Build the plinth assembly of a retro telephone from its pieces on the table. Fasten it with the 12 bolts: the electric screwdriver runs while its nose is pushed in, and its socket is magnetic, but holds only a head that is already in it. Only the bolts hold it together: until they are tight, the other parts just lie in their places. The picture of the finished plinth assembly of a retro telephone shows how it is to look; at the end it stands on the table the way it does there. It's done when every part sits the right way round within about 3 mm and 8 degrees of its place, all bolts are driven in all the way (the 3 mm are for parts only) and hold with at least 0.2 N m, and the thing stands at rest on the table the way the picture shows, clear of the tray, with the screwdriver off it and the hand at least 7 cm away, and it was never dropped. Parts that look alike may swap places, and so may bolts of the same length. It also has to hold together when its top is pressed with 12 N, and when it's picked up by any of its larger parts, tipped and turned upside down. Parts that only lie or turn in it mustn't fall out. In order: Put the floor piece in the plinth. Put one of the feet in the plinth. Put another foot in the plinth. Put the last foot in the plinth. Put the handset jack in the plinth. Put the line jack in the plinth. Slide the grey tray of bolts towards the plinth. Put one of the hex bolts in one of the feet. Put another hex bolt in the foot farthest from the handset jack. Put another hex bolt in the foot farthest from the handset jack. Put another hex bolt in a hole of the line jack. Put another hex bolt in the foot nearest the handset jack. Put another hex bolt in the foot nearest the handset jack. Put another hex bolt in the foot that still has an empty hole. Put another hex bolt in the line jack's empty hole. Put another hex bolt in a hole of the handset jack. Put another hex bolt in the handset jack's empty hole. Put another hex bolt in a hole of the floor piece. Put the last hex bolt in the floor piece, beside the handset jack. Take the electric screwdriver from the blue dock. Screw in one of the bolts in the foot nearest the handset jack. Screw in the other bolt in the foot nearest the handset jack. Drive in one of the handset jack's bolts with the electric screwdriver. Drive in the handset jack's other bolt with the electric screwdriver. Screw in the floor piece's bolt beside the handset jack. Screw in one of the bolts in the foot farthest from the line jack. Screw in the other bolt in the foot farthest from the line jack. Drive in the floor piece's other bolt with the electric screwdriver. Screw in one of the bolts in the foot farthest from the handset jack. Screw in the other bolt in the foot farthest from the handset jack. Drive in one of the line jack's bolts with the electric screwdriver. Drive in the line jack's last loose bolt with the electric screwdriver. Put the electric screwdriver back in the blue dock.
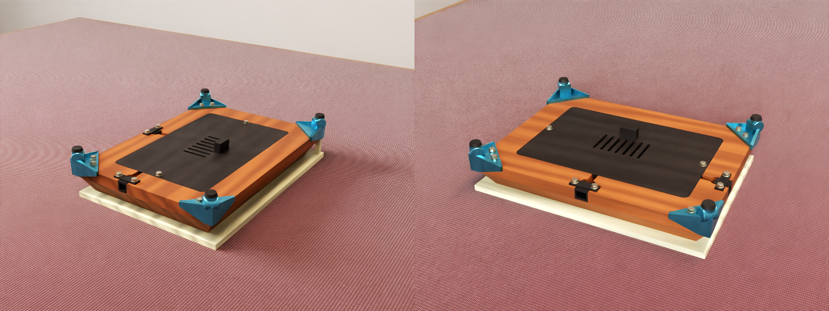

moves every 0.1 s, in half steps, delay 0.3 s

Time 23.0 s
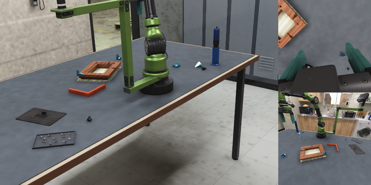C522 R487579737499600499568501573094e505526661

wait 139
R497502498500500500460
R490504491500500500460
R479508481500498500460
R466514468
R454520454500496500460
R441526441500496500462
R433530431500496500500
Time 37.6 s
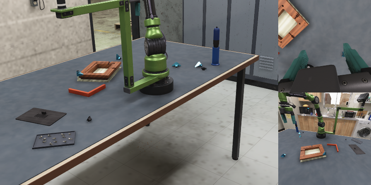C522 R482581733499600499567501574070e505525658

R430530429500496500500
R431530427500494500500
R436528427
R438528427499496502500
R437530426499494502500
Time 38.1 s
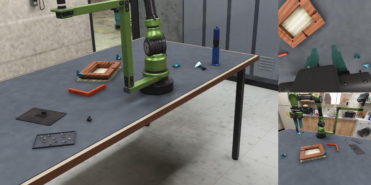C522 R466588716500600500564500576032e504523649

R437530426500494500500
R438530427498494499500
R440528428
R438530427499496502500
R439532425499494502500
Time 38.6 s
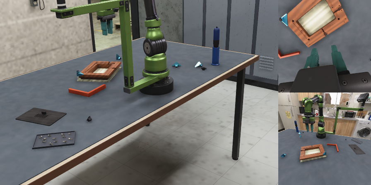C522 R447597694500600499560500580032e503522643

R441532424500494500500
R441532419500496500500
R441532419499496502500
R443532423499494502500
R445530424500494500500
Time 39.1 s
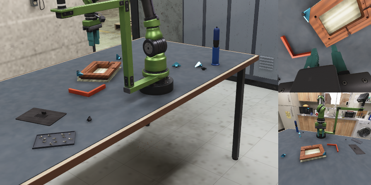C522 R433605675501600499557500582032e499522643

R446530423500496500500
R447528418499496502500
R449524415499494502500
R452526414
R455530417500496500500
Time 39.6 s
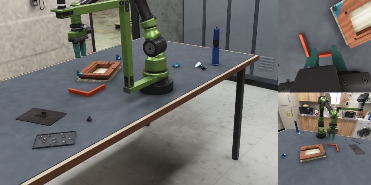C522 R417613653501600499553500585032e489525645

R458530416500496500500
R459526414499496502500
R460526413499496502500
R462526409499494502500e449532480
R468524408
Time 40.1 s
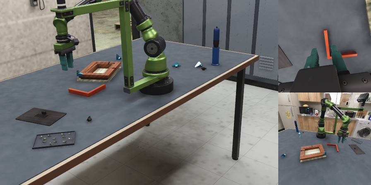C522 R405621629501600499550500587032e475530644

R472522406500496500500
R471522403500496500500
R470524405499496502500
R471524408499496502500
R474522410
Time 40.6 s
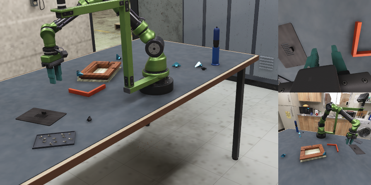C522 R396628604501600499546500589032e461539636

R476520418499496502500
R480518433
R485512454500498500500
R490506472
hold
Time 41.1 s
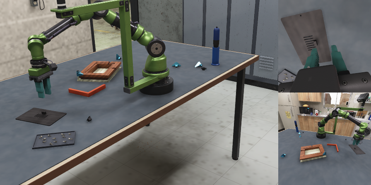C522 R389634580501600499543500590032e451551622

hold
R500500500
hold
hold
hold
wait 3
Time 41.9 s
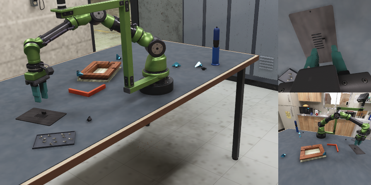C522 R387635575501600499542500591032e448556617

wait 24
R500504500
R497510501
R497522501
R498536499501498503500
R500544500
R500546500
R500542500
R501534498
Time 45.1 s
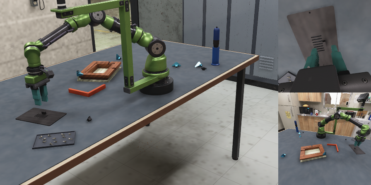C522 R387640575500600499542500591032e447558617

R501522498
R500512500
R500506500
hold
hold
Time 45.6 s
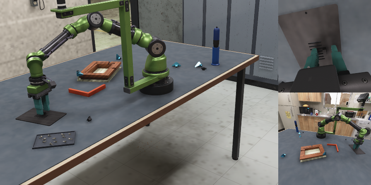C522 R387650574500600499542500591032e445562616

hold
hold
hold
R499500502500500500468
hold
R500500500
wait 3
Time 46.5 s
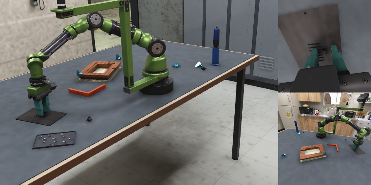C522 R387651575500600499541501591032e445562616

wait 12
R500498500
R498492499
R499480502
R499468504502498501500
R502458518500494500500e508476520
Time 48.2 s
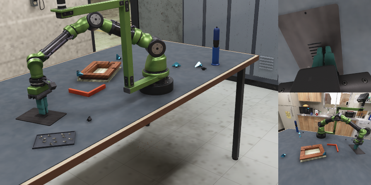C522 R387651574500600499542500591007e445562616

R503452536500488500500
R502448554500482500500
R503446567500476500500
R503446577501474498500
R502452583501472498500
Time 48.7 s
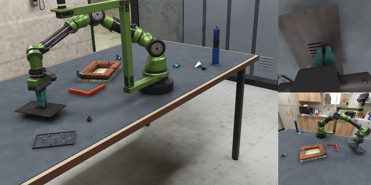C522 R387641579499600500537501593007e447557620

R504460587501470498500
R508466592501468498500
R513474595501468498500
R516484598500466500500
R518492599500466500500
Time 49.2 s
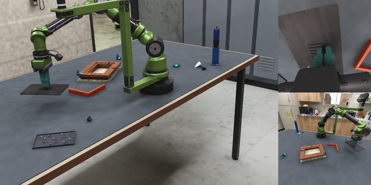C522 R388628600499600500512501599007e454546633

R519496597501466498500
R523498595501464498500e529488551
R527498596501464498500
R532498596500464500500
R534500596500464500500
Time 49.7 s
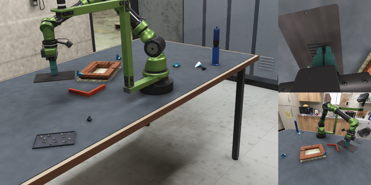C522 R392624627500600499480501598007e462540647

R537500595501464498500
R539500592501464498500
R542502591501464498500
R544504592500462500500
R548508590500462500500
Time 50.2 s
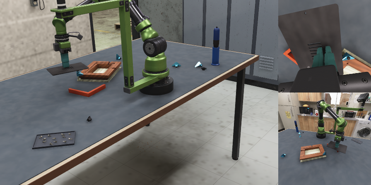C522 R401623653500600499448500585007e472536659

R552512588501462498500
R555518583501462498500
R557526577501464498500
R556534571500464500500e534508535
R555538566500466500500
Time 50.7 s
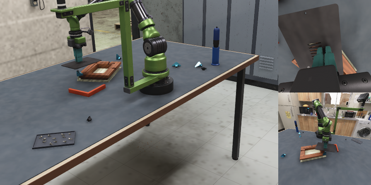C522 R413625678500600499422501562007e483535667

R547538556500472500500
R536536543501478498500
R524530528501484498500
R514520515
R507510504502498501500
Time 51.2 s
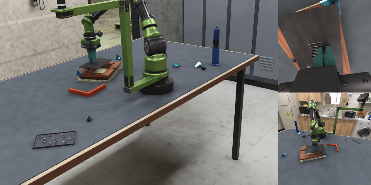C522 R429635698500600499405501532007e491538677

R502504501
R500500500500500500500
hold
hold
hold
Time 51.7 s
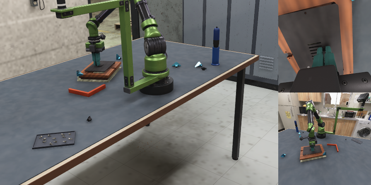C522 R431639701500600500404500527007e492538679

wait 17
R500502500501498496500
R501504498502494489500
R501506498502494489500
R501506498502498494500
R499504497
R499504497
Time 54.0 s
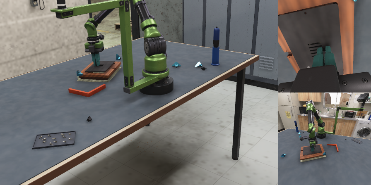C522 R432640701505600501403505524007e490539679

R501502496
R501500496
R498500496
R498502496496500502500
R498504496494500501500
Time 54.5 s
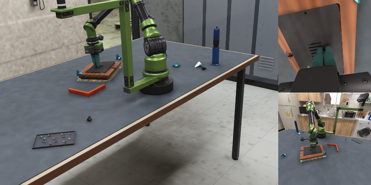C522 R432641700507600502403506524007e489540679

R497502498494500501500
R496502499
R493500500
R496500499499500502500
R496500499499500504500
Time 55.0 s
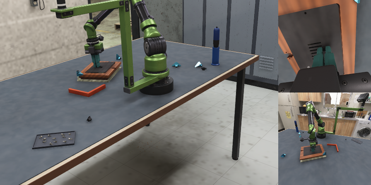C522 R431641700506600499403506524007e489540680

R496502499502500508500
R496504499500500510500
R496504499502500508500
hold
hold
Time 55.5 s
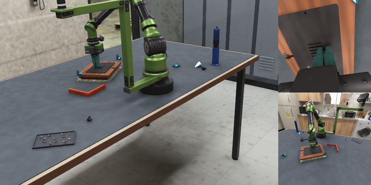C522 R431642701503600499403503524007e489540680

hold
hold
R496500499500500500514
R496500499500500500512
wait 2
R497502501
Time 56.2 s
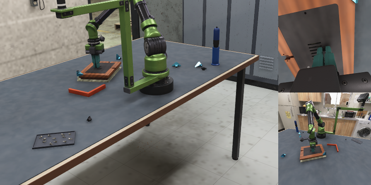C522 R431642701501600500403501524007e491540680

hold
hold
hold
hold
hold
hold
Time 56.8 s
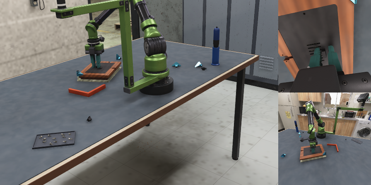C522 R431642701501600500403501524019e490540680

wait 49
R500498500
R500494500
R502486501
R503478509
R507474522500504500540
R518474541500508500540
R526478561500510500540
R534486578500514500540
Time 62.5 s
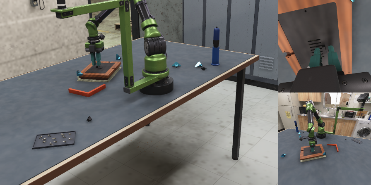C522 R431639702501600500403501525019e491539679

R541494590500516500540
R540496597500516500533
R539498599500518500500e518532538
R540500597500518500500
R542502596500518500500
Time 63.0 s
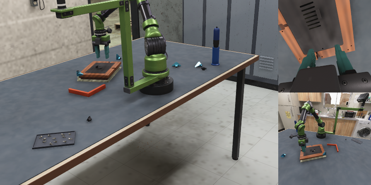C522 R440634722500600499407501536054e496540682

R538506593502516501500
R536514590502516501500
R533520580500514500500
R531522569500512500500
R524518550500510500500
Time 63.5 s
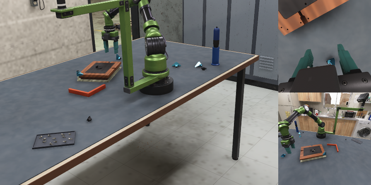C522 R450635748500600499414500551063e499550693

R516512533503506499500
R509506516
R502502504500500500500
hold
hold
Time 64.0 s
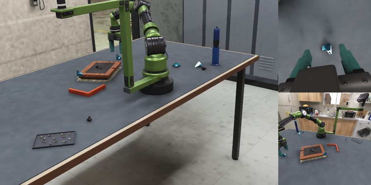C522 R457640763500600499419500558066e498561700

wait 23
R502500501500500500460
R502502501500502500460
R503502502500502500460
R504504501500502500500
R506502499500502500460
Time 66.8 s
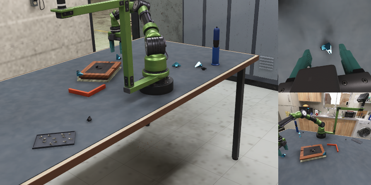C522 R457640763500600499419500559066e498562700

R504502498500502500460
R504502498500502500468
R506502499500502500500
R506502499500502500500
R504502498500502500500
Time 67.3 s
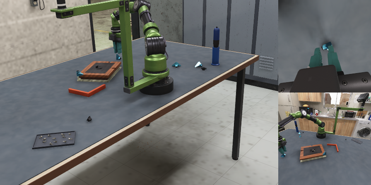C522 R458640763500600499420500560011e499561700

R504500498500502500500
R503500499500504500500
R504502498
R504508498500502500500
R503512499
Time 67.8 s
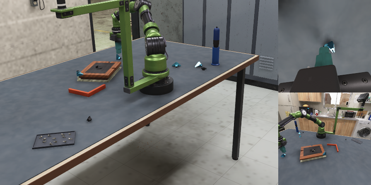C522 R459641762500600499421500562000e500560700

R499516502
R494516506
R486508510
R482498512
R480496515
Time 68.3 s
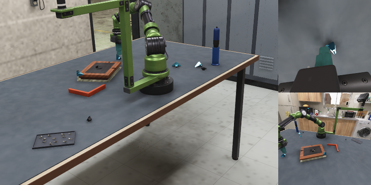C522 R460644762500600499422500563000e500561700

R483500515
R484504513
R485504514
R484498513
R487490513
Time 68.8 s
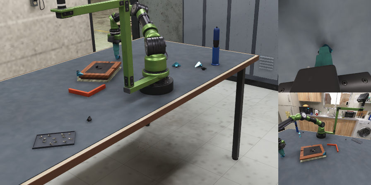C522 R455644766500600499422500563000e495566702

R492480509
R494474506503500499540
R498482503504494501540
R499494504507488500540
R501500506510478500540
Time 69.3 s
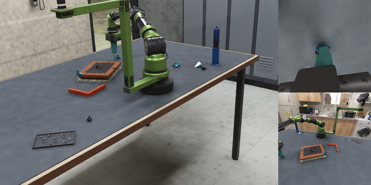C522 R451640769500600500422500563000e490571703

R503500507516468498540
R503498507521458497540
R503498507525452495540
R503498509527450492527
R502498508526452491500e525470488
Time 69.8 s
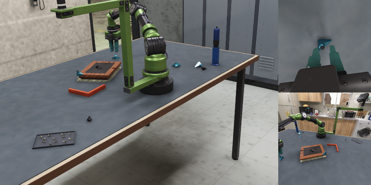C522 R452640770499600510411495546032e493566701

R503496507523458491500
R502496504518466491500
R502498504513478492500
R502500504508488496500
R501500503504494498500
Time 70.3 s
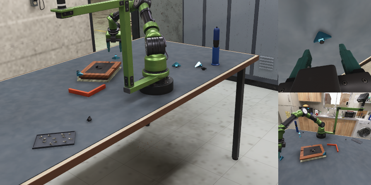C522 R453639773497595532400497502066e499557698

R500500500
hold
hold
hold
hold
hold
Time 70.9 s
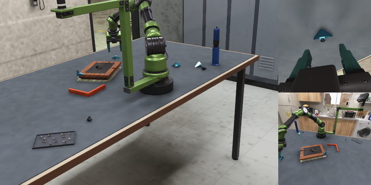C522 R453639773498593537400500494066e500555696

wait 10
R501506503497500501500
R499514504493500500500
R501524506488500499500
R501534506484500499500
R500538507484500499500
R497536508486500500500
R500530507488500499500
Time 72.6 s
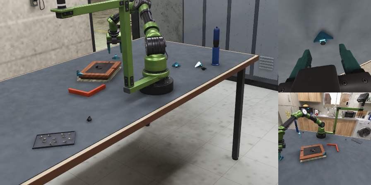C522 R453643774498595531400500494066e499559699

R502522504
R502514501497500501500
R500506500
R500502500
hold
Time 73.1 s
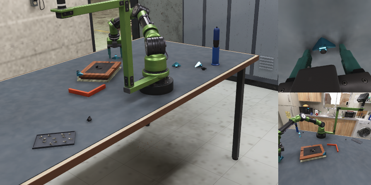C522 R453651775498598520400499494066e497570704

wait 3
R500500500500500500460
R500500500500500500460
R500500500500500500460
R500500500500500500460
R500500500500500500460
R500500500500500500490
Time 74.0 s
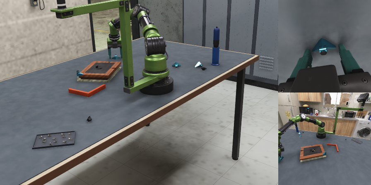C522 R453652775498598520400499494057e497570704

R500500500500500500490
R500500500500500500490
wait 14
R500494500
R500486500500502500500
R501474498500504500500
R502464494499508502500
R501462491497518505500
R502464487495530511500
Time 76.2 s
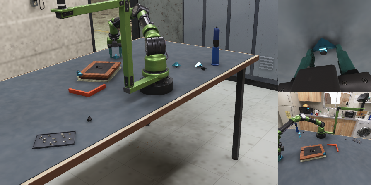C522 R453649775498598520400499495052e497568703

R503470481493544514500
R502476475490554515500
R502480472487558515500
R502478472487558515500
R502480472487558515500
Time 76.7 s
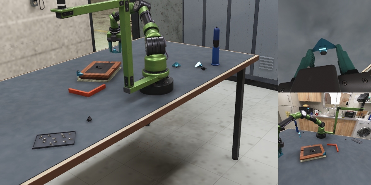C522 R453640772495598517403491523052e499562701

R502482472487560513500
R502482472487560513500e515480488
R502484472484558513500
R503490471482558512500
R503496471483560510500
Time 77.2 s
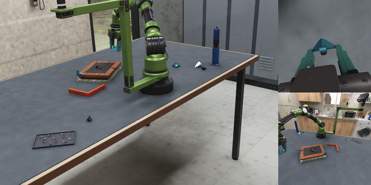C522 R454635764489599509433486572052e502555697

R503498473482560509500
R503498473482558509500
R502500472480558508500
R503498473480558508500
R503498473479558505500
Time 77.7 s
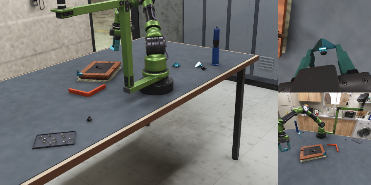C522 R455633756481598501484495599052e505550694

R503496473478558504500
R503498471476558503500
R503496471476558503500
R502496472476556503500
R501496474476556503500
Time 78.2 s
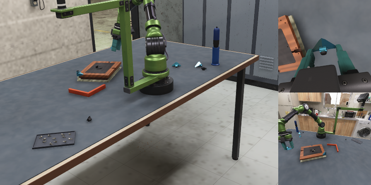C522 R456632749475597494538515591052e506546690

R502498472474556502500
R500498471473556501500
R502496472472556498500
R503496473471556497500
R503496473471556497500
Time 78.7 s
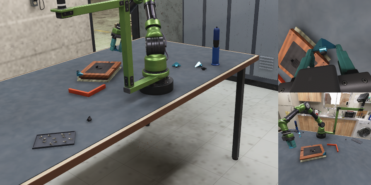C522 R456631740467593487581535547052e506542686

R502500472471554497500
R502502472471554497500e504494493
R503504473469554496500
R503506473467552495500
R503508473468552493500
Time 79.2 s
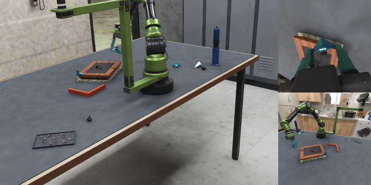C522 R457631733462590481592538495052e506539683

R503508473467552492500
R505508472467552492500
R503510473467548492500
R503514478470544491500
R502516482474536492500
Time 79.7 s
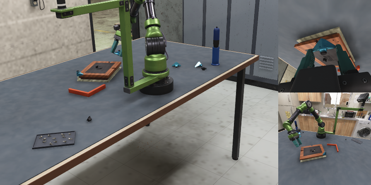C522 R458633725455585474574520436052e505538681

R502514487482524495500
R501512491489512498500
R499510497496506499500
R500506500
hold
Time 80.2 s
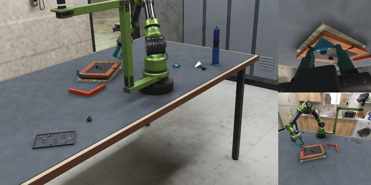C522 R458636721451582470554500416052e504538682

hold
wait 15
R499504497499500497500
R501508496
R501510498499502497500
R500510500498502499500
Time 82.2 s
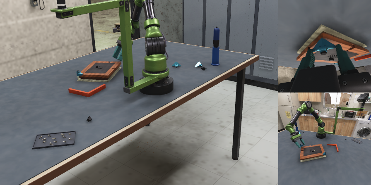C522 R458637721451582470552500415052e504539683

R500510500
R500508500
R500508500
R500508500
R498504499
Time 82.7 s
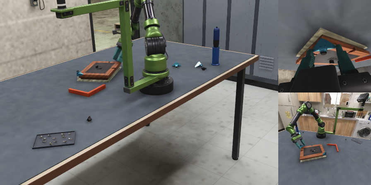C522 R458640720452582469552498414052e503540684

R497502498
R495500497
R497500498
R497502498
hold
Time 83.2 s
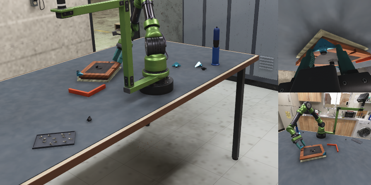C522 R458642720452582469552498414052e503540684

R498502499
hold
hold
hold
hold
R498502499500500500515
R498502499500500500510
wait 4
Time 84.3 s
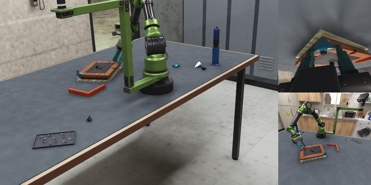C522 R457642720452582469552498414052e503540684

hold
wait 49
R500498500
R502492501
R509486501503498499504
R522478503507494497500
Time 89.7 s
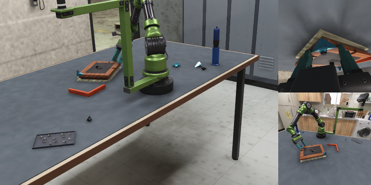C522 R457642720452582469552498414062e503540684

R537472506512492496500
R558468510519488496500
R575470514526482494500
R589476512528478490500
R597484510529476489500
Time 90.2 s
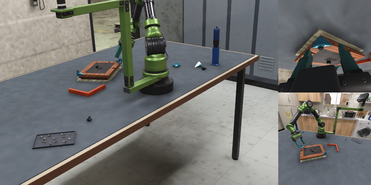C522 R464637721455585473556503417064e504537680

R601490508531476487500
R601496503532474485500
R604502500532474485500
R603506497530474484500
R602506492528472480500
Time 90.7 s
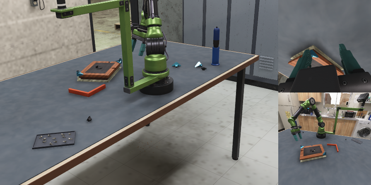C522 R489632723468594491573518434066e511529669

R598504487529472479500e500486461
R596504483529472479500
R593508481526472476500
R593514476524474475500e503494478
R586518476523474477500
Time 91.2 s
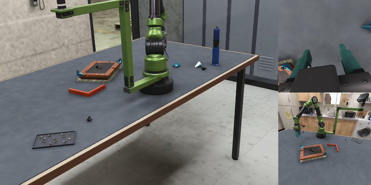C522 R517633721484598513590520462066e515525658

R574520480520478477500e505500496
R562520484515482481500
R541516486511486488500
R527510489506492492500
Re498500503
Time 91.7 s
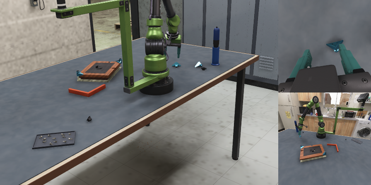C522 R540637716499595532599505486066e516523653

hold
hold
hold
hold
hold
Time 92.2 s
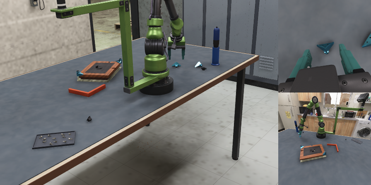C522 R545639714502593536600501492066e518524653

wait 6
R500500500500500500460
R501504496
R501508491
R501518484
R500528478e506506516
R499534480500498500500
R498536484
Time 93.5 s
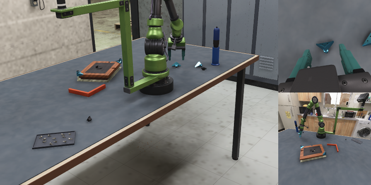C522 R545640713502593536600501492062e518524654

R498534489
R498526496
R500516500
R502508501e495506514
R501504503
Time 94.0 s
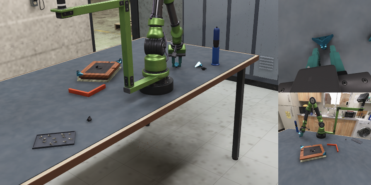C522 R545650709502593536600501492026e522526661

hold
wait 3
R500500500500500500474
hold
hold
hold
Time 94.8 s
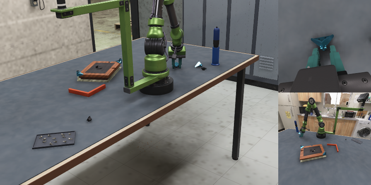C522 R545651709502593536600501492026e521527663

hold
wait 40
R500498500
R500492500
R496486502499504504500
R490478508501512513500e480494491
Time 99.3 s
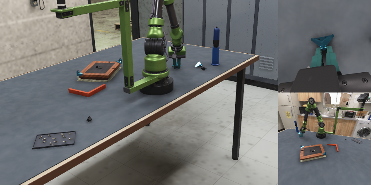C522 R545651709502593536600501492013e521527663

R483472510500518522500
R476470515495528533500
R472470517492536540500
R468470519490540544500
R464474521489542545500
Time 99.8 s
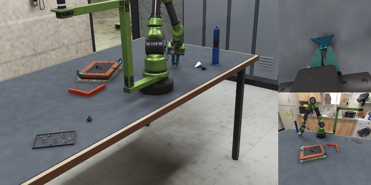C522 R542646710494593535598513482013e518526660

R464478521486542546500
R465482520481542545500
R465484520479540546500
R464486521477538545500
R464490521475538544500
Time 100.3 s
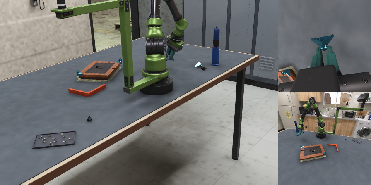C522 R532638717466589531566546441012e516527664

R463492519474536543500
R463494519471534543500e499526545
R465496520468534544500
R465502520466532543500
R465508520465530541500
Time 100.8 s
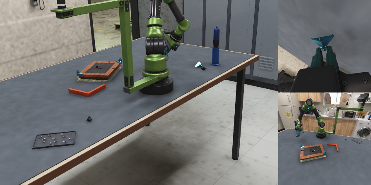C522 R522635722441576526520545413012e517532674

R464516517463528540500
R469520518465524537500
R476522515471518529500
R482522512479512520500
R490516508488508511500
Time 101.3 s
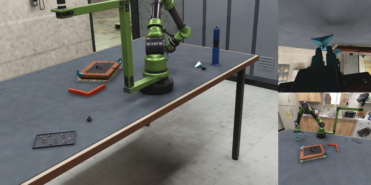C522 R513638727423559523484517403012e519540684

R497512505494504506500
R499510502
R500508500
hold
hold
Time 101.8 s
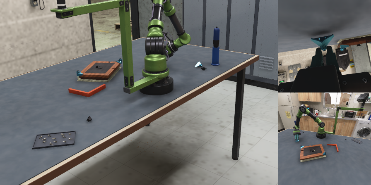C522 R510642729417551521475500403012e521548692

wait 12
R500500500500500500514
hold
hold
hold
hold
R500496500499500497500
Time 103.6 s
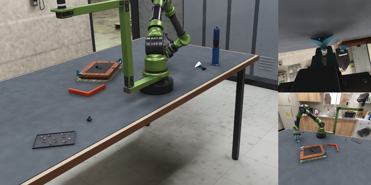C522 R510643729417551521475500403018e522549692

R500492500499500494540
R500490500496500485500
R502492501492500473500
R502496501491500460500e428466471
R503498499488500451500
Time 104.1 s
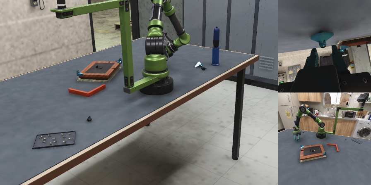C522 R510642729418553521475500403040e521548691

R504500498486500445500
R504500498486500442500
R507500497484500441500
R508498498484500441500
R506496499486500442500
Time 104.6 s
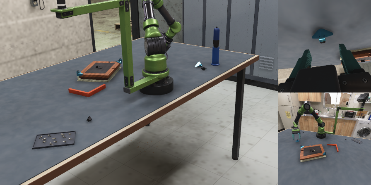C522 R510641729445582514475500403066e502539682

R504494501486500445500
R504492501488502451500
R504494501489502459500
R503496499493500471500
R503498499497500483500
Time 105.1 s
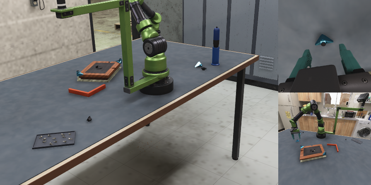C522 R512640729496600501476500403066e479540673

R500500500498500492500
hold
hold
hold
hold
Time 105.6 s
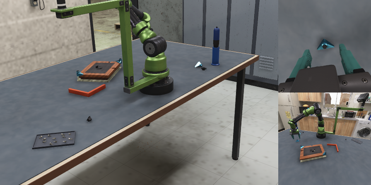C522 R513639729520598496475501403066e468546671

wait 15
R501504498
R501510498
R503518499
R506526499
R506534499500498500500
R504536501
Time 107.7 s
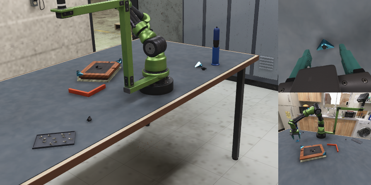C522 R513640728520598495475501403066e468547671

R504532501
R503524499
R503516499
R500510500
hold
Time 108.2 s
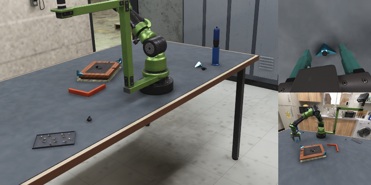C522 R514649728520598495476501403066e467550675

hold
hold
R500500500
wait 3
R500502500500500500460
R500502500500500500460
R500500500500500500460
R500500500500500500460
R500500500500500500490
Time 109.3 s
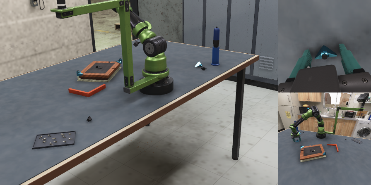C522 R514652728520598496476501403066e467552677

R500500500500500500490
R500500500500500500490
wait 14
R500498500
R500492500
R498480499499498502500
R496466499499496502500
R483452500497490501500
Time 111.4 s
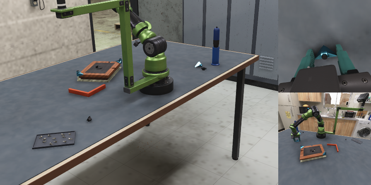C522 R514651728520598496476501403052e467551676

R467440502494478501500
R454436503491466503500
R442432504488458504500e509470462
R432436505487450505500
R426448506486446507500
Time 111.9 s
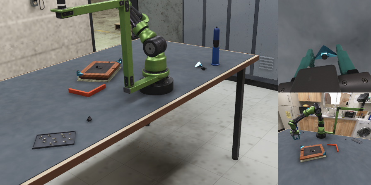C522 R509639728519598495489497401052e468546671

R423462503486444507500
R418476503487442508500
R416486503487440508500
R416492503487438508500
R415496505486438510500
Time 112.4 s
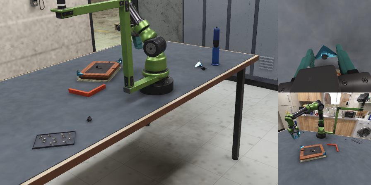C522 R489625729517598492538486409052e471538663

R416498506486440510500
R416500506489440509500
R415502505489440509500
R415506505488440511500
R416510506489438512500
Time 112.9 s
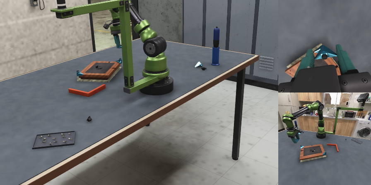C522 R466623730515598489583482448052e471540664

R417516504489438512500
R418524503489440512500
R418536503491442513500
R420544504492442512500
R430546503493450510500
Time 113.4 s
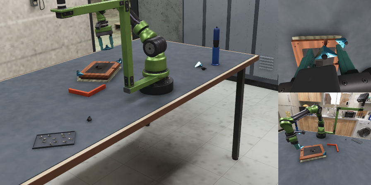C522 R443626731512598486599489505052e467547670

R446544502494462508500
R464536500498476506500
R481524499501488503500
R493512500499494502500
hold
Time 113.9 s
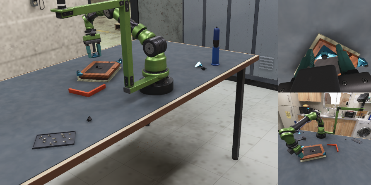C522 R424637732510598484587499548052e461560678

hold
hold
R500500500
hold
hold
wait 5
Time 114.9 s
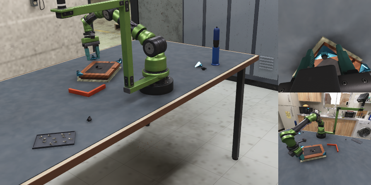C522 R423640732509598484585500552052e460562679

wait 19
R499502502
R499506504499500502500
R501508506
R501510503501502503500
R500512500
R500512500500500500500
R500510500
R501506498
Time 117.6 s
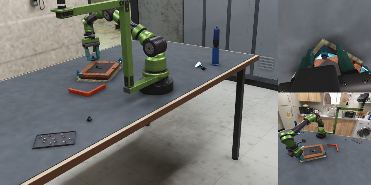C522 R423641733508598484586502551052e460563680

R502502497
R502500494
R502500494
hold
R499502497
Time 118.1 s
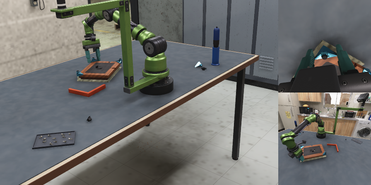C522 R423644732508598484586502551052e460564680

hold
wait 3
R499500497498500499514
R499502497498500499510
hold
hold
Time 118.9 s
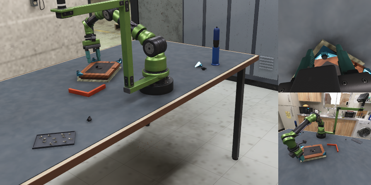C522 R423644732508598484586501551052e460563679

hold
hold
hold
hold
hold
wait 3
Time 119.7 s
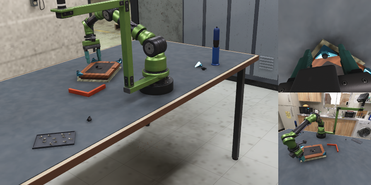C522 R423644731508598484586501551062e460563679

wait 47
R500496500
R502488501
R505478503
R512468503500500500504e504484493
R526462508500498500500
R544462513498496499500
R567464519497496498500
R583466524496496495500
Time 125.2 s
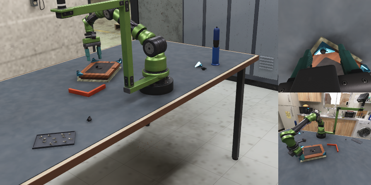C522 R425640732508598484586501551062e461561679

R591466526496496495500
R597468524496496495500
R602474521496496495500
R603482516496496495500
R600488512495494497500
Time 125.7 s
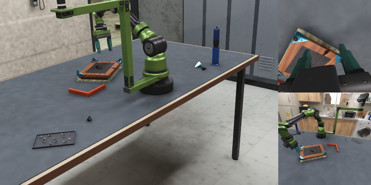C522 R446629738511598482584501555066e471551680

R601492511495494497500
R602492506496496495500
R603494505496496495500
R603496502496494495500
R603498497494494494500
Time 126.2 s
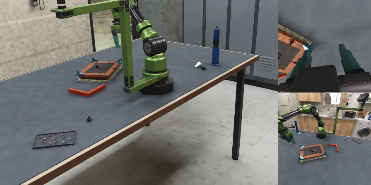C522 R474625742516596478581500559066e481545682

R602498492494496494500
R603498487496496495500e526488498
R603498483495494497500
R603500480495494497500
R602500477496496495500
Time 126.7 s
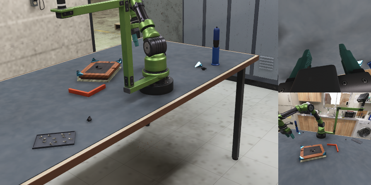C522 R502624741521595475578499562066e490542682

R601500472496496495500
R598502470493494496500
R596506468493494496500
R594514467496496495500
R591522465496496495500
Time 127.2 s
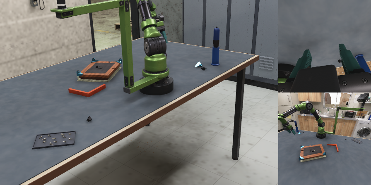C522 R528624736525593473575499566066e497539682

R589532461495494497500
R587542457493494496500
R579542462496496495500
R570536468498498496500
R554528474497498498500
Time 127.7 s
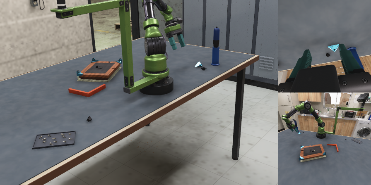C522 R554629726530591470572500570066e506539683

R534520482497498498500
R517510490
hold
hold
R500500500
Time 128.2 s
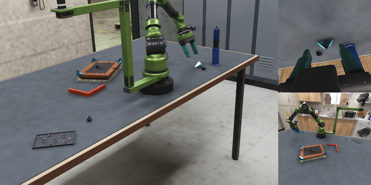C522 R571638718533589467570500572066e512542687

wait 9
R501502498502498501503
R502508497506500506500
R506514494513500513500
R509522490520500521496
R510528485527498528500e545482473
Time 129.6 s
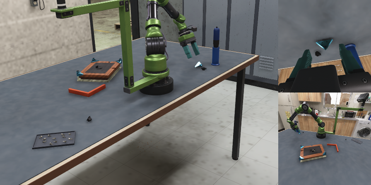C522 R571639717533589468569500572066e512542687

R513534485531498533500e550488476
R513532487530500530506e551494481
R512530489523500523500e542502492
R507526493516500516500e525510502
R504520498509500508500
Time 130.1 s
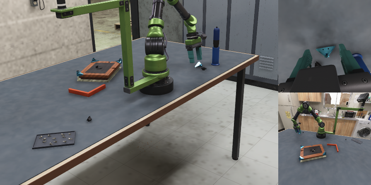C522 R575647714508599492569500572065e525538680

R503514499e503510509
R500510500
R500506500
Re497504505
R500500500
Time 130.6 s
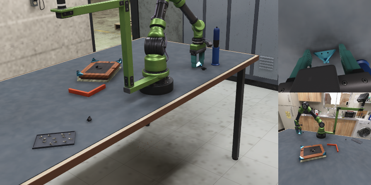C522 R576652713500600500569500572065e529540682

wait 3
R500500500500500500460
R500500500500500500460
R500500500500500500460
hold
R500500500500500500460
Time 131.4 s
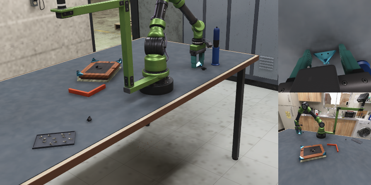C522 R576652713500600500569500572065e528541683

R500500500499500502490
R500500500499500502490
R500500500500500500490
hold
hold
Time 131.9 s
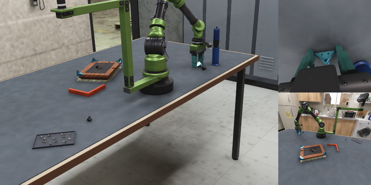C522 R576652713500600500569500572052e529541683

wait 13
R499496502
R496488502500502500500e487498501
R485478504500506500500e471494500
R469472510500512500500
R449474519500520500500
R434482523500526500500
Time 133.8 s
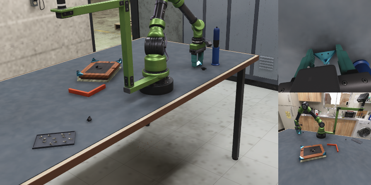C522 R574650714500600500571500571052e525540683

R426496525500528500500
R424510526500528500500
R437520522500524500500
R454524515499518502500
R474520509501510503500
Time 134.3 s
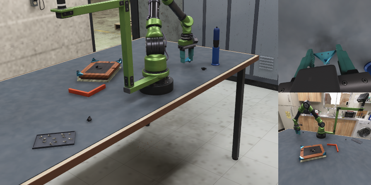C522 R559646719500600500584500555052e515537681

R488516507
R495510504
R499506502
R500504500
hold
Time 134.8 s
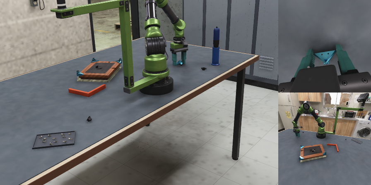C522 R550652722499600500589501545052e510539684

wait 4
R500500500500502500514
R500500500500502500513
hold
hold
hold
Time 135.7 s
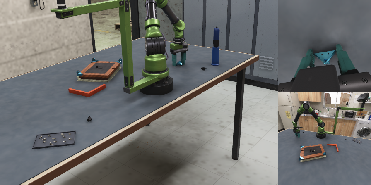C522 R550652722499600500590501545052e510540684

R500496500
R500492500
R500484500
R500476500502500501461
R500470500508498503500
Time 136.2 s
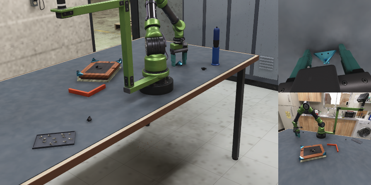C522 R550652722499600500590501544065e510540684

R501468498513498506500
R502472497516500508500
R502478497518500510500
R501486496516500508500
R502492497513500506500
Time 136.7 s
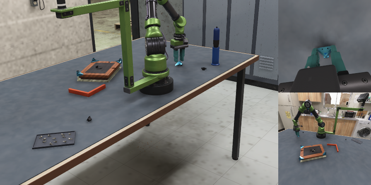C522 R550645722497600506589500545026e511535678

R500496500508500503500
hold
hold
hold
hold
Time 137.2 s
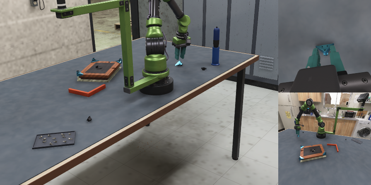C522 R550642721491598518589500545026e516531672

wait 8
R502502497502500501500
R506506492505500503500
R508512484508500506500
R511518476513500506500
R512522475514502507500e524502500
R511526476513502506500e519508511
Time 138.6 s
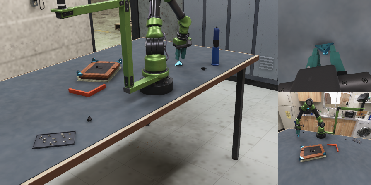C522 R551643720489597521589500545026e517531671

R508526484511500505500
R503522492e510512517
R498516499502500501500
R497510501e494510515
R500506500
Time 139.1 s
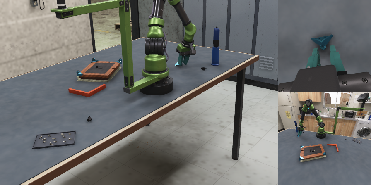C522 R554649715484593532590500544026e524532672

hold
hold
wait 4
R499498502500500500474e491502506
hold
R500500500
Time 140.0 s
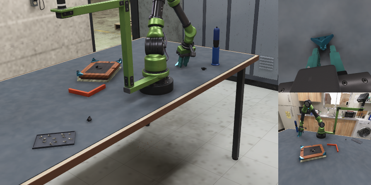C522 R554651715484593532590500544026e523534675

hold
hold
hold
hold
hold
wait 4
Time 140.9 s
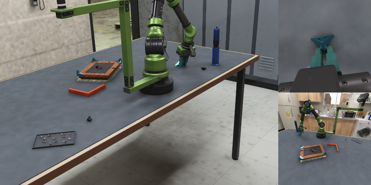C522 R554651715484593532590500544013e522534676

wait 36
R500496500
R500488500499498497500e484496499
R499480502498494489500
R499474502496490481500
R501466503493484471500
R502464504490478462500
R501466506487474455500
R500472507484472453500
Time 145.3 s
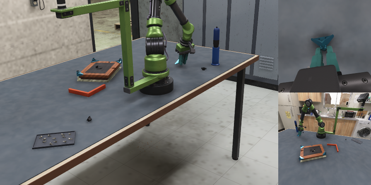C522 R553647715490595530588494548013e517532673

R500478507481470453500
R501484506478472454500e399530517
R501486506475472454500
R502488508473472455500
R500492507471474457500
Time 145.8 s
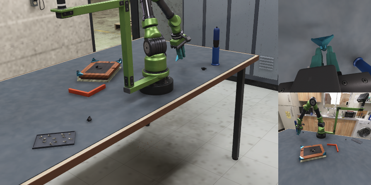C522 R554639716524595519565470570013e499530667

R499496504469476457500
R499502504466478458500
R499508504466478458500e413602518
R499514504465480462500
R498518503467484466500
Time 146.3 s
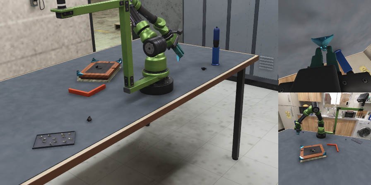C522 R554636718559581506531471591013e471546673

R498522503473490472500
R499522502479494481500
R499518502488496489500
R499512502
R499508502
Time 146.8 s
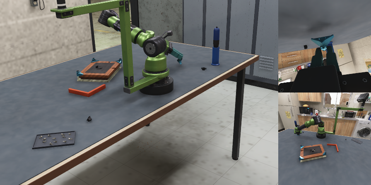C522 R554640719583556496509494599013e453572677

R499506502
hold
hold
hold
hold
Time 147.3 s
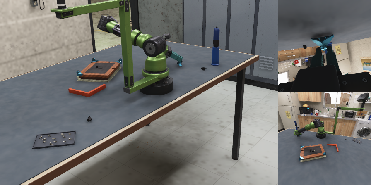C522 R553643719585552494507499600013e451578678

hold
hold
hold
R500500500498500499500
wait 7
R500500500500500500514
R500500500500500500513
hold
hold
hold
hold
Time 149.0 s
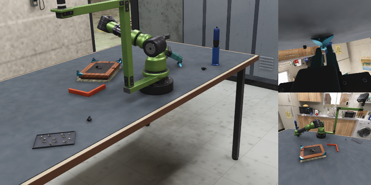C522 R553643719585552494507500600013e451578678

hold
R500496500501500503500
R500494500502500508540
R501492498502500518500
R500492500501500530500
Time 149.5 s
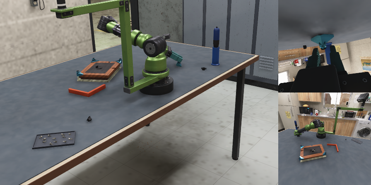C522 R553643719585552494507500600026e451578678

R498496499503500543500e573394506
R497498501504500551500
R497498501504500555500
R496500502504500558500
R494498501503500560500
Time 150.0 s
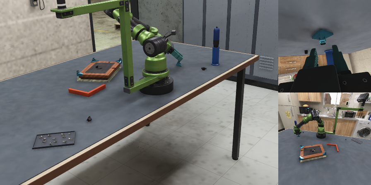C522 R553642719568573495507500600043e462560679

R494496501503500560500
R494494501506500559500
R494492501505500557500e592486497
R494492501504500551500
R494494501504500541500
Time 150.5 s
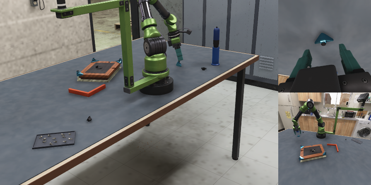C522 R552641720519598498507500600066e498535677

R497496501503500528500
R498498499500500517500
R500498500500500507500
R500500500
hold
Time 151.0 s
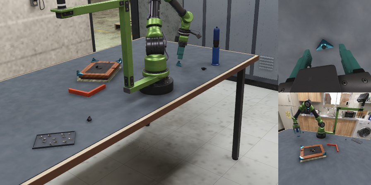C522 R550639720479598502507500600066e517535677

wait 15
R500502500
R498506499
R498514496
R498526496
R497534498
R496538499
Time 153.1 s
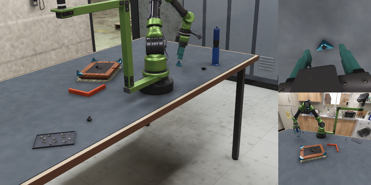C522 R550640720479598502507500600066e517535678

R496536499499498502500
R497530498
R500520500
R500512500
R500506500
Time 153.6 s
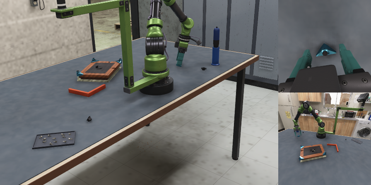C522 R549648719478598501507501600066e519538682

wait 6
R502502501
R502502501500500500460
R502502501501500498460
R502502501501500498460
R502502501500500500460
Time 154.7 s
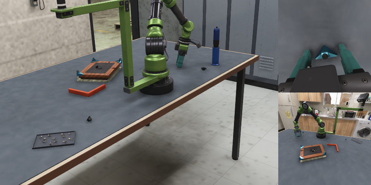C522 R549652719478598501506500600066e520540684

R500502500500500500490
R500502500500500500490
R500502500500500500490
hold
hold
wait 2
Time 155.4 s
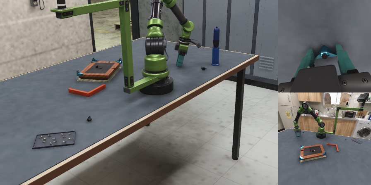C522 R549652719479598501507500600052e520540684

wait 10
R500500500
R500494500
R498484499
R497470498
R491458496500496500500
R478446493503490499500
R466436486503486499500
R455430481506480499500
R448428477506474499500
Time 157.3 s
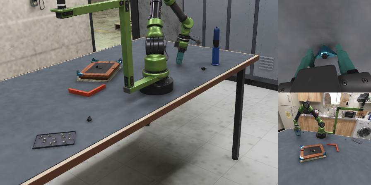C522 R548644719479598501504499600052e517534677

R441428472506472499500
R438428470508472498500
R435432471508470498500
R432438471507468497500
R429450466507464497500
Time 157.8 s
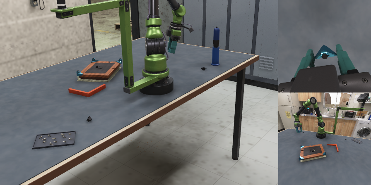C522 R536627713480598503485494599052e513525658

R424462458509458497500
R419474452512454496500
R418482450512450496500
R419488448511448495500
R418492450512446493500
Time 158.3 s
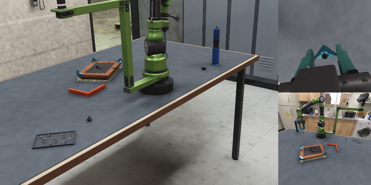C522 R515611702482598505450486585052e517521627

R420496451512442493500
R420500453512442493500
R422504455513442492500
R423510457513440492500
R422516462512442493500
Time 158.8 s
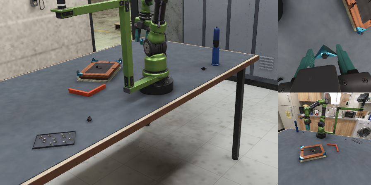C522 R495608690485598508416483552052e523524615

R423524465510446492500
R426538467510450492500
R432554469507454493500
R437566472507458493500
R440572474506462494500
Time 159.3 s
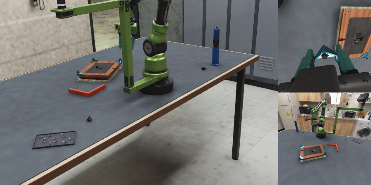C522 R472613677488598513401489494052e525523618

R444574476506466494500
R449572480506470494500
R459562482502476497500
R468546486501484498500
R483530493501492498500
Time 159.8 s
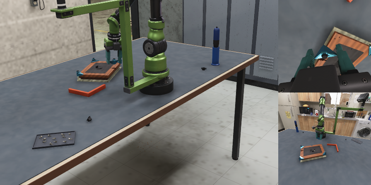C522 R457629670490598516408497460052e512521631

R493516496
R498506499
hold
hold
hold
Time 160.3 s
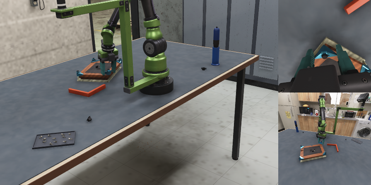C522 R450640667491598516414500448052e499522641

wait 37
R497500501500498500500
R494502501
R493504500
R496508499
R499510502
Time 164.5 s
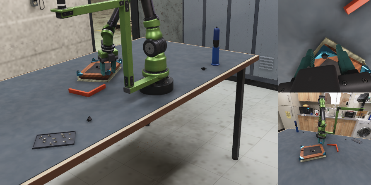C522 R450641667491598516415500448052e499522641

R500510500
R500508500
R498506503
R497502505
R498500506
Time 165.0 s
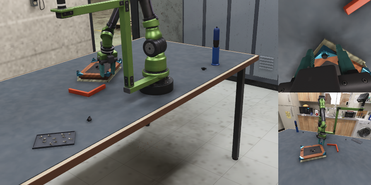C522 R449643667491598516415500448052e496523642

R499500504
R499502502
hold
R499502502
hold
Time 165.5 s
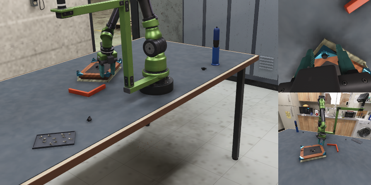C522 R448644668491598516415500448052e495523644

hold
hold
R499500502500500500514
R499500502500500500510
hold
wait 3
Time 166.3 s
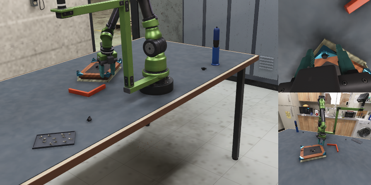C522 R448644668491598516415501448052e495523644

hold
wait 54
R499494502
R500488500
R496478495500502500500
R493470486499506502477
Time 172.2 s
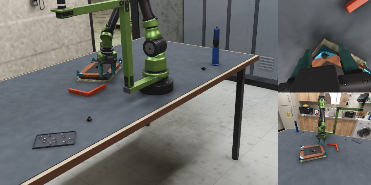C522 R448644668491598516415501448062e495523644

R482468469496514502500
R471470449493522503500
R463478429492530504500
R458486416491536506500
R456492408489540505500
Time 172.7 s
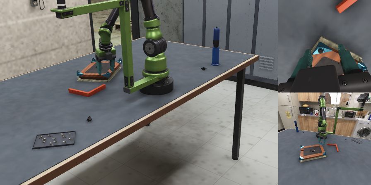C522 R446638665491598515412499452062e499522640

R458494404489540505500
R464496403488538507500
R467498403487538505500
R473498400488538504500
R482498398489538502500
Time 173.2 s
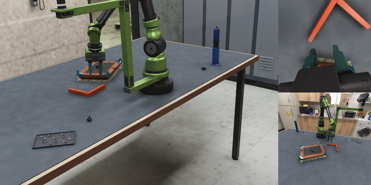C522 R435634642491599511401493485039e496522637

R486498396489536502500
R488500396489536502500
R491502395489536502500
R495502397490536500500
R502504400490536500500
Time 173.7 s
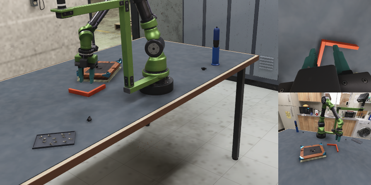C522 R429633614490599504403490521039e488524634

R508508399490534500500
R512512400490534500500e470518470
R516518402490534500500e462522474
R521524405490532500500e456526475
R527530407490532500500e456532473
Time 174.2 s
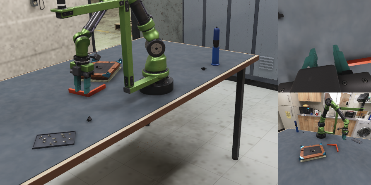C522 R429634585490600499415492553039e480528625

R525530416491530499500e459532472
R520526427491524499500e463532473
R513518448494518498500
R510510468496512499500e486514485
R506506485
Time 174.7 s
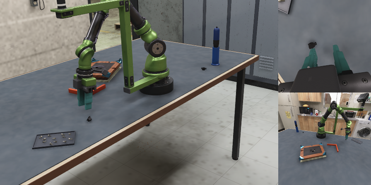C522 R435641560489599494435497576039e469535617

R501502496
hold
hold
hold
hold
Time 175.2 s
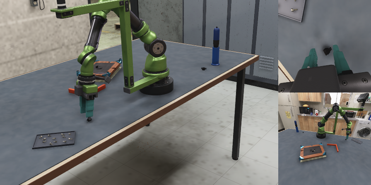C522 R437644552489599492442500582039e465539614

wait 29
R500500500500502500461
R501500503501500498500
R501498506501496498500e492504509
R500500507502492497500
R500502507505488496500e483512510
R498502506506488494500
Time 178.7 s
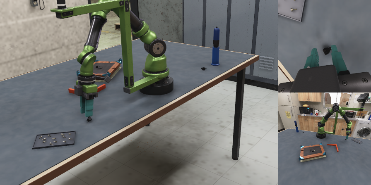C522 R437644552490599492442500582025e465539614

R497502508503488495500
R497502508503488495500
R497504508506488494500
R498504506506490494500
R498502506503490495500
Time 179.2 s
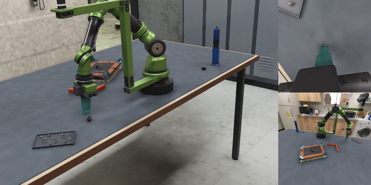C522 R437644554495600495434500575000e461541617

R497504508503488495500
R498508506503490495500
R502510501502494497500
R505512496
R510510492
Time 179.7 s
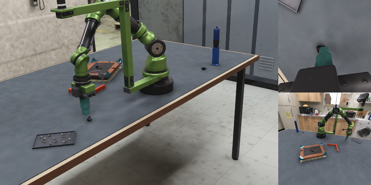C522 R436645556500600499426501567000e458544617

R514506490e496506495
R515498488
R513490487e497502501
R511482488
R506476492500500500539
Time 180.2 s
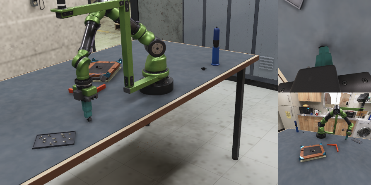C522 R439647555501600500425501566000e457546616

R503480495498498503500
R501492498494498506500
R498504499489500509500
R496510499483500515500
R495512497478498519500
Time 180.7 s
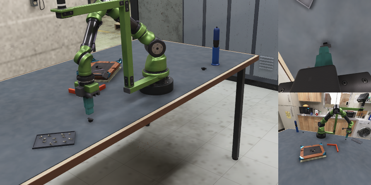C522 R441643552499600498424501565000e459544617

R493510496478498519500
R495508497482500517500
R497504498488500511500
R501502498491498506500
R500500500
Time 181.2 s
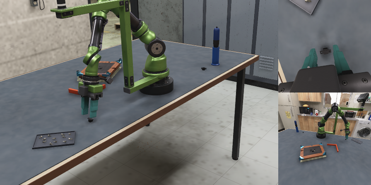C522 R439645552484597481424500565039e462540619

R499500502500500500500
hold
hold
hold
hold
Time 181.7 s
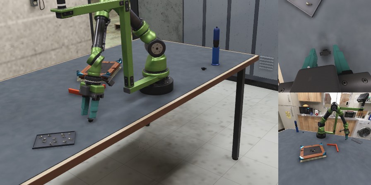C522 R439646551481595476424501565039e465538620

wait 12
R500502500501500498500
R502504501506500494500
R502506501513500492500
R502508504520500485500e470528494
R506510506523500480500
R507512504523500480500
R507512504520498485500
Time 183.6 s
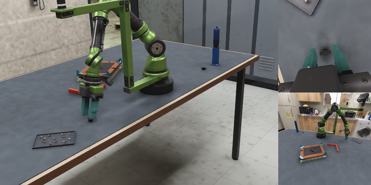C522 R440647552486598483424500564039e461541619

R503510502511500491500
R502506501505500496500
R500502500
hold
hold
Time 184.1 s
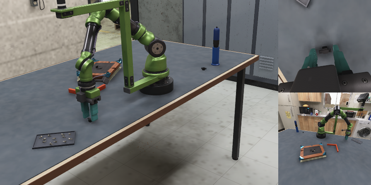C522 R441649553500600499423500564039e456547615

hold
hold
R500500500500500500461
hold
hold
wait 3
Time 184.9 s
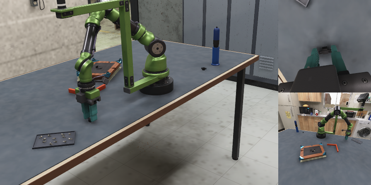C522 R441650553500600500423500564028e456547614

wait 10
R500496500
R500490500
R499480502
R498468506
R495460518
R491456538500498500500
R488454557500496500500
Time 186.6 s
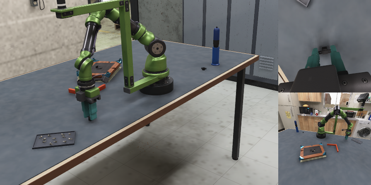C522 R441647553500600500423500564028e457546615

R486456575501494498500
R485458586501494498500e535466567
R484458591500494500500
R484460591500492500500
R484464591501492498500
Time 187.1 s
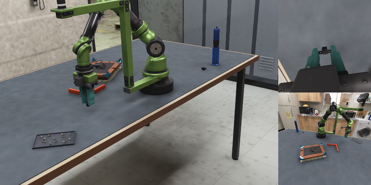C522 R438635565500600499421500562028e464537627

R485470594503494499500
R486476599503494499500
R488484603500492500500
R493490604500492500500
R497492601501492498500e544490527
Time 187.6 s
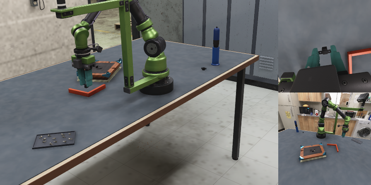C522 R434625590500600499418501557028e478529642

R498492600501492498500
R498494600502492501500
R499498601502492501500
R501500602501490498500
R503502603501490498500
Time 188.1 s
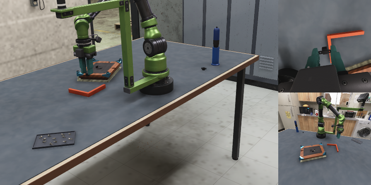C522 R432622618501600499414501550028e491525650

R504502604502492501500
R507502604502492501500
R508504602501492498500
R508506602501492498500
R508506602502492501500e515516546
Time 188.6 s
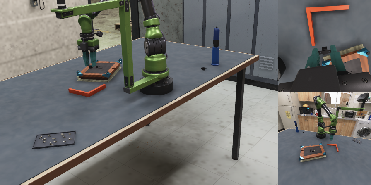C522 R432622647500600499410501543028e498525655

R513504603502492501500
R517506601500492500500
R517510601500494500500
R519516600503494499500
R522524597503492499500
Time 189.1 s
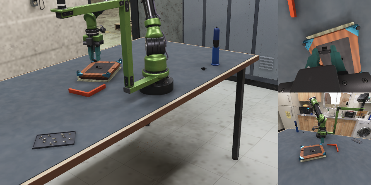C522 R435623675500600499407500536028e502529667

R523528595500492500500
R525530594500494500500
R527532593502496501500
R526532590502494501500
R523530576e509538540
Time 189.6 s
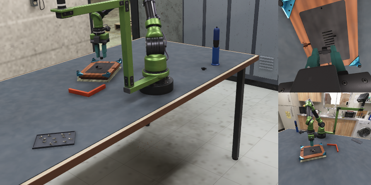C522 R440628702500600499404501529028e505536679

R519528558501496498500
R510524538
R505516518
R503508507
hold
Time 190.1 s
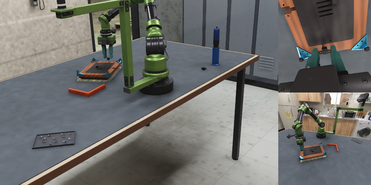C522 R446637724500600499403501524028e507545690

hold
R500500500
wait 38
R501502498497500491500
R501504498496500478500
R501506498495502475500
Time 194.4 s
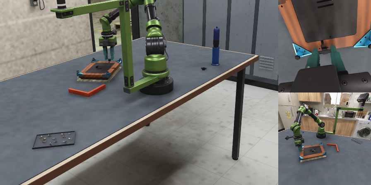C522 R447639727501600500403501524028e507547691

R502504497496502481500
R501504498498500489500
R498504499
R497504501
R499502502502500501500
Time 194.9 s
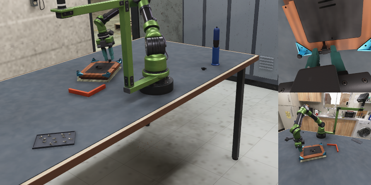C522 R448640726517598496405517524028e499550692

R500502500503500509500
R500502500505500521500
R500504500504500522500
R500506500504500519500
R500508500504500512500
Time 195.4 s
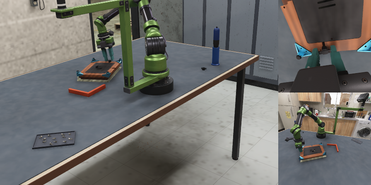C522 R448641726510599498404511525028e501549692

R501508498
R501506498
hold
hold
hold
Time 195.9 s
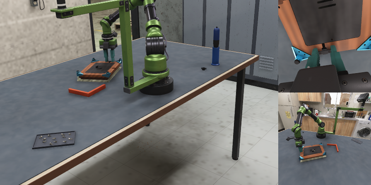C522 R448642726501600501403501525028e506548692

hold
R500500500500500500515
R500500500500500500509
hold
hold
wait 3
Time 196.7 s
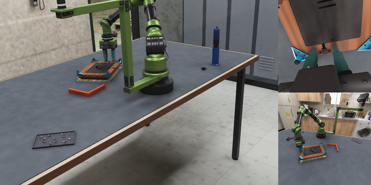C522 R448643726501600500403501525037e506548692

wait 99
R500494500
R503486499500502500500
R511474502500506500500
R521466505500512500505
R536462507503526499500
R553462511504538498500
R572464515504550498500e521460454
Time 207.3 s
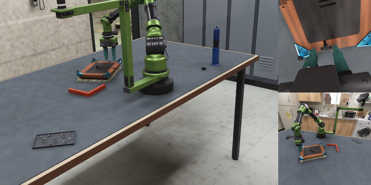C522 R449639726501600501404501528037e507546690

R587466518506558499505e509452441
R591470516506562499497e496452435
R591474511506562499500e493462439
R590480506507560500500e495468446
R590486503508562498500
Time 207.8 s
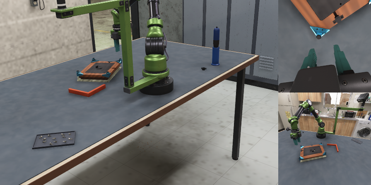C522 R468629730503600504425500566042e512536679

R589492500508562498500e499480458
R592494497509562501500
R591494494511560502500e500486464
R593496491511560502500
R588496487509560504500
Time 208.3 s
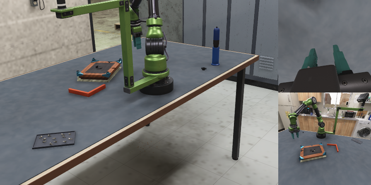C522 R495624731507599509481492598039e512526663

R588498484509562504500
R589498483509562504500e500492476
R588496480511560505500
R585498478511560505500
R586498476511560505500
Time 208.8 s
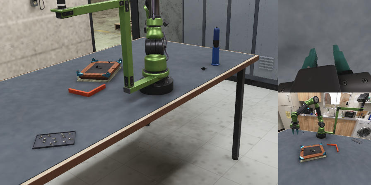C522 R517624728509599513534484593039e513524656

R582498471513560506500
R581500466513560506500e500496483
R578502463512560508500
R575504464513560509500
R576510462514560507500
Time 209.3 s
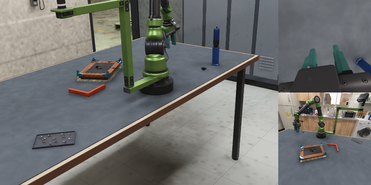C522 R541623721513598518580479557039e515522650

R573520460513560509500e506502506
R571532456515560510500
R566542455515558510500e509508530
R566550453515558510500e513512542
R561552452515556510500e519516547
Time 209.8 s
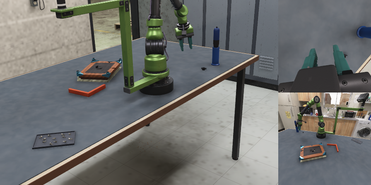C522 R561626711516596522599484501039e516522648

R556548453515552510500e527516542
R547538462513542509500
R533528476508530506500
R519516486505518503500
R509506494503508502500
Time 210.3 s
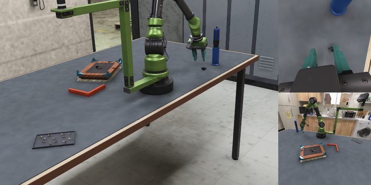C522 R578639698519594527587497450039e521526659

hold
hold
hold
hold
hold
hold
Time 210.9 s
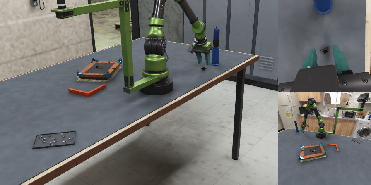C522 R582642696520594528580501440039e525528662

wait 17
R499504502496498502500
R499506502491496503500e490510529
R499510502483490508500e481522553
R499514504472484513500e478538575
R501518503464480517500
R500518500462478520500e499554577
R498518499465480520500
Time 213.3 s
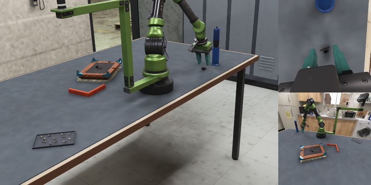C522 R582644696516596522582499443039e523530669

R498520499472484517500
R498520499482488512500
R498516499493494507500e508524520
R498512499498498503500
R500508500e497512512
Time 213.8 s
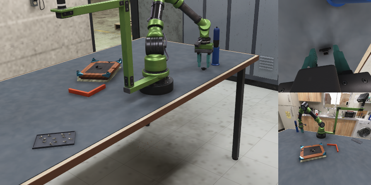C522 R582649696498600491592499460039e523543687

R502504501
hold
hold
hold
hold
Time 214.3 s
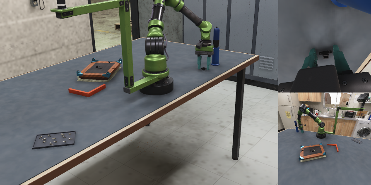C522 R582652696495599488593500463039e524548691

R500500500500500500461
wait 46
R500498500
R497494501498500499500
R493488503499504494500
R486480510500512490500
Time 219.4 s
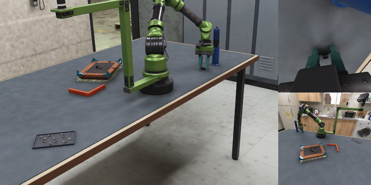C522 R582652696495599488593500463028e524548691

R473476518500520483500
R459474525500530476500
R449474529501536469500
R444478532505540465500e373520499
R440484535507544461500
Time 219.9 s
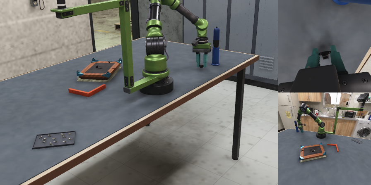C522 R577647699503599487588491453028e510545690

R438488538510544461500
R437492537511544462500
R435496538514542461500
R434498537517540461500
R434500537521538461500
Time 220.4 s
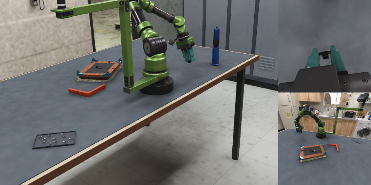C522 R563642707529595486559471425028e481553688

R434502537523538462500
R435508536526536462500e431622456
R438514535527534463500
R442520536527530463500
R448522530524526468500
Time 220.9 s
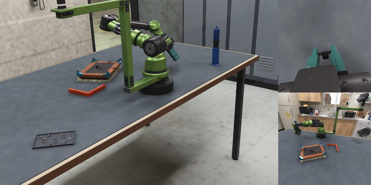C522 R545642717557581485515472405028e452580679

R458524522521520476500
R473522515516512484500
R484516509508506491500
R492510504
R499508502
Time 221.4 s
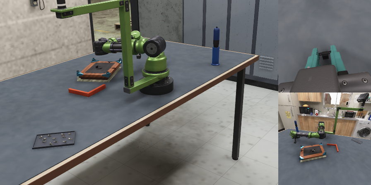C522 R530647726576563484483496402028e443608669

hold
R500504500
hold
hold
hold
hold
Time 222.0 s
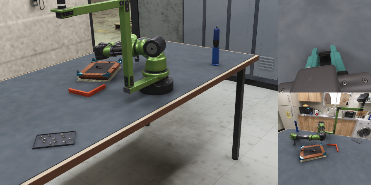C522 R527650727578561484480500402028e443612668

hold
R500504500502500501515
R500504500502500501511
hold
R502504501499500502500
hold
R502498497
R502492497
R500482500501500503500
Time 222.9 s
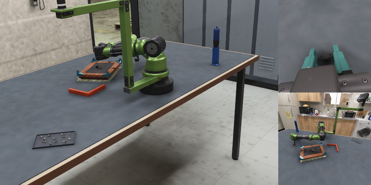C522 R527650727578561485480501402039e444612668

R497474501502500508500
R497474501505500518500
R497482501506500531500e503442514
R494492501507500543500
R492500502510500553500
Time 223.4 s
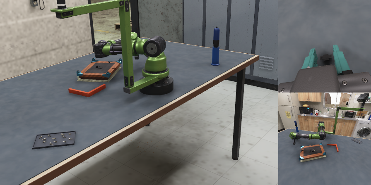C522 R527646727576563485480500402039e443608669

R492506502513500559500
R492508502513500562500
R491504503511500558500
R491502503511500551500
R492500502508500539500
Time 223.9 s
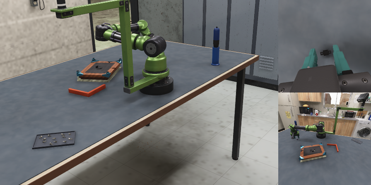C522 R525644728543590492480500402039e448585676

R496500499504500527500e537470517
R498502499503500514500
R498502499501500506500
hold
hold
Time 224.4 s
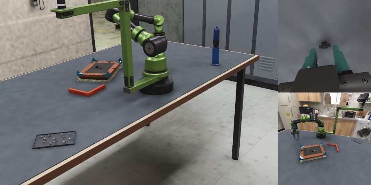C522 R523645728502600500480500402039e462565683

hold
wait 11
R503504499
R506510499500498500500
R506514499
R506518499500498500500
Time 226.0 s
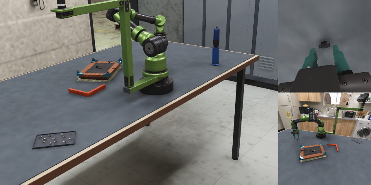C522 R523645728499600500480500402039e463565684

R506516499501498498500
R504512498501498498500
R500506500500498500500
R500502500
hold
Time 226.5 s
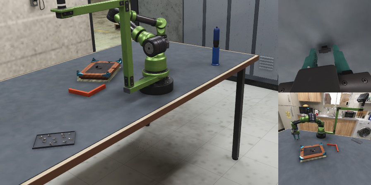C522 R525649728500600500482500402039e464567686

hold
hold
hold
R498502499
R498502499500500500461
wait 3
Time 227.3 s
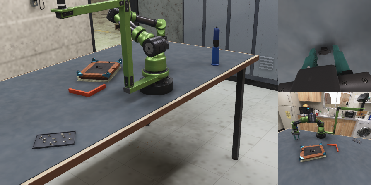C522 R524650727500600500483500401039e464567686

hold
hold
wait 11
R500494500
R500486500
R497474501500498500500
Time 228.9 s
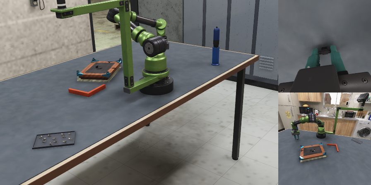C522 R524650727500600500483500401028e463567686

R494466498500494500500
R486462493500482500500
R475460488500470500500
R465464484498456499500
R459470482498446499500
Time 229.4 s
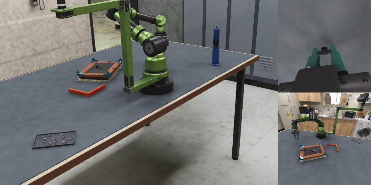C522 R523644727500600501487501401028e464564683

R456474480499440502500e494460448
R452476478499440502500
R452482478500440500500
R452488478500438500500
R454492479497438501500
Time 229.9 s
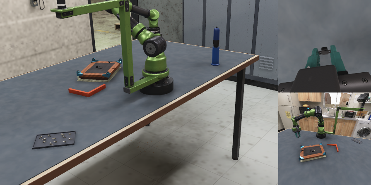C522 R511634721500600501539501408028e461550668

R455496477497440501500
R452500478500440500500e509474455
R451502479500438500500
R452500478500438500500
R454500476499438502500
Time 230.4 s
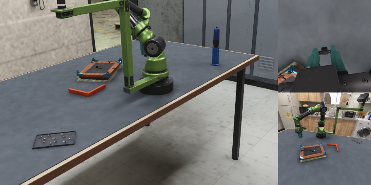C522 R500632716500600500580500440028e463542657

R454502476499440502500e518478466
R452500478500440500500
R451500479500438500500
R451500479500438500500
R451500479500440500500
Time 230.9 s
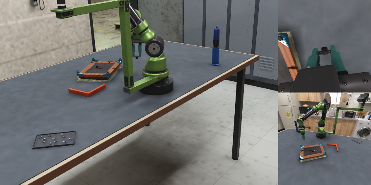C522 R486632709500600500600500501028e469534644

R451502479499440502500e516488484
R451502479499438502500
R451504479500438500500
R451506479500440500500
R454510479500440500500
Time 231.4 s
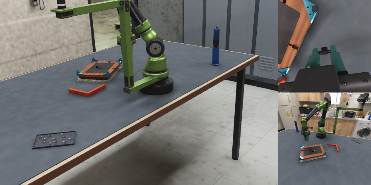C522 R474633703499600500586501552028e474531640

R456514480500442500500
R457516481500446500500
R467516485499456502500
R476516489499470502500e487506501
R487516494502484501500
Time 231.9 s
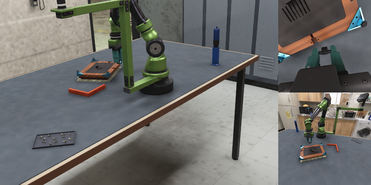C522 R460636697500600500539500592028e476529639

R495512497502492501500
hold
R500502500
hold
hold
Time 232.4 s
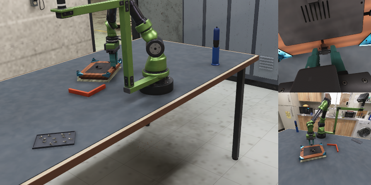C522 R456639695499600500524500597028e474530639

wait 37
R500500500496500499500
R498502499484500502500
R496502499475500505500
R496502499478500504500
R496504499486500503500
R498504499
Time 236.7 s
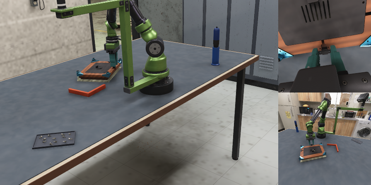C522 R456640695498600492524508597028e473532644

R502504501497500501500
hold
R501502503503500499500
R499502502514500497500
R498502499521500495500
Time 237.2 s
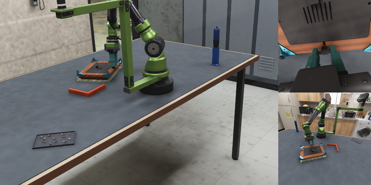C522 R456640695496598483524518596028e471533647

R501504498523500494500
R501506498518500495500
R500508500
R500508500
hold
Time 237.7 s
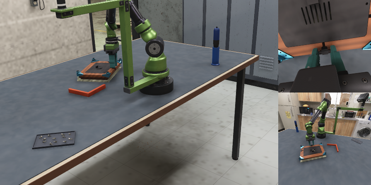C522 R456641695500600496524504597028e472532642

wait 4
R498500499500500500515
R498500499500500500509
R500500500
hold
hold
hold
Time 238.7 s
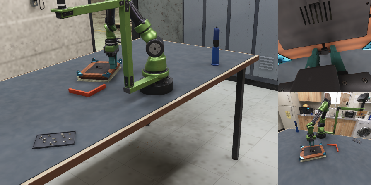C522 R456643695501600499524501597028e471532640

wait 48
R500498500
R500494500
R498486496
R497478491500496500500
R492472480500490500540
R484472463498484499540
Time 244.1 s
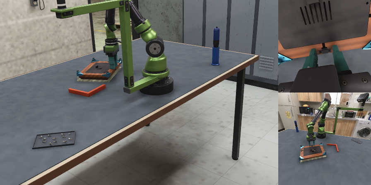C522 R456642695501600499524501597037e472532640

R475476444497476501540
R466484426496470499540
R459490414494464501540e541484489
R457494413494462501539e537486499
R457496413494462501500
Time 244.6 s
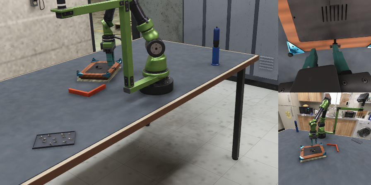C522 R452635687501600498512502599041e480527635

R459498410494462501500e514494500
R459498407493460503500
R459498410493462503500e501500498
R458500409493462503500
R461496408493464503500
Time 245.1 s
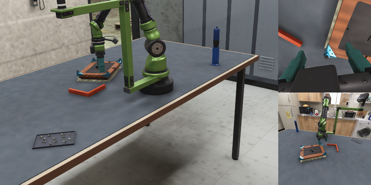C522 R441634662502600494477506597094e488524633

R463496405493464503500e491504492
R465500406494464506500
R465504406494466506500e480508494
R463500405495466504500
R466498407495468504500
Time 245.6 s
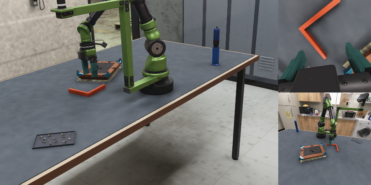C522 R430633637503599489444510582094e486525631

R468498404494468506500e473512489
R471498403494470506500
R474500403495472504500e469516489
R476500399495472504500
R478498401494472506500e466520486
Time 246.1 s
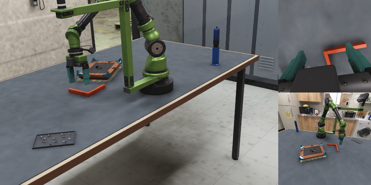C522 R421633611503599485420511559094e480528627

R481498400494472506500e462524491
R482498401496474507500e462526489
R487500402496474507500e462528484
R493502403495474504500e461532483
R497504404495476504500e463534480
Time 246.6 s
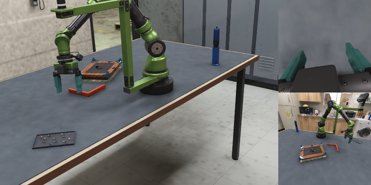C522 R415633583503598482407510535094e470533624

R498502400496476507500e461540476
R497498397496476507500e459546475
R495498400496478507500e459552472
R497498404497478505500e462556467
R498498417495480504500e470554465
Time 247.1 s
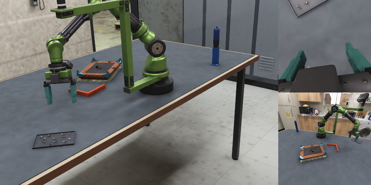C522 R413633556504598479401506511094e459543618

R500500432495484504500e478546468
R500502454498490503500
R500502471499494502500e493520486
hold
R499500497
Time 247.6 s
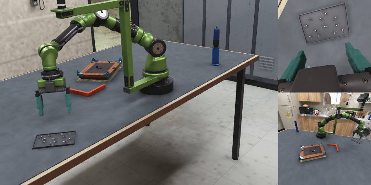C522 R412633532504597476400502491094e450557609

hold
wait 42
R503498499
R508500496499500502460e496502507
R518506491499500502460
R531518487498498499460e491510506
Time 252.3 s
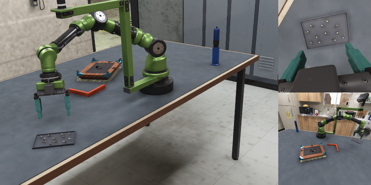C522 R412633528504597476401501489094e449560607

R544530481498498499460e486520507
R552538477500500500460e484524506
R553538475498500499460
R546534478497500501468e494514494
R533526486
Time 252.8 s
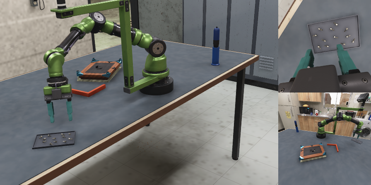C522 R421638525504597475401501488048e447562609

R520516492e495512497
R508508496
hold
hold
hold
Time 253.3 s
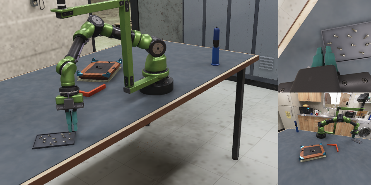C522 R430645521504597474401501488008e446566607

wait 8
R500502500
R500506500
R500510500
R500512500
R498516499
R498516499
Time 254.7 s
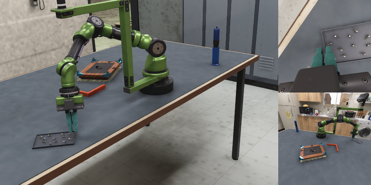C522 R430646521504597474401500488008e445567607

R498514499
R500510500
R500506500
hold
hold
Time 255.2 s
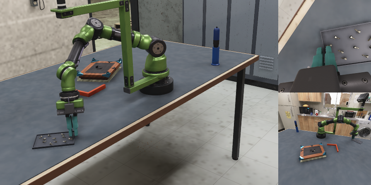C522 R429649520504597474401501488008e445569606

hold
hold
hold
R501502498
R503504499e494510501
R502506501
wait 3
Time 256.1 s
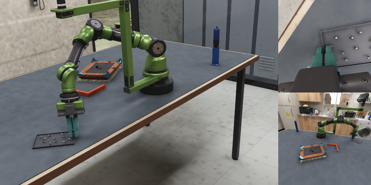C522 R430650520504597474401501488008e444570607

hold
R500502500500500500492
hold
R500500500
hold
hold
R498500499
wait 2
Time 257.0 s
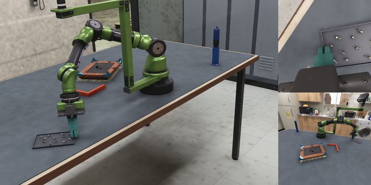C522 R430651521504597474401501488003e444570607

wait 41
R500500500
R501500503
R504500505
R506500509
R510500514501500498500
R512502518
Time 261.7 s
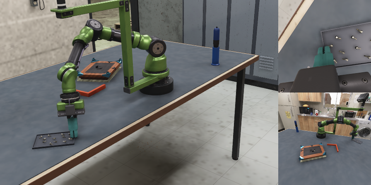C522 R430651521503597474401500488003e444570607

R516502523
R521502526
R521500529
R523500530
R523500530
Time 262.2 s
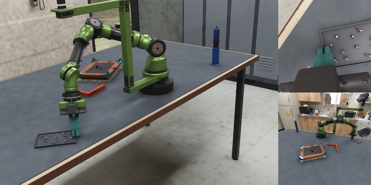C522 R431651523503596473401499487003e444568610

R523500530
R522502532
R524502533
R524502533e502490523
R524502533
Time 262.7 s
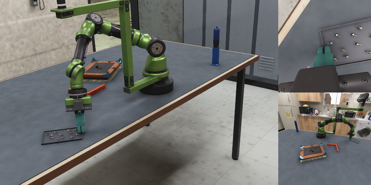C522 R436651530503596473401499487003e444564616

R525502534
R524500533
R523500535
R520500531
R522502532
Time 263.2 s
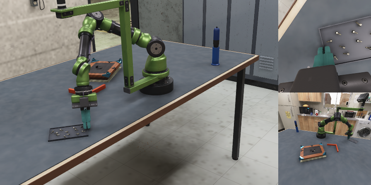C522 R440651537502596473401499487003e445560621

R522502532
R524502533
R525502534
R524502533
R525502534
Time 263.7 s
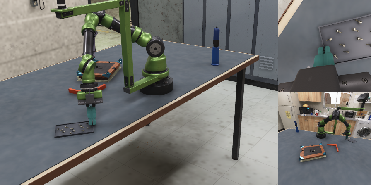C522 R444651544503596473401499487003e446557627

R524502533
R523502535e504494522
R521502533
R522502532
R522502532
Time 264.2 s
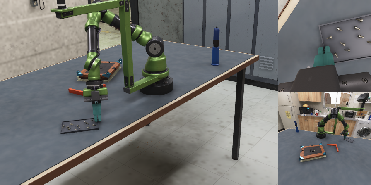C522 R449651551503596473401499487003e448553631

R522502532
R518502527
R518502524
R516502523
R515502520
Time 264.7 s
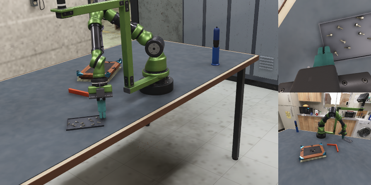C522 R453651558503596473401499487003e451550637

R512502515
R508502513504502498514
R508502510502502497506
hold
hold
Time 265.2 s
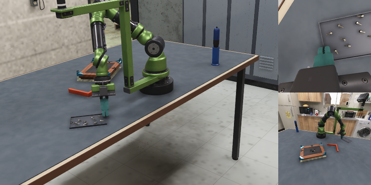C522 R455651561503596473401499487003e452549638

R498502503503502499500
hold
hold
hold
hold
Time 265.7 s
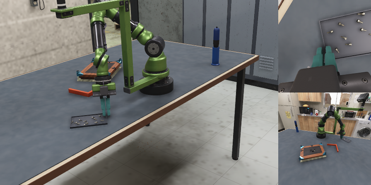C522 R456651562503597474401500488008e452548639

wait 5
R502498501
R502492501500500500540
R494478501503500499540
R483466500507500500540
R466454504513500502540
R451446508519500503540
R444446508524500504540
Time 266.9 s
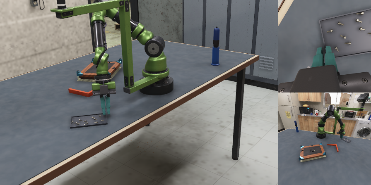C522 R456649563504597475401501488008e453548640

R442452507525500502540
R451464505521500502540
R466474504513500502540
R481486504508500503526
hold
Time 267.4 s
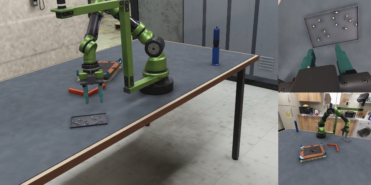C522 R443635564502600493401501488053e456544636

hold
hold
hold
hold
hold
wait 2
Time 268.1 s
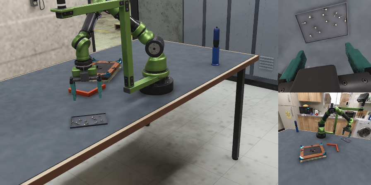C522 R438631565500600500401500488094e457543633

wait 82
R500500500501498498460
R500502500499494497460
R503504499499488494460
R505506496500476490500e481520504
R504510493499464487460
R506512492496456485460
R507514493493450481460
R508514491492446480468
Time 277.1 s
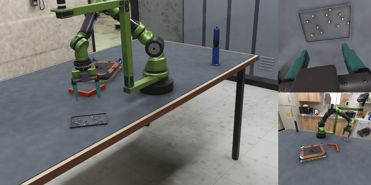C522 R439632565505600500403505478071e455545634

R507514490491444482500
R507514490488446482500
R507516493485448480500e472544498
R508516491483448479500
R506514492482448480500
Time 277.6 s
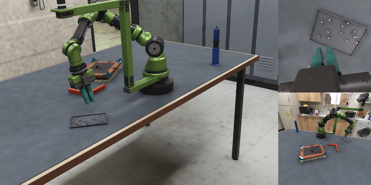C522 R441636562524597500430517431012e446556633

R507514493479448481500
R507514493478450483500
R506512492480458484500
R504510493483466486500
R505506496487476491500e491524499
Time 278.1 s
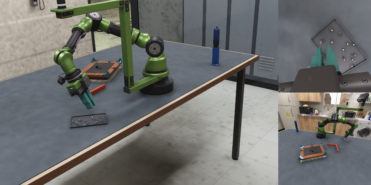C522 R443640560540591500470513406012e441566632

R503502499493486496500
R500502500497494498500
hold
hold
hold
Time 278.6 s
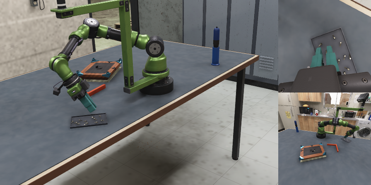C522 R444642559550586500498501400012e438572630

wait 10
R500500500501500498500
R500502500500500493500
R500506500500500486500
R499512502500500476500
R499516502499500466500
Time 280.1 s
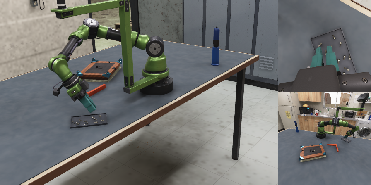C522 R444642558552586500499500400012e438573630

R500520500499500463500
R498520499500500464500
R498518499499500473500
R498516499500500483500
R499510502
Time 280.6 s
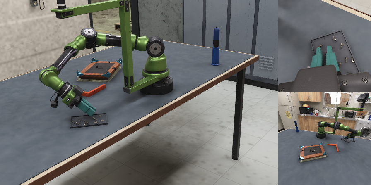C522 R443646559573568499499500400012e436583626

R499506502
hold
hold
hold
hold
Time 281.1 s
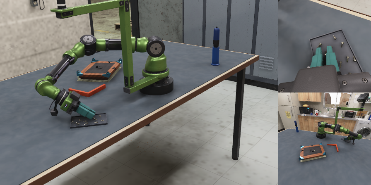C522 R443649559580560499499500400012e435590622

hold
hold
R503502499
R506502499500500500488
hold
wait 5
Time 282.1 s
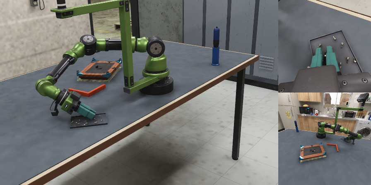C522 R444649558580560499499500400010e435590622

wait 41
R500498500
R500492500
R498482506502500501500
R495472518502502504500
R490466537507504507500
R484462556510504509500
R480464573513506513500e509452562
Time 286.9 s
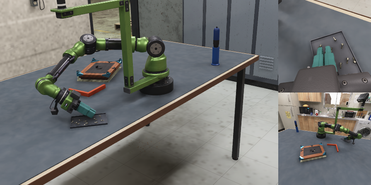C522 R443647559580560500499501400006e435588623

R479468585514508515500
R481472593516510516500
R481474596517510518500
R480476598517510518500
R480480598517510518500
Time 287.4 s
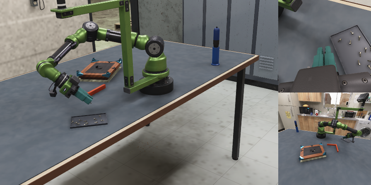C522 R439638575573568501493509401006e437576637

R482488599517512518500e540456558
R484496598515512520500
R483500600515512520500
R482500601514514522500
R482500601514514522500
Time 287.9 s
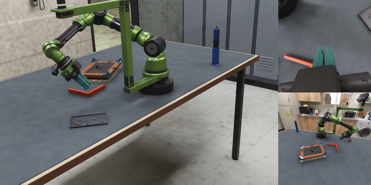C522 R434632602560580505479522405006e447561655

R482500601514514522500e552470540
R483500600514514522500
R484500598513516523500
R487500598512516522500
R488498600512516522500e554484531
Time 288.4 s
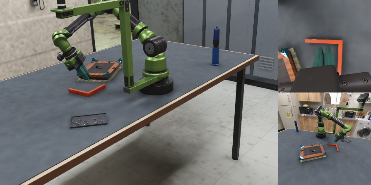C522 R429632630543590509462528412006e461551668

R488500600510514521500
R488502603508514520500
R491504603508514520500
R492502598507516522500
R493504596507514522500e544500527
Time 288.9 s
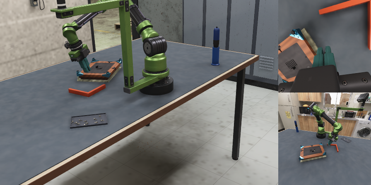C522 R425632657525596514443526422006e476545677

R494506598508514520500
R496506599507514519500
R499504601505514521500
R505504603504514519500
R508506599504512519500e542518531
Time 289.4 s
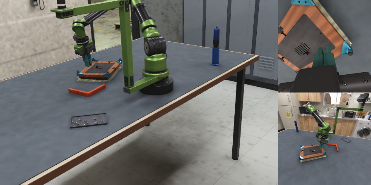C522 R423634685508598518428519433006e488544684

R507508597504512519500
R506512591503512517500
R505512575503510514500
R505512554502506511500
R505512532501504506500
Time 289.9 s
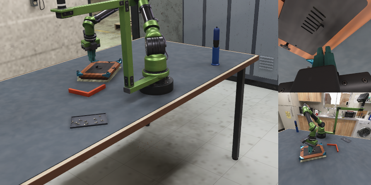C522 R424635715491597522417505444006e500549692

R502510516501502503500
R499508504
R500504500
hold
hold
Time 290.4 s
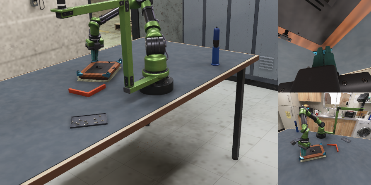C522 R425638726486596523415500448006e502552695

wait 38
R499502502
R497502505
R496504507
R498504506
R498504506
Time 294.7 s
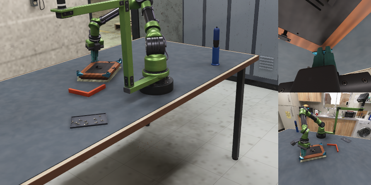C522 R424639726486596523415500448006e502553695

R498504506
R498504503
R499506502
R500508500
R501508498
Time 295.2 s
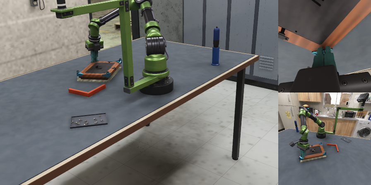C522 R424640728486596523415500448006e501554696

R500500500
hold
hold
hold
hold
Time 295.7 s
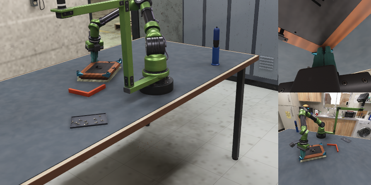C522 R424641728486596523415500448006e501554696

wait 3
R501498498
R501496498
hold
hold
R500502500
R500506500
R500508500
R500508500
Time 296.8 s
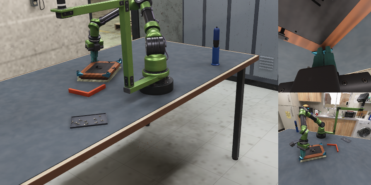C522 R424640728486596523415500448006e501554696

R498508499
hold
R500500500
hold
hold
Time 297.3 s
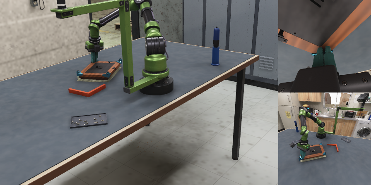C522 R424642727486596523415500448006e501555696

R500500500500500500514
R500500500500500500503
hold
hold
hold
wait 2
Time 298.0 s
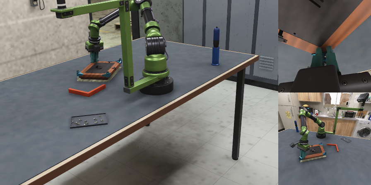C522 R424642727486596523415500448018e501555696

hold
hold
R501498498
R503492495
R504480493
R504470493
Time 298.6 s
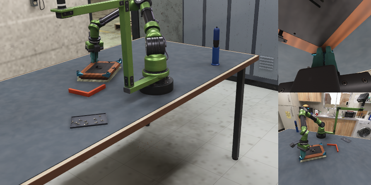C522 R424642727486596523415500448008e501555696

R503476495
hold
hold
hold
hold
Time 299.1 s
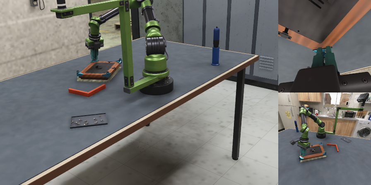C522 R425637726486596523415500448008e502551694

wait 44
R499498497
R500494493500500500503
R499490480499498497500
R499488463499496494500
R494490441497494493500
R489494423497492491500e482484483
R488496410496490488500
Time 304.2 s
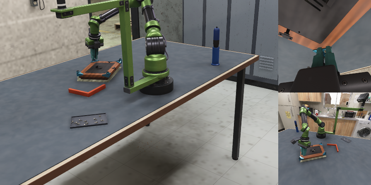C522 R425636724486596523415501448008e502550693

R488498403496488488500
R489498398495488487500
R489498398495488487500e465492481
R492498398495488487500
R493500396495488487500
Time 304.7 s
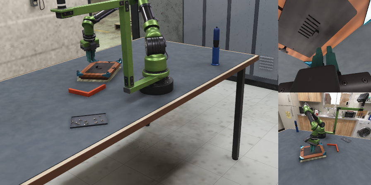C522 R422634702494598520420507440011e497545688

R496500396495486487500
R497502394492486487500e458506484
R497502397492488487500
R501500399492488487500
R502498400492486487500
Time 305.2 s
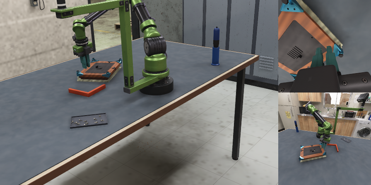C522 R420634674504599515429514431011e486543681

R505498400490486486500
R507500401490486486500e451518479
R508500402490486486500
R507498401490486486500
R502498400489486488500
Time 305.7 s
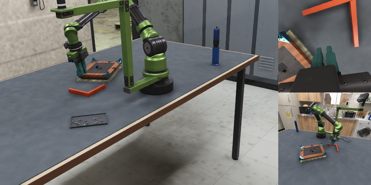C522 R421633646515598509440516421011e474545675

R505500397489486488500
R508500395489486488500
R508498395489486488500e450532456
R508498395489488488500
R510504396489488488500
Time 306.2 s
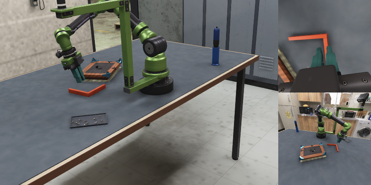C522 R423633618527596503454515413011e460550666

R511510399488488489500
R511516401488488492500
R516522402490488491500
R517524400488490489500
R515524399487490491500e470552437
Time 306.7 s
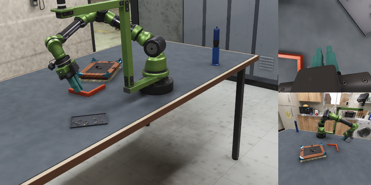C522 R426634586539592497468510406011e445561648

R514522408488490492500
R512518421490492493500
R508514442493494496500
R506510463495496497500
R503506481
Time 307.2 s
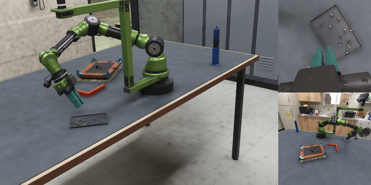C522 R430640562547588493478504402011e439571633

hold
R498500499
hold
hold
hold
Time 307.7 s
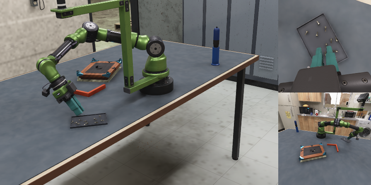C522 R431642553550586491481501402011e438576625

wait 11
R499502502498500496500
R499504502498500489500
R499508502496500481500
R500512500495498472500
R499516502494498467500
R499518502493498464500
R499518502494498469500
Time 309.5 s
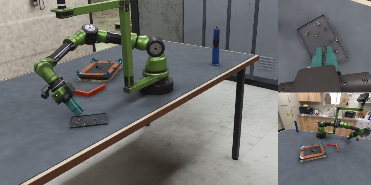C522 R431643553557582490481500402011e437579624

R502514501496498478500
R502510501499500487500
R499506502501500496500
R500504500
R500502500500500500500
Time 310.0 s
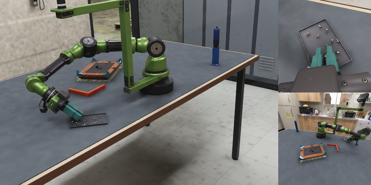C522 R431647553578562487483500401011e436592617

hold
hold
hold
R500502500
R500504500
R499506502
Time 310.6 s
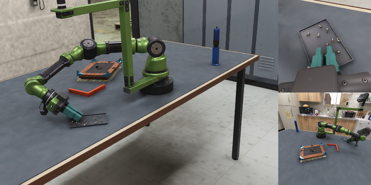C522 R431648554579560487483500401011e436593617

hold
hold
R500502500
hold
hold
hold
hold
R501502498500500500489
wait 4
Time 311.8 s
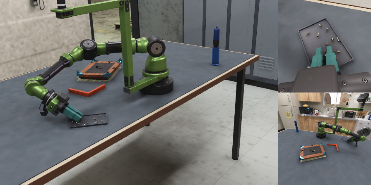C522 R431649554579560487483500401011e436594616

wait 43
R500498500
R499492502
R498484506503502499500
R498474513509508501500
R495466525518514502500
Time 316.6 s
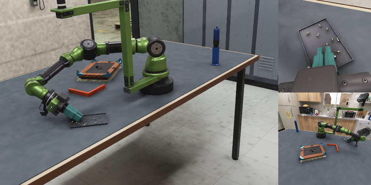C522 R431649554579560487483500401006e436594616

R489462541528524502500
R486464553538532501500e501458556
R486468560542538502500
R485470565544542503500
R483472571545544501500
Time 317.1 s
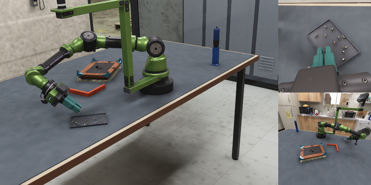C522 R429641561576563486469516406006e435586623

R485474572545546501500
R489480570542546502500
R491488567542548502500
R494496566540548501500
R496498567538548501500
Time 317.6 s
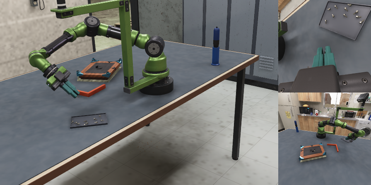C522 R425632581567572484433550445006e440569642

R495500572538550501500
R497500573538552501500
R498500571536552500500e534466535
R502500569534552499500
R504500565534554499500
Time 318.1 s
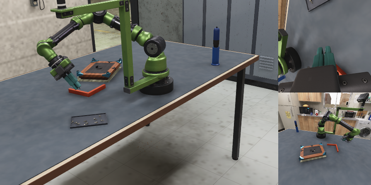C522 R423632598559579482420560497006e446560651

R507498565532554500500
R510498564529554500500
R512498564529556500500
R511500563527558499500
R511500563527558499500
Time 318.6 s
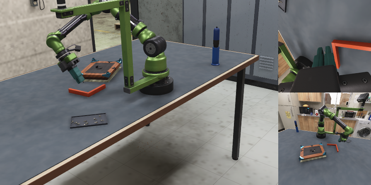C522 R424632617549585480434551554006e457549659

R513502562526556498500
R517502560524558497500
R520502559521558497500
R519502558521558497500
R520502557520560499500
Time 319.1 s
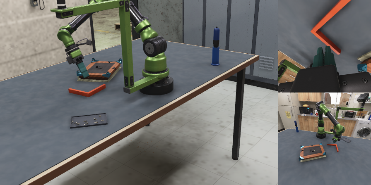C522 R428632634538590478475533591006e469540661

R521504555518560498500
R524504555517560497500
R525504553514562497500
R526506551514562497500
R526506551512560496500e528490502
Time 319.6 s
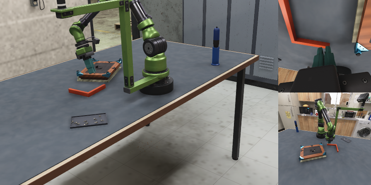C522 R434633651526594476536513592006e481532660

R527504550509560497500
R527506545509560497500
R526510544508558496500
R522514539505550496500
R519516530504538498500
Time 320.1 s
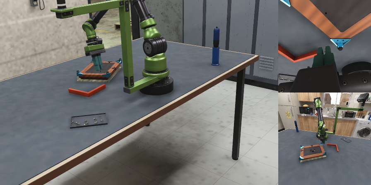C522 R440634664515595474579504562006e487529660

R512516518503526499500
R506514509
R502510504500504500500
R500504500
hold
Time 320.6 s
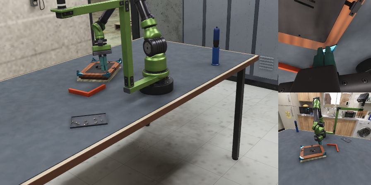C522 R445638672508596474596500528006e490529660

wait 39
R499502497
R499502494
R500504493
R502504494
R501506496
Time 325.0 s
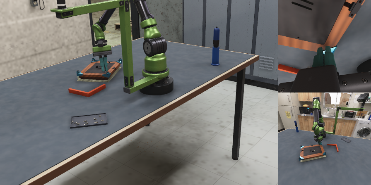C522 R445639672507596474596500528006e489529661

R499508497
R501508498
R500500500
hold
hold
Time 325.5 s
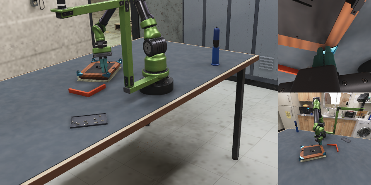C522 R445640670507596473596500528006e489529661

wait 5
R500498500
hold
R501498498
hold
R500504500
R500506500
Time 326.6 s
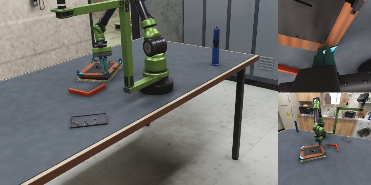C522 R445640670507596474596500528006e489529661

R500508500
R500510500
hold
hold
hold
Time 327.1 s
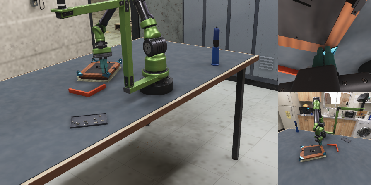C522 R445642670508596473596500528006e489529661

hold
hold
R498500499500500500514
R498500499500500500503
hold
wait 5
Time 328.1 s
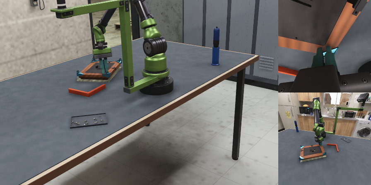C522 R445642670508596474596500528008e488530662

hold
R501498503
R499492504
R499480509
R497472512
R496480509
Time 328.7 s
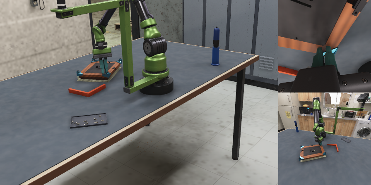C522 R445642670508596473596500528008e488530662

R498492503
hold
hold
hold
hold
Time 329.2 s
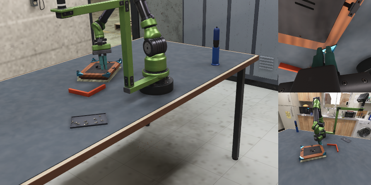C522 R445637672508596474596500528008e490529660

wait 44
R500498500
R499494497500498500500
R497490493499492502504
R492490483498480503500
R487492472497468505500
R481496460496456507500
R479500452494448508500
R476502445493442510500
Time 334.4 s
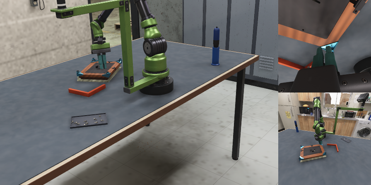C522 R443635670509596473592502538008e490528659

R475502444493438510500
R476502443493438510500
R481504439491440510500
R482504437489440509500
R483502436489440509500
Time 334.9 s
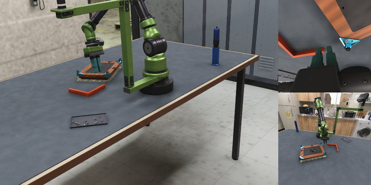C522 R437635656515596474560512579012e487529658

R488504436489440509500
R488506436489440509500
R488508436486440510500
R489508434486440510500e471520511
R494506433486440510500
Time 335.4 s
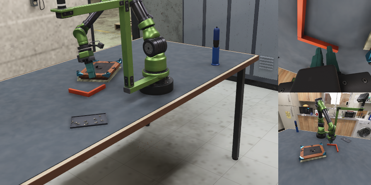C522 R433636638521595475505524597012e481531658

R496504435486440510500
R497504433484440509500
R498504431483442508500
R498504431483442508500
R500504432482442509500
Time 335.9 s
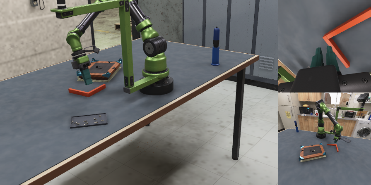C522 R431638620526593476450534579012e473536660

R503504432482442509500
R505504431482442509500
R510504432480442508500
R514502432478442507500
R517504432478442507500
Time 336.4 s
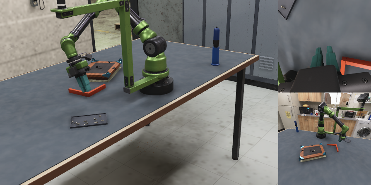C522 R432639601532592477414539533012e463543658

R517504429477442509500
R518506430477444509500
R519506433477444509500
R523504431476444508500
R526504433474444506500
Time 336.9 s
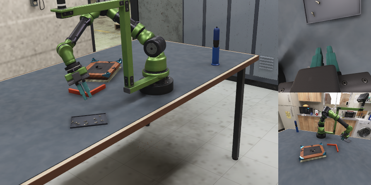C522 R436640582538590478409532474012e453551652

R528504434474444506500e471538471
R525506437474446509500
R524504444476452508500
R521504454481462504500
R514502468488474504500
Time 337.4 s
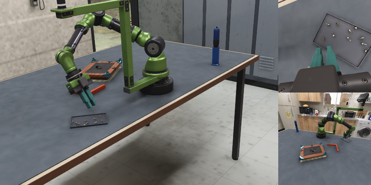C522 R443642564544588479435514425012e444560644

R508500481492484502500
R504500491
R499500497
hold
hold
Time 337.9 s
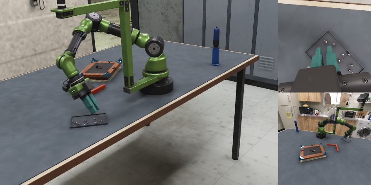C522 R447642555546586480458501409012e441566636

hold
R500500500499500502500
hold
hold
hold
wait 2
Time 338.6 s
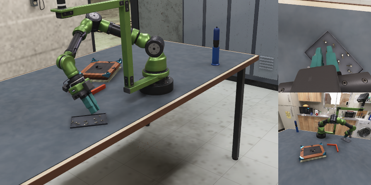C522 R447642554546586479458500409012e441566636

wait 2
R500502500499500497500
R498502499497500493500
R498506499495500487500
R498510499490502479500
R499514502487502472500
R499516502485502468500
R498516499485502468500
R498514499488502475500
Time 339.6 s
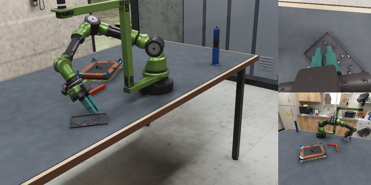C522 R446644554554580475458501409012e439572638

R500512500491500484500
R500508500496500492500
R500504500498500496500
R500502500
hold
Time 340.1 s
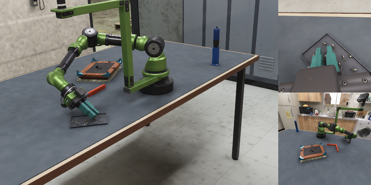C522 R446647554571561466457500410012e435586640

hold
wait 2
R500502500
R500506500
R500508500
hold
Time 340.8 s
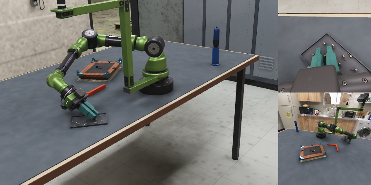C522 R446648554572560465457500410012e435588641

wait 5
R503500499500500500488
hold
hold
hold
hold
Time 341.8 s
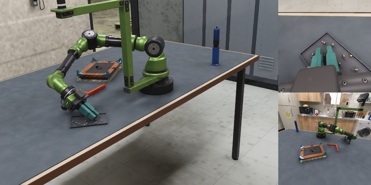C522 R446649554572560465457500410012e435588640

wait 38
R500494500
R500488500
R498476506506504499500
R494466515511510498500
R488458528519518496500e511462527
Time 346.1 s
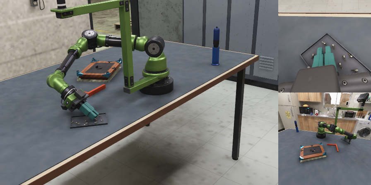C522 R446648554572560465457500410006e435587641

R485452540529524493500
R481450550537532491500
R478452558543538490500
R476452564544542491500
R476452564544544491500
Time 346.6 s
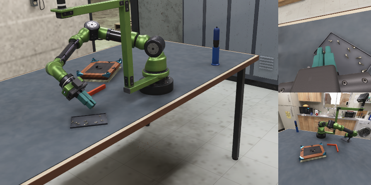C522 R443637561569563465443518420006e437579646

R479460563543544490500
R484468564541544489500
R487480566540546491500
R490488565538548490500
R490496565537548491500
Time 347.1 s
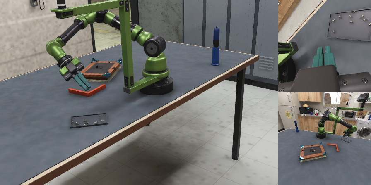C522 R437625579561572467421549463006e448559654

R488500564537548491500
R491500564534550492500
R491500564534552492500
R494500563534552492500
R495498564532552492500
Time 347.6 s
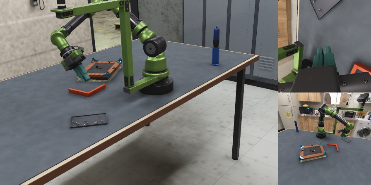C522 R434623596552579468422559521006e459546658

R498498564529554493500e539472502
R501500563529554493500
R504502563529554493500
R505500561526554494500
R505500561526556494500
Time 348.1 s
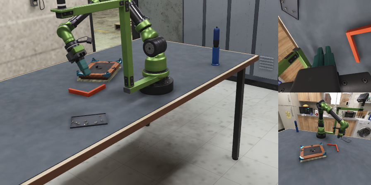C522 R433623614541585469451550571006e471537658

R507500561524558492500
R510502560522558493500
R513504559521558495500
R514504558519558496500
R515502556518558495500
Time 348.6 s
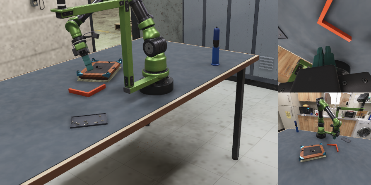C522 R434623631531590471501531595006e481530655

R515500556518560495500
R514502555516560494500
R514506555513560495500
R516510554512560496500
R520516552511560498500
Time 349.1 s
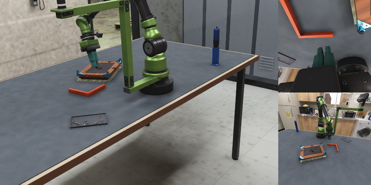C522 R438624647519594473554513583006e490526651

R524520550509562497500
R525524548508562496500
R525526548507560497500
R524528547507558497500
R521528543504556498500
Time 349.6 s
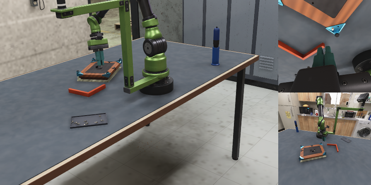C522 R443628661507596475592504539006e494524650

R518528534503546499500
R515528524501532498500
R507522514501518498500
R504514505500508500500
R502508501
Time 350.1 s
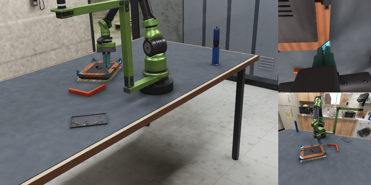C522 R449635673497597477600501491006e495525653

R500502500
hold
hold
hold
hold
hold
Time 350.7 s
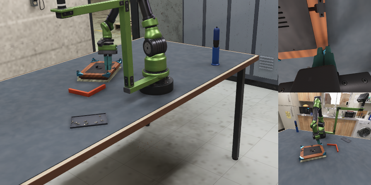C522 R450638674496597477599500485006e494526655

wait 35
R499502497
R499506494
R498508492
R498506492
R499506494
R499508497
R500508500
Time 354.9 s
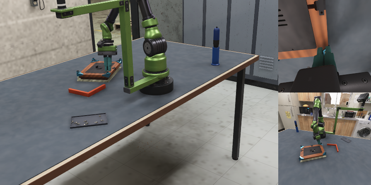C522 R449639673496597477599500485006e494526655

R500506500
R500504500
hold
hold
hold
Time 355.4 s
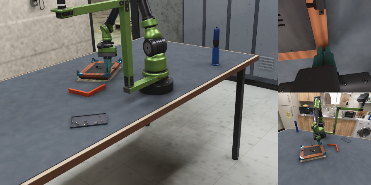C522 R449641672496597477599500485006e493526656

hold
R500500500500500500514
R500500500500500500503
hold
hold
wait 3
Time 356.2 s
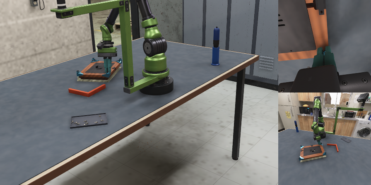C522 R449641672496597477599500485008e493526656

hold
hold
R501496503
R499492504
R502480508
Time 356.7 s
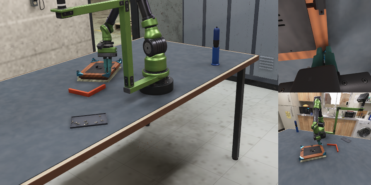C522 R449641672496597477599500485008e493526656

R502472511
R502480508
hold
hold
hold
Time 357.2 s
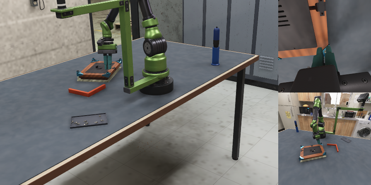C522 R449637674496597477599501485008e495525654

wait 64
R498498499
R498496496502500501500
R493492488502498501503
R487490472502494501500
R479490457503490502500
R468494437506486502500
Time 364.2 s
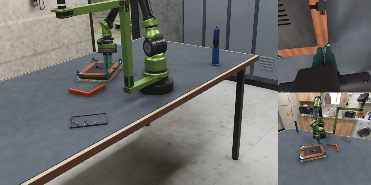C522 R449636673496597478599501485008e495525653

R462498421506484502500
R464500413506482502500
R467498410505482503500
R471498408505482503500
R477498405506482502500
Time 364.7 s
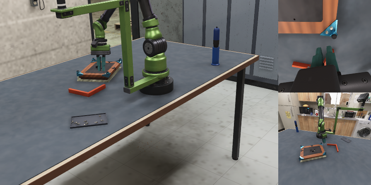C522 R441634655497598482600503499011e495523646

R481498403504482501500
R484498402504482501500
R491498400506482502500
R496500396505482503500
R499502398503484502500
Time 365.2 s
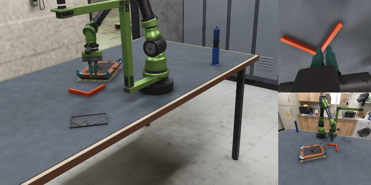C522 R435634631498599487599504515011e493523641

R504504401504484501500
R510504403504482501500e470510484
R516508405504482501500
R519512407504484501500
R524518408504484501500
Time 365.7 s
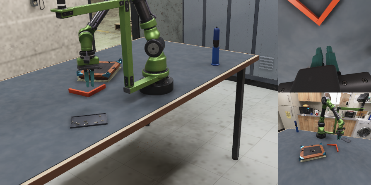C522 R436635601499600493594503533011e485525634

R527526410503484499500
R529532414504484498500
R527532424504486498500
R523526438503488499500e464528468
R516518455502492501500
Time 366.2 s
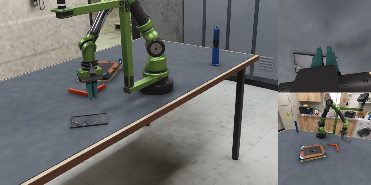C522 R443640576500600498588501547011e475530623

R509510472e482514490
R505504486
hold
R500500500
R499500502500498500500
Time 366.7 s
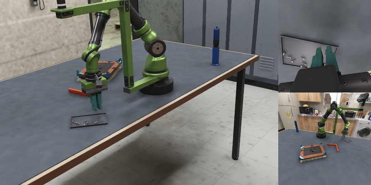C522 R447645565500600500585500553011e469535618

hold
R500500500
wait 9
R502504497
R506508492500502500500e491506499
R508514488e482514498
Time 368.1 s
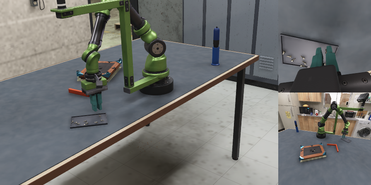C522 R447645565500600500585500553011e469535618

R508520484e477518494
R508524484500502500500
R508522488e481516492
R506516494
R503510499e487510505
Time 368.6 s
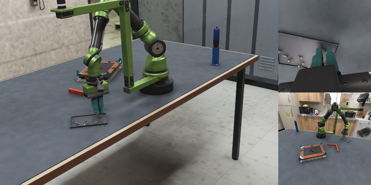C522 R448649562501600500585500552011e465538617

hold
hold
hold
R500502500500500500489
hold
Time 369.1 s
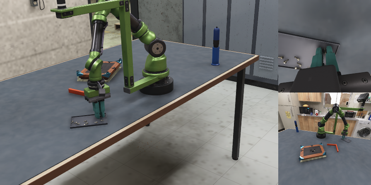C522 R449652561500600500586500552011e462541616

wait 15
R502498501
R502492501
R500484500500496500500e498498513
R498478499500488500500
R497480501500476500500
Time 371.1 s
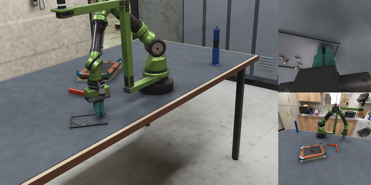C522 R449651561500600500586500552006e462541616

R497484501500462500500
R496490499500450500500
R496498499500442500500
R496502499500438500500
R496502499500438500500
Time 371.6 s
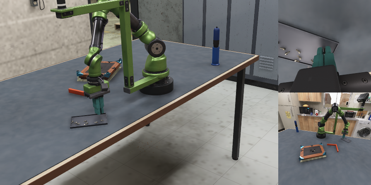C522 R449647561500600500575500566006e462540619

R496502499500438500500e482514512
R494502501500438500500
R494502501500438500500
R494502498500436500500
R494502501501436498500
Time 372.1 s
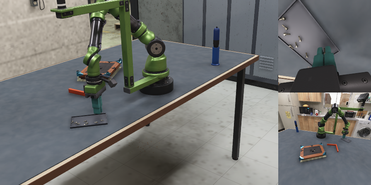C522 R448647561500600500526500596006e458543622

R494500501500438500500
R496500499500438500500
R496502499500436500500e486514507
R496504499500436500500
R494504501500438500500
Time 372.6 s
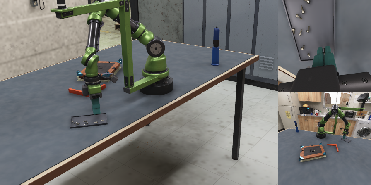C522 R446647561501600500467501594006e455545624

R494502501500438500500
R494500501500436500500
R496502499500438500500e488514507
R496504499500442500500
R496508499500448500500
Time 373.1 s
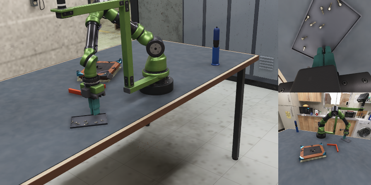C522 R445648561501600500419501559006e452548626

R497510498500458500500
R498512499500472500500
R497510501499486502500
R500508500
R500508500
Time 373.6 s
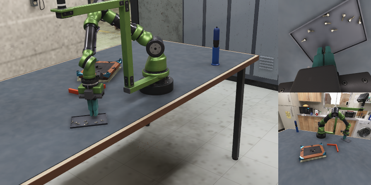C522 R444650561501600500400501509006e449552627

R500506500501500498514
R500502500501500498505
hold
hold
hold
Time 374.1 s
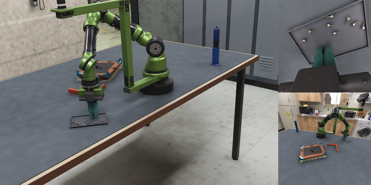C522 R443652561501600500400501505007e449553626

hold
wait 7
R500494500
R500488500499500502504
R501480498492500502500
R502474497483500500500
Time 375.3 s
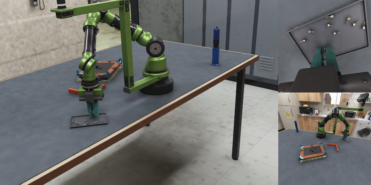C522 R443651561501600500400501505011e449553626

R501474496467500502500e505494568
R500478493456500501497
R500482493451500501500
R500486490453500502500
R500490493464500503500
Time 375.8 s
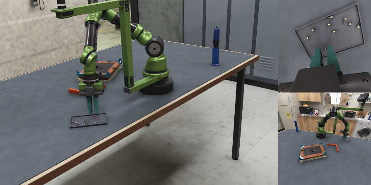C522 R444646560500599486400501505015e450550635

R499492497477500502500
R498496499488500499500
R500500500496500499500
hold
hold
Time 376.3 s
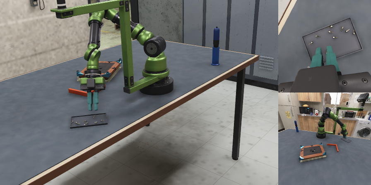C522 R443642559498588452400501505012e451553653

hold
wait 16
R500502500496500499500
R500504500490500500500
R497510501479502503500
R494514501469506503500e505504521
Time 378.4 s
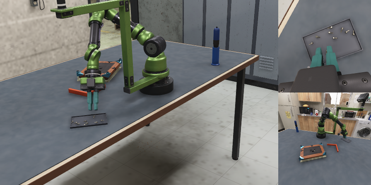C522 R443642558498587450400501505012e451554654

R497514501469504503500e499518526
R503514502474502502500
R503512502476502500500
R497510501477502502500
R498512499482502502500
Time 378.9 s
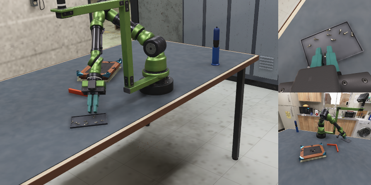C522 R443646559495573432400500508012e451556659

R498510499487502501500
R497508501
hold
R500502500
hold
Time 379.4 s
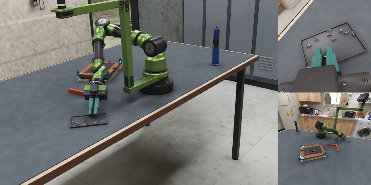C522 R443649559493561421400501509012e448580674

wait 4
R502500501500500500488
hold
hold
hold
R500500500
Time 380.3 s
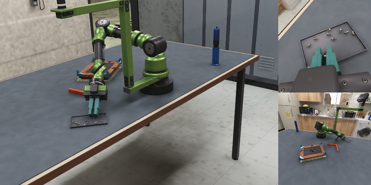C522 R443649559493560421400501509012e448582675

hold
hold
hold
hold
hold
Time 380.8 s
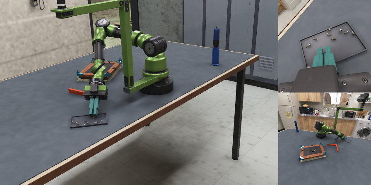C522 R443649559493561421400501509006e448582675

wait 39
R500498500
R500492500
R499484504
R495476514502498504500
R491472528506496509500
R484468545510492514500
R478468558513490516500
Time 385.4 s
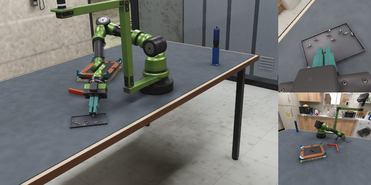C522 R442646560493561421400500509006e449579675

R472466570515486520500e590344423
R470466581517484521500
R474470589519482522500
R477472591520482523500
R481480593522480525500
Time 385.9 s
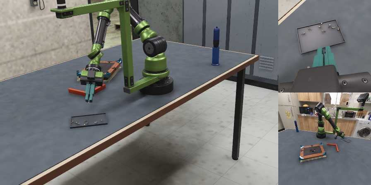C522 R437637575490568427401484499006e465544664

R483490597523480523500
R486496599523478523500
R489500601523478523500
R494502602524478521500
R499500601524476521500
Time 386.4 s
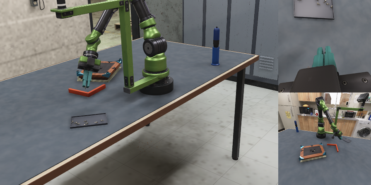C522 R431632601485578440409465477006e485528654

R507502601524476518500
R511504602524476518500
R514502601527476518500
R517500601527474518500e526494501
R521502601526474515500
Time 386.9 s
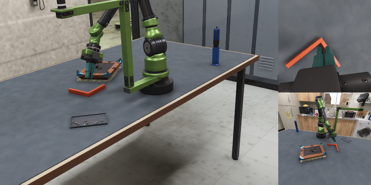C522 R431632629480587454425457450006e494525652

R527504600526474515500
R530506598527474513500
R537506595528474512500
R543504594528472512500
R547504592528472512500
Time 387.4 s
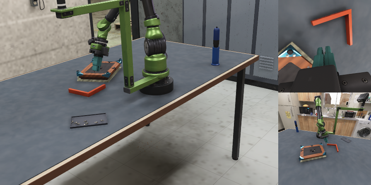C522 R437632659475593473450463421006e501524652

R549506588529472510500
R553508586530470509500
R551510578529472507500
R547514566525476505500
R537518552522480503500
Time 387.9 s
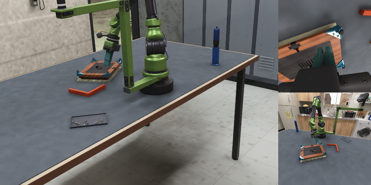C522 R449634682470595489474481405006e506523652

R526518537516486501500e502504516
R514514522509492501500
R506510509
hold
hold
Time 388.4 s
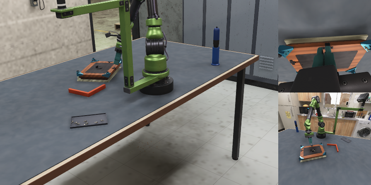C522 R459638697467594502493500400006e509524656

R500500500
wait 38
R500502500
R497504498
R494506498
R494508498e489502505
R494508498
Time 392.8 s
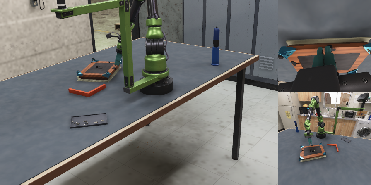C522 R459639698467594503493500400006e509525658

R496506499
R499508502
R500510500e491502506
R500500500e500500500
hold
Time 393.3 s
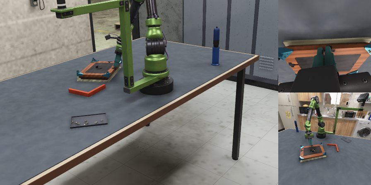C522 R458641697467594503493500400006e507525659

hold
hold
hold
hold
hold
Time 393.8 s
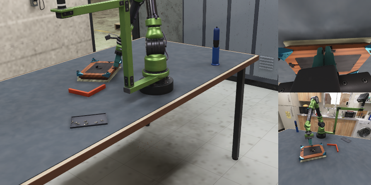C522 R458641698467594503493500400006e507525659

hold
R501498498
hold
hold
R502504501e491500499
R502508501
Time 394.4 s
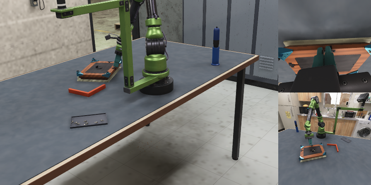C522 R458641697467594503493500400006e507525659

R500510500
R500508500
hold
R499500502
hold
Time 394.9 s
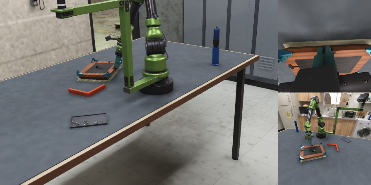C522 R458643697467594502493500400006e506525660

hold
R499500502500500500514
R499500502500500500503
hold
R500502500
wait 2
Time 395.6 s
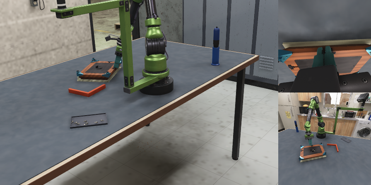C522 R458642697467594502494500400006e506526660

hold
hold
hold
R503496499
R506492499
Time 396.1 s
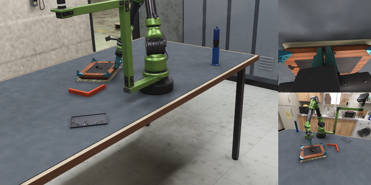C522 R458643698467594502493500400008e506526660

R510482500
R513472499
R507478500
R503492499
hold
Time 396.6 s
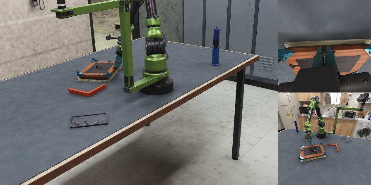C522 R459641697467594502494500400008e506525658

R500500500
hold
hold
hold
hold
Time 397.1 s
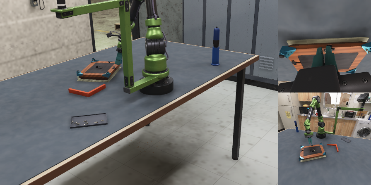C522 R460638697467594502493500400008e507524654

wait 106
R497494501
R491488499502500501500
R476484496505496503500
R458480494508492506503
R435478492514488507500
R415480486519486511500
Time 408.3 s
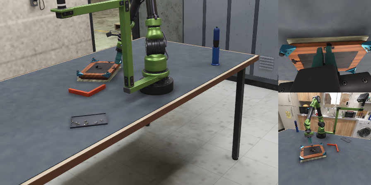C522 R459636697466594503493501400008e507523653

R405486479520484513500
R403490473519482515500
R403492466519482515500
R403494458520484516500
R405494451518486517500
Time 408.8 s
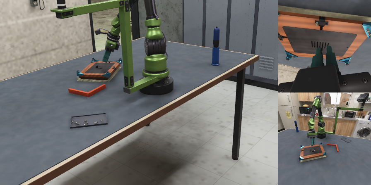C522 R441631694458590511504514401011e504523651

R412490445515486517500
R416484438515486517500e476508510
R423480431515486517500
R430480429513488516500e475508505
R432478425512488518500
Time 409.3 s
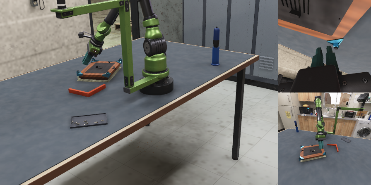C522 R415629682443580518515532407011e496525653

R436478420511488519500
R442476415509488518500
R452478410506490516500
R462484407503492514500
R472494406497496508500
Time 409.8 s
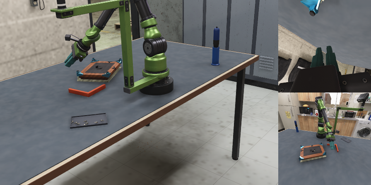C522 R396624661429567520519547414011e488527655

R482504406491500503500e465508469
R494514405485504497500
R506522402482506490500
R517528403483506486500
R523528405483506486500
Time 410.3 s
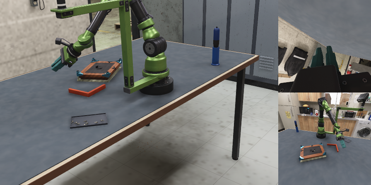C522 R386621633422561516519547414011e477530647

R533528404485506483500
R542524405485504480500
R551518407486504478500e485508480
R556510410488504478500
R561506413491504474500
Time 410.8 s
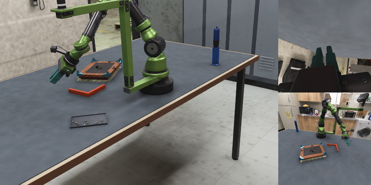C522 R393629607432573510519531407011e470533640

R565504414491502474500
R571504420492500473500e484510484
R574504427494500474500
R579506430495500472500
R582508432496500471500
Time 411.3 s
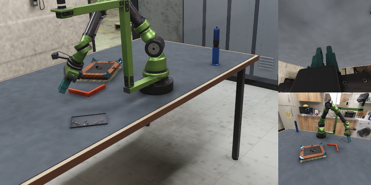C522 R408631585449586505520518404011e468534635

R584512436497500472500
R587518443497498472500e472524477
R588526451499498473500
R587534457499498473500
R578540463500496476500
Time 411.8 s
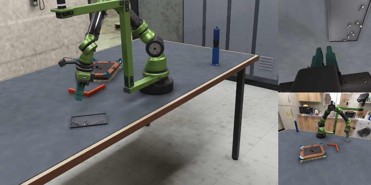C522 R430633565473596501524508403011e463538629

R566540470501496481500
R548530479500498486500
R531518487500500490500
R514508493
hold
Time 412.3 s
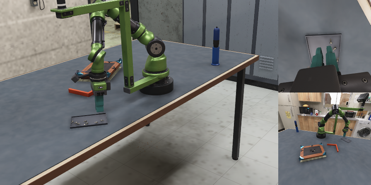C522 R452642554496600501527502404011e456545621

hold
hold
hold
hold
hold
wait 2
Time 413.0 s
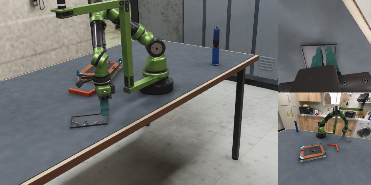C522 R456645553500600500527500404011e455547619

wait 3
R498500499
R495504497
R491508496
R486514495500502500500
R483518493
R485520494500502500500
R489518495
R492512497
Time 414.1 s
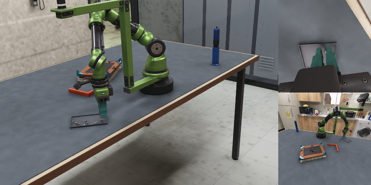C522 R453648551500600501527501404011e453550617

R496506499
hold
hold
R500500500
hold
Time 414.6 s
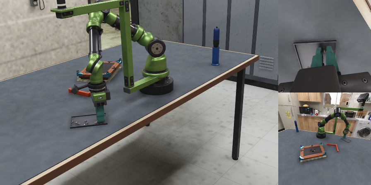C522 R451650551500600501526500403011e452552616

hold
R500502500
R500506500
R500508500500500500489
hold
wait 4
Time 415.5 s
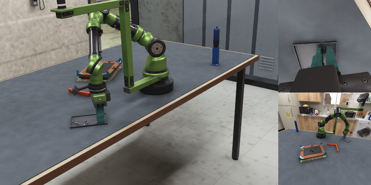C522 R451652551500600501526500403007e451552616

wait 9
R500496500
R500490500
R499484502500506500500
R498480503500512500500
R496482507500522500500e503492514
R495486511500534500500
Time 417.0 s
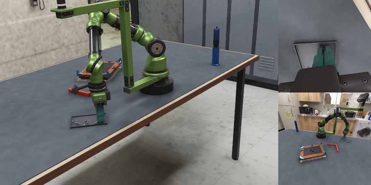C522 R451650551500600500526500403006e452552616

R494492513500546500500
R493498517500554500500
R492504519500558500500
R492504519500560500500
R493506517500558500500
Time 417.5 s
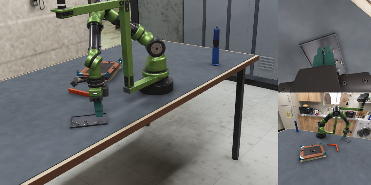C522 R450646553500600500494500400006e453549619

R493508517500554500500
R494510513500546500500
R496510509500536500500
R497512508500522500500
R498512503500510500500
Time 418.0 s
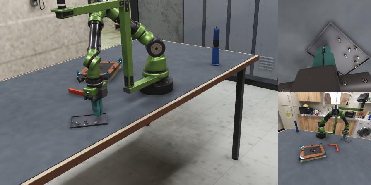C522 R448648558500600500444500417006e455546621

R500510500500504500500
R500508500500502500515
R500504500500500500505
hold
hold
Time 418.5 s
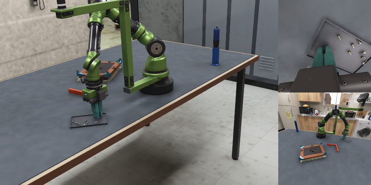C522 R447651559500600500432500427006e455546620

hold
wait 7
R501494498
R503484499497500498504
R503476499491500492500
R504476498487500484500
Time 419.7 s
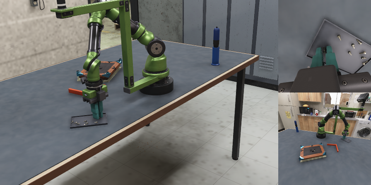C522 R447651559500600500432500427011e455546620

R503478495477500473500e471526565
R503480495469500464497
R505482496467500463500
R505486496471500468500
R503492495477500477500
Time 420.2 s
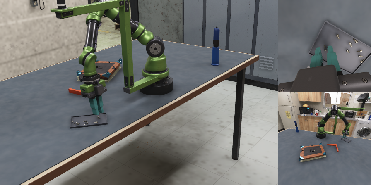C522 R448646559513599489432501427015e453548629

R502496497486500485500
hold
hold
R500500500
hold
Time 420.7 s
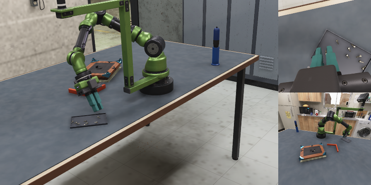C522 R449642557537587467432500426012e445560645

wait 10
R500500500498500499500
hold
hold
hold
hold
R500502500499500497500
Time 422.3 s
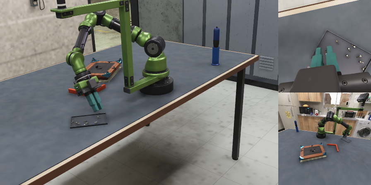C522 R449642557538586466432500426012e445560646

R500504500494500494500
R500508500487500487500
R500512500480500479500
R500516500475500473500
R497518501474502470500
R496518502478500475500
R499516502484500484500
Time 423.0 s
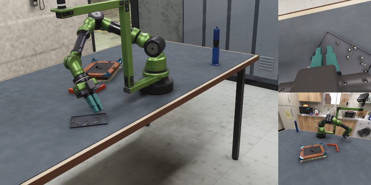C522 R449644557546579459432501426012e442568650

R499512502491500492500
R497508501
hold
R500502500500500500500
hold
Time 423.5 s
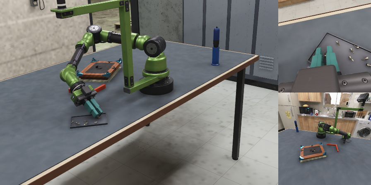C522 R449648558559560446432500426012e439586657

hold
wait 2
R501500498
R504500498500500500488
hold
hold
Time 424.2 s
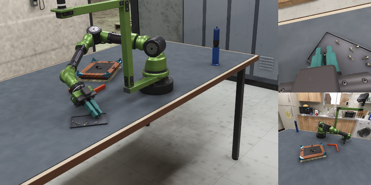C522 R449649558559560446432500426012e438587657

hold
hold
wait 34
R500494500
R499486502501500498500
R494476513504502498500
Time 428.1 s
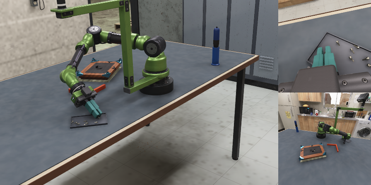C522 R449649557559560446432501426006e438587657

R488468525509506497500
R480464544515510496500
R470462562521512495500
R461462575526514494500
R457464585530516491500e533448527
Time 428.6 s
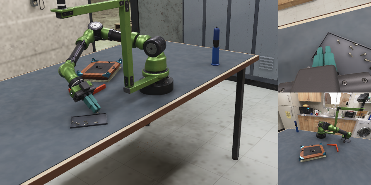C522 R447643561559561447430505429006e440582659

R458470590532518492500
R460476591531520494500
R468484594531520494500
R473492597531520494500
R475498601529522496500
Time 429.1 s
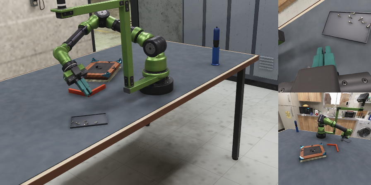C522 R436633584555571455421526445006e448567667

R477500602529522496500
R478500604529522496500
R481498603528522497500
R487500605528524497500
R495502603528524497500e532480514
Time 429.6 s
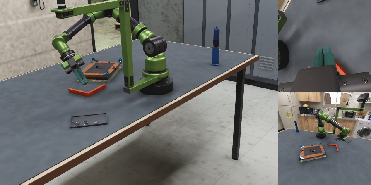C522 R429632611550579465414542472006e458556671

R498504603527524499500
R500506604526524501500
R506504605526524501500
R512502607526524501500
R517502603527524503500
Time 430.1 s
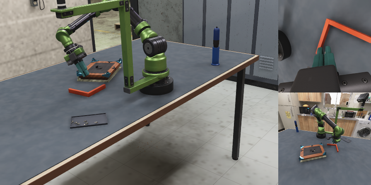C522 R427632639544586476412546504006e467550675

R520504598527526503500
R523504598525526502500
R528502598524526504500
R530500598525526505500e536486507
R534498596525526505500
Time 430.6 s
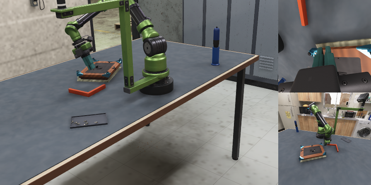C522 R431633668538592488416540536006e477544676

R540500595523526506500
R545504591522528507500
R549506588523528508500
R549508584523528508500
R550510580520526509500
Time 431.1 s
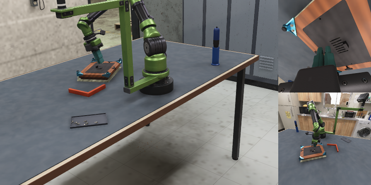C522 R440633694531595500427524564006e486540678

R547512573519524508500e530498509
R538514557514518507500
R526516540511512505500
R514514522
R503510509502502501500
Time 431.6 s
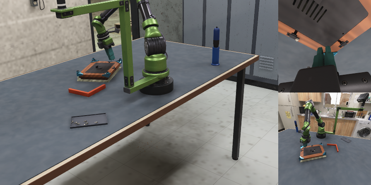C522 R454636716525596511444505583006e495537678

hold
R500502500
hold
hold
hold
hold
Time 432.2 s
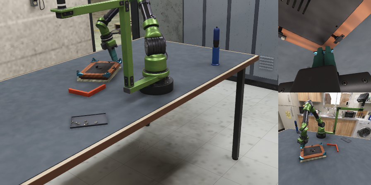C522 R456639720523596514448501585006e497538680

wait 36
R503502502
R506504506
R507504507
R506504506
R505506503
R502508501
R500508500
R498508499
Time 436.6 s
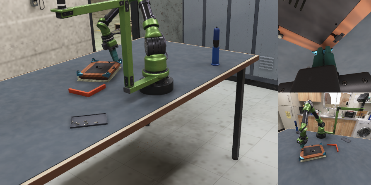C522 R457640722523596514448501585006e497539681

hold
hold
hold
hold
hold
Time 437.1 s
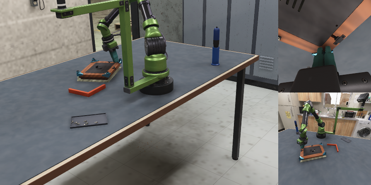C522 R457642722523596514448501585006e497539682

R500500500500500500515
R500500500500500500503
hold
hold
hold
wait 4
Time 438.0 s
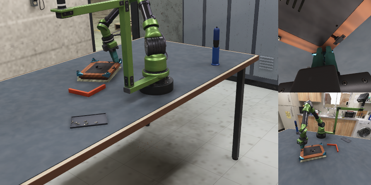C522 R457642722523596514448501585008e497539682

R499498502
R496494499
R491482496
R488470492
R492476494
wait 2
R500500500
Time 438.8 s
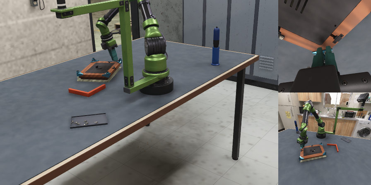C522 R456638721523596514448501585008e497538680

hold
hold
hold
hold
hold
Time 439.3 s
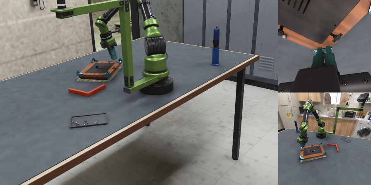C522 R455637721523596514448501585008e497538679

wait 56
R499498497
R497494493500502500500
R493492481502504501500
R487490465501504503500
R479490445499506504500
R472492428499510504500
R466496414499512504500
R465496406499512504500e489486473
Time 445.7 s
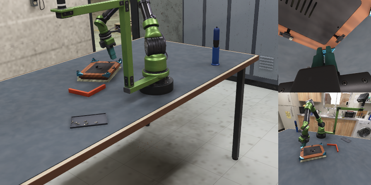C522 R454635716523596514450500586008e497536677

R467498403501512506500
R470498402501514506500
R470498402498514506500
R475498401498514506500
R477500402498514506500
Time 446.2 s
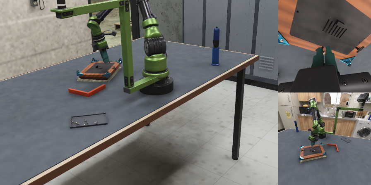C522 R445634690519597512460497592008e493531667

R478502403498514506500
R480500402499514504500
R477498402498514506500e482500483
R478500401498514506500
R482502398498514506500
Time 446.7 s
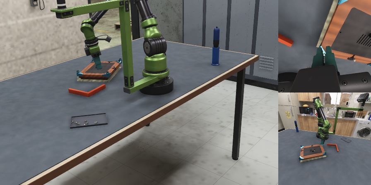C522 R439634666516598509472495596008e490529660

R485502398498514506500
R483502399497514505500
R484502402497514505500
R486502403498516506500
R487502402498514506500
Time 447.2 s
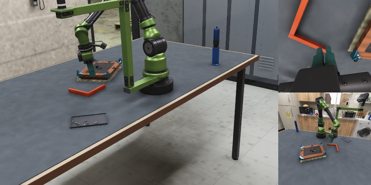C522 R433634638512599507485494599008e484528654

R488504400497514505500
R491506400497514505500
R491506400497514505500e459518468
R493508399497512505500
R501510399499512504500
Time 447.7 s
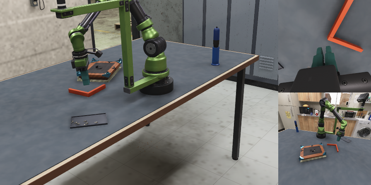C522 R430635608508600504501496600008e473532644

R504516401499512504500
R504520401497512505500
R505522400495512504500
R507524401497512505500
R506522410498510503500
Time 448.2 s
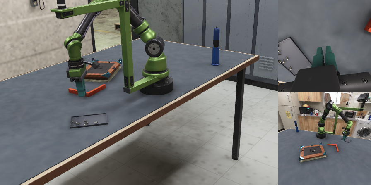C522 R429637583505600503512496599008e464537634

R505518421498508503500
R504514440498508503500e485526466
R505508460
R503504478499502502500
hold
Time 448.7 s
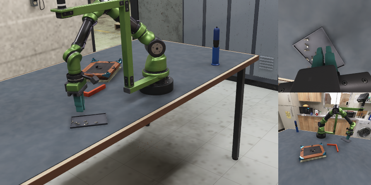C522 R431643558502600501522499598008e457545617

R498500499
hold
hold
hold
hold
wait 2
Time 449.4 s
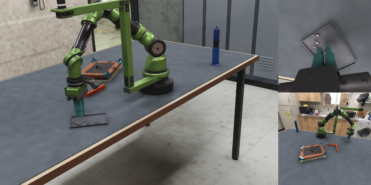C522 R431644552501600500524500597008e456547614

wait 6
R500504500e491508506
R500510500
R499518502e487514505
R500522500
R500524500498502499500
R500522500e487514501
R499516502
R500510500
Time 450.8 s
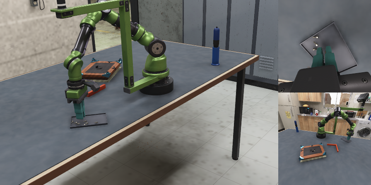C522 R431648552501600500524500597008e453550614

hold
hold
R500500500500500500492
hold
hold
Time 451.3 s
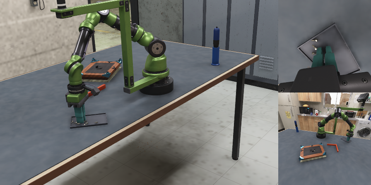C522 R431652552501600500525500597008e451553614

hold
hold
hold
hold
hold
hold
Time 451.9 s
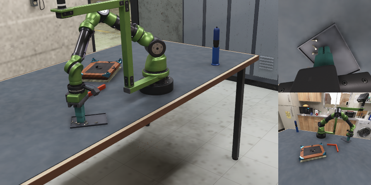C522 R431652552501600500525500597002e451553614

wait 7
R500498500
R500492500
R500484500500496500500
R500478500500488500500
R501480498500478500500
R503484499500464500500
R504490501500452500500
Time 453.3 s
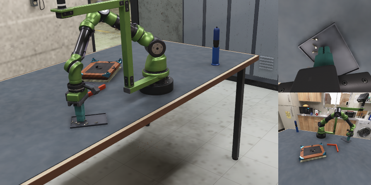C522 R431650552501600500524500597002e452552615

R504498501500444500500
R506504502500440500500
R505504503502440501500e490510508
R504504501500438500500
R506504499500438500500
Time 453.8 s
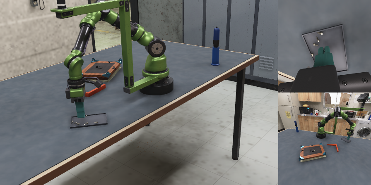C522 R432646552501600500487501599002e452551617

R507502500500438500500
R506502502500438500500
R503502502500440500500
R504504501500440500500
R506504502500440500500
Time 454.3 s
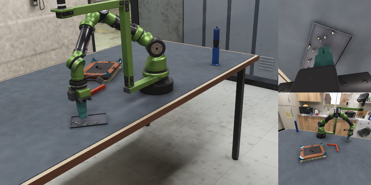C522 R434647552501600500434501575002e450553618

R506504502500442500500e491510506
R504506501500450500500
R503512499500460500500
R500512500500474500500
R500510500500486500500
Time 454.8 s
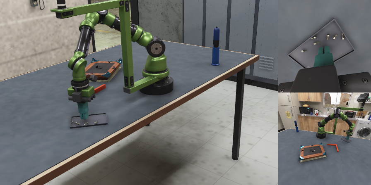C522 R435648553501600500404501527002e449554620

R500508500
R502508501
R502506501500500500514
R500504500500500500506
hold
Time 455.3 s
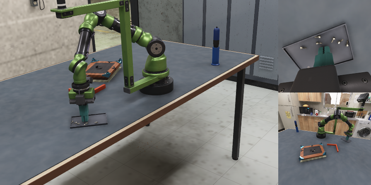C522 R435651553501600500400501505002e447556620

hold
hold
hold
hold
hold
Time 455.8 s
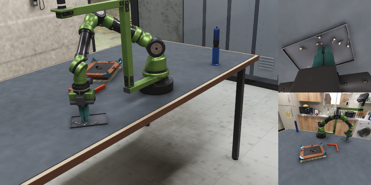C522 R436652553501600500400501505006e447557620

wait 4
R500500500
R500496500
R502488501500500500507
R502480501494500501500
R502474501484500502500
R501474503470500501500
R498478506458500501500
R500482507453500502500e498506603
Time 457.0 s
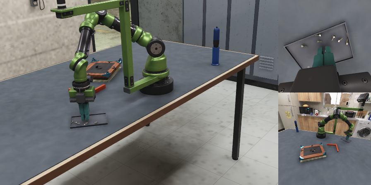C522 R436649553500600497400500505006e448555621

R500486507451500501500
R500488507460500502500
R501492506474500502500
R501496503486500500500
hold
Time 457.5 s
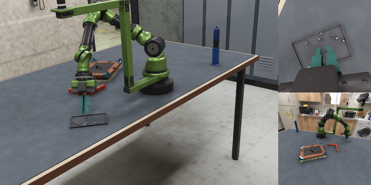C522 R435643555499591458400501505013e448555644

hold
hold
hold
hold
hold
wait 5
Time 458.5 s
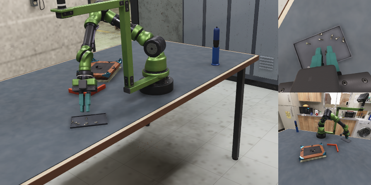C522 R436643555498587450400501505013e449556652

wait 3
R500502500494500501500
R500506500487500501500
R500512500476500500500
R500516500467502502500
R500516500462502503500
R502516501463500501500
R502516501473500501500
R502514501483502500500
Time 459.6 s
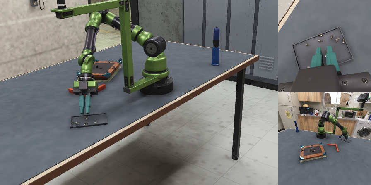C522 R435645555497577436400501506013e448560658

R499508502490500500500
R499504502e500496493
hold
R500502500
hold
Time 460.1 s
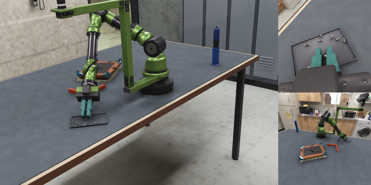C522 R435649556496561421400501506013e448561657

hold
hold
R500502500500502500487
hold
R500500500
hold
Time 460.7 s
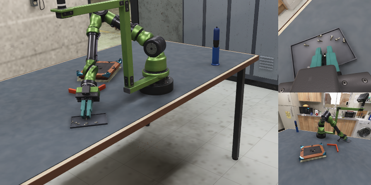C522 R435649556495560420400501506013e448559656

hold
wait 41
R500496500
R500490500
R499484502505498503500
R499480502510498509500
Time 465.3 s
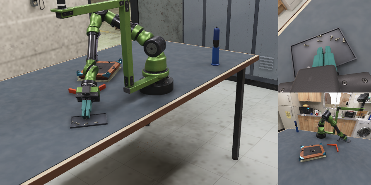C522 R435649556495560420400501507006e448559655

R498476503519496515500
R499474504527494521500
R497476508537496527500
R494476508545498530500
R493470514547502527500
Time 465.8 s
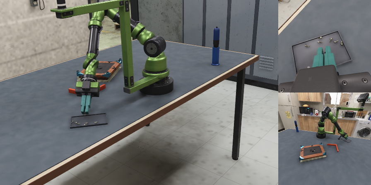C522 R435643557491568427400492504006e453551653

R492468526543508522500
R493472543535510516500
R495480562526510508500
R495488579517510500500
R496494592512508493500
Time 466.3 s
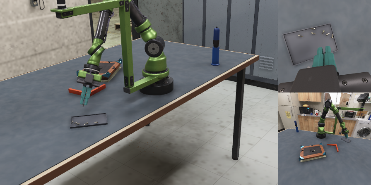C522 R434636561472587459405468497006e471532635

R497496597508506491500
R502496598508504491500
R503496599508504491500
R503496599508506491500
R505498600508506491500
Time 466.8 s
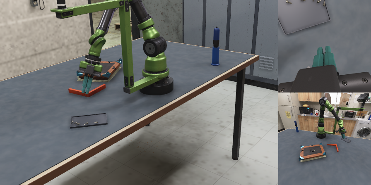C522 R433633585472592473404471500006e481528646

R508500602510506492500
R513502603510506492500
R516502605511508491500
R516498605511508491500
R516496605511508491500
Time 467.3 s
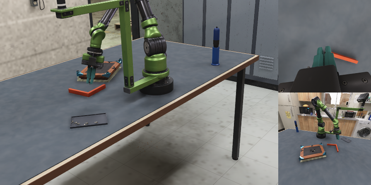C522 R434632613478596482402478503006e491529663

R519496604511508491500e546510529
R519498604513506492500
R520500603513508492500
R524502603513508492500
R526502604513508492500
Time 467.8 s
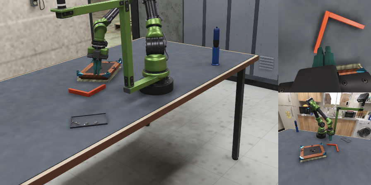C522 R439631641485599492401486508006e505532673

R523504602513508492500
R523504602513508492500
R523502605513506492500
R527502603512506493500e500490486
R529504599512508493500e489482471
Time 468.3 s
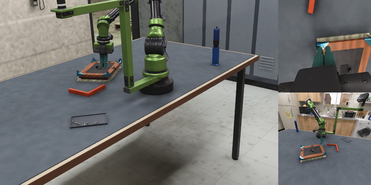C522 R446632669493600504401492514006e514533675

R532506599512508493500e479482471
R533508597512506493500e475488480
R532510592511506495500e473494489
R528510584511506495500e476500500
R523512569509504494500
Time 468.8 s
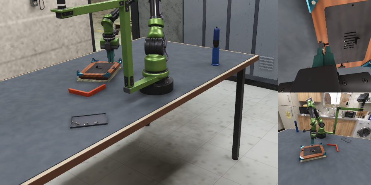C522 R454633697500599514402497520006e514530671

R517516550507502497500
R511516529504502498500
R505514513
R501510503
hold
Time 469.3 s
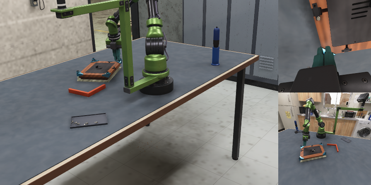C522 R461637716505598521403500524006e510532673

R500500500
hold
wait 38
R501502503
R501504506
R500506507
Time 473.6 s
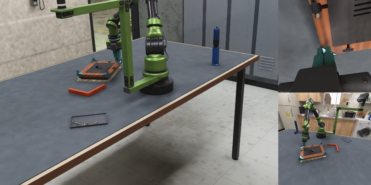C522 R461639716505598521403500524006e509532674

R500504507502500501500
R501504506
R501506503
R500508500
R498506499
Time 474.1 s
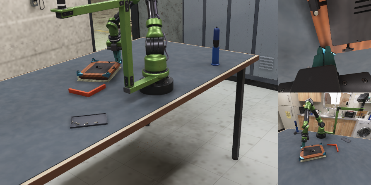C522 R461640718505597522403500524006e509533675

R500500500
hold
R500500500
hold
hold
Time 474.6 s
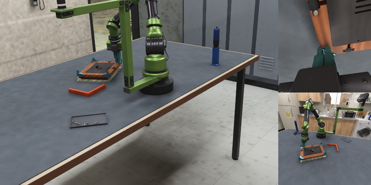C522 R461640718505597522403500524006e509533676

hold
hold
hold
hold
R500498500
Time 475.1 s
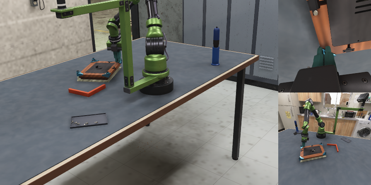C522 R461641718505597522403500524006e509533676

R501498498
hold
hold
R498504499
R498506499
R500506500
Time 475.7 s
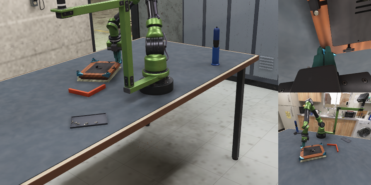C522 R461640718505597522403500524006e509533676

hold
hold
hold
hold
hold
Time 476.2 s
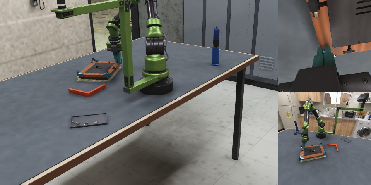C522 R461641718505597522403500524006e509534676

R500500500500500500514
R500500500500500500503
hold
hold
hold
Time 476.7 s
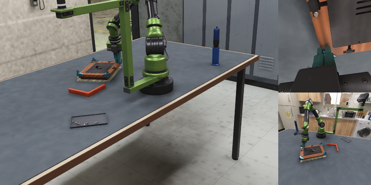C522 R461641718505597522403500524006e509534676

hold
hold
hold
hold
R500498500
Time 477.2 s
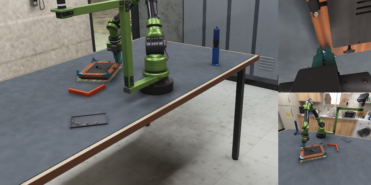C522 R461641718505597522403500524008e509534676

R499494497
R497484493
R498472489
R498476492
R498490496
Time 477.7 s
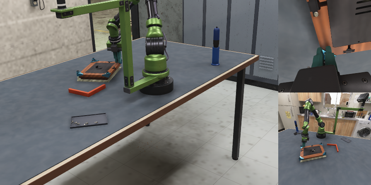C522 R461641718505597522403500524008e509533676

hold
hold
hold
hold
hold
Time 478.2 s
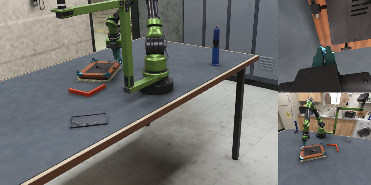C522 R460636716505597522403500524008e509531672

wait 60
R499496497
R497494493500502500500
R493492481499506502500
R486490464498512503500
R479490445498518503500
R473494426499522504500
R472496413498526506500
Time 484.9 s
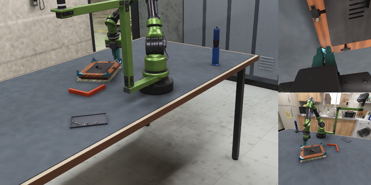C522 R459635713505598521404499527008e509530671

R469498407497528508500
R468498404496528507500
R470500402496530507500
R471500403497532505500
R472502406497532505500e483496482
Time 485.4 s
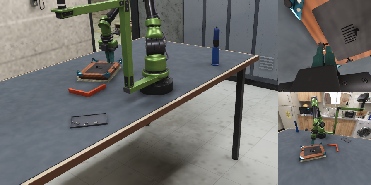C522 R451633688504598518414494551008e504525659

R476500404496532507500
R480498402496532507500
R482498401496532507500
R483502399496532507500
R482502401497534505500
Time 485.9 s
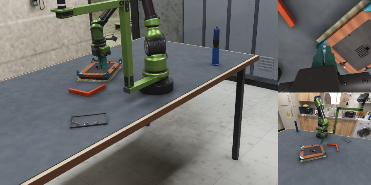C522 R444633664504599515431492572008e500524653

R482504401497534505500
R484504402497534505500
R486502403495534504500
R487500402494534506500
R492500401495532504500
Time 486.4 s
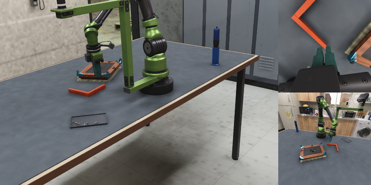C522 R440634636503599512458491590008e494524648

R495502400495532504500e457514488
R495504400495532504500
R498504400495530504500
R499504401495530504500
R502508400496530502500
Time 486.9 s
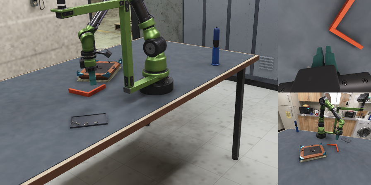C522 R438634609503600507488493599008e483527644

R504514401496528502500
R507518404496526502500
R511520406496526502500
R513522405496526502500
R513522405494526501500
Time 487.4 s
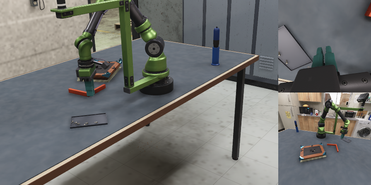C522 R439637582502600504515496599008e471532634

R513522412494524501500e469536450
R513520424496520502500e465540462
R510514442496514502500e472534474
R507510461497510501500
R503506481e490514491
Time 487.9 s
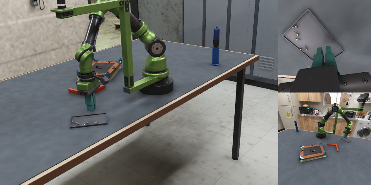C522 R442643557502600501538499593008e462540618

R500502493
hold
hold
hold
hold
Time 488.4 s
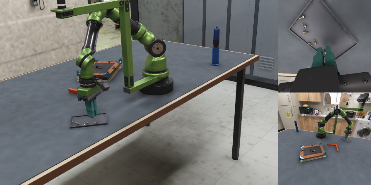C522 R444645549501600500544500590008e457546614

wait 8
R500506500
R498512499e489512502
R497518501
R496520502e483518503
R499522502
R497520501e484520502
R498516499
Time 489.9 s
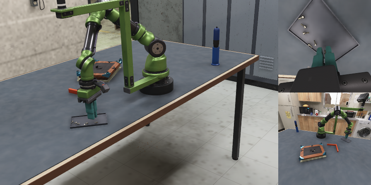C522 R443648549501600500543500590008e455549614

R498508499e488514504
hold
R500502500
hold
R500502500500498500492
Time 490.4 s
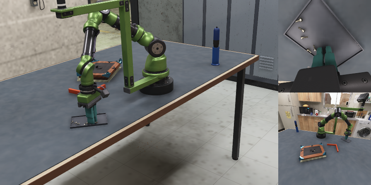C522 R443652549501600500543500590008e452552614

hold
hold
hold
hold
hold
hold
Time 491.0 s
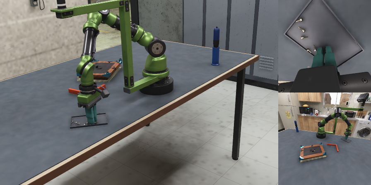C522 R443652549501600500543500590008e451553614

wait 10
R502496501
R502490501
R500484500500494500500
R500480500500488500500
R500480500500476500500
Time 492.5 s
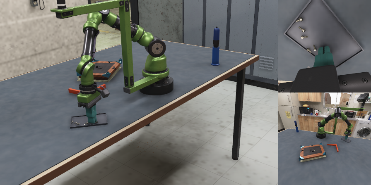C522 R443651549501600500543500590002e451552615

R503484499500464500500
R502490501500454500500
R501498503500446500500e492508509
R501502503500442500500
R502504501500440500500
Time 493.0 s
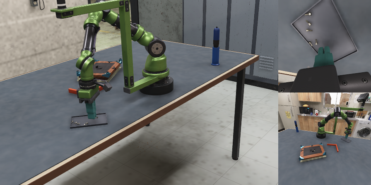C522 R443646549501600500522500598002e453550616

R503502502500440500500
R502502504500440500500
R501502503500440500500e491510506
R501502503500442500500
R503502502500442500500
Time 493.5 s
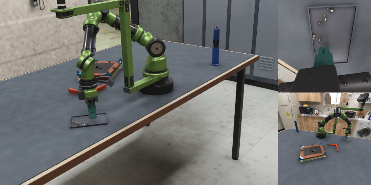C522 R444647550501600500461501592002e451552618

R503502502500440500500
R501502503500440500500
R501502503500440500500e491510506
R501502503500440500500
R502502501500442500500
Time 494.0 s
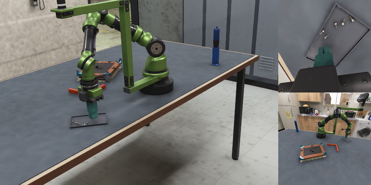C522 R444647551501600500418501557002e449554620

R502504501500444500500
R502508501500446500500
R502510501500456500500
R502510501500468500500
R501510503499480502500
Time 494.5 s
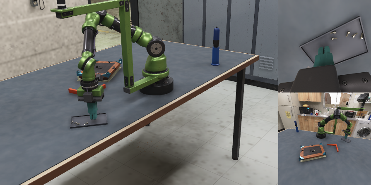C522 R445648552501600500401501510002e448556621

R499510502499490502500e493510503
R500510500
R500508500500500500514
R500504500500500500506
hold
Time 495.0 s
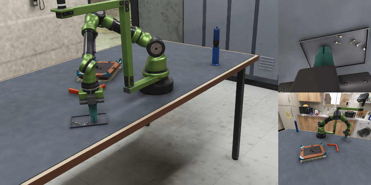C522 R445651552501600500401501488002e446557621

hold
hold
hold
hold
hold
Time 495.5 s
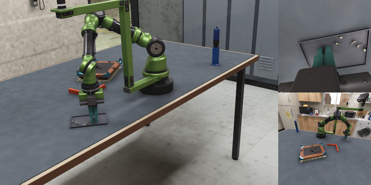C522 R445652552500600500401500488006e446558621

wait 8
R500500500
R500494500
R500486500498500499507
R500478500489500498500
R502474501478500497500
R501476506462500496500
R499478509453500495500
R499482509452500492500
R500486507458500494500e493540596
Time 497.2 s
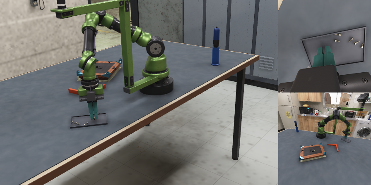C522 R445647552502600492401501488006e446556627

R499490504469500496500
R498492503479500498500
hold
hold
R500500500
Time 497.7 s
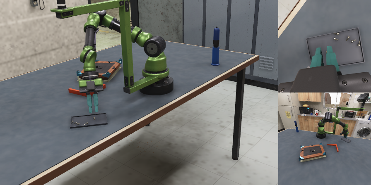C522 R445643554507589454401501488013e445563652

hold
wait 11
R500502500498500499500
R500504500491498499500
R499508502482498498500
R501512503473498497500
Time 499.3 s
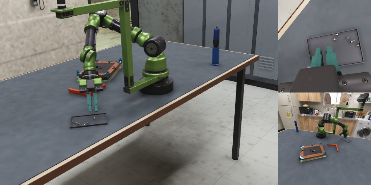C522 R444642554507587451401501488013e445564655

R501516503466496494500
R499518502463496494500
R499518502466498496500
R498516503475498498500
R498514503485500497500
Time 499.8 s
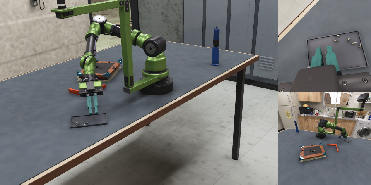C522 R444646555512570430401502485013e444581668

R499510502494500498500
hold
R500502500
hold
hold
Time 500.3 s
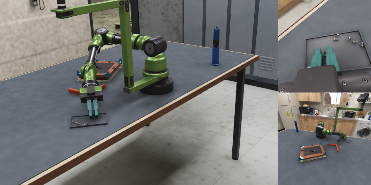C522 R444649555513560421401501484013e446593674

hold
hold
hold
R501502498500500500487
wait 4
R502502501501500498500
hold
hold
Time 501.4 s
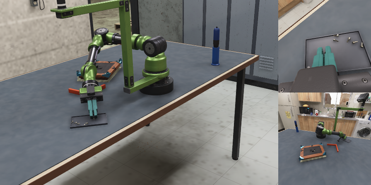C522 R444649555513560421401501484006e446593674

hold
hold
hold
hold
hold
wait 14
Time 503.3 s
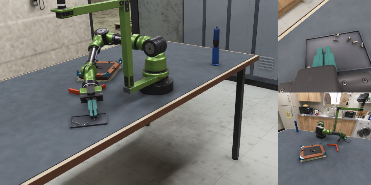C522 R444649555513560421401501484006e446593674

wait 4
R500498500
R502492501
R498480503502504497500
R493470510504508491500
R485462522508516481500
R476456535512524472500
R469456546515532467500
R464460553517538461500e530462527
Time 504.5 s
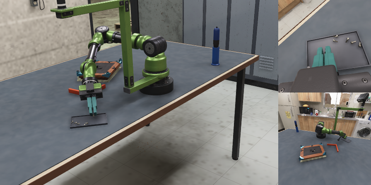C522 R443644557513561422401507489006e448588676

R462462556517542456500
R460458560518544459500
R460458562517544461500
R460464562517546461500
R463470562517548461500e532458510
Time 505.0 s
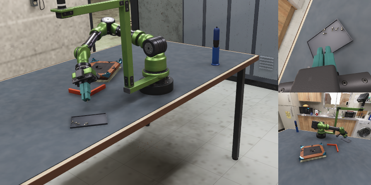C522 R435633569511568427409537521006e454579682

R468478565516548462500
R471486568515548464500
R473494571516548465500
R475500573516550465500
R475500573515552467500e531468501
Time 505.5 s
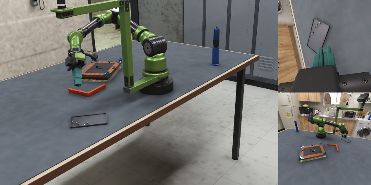C522 R425624587507576435447558562006e465566686

R477500574514552468500
R477500574513554470500
R477500574515554471500
R477500574513554473500
R481500574512556475500e521474490
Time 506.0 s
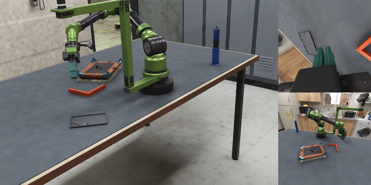C522 R418623606504583444502556583006e473557687

R487502576512556475500
R491502578511556476500
R493500578510558478500
R493498578510558478500
R491500578509558480500e512484489
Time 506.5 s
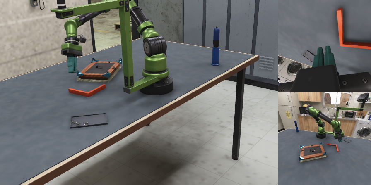C522 R412623627499589454558538572006e480548684

R492502579508560481500
R497502580510560482500
R501500580508560484500
R506502581507560486500e513488492
R508504580507560486500
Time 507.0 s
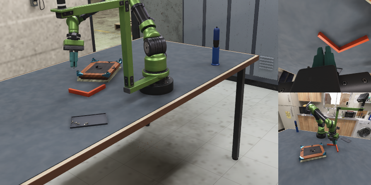C522 R410623649494593464594517530006e485543680

R511506577508560488500
R511504580507562490500
R513502584506562492500e511494498
R513502584506562492500
R514506582504562493500
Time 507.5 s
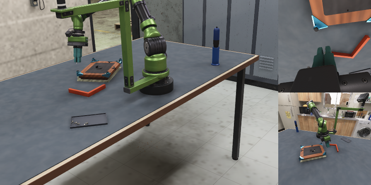C522 R411624671490596475597503474006e488539677

R517512579503562495500
R522516578503562495500
R525518577502564497500e509502508
R529520575503564499500
R531522576502562501500
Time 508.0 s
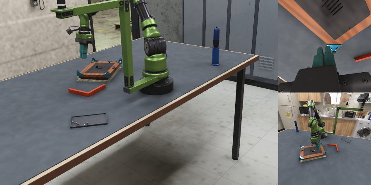C522 R415626694485598486565499424006e490538677

R529522575502562501500
R528524572502562504500
R528524570501558506500
R526524561499548504500e506512516
R520522545501538503500
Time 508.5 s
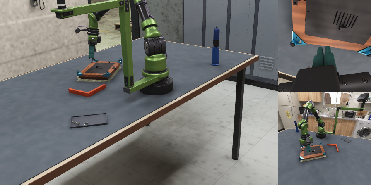C522 R423632717481598499504500400006e492539680

R513520528501524503500
R505516513501510503500
R501510506502504501500
R500504500
hold
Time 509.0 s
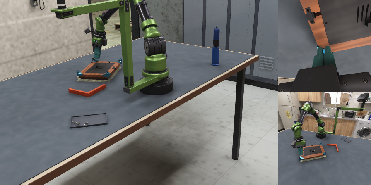C522 R429638729479598506469499405006e492542683

hold
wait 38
R499502502
R495504504498500499500
R492506504
R492506504
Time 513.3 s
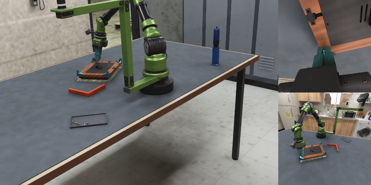C522 R429639730478597507468500405006e492542683

R495504504
R499506502
R500508500
R500506500
R500500500
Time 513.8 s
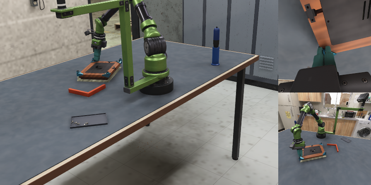C522 R427640731479598506468499405006e490544684

hold
hold
hold
hold
hold
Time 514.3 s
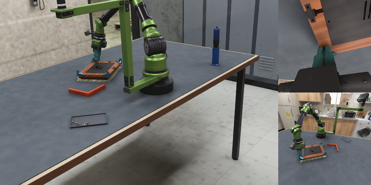C522 R427640731479598506468499405006e490544684

hold
hold
R500498500
hold
R500498500
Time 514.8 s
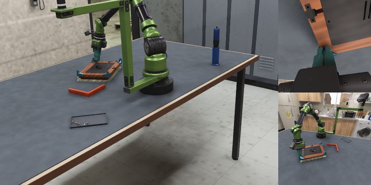C522 R427640731479598506468499405006e490544684

R501500498
R501504498
R500506500
R500506500
R499504502
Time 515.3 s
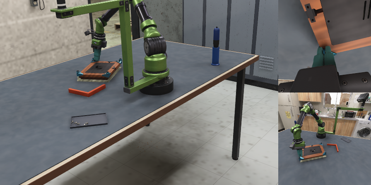C522 R427640731479598506468499405006e490544684

hold
hold
hold
hold
R500502500500500500515
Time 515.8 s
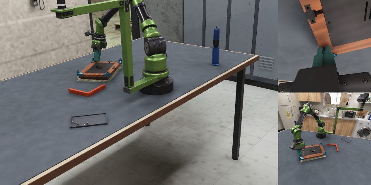C522 R427641731479598506468499405006e490544684

R500502500500500500503
hold
hold
hold
hold
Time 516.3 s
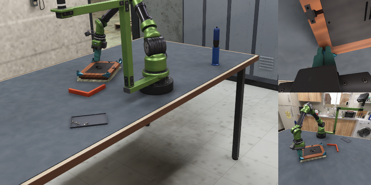C522 R427641731479598506468499405006e490544685

hold
hold
hold
R502500501
R503496499
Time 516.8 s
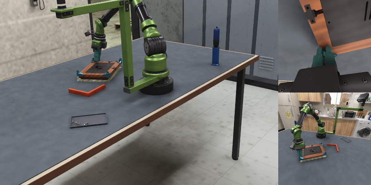C522 R427641731479598506468499405008e490544685

R507486497
R509472497
R507474497
R504486498
R501498498
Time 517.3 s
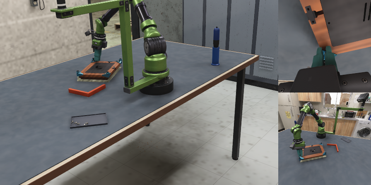C522 R428640730479598506468499405008e491543684

hold
hold
hold
hold
hold
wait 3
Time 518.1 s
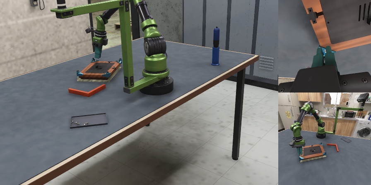C522 R429637730479598506468499405008e492541682

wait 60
R498498499
R498494496502496501500
R493492488503490499509
R487490472504480498500
R478490454505468496500
R468492440508456496500
R462494428509448494500
R459498422512442493500e487492484
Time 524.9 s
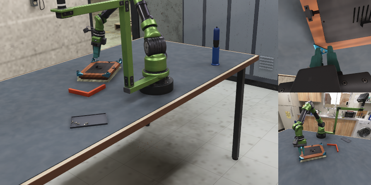C522 R427635725479598506479502402017e492540680

R457500418512440493500
R460498420509440494500
R462496417509440494500
R466498414509438494500
R470500412509438494500
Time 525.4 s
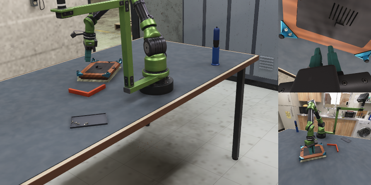C522 R416634705482598506531511406017e488537675

R475500408509440494500
R479498406509440494500e485498483
R482500406509440494500
R481502407506440494500
R479500406506438494500
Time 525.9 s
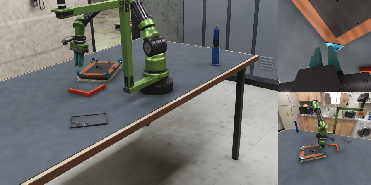C522 R408633678485599504582515445017e482535668

R482498406506438494500
R488500407506440494500
R495500407506440494500e476506486
R501502406506440494500
R503502406506440494500
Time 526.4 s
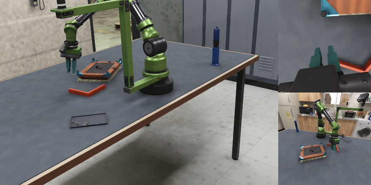C522 R403633654487599503599513495017e477536664

R503502406505438496500
R503500406505438496500
R506500405505440496500
R509500405503440495500e469516479
R513502410503440495500
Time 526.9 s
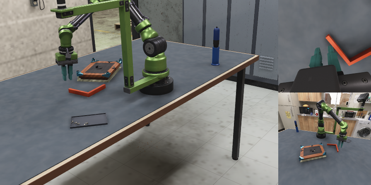C522 R404634628490599503585507552017e470538658

R516502412503438495500
R519504411503438495500
R522504411503440495500
R526504411502440497500
R529502411502438497500e473518465
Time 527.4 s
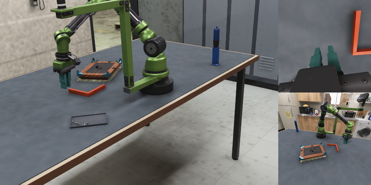C522 R408634603494600502542501591017e462541651

R532504413502438497500
R534506414502438497500
R535510415501438496500
R540514419501440496500
R544520421499440497500
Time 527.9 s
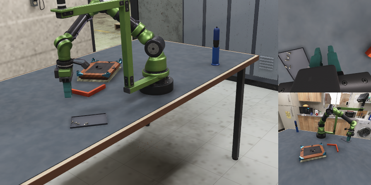C522 R416635579496600502485498599017e455546640

R547522423499438497500e481530453
R548522422499438497500
R546522425499442497500
R539522435499448497500
R531518446499458497500
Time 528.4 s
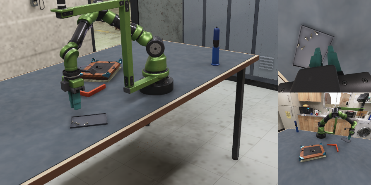C522 R428640557499600501432499573017e449552627

R520512463498470499500
R510506478500482500500
R505502489500492500500
hold
hold
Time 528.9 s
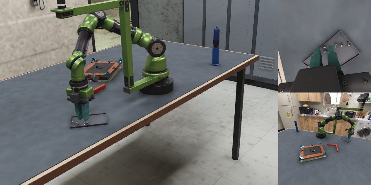C522 R436644542501600500409501541017e448558614

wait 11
R499502504
R500506510
R504512515
R505516521500498500500e492504519
R504520522
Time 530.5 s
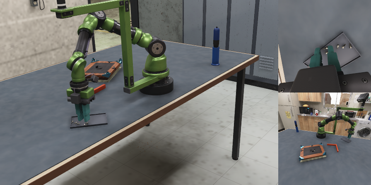C522 R437645542501600500408501539017e448559613

R503522521
R502518516500498500500
R500514510
R499510504
R500506500
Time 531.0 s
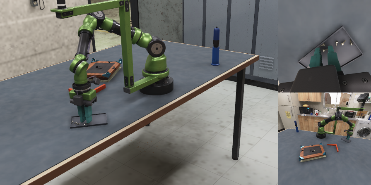C522 R438649547501600500408501538017e446560617

hold
R500502500
R500502500500500500483
hold
hold
hold
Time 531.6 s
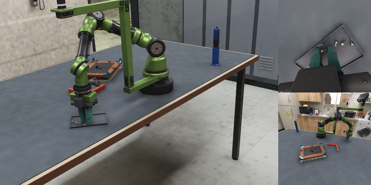C522 R438652548501600500407500537017e445560618

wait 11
R503498499
R503492499
R500484500500496500500
R497480501500490500500
R498480503500478500500
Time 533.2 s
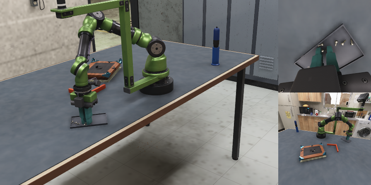C522 R438651548501600500407501537013e446560618

R499484504500466500500
R498490506500454500500
R494496508500446500500e495506511
R496502509500442500500
R499504509500442500500
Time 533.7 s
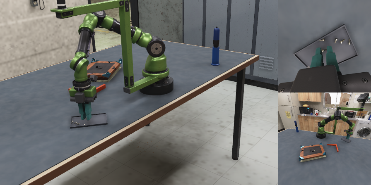C522 R438647549501600500402501517013e447558619

R499502509500442500500
R496500509500442500500
R496502509500440500500e495506511
R498502511500440500500
R498502511500440500500
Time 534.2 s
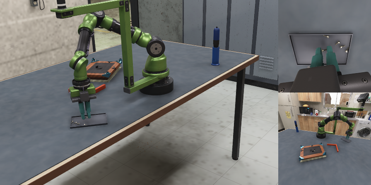C522 R437647552501600500407501463013e446559622

R496502507500440500500
R496502507500440500500e494508508
R496502509500442500500
R498504511500444500500
R497506508500446500500
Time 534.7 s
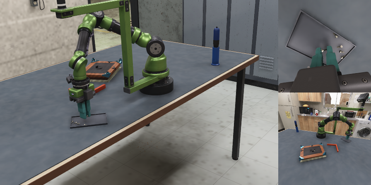C522 R435647554501600500442501419013e445559624

R498508506500454500500
R498510506500464500500
R498510503500478500500
R499510502500490500500
R500510500500496500500
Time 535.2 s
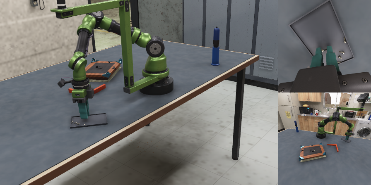C522 R435649556501600500487500401013e444561627

R500508500500498500515e496510499
R500504500500500500505
hold
hold
hold
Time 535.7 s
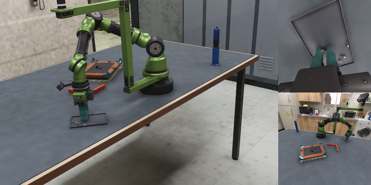C522 R434651556501600500495500400013e443562627

hold
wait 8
R500494500
R500488500500500500495
R500482500497506501500
R499478497494514501500
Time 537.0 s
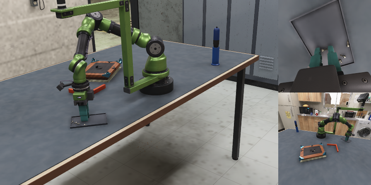C522 R434651556501600500495500400018e443563627

R501480498491528499505
R500482500488540499500
R500488500485548497500e501498534
R502494497482554495500
R502498497480558491500
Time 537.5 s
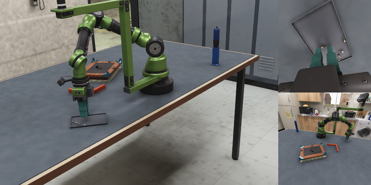C522 R435646556501600495479495402013e444559631

R502496497480558491500
R503496499481556489500e501506537
R503496499480556487500
R501496498480556484500
R501494498479556481500
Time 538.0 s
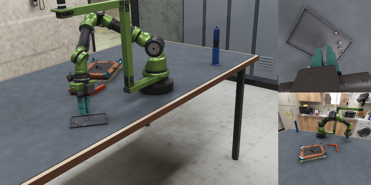C522 R435645556499597478433483428013e444560641

R501494498480554479500
R501496498481552478500e502512533
R503496499481548478500
R501496498483540482500
R501496498490528486500
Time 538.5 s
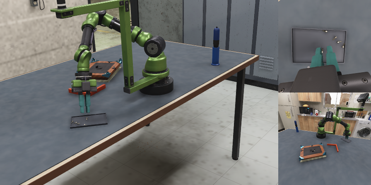C522 R435643555499592462405487470013e445561649

R500498500492518490500
R500498500496508495500
hold
R500500500500500500500
hold
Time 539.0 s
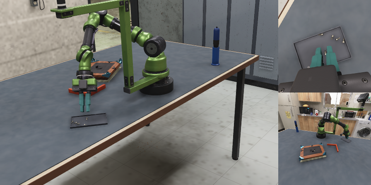C522 R436642555498587451400500504013e446562654

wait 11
R500502500497500501500
R500504500490500500500
R500508500480500501500
R500514500471498500500
R502518501466498501500
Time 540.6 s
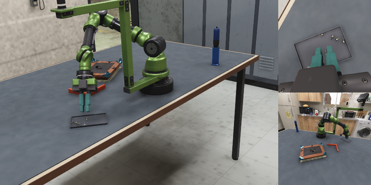C522 R436642555498586450400501505013e446563655

R501518503463498501500e500568558
R502516501467498502500
R502516501476500500500
R500512500486500500500
R500508500
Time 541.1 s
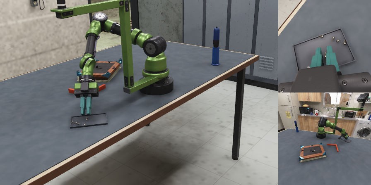C522 R436647555499567426400501503013e446578669

hold
R500502500
hold
hold
hold
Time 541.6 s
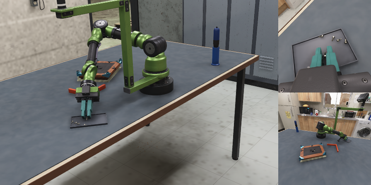C522 R436649555498560420400501503013e446582671

R500502500500500500488
hold
hold
hold
hold
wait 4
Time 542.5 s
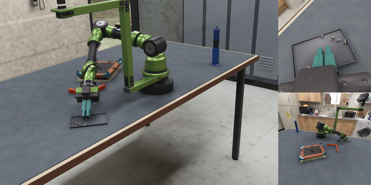C522 R436649555498560420400501503006e446582671

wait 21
R500498500
R500492500
R497482508503500499500
R495472518504502498500
R488466535508502496500
R483462554514504493500
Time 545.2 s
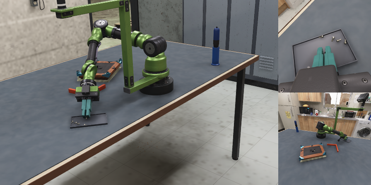C522 R436647556498561421400501503006e446581672

R479462570518504491500
R478464582519504489500
R477468591521506490500e547482544
R478474596523506491500
R481482600524506490500
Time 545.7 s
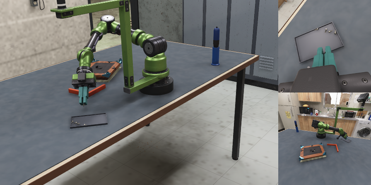C522 R432638570500570428400507507006e454578681

R487492602524508490500
R490498604524508490500
R493498606524508490500
R498498607526510491500e547464512
R502500608527510492500
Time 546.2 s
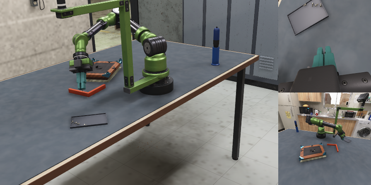C522 R427633597503583444402513515006e467571691

R507502608527510492500
R511504609527510492500
R517504608527510492500e546466497
R522504607527510492500
R527504607529510493500
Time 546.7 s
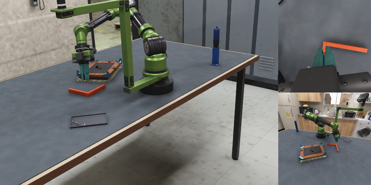C522 R428632625506593464405517527006e481561694

R530504605529512493500
R533504602529512493500e542468487
R537506600529510496500
R543506597529510496500
R550506594529512496500
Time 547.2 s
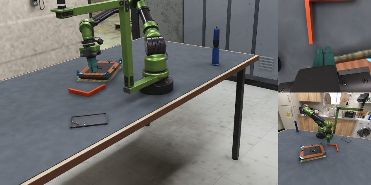C522 R436633656511599489410514541006e496549692

R552510591529512496500e537476481
R549516584527510496500
R541520568523508498500
R529520551518506498500
R516516530511504498500
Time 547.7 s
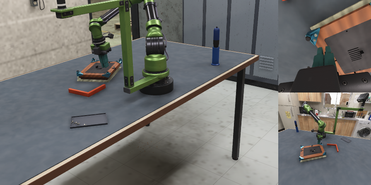C522 R448635679514598512415506552006e506543687

R507512514
R504508505502500501500
hold
hold
hold
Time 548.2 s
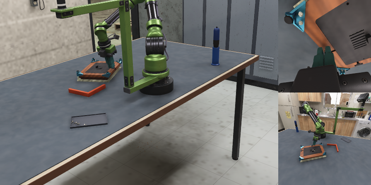C522 R453640689516596522417501556006e508541686

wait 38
R499502502
R500502507
R502502508
R502504508
R501506506
R499506502
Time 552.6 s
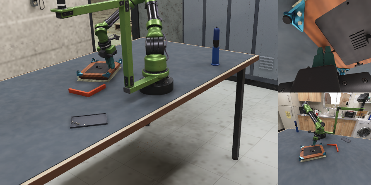C522 R453640690516596523417500556006e508541686

R501504498
R501502498
R501502498
R498504499
hold
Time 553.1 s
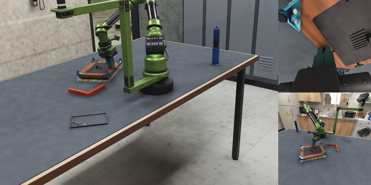C522 R454641691516596522417500556006e508542687

R500502500
hold
hold
hold
hold
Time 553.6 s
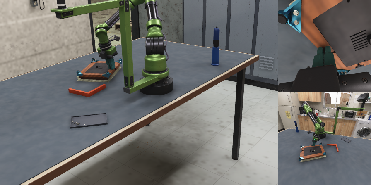C522 R454642691516596523417500556006e508542687

R500500500500500500514
R500500500500500500503
hold
hold
hold
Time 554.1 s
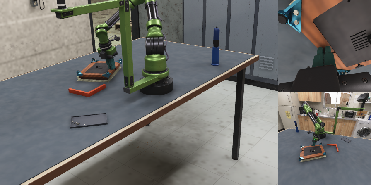C522 R454642691516596522417500556006e508542687

hold
hold
hold
R500498500
R498494499e503502502
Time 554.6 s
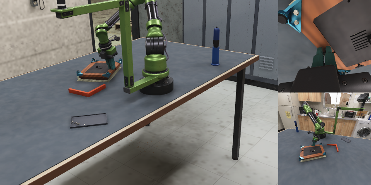C522 R454642691516596522417500556008e508542687

R496486495
R494474491
R496472492
hold
hold
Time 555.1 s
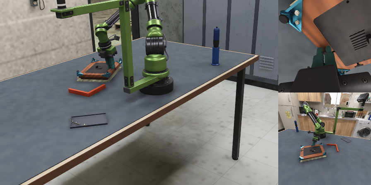C522 R453640690515596522417500556008e508542687

R498500499
hold
R500500500
hold
hold
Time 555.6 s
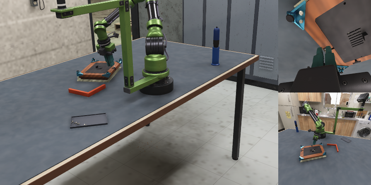C522 R453637689516596523417500556008e509540685

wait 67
R498496496500498500500
R492492490498492499500
R482488476495482497500
R472488462494470494500
R459490446491458492500e463508504
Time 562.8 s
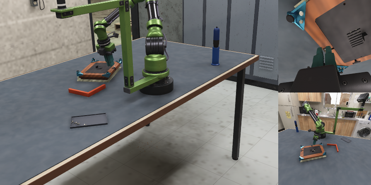C522 R452636689515596523417500555008e509540685

R451492433487448491500
R448494424487442491500
R451496419488442492500
R453498413487442494500e441518499
R456500408487442494500
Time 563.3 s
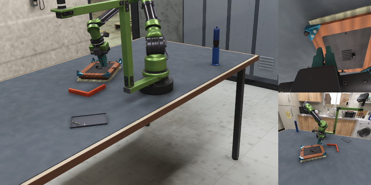C522 R444634677514597520404509525008e501541685

R457502406487442494500
R462502407487442494500e434522484
R466500404489442495500
R470498402491444496500
R475500398491444496500e438520467
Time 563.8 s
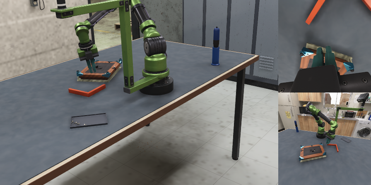C522 R431633652511598516406516469008e484545682

R479502399491444496500
R483502399489446498500
R486502399489446498500
R491504400491446499500e449522454
R497506401491446499500
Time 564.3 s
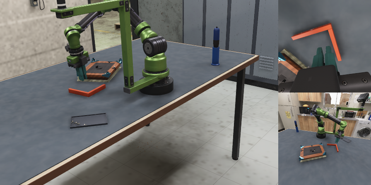C522 R423633622508599512442514420008e463551671

R502504400491446499500
R505504400493446500500
R509506400493448500500e462522438
R512508400493448500500
R517512400493448500500
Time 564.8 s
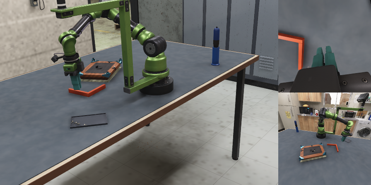C522 R422634597505600508485508402008e452555659

R519520404494450501500
R522526406494450501500e477530431
R526528409494452501500
R525528420493456503500
R521522432494464501500
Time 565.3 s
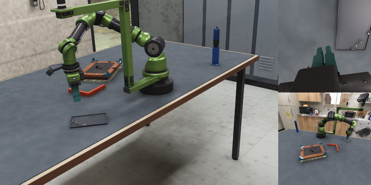C522 R426637570503600504534503406008e444560640

R514514454496476502500
R508508474499486502500
R505504489499492502500
R502500497
hold
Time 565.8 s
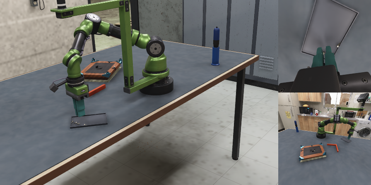C522 R432644550501600500567500426008e441567623

hold
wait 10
R500502500
R502508501
R501514503500502500500e493514503
R499518504
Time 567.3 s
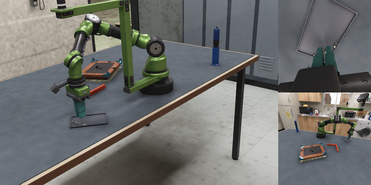C522 R432644549500600500568500427008e441567623

R498520503
R499520502500502500500
R502518501
R502512501
R500506500
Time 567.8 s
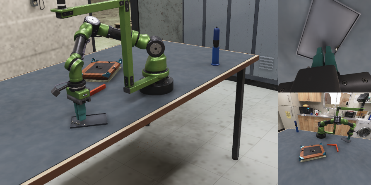C522 R432648549500600500568500426008e440570624

hold
hold
hold
hold
hold
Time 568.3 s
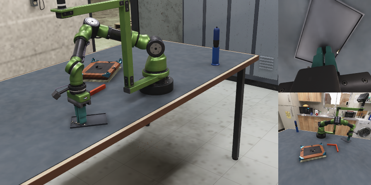C522 R432651549500600500567500426008e439571623

R499502502
R499508502500500500492
hold
R500504500
hold
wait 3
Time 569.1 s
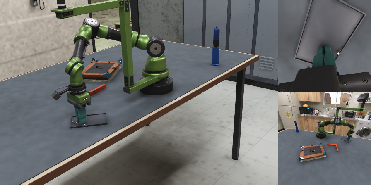C522 R432652550500600500567500426002e439571623

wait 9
R501500498
R500494500
R500484500500504500500
R502476501500510500500
R502476501500520500500
R499482502500534500500
R499490502500548500500e499500504
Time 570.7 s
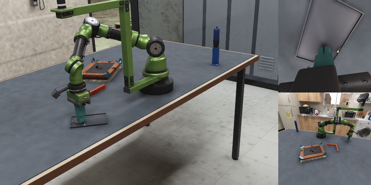C522 R432649550500600500564500423002e440569624

R499496502500556500500
R501502503500560500500
R501504503500564500500
R501504503498564499500e497506505
R499504502498562499500
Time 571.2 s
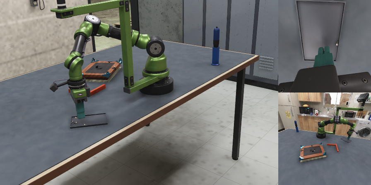C522 R432646550500600500530500405002e440568625

R499504502500562500500
R501502503500564500500e498504499
R502502501500562500500
R502506501500560500500
R502510501500554500500
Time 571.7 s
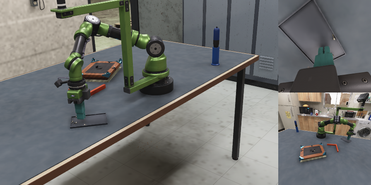C522 R432647551500600500471500404002e440569625

R501512503500542500500e496510502
R499512502500528500500
R500510500500516500500
R500510500
R500508500
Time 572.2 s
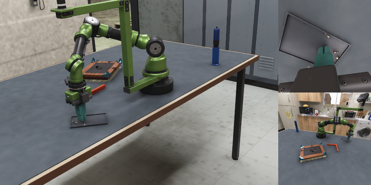C522 R432649552500600500429500429002e439570626

R500506500500500500514
R500502500500502500506
hold
hold
hold
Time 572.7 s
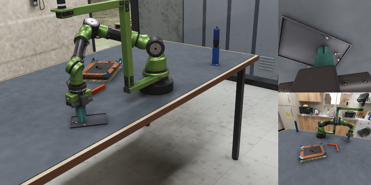C522 R432652551500600500426500433007e439571625

hold
hold
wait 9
R500496500
R500492500
R497486501498498496500
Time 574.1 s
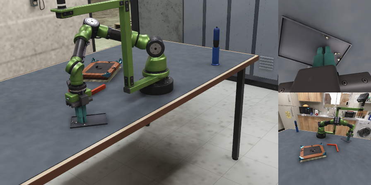C522 R432651551500600500425500433006e439571625

R497480501494494491507
R497478501488490485500
R498478503484486477500
R497480505479482471500
R494484506474480468500e485550543
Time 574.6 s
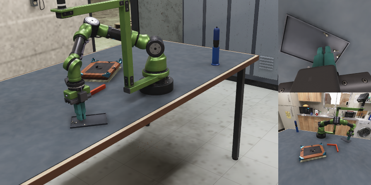C522 R432648552505600497428502431007e439571627

R494488506472480469500
R495490504475482473500
R497492505480488479500
R499496504487492487500
R499498502493496493500
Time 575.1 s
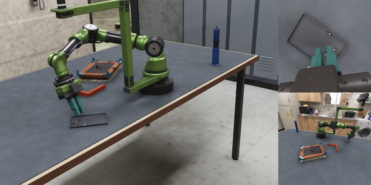C522 R430643553536590477443502418013e436582639

hold
hold
hold
hold
hold
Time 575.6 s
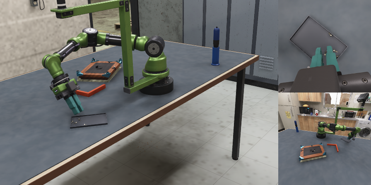C522 R430642553543586473446500416013e435585640

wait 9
R500502500498502499500
R500502500497504498500
R500504500493508493500
R499508502486514485500
R499512502482520480500
R499514502480522477500
R496516502478522475500
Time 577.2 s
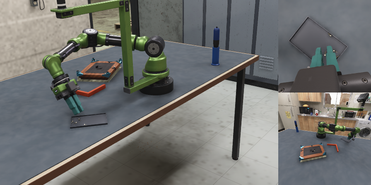C522 R430643553544584469443500418013e435587642

R495516504480518477500e510566536
R498514503486514481500
R501514503492510487500
R502512501494504494500
R500508500
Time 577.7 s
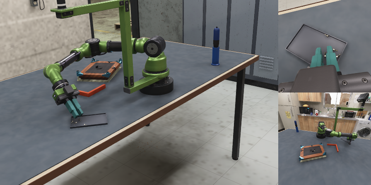C522 R429647554553564444427500431013e437605654

R499504502
hold
hold
hold
hold
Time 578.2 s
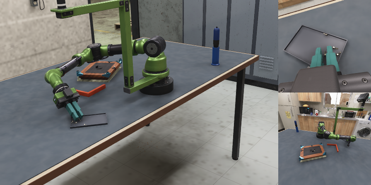C522 R429649554553560440425500433013e437607655

hold
R501500498
R502500497
R502500497500500500487
hold
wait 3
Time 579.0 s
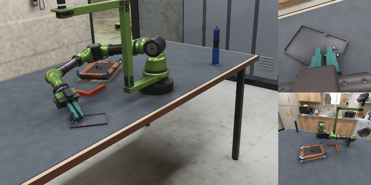C522 R430649554553560440425500434013e437607655

hold
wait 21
R500496500
R500490500
R497480508502504497500
R492468519509510494500
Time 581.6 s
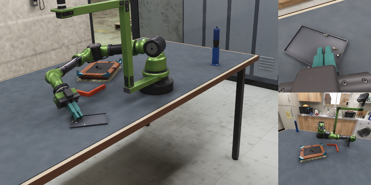C522 R430649554553560440425501433006e437607655

R484458535518518488500
R477452552524524482500
R471448568529532479500e515452542
R467448577533538476500
R466450583534542475500
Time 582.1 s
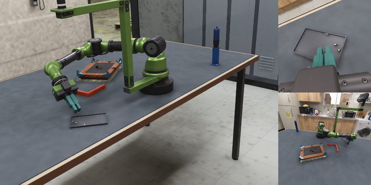C522 R426639562551563441418515445006e439598660

R465452585534542475500
R468458587534544475500
R472468587534546475500e534452535
R477478591531546475500
R481488596531548475500
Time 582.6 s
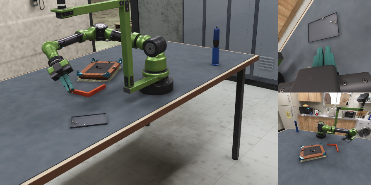C522 R418627582544569443411543484006e444586670

R484494598530550477500
R486498599530550477500e543468534
R489500599527550477500
R490498597527552477500
R494498598527554477500
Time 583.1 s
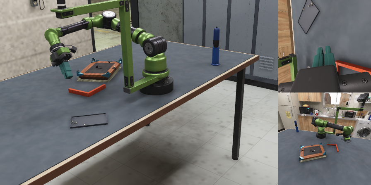C522 R412622610535577447432560543006e457572682

R499500601525554478500
R504500602522554478500e545478523
R505500603522554478500
R507500604521556480500
R510500603520556482500
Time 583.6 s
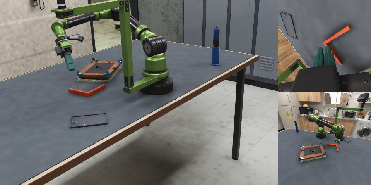C522 R411622635526583450473556579006e467564687

R514500601520556482500e543482512
R519500597518558481500
R525502594517560482500
R530504595516560484500
R532506596513558485500
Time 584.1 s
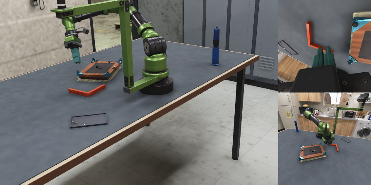C522 R413622663516588455529540587006e479559692

R532506596510560485500e538494511
R534508593510560485500
R536512590510560485500
R542514584509562487500
R549520581506562487500e544500510
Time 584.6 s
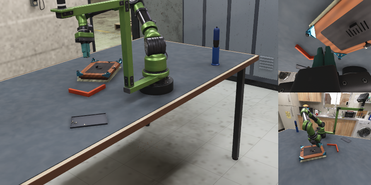C522 R422623690505591459578522559006e491554694

R553526579503560488500
R553530582502562489500
R551528578504560491500
R549528574501556491500e531512511
R541528564500548493500
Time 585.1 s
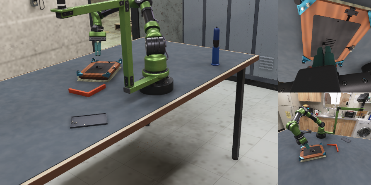C522 R434629713495593464599508506006e501554696

R532530548499536494500
R519526530501522496500
R509520511501510498500
R503510502
hold
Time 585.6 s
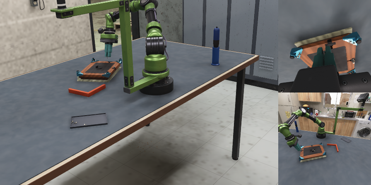C522 R445637730487594469592500461006e508558699

R500500500500500500500
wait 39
R499502497
R499506494
R500508493
R500508493
R499506494
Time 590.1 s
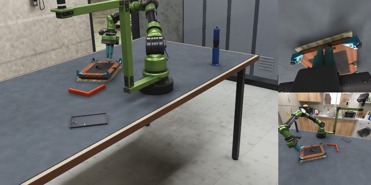C522 R446639730486594470592500460006e509558700

R499508497
R499510497
R500510500
R500500500
hold
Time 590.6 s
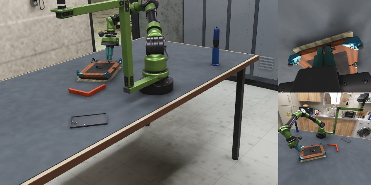C522 R446641729486594470592501460006e509558700

hold
hold
hold
hold
hold
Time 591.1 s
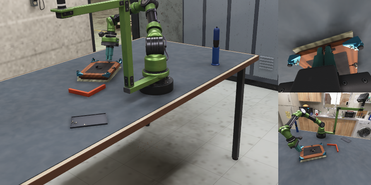C522 R446641729486594470592500460006e509558700

hold
R501498498
hold
R502502501
R502506501
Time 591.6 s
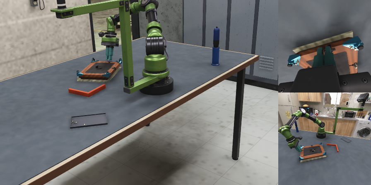C522 R446641729486594470592500460006e509558700

R500510500
R500510500
hold
hold
hold
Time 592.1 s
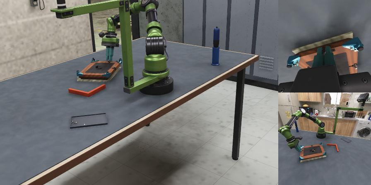C522 R446642729486594470592500460006e509558700

hold
hold
R500502500500500500514
R500502500500500500503
hold
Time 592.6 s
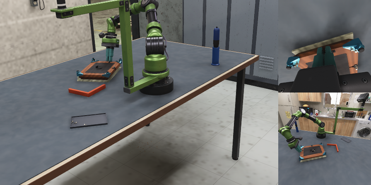C522 R446642729486594469592500460006e509559700

hold
hold
hold
hold
hold
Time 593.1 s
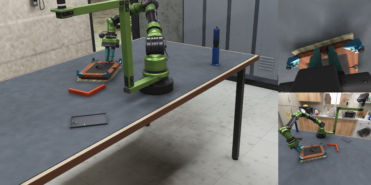C522 R446643729486594469592500460008e509559700

R499498502
R501496503
R501488506
R503474509
R503472509
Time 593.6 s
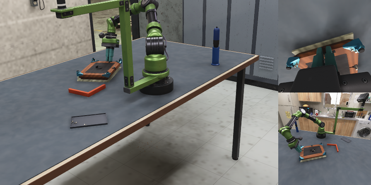C522 R446643729486594469592500460008e509559700

R501484506
hold
hold
hold
hold
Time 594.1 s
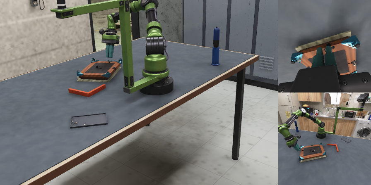C522 R446638731486594469592501460008e509557699

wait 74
R501498498
R500496493
R496492485502496501503
R489488471503490502500
R482488452505482503500
R474490432506476506500e505474482
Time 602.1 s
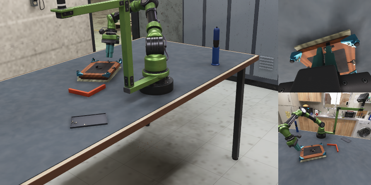C522 R446637729486594470592501461008e509556698

R468492418507472507500
R464492413507470507500
R462492409507468507500e490476479
R465496409508468506500
R468498408508466506500
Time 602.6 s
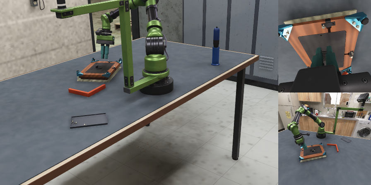C522 R440634712488595472598507480011e509550694

R469496407507466507500e483482482
R472496406507466507500
R475496406508464506500
R476498404508464506500e473488482
R476500404507464507500
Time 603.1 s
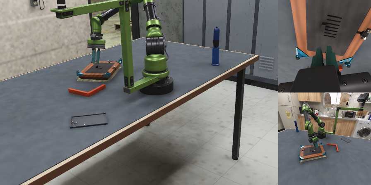C522 R431633687490597476598513513011e505544688

R477500405506464506500
R478500403507464504500
R481500403508464506500
R484500405507462504500e457496478
R483500407508462503500
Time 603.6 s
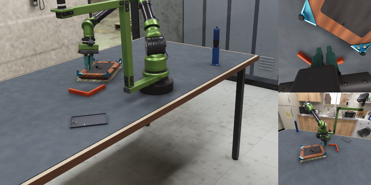C522 R424633658492598481585516550011e495539681

R482502408508462503500
R485504408507462504500e447506474
R489504406505464503500
R493502403506464502500
R493502403506464502500
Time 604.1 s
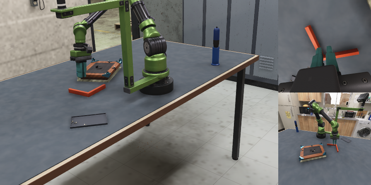C522 R420634634495599486564514575011e484538674

R493502403505464503500
R493504406506464502500e445518456
R493504406506464502500
R496506403504466501500
R499508401504466501500
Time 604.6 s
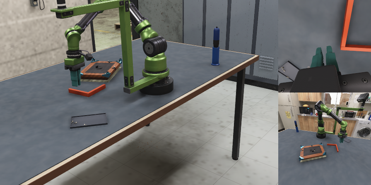C522 R418634608497600491534510594011e470540663

R502512400504466501500
R507518401504468501500
R510520403503470499500e459534432
R513520402503470499500
R512518404504468501500
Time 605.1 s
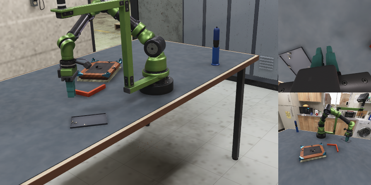C522 R418637581499600495502505600011e455546647

R510516410504470501500
R507518422503474499500
R505518438501480498500
R506512456500486500500
R503508473500492500500
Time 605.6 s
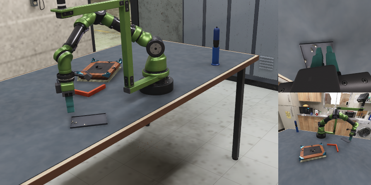C522 R421642555500600499473501596011e447556625

hold
hold
hold
hold
hold
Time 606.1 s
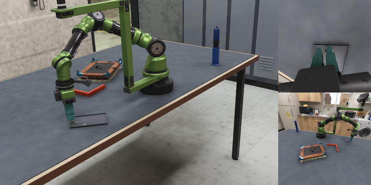C522 R422645547501600500464500593011e446561615

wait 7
R503502499
R507504500
R514510505
R518516510e495502514
R519518511
R519520508
R514516505
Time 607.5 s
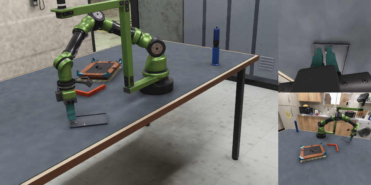C522 R424646548501600500464500593011e446560616

R508512503
hold
hold
hold
hold
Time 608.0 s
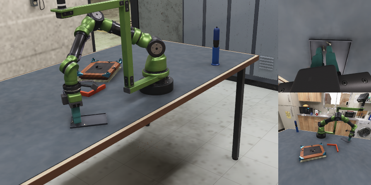C522 R428650549501600500465500594011e445561618

hold
R500502500
R500504500
R501508498
R501508498
hold
R500502500500500500489
hold
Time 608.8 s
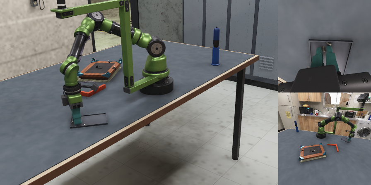C522 R428651549501600500464500593011e445562617

hold
hold
hold
hold
hold
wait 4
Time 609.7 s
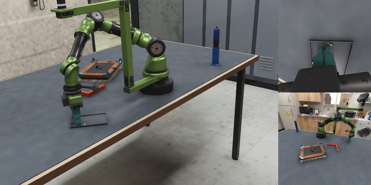C522 R428652549501600500464500593006e445562617

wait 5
R499496502
R499490502
R499482502500494500500
R499478502500486500500
R498480503500474500500
R498486506500464500500
R499494509500454500500
R498500511500446500500e493506514
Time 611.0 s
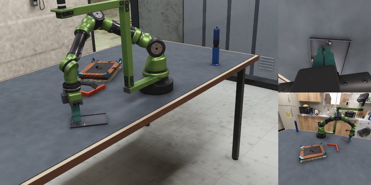C522 R428648550501600500460500592006e446560618

R498504511500442500500
R498504511500442500500
R497504512500442500500
R498506511500444500500
R499508509500446500500
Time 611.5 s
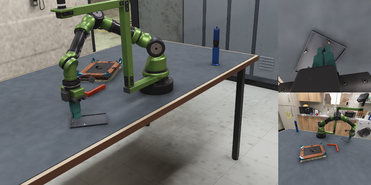C522 R427647552501600500424501565006e445560621

R499510509500452500500
R499512509500462500500e492512512
R498512506500474500500
R501510503500486500500
R502508501
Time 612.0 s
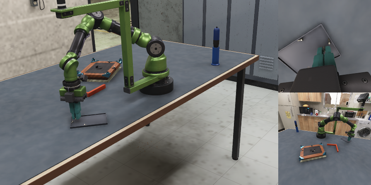C522 R427649555501600500402501519006e444561624

R500508500500498500500
R498506499500500500514
R498502499500500500505
R500502500
hold
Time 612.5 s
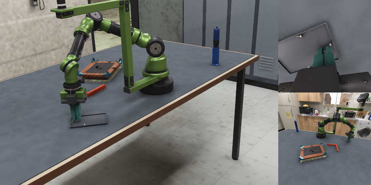C522 R426651556501600500400501505006e443563625

hold
hold
hold
hold
hold
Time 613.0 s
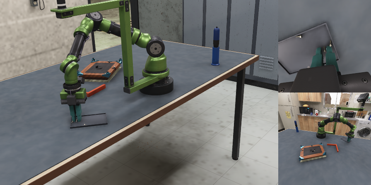C522 R426652556501600500400501505011e443563624

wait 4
R500498500
R500492500
R500482500494500501504
R499476497486500500500
R499476494473500501500
R500476490460500502500
R499478487453500502500
R501484488453500502497
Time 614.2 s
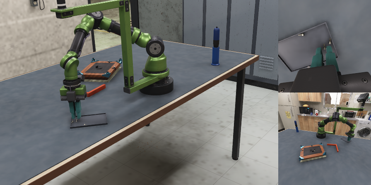C522 R426648555501600492400501505011e443561628

R501488491458500501500e496536574
R500492493470500501500
R499496494484500502507
R499498497
R500500500498500499500
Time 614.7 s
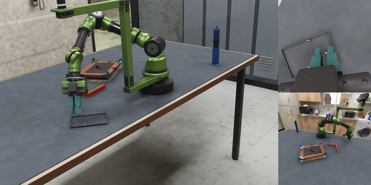C522 R426643552499588452400501505013e443567651

hold
hold
hold
hold
hold
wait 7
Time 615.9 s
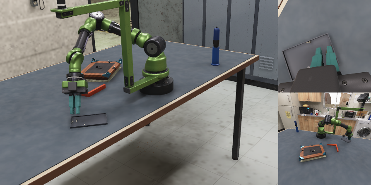C522 R426643552499587450400501505012e443568652

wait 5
R500502500494500501500
R499504502487500501500
R499508502478502500500
R498512499470502501500
R498516499464502503500
R500518500464502503500
R502514501472500503500
R500510500480500501500e505554532
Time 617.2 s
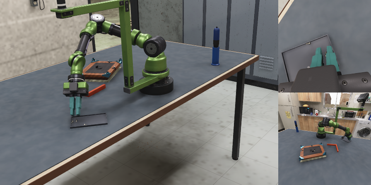C522 R426645552497575434400501506012e443577662

R499508502488500499500
R499506502
R499502502
R500500500500500500500
hold
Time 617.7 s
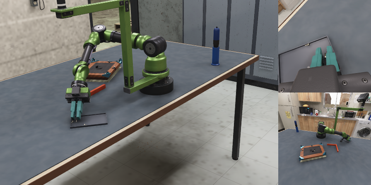C522 R426648552496561421400501506012e443589670

hold
hold
R502502501
R502508501
R502510501
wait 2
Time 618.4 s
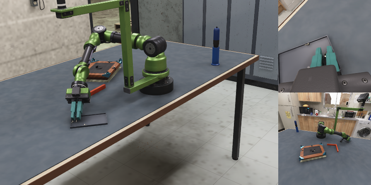C522 R426649552496560420400501506012e443589670

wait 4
R500504500
R499504502501502498488
hold
R500504500500500500500
hold
hold
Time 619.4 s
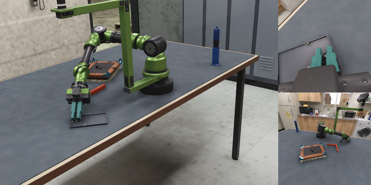C522 R426649552496560420400501506012e444589670

hold
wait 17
R502500501
R502494501
R499480509502502497500
R498468521503506492500
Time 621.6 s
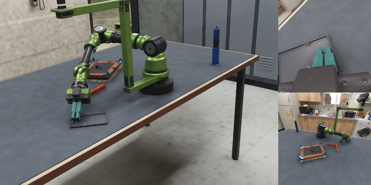C522 R426649552495560420400501507006e444589670

R496460541503512485500
R494452559503516478500
R494450573503520473500
R496452582506524470500
R496454589506526466500
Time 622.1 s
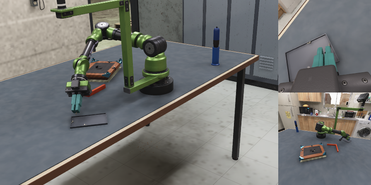C522 R425641559495562422401509513006e447585674

R496454592506528466500e562484554
R496458592506530466500
R498464593506530466500
R498474595507532464500
R501482599507536464500
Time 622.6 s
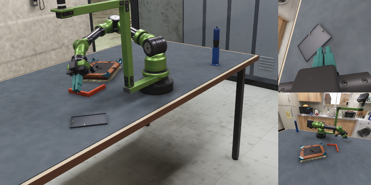C522 R424628582496567426414536537006e462580690

R504488602509538462500
R504494602507540461500e566478520
R505496603509542462500
R510498606509542462500
R511502609509542462500e560472504
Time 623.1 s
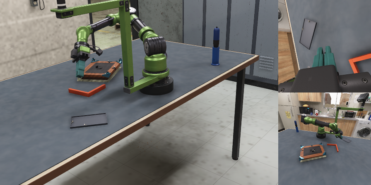C522 R424622609496574432447556564006e481572700

R511504609510544463500
R512504607510546463500
R513504605509548465500e543470490
R515506602511548466500
R518504602510546468500
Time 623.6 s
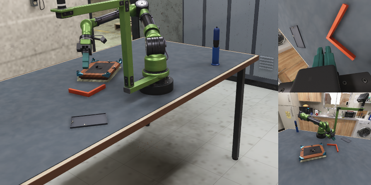C522 R427622638497580440498560580006e498565702

R518504602509546470500e526476486
R520504603510548471500
R520504603510546471500
R520504603509546472500e508486491
R521510601510546475500
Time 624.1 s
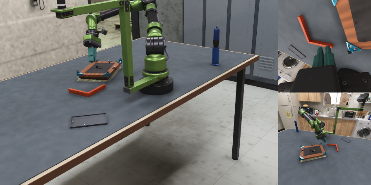C522 R432623669497586449555544571006e510555698

R524516601510546478500
R528522598510544478500
R530524595509542480500e501508506
R531526593508542481500
R534528593508542481500
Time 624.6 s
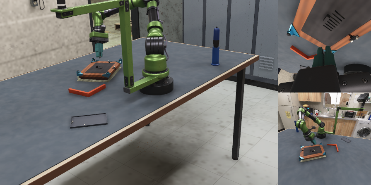C522 R438625694497590457586524545006e511553696

R532530589508540484500
R531530583507538486500e497522515
R526530568506532487500
R521530551506522492500
R514524529505512496500
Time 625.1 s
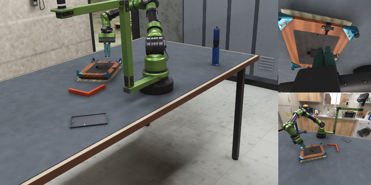C522 R446633719497593464599506509006e510556698

R507518512502506497500
R502510504
hold
hold
hold
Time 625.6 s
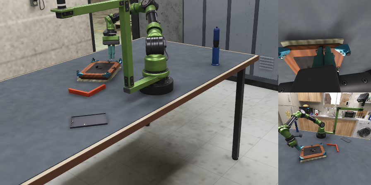C522 R450639729498595468600500493006e509561701

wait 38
R499500497
R499502494
R499504494
R500506493
R499506494
R499506497
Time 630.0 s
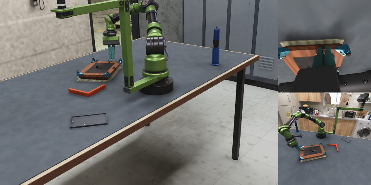C522 R450640728498595468600500494006e509561701

R498508499
R500510500
R500500500
hold
hold
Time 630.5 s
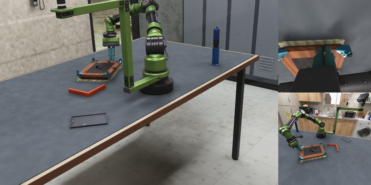C522 R450641727498595468600500493006e509561701

hold
hold
hold
hold
hold
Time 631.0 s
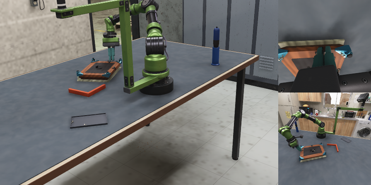C522 R450641727498595468600500494006e509561701

R500498500
R498496499
hold
R500502500
R500506500
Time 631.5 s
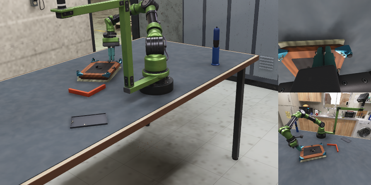C522 R450641727498595468600500494006e509561701

R500510500
R500510500
R500500500
hold
hold
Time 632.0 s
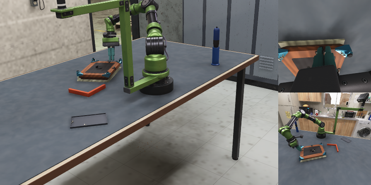C522 R450641727498594467600500493006e509561701

hold
hold
hold
hold
hold
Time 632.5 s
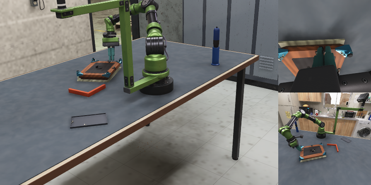C522 R450641727498595468600500494006e509561701

R501498503
hold
R500502500
hold
hold
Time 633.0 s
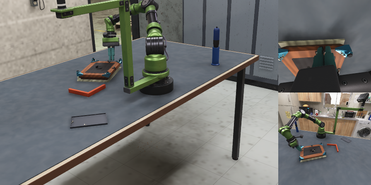C522 R450641728498595468600500494006e509561701

R500504500
R500508500
R500510500
hold
hold
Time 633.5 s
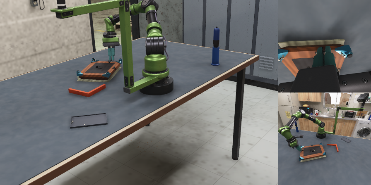C522 R450642728498595468600500494006e509561701

hold
hold
R500500500500500500514
R500500500500500500503
hold
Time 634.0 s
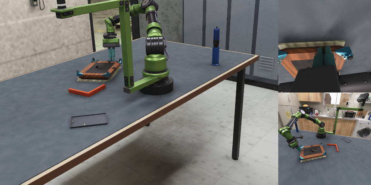C522 R450643728498595468600500494006e509561702

hold
hold
hold
hold
hold
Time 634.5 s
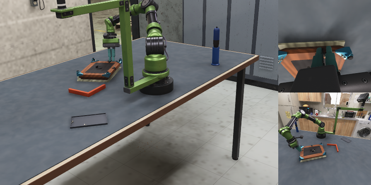C522 R450643728498595468600500494008e509561702

hold
R499496502
R499492504
R502480508
R502470511
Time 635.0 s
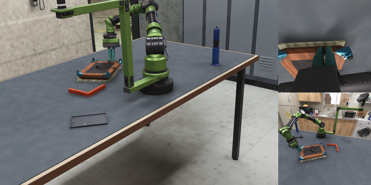C522 R450643728498595468600500494008e509561702

R500478507
hold
hold
hold
hold
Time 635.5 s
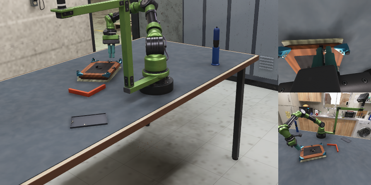C522 R450638730498595468600500494008e508560701

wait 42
Re488484489
Re475472480
Re470472480
Re464470475
Re465474476
Re469480479
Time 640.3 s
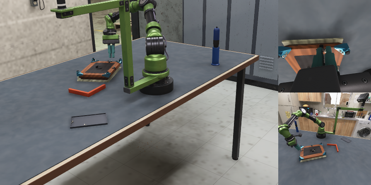C522 R450638729498595468600500494008e504556698

Re467484480
Re474488485
hold
hold
R500500500
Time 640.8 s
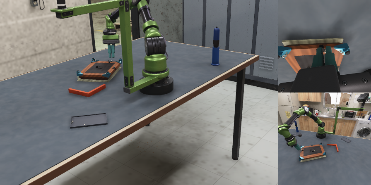C522 R450638729498595468600500493008e496551693

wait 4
R499496497
R497492493501498503492
R492488480501492506500
R487486465501484506500
R476488445503476507500
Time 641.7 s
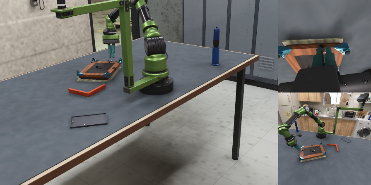C522 R450637729498595468600500494008e495551692

R467492427502470511500
R463494415502464511500
R462492409502462511500
R461494408503462514500
R462496409503462514500
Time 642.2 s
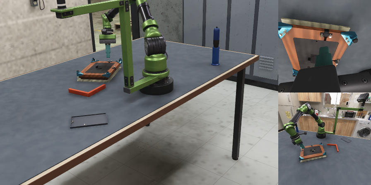C522 R445635717497595469599507511000e496544686

R463496408504460512500
R465496406504458512500
R469498407503458514500
R472500406501458513500e495490482
R472500406502456511500
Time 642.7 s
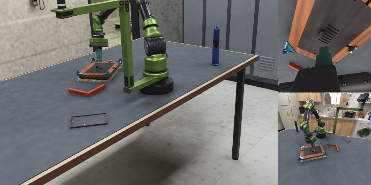C522 R435633692497596471587517547000e494536677

R472500409504456512500
R476500407504458512500
R480500404504458512500
R480500404503456514500
R480502404503454514500
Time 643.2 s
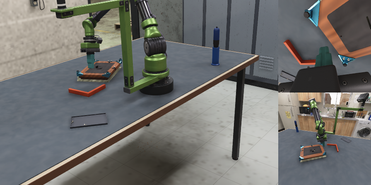C522 R427633666497596473558523578000e491533671

R482502401504456512500
R483500399505456511500e472502484
R487498402505456511500
R487500405504456512500
R487500405504456512500
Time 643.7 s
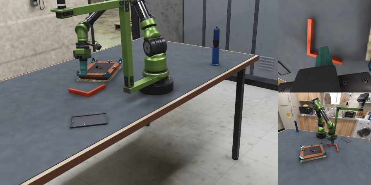C522 R422634639496597476518525595000e486532664

R487500405503458509500
R490502404503460509500
R493502403503458509500
R494502405503458509500
R494504405503460509500
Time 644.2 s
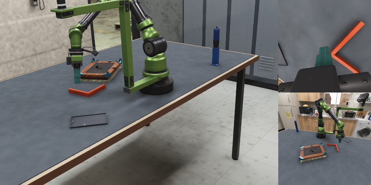C522 R419634613496598478475520595000e476534658

R498510402503462509500
R502514400503462509500
R503518403504462508500
R503520406504464508500
R508522406504464508500e462534443
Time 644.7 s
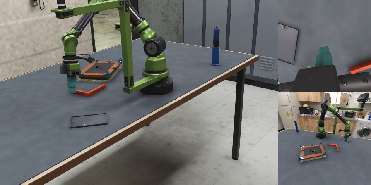C522 R418635583495598481436512576000e462539643

R509522407503464507500
R509518415503468507500
R508514428503472507500
R504510447501480506500
R502506465501488503500
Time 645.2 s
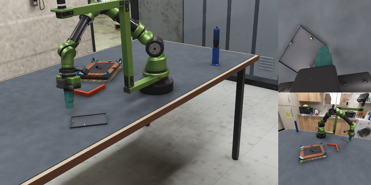C522 R419641560495598483415505552000e453547630

R501502481
R501502496500498500500
R500500500
R500500500
hold
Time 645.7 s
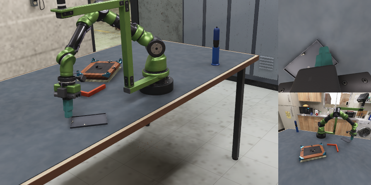C522 R420643547495599484407501538000e451552620

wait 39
R500504500
R500510500
R502518501
R503524499
R503524499
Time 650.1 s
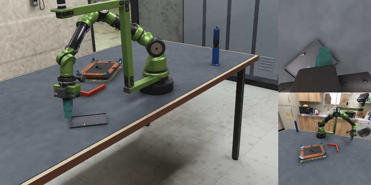C522 R420644547495599484407501538000e450552620

R501520498
R498514499
R498508499499500502500
R498504499
hold
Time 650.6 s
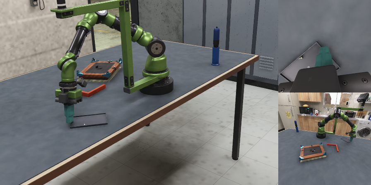C522 R421650547495599484407501538000e449555618

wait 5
R500502500
R500500500
R501498503
R503498507
R505498511
R505500513
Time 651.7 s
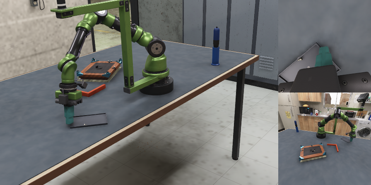C522 R421650547494598484407501537000e449555618

R504500512
R505500511
R505500511
R504500512
R504500512
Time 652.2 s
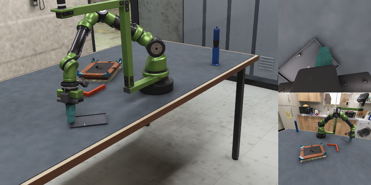C522 R422650550494598484407501538000e450553620

R505500511
R504500508
R502496504
R501492503
R499488502494500501500
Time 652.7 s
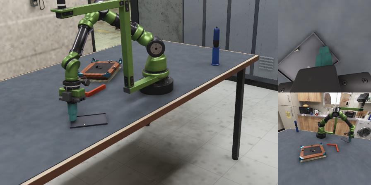C522 R423650553494598484407501538000e450551623

R499484502488500504514
R501480503483498508511
R503478502474498509500
R502480504471498511500
R502484504471498511500e511488544
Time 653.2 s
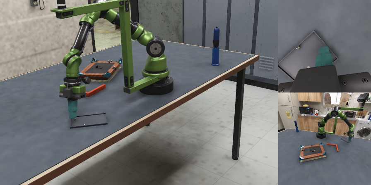C522 R423647553492597478407501537000e452549626

R501490503477500509500
R502494501484500506500
hold
R499500502497500501500
hold
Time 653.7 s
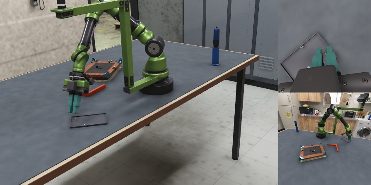C522 R424642554483587454407501536011e456544637

hold
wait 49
R500502500496500502500
R500506500491500503500
R501510498480500508500
R503514499472500510500
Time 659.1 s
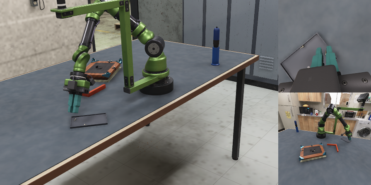C522 R423642554482586453407501536011e456544638

R506514499466500511500e530474431
R503514502464502514500
R498512503471502514500
R498516503482502509500
R500512500489500505500
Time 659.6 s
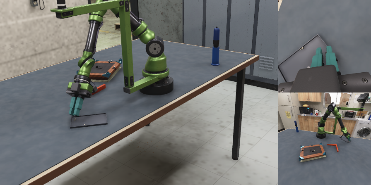C522 R424646554477574437407502536011e460540629

R500508500
hold
hold
hold
hold
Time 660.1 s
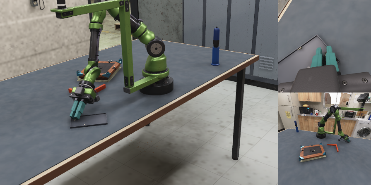C522 R424649555471561426407501537011e457543625

hold
hold
R498500499
R497500501500500500489
hold
R498500499
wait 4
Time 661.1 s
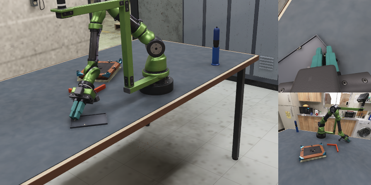C522 R423649555471561426407501537011e457544626

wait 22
R500494500
R499486502501500498500
R499478504508502496500
R499474509513502492500
R499480512517502490500
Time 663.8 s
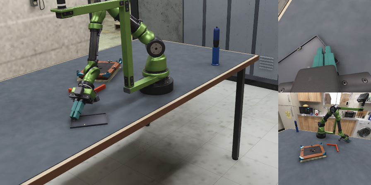C522 R423648555471561426407500537006e457543626

R498488513517502490500
R498490513517502490500e501498542
R503496514518502491500e478520572
R497492515520502492500e460546598
R491482520525504488500
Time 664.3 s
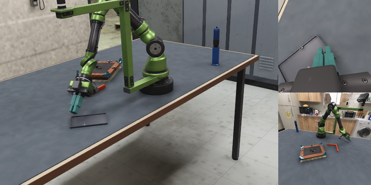C522 R423643557475571434408503539006e463538630

R485478529532508485500
R495482533538508480500
R496480538546508478500
R497476547551510474500
R496474555546514475500
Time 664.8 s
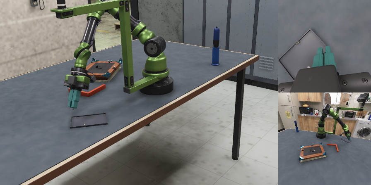C522 R422639562481586453410504543006e456547650

R494476563538518480500
R490484575527524485500
R487492588515528488500
R481498596507532490500
R479502599503534492500e518496548
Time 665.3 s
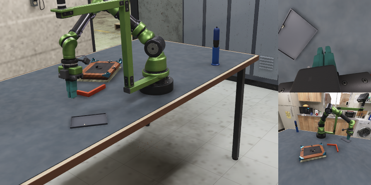C522 R420633576499600492416503555006e457544642

R482504601502532494500
R489502599502532494500
R491500600502534494500
R494500602502534494500
R502502605502534494500
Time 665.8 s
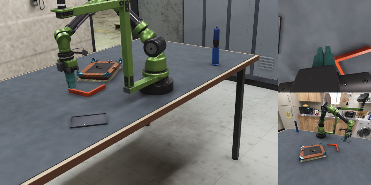C522 R416632602507600498436506577006e462541652

R509502605503534492500e530496537
R512502604504534493500
R513502603504534493500
R518502602504534493500
R523502602504534493500
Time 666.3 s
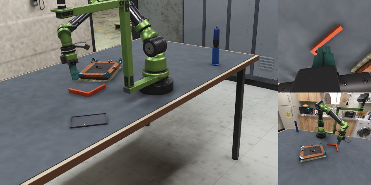C522 R415632630512599496465508593006e470539663

R525506602506534492500e524502528
R530510598506534492500
R533516590506532492500
R530518581504530493500
R524520564503524495500
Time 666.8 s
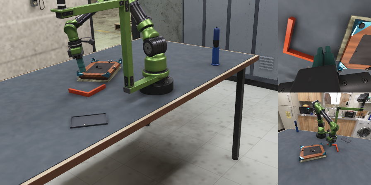C522 R420633658517598495497505600006e478539670

R519520547503516495500
R511518527504508498500
R503512509503504499500
R501506503
hold
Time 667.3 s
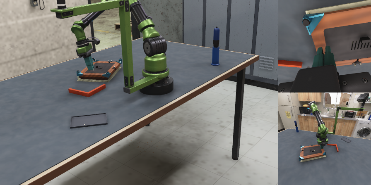C522 R427638678522597494522501598006e481541675

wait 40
R501502498
R502504497
R502506497
R502504497
R501506498
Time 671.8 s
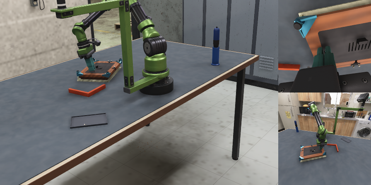C522 R428640679522597495524500597006e480541676

R500508500
R502508501
R500500500
hold
hold
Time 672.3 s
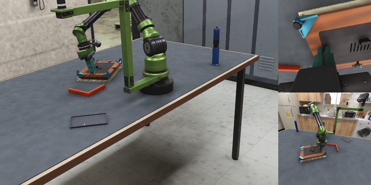C522 R428641679522597495524500597006e480542676

hold
hold
hold
hold
hold
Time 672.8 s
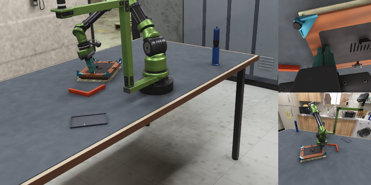C522 R428641679522597495524500597006e480542676

hold
R502498501
hold
R501498498
R501500498
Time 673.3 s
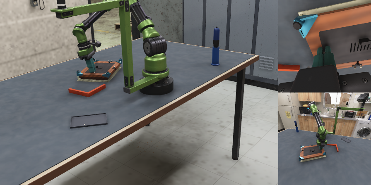C522 R428641679522597495524500597006e480542676

R500504500
R500506500
R500506500
R501506498
hold
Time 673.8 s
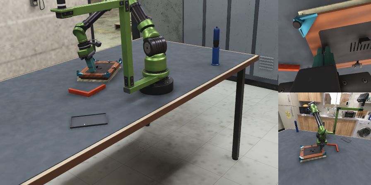C522 R429641679522597495524500597006e480541676

hold
hold
hold
hold
R499502497497500501514
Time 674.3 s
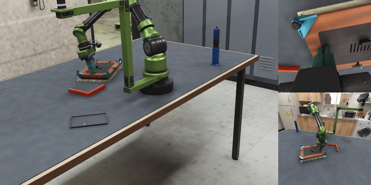C522 R429642679522597495524500597006e480542676

R499502497497500501503
hold
R499502497500500500500
R500502500
hold
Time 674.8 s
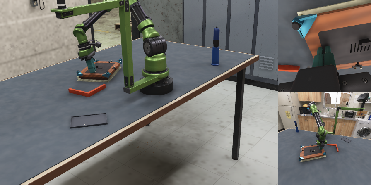C522 R429642679522597494524500597007e480542676

hold
hold
R499500502
R499496502
R494488501
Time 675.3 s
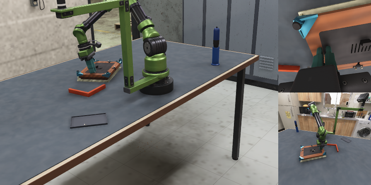C522 R429642679522597494524500597008e480542676

R487474501
R486472503
R494484501
hold
R500500500
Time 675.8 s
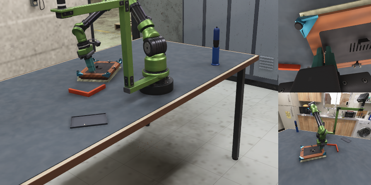C522 R427638679522597494524500597008e480541675

hold
hold
hold
hold
hold
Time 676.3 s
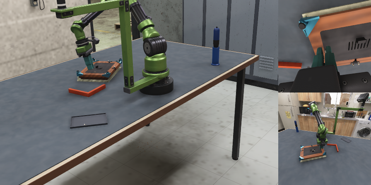C522 R426637679522597494524500597008e480541675

hold
hold
hold
hold
hold
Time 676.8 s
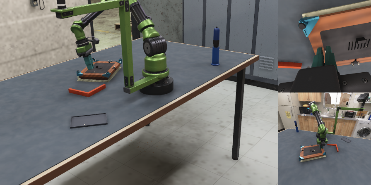C522 R426637679522597494524500597008e480541675

hold
hold
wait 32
R499496497
R497492493499498502492
R493490478498492503500
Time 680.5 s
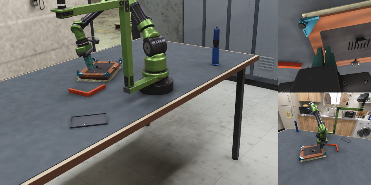C522 R426637679522597494524500597008e480541675

R487490462496486502500
R478494439495478504500
R472498423491472506500
R470502412491470506500
R470506405491468506500e475510490
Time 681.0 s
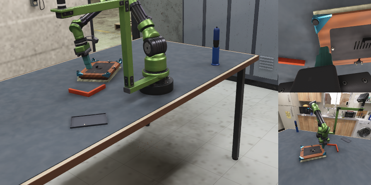C522 R424635673520598494516503599000e480540673

R474506403493468507500
R477506402492468509500
R481506400492468509500
R486508399493468507500
R490508401493468507500
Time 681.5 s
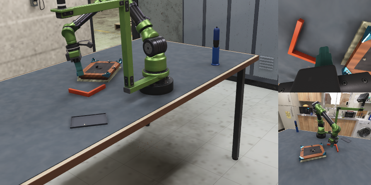C522 R417636648516598492486510598000e474541670

R492508405492470509500
R494506405492470509500e472514481
R500506403494470508500
R506504402494470508500
R508504402494470508500
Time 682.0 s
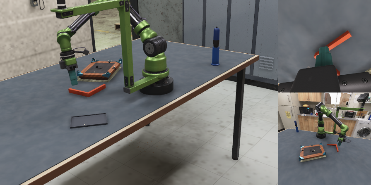C522 R414638621512599489456515589000e465543663

R511506401494470508500
R514508404494470508500
R519508404496470509500e475514459
R522506404496470509500
R526506401494470508500
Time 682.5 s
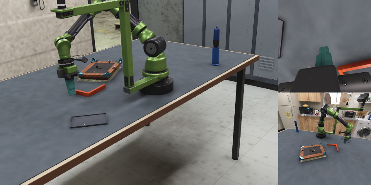C522 R416640594508599487432514572000e457546653

R529506404496470509500
R532506406496470509500
R533506409496470509500
R534506410496470509500
R538506412496472509500e491516441
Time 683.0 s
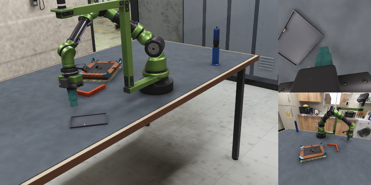C522 R424642565503599485412509546000e451550636

R535504423497474508500
R533502438498478506500
R523500455498484506500
R515500471499490504500
R506500485
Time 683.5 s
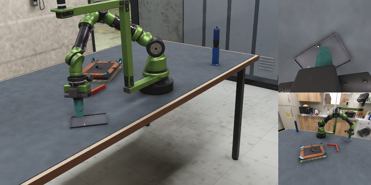C522 R433643544500599484403504523000e449553623

hold
R500500500
hold
hold
hold
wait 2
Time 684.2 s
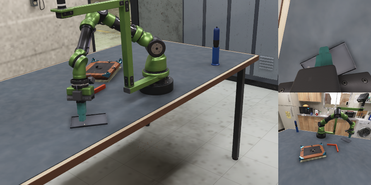C522 R436643539498599483402501517000e450554617

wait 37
R500502500
R497508501
R497514501
R498518499
R499518497
R498518499
R498514499
R498510499
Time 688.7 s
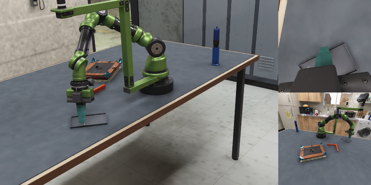C522 R435646539498599483402501517000e449555617

hold
hold
hold
hold
hold
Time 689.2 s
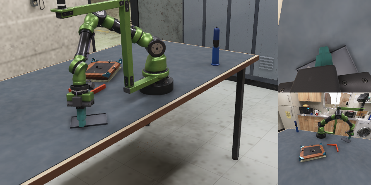C522 R435649538498599483402501517000e448557616

hold
R500504500
R502508501
R502508501
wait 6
R501502503
R501500503
hold
R501498503
R501498506
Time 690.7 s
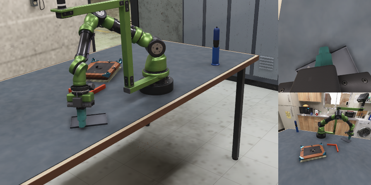C522 R435650538498599483402501517000e448557616

R502500508
R502500511
R502500511
R502500511
R500500510
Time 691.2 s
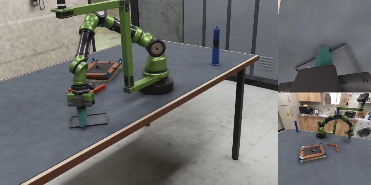C522 R435650540498599483402501517000e448556617

R502500511
R502500511e498500513
R502500511
R502500511500500500500
R502498508
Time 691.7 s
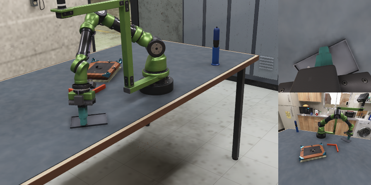C522 R436650543498599483402501517000e448555620

R501496506
R501492503497498501514
R500484500493494500511
R502480501487488498500
R503478502479480498500
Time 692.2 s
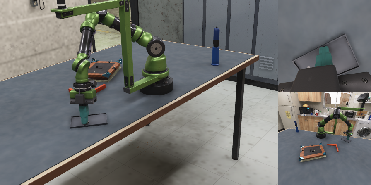C522 R436650545498599483402501517000e448554622

R503480502471474500500
R502484504468474500500
R504488505470476501500
R502492504477482502500
R501496503484488502500
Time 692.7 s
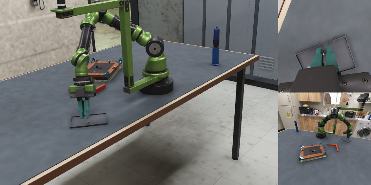C522 R437644546502594467400503502011e447555633

R500500500492494502500
hold
R500500500
hold
hold
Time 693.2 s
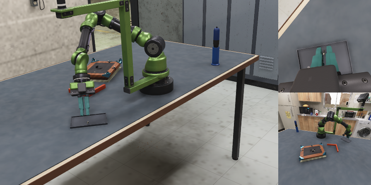C522 R437642547507587451401500487011e445560645

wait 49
R500502500496502499500
R502504501493504500500
R502506501486508500500
R500510500476514500500
R501512498471516500500
R503510499473516501500
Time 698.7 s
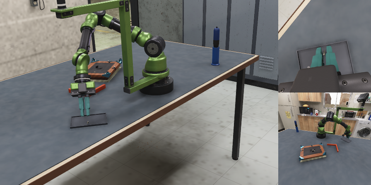C522 R437643547505585447401500490011e445561646

R506512499474514499500
R507512500475512498500
R503508499478510497500
R497506501481508499500
R499506502490506500500
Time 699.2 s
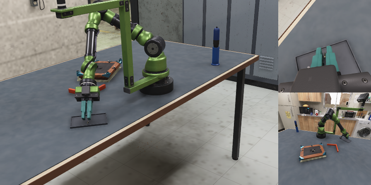C522 R438647546497569428400500504011e448555645

R499504502
hold
hold
hold
hold
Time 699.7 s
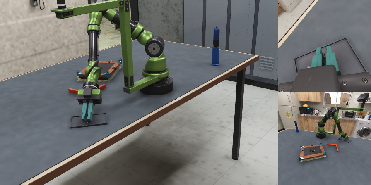C522 R438648547493561421400501510011e450550637

hold
R501504498
R503508499498500499500
hold
R499504502500500500500
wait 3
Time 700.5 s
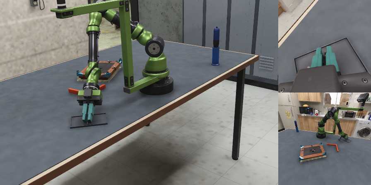C522 R438649547493560420400501510011e450551637

R502504501500500500489
hold
R500502500
hold
hold
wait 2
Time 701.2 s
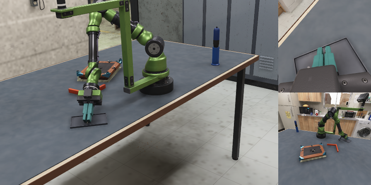C522 R438649547493560420400500510006e450551637

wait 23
R500498500
R500492500501500498500
R499482504506500499500
R499472512512502496500
R501470520519502493500
R496470524523504494500e493532589
R488468528528506495500e486548589
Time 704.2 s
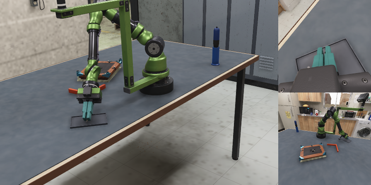C522 R438646547493562422400501510006e451550638

R487466537533506494500
R492464550546508490500
R493460560557510488500
R492454565562512487500
R491454567558514489500
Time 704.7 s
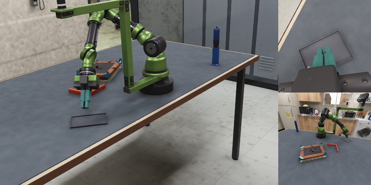C522 R436636558495584446402505517006e453552656

R490460568550516490500
R490468575540518491500e528470480
R489478584527524492500
R489488591516528494500
R492496598509528494500
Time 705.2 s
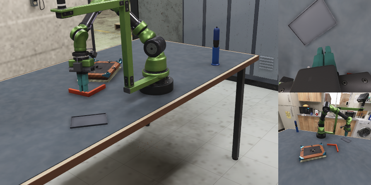C522 R434625574500599489405503530006e461541648

R492500601503530495500
R491500603501530496500e545490552
R492500601501530496500
R493502599502532494500
R493504599502532494500
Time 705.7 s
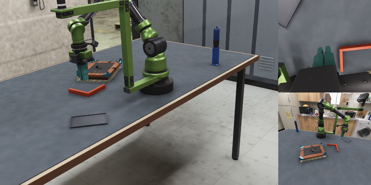C522 R431623603505600498418505557006e474535659

R494502602503530495500
R495502603503530495500e533500530
R494500602503532495500
R495500600503532495500
R498500603503532495500
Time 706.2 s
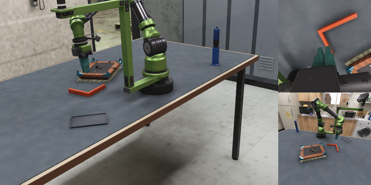C522 R429623628509600497436508577006e483534666

R500500604503532495500
R503500603503530495500
R505500603504530493500e512512525
R508502602504530493500
R509506600503528495500
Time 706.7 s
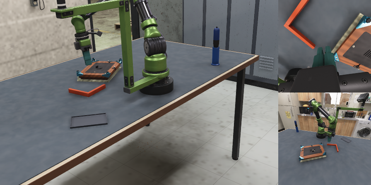C522 R428623656513599496463508592006e490535672

R512512597503528495500
R514518597505528496500
R516524598505526496500
R517528596505524496500
R517530593506524494500e495534535
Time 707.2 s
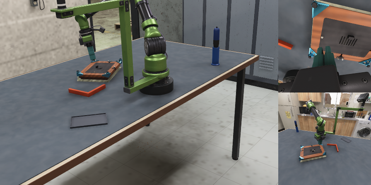C522 R431625684517598495490507599006e493538679

R516530591506524494500
R516532588505522496500
R513532577502518497500
R511528558502514497500
R508524539504510498500
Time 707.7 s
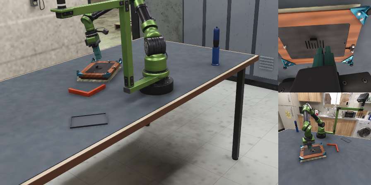C522 R435634712520598495516502599006e491548689

R503518521
R500510507
R499504502
hold
hold
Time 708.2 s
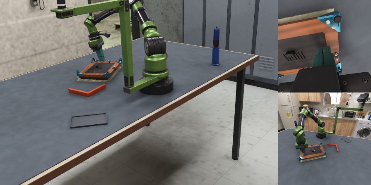C522 R437639722521598494523500597006e489553693

hold
hold
R500500500500502500500
hold
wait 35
R503502499
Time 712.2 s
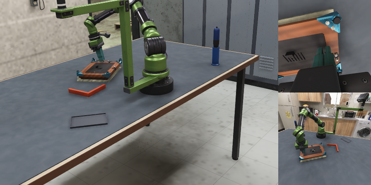C522 R437640722521598494524500597006e489554693

R506502499
R507502500
R508502498
R507504497
R504504498
R503506499
R502508501
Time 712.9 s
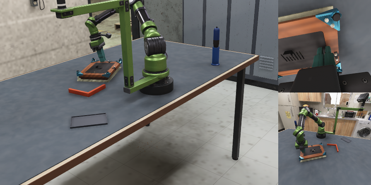C522 R439640721521598494524500597006e490553693

R500508500
hold
R500502500
hold
hold
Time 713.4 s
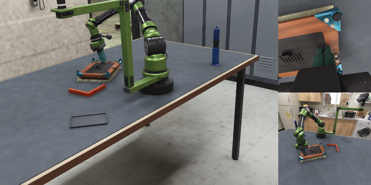C522 R439642721521598494524500597006e490554693

hold
hold
R500500500500500500514
R500500500500500500503
hold
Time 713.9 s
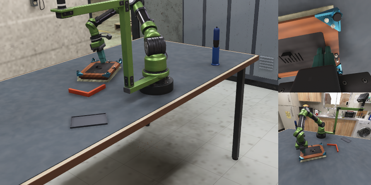C522 R439642721521598494524500597006e490554693

hold
hold
hold
hold
hold
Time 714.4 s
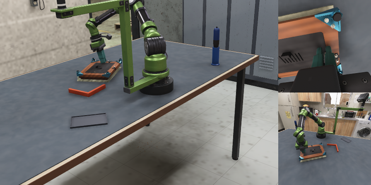C522 R439642721521598494524500597008e490554693

hold
R497496501
R496490502
R492476502
R491470503
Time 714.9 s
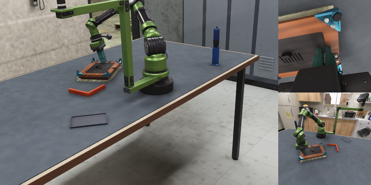C522 R439642721521598494524500597008e490554693

R493480503
hold
hold
hold
hold
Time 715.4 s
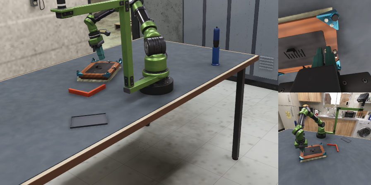C522 R437637722521598494524500597008e489552692

hold
hold
hold
hold
hold
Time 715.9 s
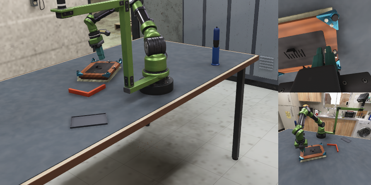C522 R437637722521598494524500597008e489552692

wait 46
R500498500
R500494500
R503488499500502500540
R514480500502508501540e518488498
R532474502504514501540
R554470505506524499540
R573470506507534500540
R589470507510542500540
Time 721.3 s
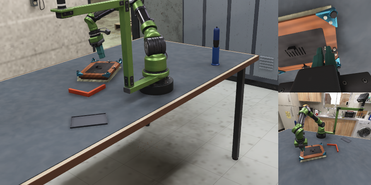C522 R439634722521598494527500596008e491551691

R598472508511546498528
R600476509510548500500
R599478507510550500500
R600478505510552500500e525460442
R601478503510552500500e507458432
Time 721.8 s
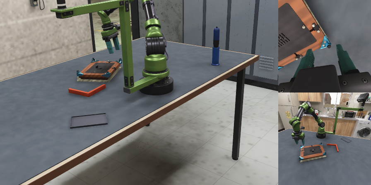C522 R459626724520598496557492582060e505539683

R600476502510552500500e497464433
R598474498510554500500e495470439
R596474497513554499500
R599476497513554499500e504484455
R602476496510554500500
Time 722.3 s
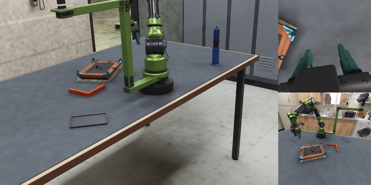C522 R489619725517598497591486539060e511527664

R600474495509556501500e501490469
R602474496510556500500
R599474497510554500500
R602472496510556500500
R602472496509556501500e505500496
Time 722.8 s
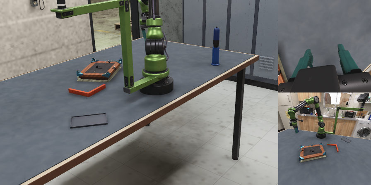C522 R514613724515599498598485491060e512524655

R602474496509554501500
R599476497510552500500
R599476492509552501500e508504513
R600478491509552501500
R599478492509552501500e510510528
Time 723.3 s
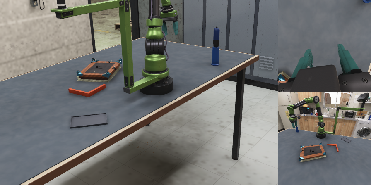C522 R542606724514599500580489442060e515523653

R599480490509550501500
R594480489507548500500e512516539
R598480484506548502500e511520548
R596480483508546503500e512526557
R597480481507546500500e520534559
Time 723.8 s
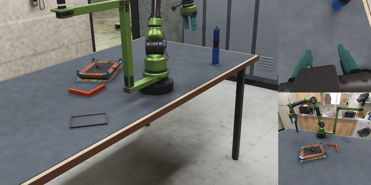C522 R569600722512599502543496410060e518525659

R589480483506542499500e527536557
R576484484504536501500e531536550
R555490486504524501500e527530535
R534494492503516499500
R517496497
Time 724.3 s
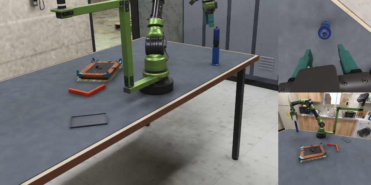C522 R597593717511599502496503400060e525535677

hold
R500500500500500500500
hold
hold
hold
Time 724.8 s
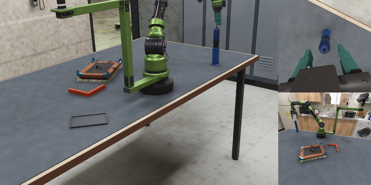C522 R604592715511599503486504401060e528538679

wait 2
R500502500
R500506500e499506509
R498514499501500503500
R497530501499500504500e498518521
R500544500497500505500e498526532
R499550502497500505500e500528532
R499552502498500506500
R496548502498500506500
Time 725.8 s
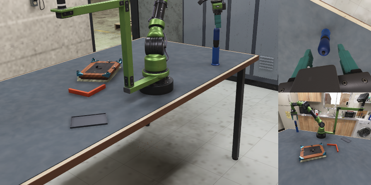C522 R604598716509600502486503401060e527541684

R497540501
R499532502
R499526504
R499520502
R499516502
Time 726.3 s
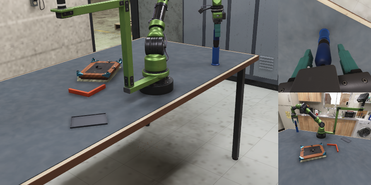C522 R603610716505600500486501401060e528545687

R499512502
R499508502
hold
hold
R500500500500500500460
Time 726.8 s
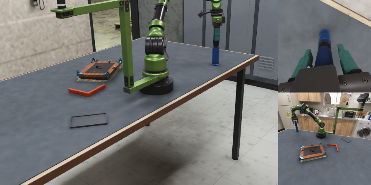C522 R603614716505600500486501401060e528546689

R500500500500500500460
R500500500500500500460
R500500500500500500460
R500500500500500500464
hold
hold
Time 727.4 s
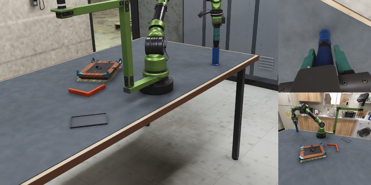C522 R603615716505600500486501401036e528547689

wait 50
R500498500
R500486500
R500470500
R498452499499500497500
R496440499502500494500
R494438498503500495500
R495438497503500495500e486484485
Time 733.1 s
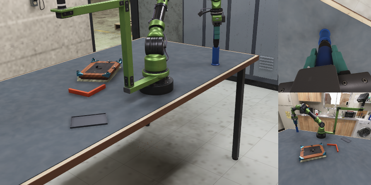C522 R603612716505600500486501401034e528546688

R494438498
R492440497501500496500
R495448497
R496460499502500497500
R491478503501494498500
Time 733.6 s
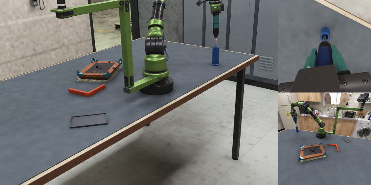C522 R601596716509600502486503401034e524541684

R480494508500488500500
R462502518497480501500
R442502526496472502500
R424502533496462502500
R414504538496456502500
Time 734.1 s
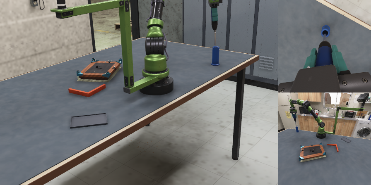C522 R598587717511599503492504400034e520537680

R409506538496452502500
R407506534495452504500
R407504531495452504500
R405504530496452502500
R406504525497452501500
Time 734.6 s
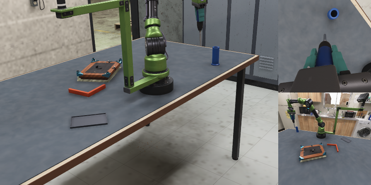C522 R578589725509600503527501404034e511533675

R405504523496454502500e472490474
R404504520498452503500
R404504517498452503500
R402504513498452503500
R400506509498452503500
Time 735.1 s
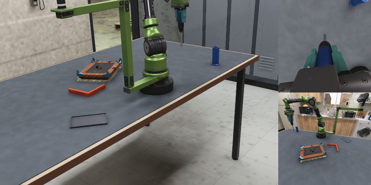C522 R552590732506600503567498425034e503529667

R401506503499452502500
R402506502499452502500
R403506497499450502500
R405504491499450502500
R404506488499450502500
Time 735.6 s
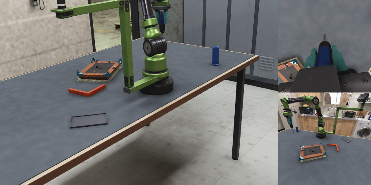C522 R524592735503600503593499463034e500526659

R404508486499450502500
R401508482499450502500
R401506482501450503500
R404506478501448503500
R409506474501448503500
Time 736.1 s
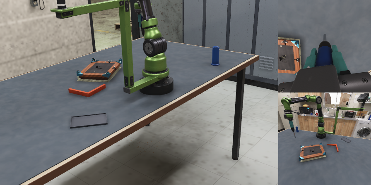C522 R498595733500600503599500511034e498525654

R411506471501450503500
R415506472502454501500
R429510476502462501500
R447512481502470501500
R471512490502482501500
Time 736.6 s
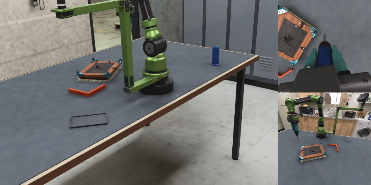C522 R472597726497600503583501556034e495524651

R486508495499492502500
R494504498
R498500499500500500500
hold
hold
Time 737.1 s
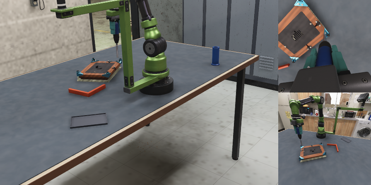C522 R460600722495600503567501574034e493525650

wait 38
R503500499
R505502496
R505504496
R505504496
R507506497
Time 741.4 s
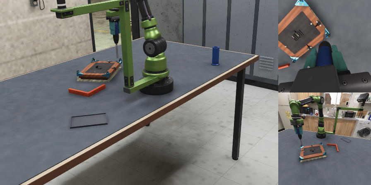C522 R460600721495600503567501574034e493525650

R506506499
R503506499
R501506498
R500504500
R500502500
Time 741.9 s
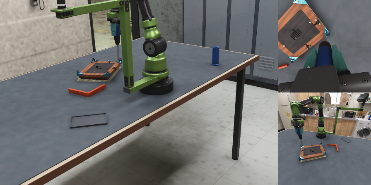C522 R461602721495600503567501574034e494524650

hold
hold
hold
hold
R500500500
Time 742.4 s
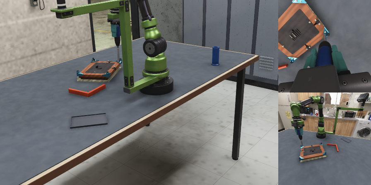C522 R461604721495600503567501574034e494525650

R500504500
R499508497
R499508497
R500508500
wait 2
R500506500
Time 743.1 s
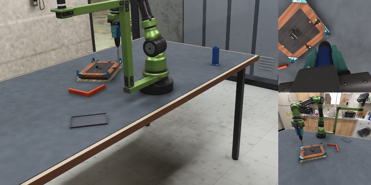C522 R461605720495600502567502574034e493525650

hold
R500506500
R500508500
hold
R500508500
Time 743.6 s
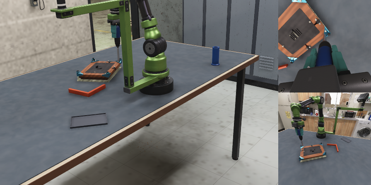C522 R461605720495600502567502574034e493525650

hold
R502508501
hold
R500510500
hold
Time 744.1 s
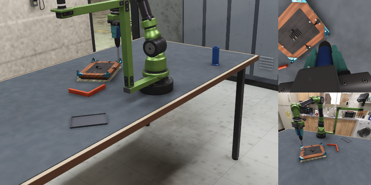C522 R461605720495600502567501574034e493525650

hold
hold
R503510499
hold
hold
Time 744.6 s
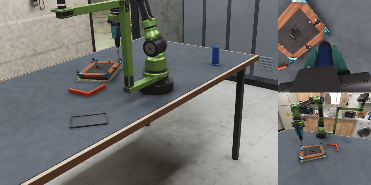C522 R461605720495600502567502574034e493525650

hold
R500512500
hold
hold
hold
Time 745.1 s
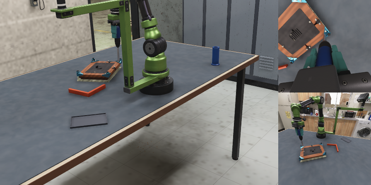C522 R461605720495600503567502574034e494525650

hold
hold
hold
R500512500
hold
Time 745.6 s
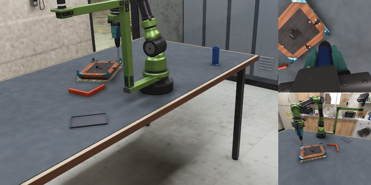C522 R461605720495600503567502574034e494525650

hold
hold
hold
R500514500
hold
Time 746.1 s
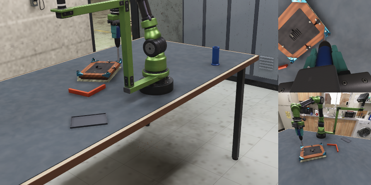C522 R461605720495600502567502574034e493525650

hold
hold
hold
hold
hold
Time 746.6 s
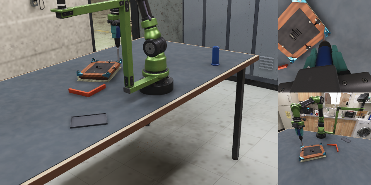C522 R461605720495600502567502574034e493525650

hold
hold
hold
hold
hold
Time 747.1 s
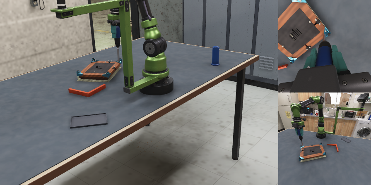C522 R461605720495600502567502574034e493525650

hold
hold
hold
hold
hold
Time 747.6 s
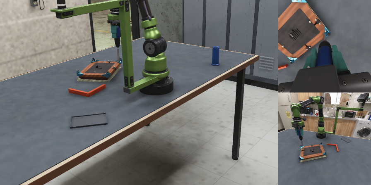C522 R461605720495600502567502574034e493525650

hold
hold
hold
hold
hold
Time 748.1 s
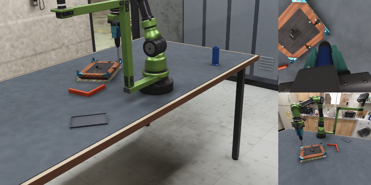C522 R461605720495600502567502574034e493525650

hold
hold
hold
hold
hold
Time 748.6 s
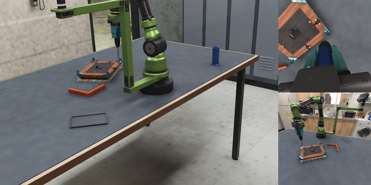C522 R461605720495600502567502574034e493525650

hold
hold
hold
hold
R500508500
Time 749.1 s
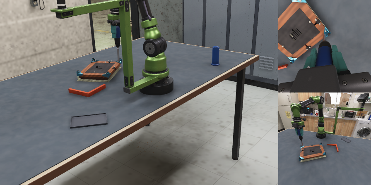C522 R461605720495600502567502574034e493525650

R501498498
R499492497503498499500
R499496497500494500500
R498496499500492500500
R500494500500494500500
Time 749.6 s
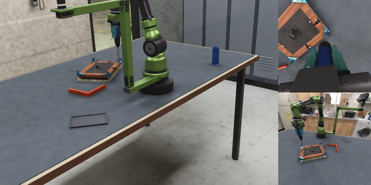C522 R461604720495600503567501575034e494524650

R500492500500494500500
R500492500
R500492500500498500500
hold
R500498500
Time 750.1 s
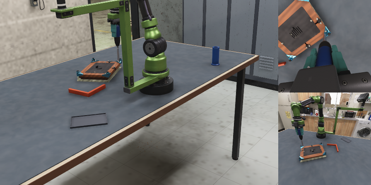C522 R461603720495600503562501578034e494524650

hold
hold
hold
R500494500
R500478500
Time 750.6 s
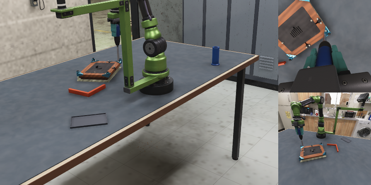C522 R461603720495600503562501579034e494524649

R500468500
R499480502500502500500
R497496505500506500500
R496502507500508500500
R496502507500508500500
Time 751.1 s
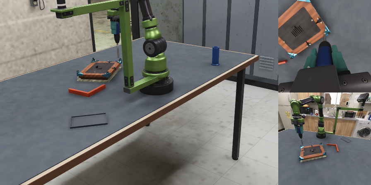C522 R461599720495600503562501579034e495524649

R496502507
R497502505500504500500
hold
hold
hold
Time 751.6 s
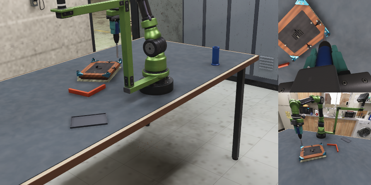C522 R460599721495600503566501575034e494525650

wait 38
R500500500
R501504498
R503508495
R502506494
R503506495
R503506495
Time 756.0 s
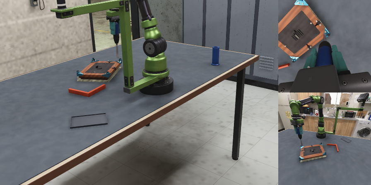C522 R460601721495600503567501574034e493525650

R505506496
R502506497
R501504498
R500502500
hold
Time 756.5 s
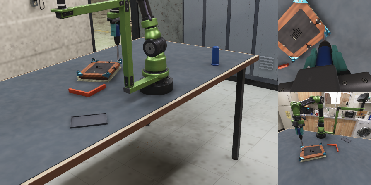C522 R461603720495600503567501574034e494524650

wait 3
R500500500
R500502500
R500504500
hold
R502500501
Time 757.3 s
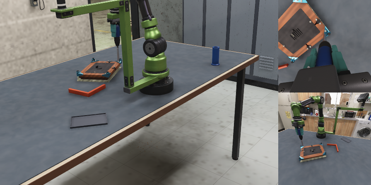C522 R461604720495600503567501574034e494524650

hold
R501498503
hold
hold
R500496500
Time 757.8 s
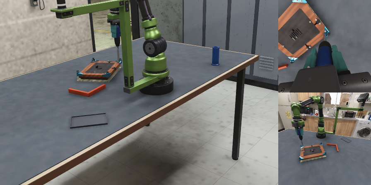C522 R461604720495600503567501574034e494524650

hold
hold
hold
hold
R500502500
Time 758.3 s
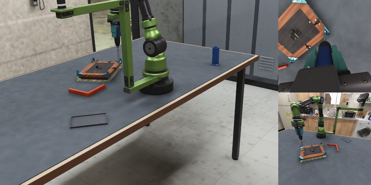C522 R461604720495600503567501574034e494525650

R500506500
R500508500e489502498
R500506500501500498500
hold
R500504500
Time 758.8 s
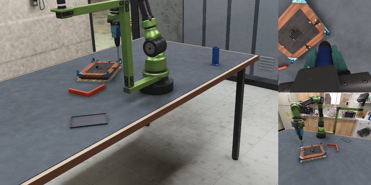C522 R461605720495600503567501574034e494525650

R502506501500500500500
hold
hold
R500506500
R500508500
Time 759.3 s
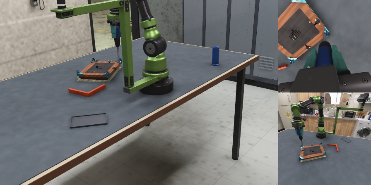C522 R461605720496600503567501574034e492525650

hold
hold
R502508501
hold
hold
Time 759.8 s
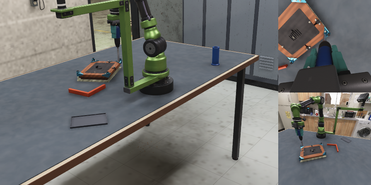C522 R461605720496600502567501574034e492525650

hold
hold
R501508498
hold
R503506499
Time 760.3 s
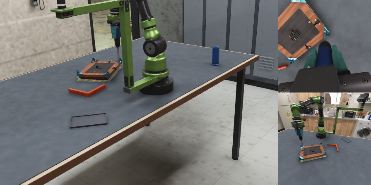C522 R461606720496600502567501574034e492525650

hold
hold
R503508499
hold
R500508500
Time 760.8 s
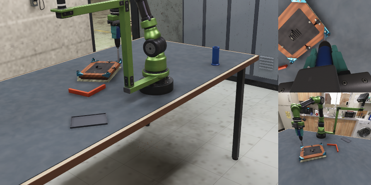C522 R461606720495600503567501574034e492525650

hold
hold
hold
hold
hold
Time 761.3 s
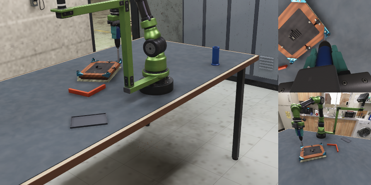C522 R461606720495600503567501574034e492525650

R500508500
hold
hold
hold
hold
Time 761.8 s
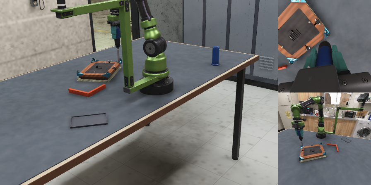C522 R461606720496600503567501574034e492525650

R502508501
hold
hold
hold
hold
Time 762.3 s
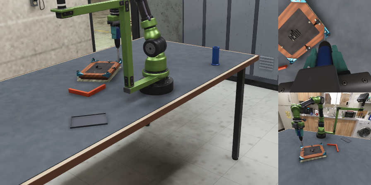C522 R461606720496600502567501575034e492525650

hold
hold
hold
hold
hold
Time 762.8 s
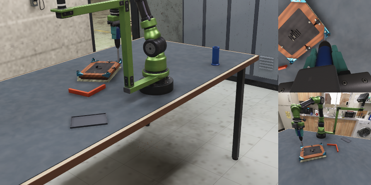C522 R461607720496600502567501574034e492525650

hold
hold
R500502500
R498496499
R498496499501496498500
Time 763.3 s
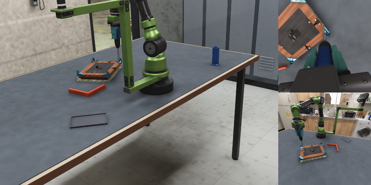C522 R461607720495600502567501574034e492525650

R500496500500494500500
R502494501500494500500
R500492500500494500500
R500490500500494500500
R500490500500496500500
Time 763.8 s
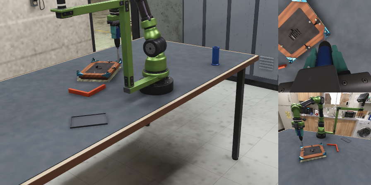C522 R461606720496600503565501576034e492525650

hold
hold
hold
hold
hold
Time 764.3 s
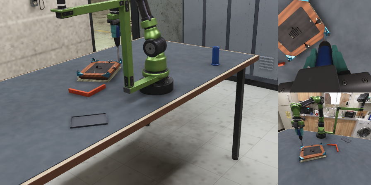C522 R461604720496600503562501579034e493525650

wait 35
R501496498
R501488498
R500480500
R500476500
R500476500
R497482505500502500500
R492492512500504500500
R490500515500506500500
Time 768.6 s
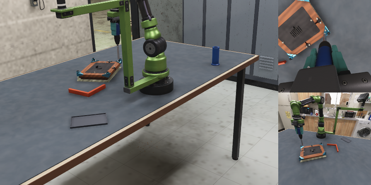C522 R461600720496600503562501579034e494524649

R486504517500506500500
R487504515500506500500
R491502510500504500500
R496500507
hold
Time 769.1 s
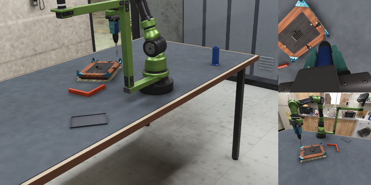C522 R458600724496600502566501575034e490526652

hold
hold
R500498500500502500500
hold
hold
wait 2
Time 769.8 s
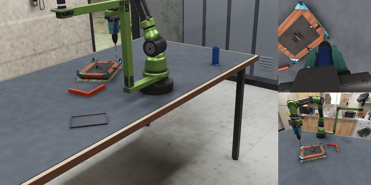C522 R458600725496600503567501575034e489526653

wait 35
R501500498
R502504497
R503506495
R505506496
R504506498
R504506498
R503506499
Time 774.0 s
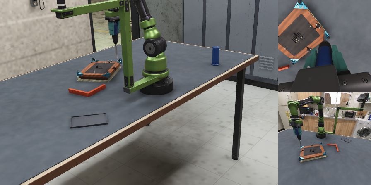C522 R458601724496600503567501574034e490526652

R503506499
R502506501
R500502500
hold
hold
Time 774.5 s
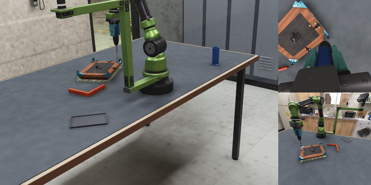C522 R459603724496600503567501574034e490526652

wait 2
R500500500
R500504500
R500506500
R500506500
hold
R500506500
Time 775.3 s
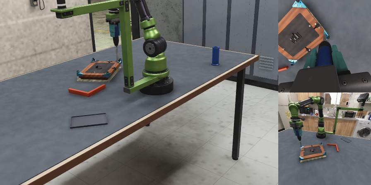C522 R459604724496600503567501574034e490526652

R500506500
R500508500
hold
hold
R500508500
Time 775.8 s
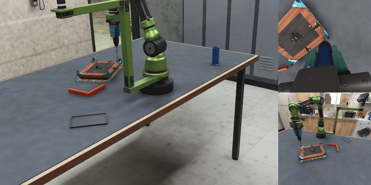C522 R459605724496600502567501574034e489526653

R500510500
R500508500
hold
hold
R500508500
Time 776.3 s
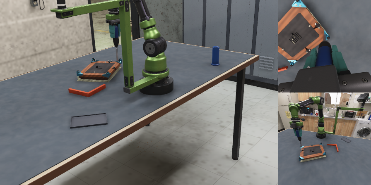C522 R459605724496600502567501574034e489526653

hold
hold
hold
hold
hold
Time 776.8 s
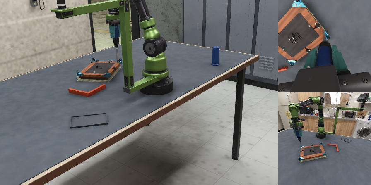C522 R459606724496600502567501574034e489526653

R500508500
hold
hold
hold
hold
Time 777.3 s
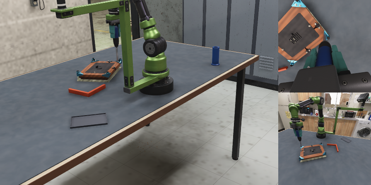C522 R459606724496600502567501574034e489526653

hold
R498508499
hold
hold
R500506500
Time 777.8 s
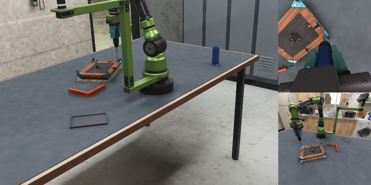C522 R459606724496600502567501574034e489527653

hold
hold
hold
hold
R500508500
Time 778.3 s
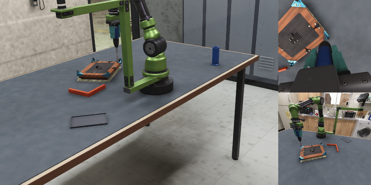C522 R459606723496600502567501574034e489527653

hold
hold
hold
R499508502502500501500
hold
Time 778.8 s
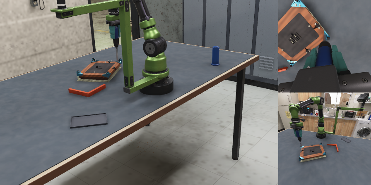C522 R459606723496600502567501574034e489527653

hold
hold
hold
hold
hold
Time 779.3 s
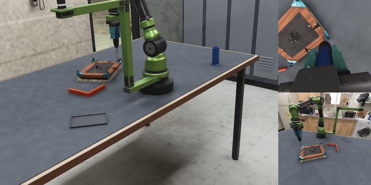C522 R459607724496600502566501575034e489527653

hold
hold
hold
R500506500
R500500500
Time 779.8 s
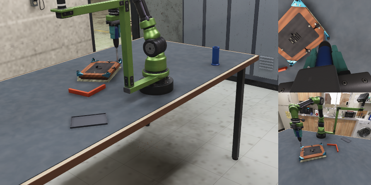C522 R459607724496600502566501575034e489527653

R500496500
R500498500500496500500
R500498500500494500500
R500496500500494500500
R500494500500494500500
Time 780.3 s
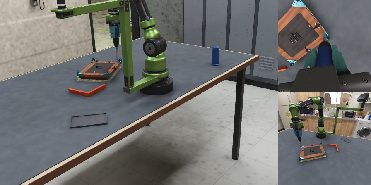C522 R459606723496600503566501575034e489526653

R500490500500494500500
R500488500
hold
hold
hold
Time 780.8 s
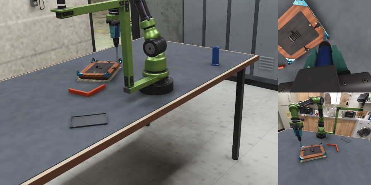C522 R459605723496600502562501579034e490526653

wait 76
R500492500
R500482500
R500474500
R500472500
R493480503
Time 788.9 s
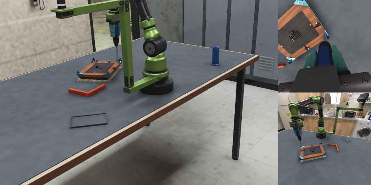C522 R459603723496600502562501579034e490526652

R486492507500502500500
R472500513500506500500
R460502516500510500500
R461502515502508501500
R473502511502504501500
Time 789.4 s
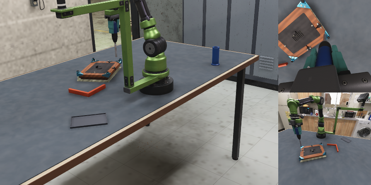C522 R457599724496600502563501578034e490526652

R486500507
R495500504500502500500
hold
hold
hold
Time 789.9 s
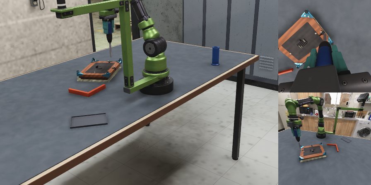C522 R449600728496600503566500575034e484529656

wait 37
R500500500
R499504497
R501506496
R501506496
R501508496
R501508496
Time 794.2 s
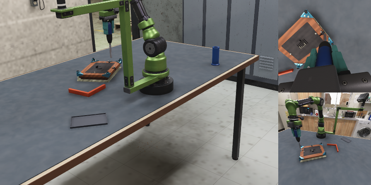C522 R449601727496600503567501574034e484529656

R501508496
R501508498
R501506498
hold
hold
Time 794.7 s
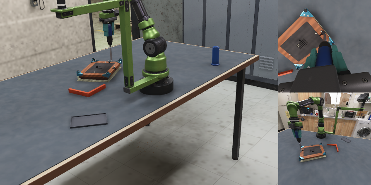C522 R450604726496600503567500574034e484529656

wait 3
R500500500
R500504500
R500506500
R500506500
R500510500
hold
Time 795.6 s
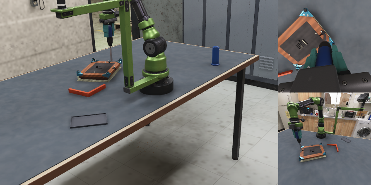C522 R450605726496600503567501574034e484529656

hold
hold
hold
R501508498
hold
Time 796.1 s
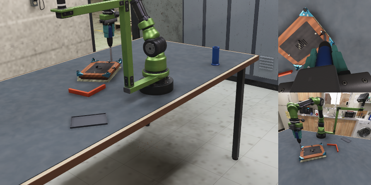C522 R450605726496600503567501574034e484529656

R500508500
hold
R500508500
hold
hold
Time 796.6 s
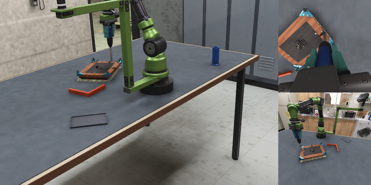C522 R450606726496600503567501574034e484529656

hold
hold
hold
hold
R500508500
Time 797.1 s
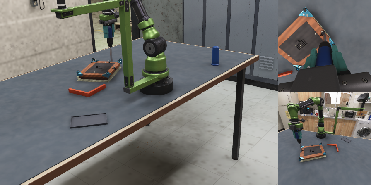C522 R450606726496600503567501574034e484529656

hold
R500508500
hold
hold
hold
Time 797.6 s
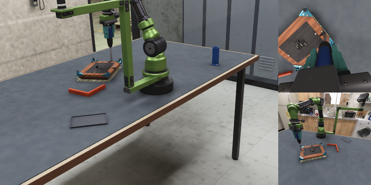C522 R450606726496600503567501574034e484529656

hold
R500508500
hold
hold
hold
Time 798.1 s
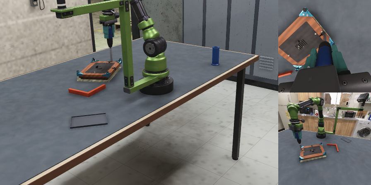C522 R450606726496600503567501574034e484529656

hold
R500508500
hold
hold
hold
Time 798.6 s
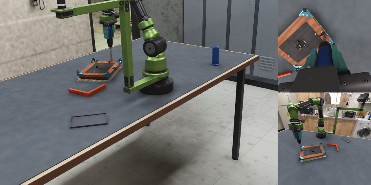C522 R450607726496600503567501574034e484529656

R500508500
hold
hold
hold
hold
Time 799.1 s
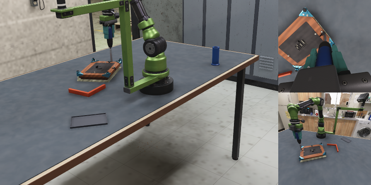C522 R450607726496600503567500574034e484529656

hold
hold
hold
hold
hold
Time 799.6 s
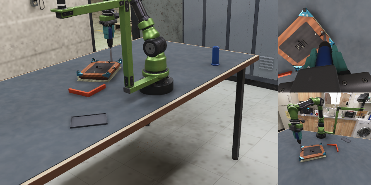C522 R450607726496600503567500574034e484529656

hold
hold
hold
hold
R500502500
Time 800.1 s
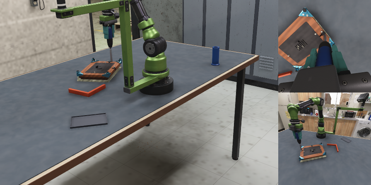C522 R450607726496600503567500574034e484529656

R500496500
R500496500500496500500
R500496500500494500500
R499494502500494500500
R501492503500494500500
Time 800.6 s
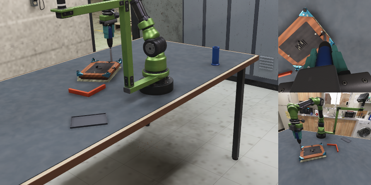C522 R450606726496600503567500575034e484529656

R502488501500494500500
R500488500502496501500
hold
hold
hold
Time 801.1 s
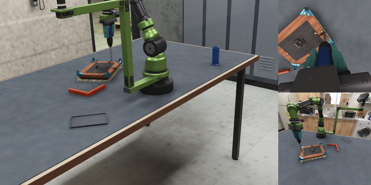C522 R450605726496600503562500578034e484529656

hold
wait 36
R500496500
R500488500
R500480500
R502474501
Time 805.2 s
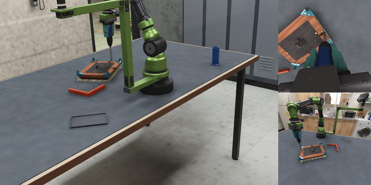C522 R449605726496600503562500579034e484529656

R502472501
R496480502500502500500
R487494505500504500500
R480502508500506500500
R477504509500508500500
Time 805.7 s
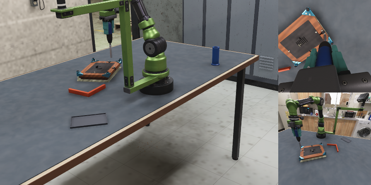C522 R450600726496600503562500579034e485529655

R482502509
R487502508499504502500
hold
R497498501
hold
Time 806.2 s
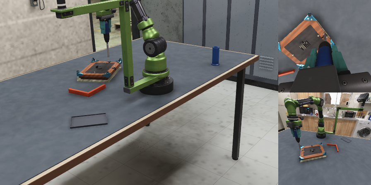C522 R445600728496600503566500575034e482531658

hold
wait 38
R501502498
R502508497
R503508495
R505508496
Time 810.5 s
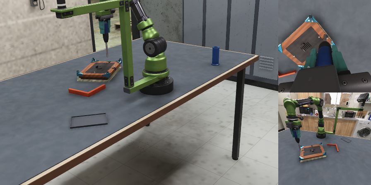C522 R444600729495600503567501575034e481531658

R502508497
R502508497
R501506498
R501506498
R500506500
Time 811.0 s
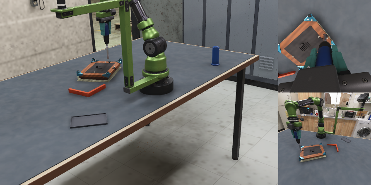C522 R445603728495600503567501575034e482531658

R498504499
R500504500
R500502500
R500506500
R500508500
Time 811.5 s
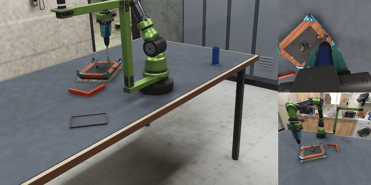C522 R445605728495600503567501575034e482531658

R500508500
R500508500
hold
R500508500
hold
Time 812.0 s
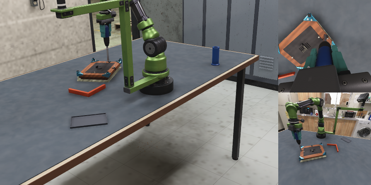C522 R445605728495600502567501575034e481531658

R500508500
R500510500
hold
R500508500
hold
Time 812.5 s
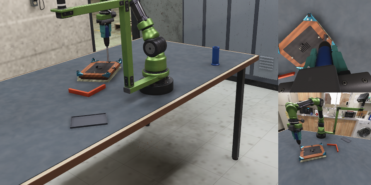C522 R445605728495600502567501575034e481531658

hold
hold
hold
hold
R500508500
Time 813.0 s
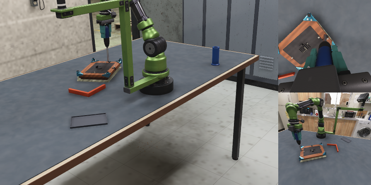C522 R445606728495600502567501575034e481531658

hold
hold
R500508500
hold
hold
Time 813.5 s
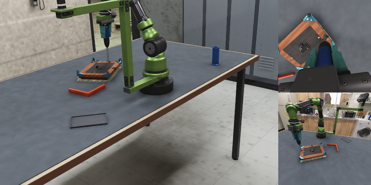C522 R445606728495600502567501575034e481531658

R500508500
hold
R500508500
R500508500
hold
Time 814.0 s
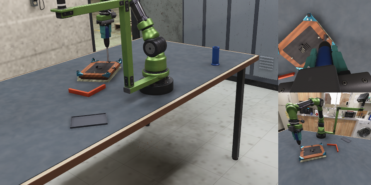C522 R445606728495600502567501575034e481531658

R500508500
hold
hold
hold
hold
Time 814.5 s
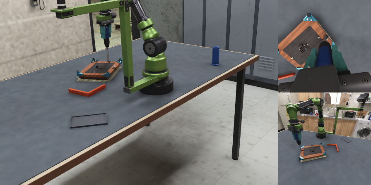C522 R445607727495600502567501575034e481531658

R500508500
hold
R499508502
hold
hold
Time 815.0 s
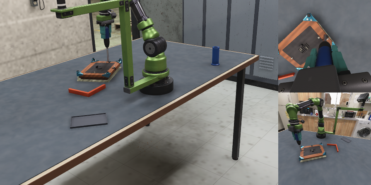C522 R445607727495600502567501575034e481531658

hold
hold
hold
hold
hold
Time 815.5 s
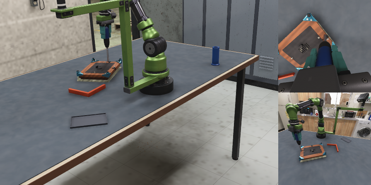C522 R445607728496600502567501575034e481531658

hold
hold
hold
hold
hold
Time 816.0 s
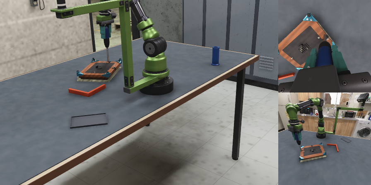C522 R445607728496600502567501575034e481531658

R500506500
R498500499
R499496497
R499496497502496501500
R500496500500492500500
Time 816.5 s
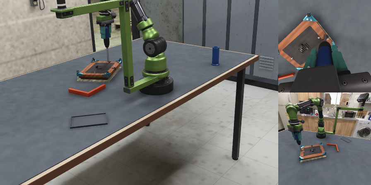C522 R445607728495600502567501575034e481531658

R500494500500492500500
R500492500500494500500
R500488500500496500500
R500488500
hold
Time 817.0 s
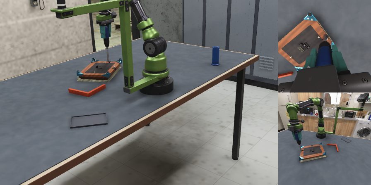C522 R445606727495600503563501577034e482531658

hold
hold
hold
hold
hold
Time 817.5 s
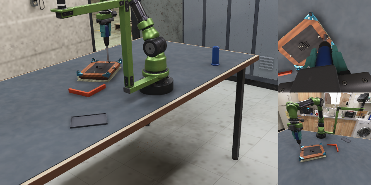C522 R445605727495600503562501578034e482531658

R500490500
R499478502
R499472502
R500472500
R498482496
R493494493500504500500
R487500487500506500500
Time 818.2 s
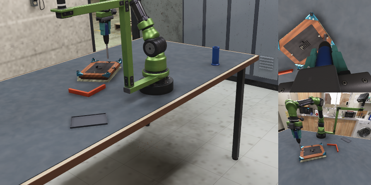C522 R445601727495600503562501578034e483530657

R486502485500506500500
R487502487500506500500
R492502490500506500500
R496500495
hold
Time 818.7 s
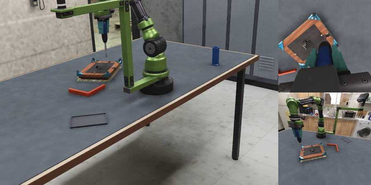C522 R442599725495600503565501576034e483530656

R498498499
hold
hold
hold
hold
hold
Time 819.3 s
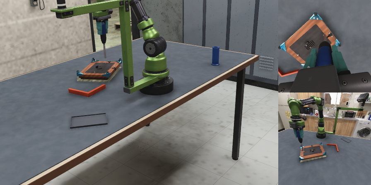C522 R441600723496600503567501574034e482530655

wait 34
R499502497
R499506497
R501506496
R501506496
R499506494
R499506494
R499506497
R499508497
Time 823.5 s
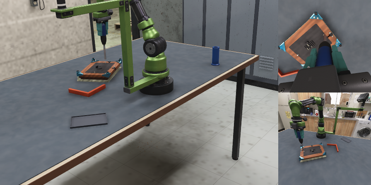C522 R441602722496600503567501574034e482529655

R499510497
R501508498e493502496
hold
hold
hold
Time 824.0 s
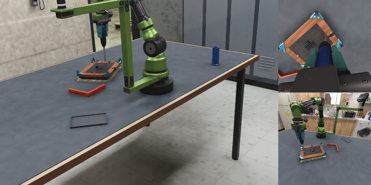C522 R441604722496600503567501574034e482529654

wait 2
R500500500
R500502500
R500504500
R498506499
R497510501
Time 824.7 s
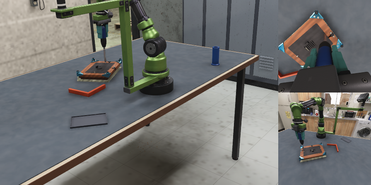C522 R441605722496600503567501574034e481530654

hold
R498508499
R498508499
hold
R498508499
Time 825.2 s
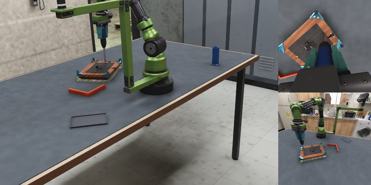C522 R441606722496600503567500574034e481530654

hold
R498510499
hold
R498510499
R498510499
hold
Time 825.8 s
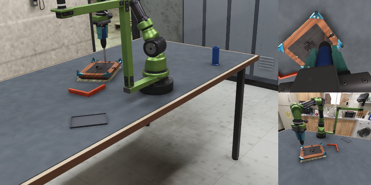C522 R441606722496600503567500574034e481530654

hold
hold
R498510499
hold
hold
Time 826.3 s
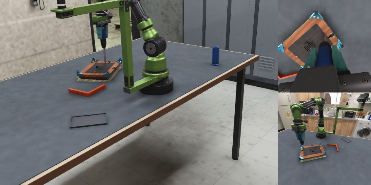C522 R441606722496600503567500574034e481530654

R500512500
hold
hold
hold
R498514499
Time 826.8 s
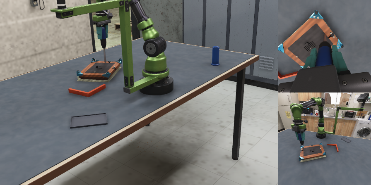C522 R441606722496600503567500574034e481530654

hold
R500514500
hold
hold
R498514499
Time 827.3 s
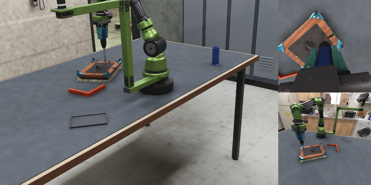C522 R441606722496600503567501574034e481530654

hold
hold
R498516499
hold
R500498500500500500500
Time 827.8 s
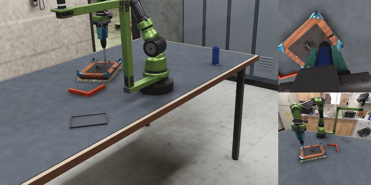C522 R441606722496600503567500574034e481530654

hold
hold
R500504500502500501500
hold
hold
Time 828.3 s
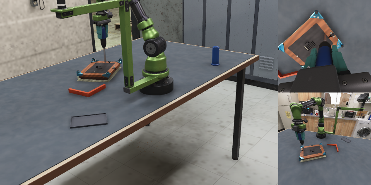C522 R441606722496600503567501574034e481530655

hold
R500500500
R500496500
R501494498
R501492498500496500500
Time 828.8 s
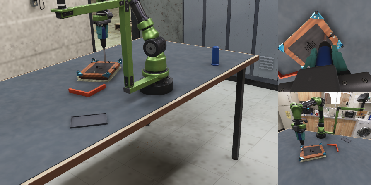C522 R441606722496600503567501574034e481530654

R500492500500494500500
R500492500500492500500
R500492500500494500500
R500492500500496500500
R500492500
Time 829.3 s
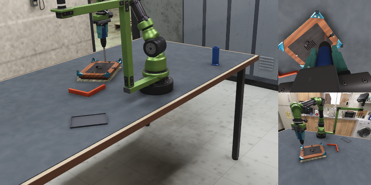C522 R441605721496600503564500577034e482530654

R500494500500498500500
hold
hold
hold
hold
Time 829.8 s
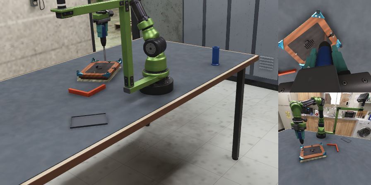C522 R441603721496600503562500579034e482529654

hold
R500486500
R500468500
R501470503500502500500
R501488506500504500500
R503502507500506500500
R500502507502508501500
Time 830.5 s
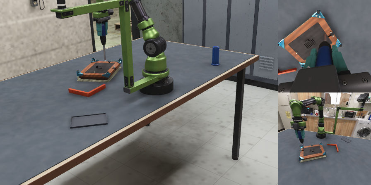C522 R441600721496600503562500579034e483529654

R501502506502506501500
R501502503499504502500
R501500503
R499498502500502500500
R500498500
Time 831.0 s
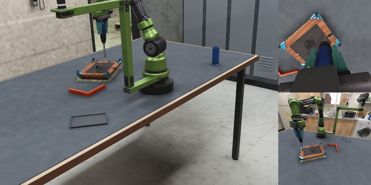C522 R441599723495600504566500575034e482529654

hold
hold
hold
hold
hold
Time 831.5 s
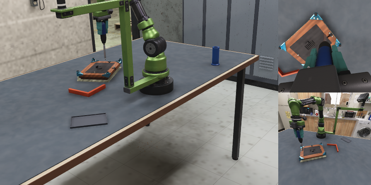C522 R441600723495600503567501574034e482530655

hold
hold
hold
hold
hold
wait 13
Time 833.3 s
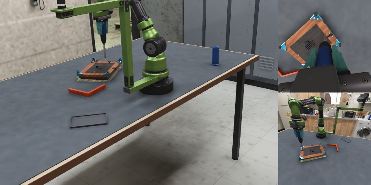C522 R441600723495600503567501574034e482530655

hold
hold
hold
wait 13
R499502497
R501508496
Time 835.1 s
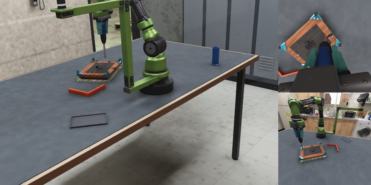C522 R441600723495600503567501574034e482530655

R500508493
R500508493
R499506494
R499506497
R499504497
R499502497
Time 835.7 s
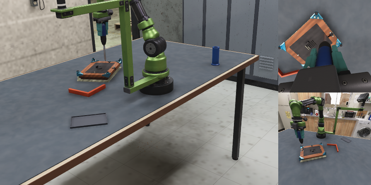C522 R441602722495600503567501574034e482529654

R498502499
R500504500
hold
R500502500
R500502500
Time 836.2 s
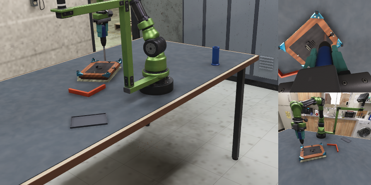C522 R441603721495600503567501574034e482529654

R500502500
R499502502
R499504502
R500508500
R500510500
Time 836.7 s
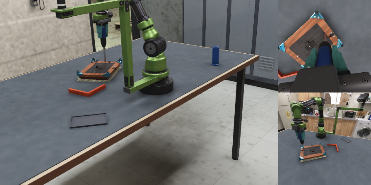C522 R441604721495600503567501574034e482529654

R500510500
R500506500
R500506500
R499506502
hold
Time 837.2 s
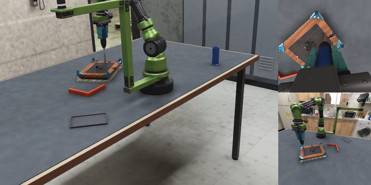C522 R441606721495600503567501574034e482530654

hold
R500506500
hold
R501506498
R501508498
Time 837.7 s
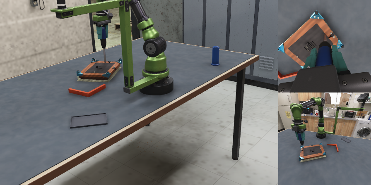C522 R441606722495600503567501574034e481530654

hold
R500508500
hold
hold
hold
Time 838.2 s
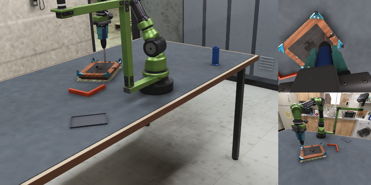C522 R441606721495600503567501574034e482530654

hold
R499508502
hold
hold
hold
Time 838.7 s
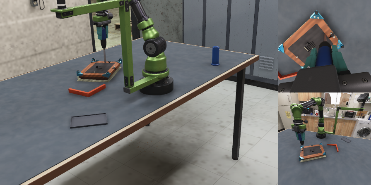C522 R441606722495600503567501574034e481530654

R500508500
hold
hold
R501508498
hold
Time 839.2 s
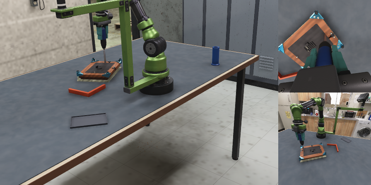C522 R441607722495600503567501574034e481530655

hold
hold
R500508500
hold
hold
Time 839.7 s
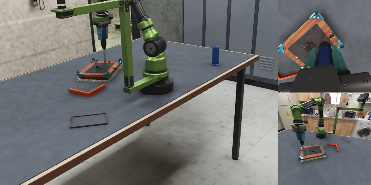C522 R441607721495600503567501574034e481530654

hold
hold
hold
R500508500
hold
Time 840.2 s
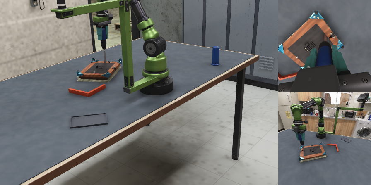C522 R441607722495600503567501574034e481530654

R500508500
hold
R503508499
hold
hold
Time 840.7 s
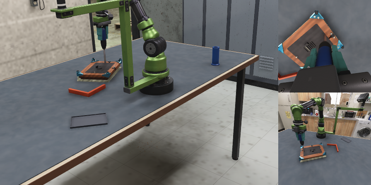C522 R441607721495600503566501575034e481530654

R500508500
hold
hold
hold
hold
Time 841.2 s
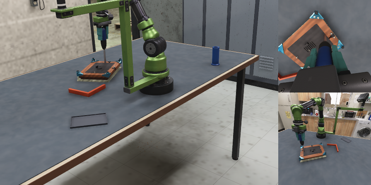C522 R441607721495600503567501574034e481530654

hold
hold
R501506498
R500500500
R500496500
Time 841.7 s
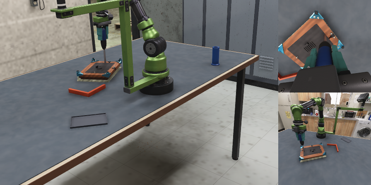C522 R441607721495600503567501574034e481530654

R500498500500496500500
R500498500500492500500
R500496500500492500500
R500494500500494500500
R500490500500496500500
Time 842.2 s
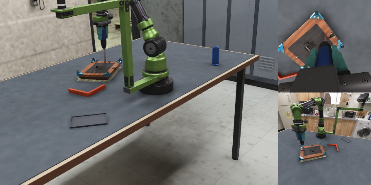C522 R441607721495600503566501575034e482530654

R500488500
R500492500500498500500
hold
hold
hold
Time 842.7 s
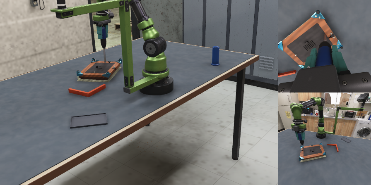C522 R441605721495600503562501578034e482530654

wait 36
R500494500
R500482500
R499472502
R499468502
R498474503
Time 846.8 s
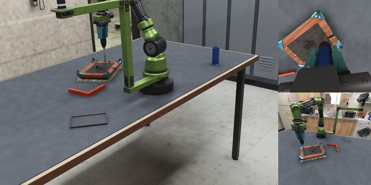C522 R441605721495600503562501579034e482529654

R489486509500502500500
R478496519500504500500
R463498530500504500500
R453500538500506500500
R449500540500506500500
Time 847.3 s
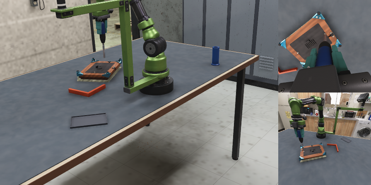C522 R440599722495600503562501578034e482530655

R455502535502506501500
R468502522502504501500
R482502512
hold
hold
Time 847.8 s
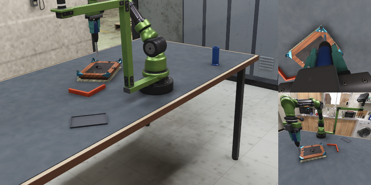C522 R427599732495600503566501575034e471540665

R500498500
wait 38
R498500499
R499504497
R500508493
R500508493
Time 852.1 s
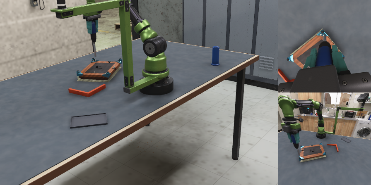C522 R426600733495600503566501575034e471541666

R499506494
R501508496
R499508497
R499508497
R501508498
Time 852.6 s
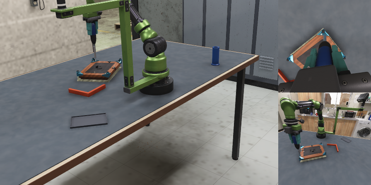C522 R425602732495600503566501575034e471540665

R500506500
R500504500
R500504500
R503504499
R503506499
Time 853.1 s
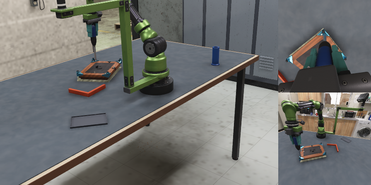C522 R425604732495600503566501575034e471540664

hold
R501508498
hold
hold
R500508500
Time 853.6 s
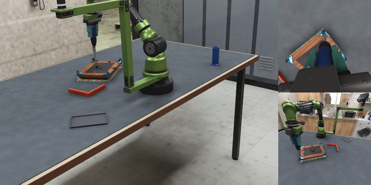C522 R426605732495600504566501575034e471540664

hold
R502510501
hold
hold
R501510498
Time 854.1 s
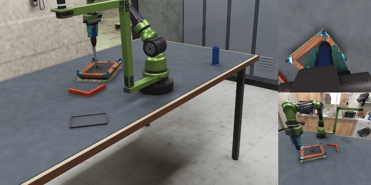C522 R425605732495600504566501575034e471540664

hold
R501510498
hold
hold
R501510498
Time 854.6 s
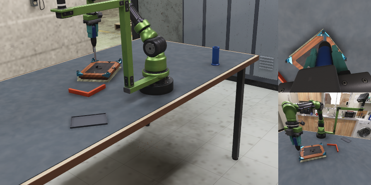C522 R425605732495600504566501575034e471540664

R501512498
hold
hold
hold
hold
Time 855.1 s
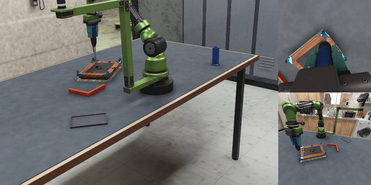C522 R425606732494600504567501575034e471540664

R501512498
hold
hold
hold
hold
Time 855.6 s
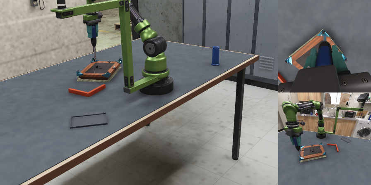C522 R425606732494600504566501575034e471540664

R501514498
hold
hold
hold
hold
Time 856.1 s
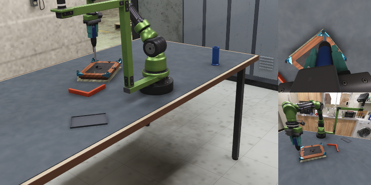C522 R425606732495600504566501575034e471540664

hold
R501516498
hold
hold
hold
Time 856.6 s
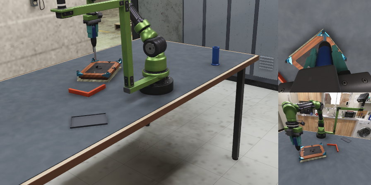C522 R425606732495600504566501575034e471540664

hold
hold
hold
hold
hold
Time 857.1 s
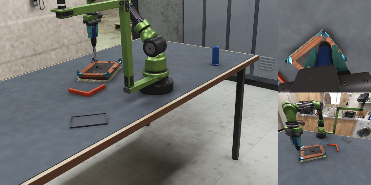C522 R425606732494600504566501575034e471540664

hold
hold
hold
hold
hold
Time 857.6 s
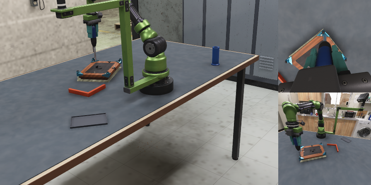C522 R425606732494600504566501575034e471540664

R501518498
hold
hold
hold
hold
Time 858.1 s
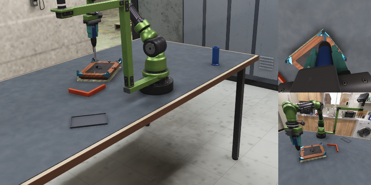C522 R425606732494600504567501575034e471540664

hold
hold
hold
hold
hold
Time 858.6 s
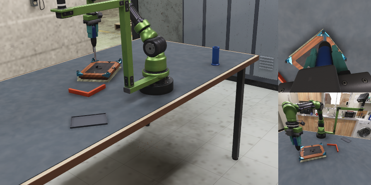C522 R425606732495600504566501575034e471540664

hold
hold
hold
hold
hold
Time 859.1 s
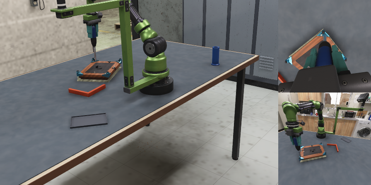C522 R425606732494600504566501575034e471540664

hold
hold
R501510498
R500500500
R499496502498498499500
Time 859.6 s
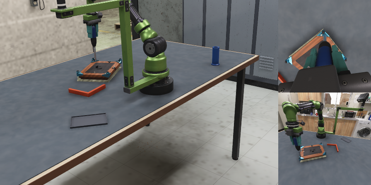C522 R425606732495600504566501575034e471540664

R499498502498496499500
R500498500498494499500
R500496500500492500500
R500494500500494500500
R500490500500496500500
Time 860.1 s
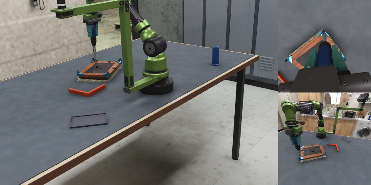C522 R425605732495600503565501576034e470540665

hold
hold
hold
hold
hold
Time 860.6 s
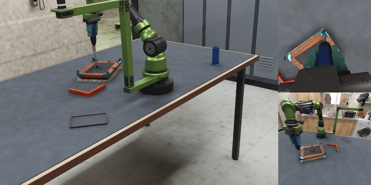C522 R425604732495600503562501579034e471540665

hold
R500488500
R501472498
R502470501500502500500
R502484504500504500500
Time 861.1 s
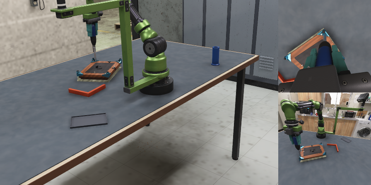C522 R425603732495600503562501579034e471540665

R501498506500506500500
R501502506500506500500
R501502506500506500500
R502502504500506500500
hold
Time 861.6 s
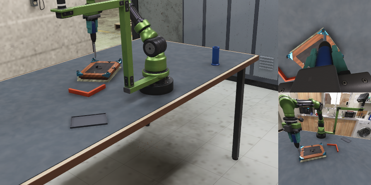C522 R425599732495600503564501577034e471540666

hold
R500498500
hold
hold
hold
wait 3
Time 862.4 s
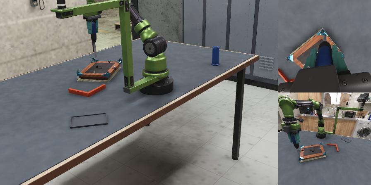C522 R426600733495600503567501575034e471541666

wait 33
R498502499
R498506496
R497506493
R497504493
R498504496
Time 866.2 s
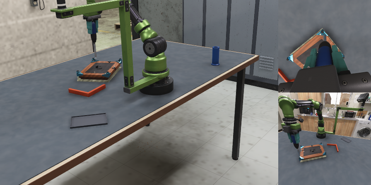C522 R426600733495600503567501575034e471541666

R500504500
R500504500
R500504500
R499502502
R500502500
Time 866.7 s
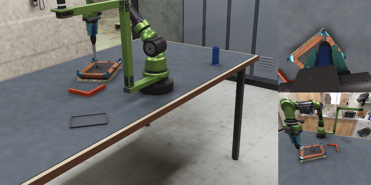C522 R425602732495600503567501575034e471541665

R500502500
R500502500
R501504498
hold
R501506498
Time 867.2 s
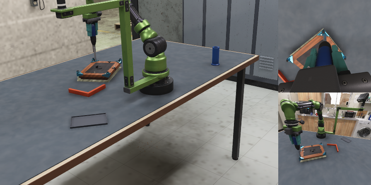C522 R425603732496600503567501575034e470541665

R501508498
R501510498e494502494
R501512498
R501512498
R501512498
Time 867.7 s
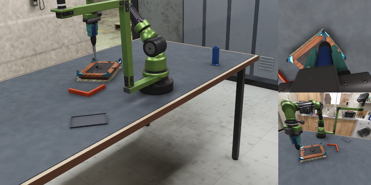C522 R425604732495600503567501575034e471540665

R501512496
R501512496
R499512497
hold
R499514497
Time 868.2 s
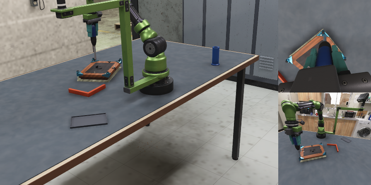C522 R425604732495600504567500575034e470540664

R501516496
hold
R501518496
hold
hold
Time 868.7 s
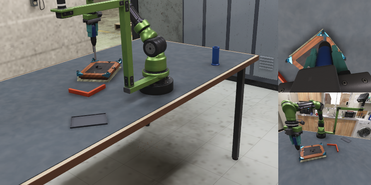C522 R425604732495600504566500575034e470540664

hold
R499498497498500499500
hold
hold
hold
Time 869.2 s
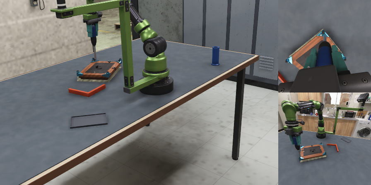C522 R425604732495600504567500575034e470540664

hold
hold
hold
R499502497497502501500
R500498500
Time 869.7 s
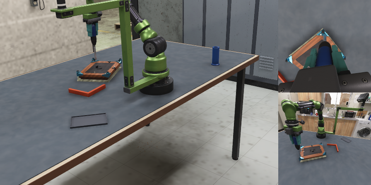C522 R426604732496600504566500575034e470540664

R502496501499498502500
R502494501500494500500
R500492500500492500500
R500492500500492500500
R500492500
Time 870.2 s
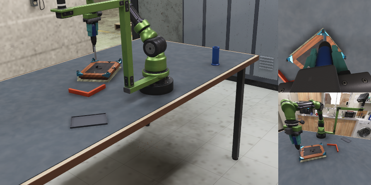C522 R426603732495600503566501575034e470540665

R500492500500496500500
hold
R500496500
hold
hold
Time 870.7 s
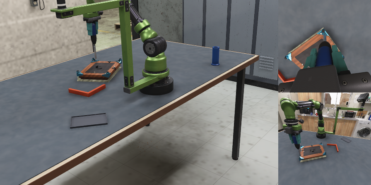C522 R426602732495600503562501578034e471540665

hold
hold
hold
hold
hold
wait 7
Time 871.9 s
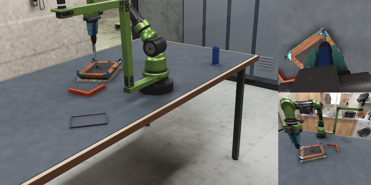C522 R426602732495600503562501579034e471540665

hold
hold
hold
hold
hold
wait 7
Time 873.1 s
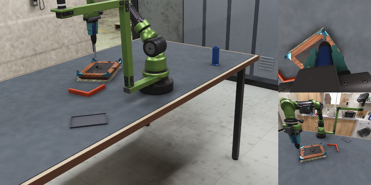C522 R426602732495600503562501579034e471540665

hold
hold
hold
hold
hold
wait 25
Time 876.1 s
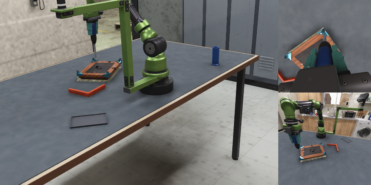C522 R426602732495600503562501579034e471540665

hold
hold
hold
hold
hold
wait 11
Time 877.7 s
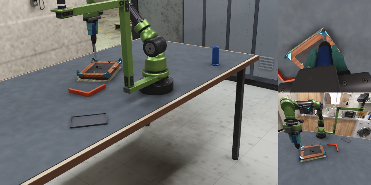C522 R426602732495600503562501579034e471540665

hold
hold
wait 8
R500494500
R500488500
R497480505
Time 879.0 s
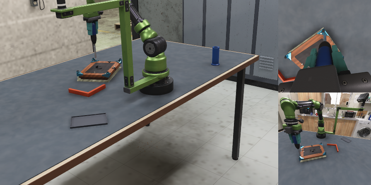C522 R426602732495600503562501579034e471540665

R491476510
R480480518
R472490527
R472506527
R481520521
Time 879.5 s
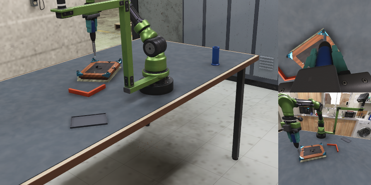C522 R424597733495600503562501579034e470541666

R489532512
R496538502
R499536497
R501524498
R501514498
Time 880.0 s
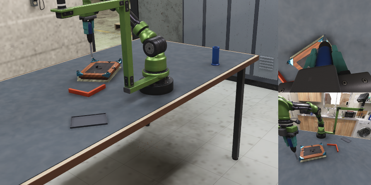C522 R419603739495600503562501579034e466550673

hold
hold
hold
hold
hold
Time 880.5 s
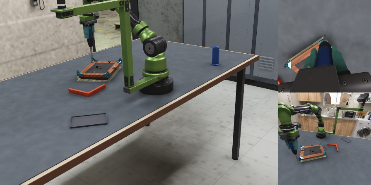C522 R419608738495600503562501579034e466549672

R501498498
R503498495
R504496493
R502496494
hold
R501498498
R502496497
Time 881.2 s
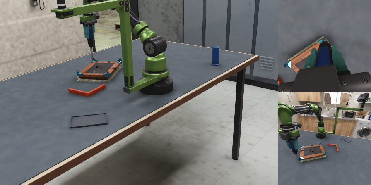C522 R420607737495600503562501579034e466548671

R502496497
hold
hold
R501500498
hold
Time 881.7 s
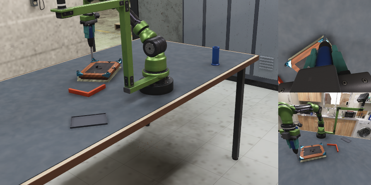C522 R420607737495600503562501579034e466547670

hold
hold
R500498500
R499498502
R497496505
R496490507
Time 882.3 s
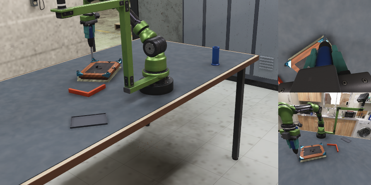C522 R420607737495600503562500579034e467547670

R498476506
R499464504
R502460501
R507462497
R518474488
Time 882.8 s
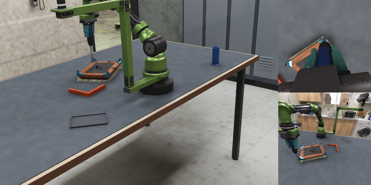C522 R419605738495600503562501579034e466549672

R528486480
R527500477500504500500
R521508480500508500500
R512512489500508500500
R505510496500508500500
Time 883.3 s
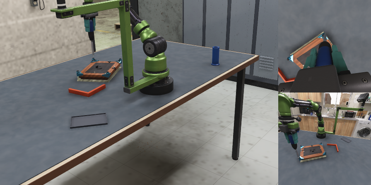C522 R423597736495600503562501579034e469544669

hold
hold
R500498500
hold
hold
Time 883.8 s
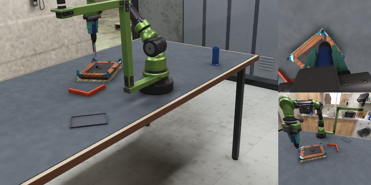C522 R426600733495600503567501575034e471540666

hold
hold
hold
hold
hold
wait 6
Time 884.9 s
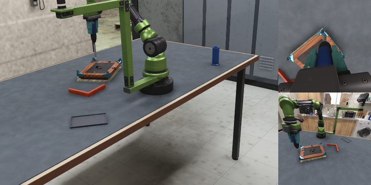C522 R426600733495600503567501575034e471540666

hold
hold
hold
hold
hold
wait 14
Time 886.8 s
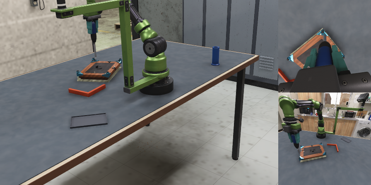C522 R426600733495600503567501575034e471540666

hold
hold
hold
hold
hold
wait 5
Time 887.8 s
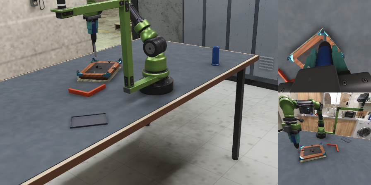C522 R426600733495600503567501575034e471540666

R499502497
R499506494
R499508494
R499508494
R498506496
R498504499
R500504500
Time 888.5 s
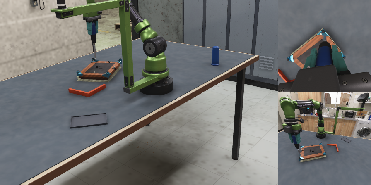C522 R426601732495600503567501575034e471540665

hold
hold
hold
hold
hold
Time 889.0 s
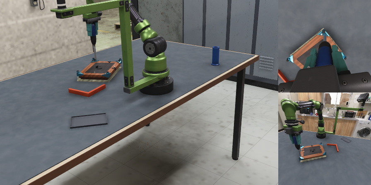C522 R425603732495600503567501575034e471540665

R500496500
hold
R500500500
R502504501
R501506498
R501504496
R499504497
R501504498
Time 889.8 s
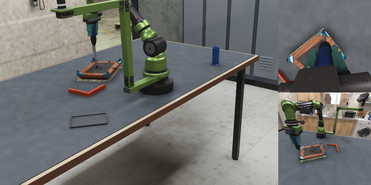C522 R425603732495600503567501575034e471540665

hold
hold
hold
hold
hold
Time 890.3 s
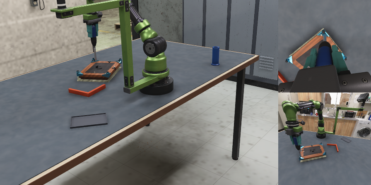C522 R426605731495600504567501575034e471540664

hold
hold
hold
hold
hold
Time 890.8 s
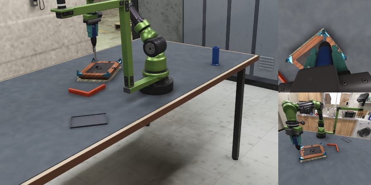C522 R426605731495600504567501575034e471540664

hold
hold
hold
hold
hold
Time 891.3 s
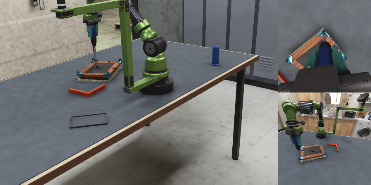C522 R426605731495600504567501575034e471540664

hold
hold
hold
hold
hold
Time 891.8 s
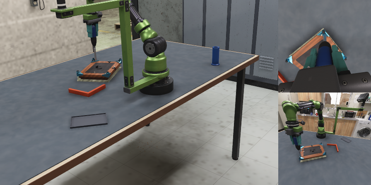C522 R426605731495600504567501575034e471540664

hold
hold
hold
hold
hold
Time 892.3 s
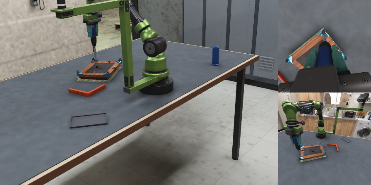C522 R426605731495600504567501575034e471540664

hold
hold
hold
hold
hold
hold
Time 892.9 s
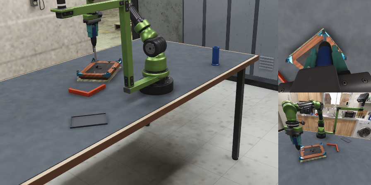C522 R426605731495600504567501575034e471540664

hold
hold
hold
hold
hold
hold
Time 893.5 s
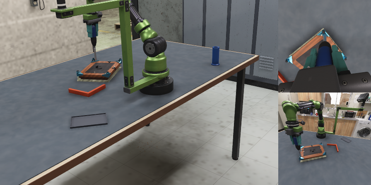C522 R426605731495600504567501575034e471540664

hold
hold
hold
hold
hold
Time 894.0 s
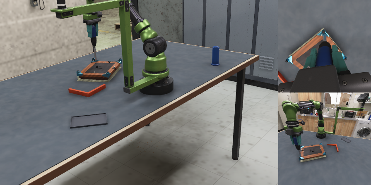C522 R426605731495600504567501575034e471540664

hold
hold
hold
hold
hold
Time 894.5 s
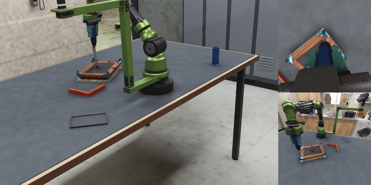C522 R426605731495600504567501575034e471540664

hold
hold
hold
hold
hold
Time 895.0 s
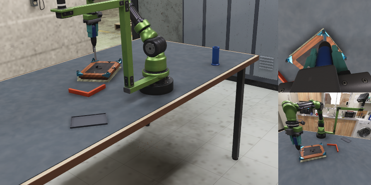C522 R426605731495600504567501575034e471540664

hold
hold
hold
hold
hold
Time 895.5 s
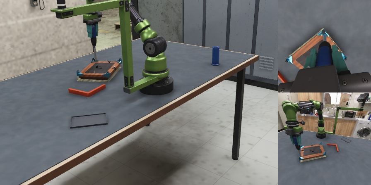C522 R426605731495600504567501575034e471540664

hold
hold
hold
hold
hold
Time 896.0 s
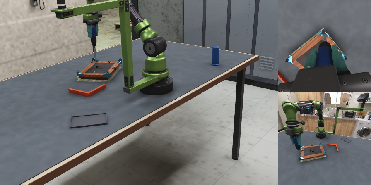C522 R426605731495600504567501575034e471540664

hold
hold
hold
hold
hold
hold
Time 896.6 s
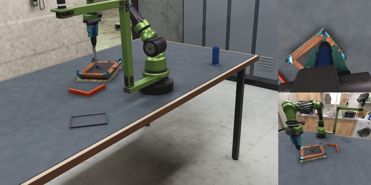C522 R426605731495600504567501575034e471540664

hold
hold
hold
hold
hold
hold
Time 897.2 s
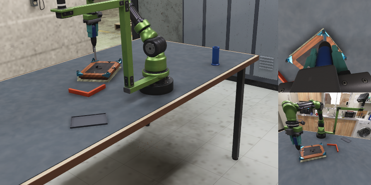C522 R426605731495600504567501575034e471540664

hold
hold
hold
hold
hold
hold
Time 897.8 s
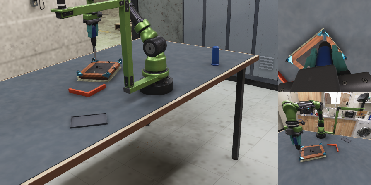C522 R426605731495600504567501575034e471540664

hold
hold
hold
hold
hold
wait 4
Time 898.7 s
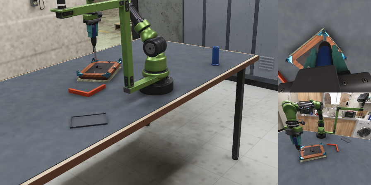C522 R426605731495600504567501575034e471540664

R500498500
R499498502
hold
hold
hold
hold
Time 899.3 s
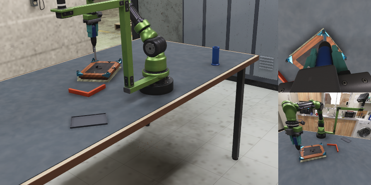C522 R425605731495600503567501575034e471540664

hold
hold
hold
R500500500
R500502500
R500504500
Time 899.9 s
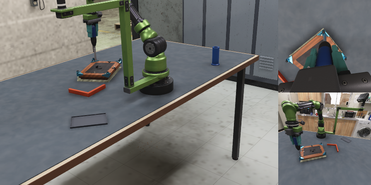C522 R425605731495600503567501575034e471540665

hold
R500506500
hold
R500506500
R500506500
hold
R500508500
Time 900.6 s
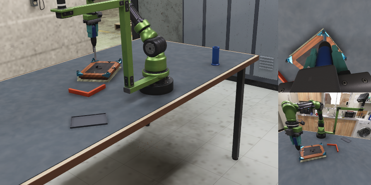C522 R425605732495600503567501575034e471540665

R502510501
hold
R500508500
hold
hold
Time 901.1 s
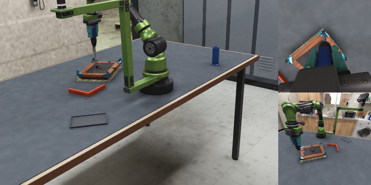C522 R426605732495600503567501575034e471540665

hold
hold
R500508500
hold
hold
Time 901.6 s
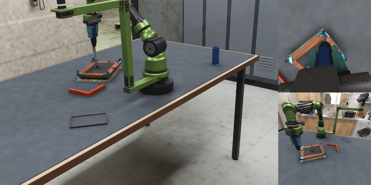C522 R426606732495600503567501575034e471540665

R500508500
R500510500
hold
hold
hold
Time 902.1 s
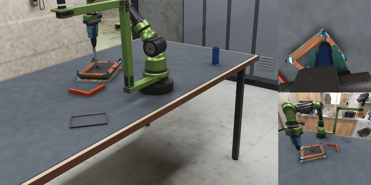C522 R426606732495600503567501575034e470540665

hold
R500510500
hold
R500508500
hold
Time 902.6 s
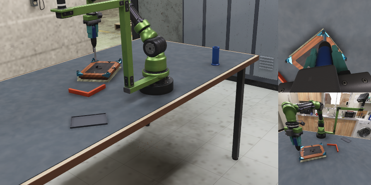C522 R425606732495600503567501575034e470540665

hold
hold
R502508501
hold
hold
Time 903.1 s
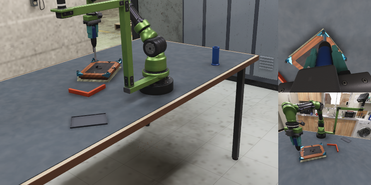C522 R425606732495600503567501575034e470540665

R500508500
hold
hold
R499508502
hold
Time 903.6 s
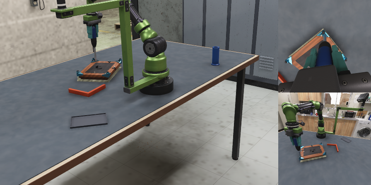C522 R426606732495600503567501575034e470540665

hold
R500508500
hold
hold
hold
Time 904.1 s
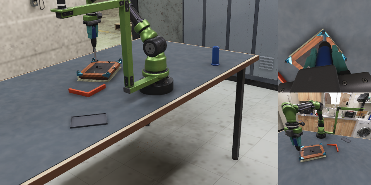C522 R425607732495600503567501575034e470541665

hold
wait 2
R500504500
R500498500
R500494500502498501500
R500496500502494501500
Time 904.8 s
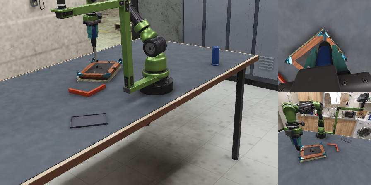C522 R425607732495600503567501575034e470541665

R500494500500492500500
R499492502499494502500
R499490502500496500500
R500490500502496501500
hold
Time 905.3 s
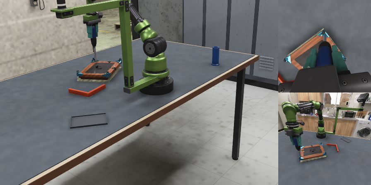C522 R426605732495600503563501577034e471540665

R500496500
hold
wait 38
R500492500
R501484498
R501476498
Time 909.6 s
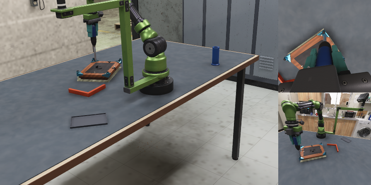C522 R425604732494600504562501579034e471540665

R500472500
R496478499
R491490499500502500500
R486498495498506499500
R482502495500508500500
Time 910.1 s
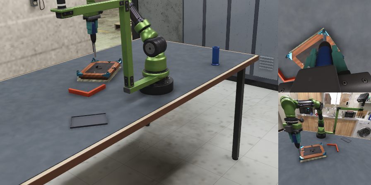C522 R425599732494600504562501579034e472539665

R482502495500506500500
R487502494500506500500
R492502497
hold
R500498500
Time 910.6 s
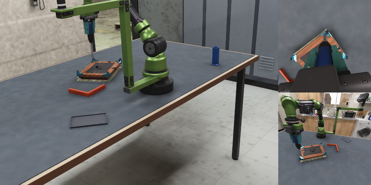C522 R421600730495600503566501575034e469541665

hold
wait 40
R503502499
R506506499
R506508499
R506506499
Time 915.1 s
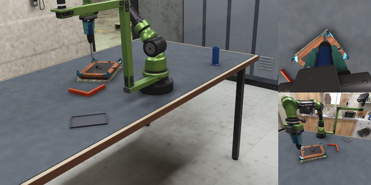C522 R421600730495600504567501574034e469541665

R506506499
R506508499
R504508498
R503506499
R500506500
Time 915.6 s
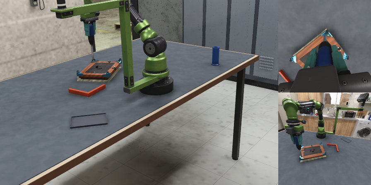C522 R422603730495600504567501574034e470540664

R500506500
R500504500
R499504502
R499506502e492504497
hold
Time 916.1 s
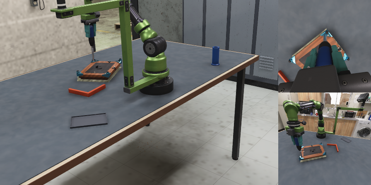C522 R423604730495600504567501575034e470540664

R500506500
R500508500
hold
R500508500
R499510502
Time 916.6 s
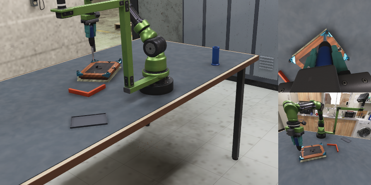C522 R423605730495600503567501574034e469541664

hold
hold
R502508501
hold
hold
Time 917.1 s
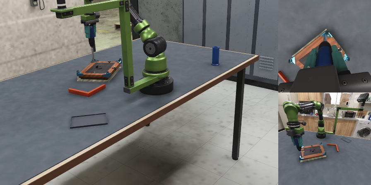C522 R422605730495600503567501574034e469541664

R500506500
hold
R500508500
R499508502
hold
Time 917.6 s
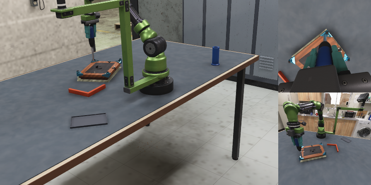C522 R423606730495600503567501574034e469541664

hold
R500508500
hold
hold
R500508500
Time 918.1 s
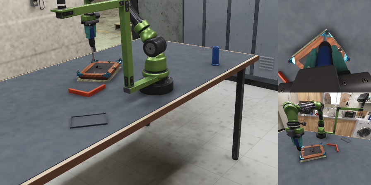C522 R422606730495600503567501574034e469541664

hold
hold
hold
hold
hold
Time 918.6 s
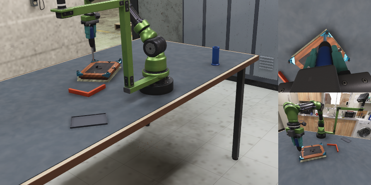C522 R423606730495600503567501574034e469541664

R500508500
R501508503
R501508503
hold
hold
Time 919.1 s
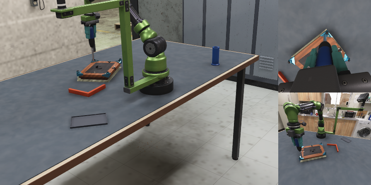C522 R423606730495600503567501574034e469541664

R500508500
hold
hold
hold
hold
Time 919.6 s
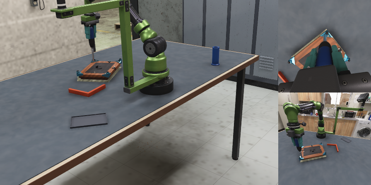C522 R423607730495600503567501574034e469541664

hold
hold
hold
hold
hold
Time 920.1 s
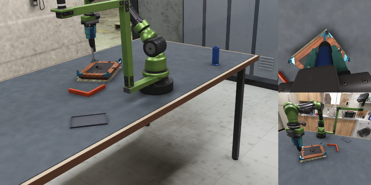C522 R423607730495600503567501575034e469541664

hold
hold
hold
R502506501
R500500500
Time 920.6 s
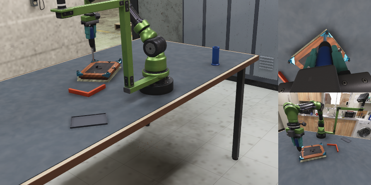C522 R423607730495600503567501574034e469541664

R500494500
R500494500500496500500
R500494500500494500500
R500492500500494500500
R500490500500494500500
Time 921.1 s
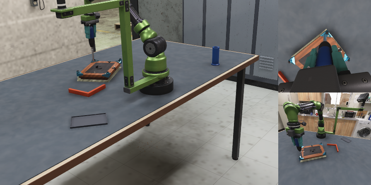C522 R423606730495600503566501575034e469541664

R500488500500494500500
R498492499
hold
R500498500
hold
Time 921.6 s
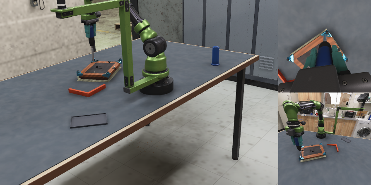C522 R422604730495600503562501578034e469541664

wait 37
R500496500
R500488500
R500478500
R500472500
R501474498
R502484487
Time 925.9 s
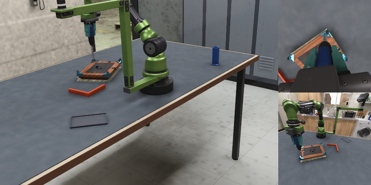C522 R422603730495600503562501578034e470541664

R503494473
R507500454
R509498436500502500500
R511498423500504500500
R513500417
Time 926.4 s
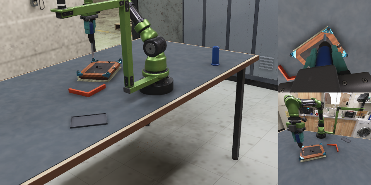C522 R423599726495600503562501578034e471538662

R513500417498504499500
R513498417
R511498416500502500500
R512498414500504500500
R512500421
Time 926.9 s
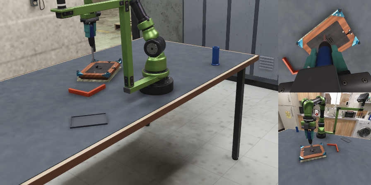C522 R427599702495600503565501576034e484527645

R510502432498502499500
R508502452
R505502472
R502502487
hold
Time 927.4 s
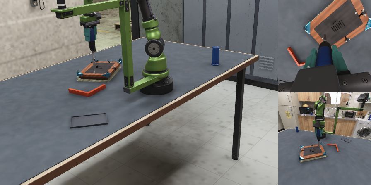C522 R430600683495600504567501575034e494523639

hold
hold
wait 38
R499502497
R501506496
R501508496
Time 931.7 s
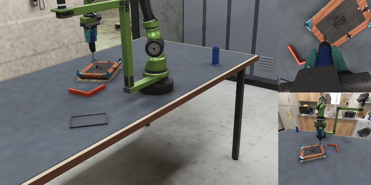C522 R430600681495600503567501575034e496522638

R501506496
R501506496
R501508496
R501508496
R499508497
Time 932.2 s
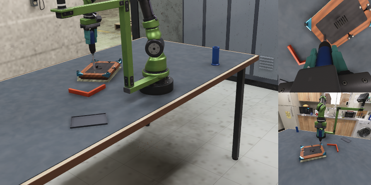C522 R430602680495600503567501575034e496522638

R500506500
R500506500
R500504500
R500504500
R502504501
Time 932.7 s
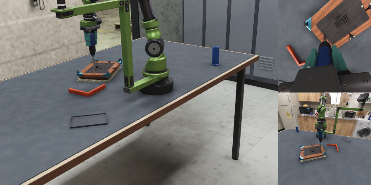C522 R430604679495600503567501575034e495522638

R502508501
R501508503
hold
R500506500
hold
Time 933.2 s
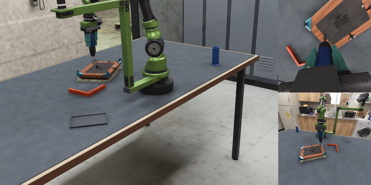C522 R430606679495600503567501575034e495522638

R499508497
hold
R500508500
R500508500
hold
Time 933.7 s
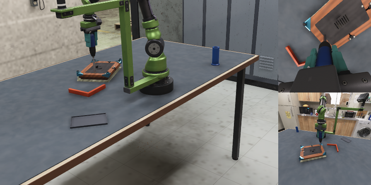C522 R430606679496600503567500575034e495523638

R500506500
hold
hold
hold
R500506500
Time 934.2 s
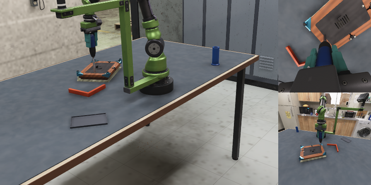C522 R430606679495600503567501575034e495523638

R500508500
hold
hold
hold
hold
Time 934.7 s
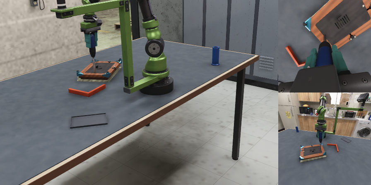C522 R430607679495600503567501575034e495523638

hold
hold
R500506500
hold
R500508500
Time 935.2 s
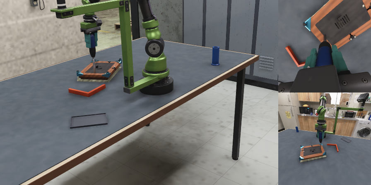C522 R430607679495600503567501575034e495523638

hold
R502506501
hold
hold
hold
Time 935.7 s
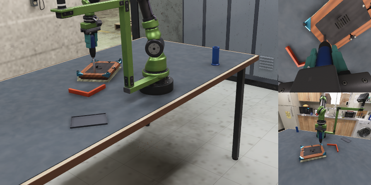C522 R430607679495600503567501575034e494523638

R500506500
hold
R500506500
hold
R500508500
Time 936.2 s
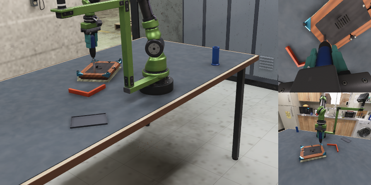C522 R430607679495600503567501575034e495523638

hold
hold
hold
hold
hold
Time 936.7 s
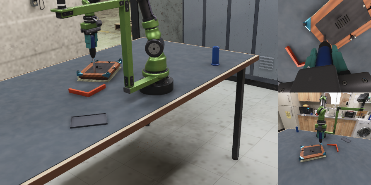C522 R430607679495600503567501575034e494523638

hold
hold
hold
hold
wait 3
R500500500
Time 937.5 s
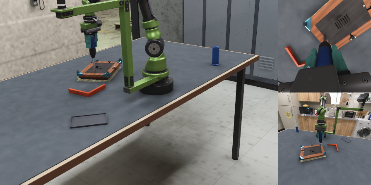C522 R430607679495600503567501575034e494523638

R500496500
R500496500502498501500
R500496500500494500500
R499494502500492500500
R499492502500494500500
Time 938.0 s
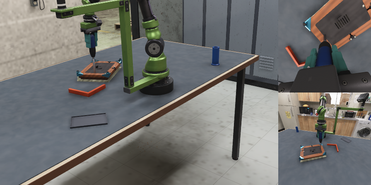C522 R430607679495600503566501575034e495523638

R500488500500494500500
R500488500
hold
hold
hold
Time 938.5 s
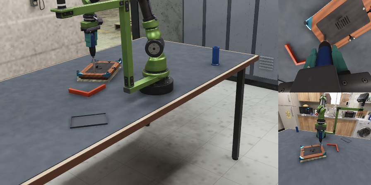C522 R430605679495600503562501579034e495522638

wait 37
R500496500
R500486500
R500474500
R500470500
R501472498
R509482494
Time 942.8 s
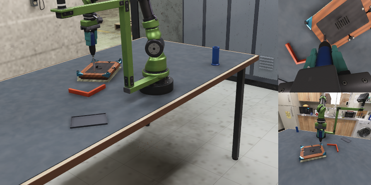C522 R430603679495600503562501579034e496522638

R517494490500502500500
R532500481500504500500
R546500471500506500500
R547500469500506500500
R542500473500506500500
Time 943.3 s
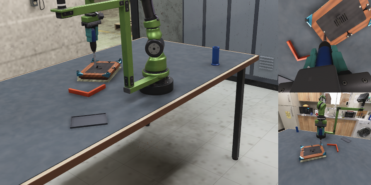C522 R433599678495600503563501578034e499522637

R531502480500506500500
R518502488
hold
R501500498
hold
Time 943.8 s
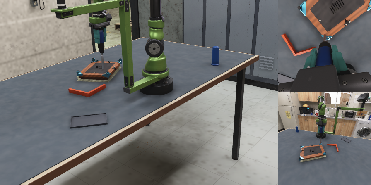C522 R444600671495600504567501574034e513521635

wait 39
R502502497
R503506495
R503508495
R503506495
R504506493
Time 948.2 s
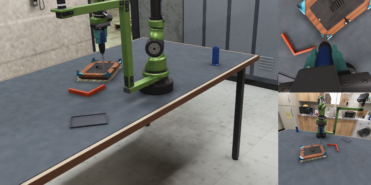C522 R444600670495600503567501574034e514521635

R503506495
R501506498
R501506498
R500506500
R500506500
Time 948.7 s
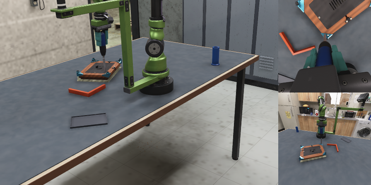C522 R445603669495600503567501574034e515521635

R501504503
R501502503
R501500503
hold
R501498503
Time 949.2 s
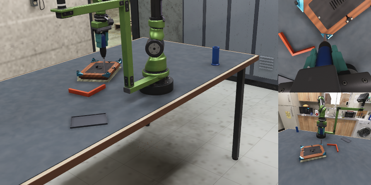C522 R445604669495600503567501574034e514521635

R500496500
R500496500
hold
R500502500
R500504500
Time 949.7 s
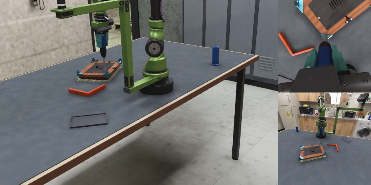C522 R446604669495600503567501574034e514521635

R500504500
R500502500
R500504500
hold
R500504500
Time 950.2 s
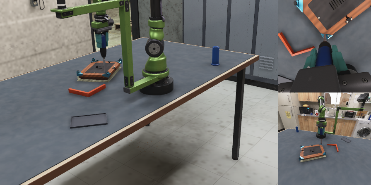C522 R446605669495600503567501574034e514521635

R500506500
hold
R500506500
R500508500
hold
hold
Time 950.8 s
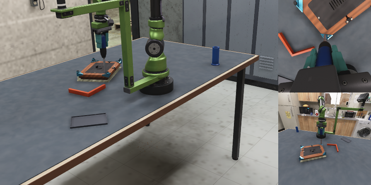C522 R446605669495600503567501574034e514521635

R501504498
hold
hold
R500506500
hold
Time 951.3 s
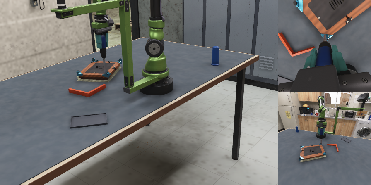C522 R446606669495600503567501574034e514521635

R500506500
hold
R500506500
hold
R500508500
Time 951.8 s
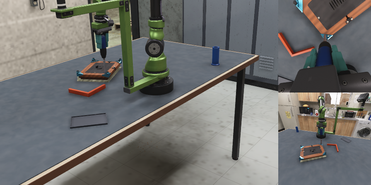C522 R446606669495600503567501574034e514521635

hold
hold
R500506500
hold
hold
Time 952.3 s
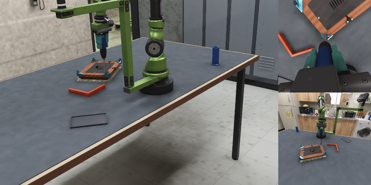C522 R446606669495600503567501574034e513521635

hold
R501506498
hold
R500506500
hold
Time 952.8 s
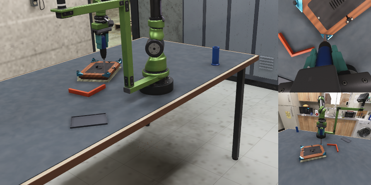C522 R446606669495600503567501574034e513521635

R500506500
R501508498
hold
hold
hold
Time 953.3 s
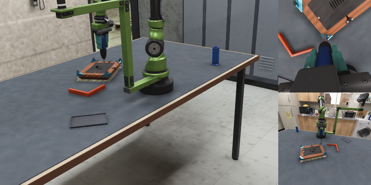C522 R446607669495600503567501574034e513521635

hold
hold
hold
hold
hold
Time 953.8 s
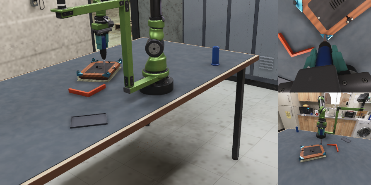C522 R446607669495600504567501574034e513521635

hold
hold
hold
hold
R500504500
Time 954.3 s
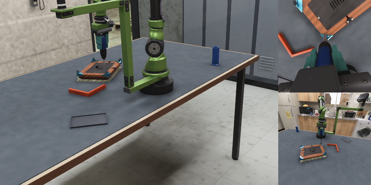C522 R446607669495600504567501574034e513521635

R500498500
R500496500
R500496500500496500500
R500496500500492500500
R499494502500492500500
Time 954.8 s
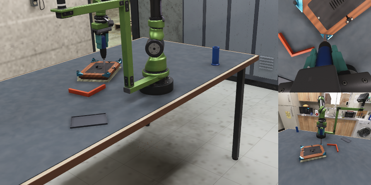C522 R446606669495600504567501574034e514521635

R499492502500494500500
R499490502500496500500
R500490500
hold
hold
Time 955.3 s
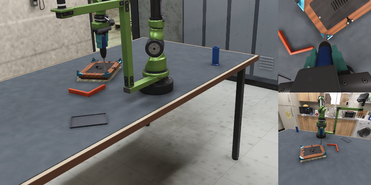C522 R445605669495600503562501578034e514521635

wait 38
R500494500
R500484500
R500476500
R502474501
R502478501
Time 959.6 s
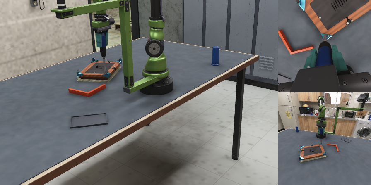C522 R446604669495600503562501578034e514521635

R502488504500502500500
R503496507500504500500
R504500508500506500500
R504502508500508500500
R504502508500506500500
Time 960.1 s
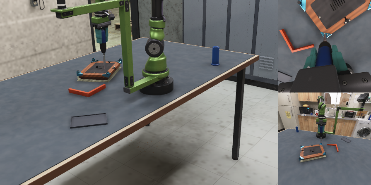C522 R446599670495600503563501578034e516521635

R504502505500504500500
R501500503
hold
hold
hold
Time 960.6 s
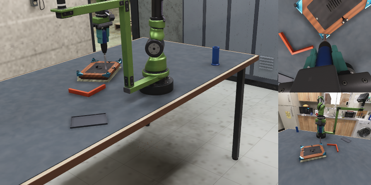C522 R447600671495600503567501574034e516521635

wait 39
R503502499
R506506499
R507508497
R507508497
R506508499
R506508499
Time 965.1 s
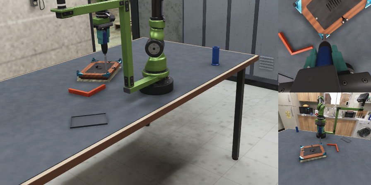C522 R448601671495600503567501575034e516521635

R503506499
R500506500
R499506502
R499506502
R500504500
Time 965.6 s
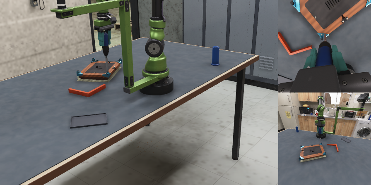C522 R449603671495600503567501575034e517521635

R500504500
R500506500
R500508500
R500508500
hold
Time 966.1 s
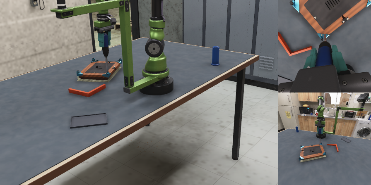C522 R449604671495600503567501574034e516521635

R501506498
R501508496
R497508498
R499508502
R502508501500500500500
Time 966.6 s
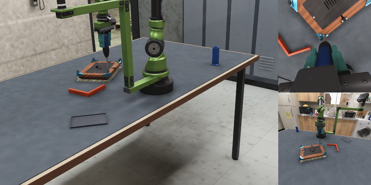C522 R449605671496600504567500574034e515521635

hold
hold
hold
R500508500
hold
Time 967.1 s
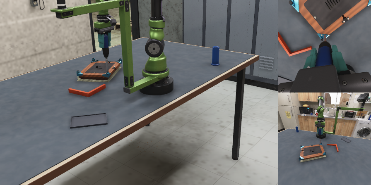C522 R449606671495600503567501574034e515521635

hold
hold
hold
hold
hold
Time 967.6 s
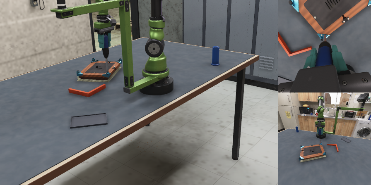C522 R448606671495600503567501574034e515521635

R501508498
hold
R500506500
hold
hold
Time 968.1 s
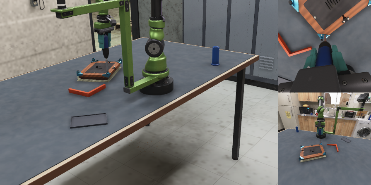C522 R449606671495600503567501574034e515521635

hold
hold
hold
R501508498
R500508500
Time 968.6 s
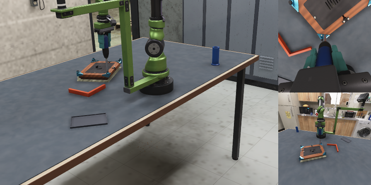C522 R448606671495600503567501574034e515521635

hold
R500506500
hold
hold
hold
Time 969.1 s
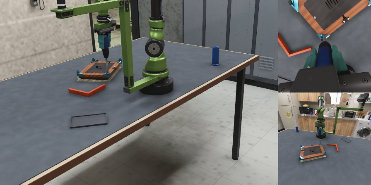C522 R448607671495600503567501574034e515521635

hold
hold
hold
hold
hold
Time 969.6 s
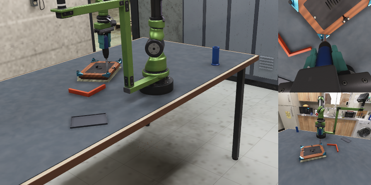C522 R448607671495600503567501574034e515521635

hold
hold
hold
hold
hold
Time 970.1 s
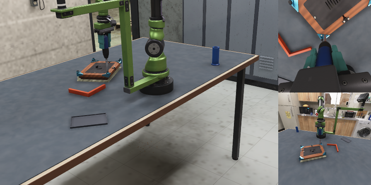C522 R448607671495600503567501574034e515521635

hold
hold
R500498500
R498494499
R498496499500496500500
R498496499500492500500
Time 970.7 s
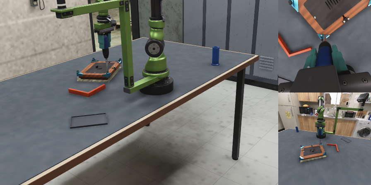C522 R448607671495600503567501574034e515521635

R500494500500492500500
R500492500500494500500
R500490500499496502500
R501490498
hold
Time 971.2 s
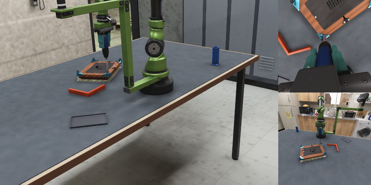C522 R448606671496600503563500577034e515521635

hold
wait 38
R500496500
R499486502
R499476502
R502472501e513502506
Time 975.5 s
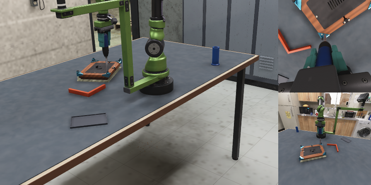C522 R448604671495600503562501578034e516521635

R502478504
R503488514
R506496531501502498500
R510500553500504500500
R513502569500506500500
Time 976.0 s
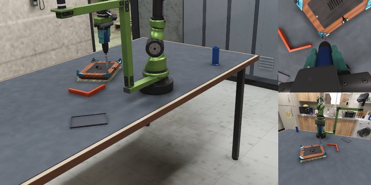C522 R449599671495600503562501579034e518521636

R516502573502506501500
R514500565502506501500
R509500547
R504502527501502498500
R500500510
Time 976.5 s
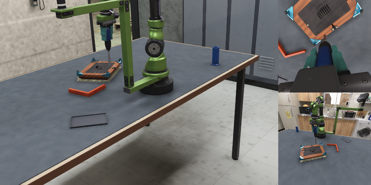C522 R451600686495600503565501576034e512521637

hold
hold
hold
hold
hold
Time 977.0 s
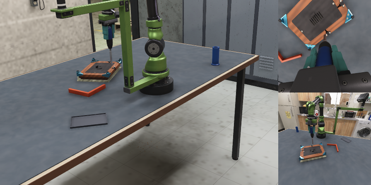C522 R452600693495600504566500575034e508521638

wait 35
R500500500
R502502501
R506506502
R506508502
R506508502
R506506502
R505506503
R502508504
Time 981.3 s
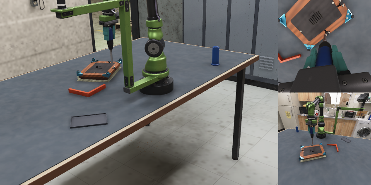C522 R453601693495600504566500575034e508521638

R502508501
R500506500
R500504500
R500502500
R499500497
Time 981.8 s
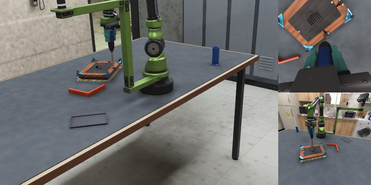C522 R454604694495600504566500575034e507521638

hold
R498498496
hold
R500496500
hold
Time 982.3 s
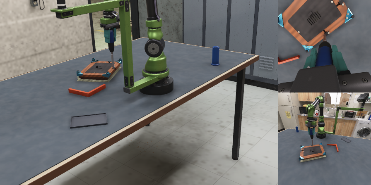C522 R454605693495600504566500575034e507521638

R500498500
R500502500
R499506497
R501506498
R501506498
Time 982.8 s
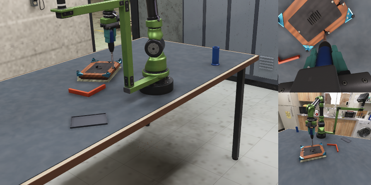C522 R454605693495600504566500575034e507521638

R501506498
hold
R501506498
R501508498
R503510499
hold
R501508498
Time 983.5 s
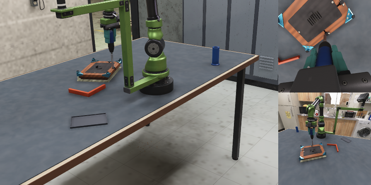C522 R454605693495600504566500575034e507521638

R501508498
R501510498
hold
hold
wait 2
R500510500
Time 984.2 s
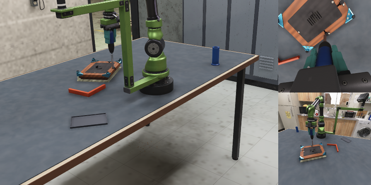C522 R454606693495600504566500575034e507521638

hold
R501510498
hold
hold
hold
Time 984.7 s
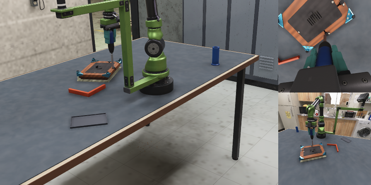C522 R454606693495600504566500575034e507521638

R501512498
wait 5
R503514499
hold
R500498500
R501498498
R501504498500500500500
hold
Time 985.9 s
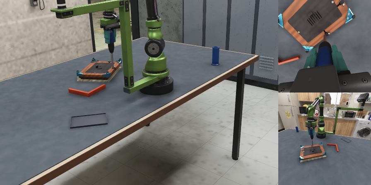C522 R454606693495600504566501575034e507521638

hold
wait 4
R500500500
R500496500
R500496500500498500500
R500494500500494500500
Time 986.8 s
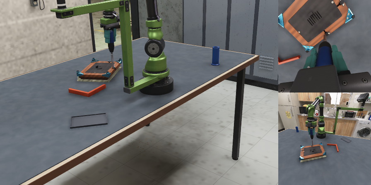C522 R454605693495600504566501575034e507521638

R499492502500492500500
R499492502500494500500
R500492500500496500500
R500492500500496500500
R500494500
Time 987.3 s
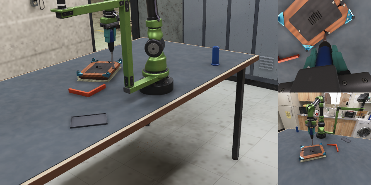C522 R454604693495600503564501577034e507521638

hold
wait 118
R500496500
R498494499
R496492502500502500500
R492492504500504500500
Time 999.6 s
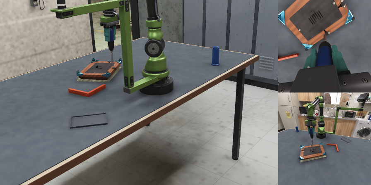C522 R454603693495600503562501579034e508521638

R488494507500508500500
R487496505500508500500
R489496505499508502500
hold
hold
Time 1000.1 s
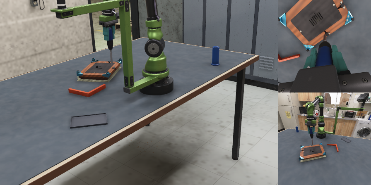C522 R452602694495600503564501577034e506521638

hold
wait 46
R501496503
R504494505
R509494508
R512494511
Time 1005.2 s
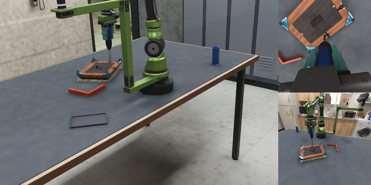C522 R451601695494600503567501574034e505521639

R510494509
R507496507
R505498503
hold
hold
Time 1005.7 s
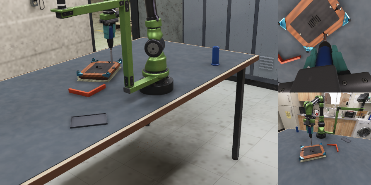C522 R453600697494600503567501574034e505521639

R500498500
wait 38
R502500501
R504502501
R506506502
R505506503
R505508503
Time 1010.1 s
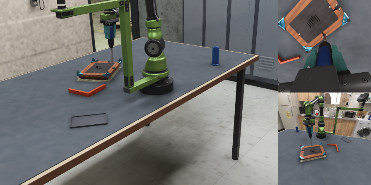C522 R454600698494600503567501574034e505521639

R508508503
R506508502
R503508502
R502506501
R500504500
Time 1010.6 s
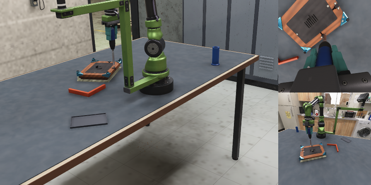C522 R456603698494600503567501574034e505521639

R498504499
hold
R499502497
hold
R501504498
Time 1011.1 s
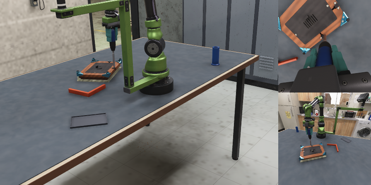C522 R456605698495600503567501574034e505521639

R500506500
R500502500500500500500
R500504500
hold
hold
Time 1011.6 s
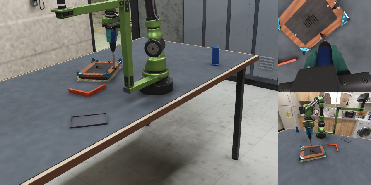C522 R456605698495600503567501574034e504521639

R500506500
R502508501
hold
R500506500
hold
hold
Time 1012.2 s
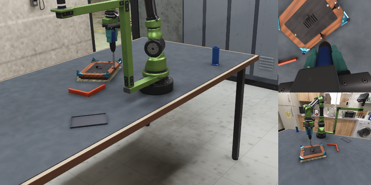C522 R456606698495600503567501574034e504521639

R500506500
hold
R500508500
hold
hold
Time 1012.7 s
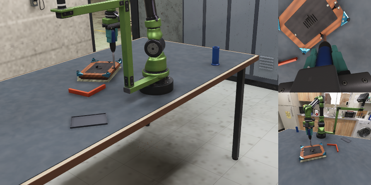C522 R456606698495600503567501574034e504521639

hold
hold
hold
R501506498
R501508498
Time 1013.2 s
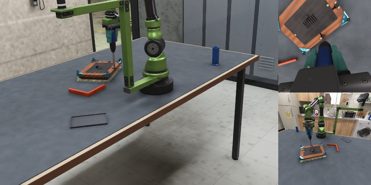C522 R456606698495600503567501574034e504521639

hold
R500506500
hold
R500506500
R500508500
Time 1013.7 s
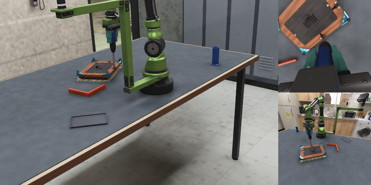C522 R456607698494600503567501574034e504521639

hold
hold
hold
hold
hold
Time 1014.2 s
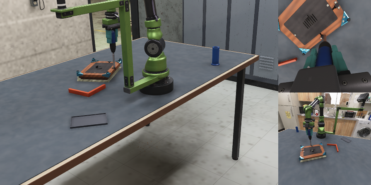C522 R456607698494600503567501574034e504521639

hold
hold
hold
R501506498
hold
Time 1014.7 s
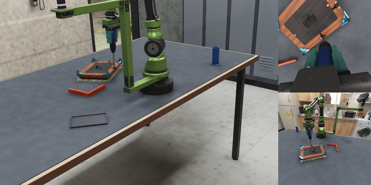C522 R456607698494600503567501574034e504521639

hold
hold
hold
hold
hold
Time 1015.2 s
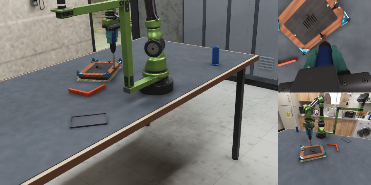C522 R456607698494600504567501574034e504521639

hold
hold
hold
hold
R500502500
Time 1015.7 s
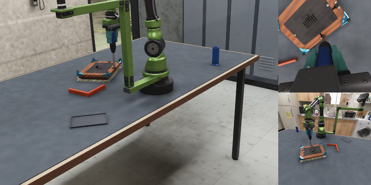C522 R456607698494600504567501574034e504521639

R500496500
R500496500500498500500
R500498500500494500500
R500494500500492500500
R500492500500494500500
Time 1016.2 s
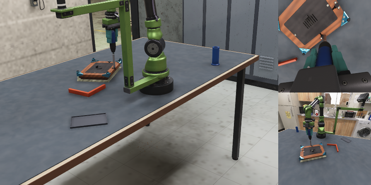C522 R456606698494600503567501574034e504521639

R499490502500494500500
R499490502
R500494500
hold
hold
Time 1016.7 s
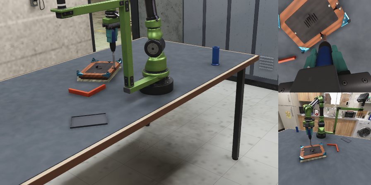C522 R456605698494600503562501578034e505521639

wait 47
R500496500
R500492500500504500500
R498488499500508500500
R496488492500508500500
R495490487501506498500
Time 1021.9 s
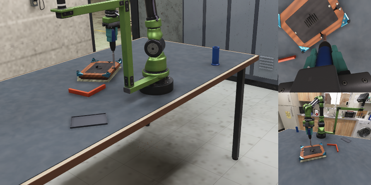C522 R456604698494600503562501578034e505521639

R494496484
R495498482
R496502485
R498504489
R499504494
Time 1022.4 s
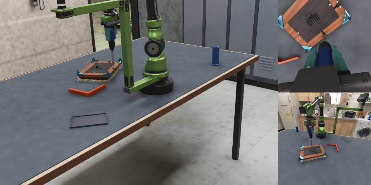C522 R455603695495600504567500575034e507521638

R500502500
hold
hold
hold
hold
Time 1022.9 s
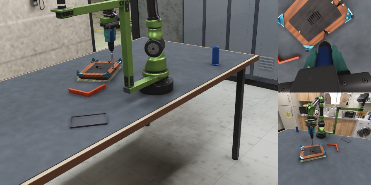C522 R454604693495600504566500575034e508521638

hold
hold
R500500500
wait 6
R500500500
R500502500
R500504500
R498504499
hold
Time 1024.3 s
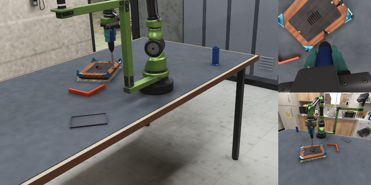C522 R454604693495600504566500575034e508521638

R499500497
R501498498
hold
R500496500
hold
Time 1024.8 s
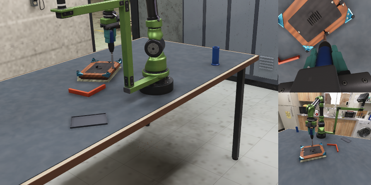C522 R454605693495600504566500575034e507521638

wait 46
R500500500
R500504500
R500506500
R500504500
hold
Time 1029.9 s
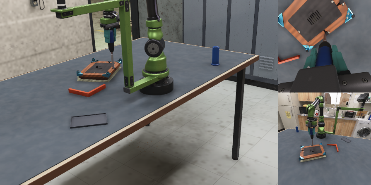C522 R454605693495600504566500575034e507521638

R500506500
hold
hold
R500506500
hold
R500508500
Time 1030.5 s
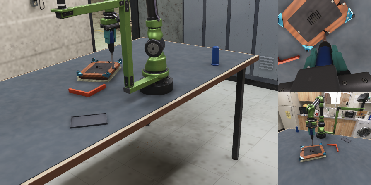C522 R454606693495600504566500575034e507521638

hold
hold
hold
hold
R500506500
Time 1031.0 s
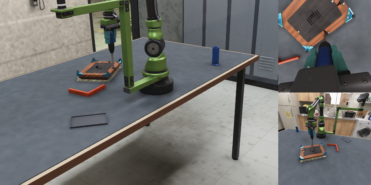C522 R454606693495600504566500575034e507521638

hold
R500508500
hold
hold
hold
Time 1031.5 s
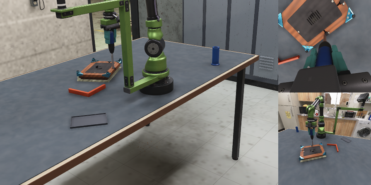C522 R454606693495600504566500575034e507521638

hold
R500508500
hold
hold
hold
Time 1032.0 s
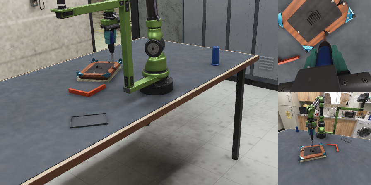C522 R454606693495600504566500575034e507521638

hold
hold
hold
R500508500
hold
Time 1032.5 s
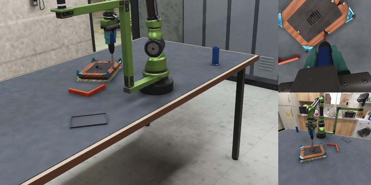C522 R454607693495600504566500575034e507521638

hold
hold
hold
hold
hold
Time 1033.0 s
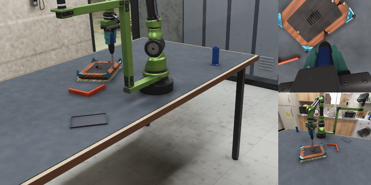C522 R454607693495600504566500575034e506521638

hold
hold
R500508500501502503500
hold
R500506500
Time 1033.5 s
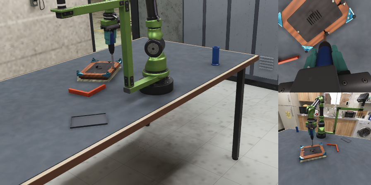C522 R454607693495600504566500575034e506521638

hold
hold
hold
hold
hold
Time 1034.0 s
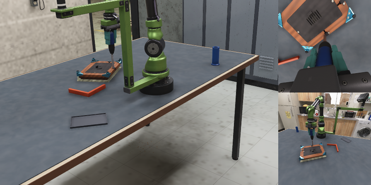C522 R454607693495600503567501575034e507521638

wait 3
R500502500
R500496500
R500496500502498501500
R500498500500494500500
R500496500500492500500
R500494500500494500500
R498492499500494500500
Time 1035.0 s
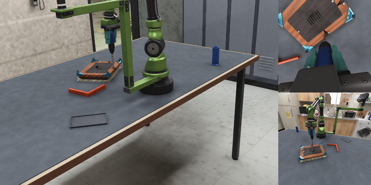C522 R455606693495600504566501575034e507521638

R498490499
hold
R500496500
hold
hold
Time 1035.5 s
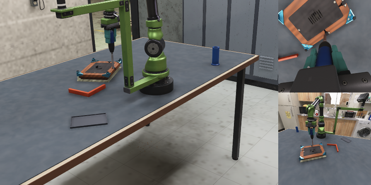C522 R454605693494600503562501579034e508521638

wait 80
R500494500
R502488501
R502476501
R502466501
R512464508
R527470513
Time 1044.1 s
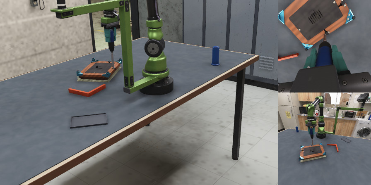C522 R455603693494600503562501579034e508521638

R549476524
R565480532
R573482535
R574482533
R560488526
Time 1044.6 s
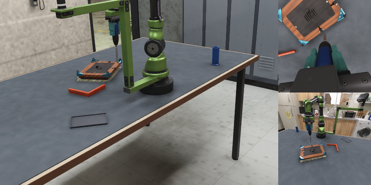C522 R463595697494600503562501579034e513521637

R538494516
R519496508
hold
hold
hold
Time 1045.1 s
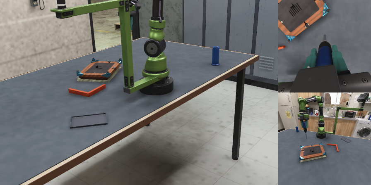C522 R478593704494600503562501579034e518521635

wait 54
R507498504500504500500
R515496510500512500500
R531496518498524499500
R548496525498536499500
R562494533498548499500
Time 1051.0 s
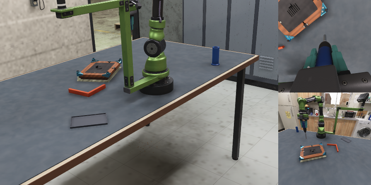C522 R479592705494600504565501576034e518521635

R574494538498556499500
R581494538498560499500
R583494534499560497500
R588496530498560496500
R592496528499560497500
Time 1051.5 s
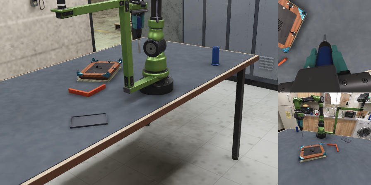C522 R495591713497600503590502544034e516521636

R596496526501560498500
R597498524502560497500
R599496521501558496500e461508546
R600492517499558497500
R599490511502558497500
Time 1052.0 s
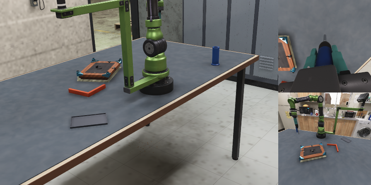C522 R522591722501600503598500482034e508521644

R602492506504556498500
R603494502504554498500
R603494497502556497500
R601494493503556495500
R598496491505554496500
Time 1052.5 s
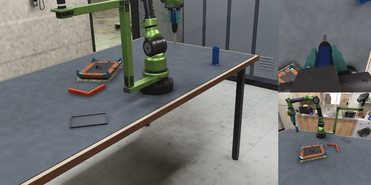C522 R547589725504600503578499438034e502525656

R597496488505554496500
R596494483504554498500
R595494477505554496500
R594496475505552496500e544530542
R584494475505546496500
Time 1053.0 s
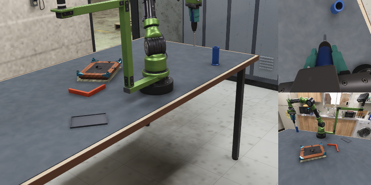C522 R578588722508600503531500405034e510533675

R572492476505540496500
R553492483504530498500
R534496489503518499500
R516502494500508500500
R504510501
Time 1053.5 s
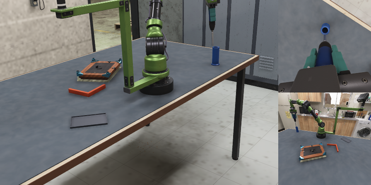C522 R599587716512599503490504401034e521539682

R501522503
R502532501499500502500
R503538502
R505540503499500502500
R503546502499500504500
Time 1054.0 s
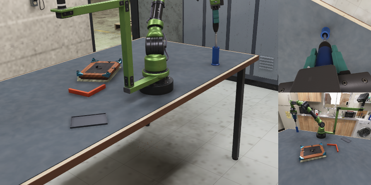C522 R601592716511599502486504401034e523541684

R504552501498500506500
R504554501497500505500
R503550502498500503500e505524521
R502540501
R502524501499500502500
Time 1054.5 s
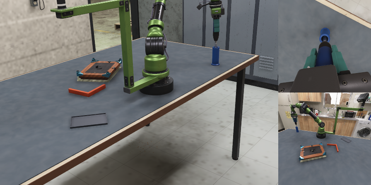C522 R602604716508600501486502401034e525544687

R502510501
hold
hold
hold
hold
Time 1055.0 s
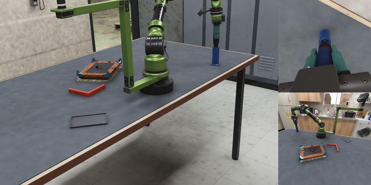C522 R603612717506600500486501401034e526548691

hold
R500502500
R500506500
R500508500
R502506501
R502506501
R500508500
R500506500
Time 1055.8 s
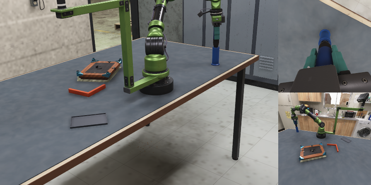C522 R603614717506600500486501401034e526549691

hold
hold
hold
hold
R500504500500500500526
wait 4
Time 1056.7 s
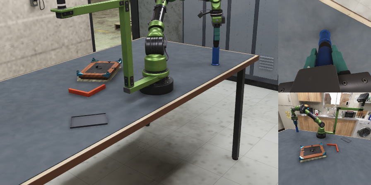C522 R603615717506600499486500401034e526549692

hold
hold
R500492500
R500482500
R500466500
R500452500
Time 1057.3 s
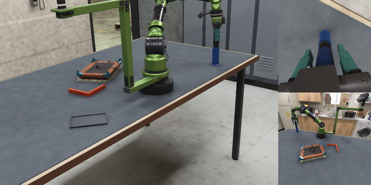C522 R603615717506600499486500401060e526549692

R501438498
R501432498
R500434500
R499442502
R499458502
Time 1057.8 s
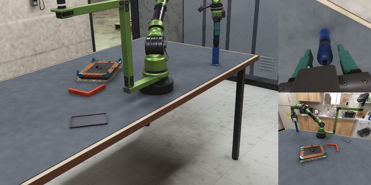C522 R603604717506600500486500401060e527546689

R500474500
R502488501
R502496501
hold
hold
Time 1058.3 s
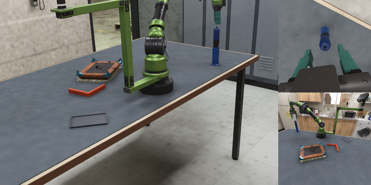C522 R603591717506600499486500401060e529543685

hold
hold
hold
hold
hold
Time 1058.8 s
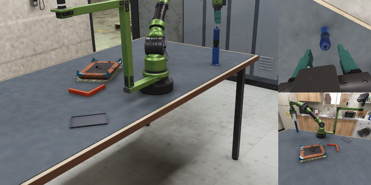C522 R603590717506600500486500401060e529543685

hold
hold
hold
hold
hold
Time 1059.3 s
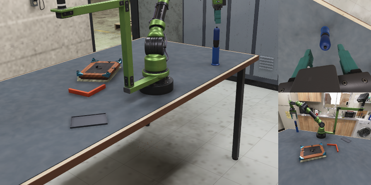C522 R603590717506600500486500401060e529543685

done
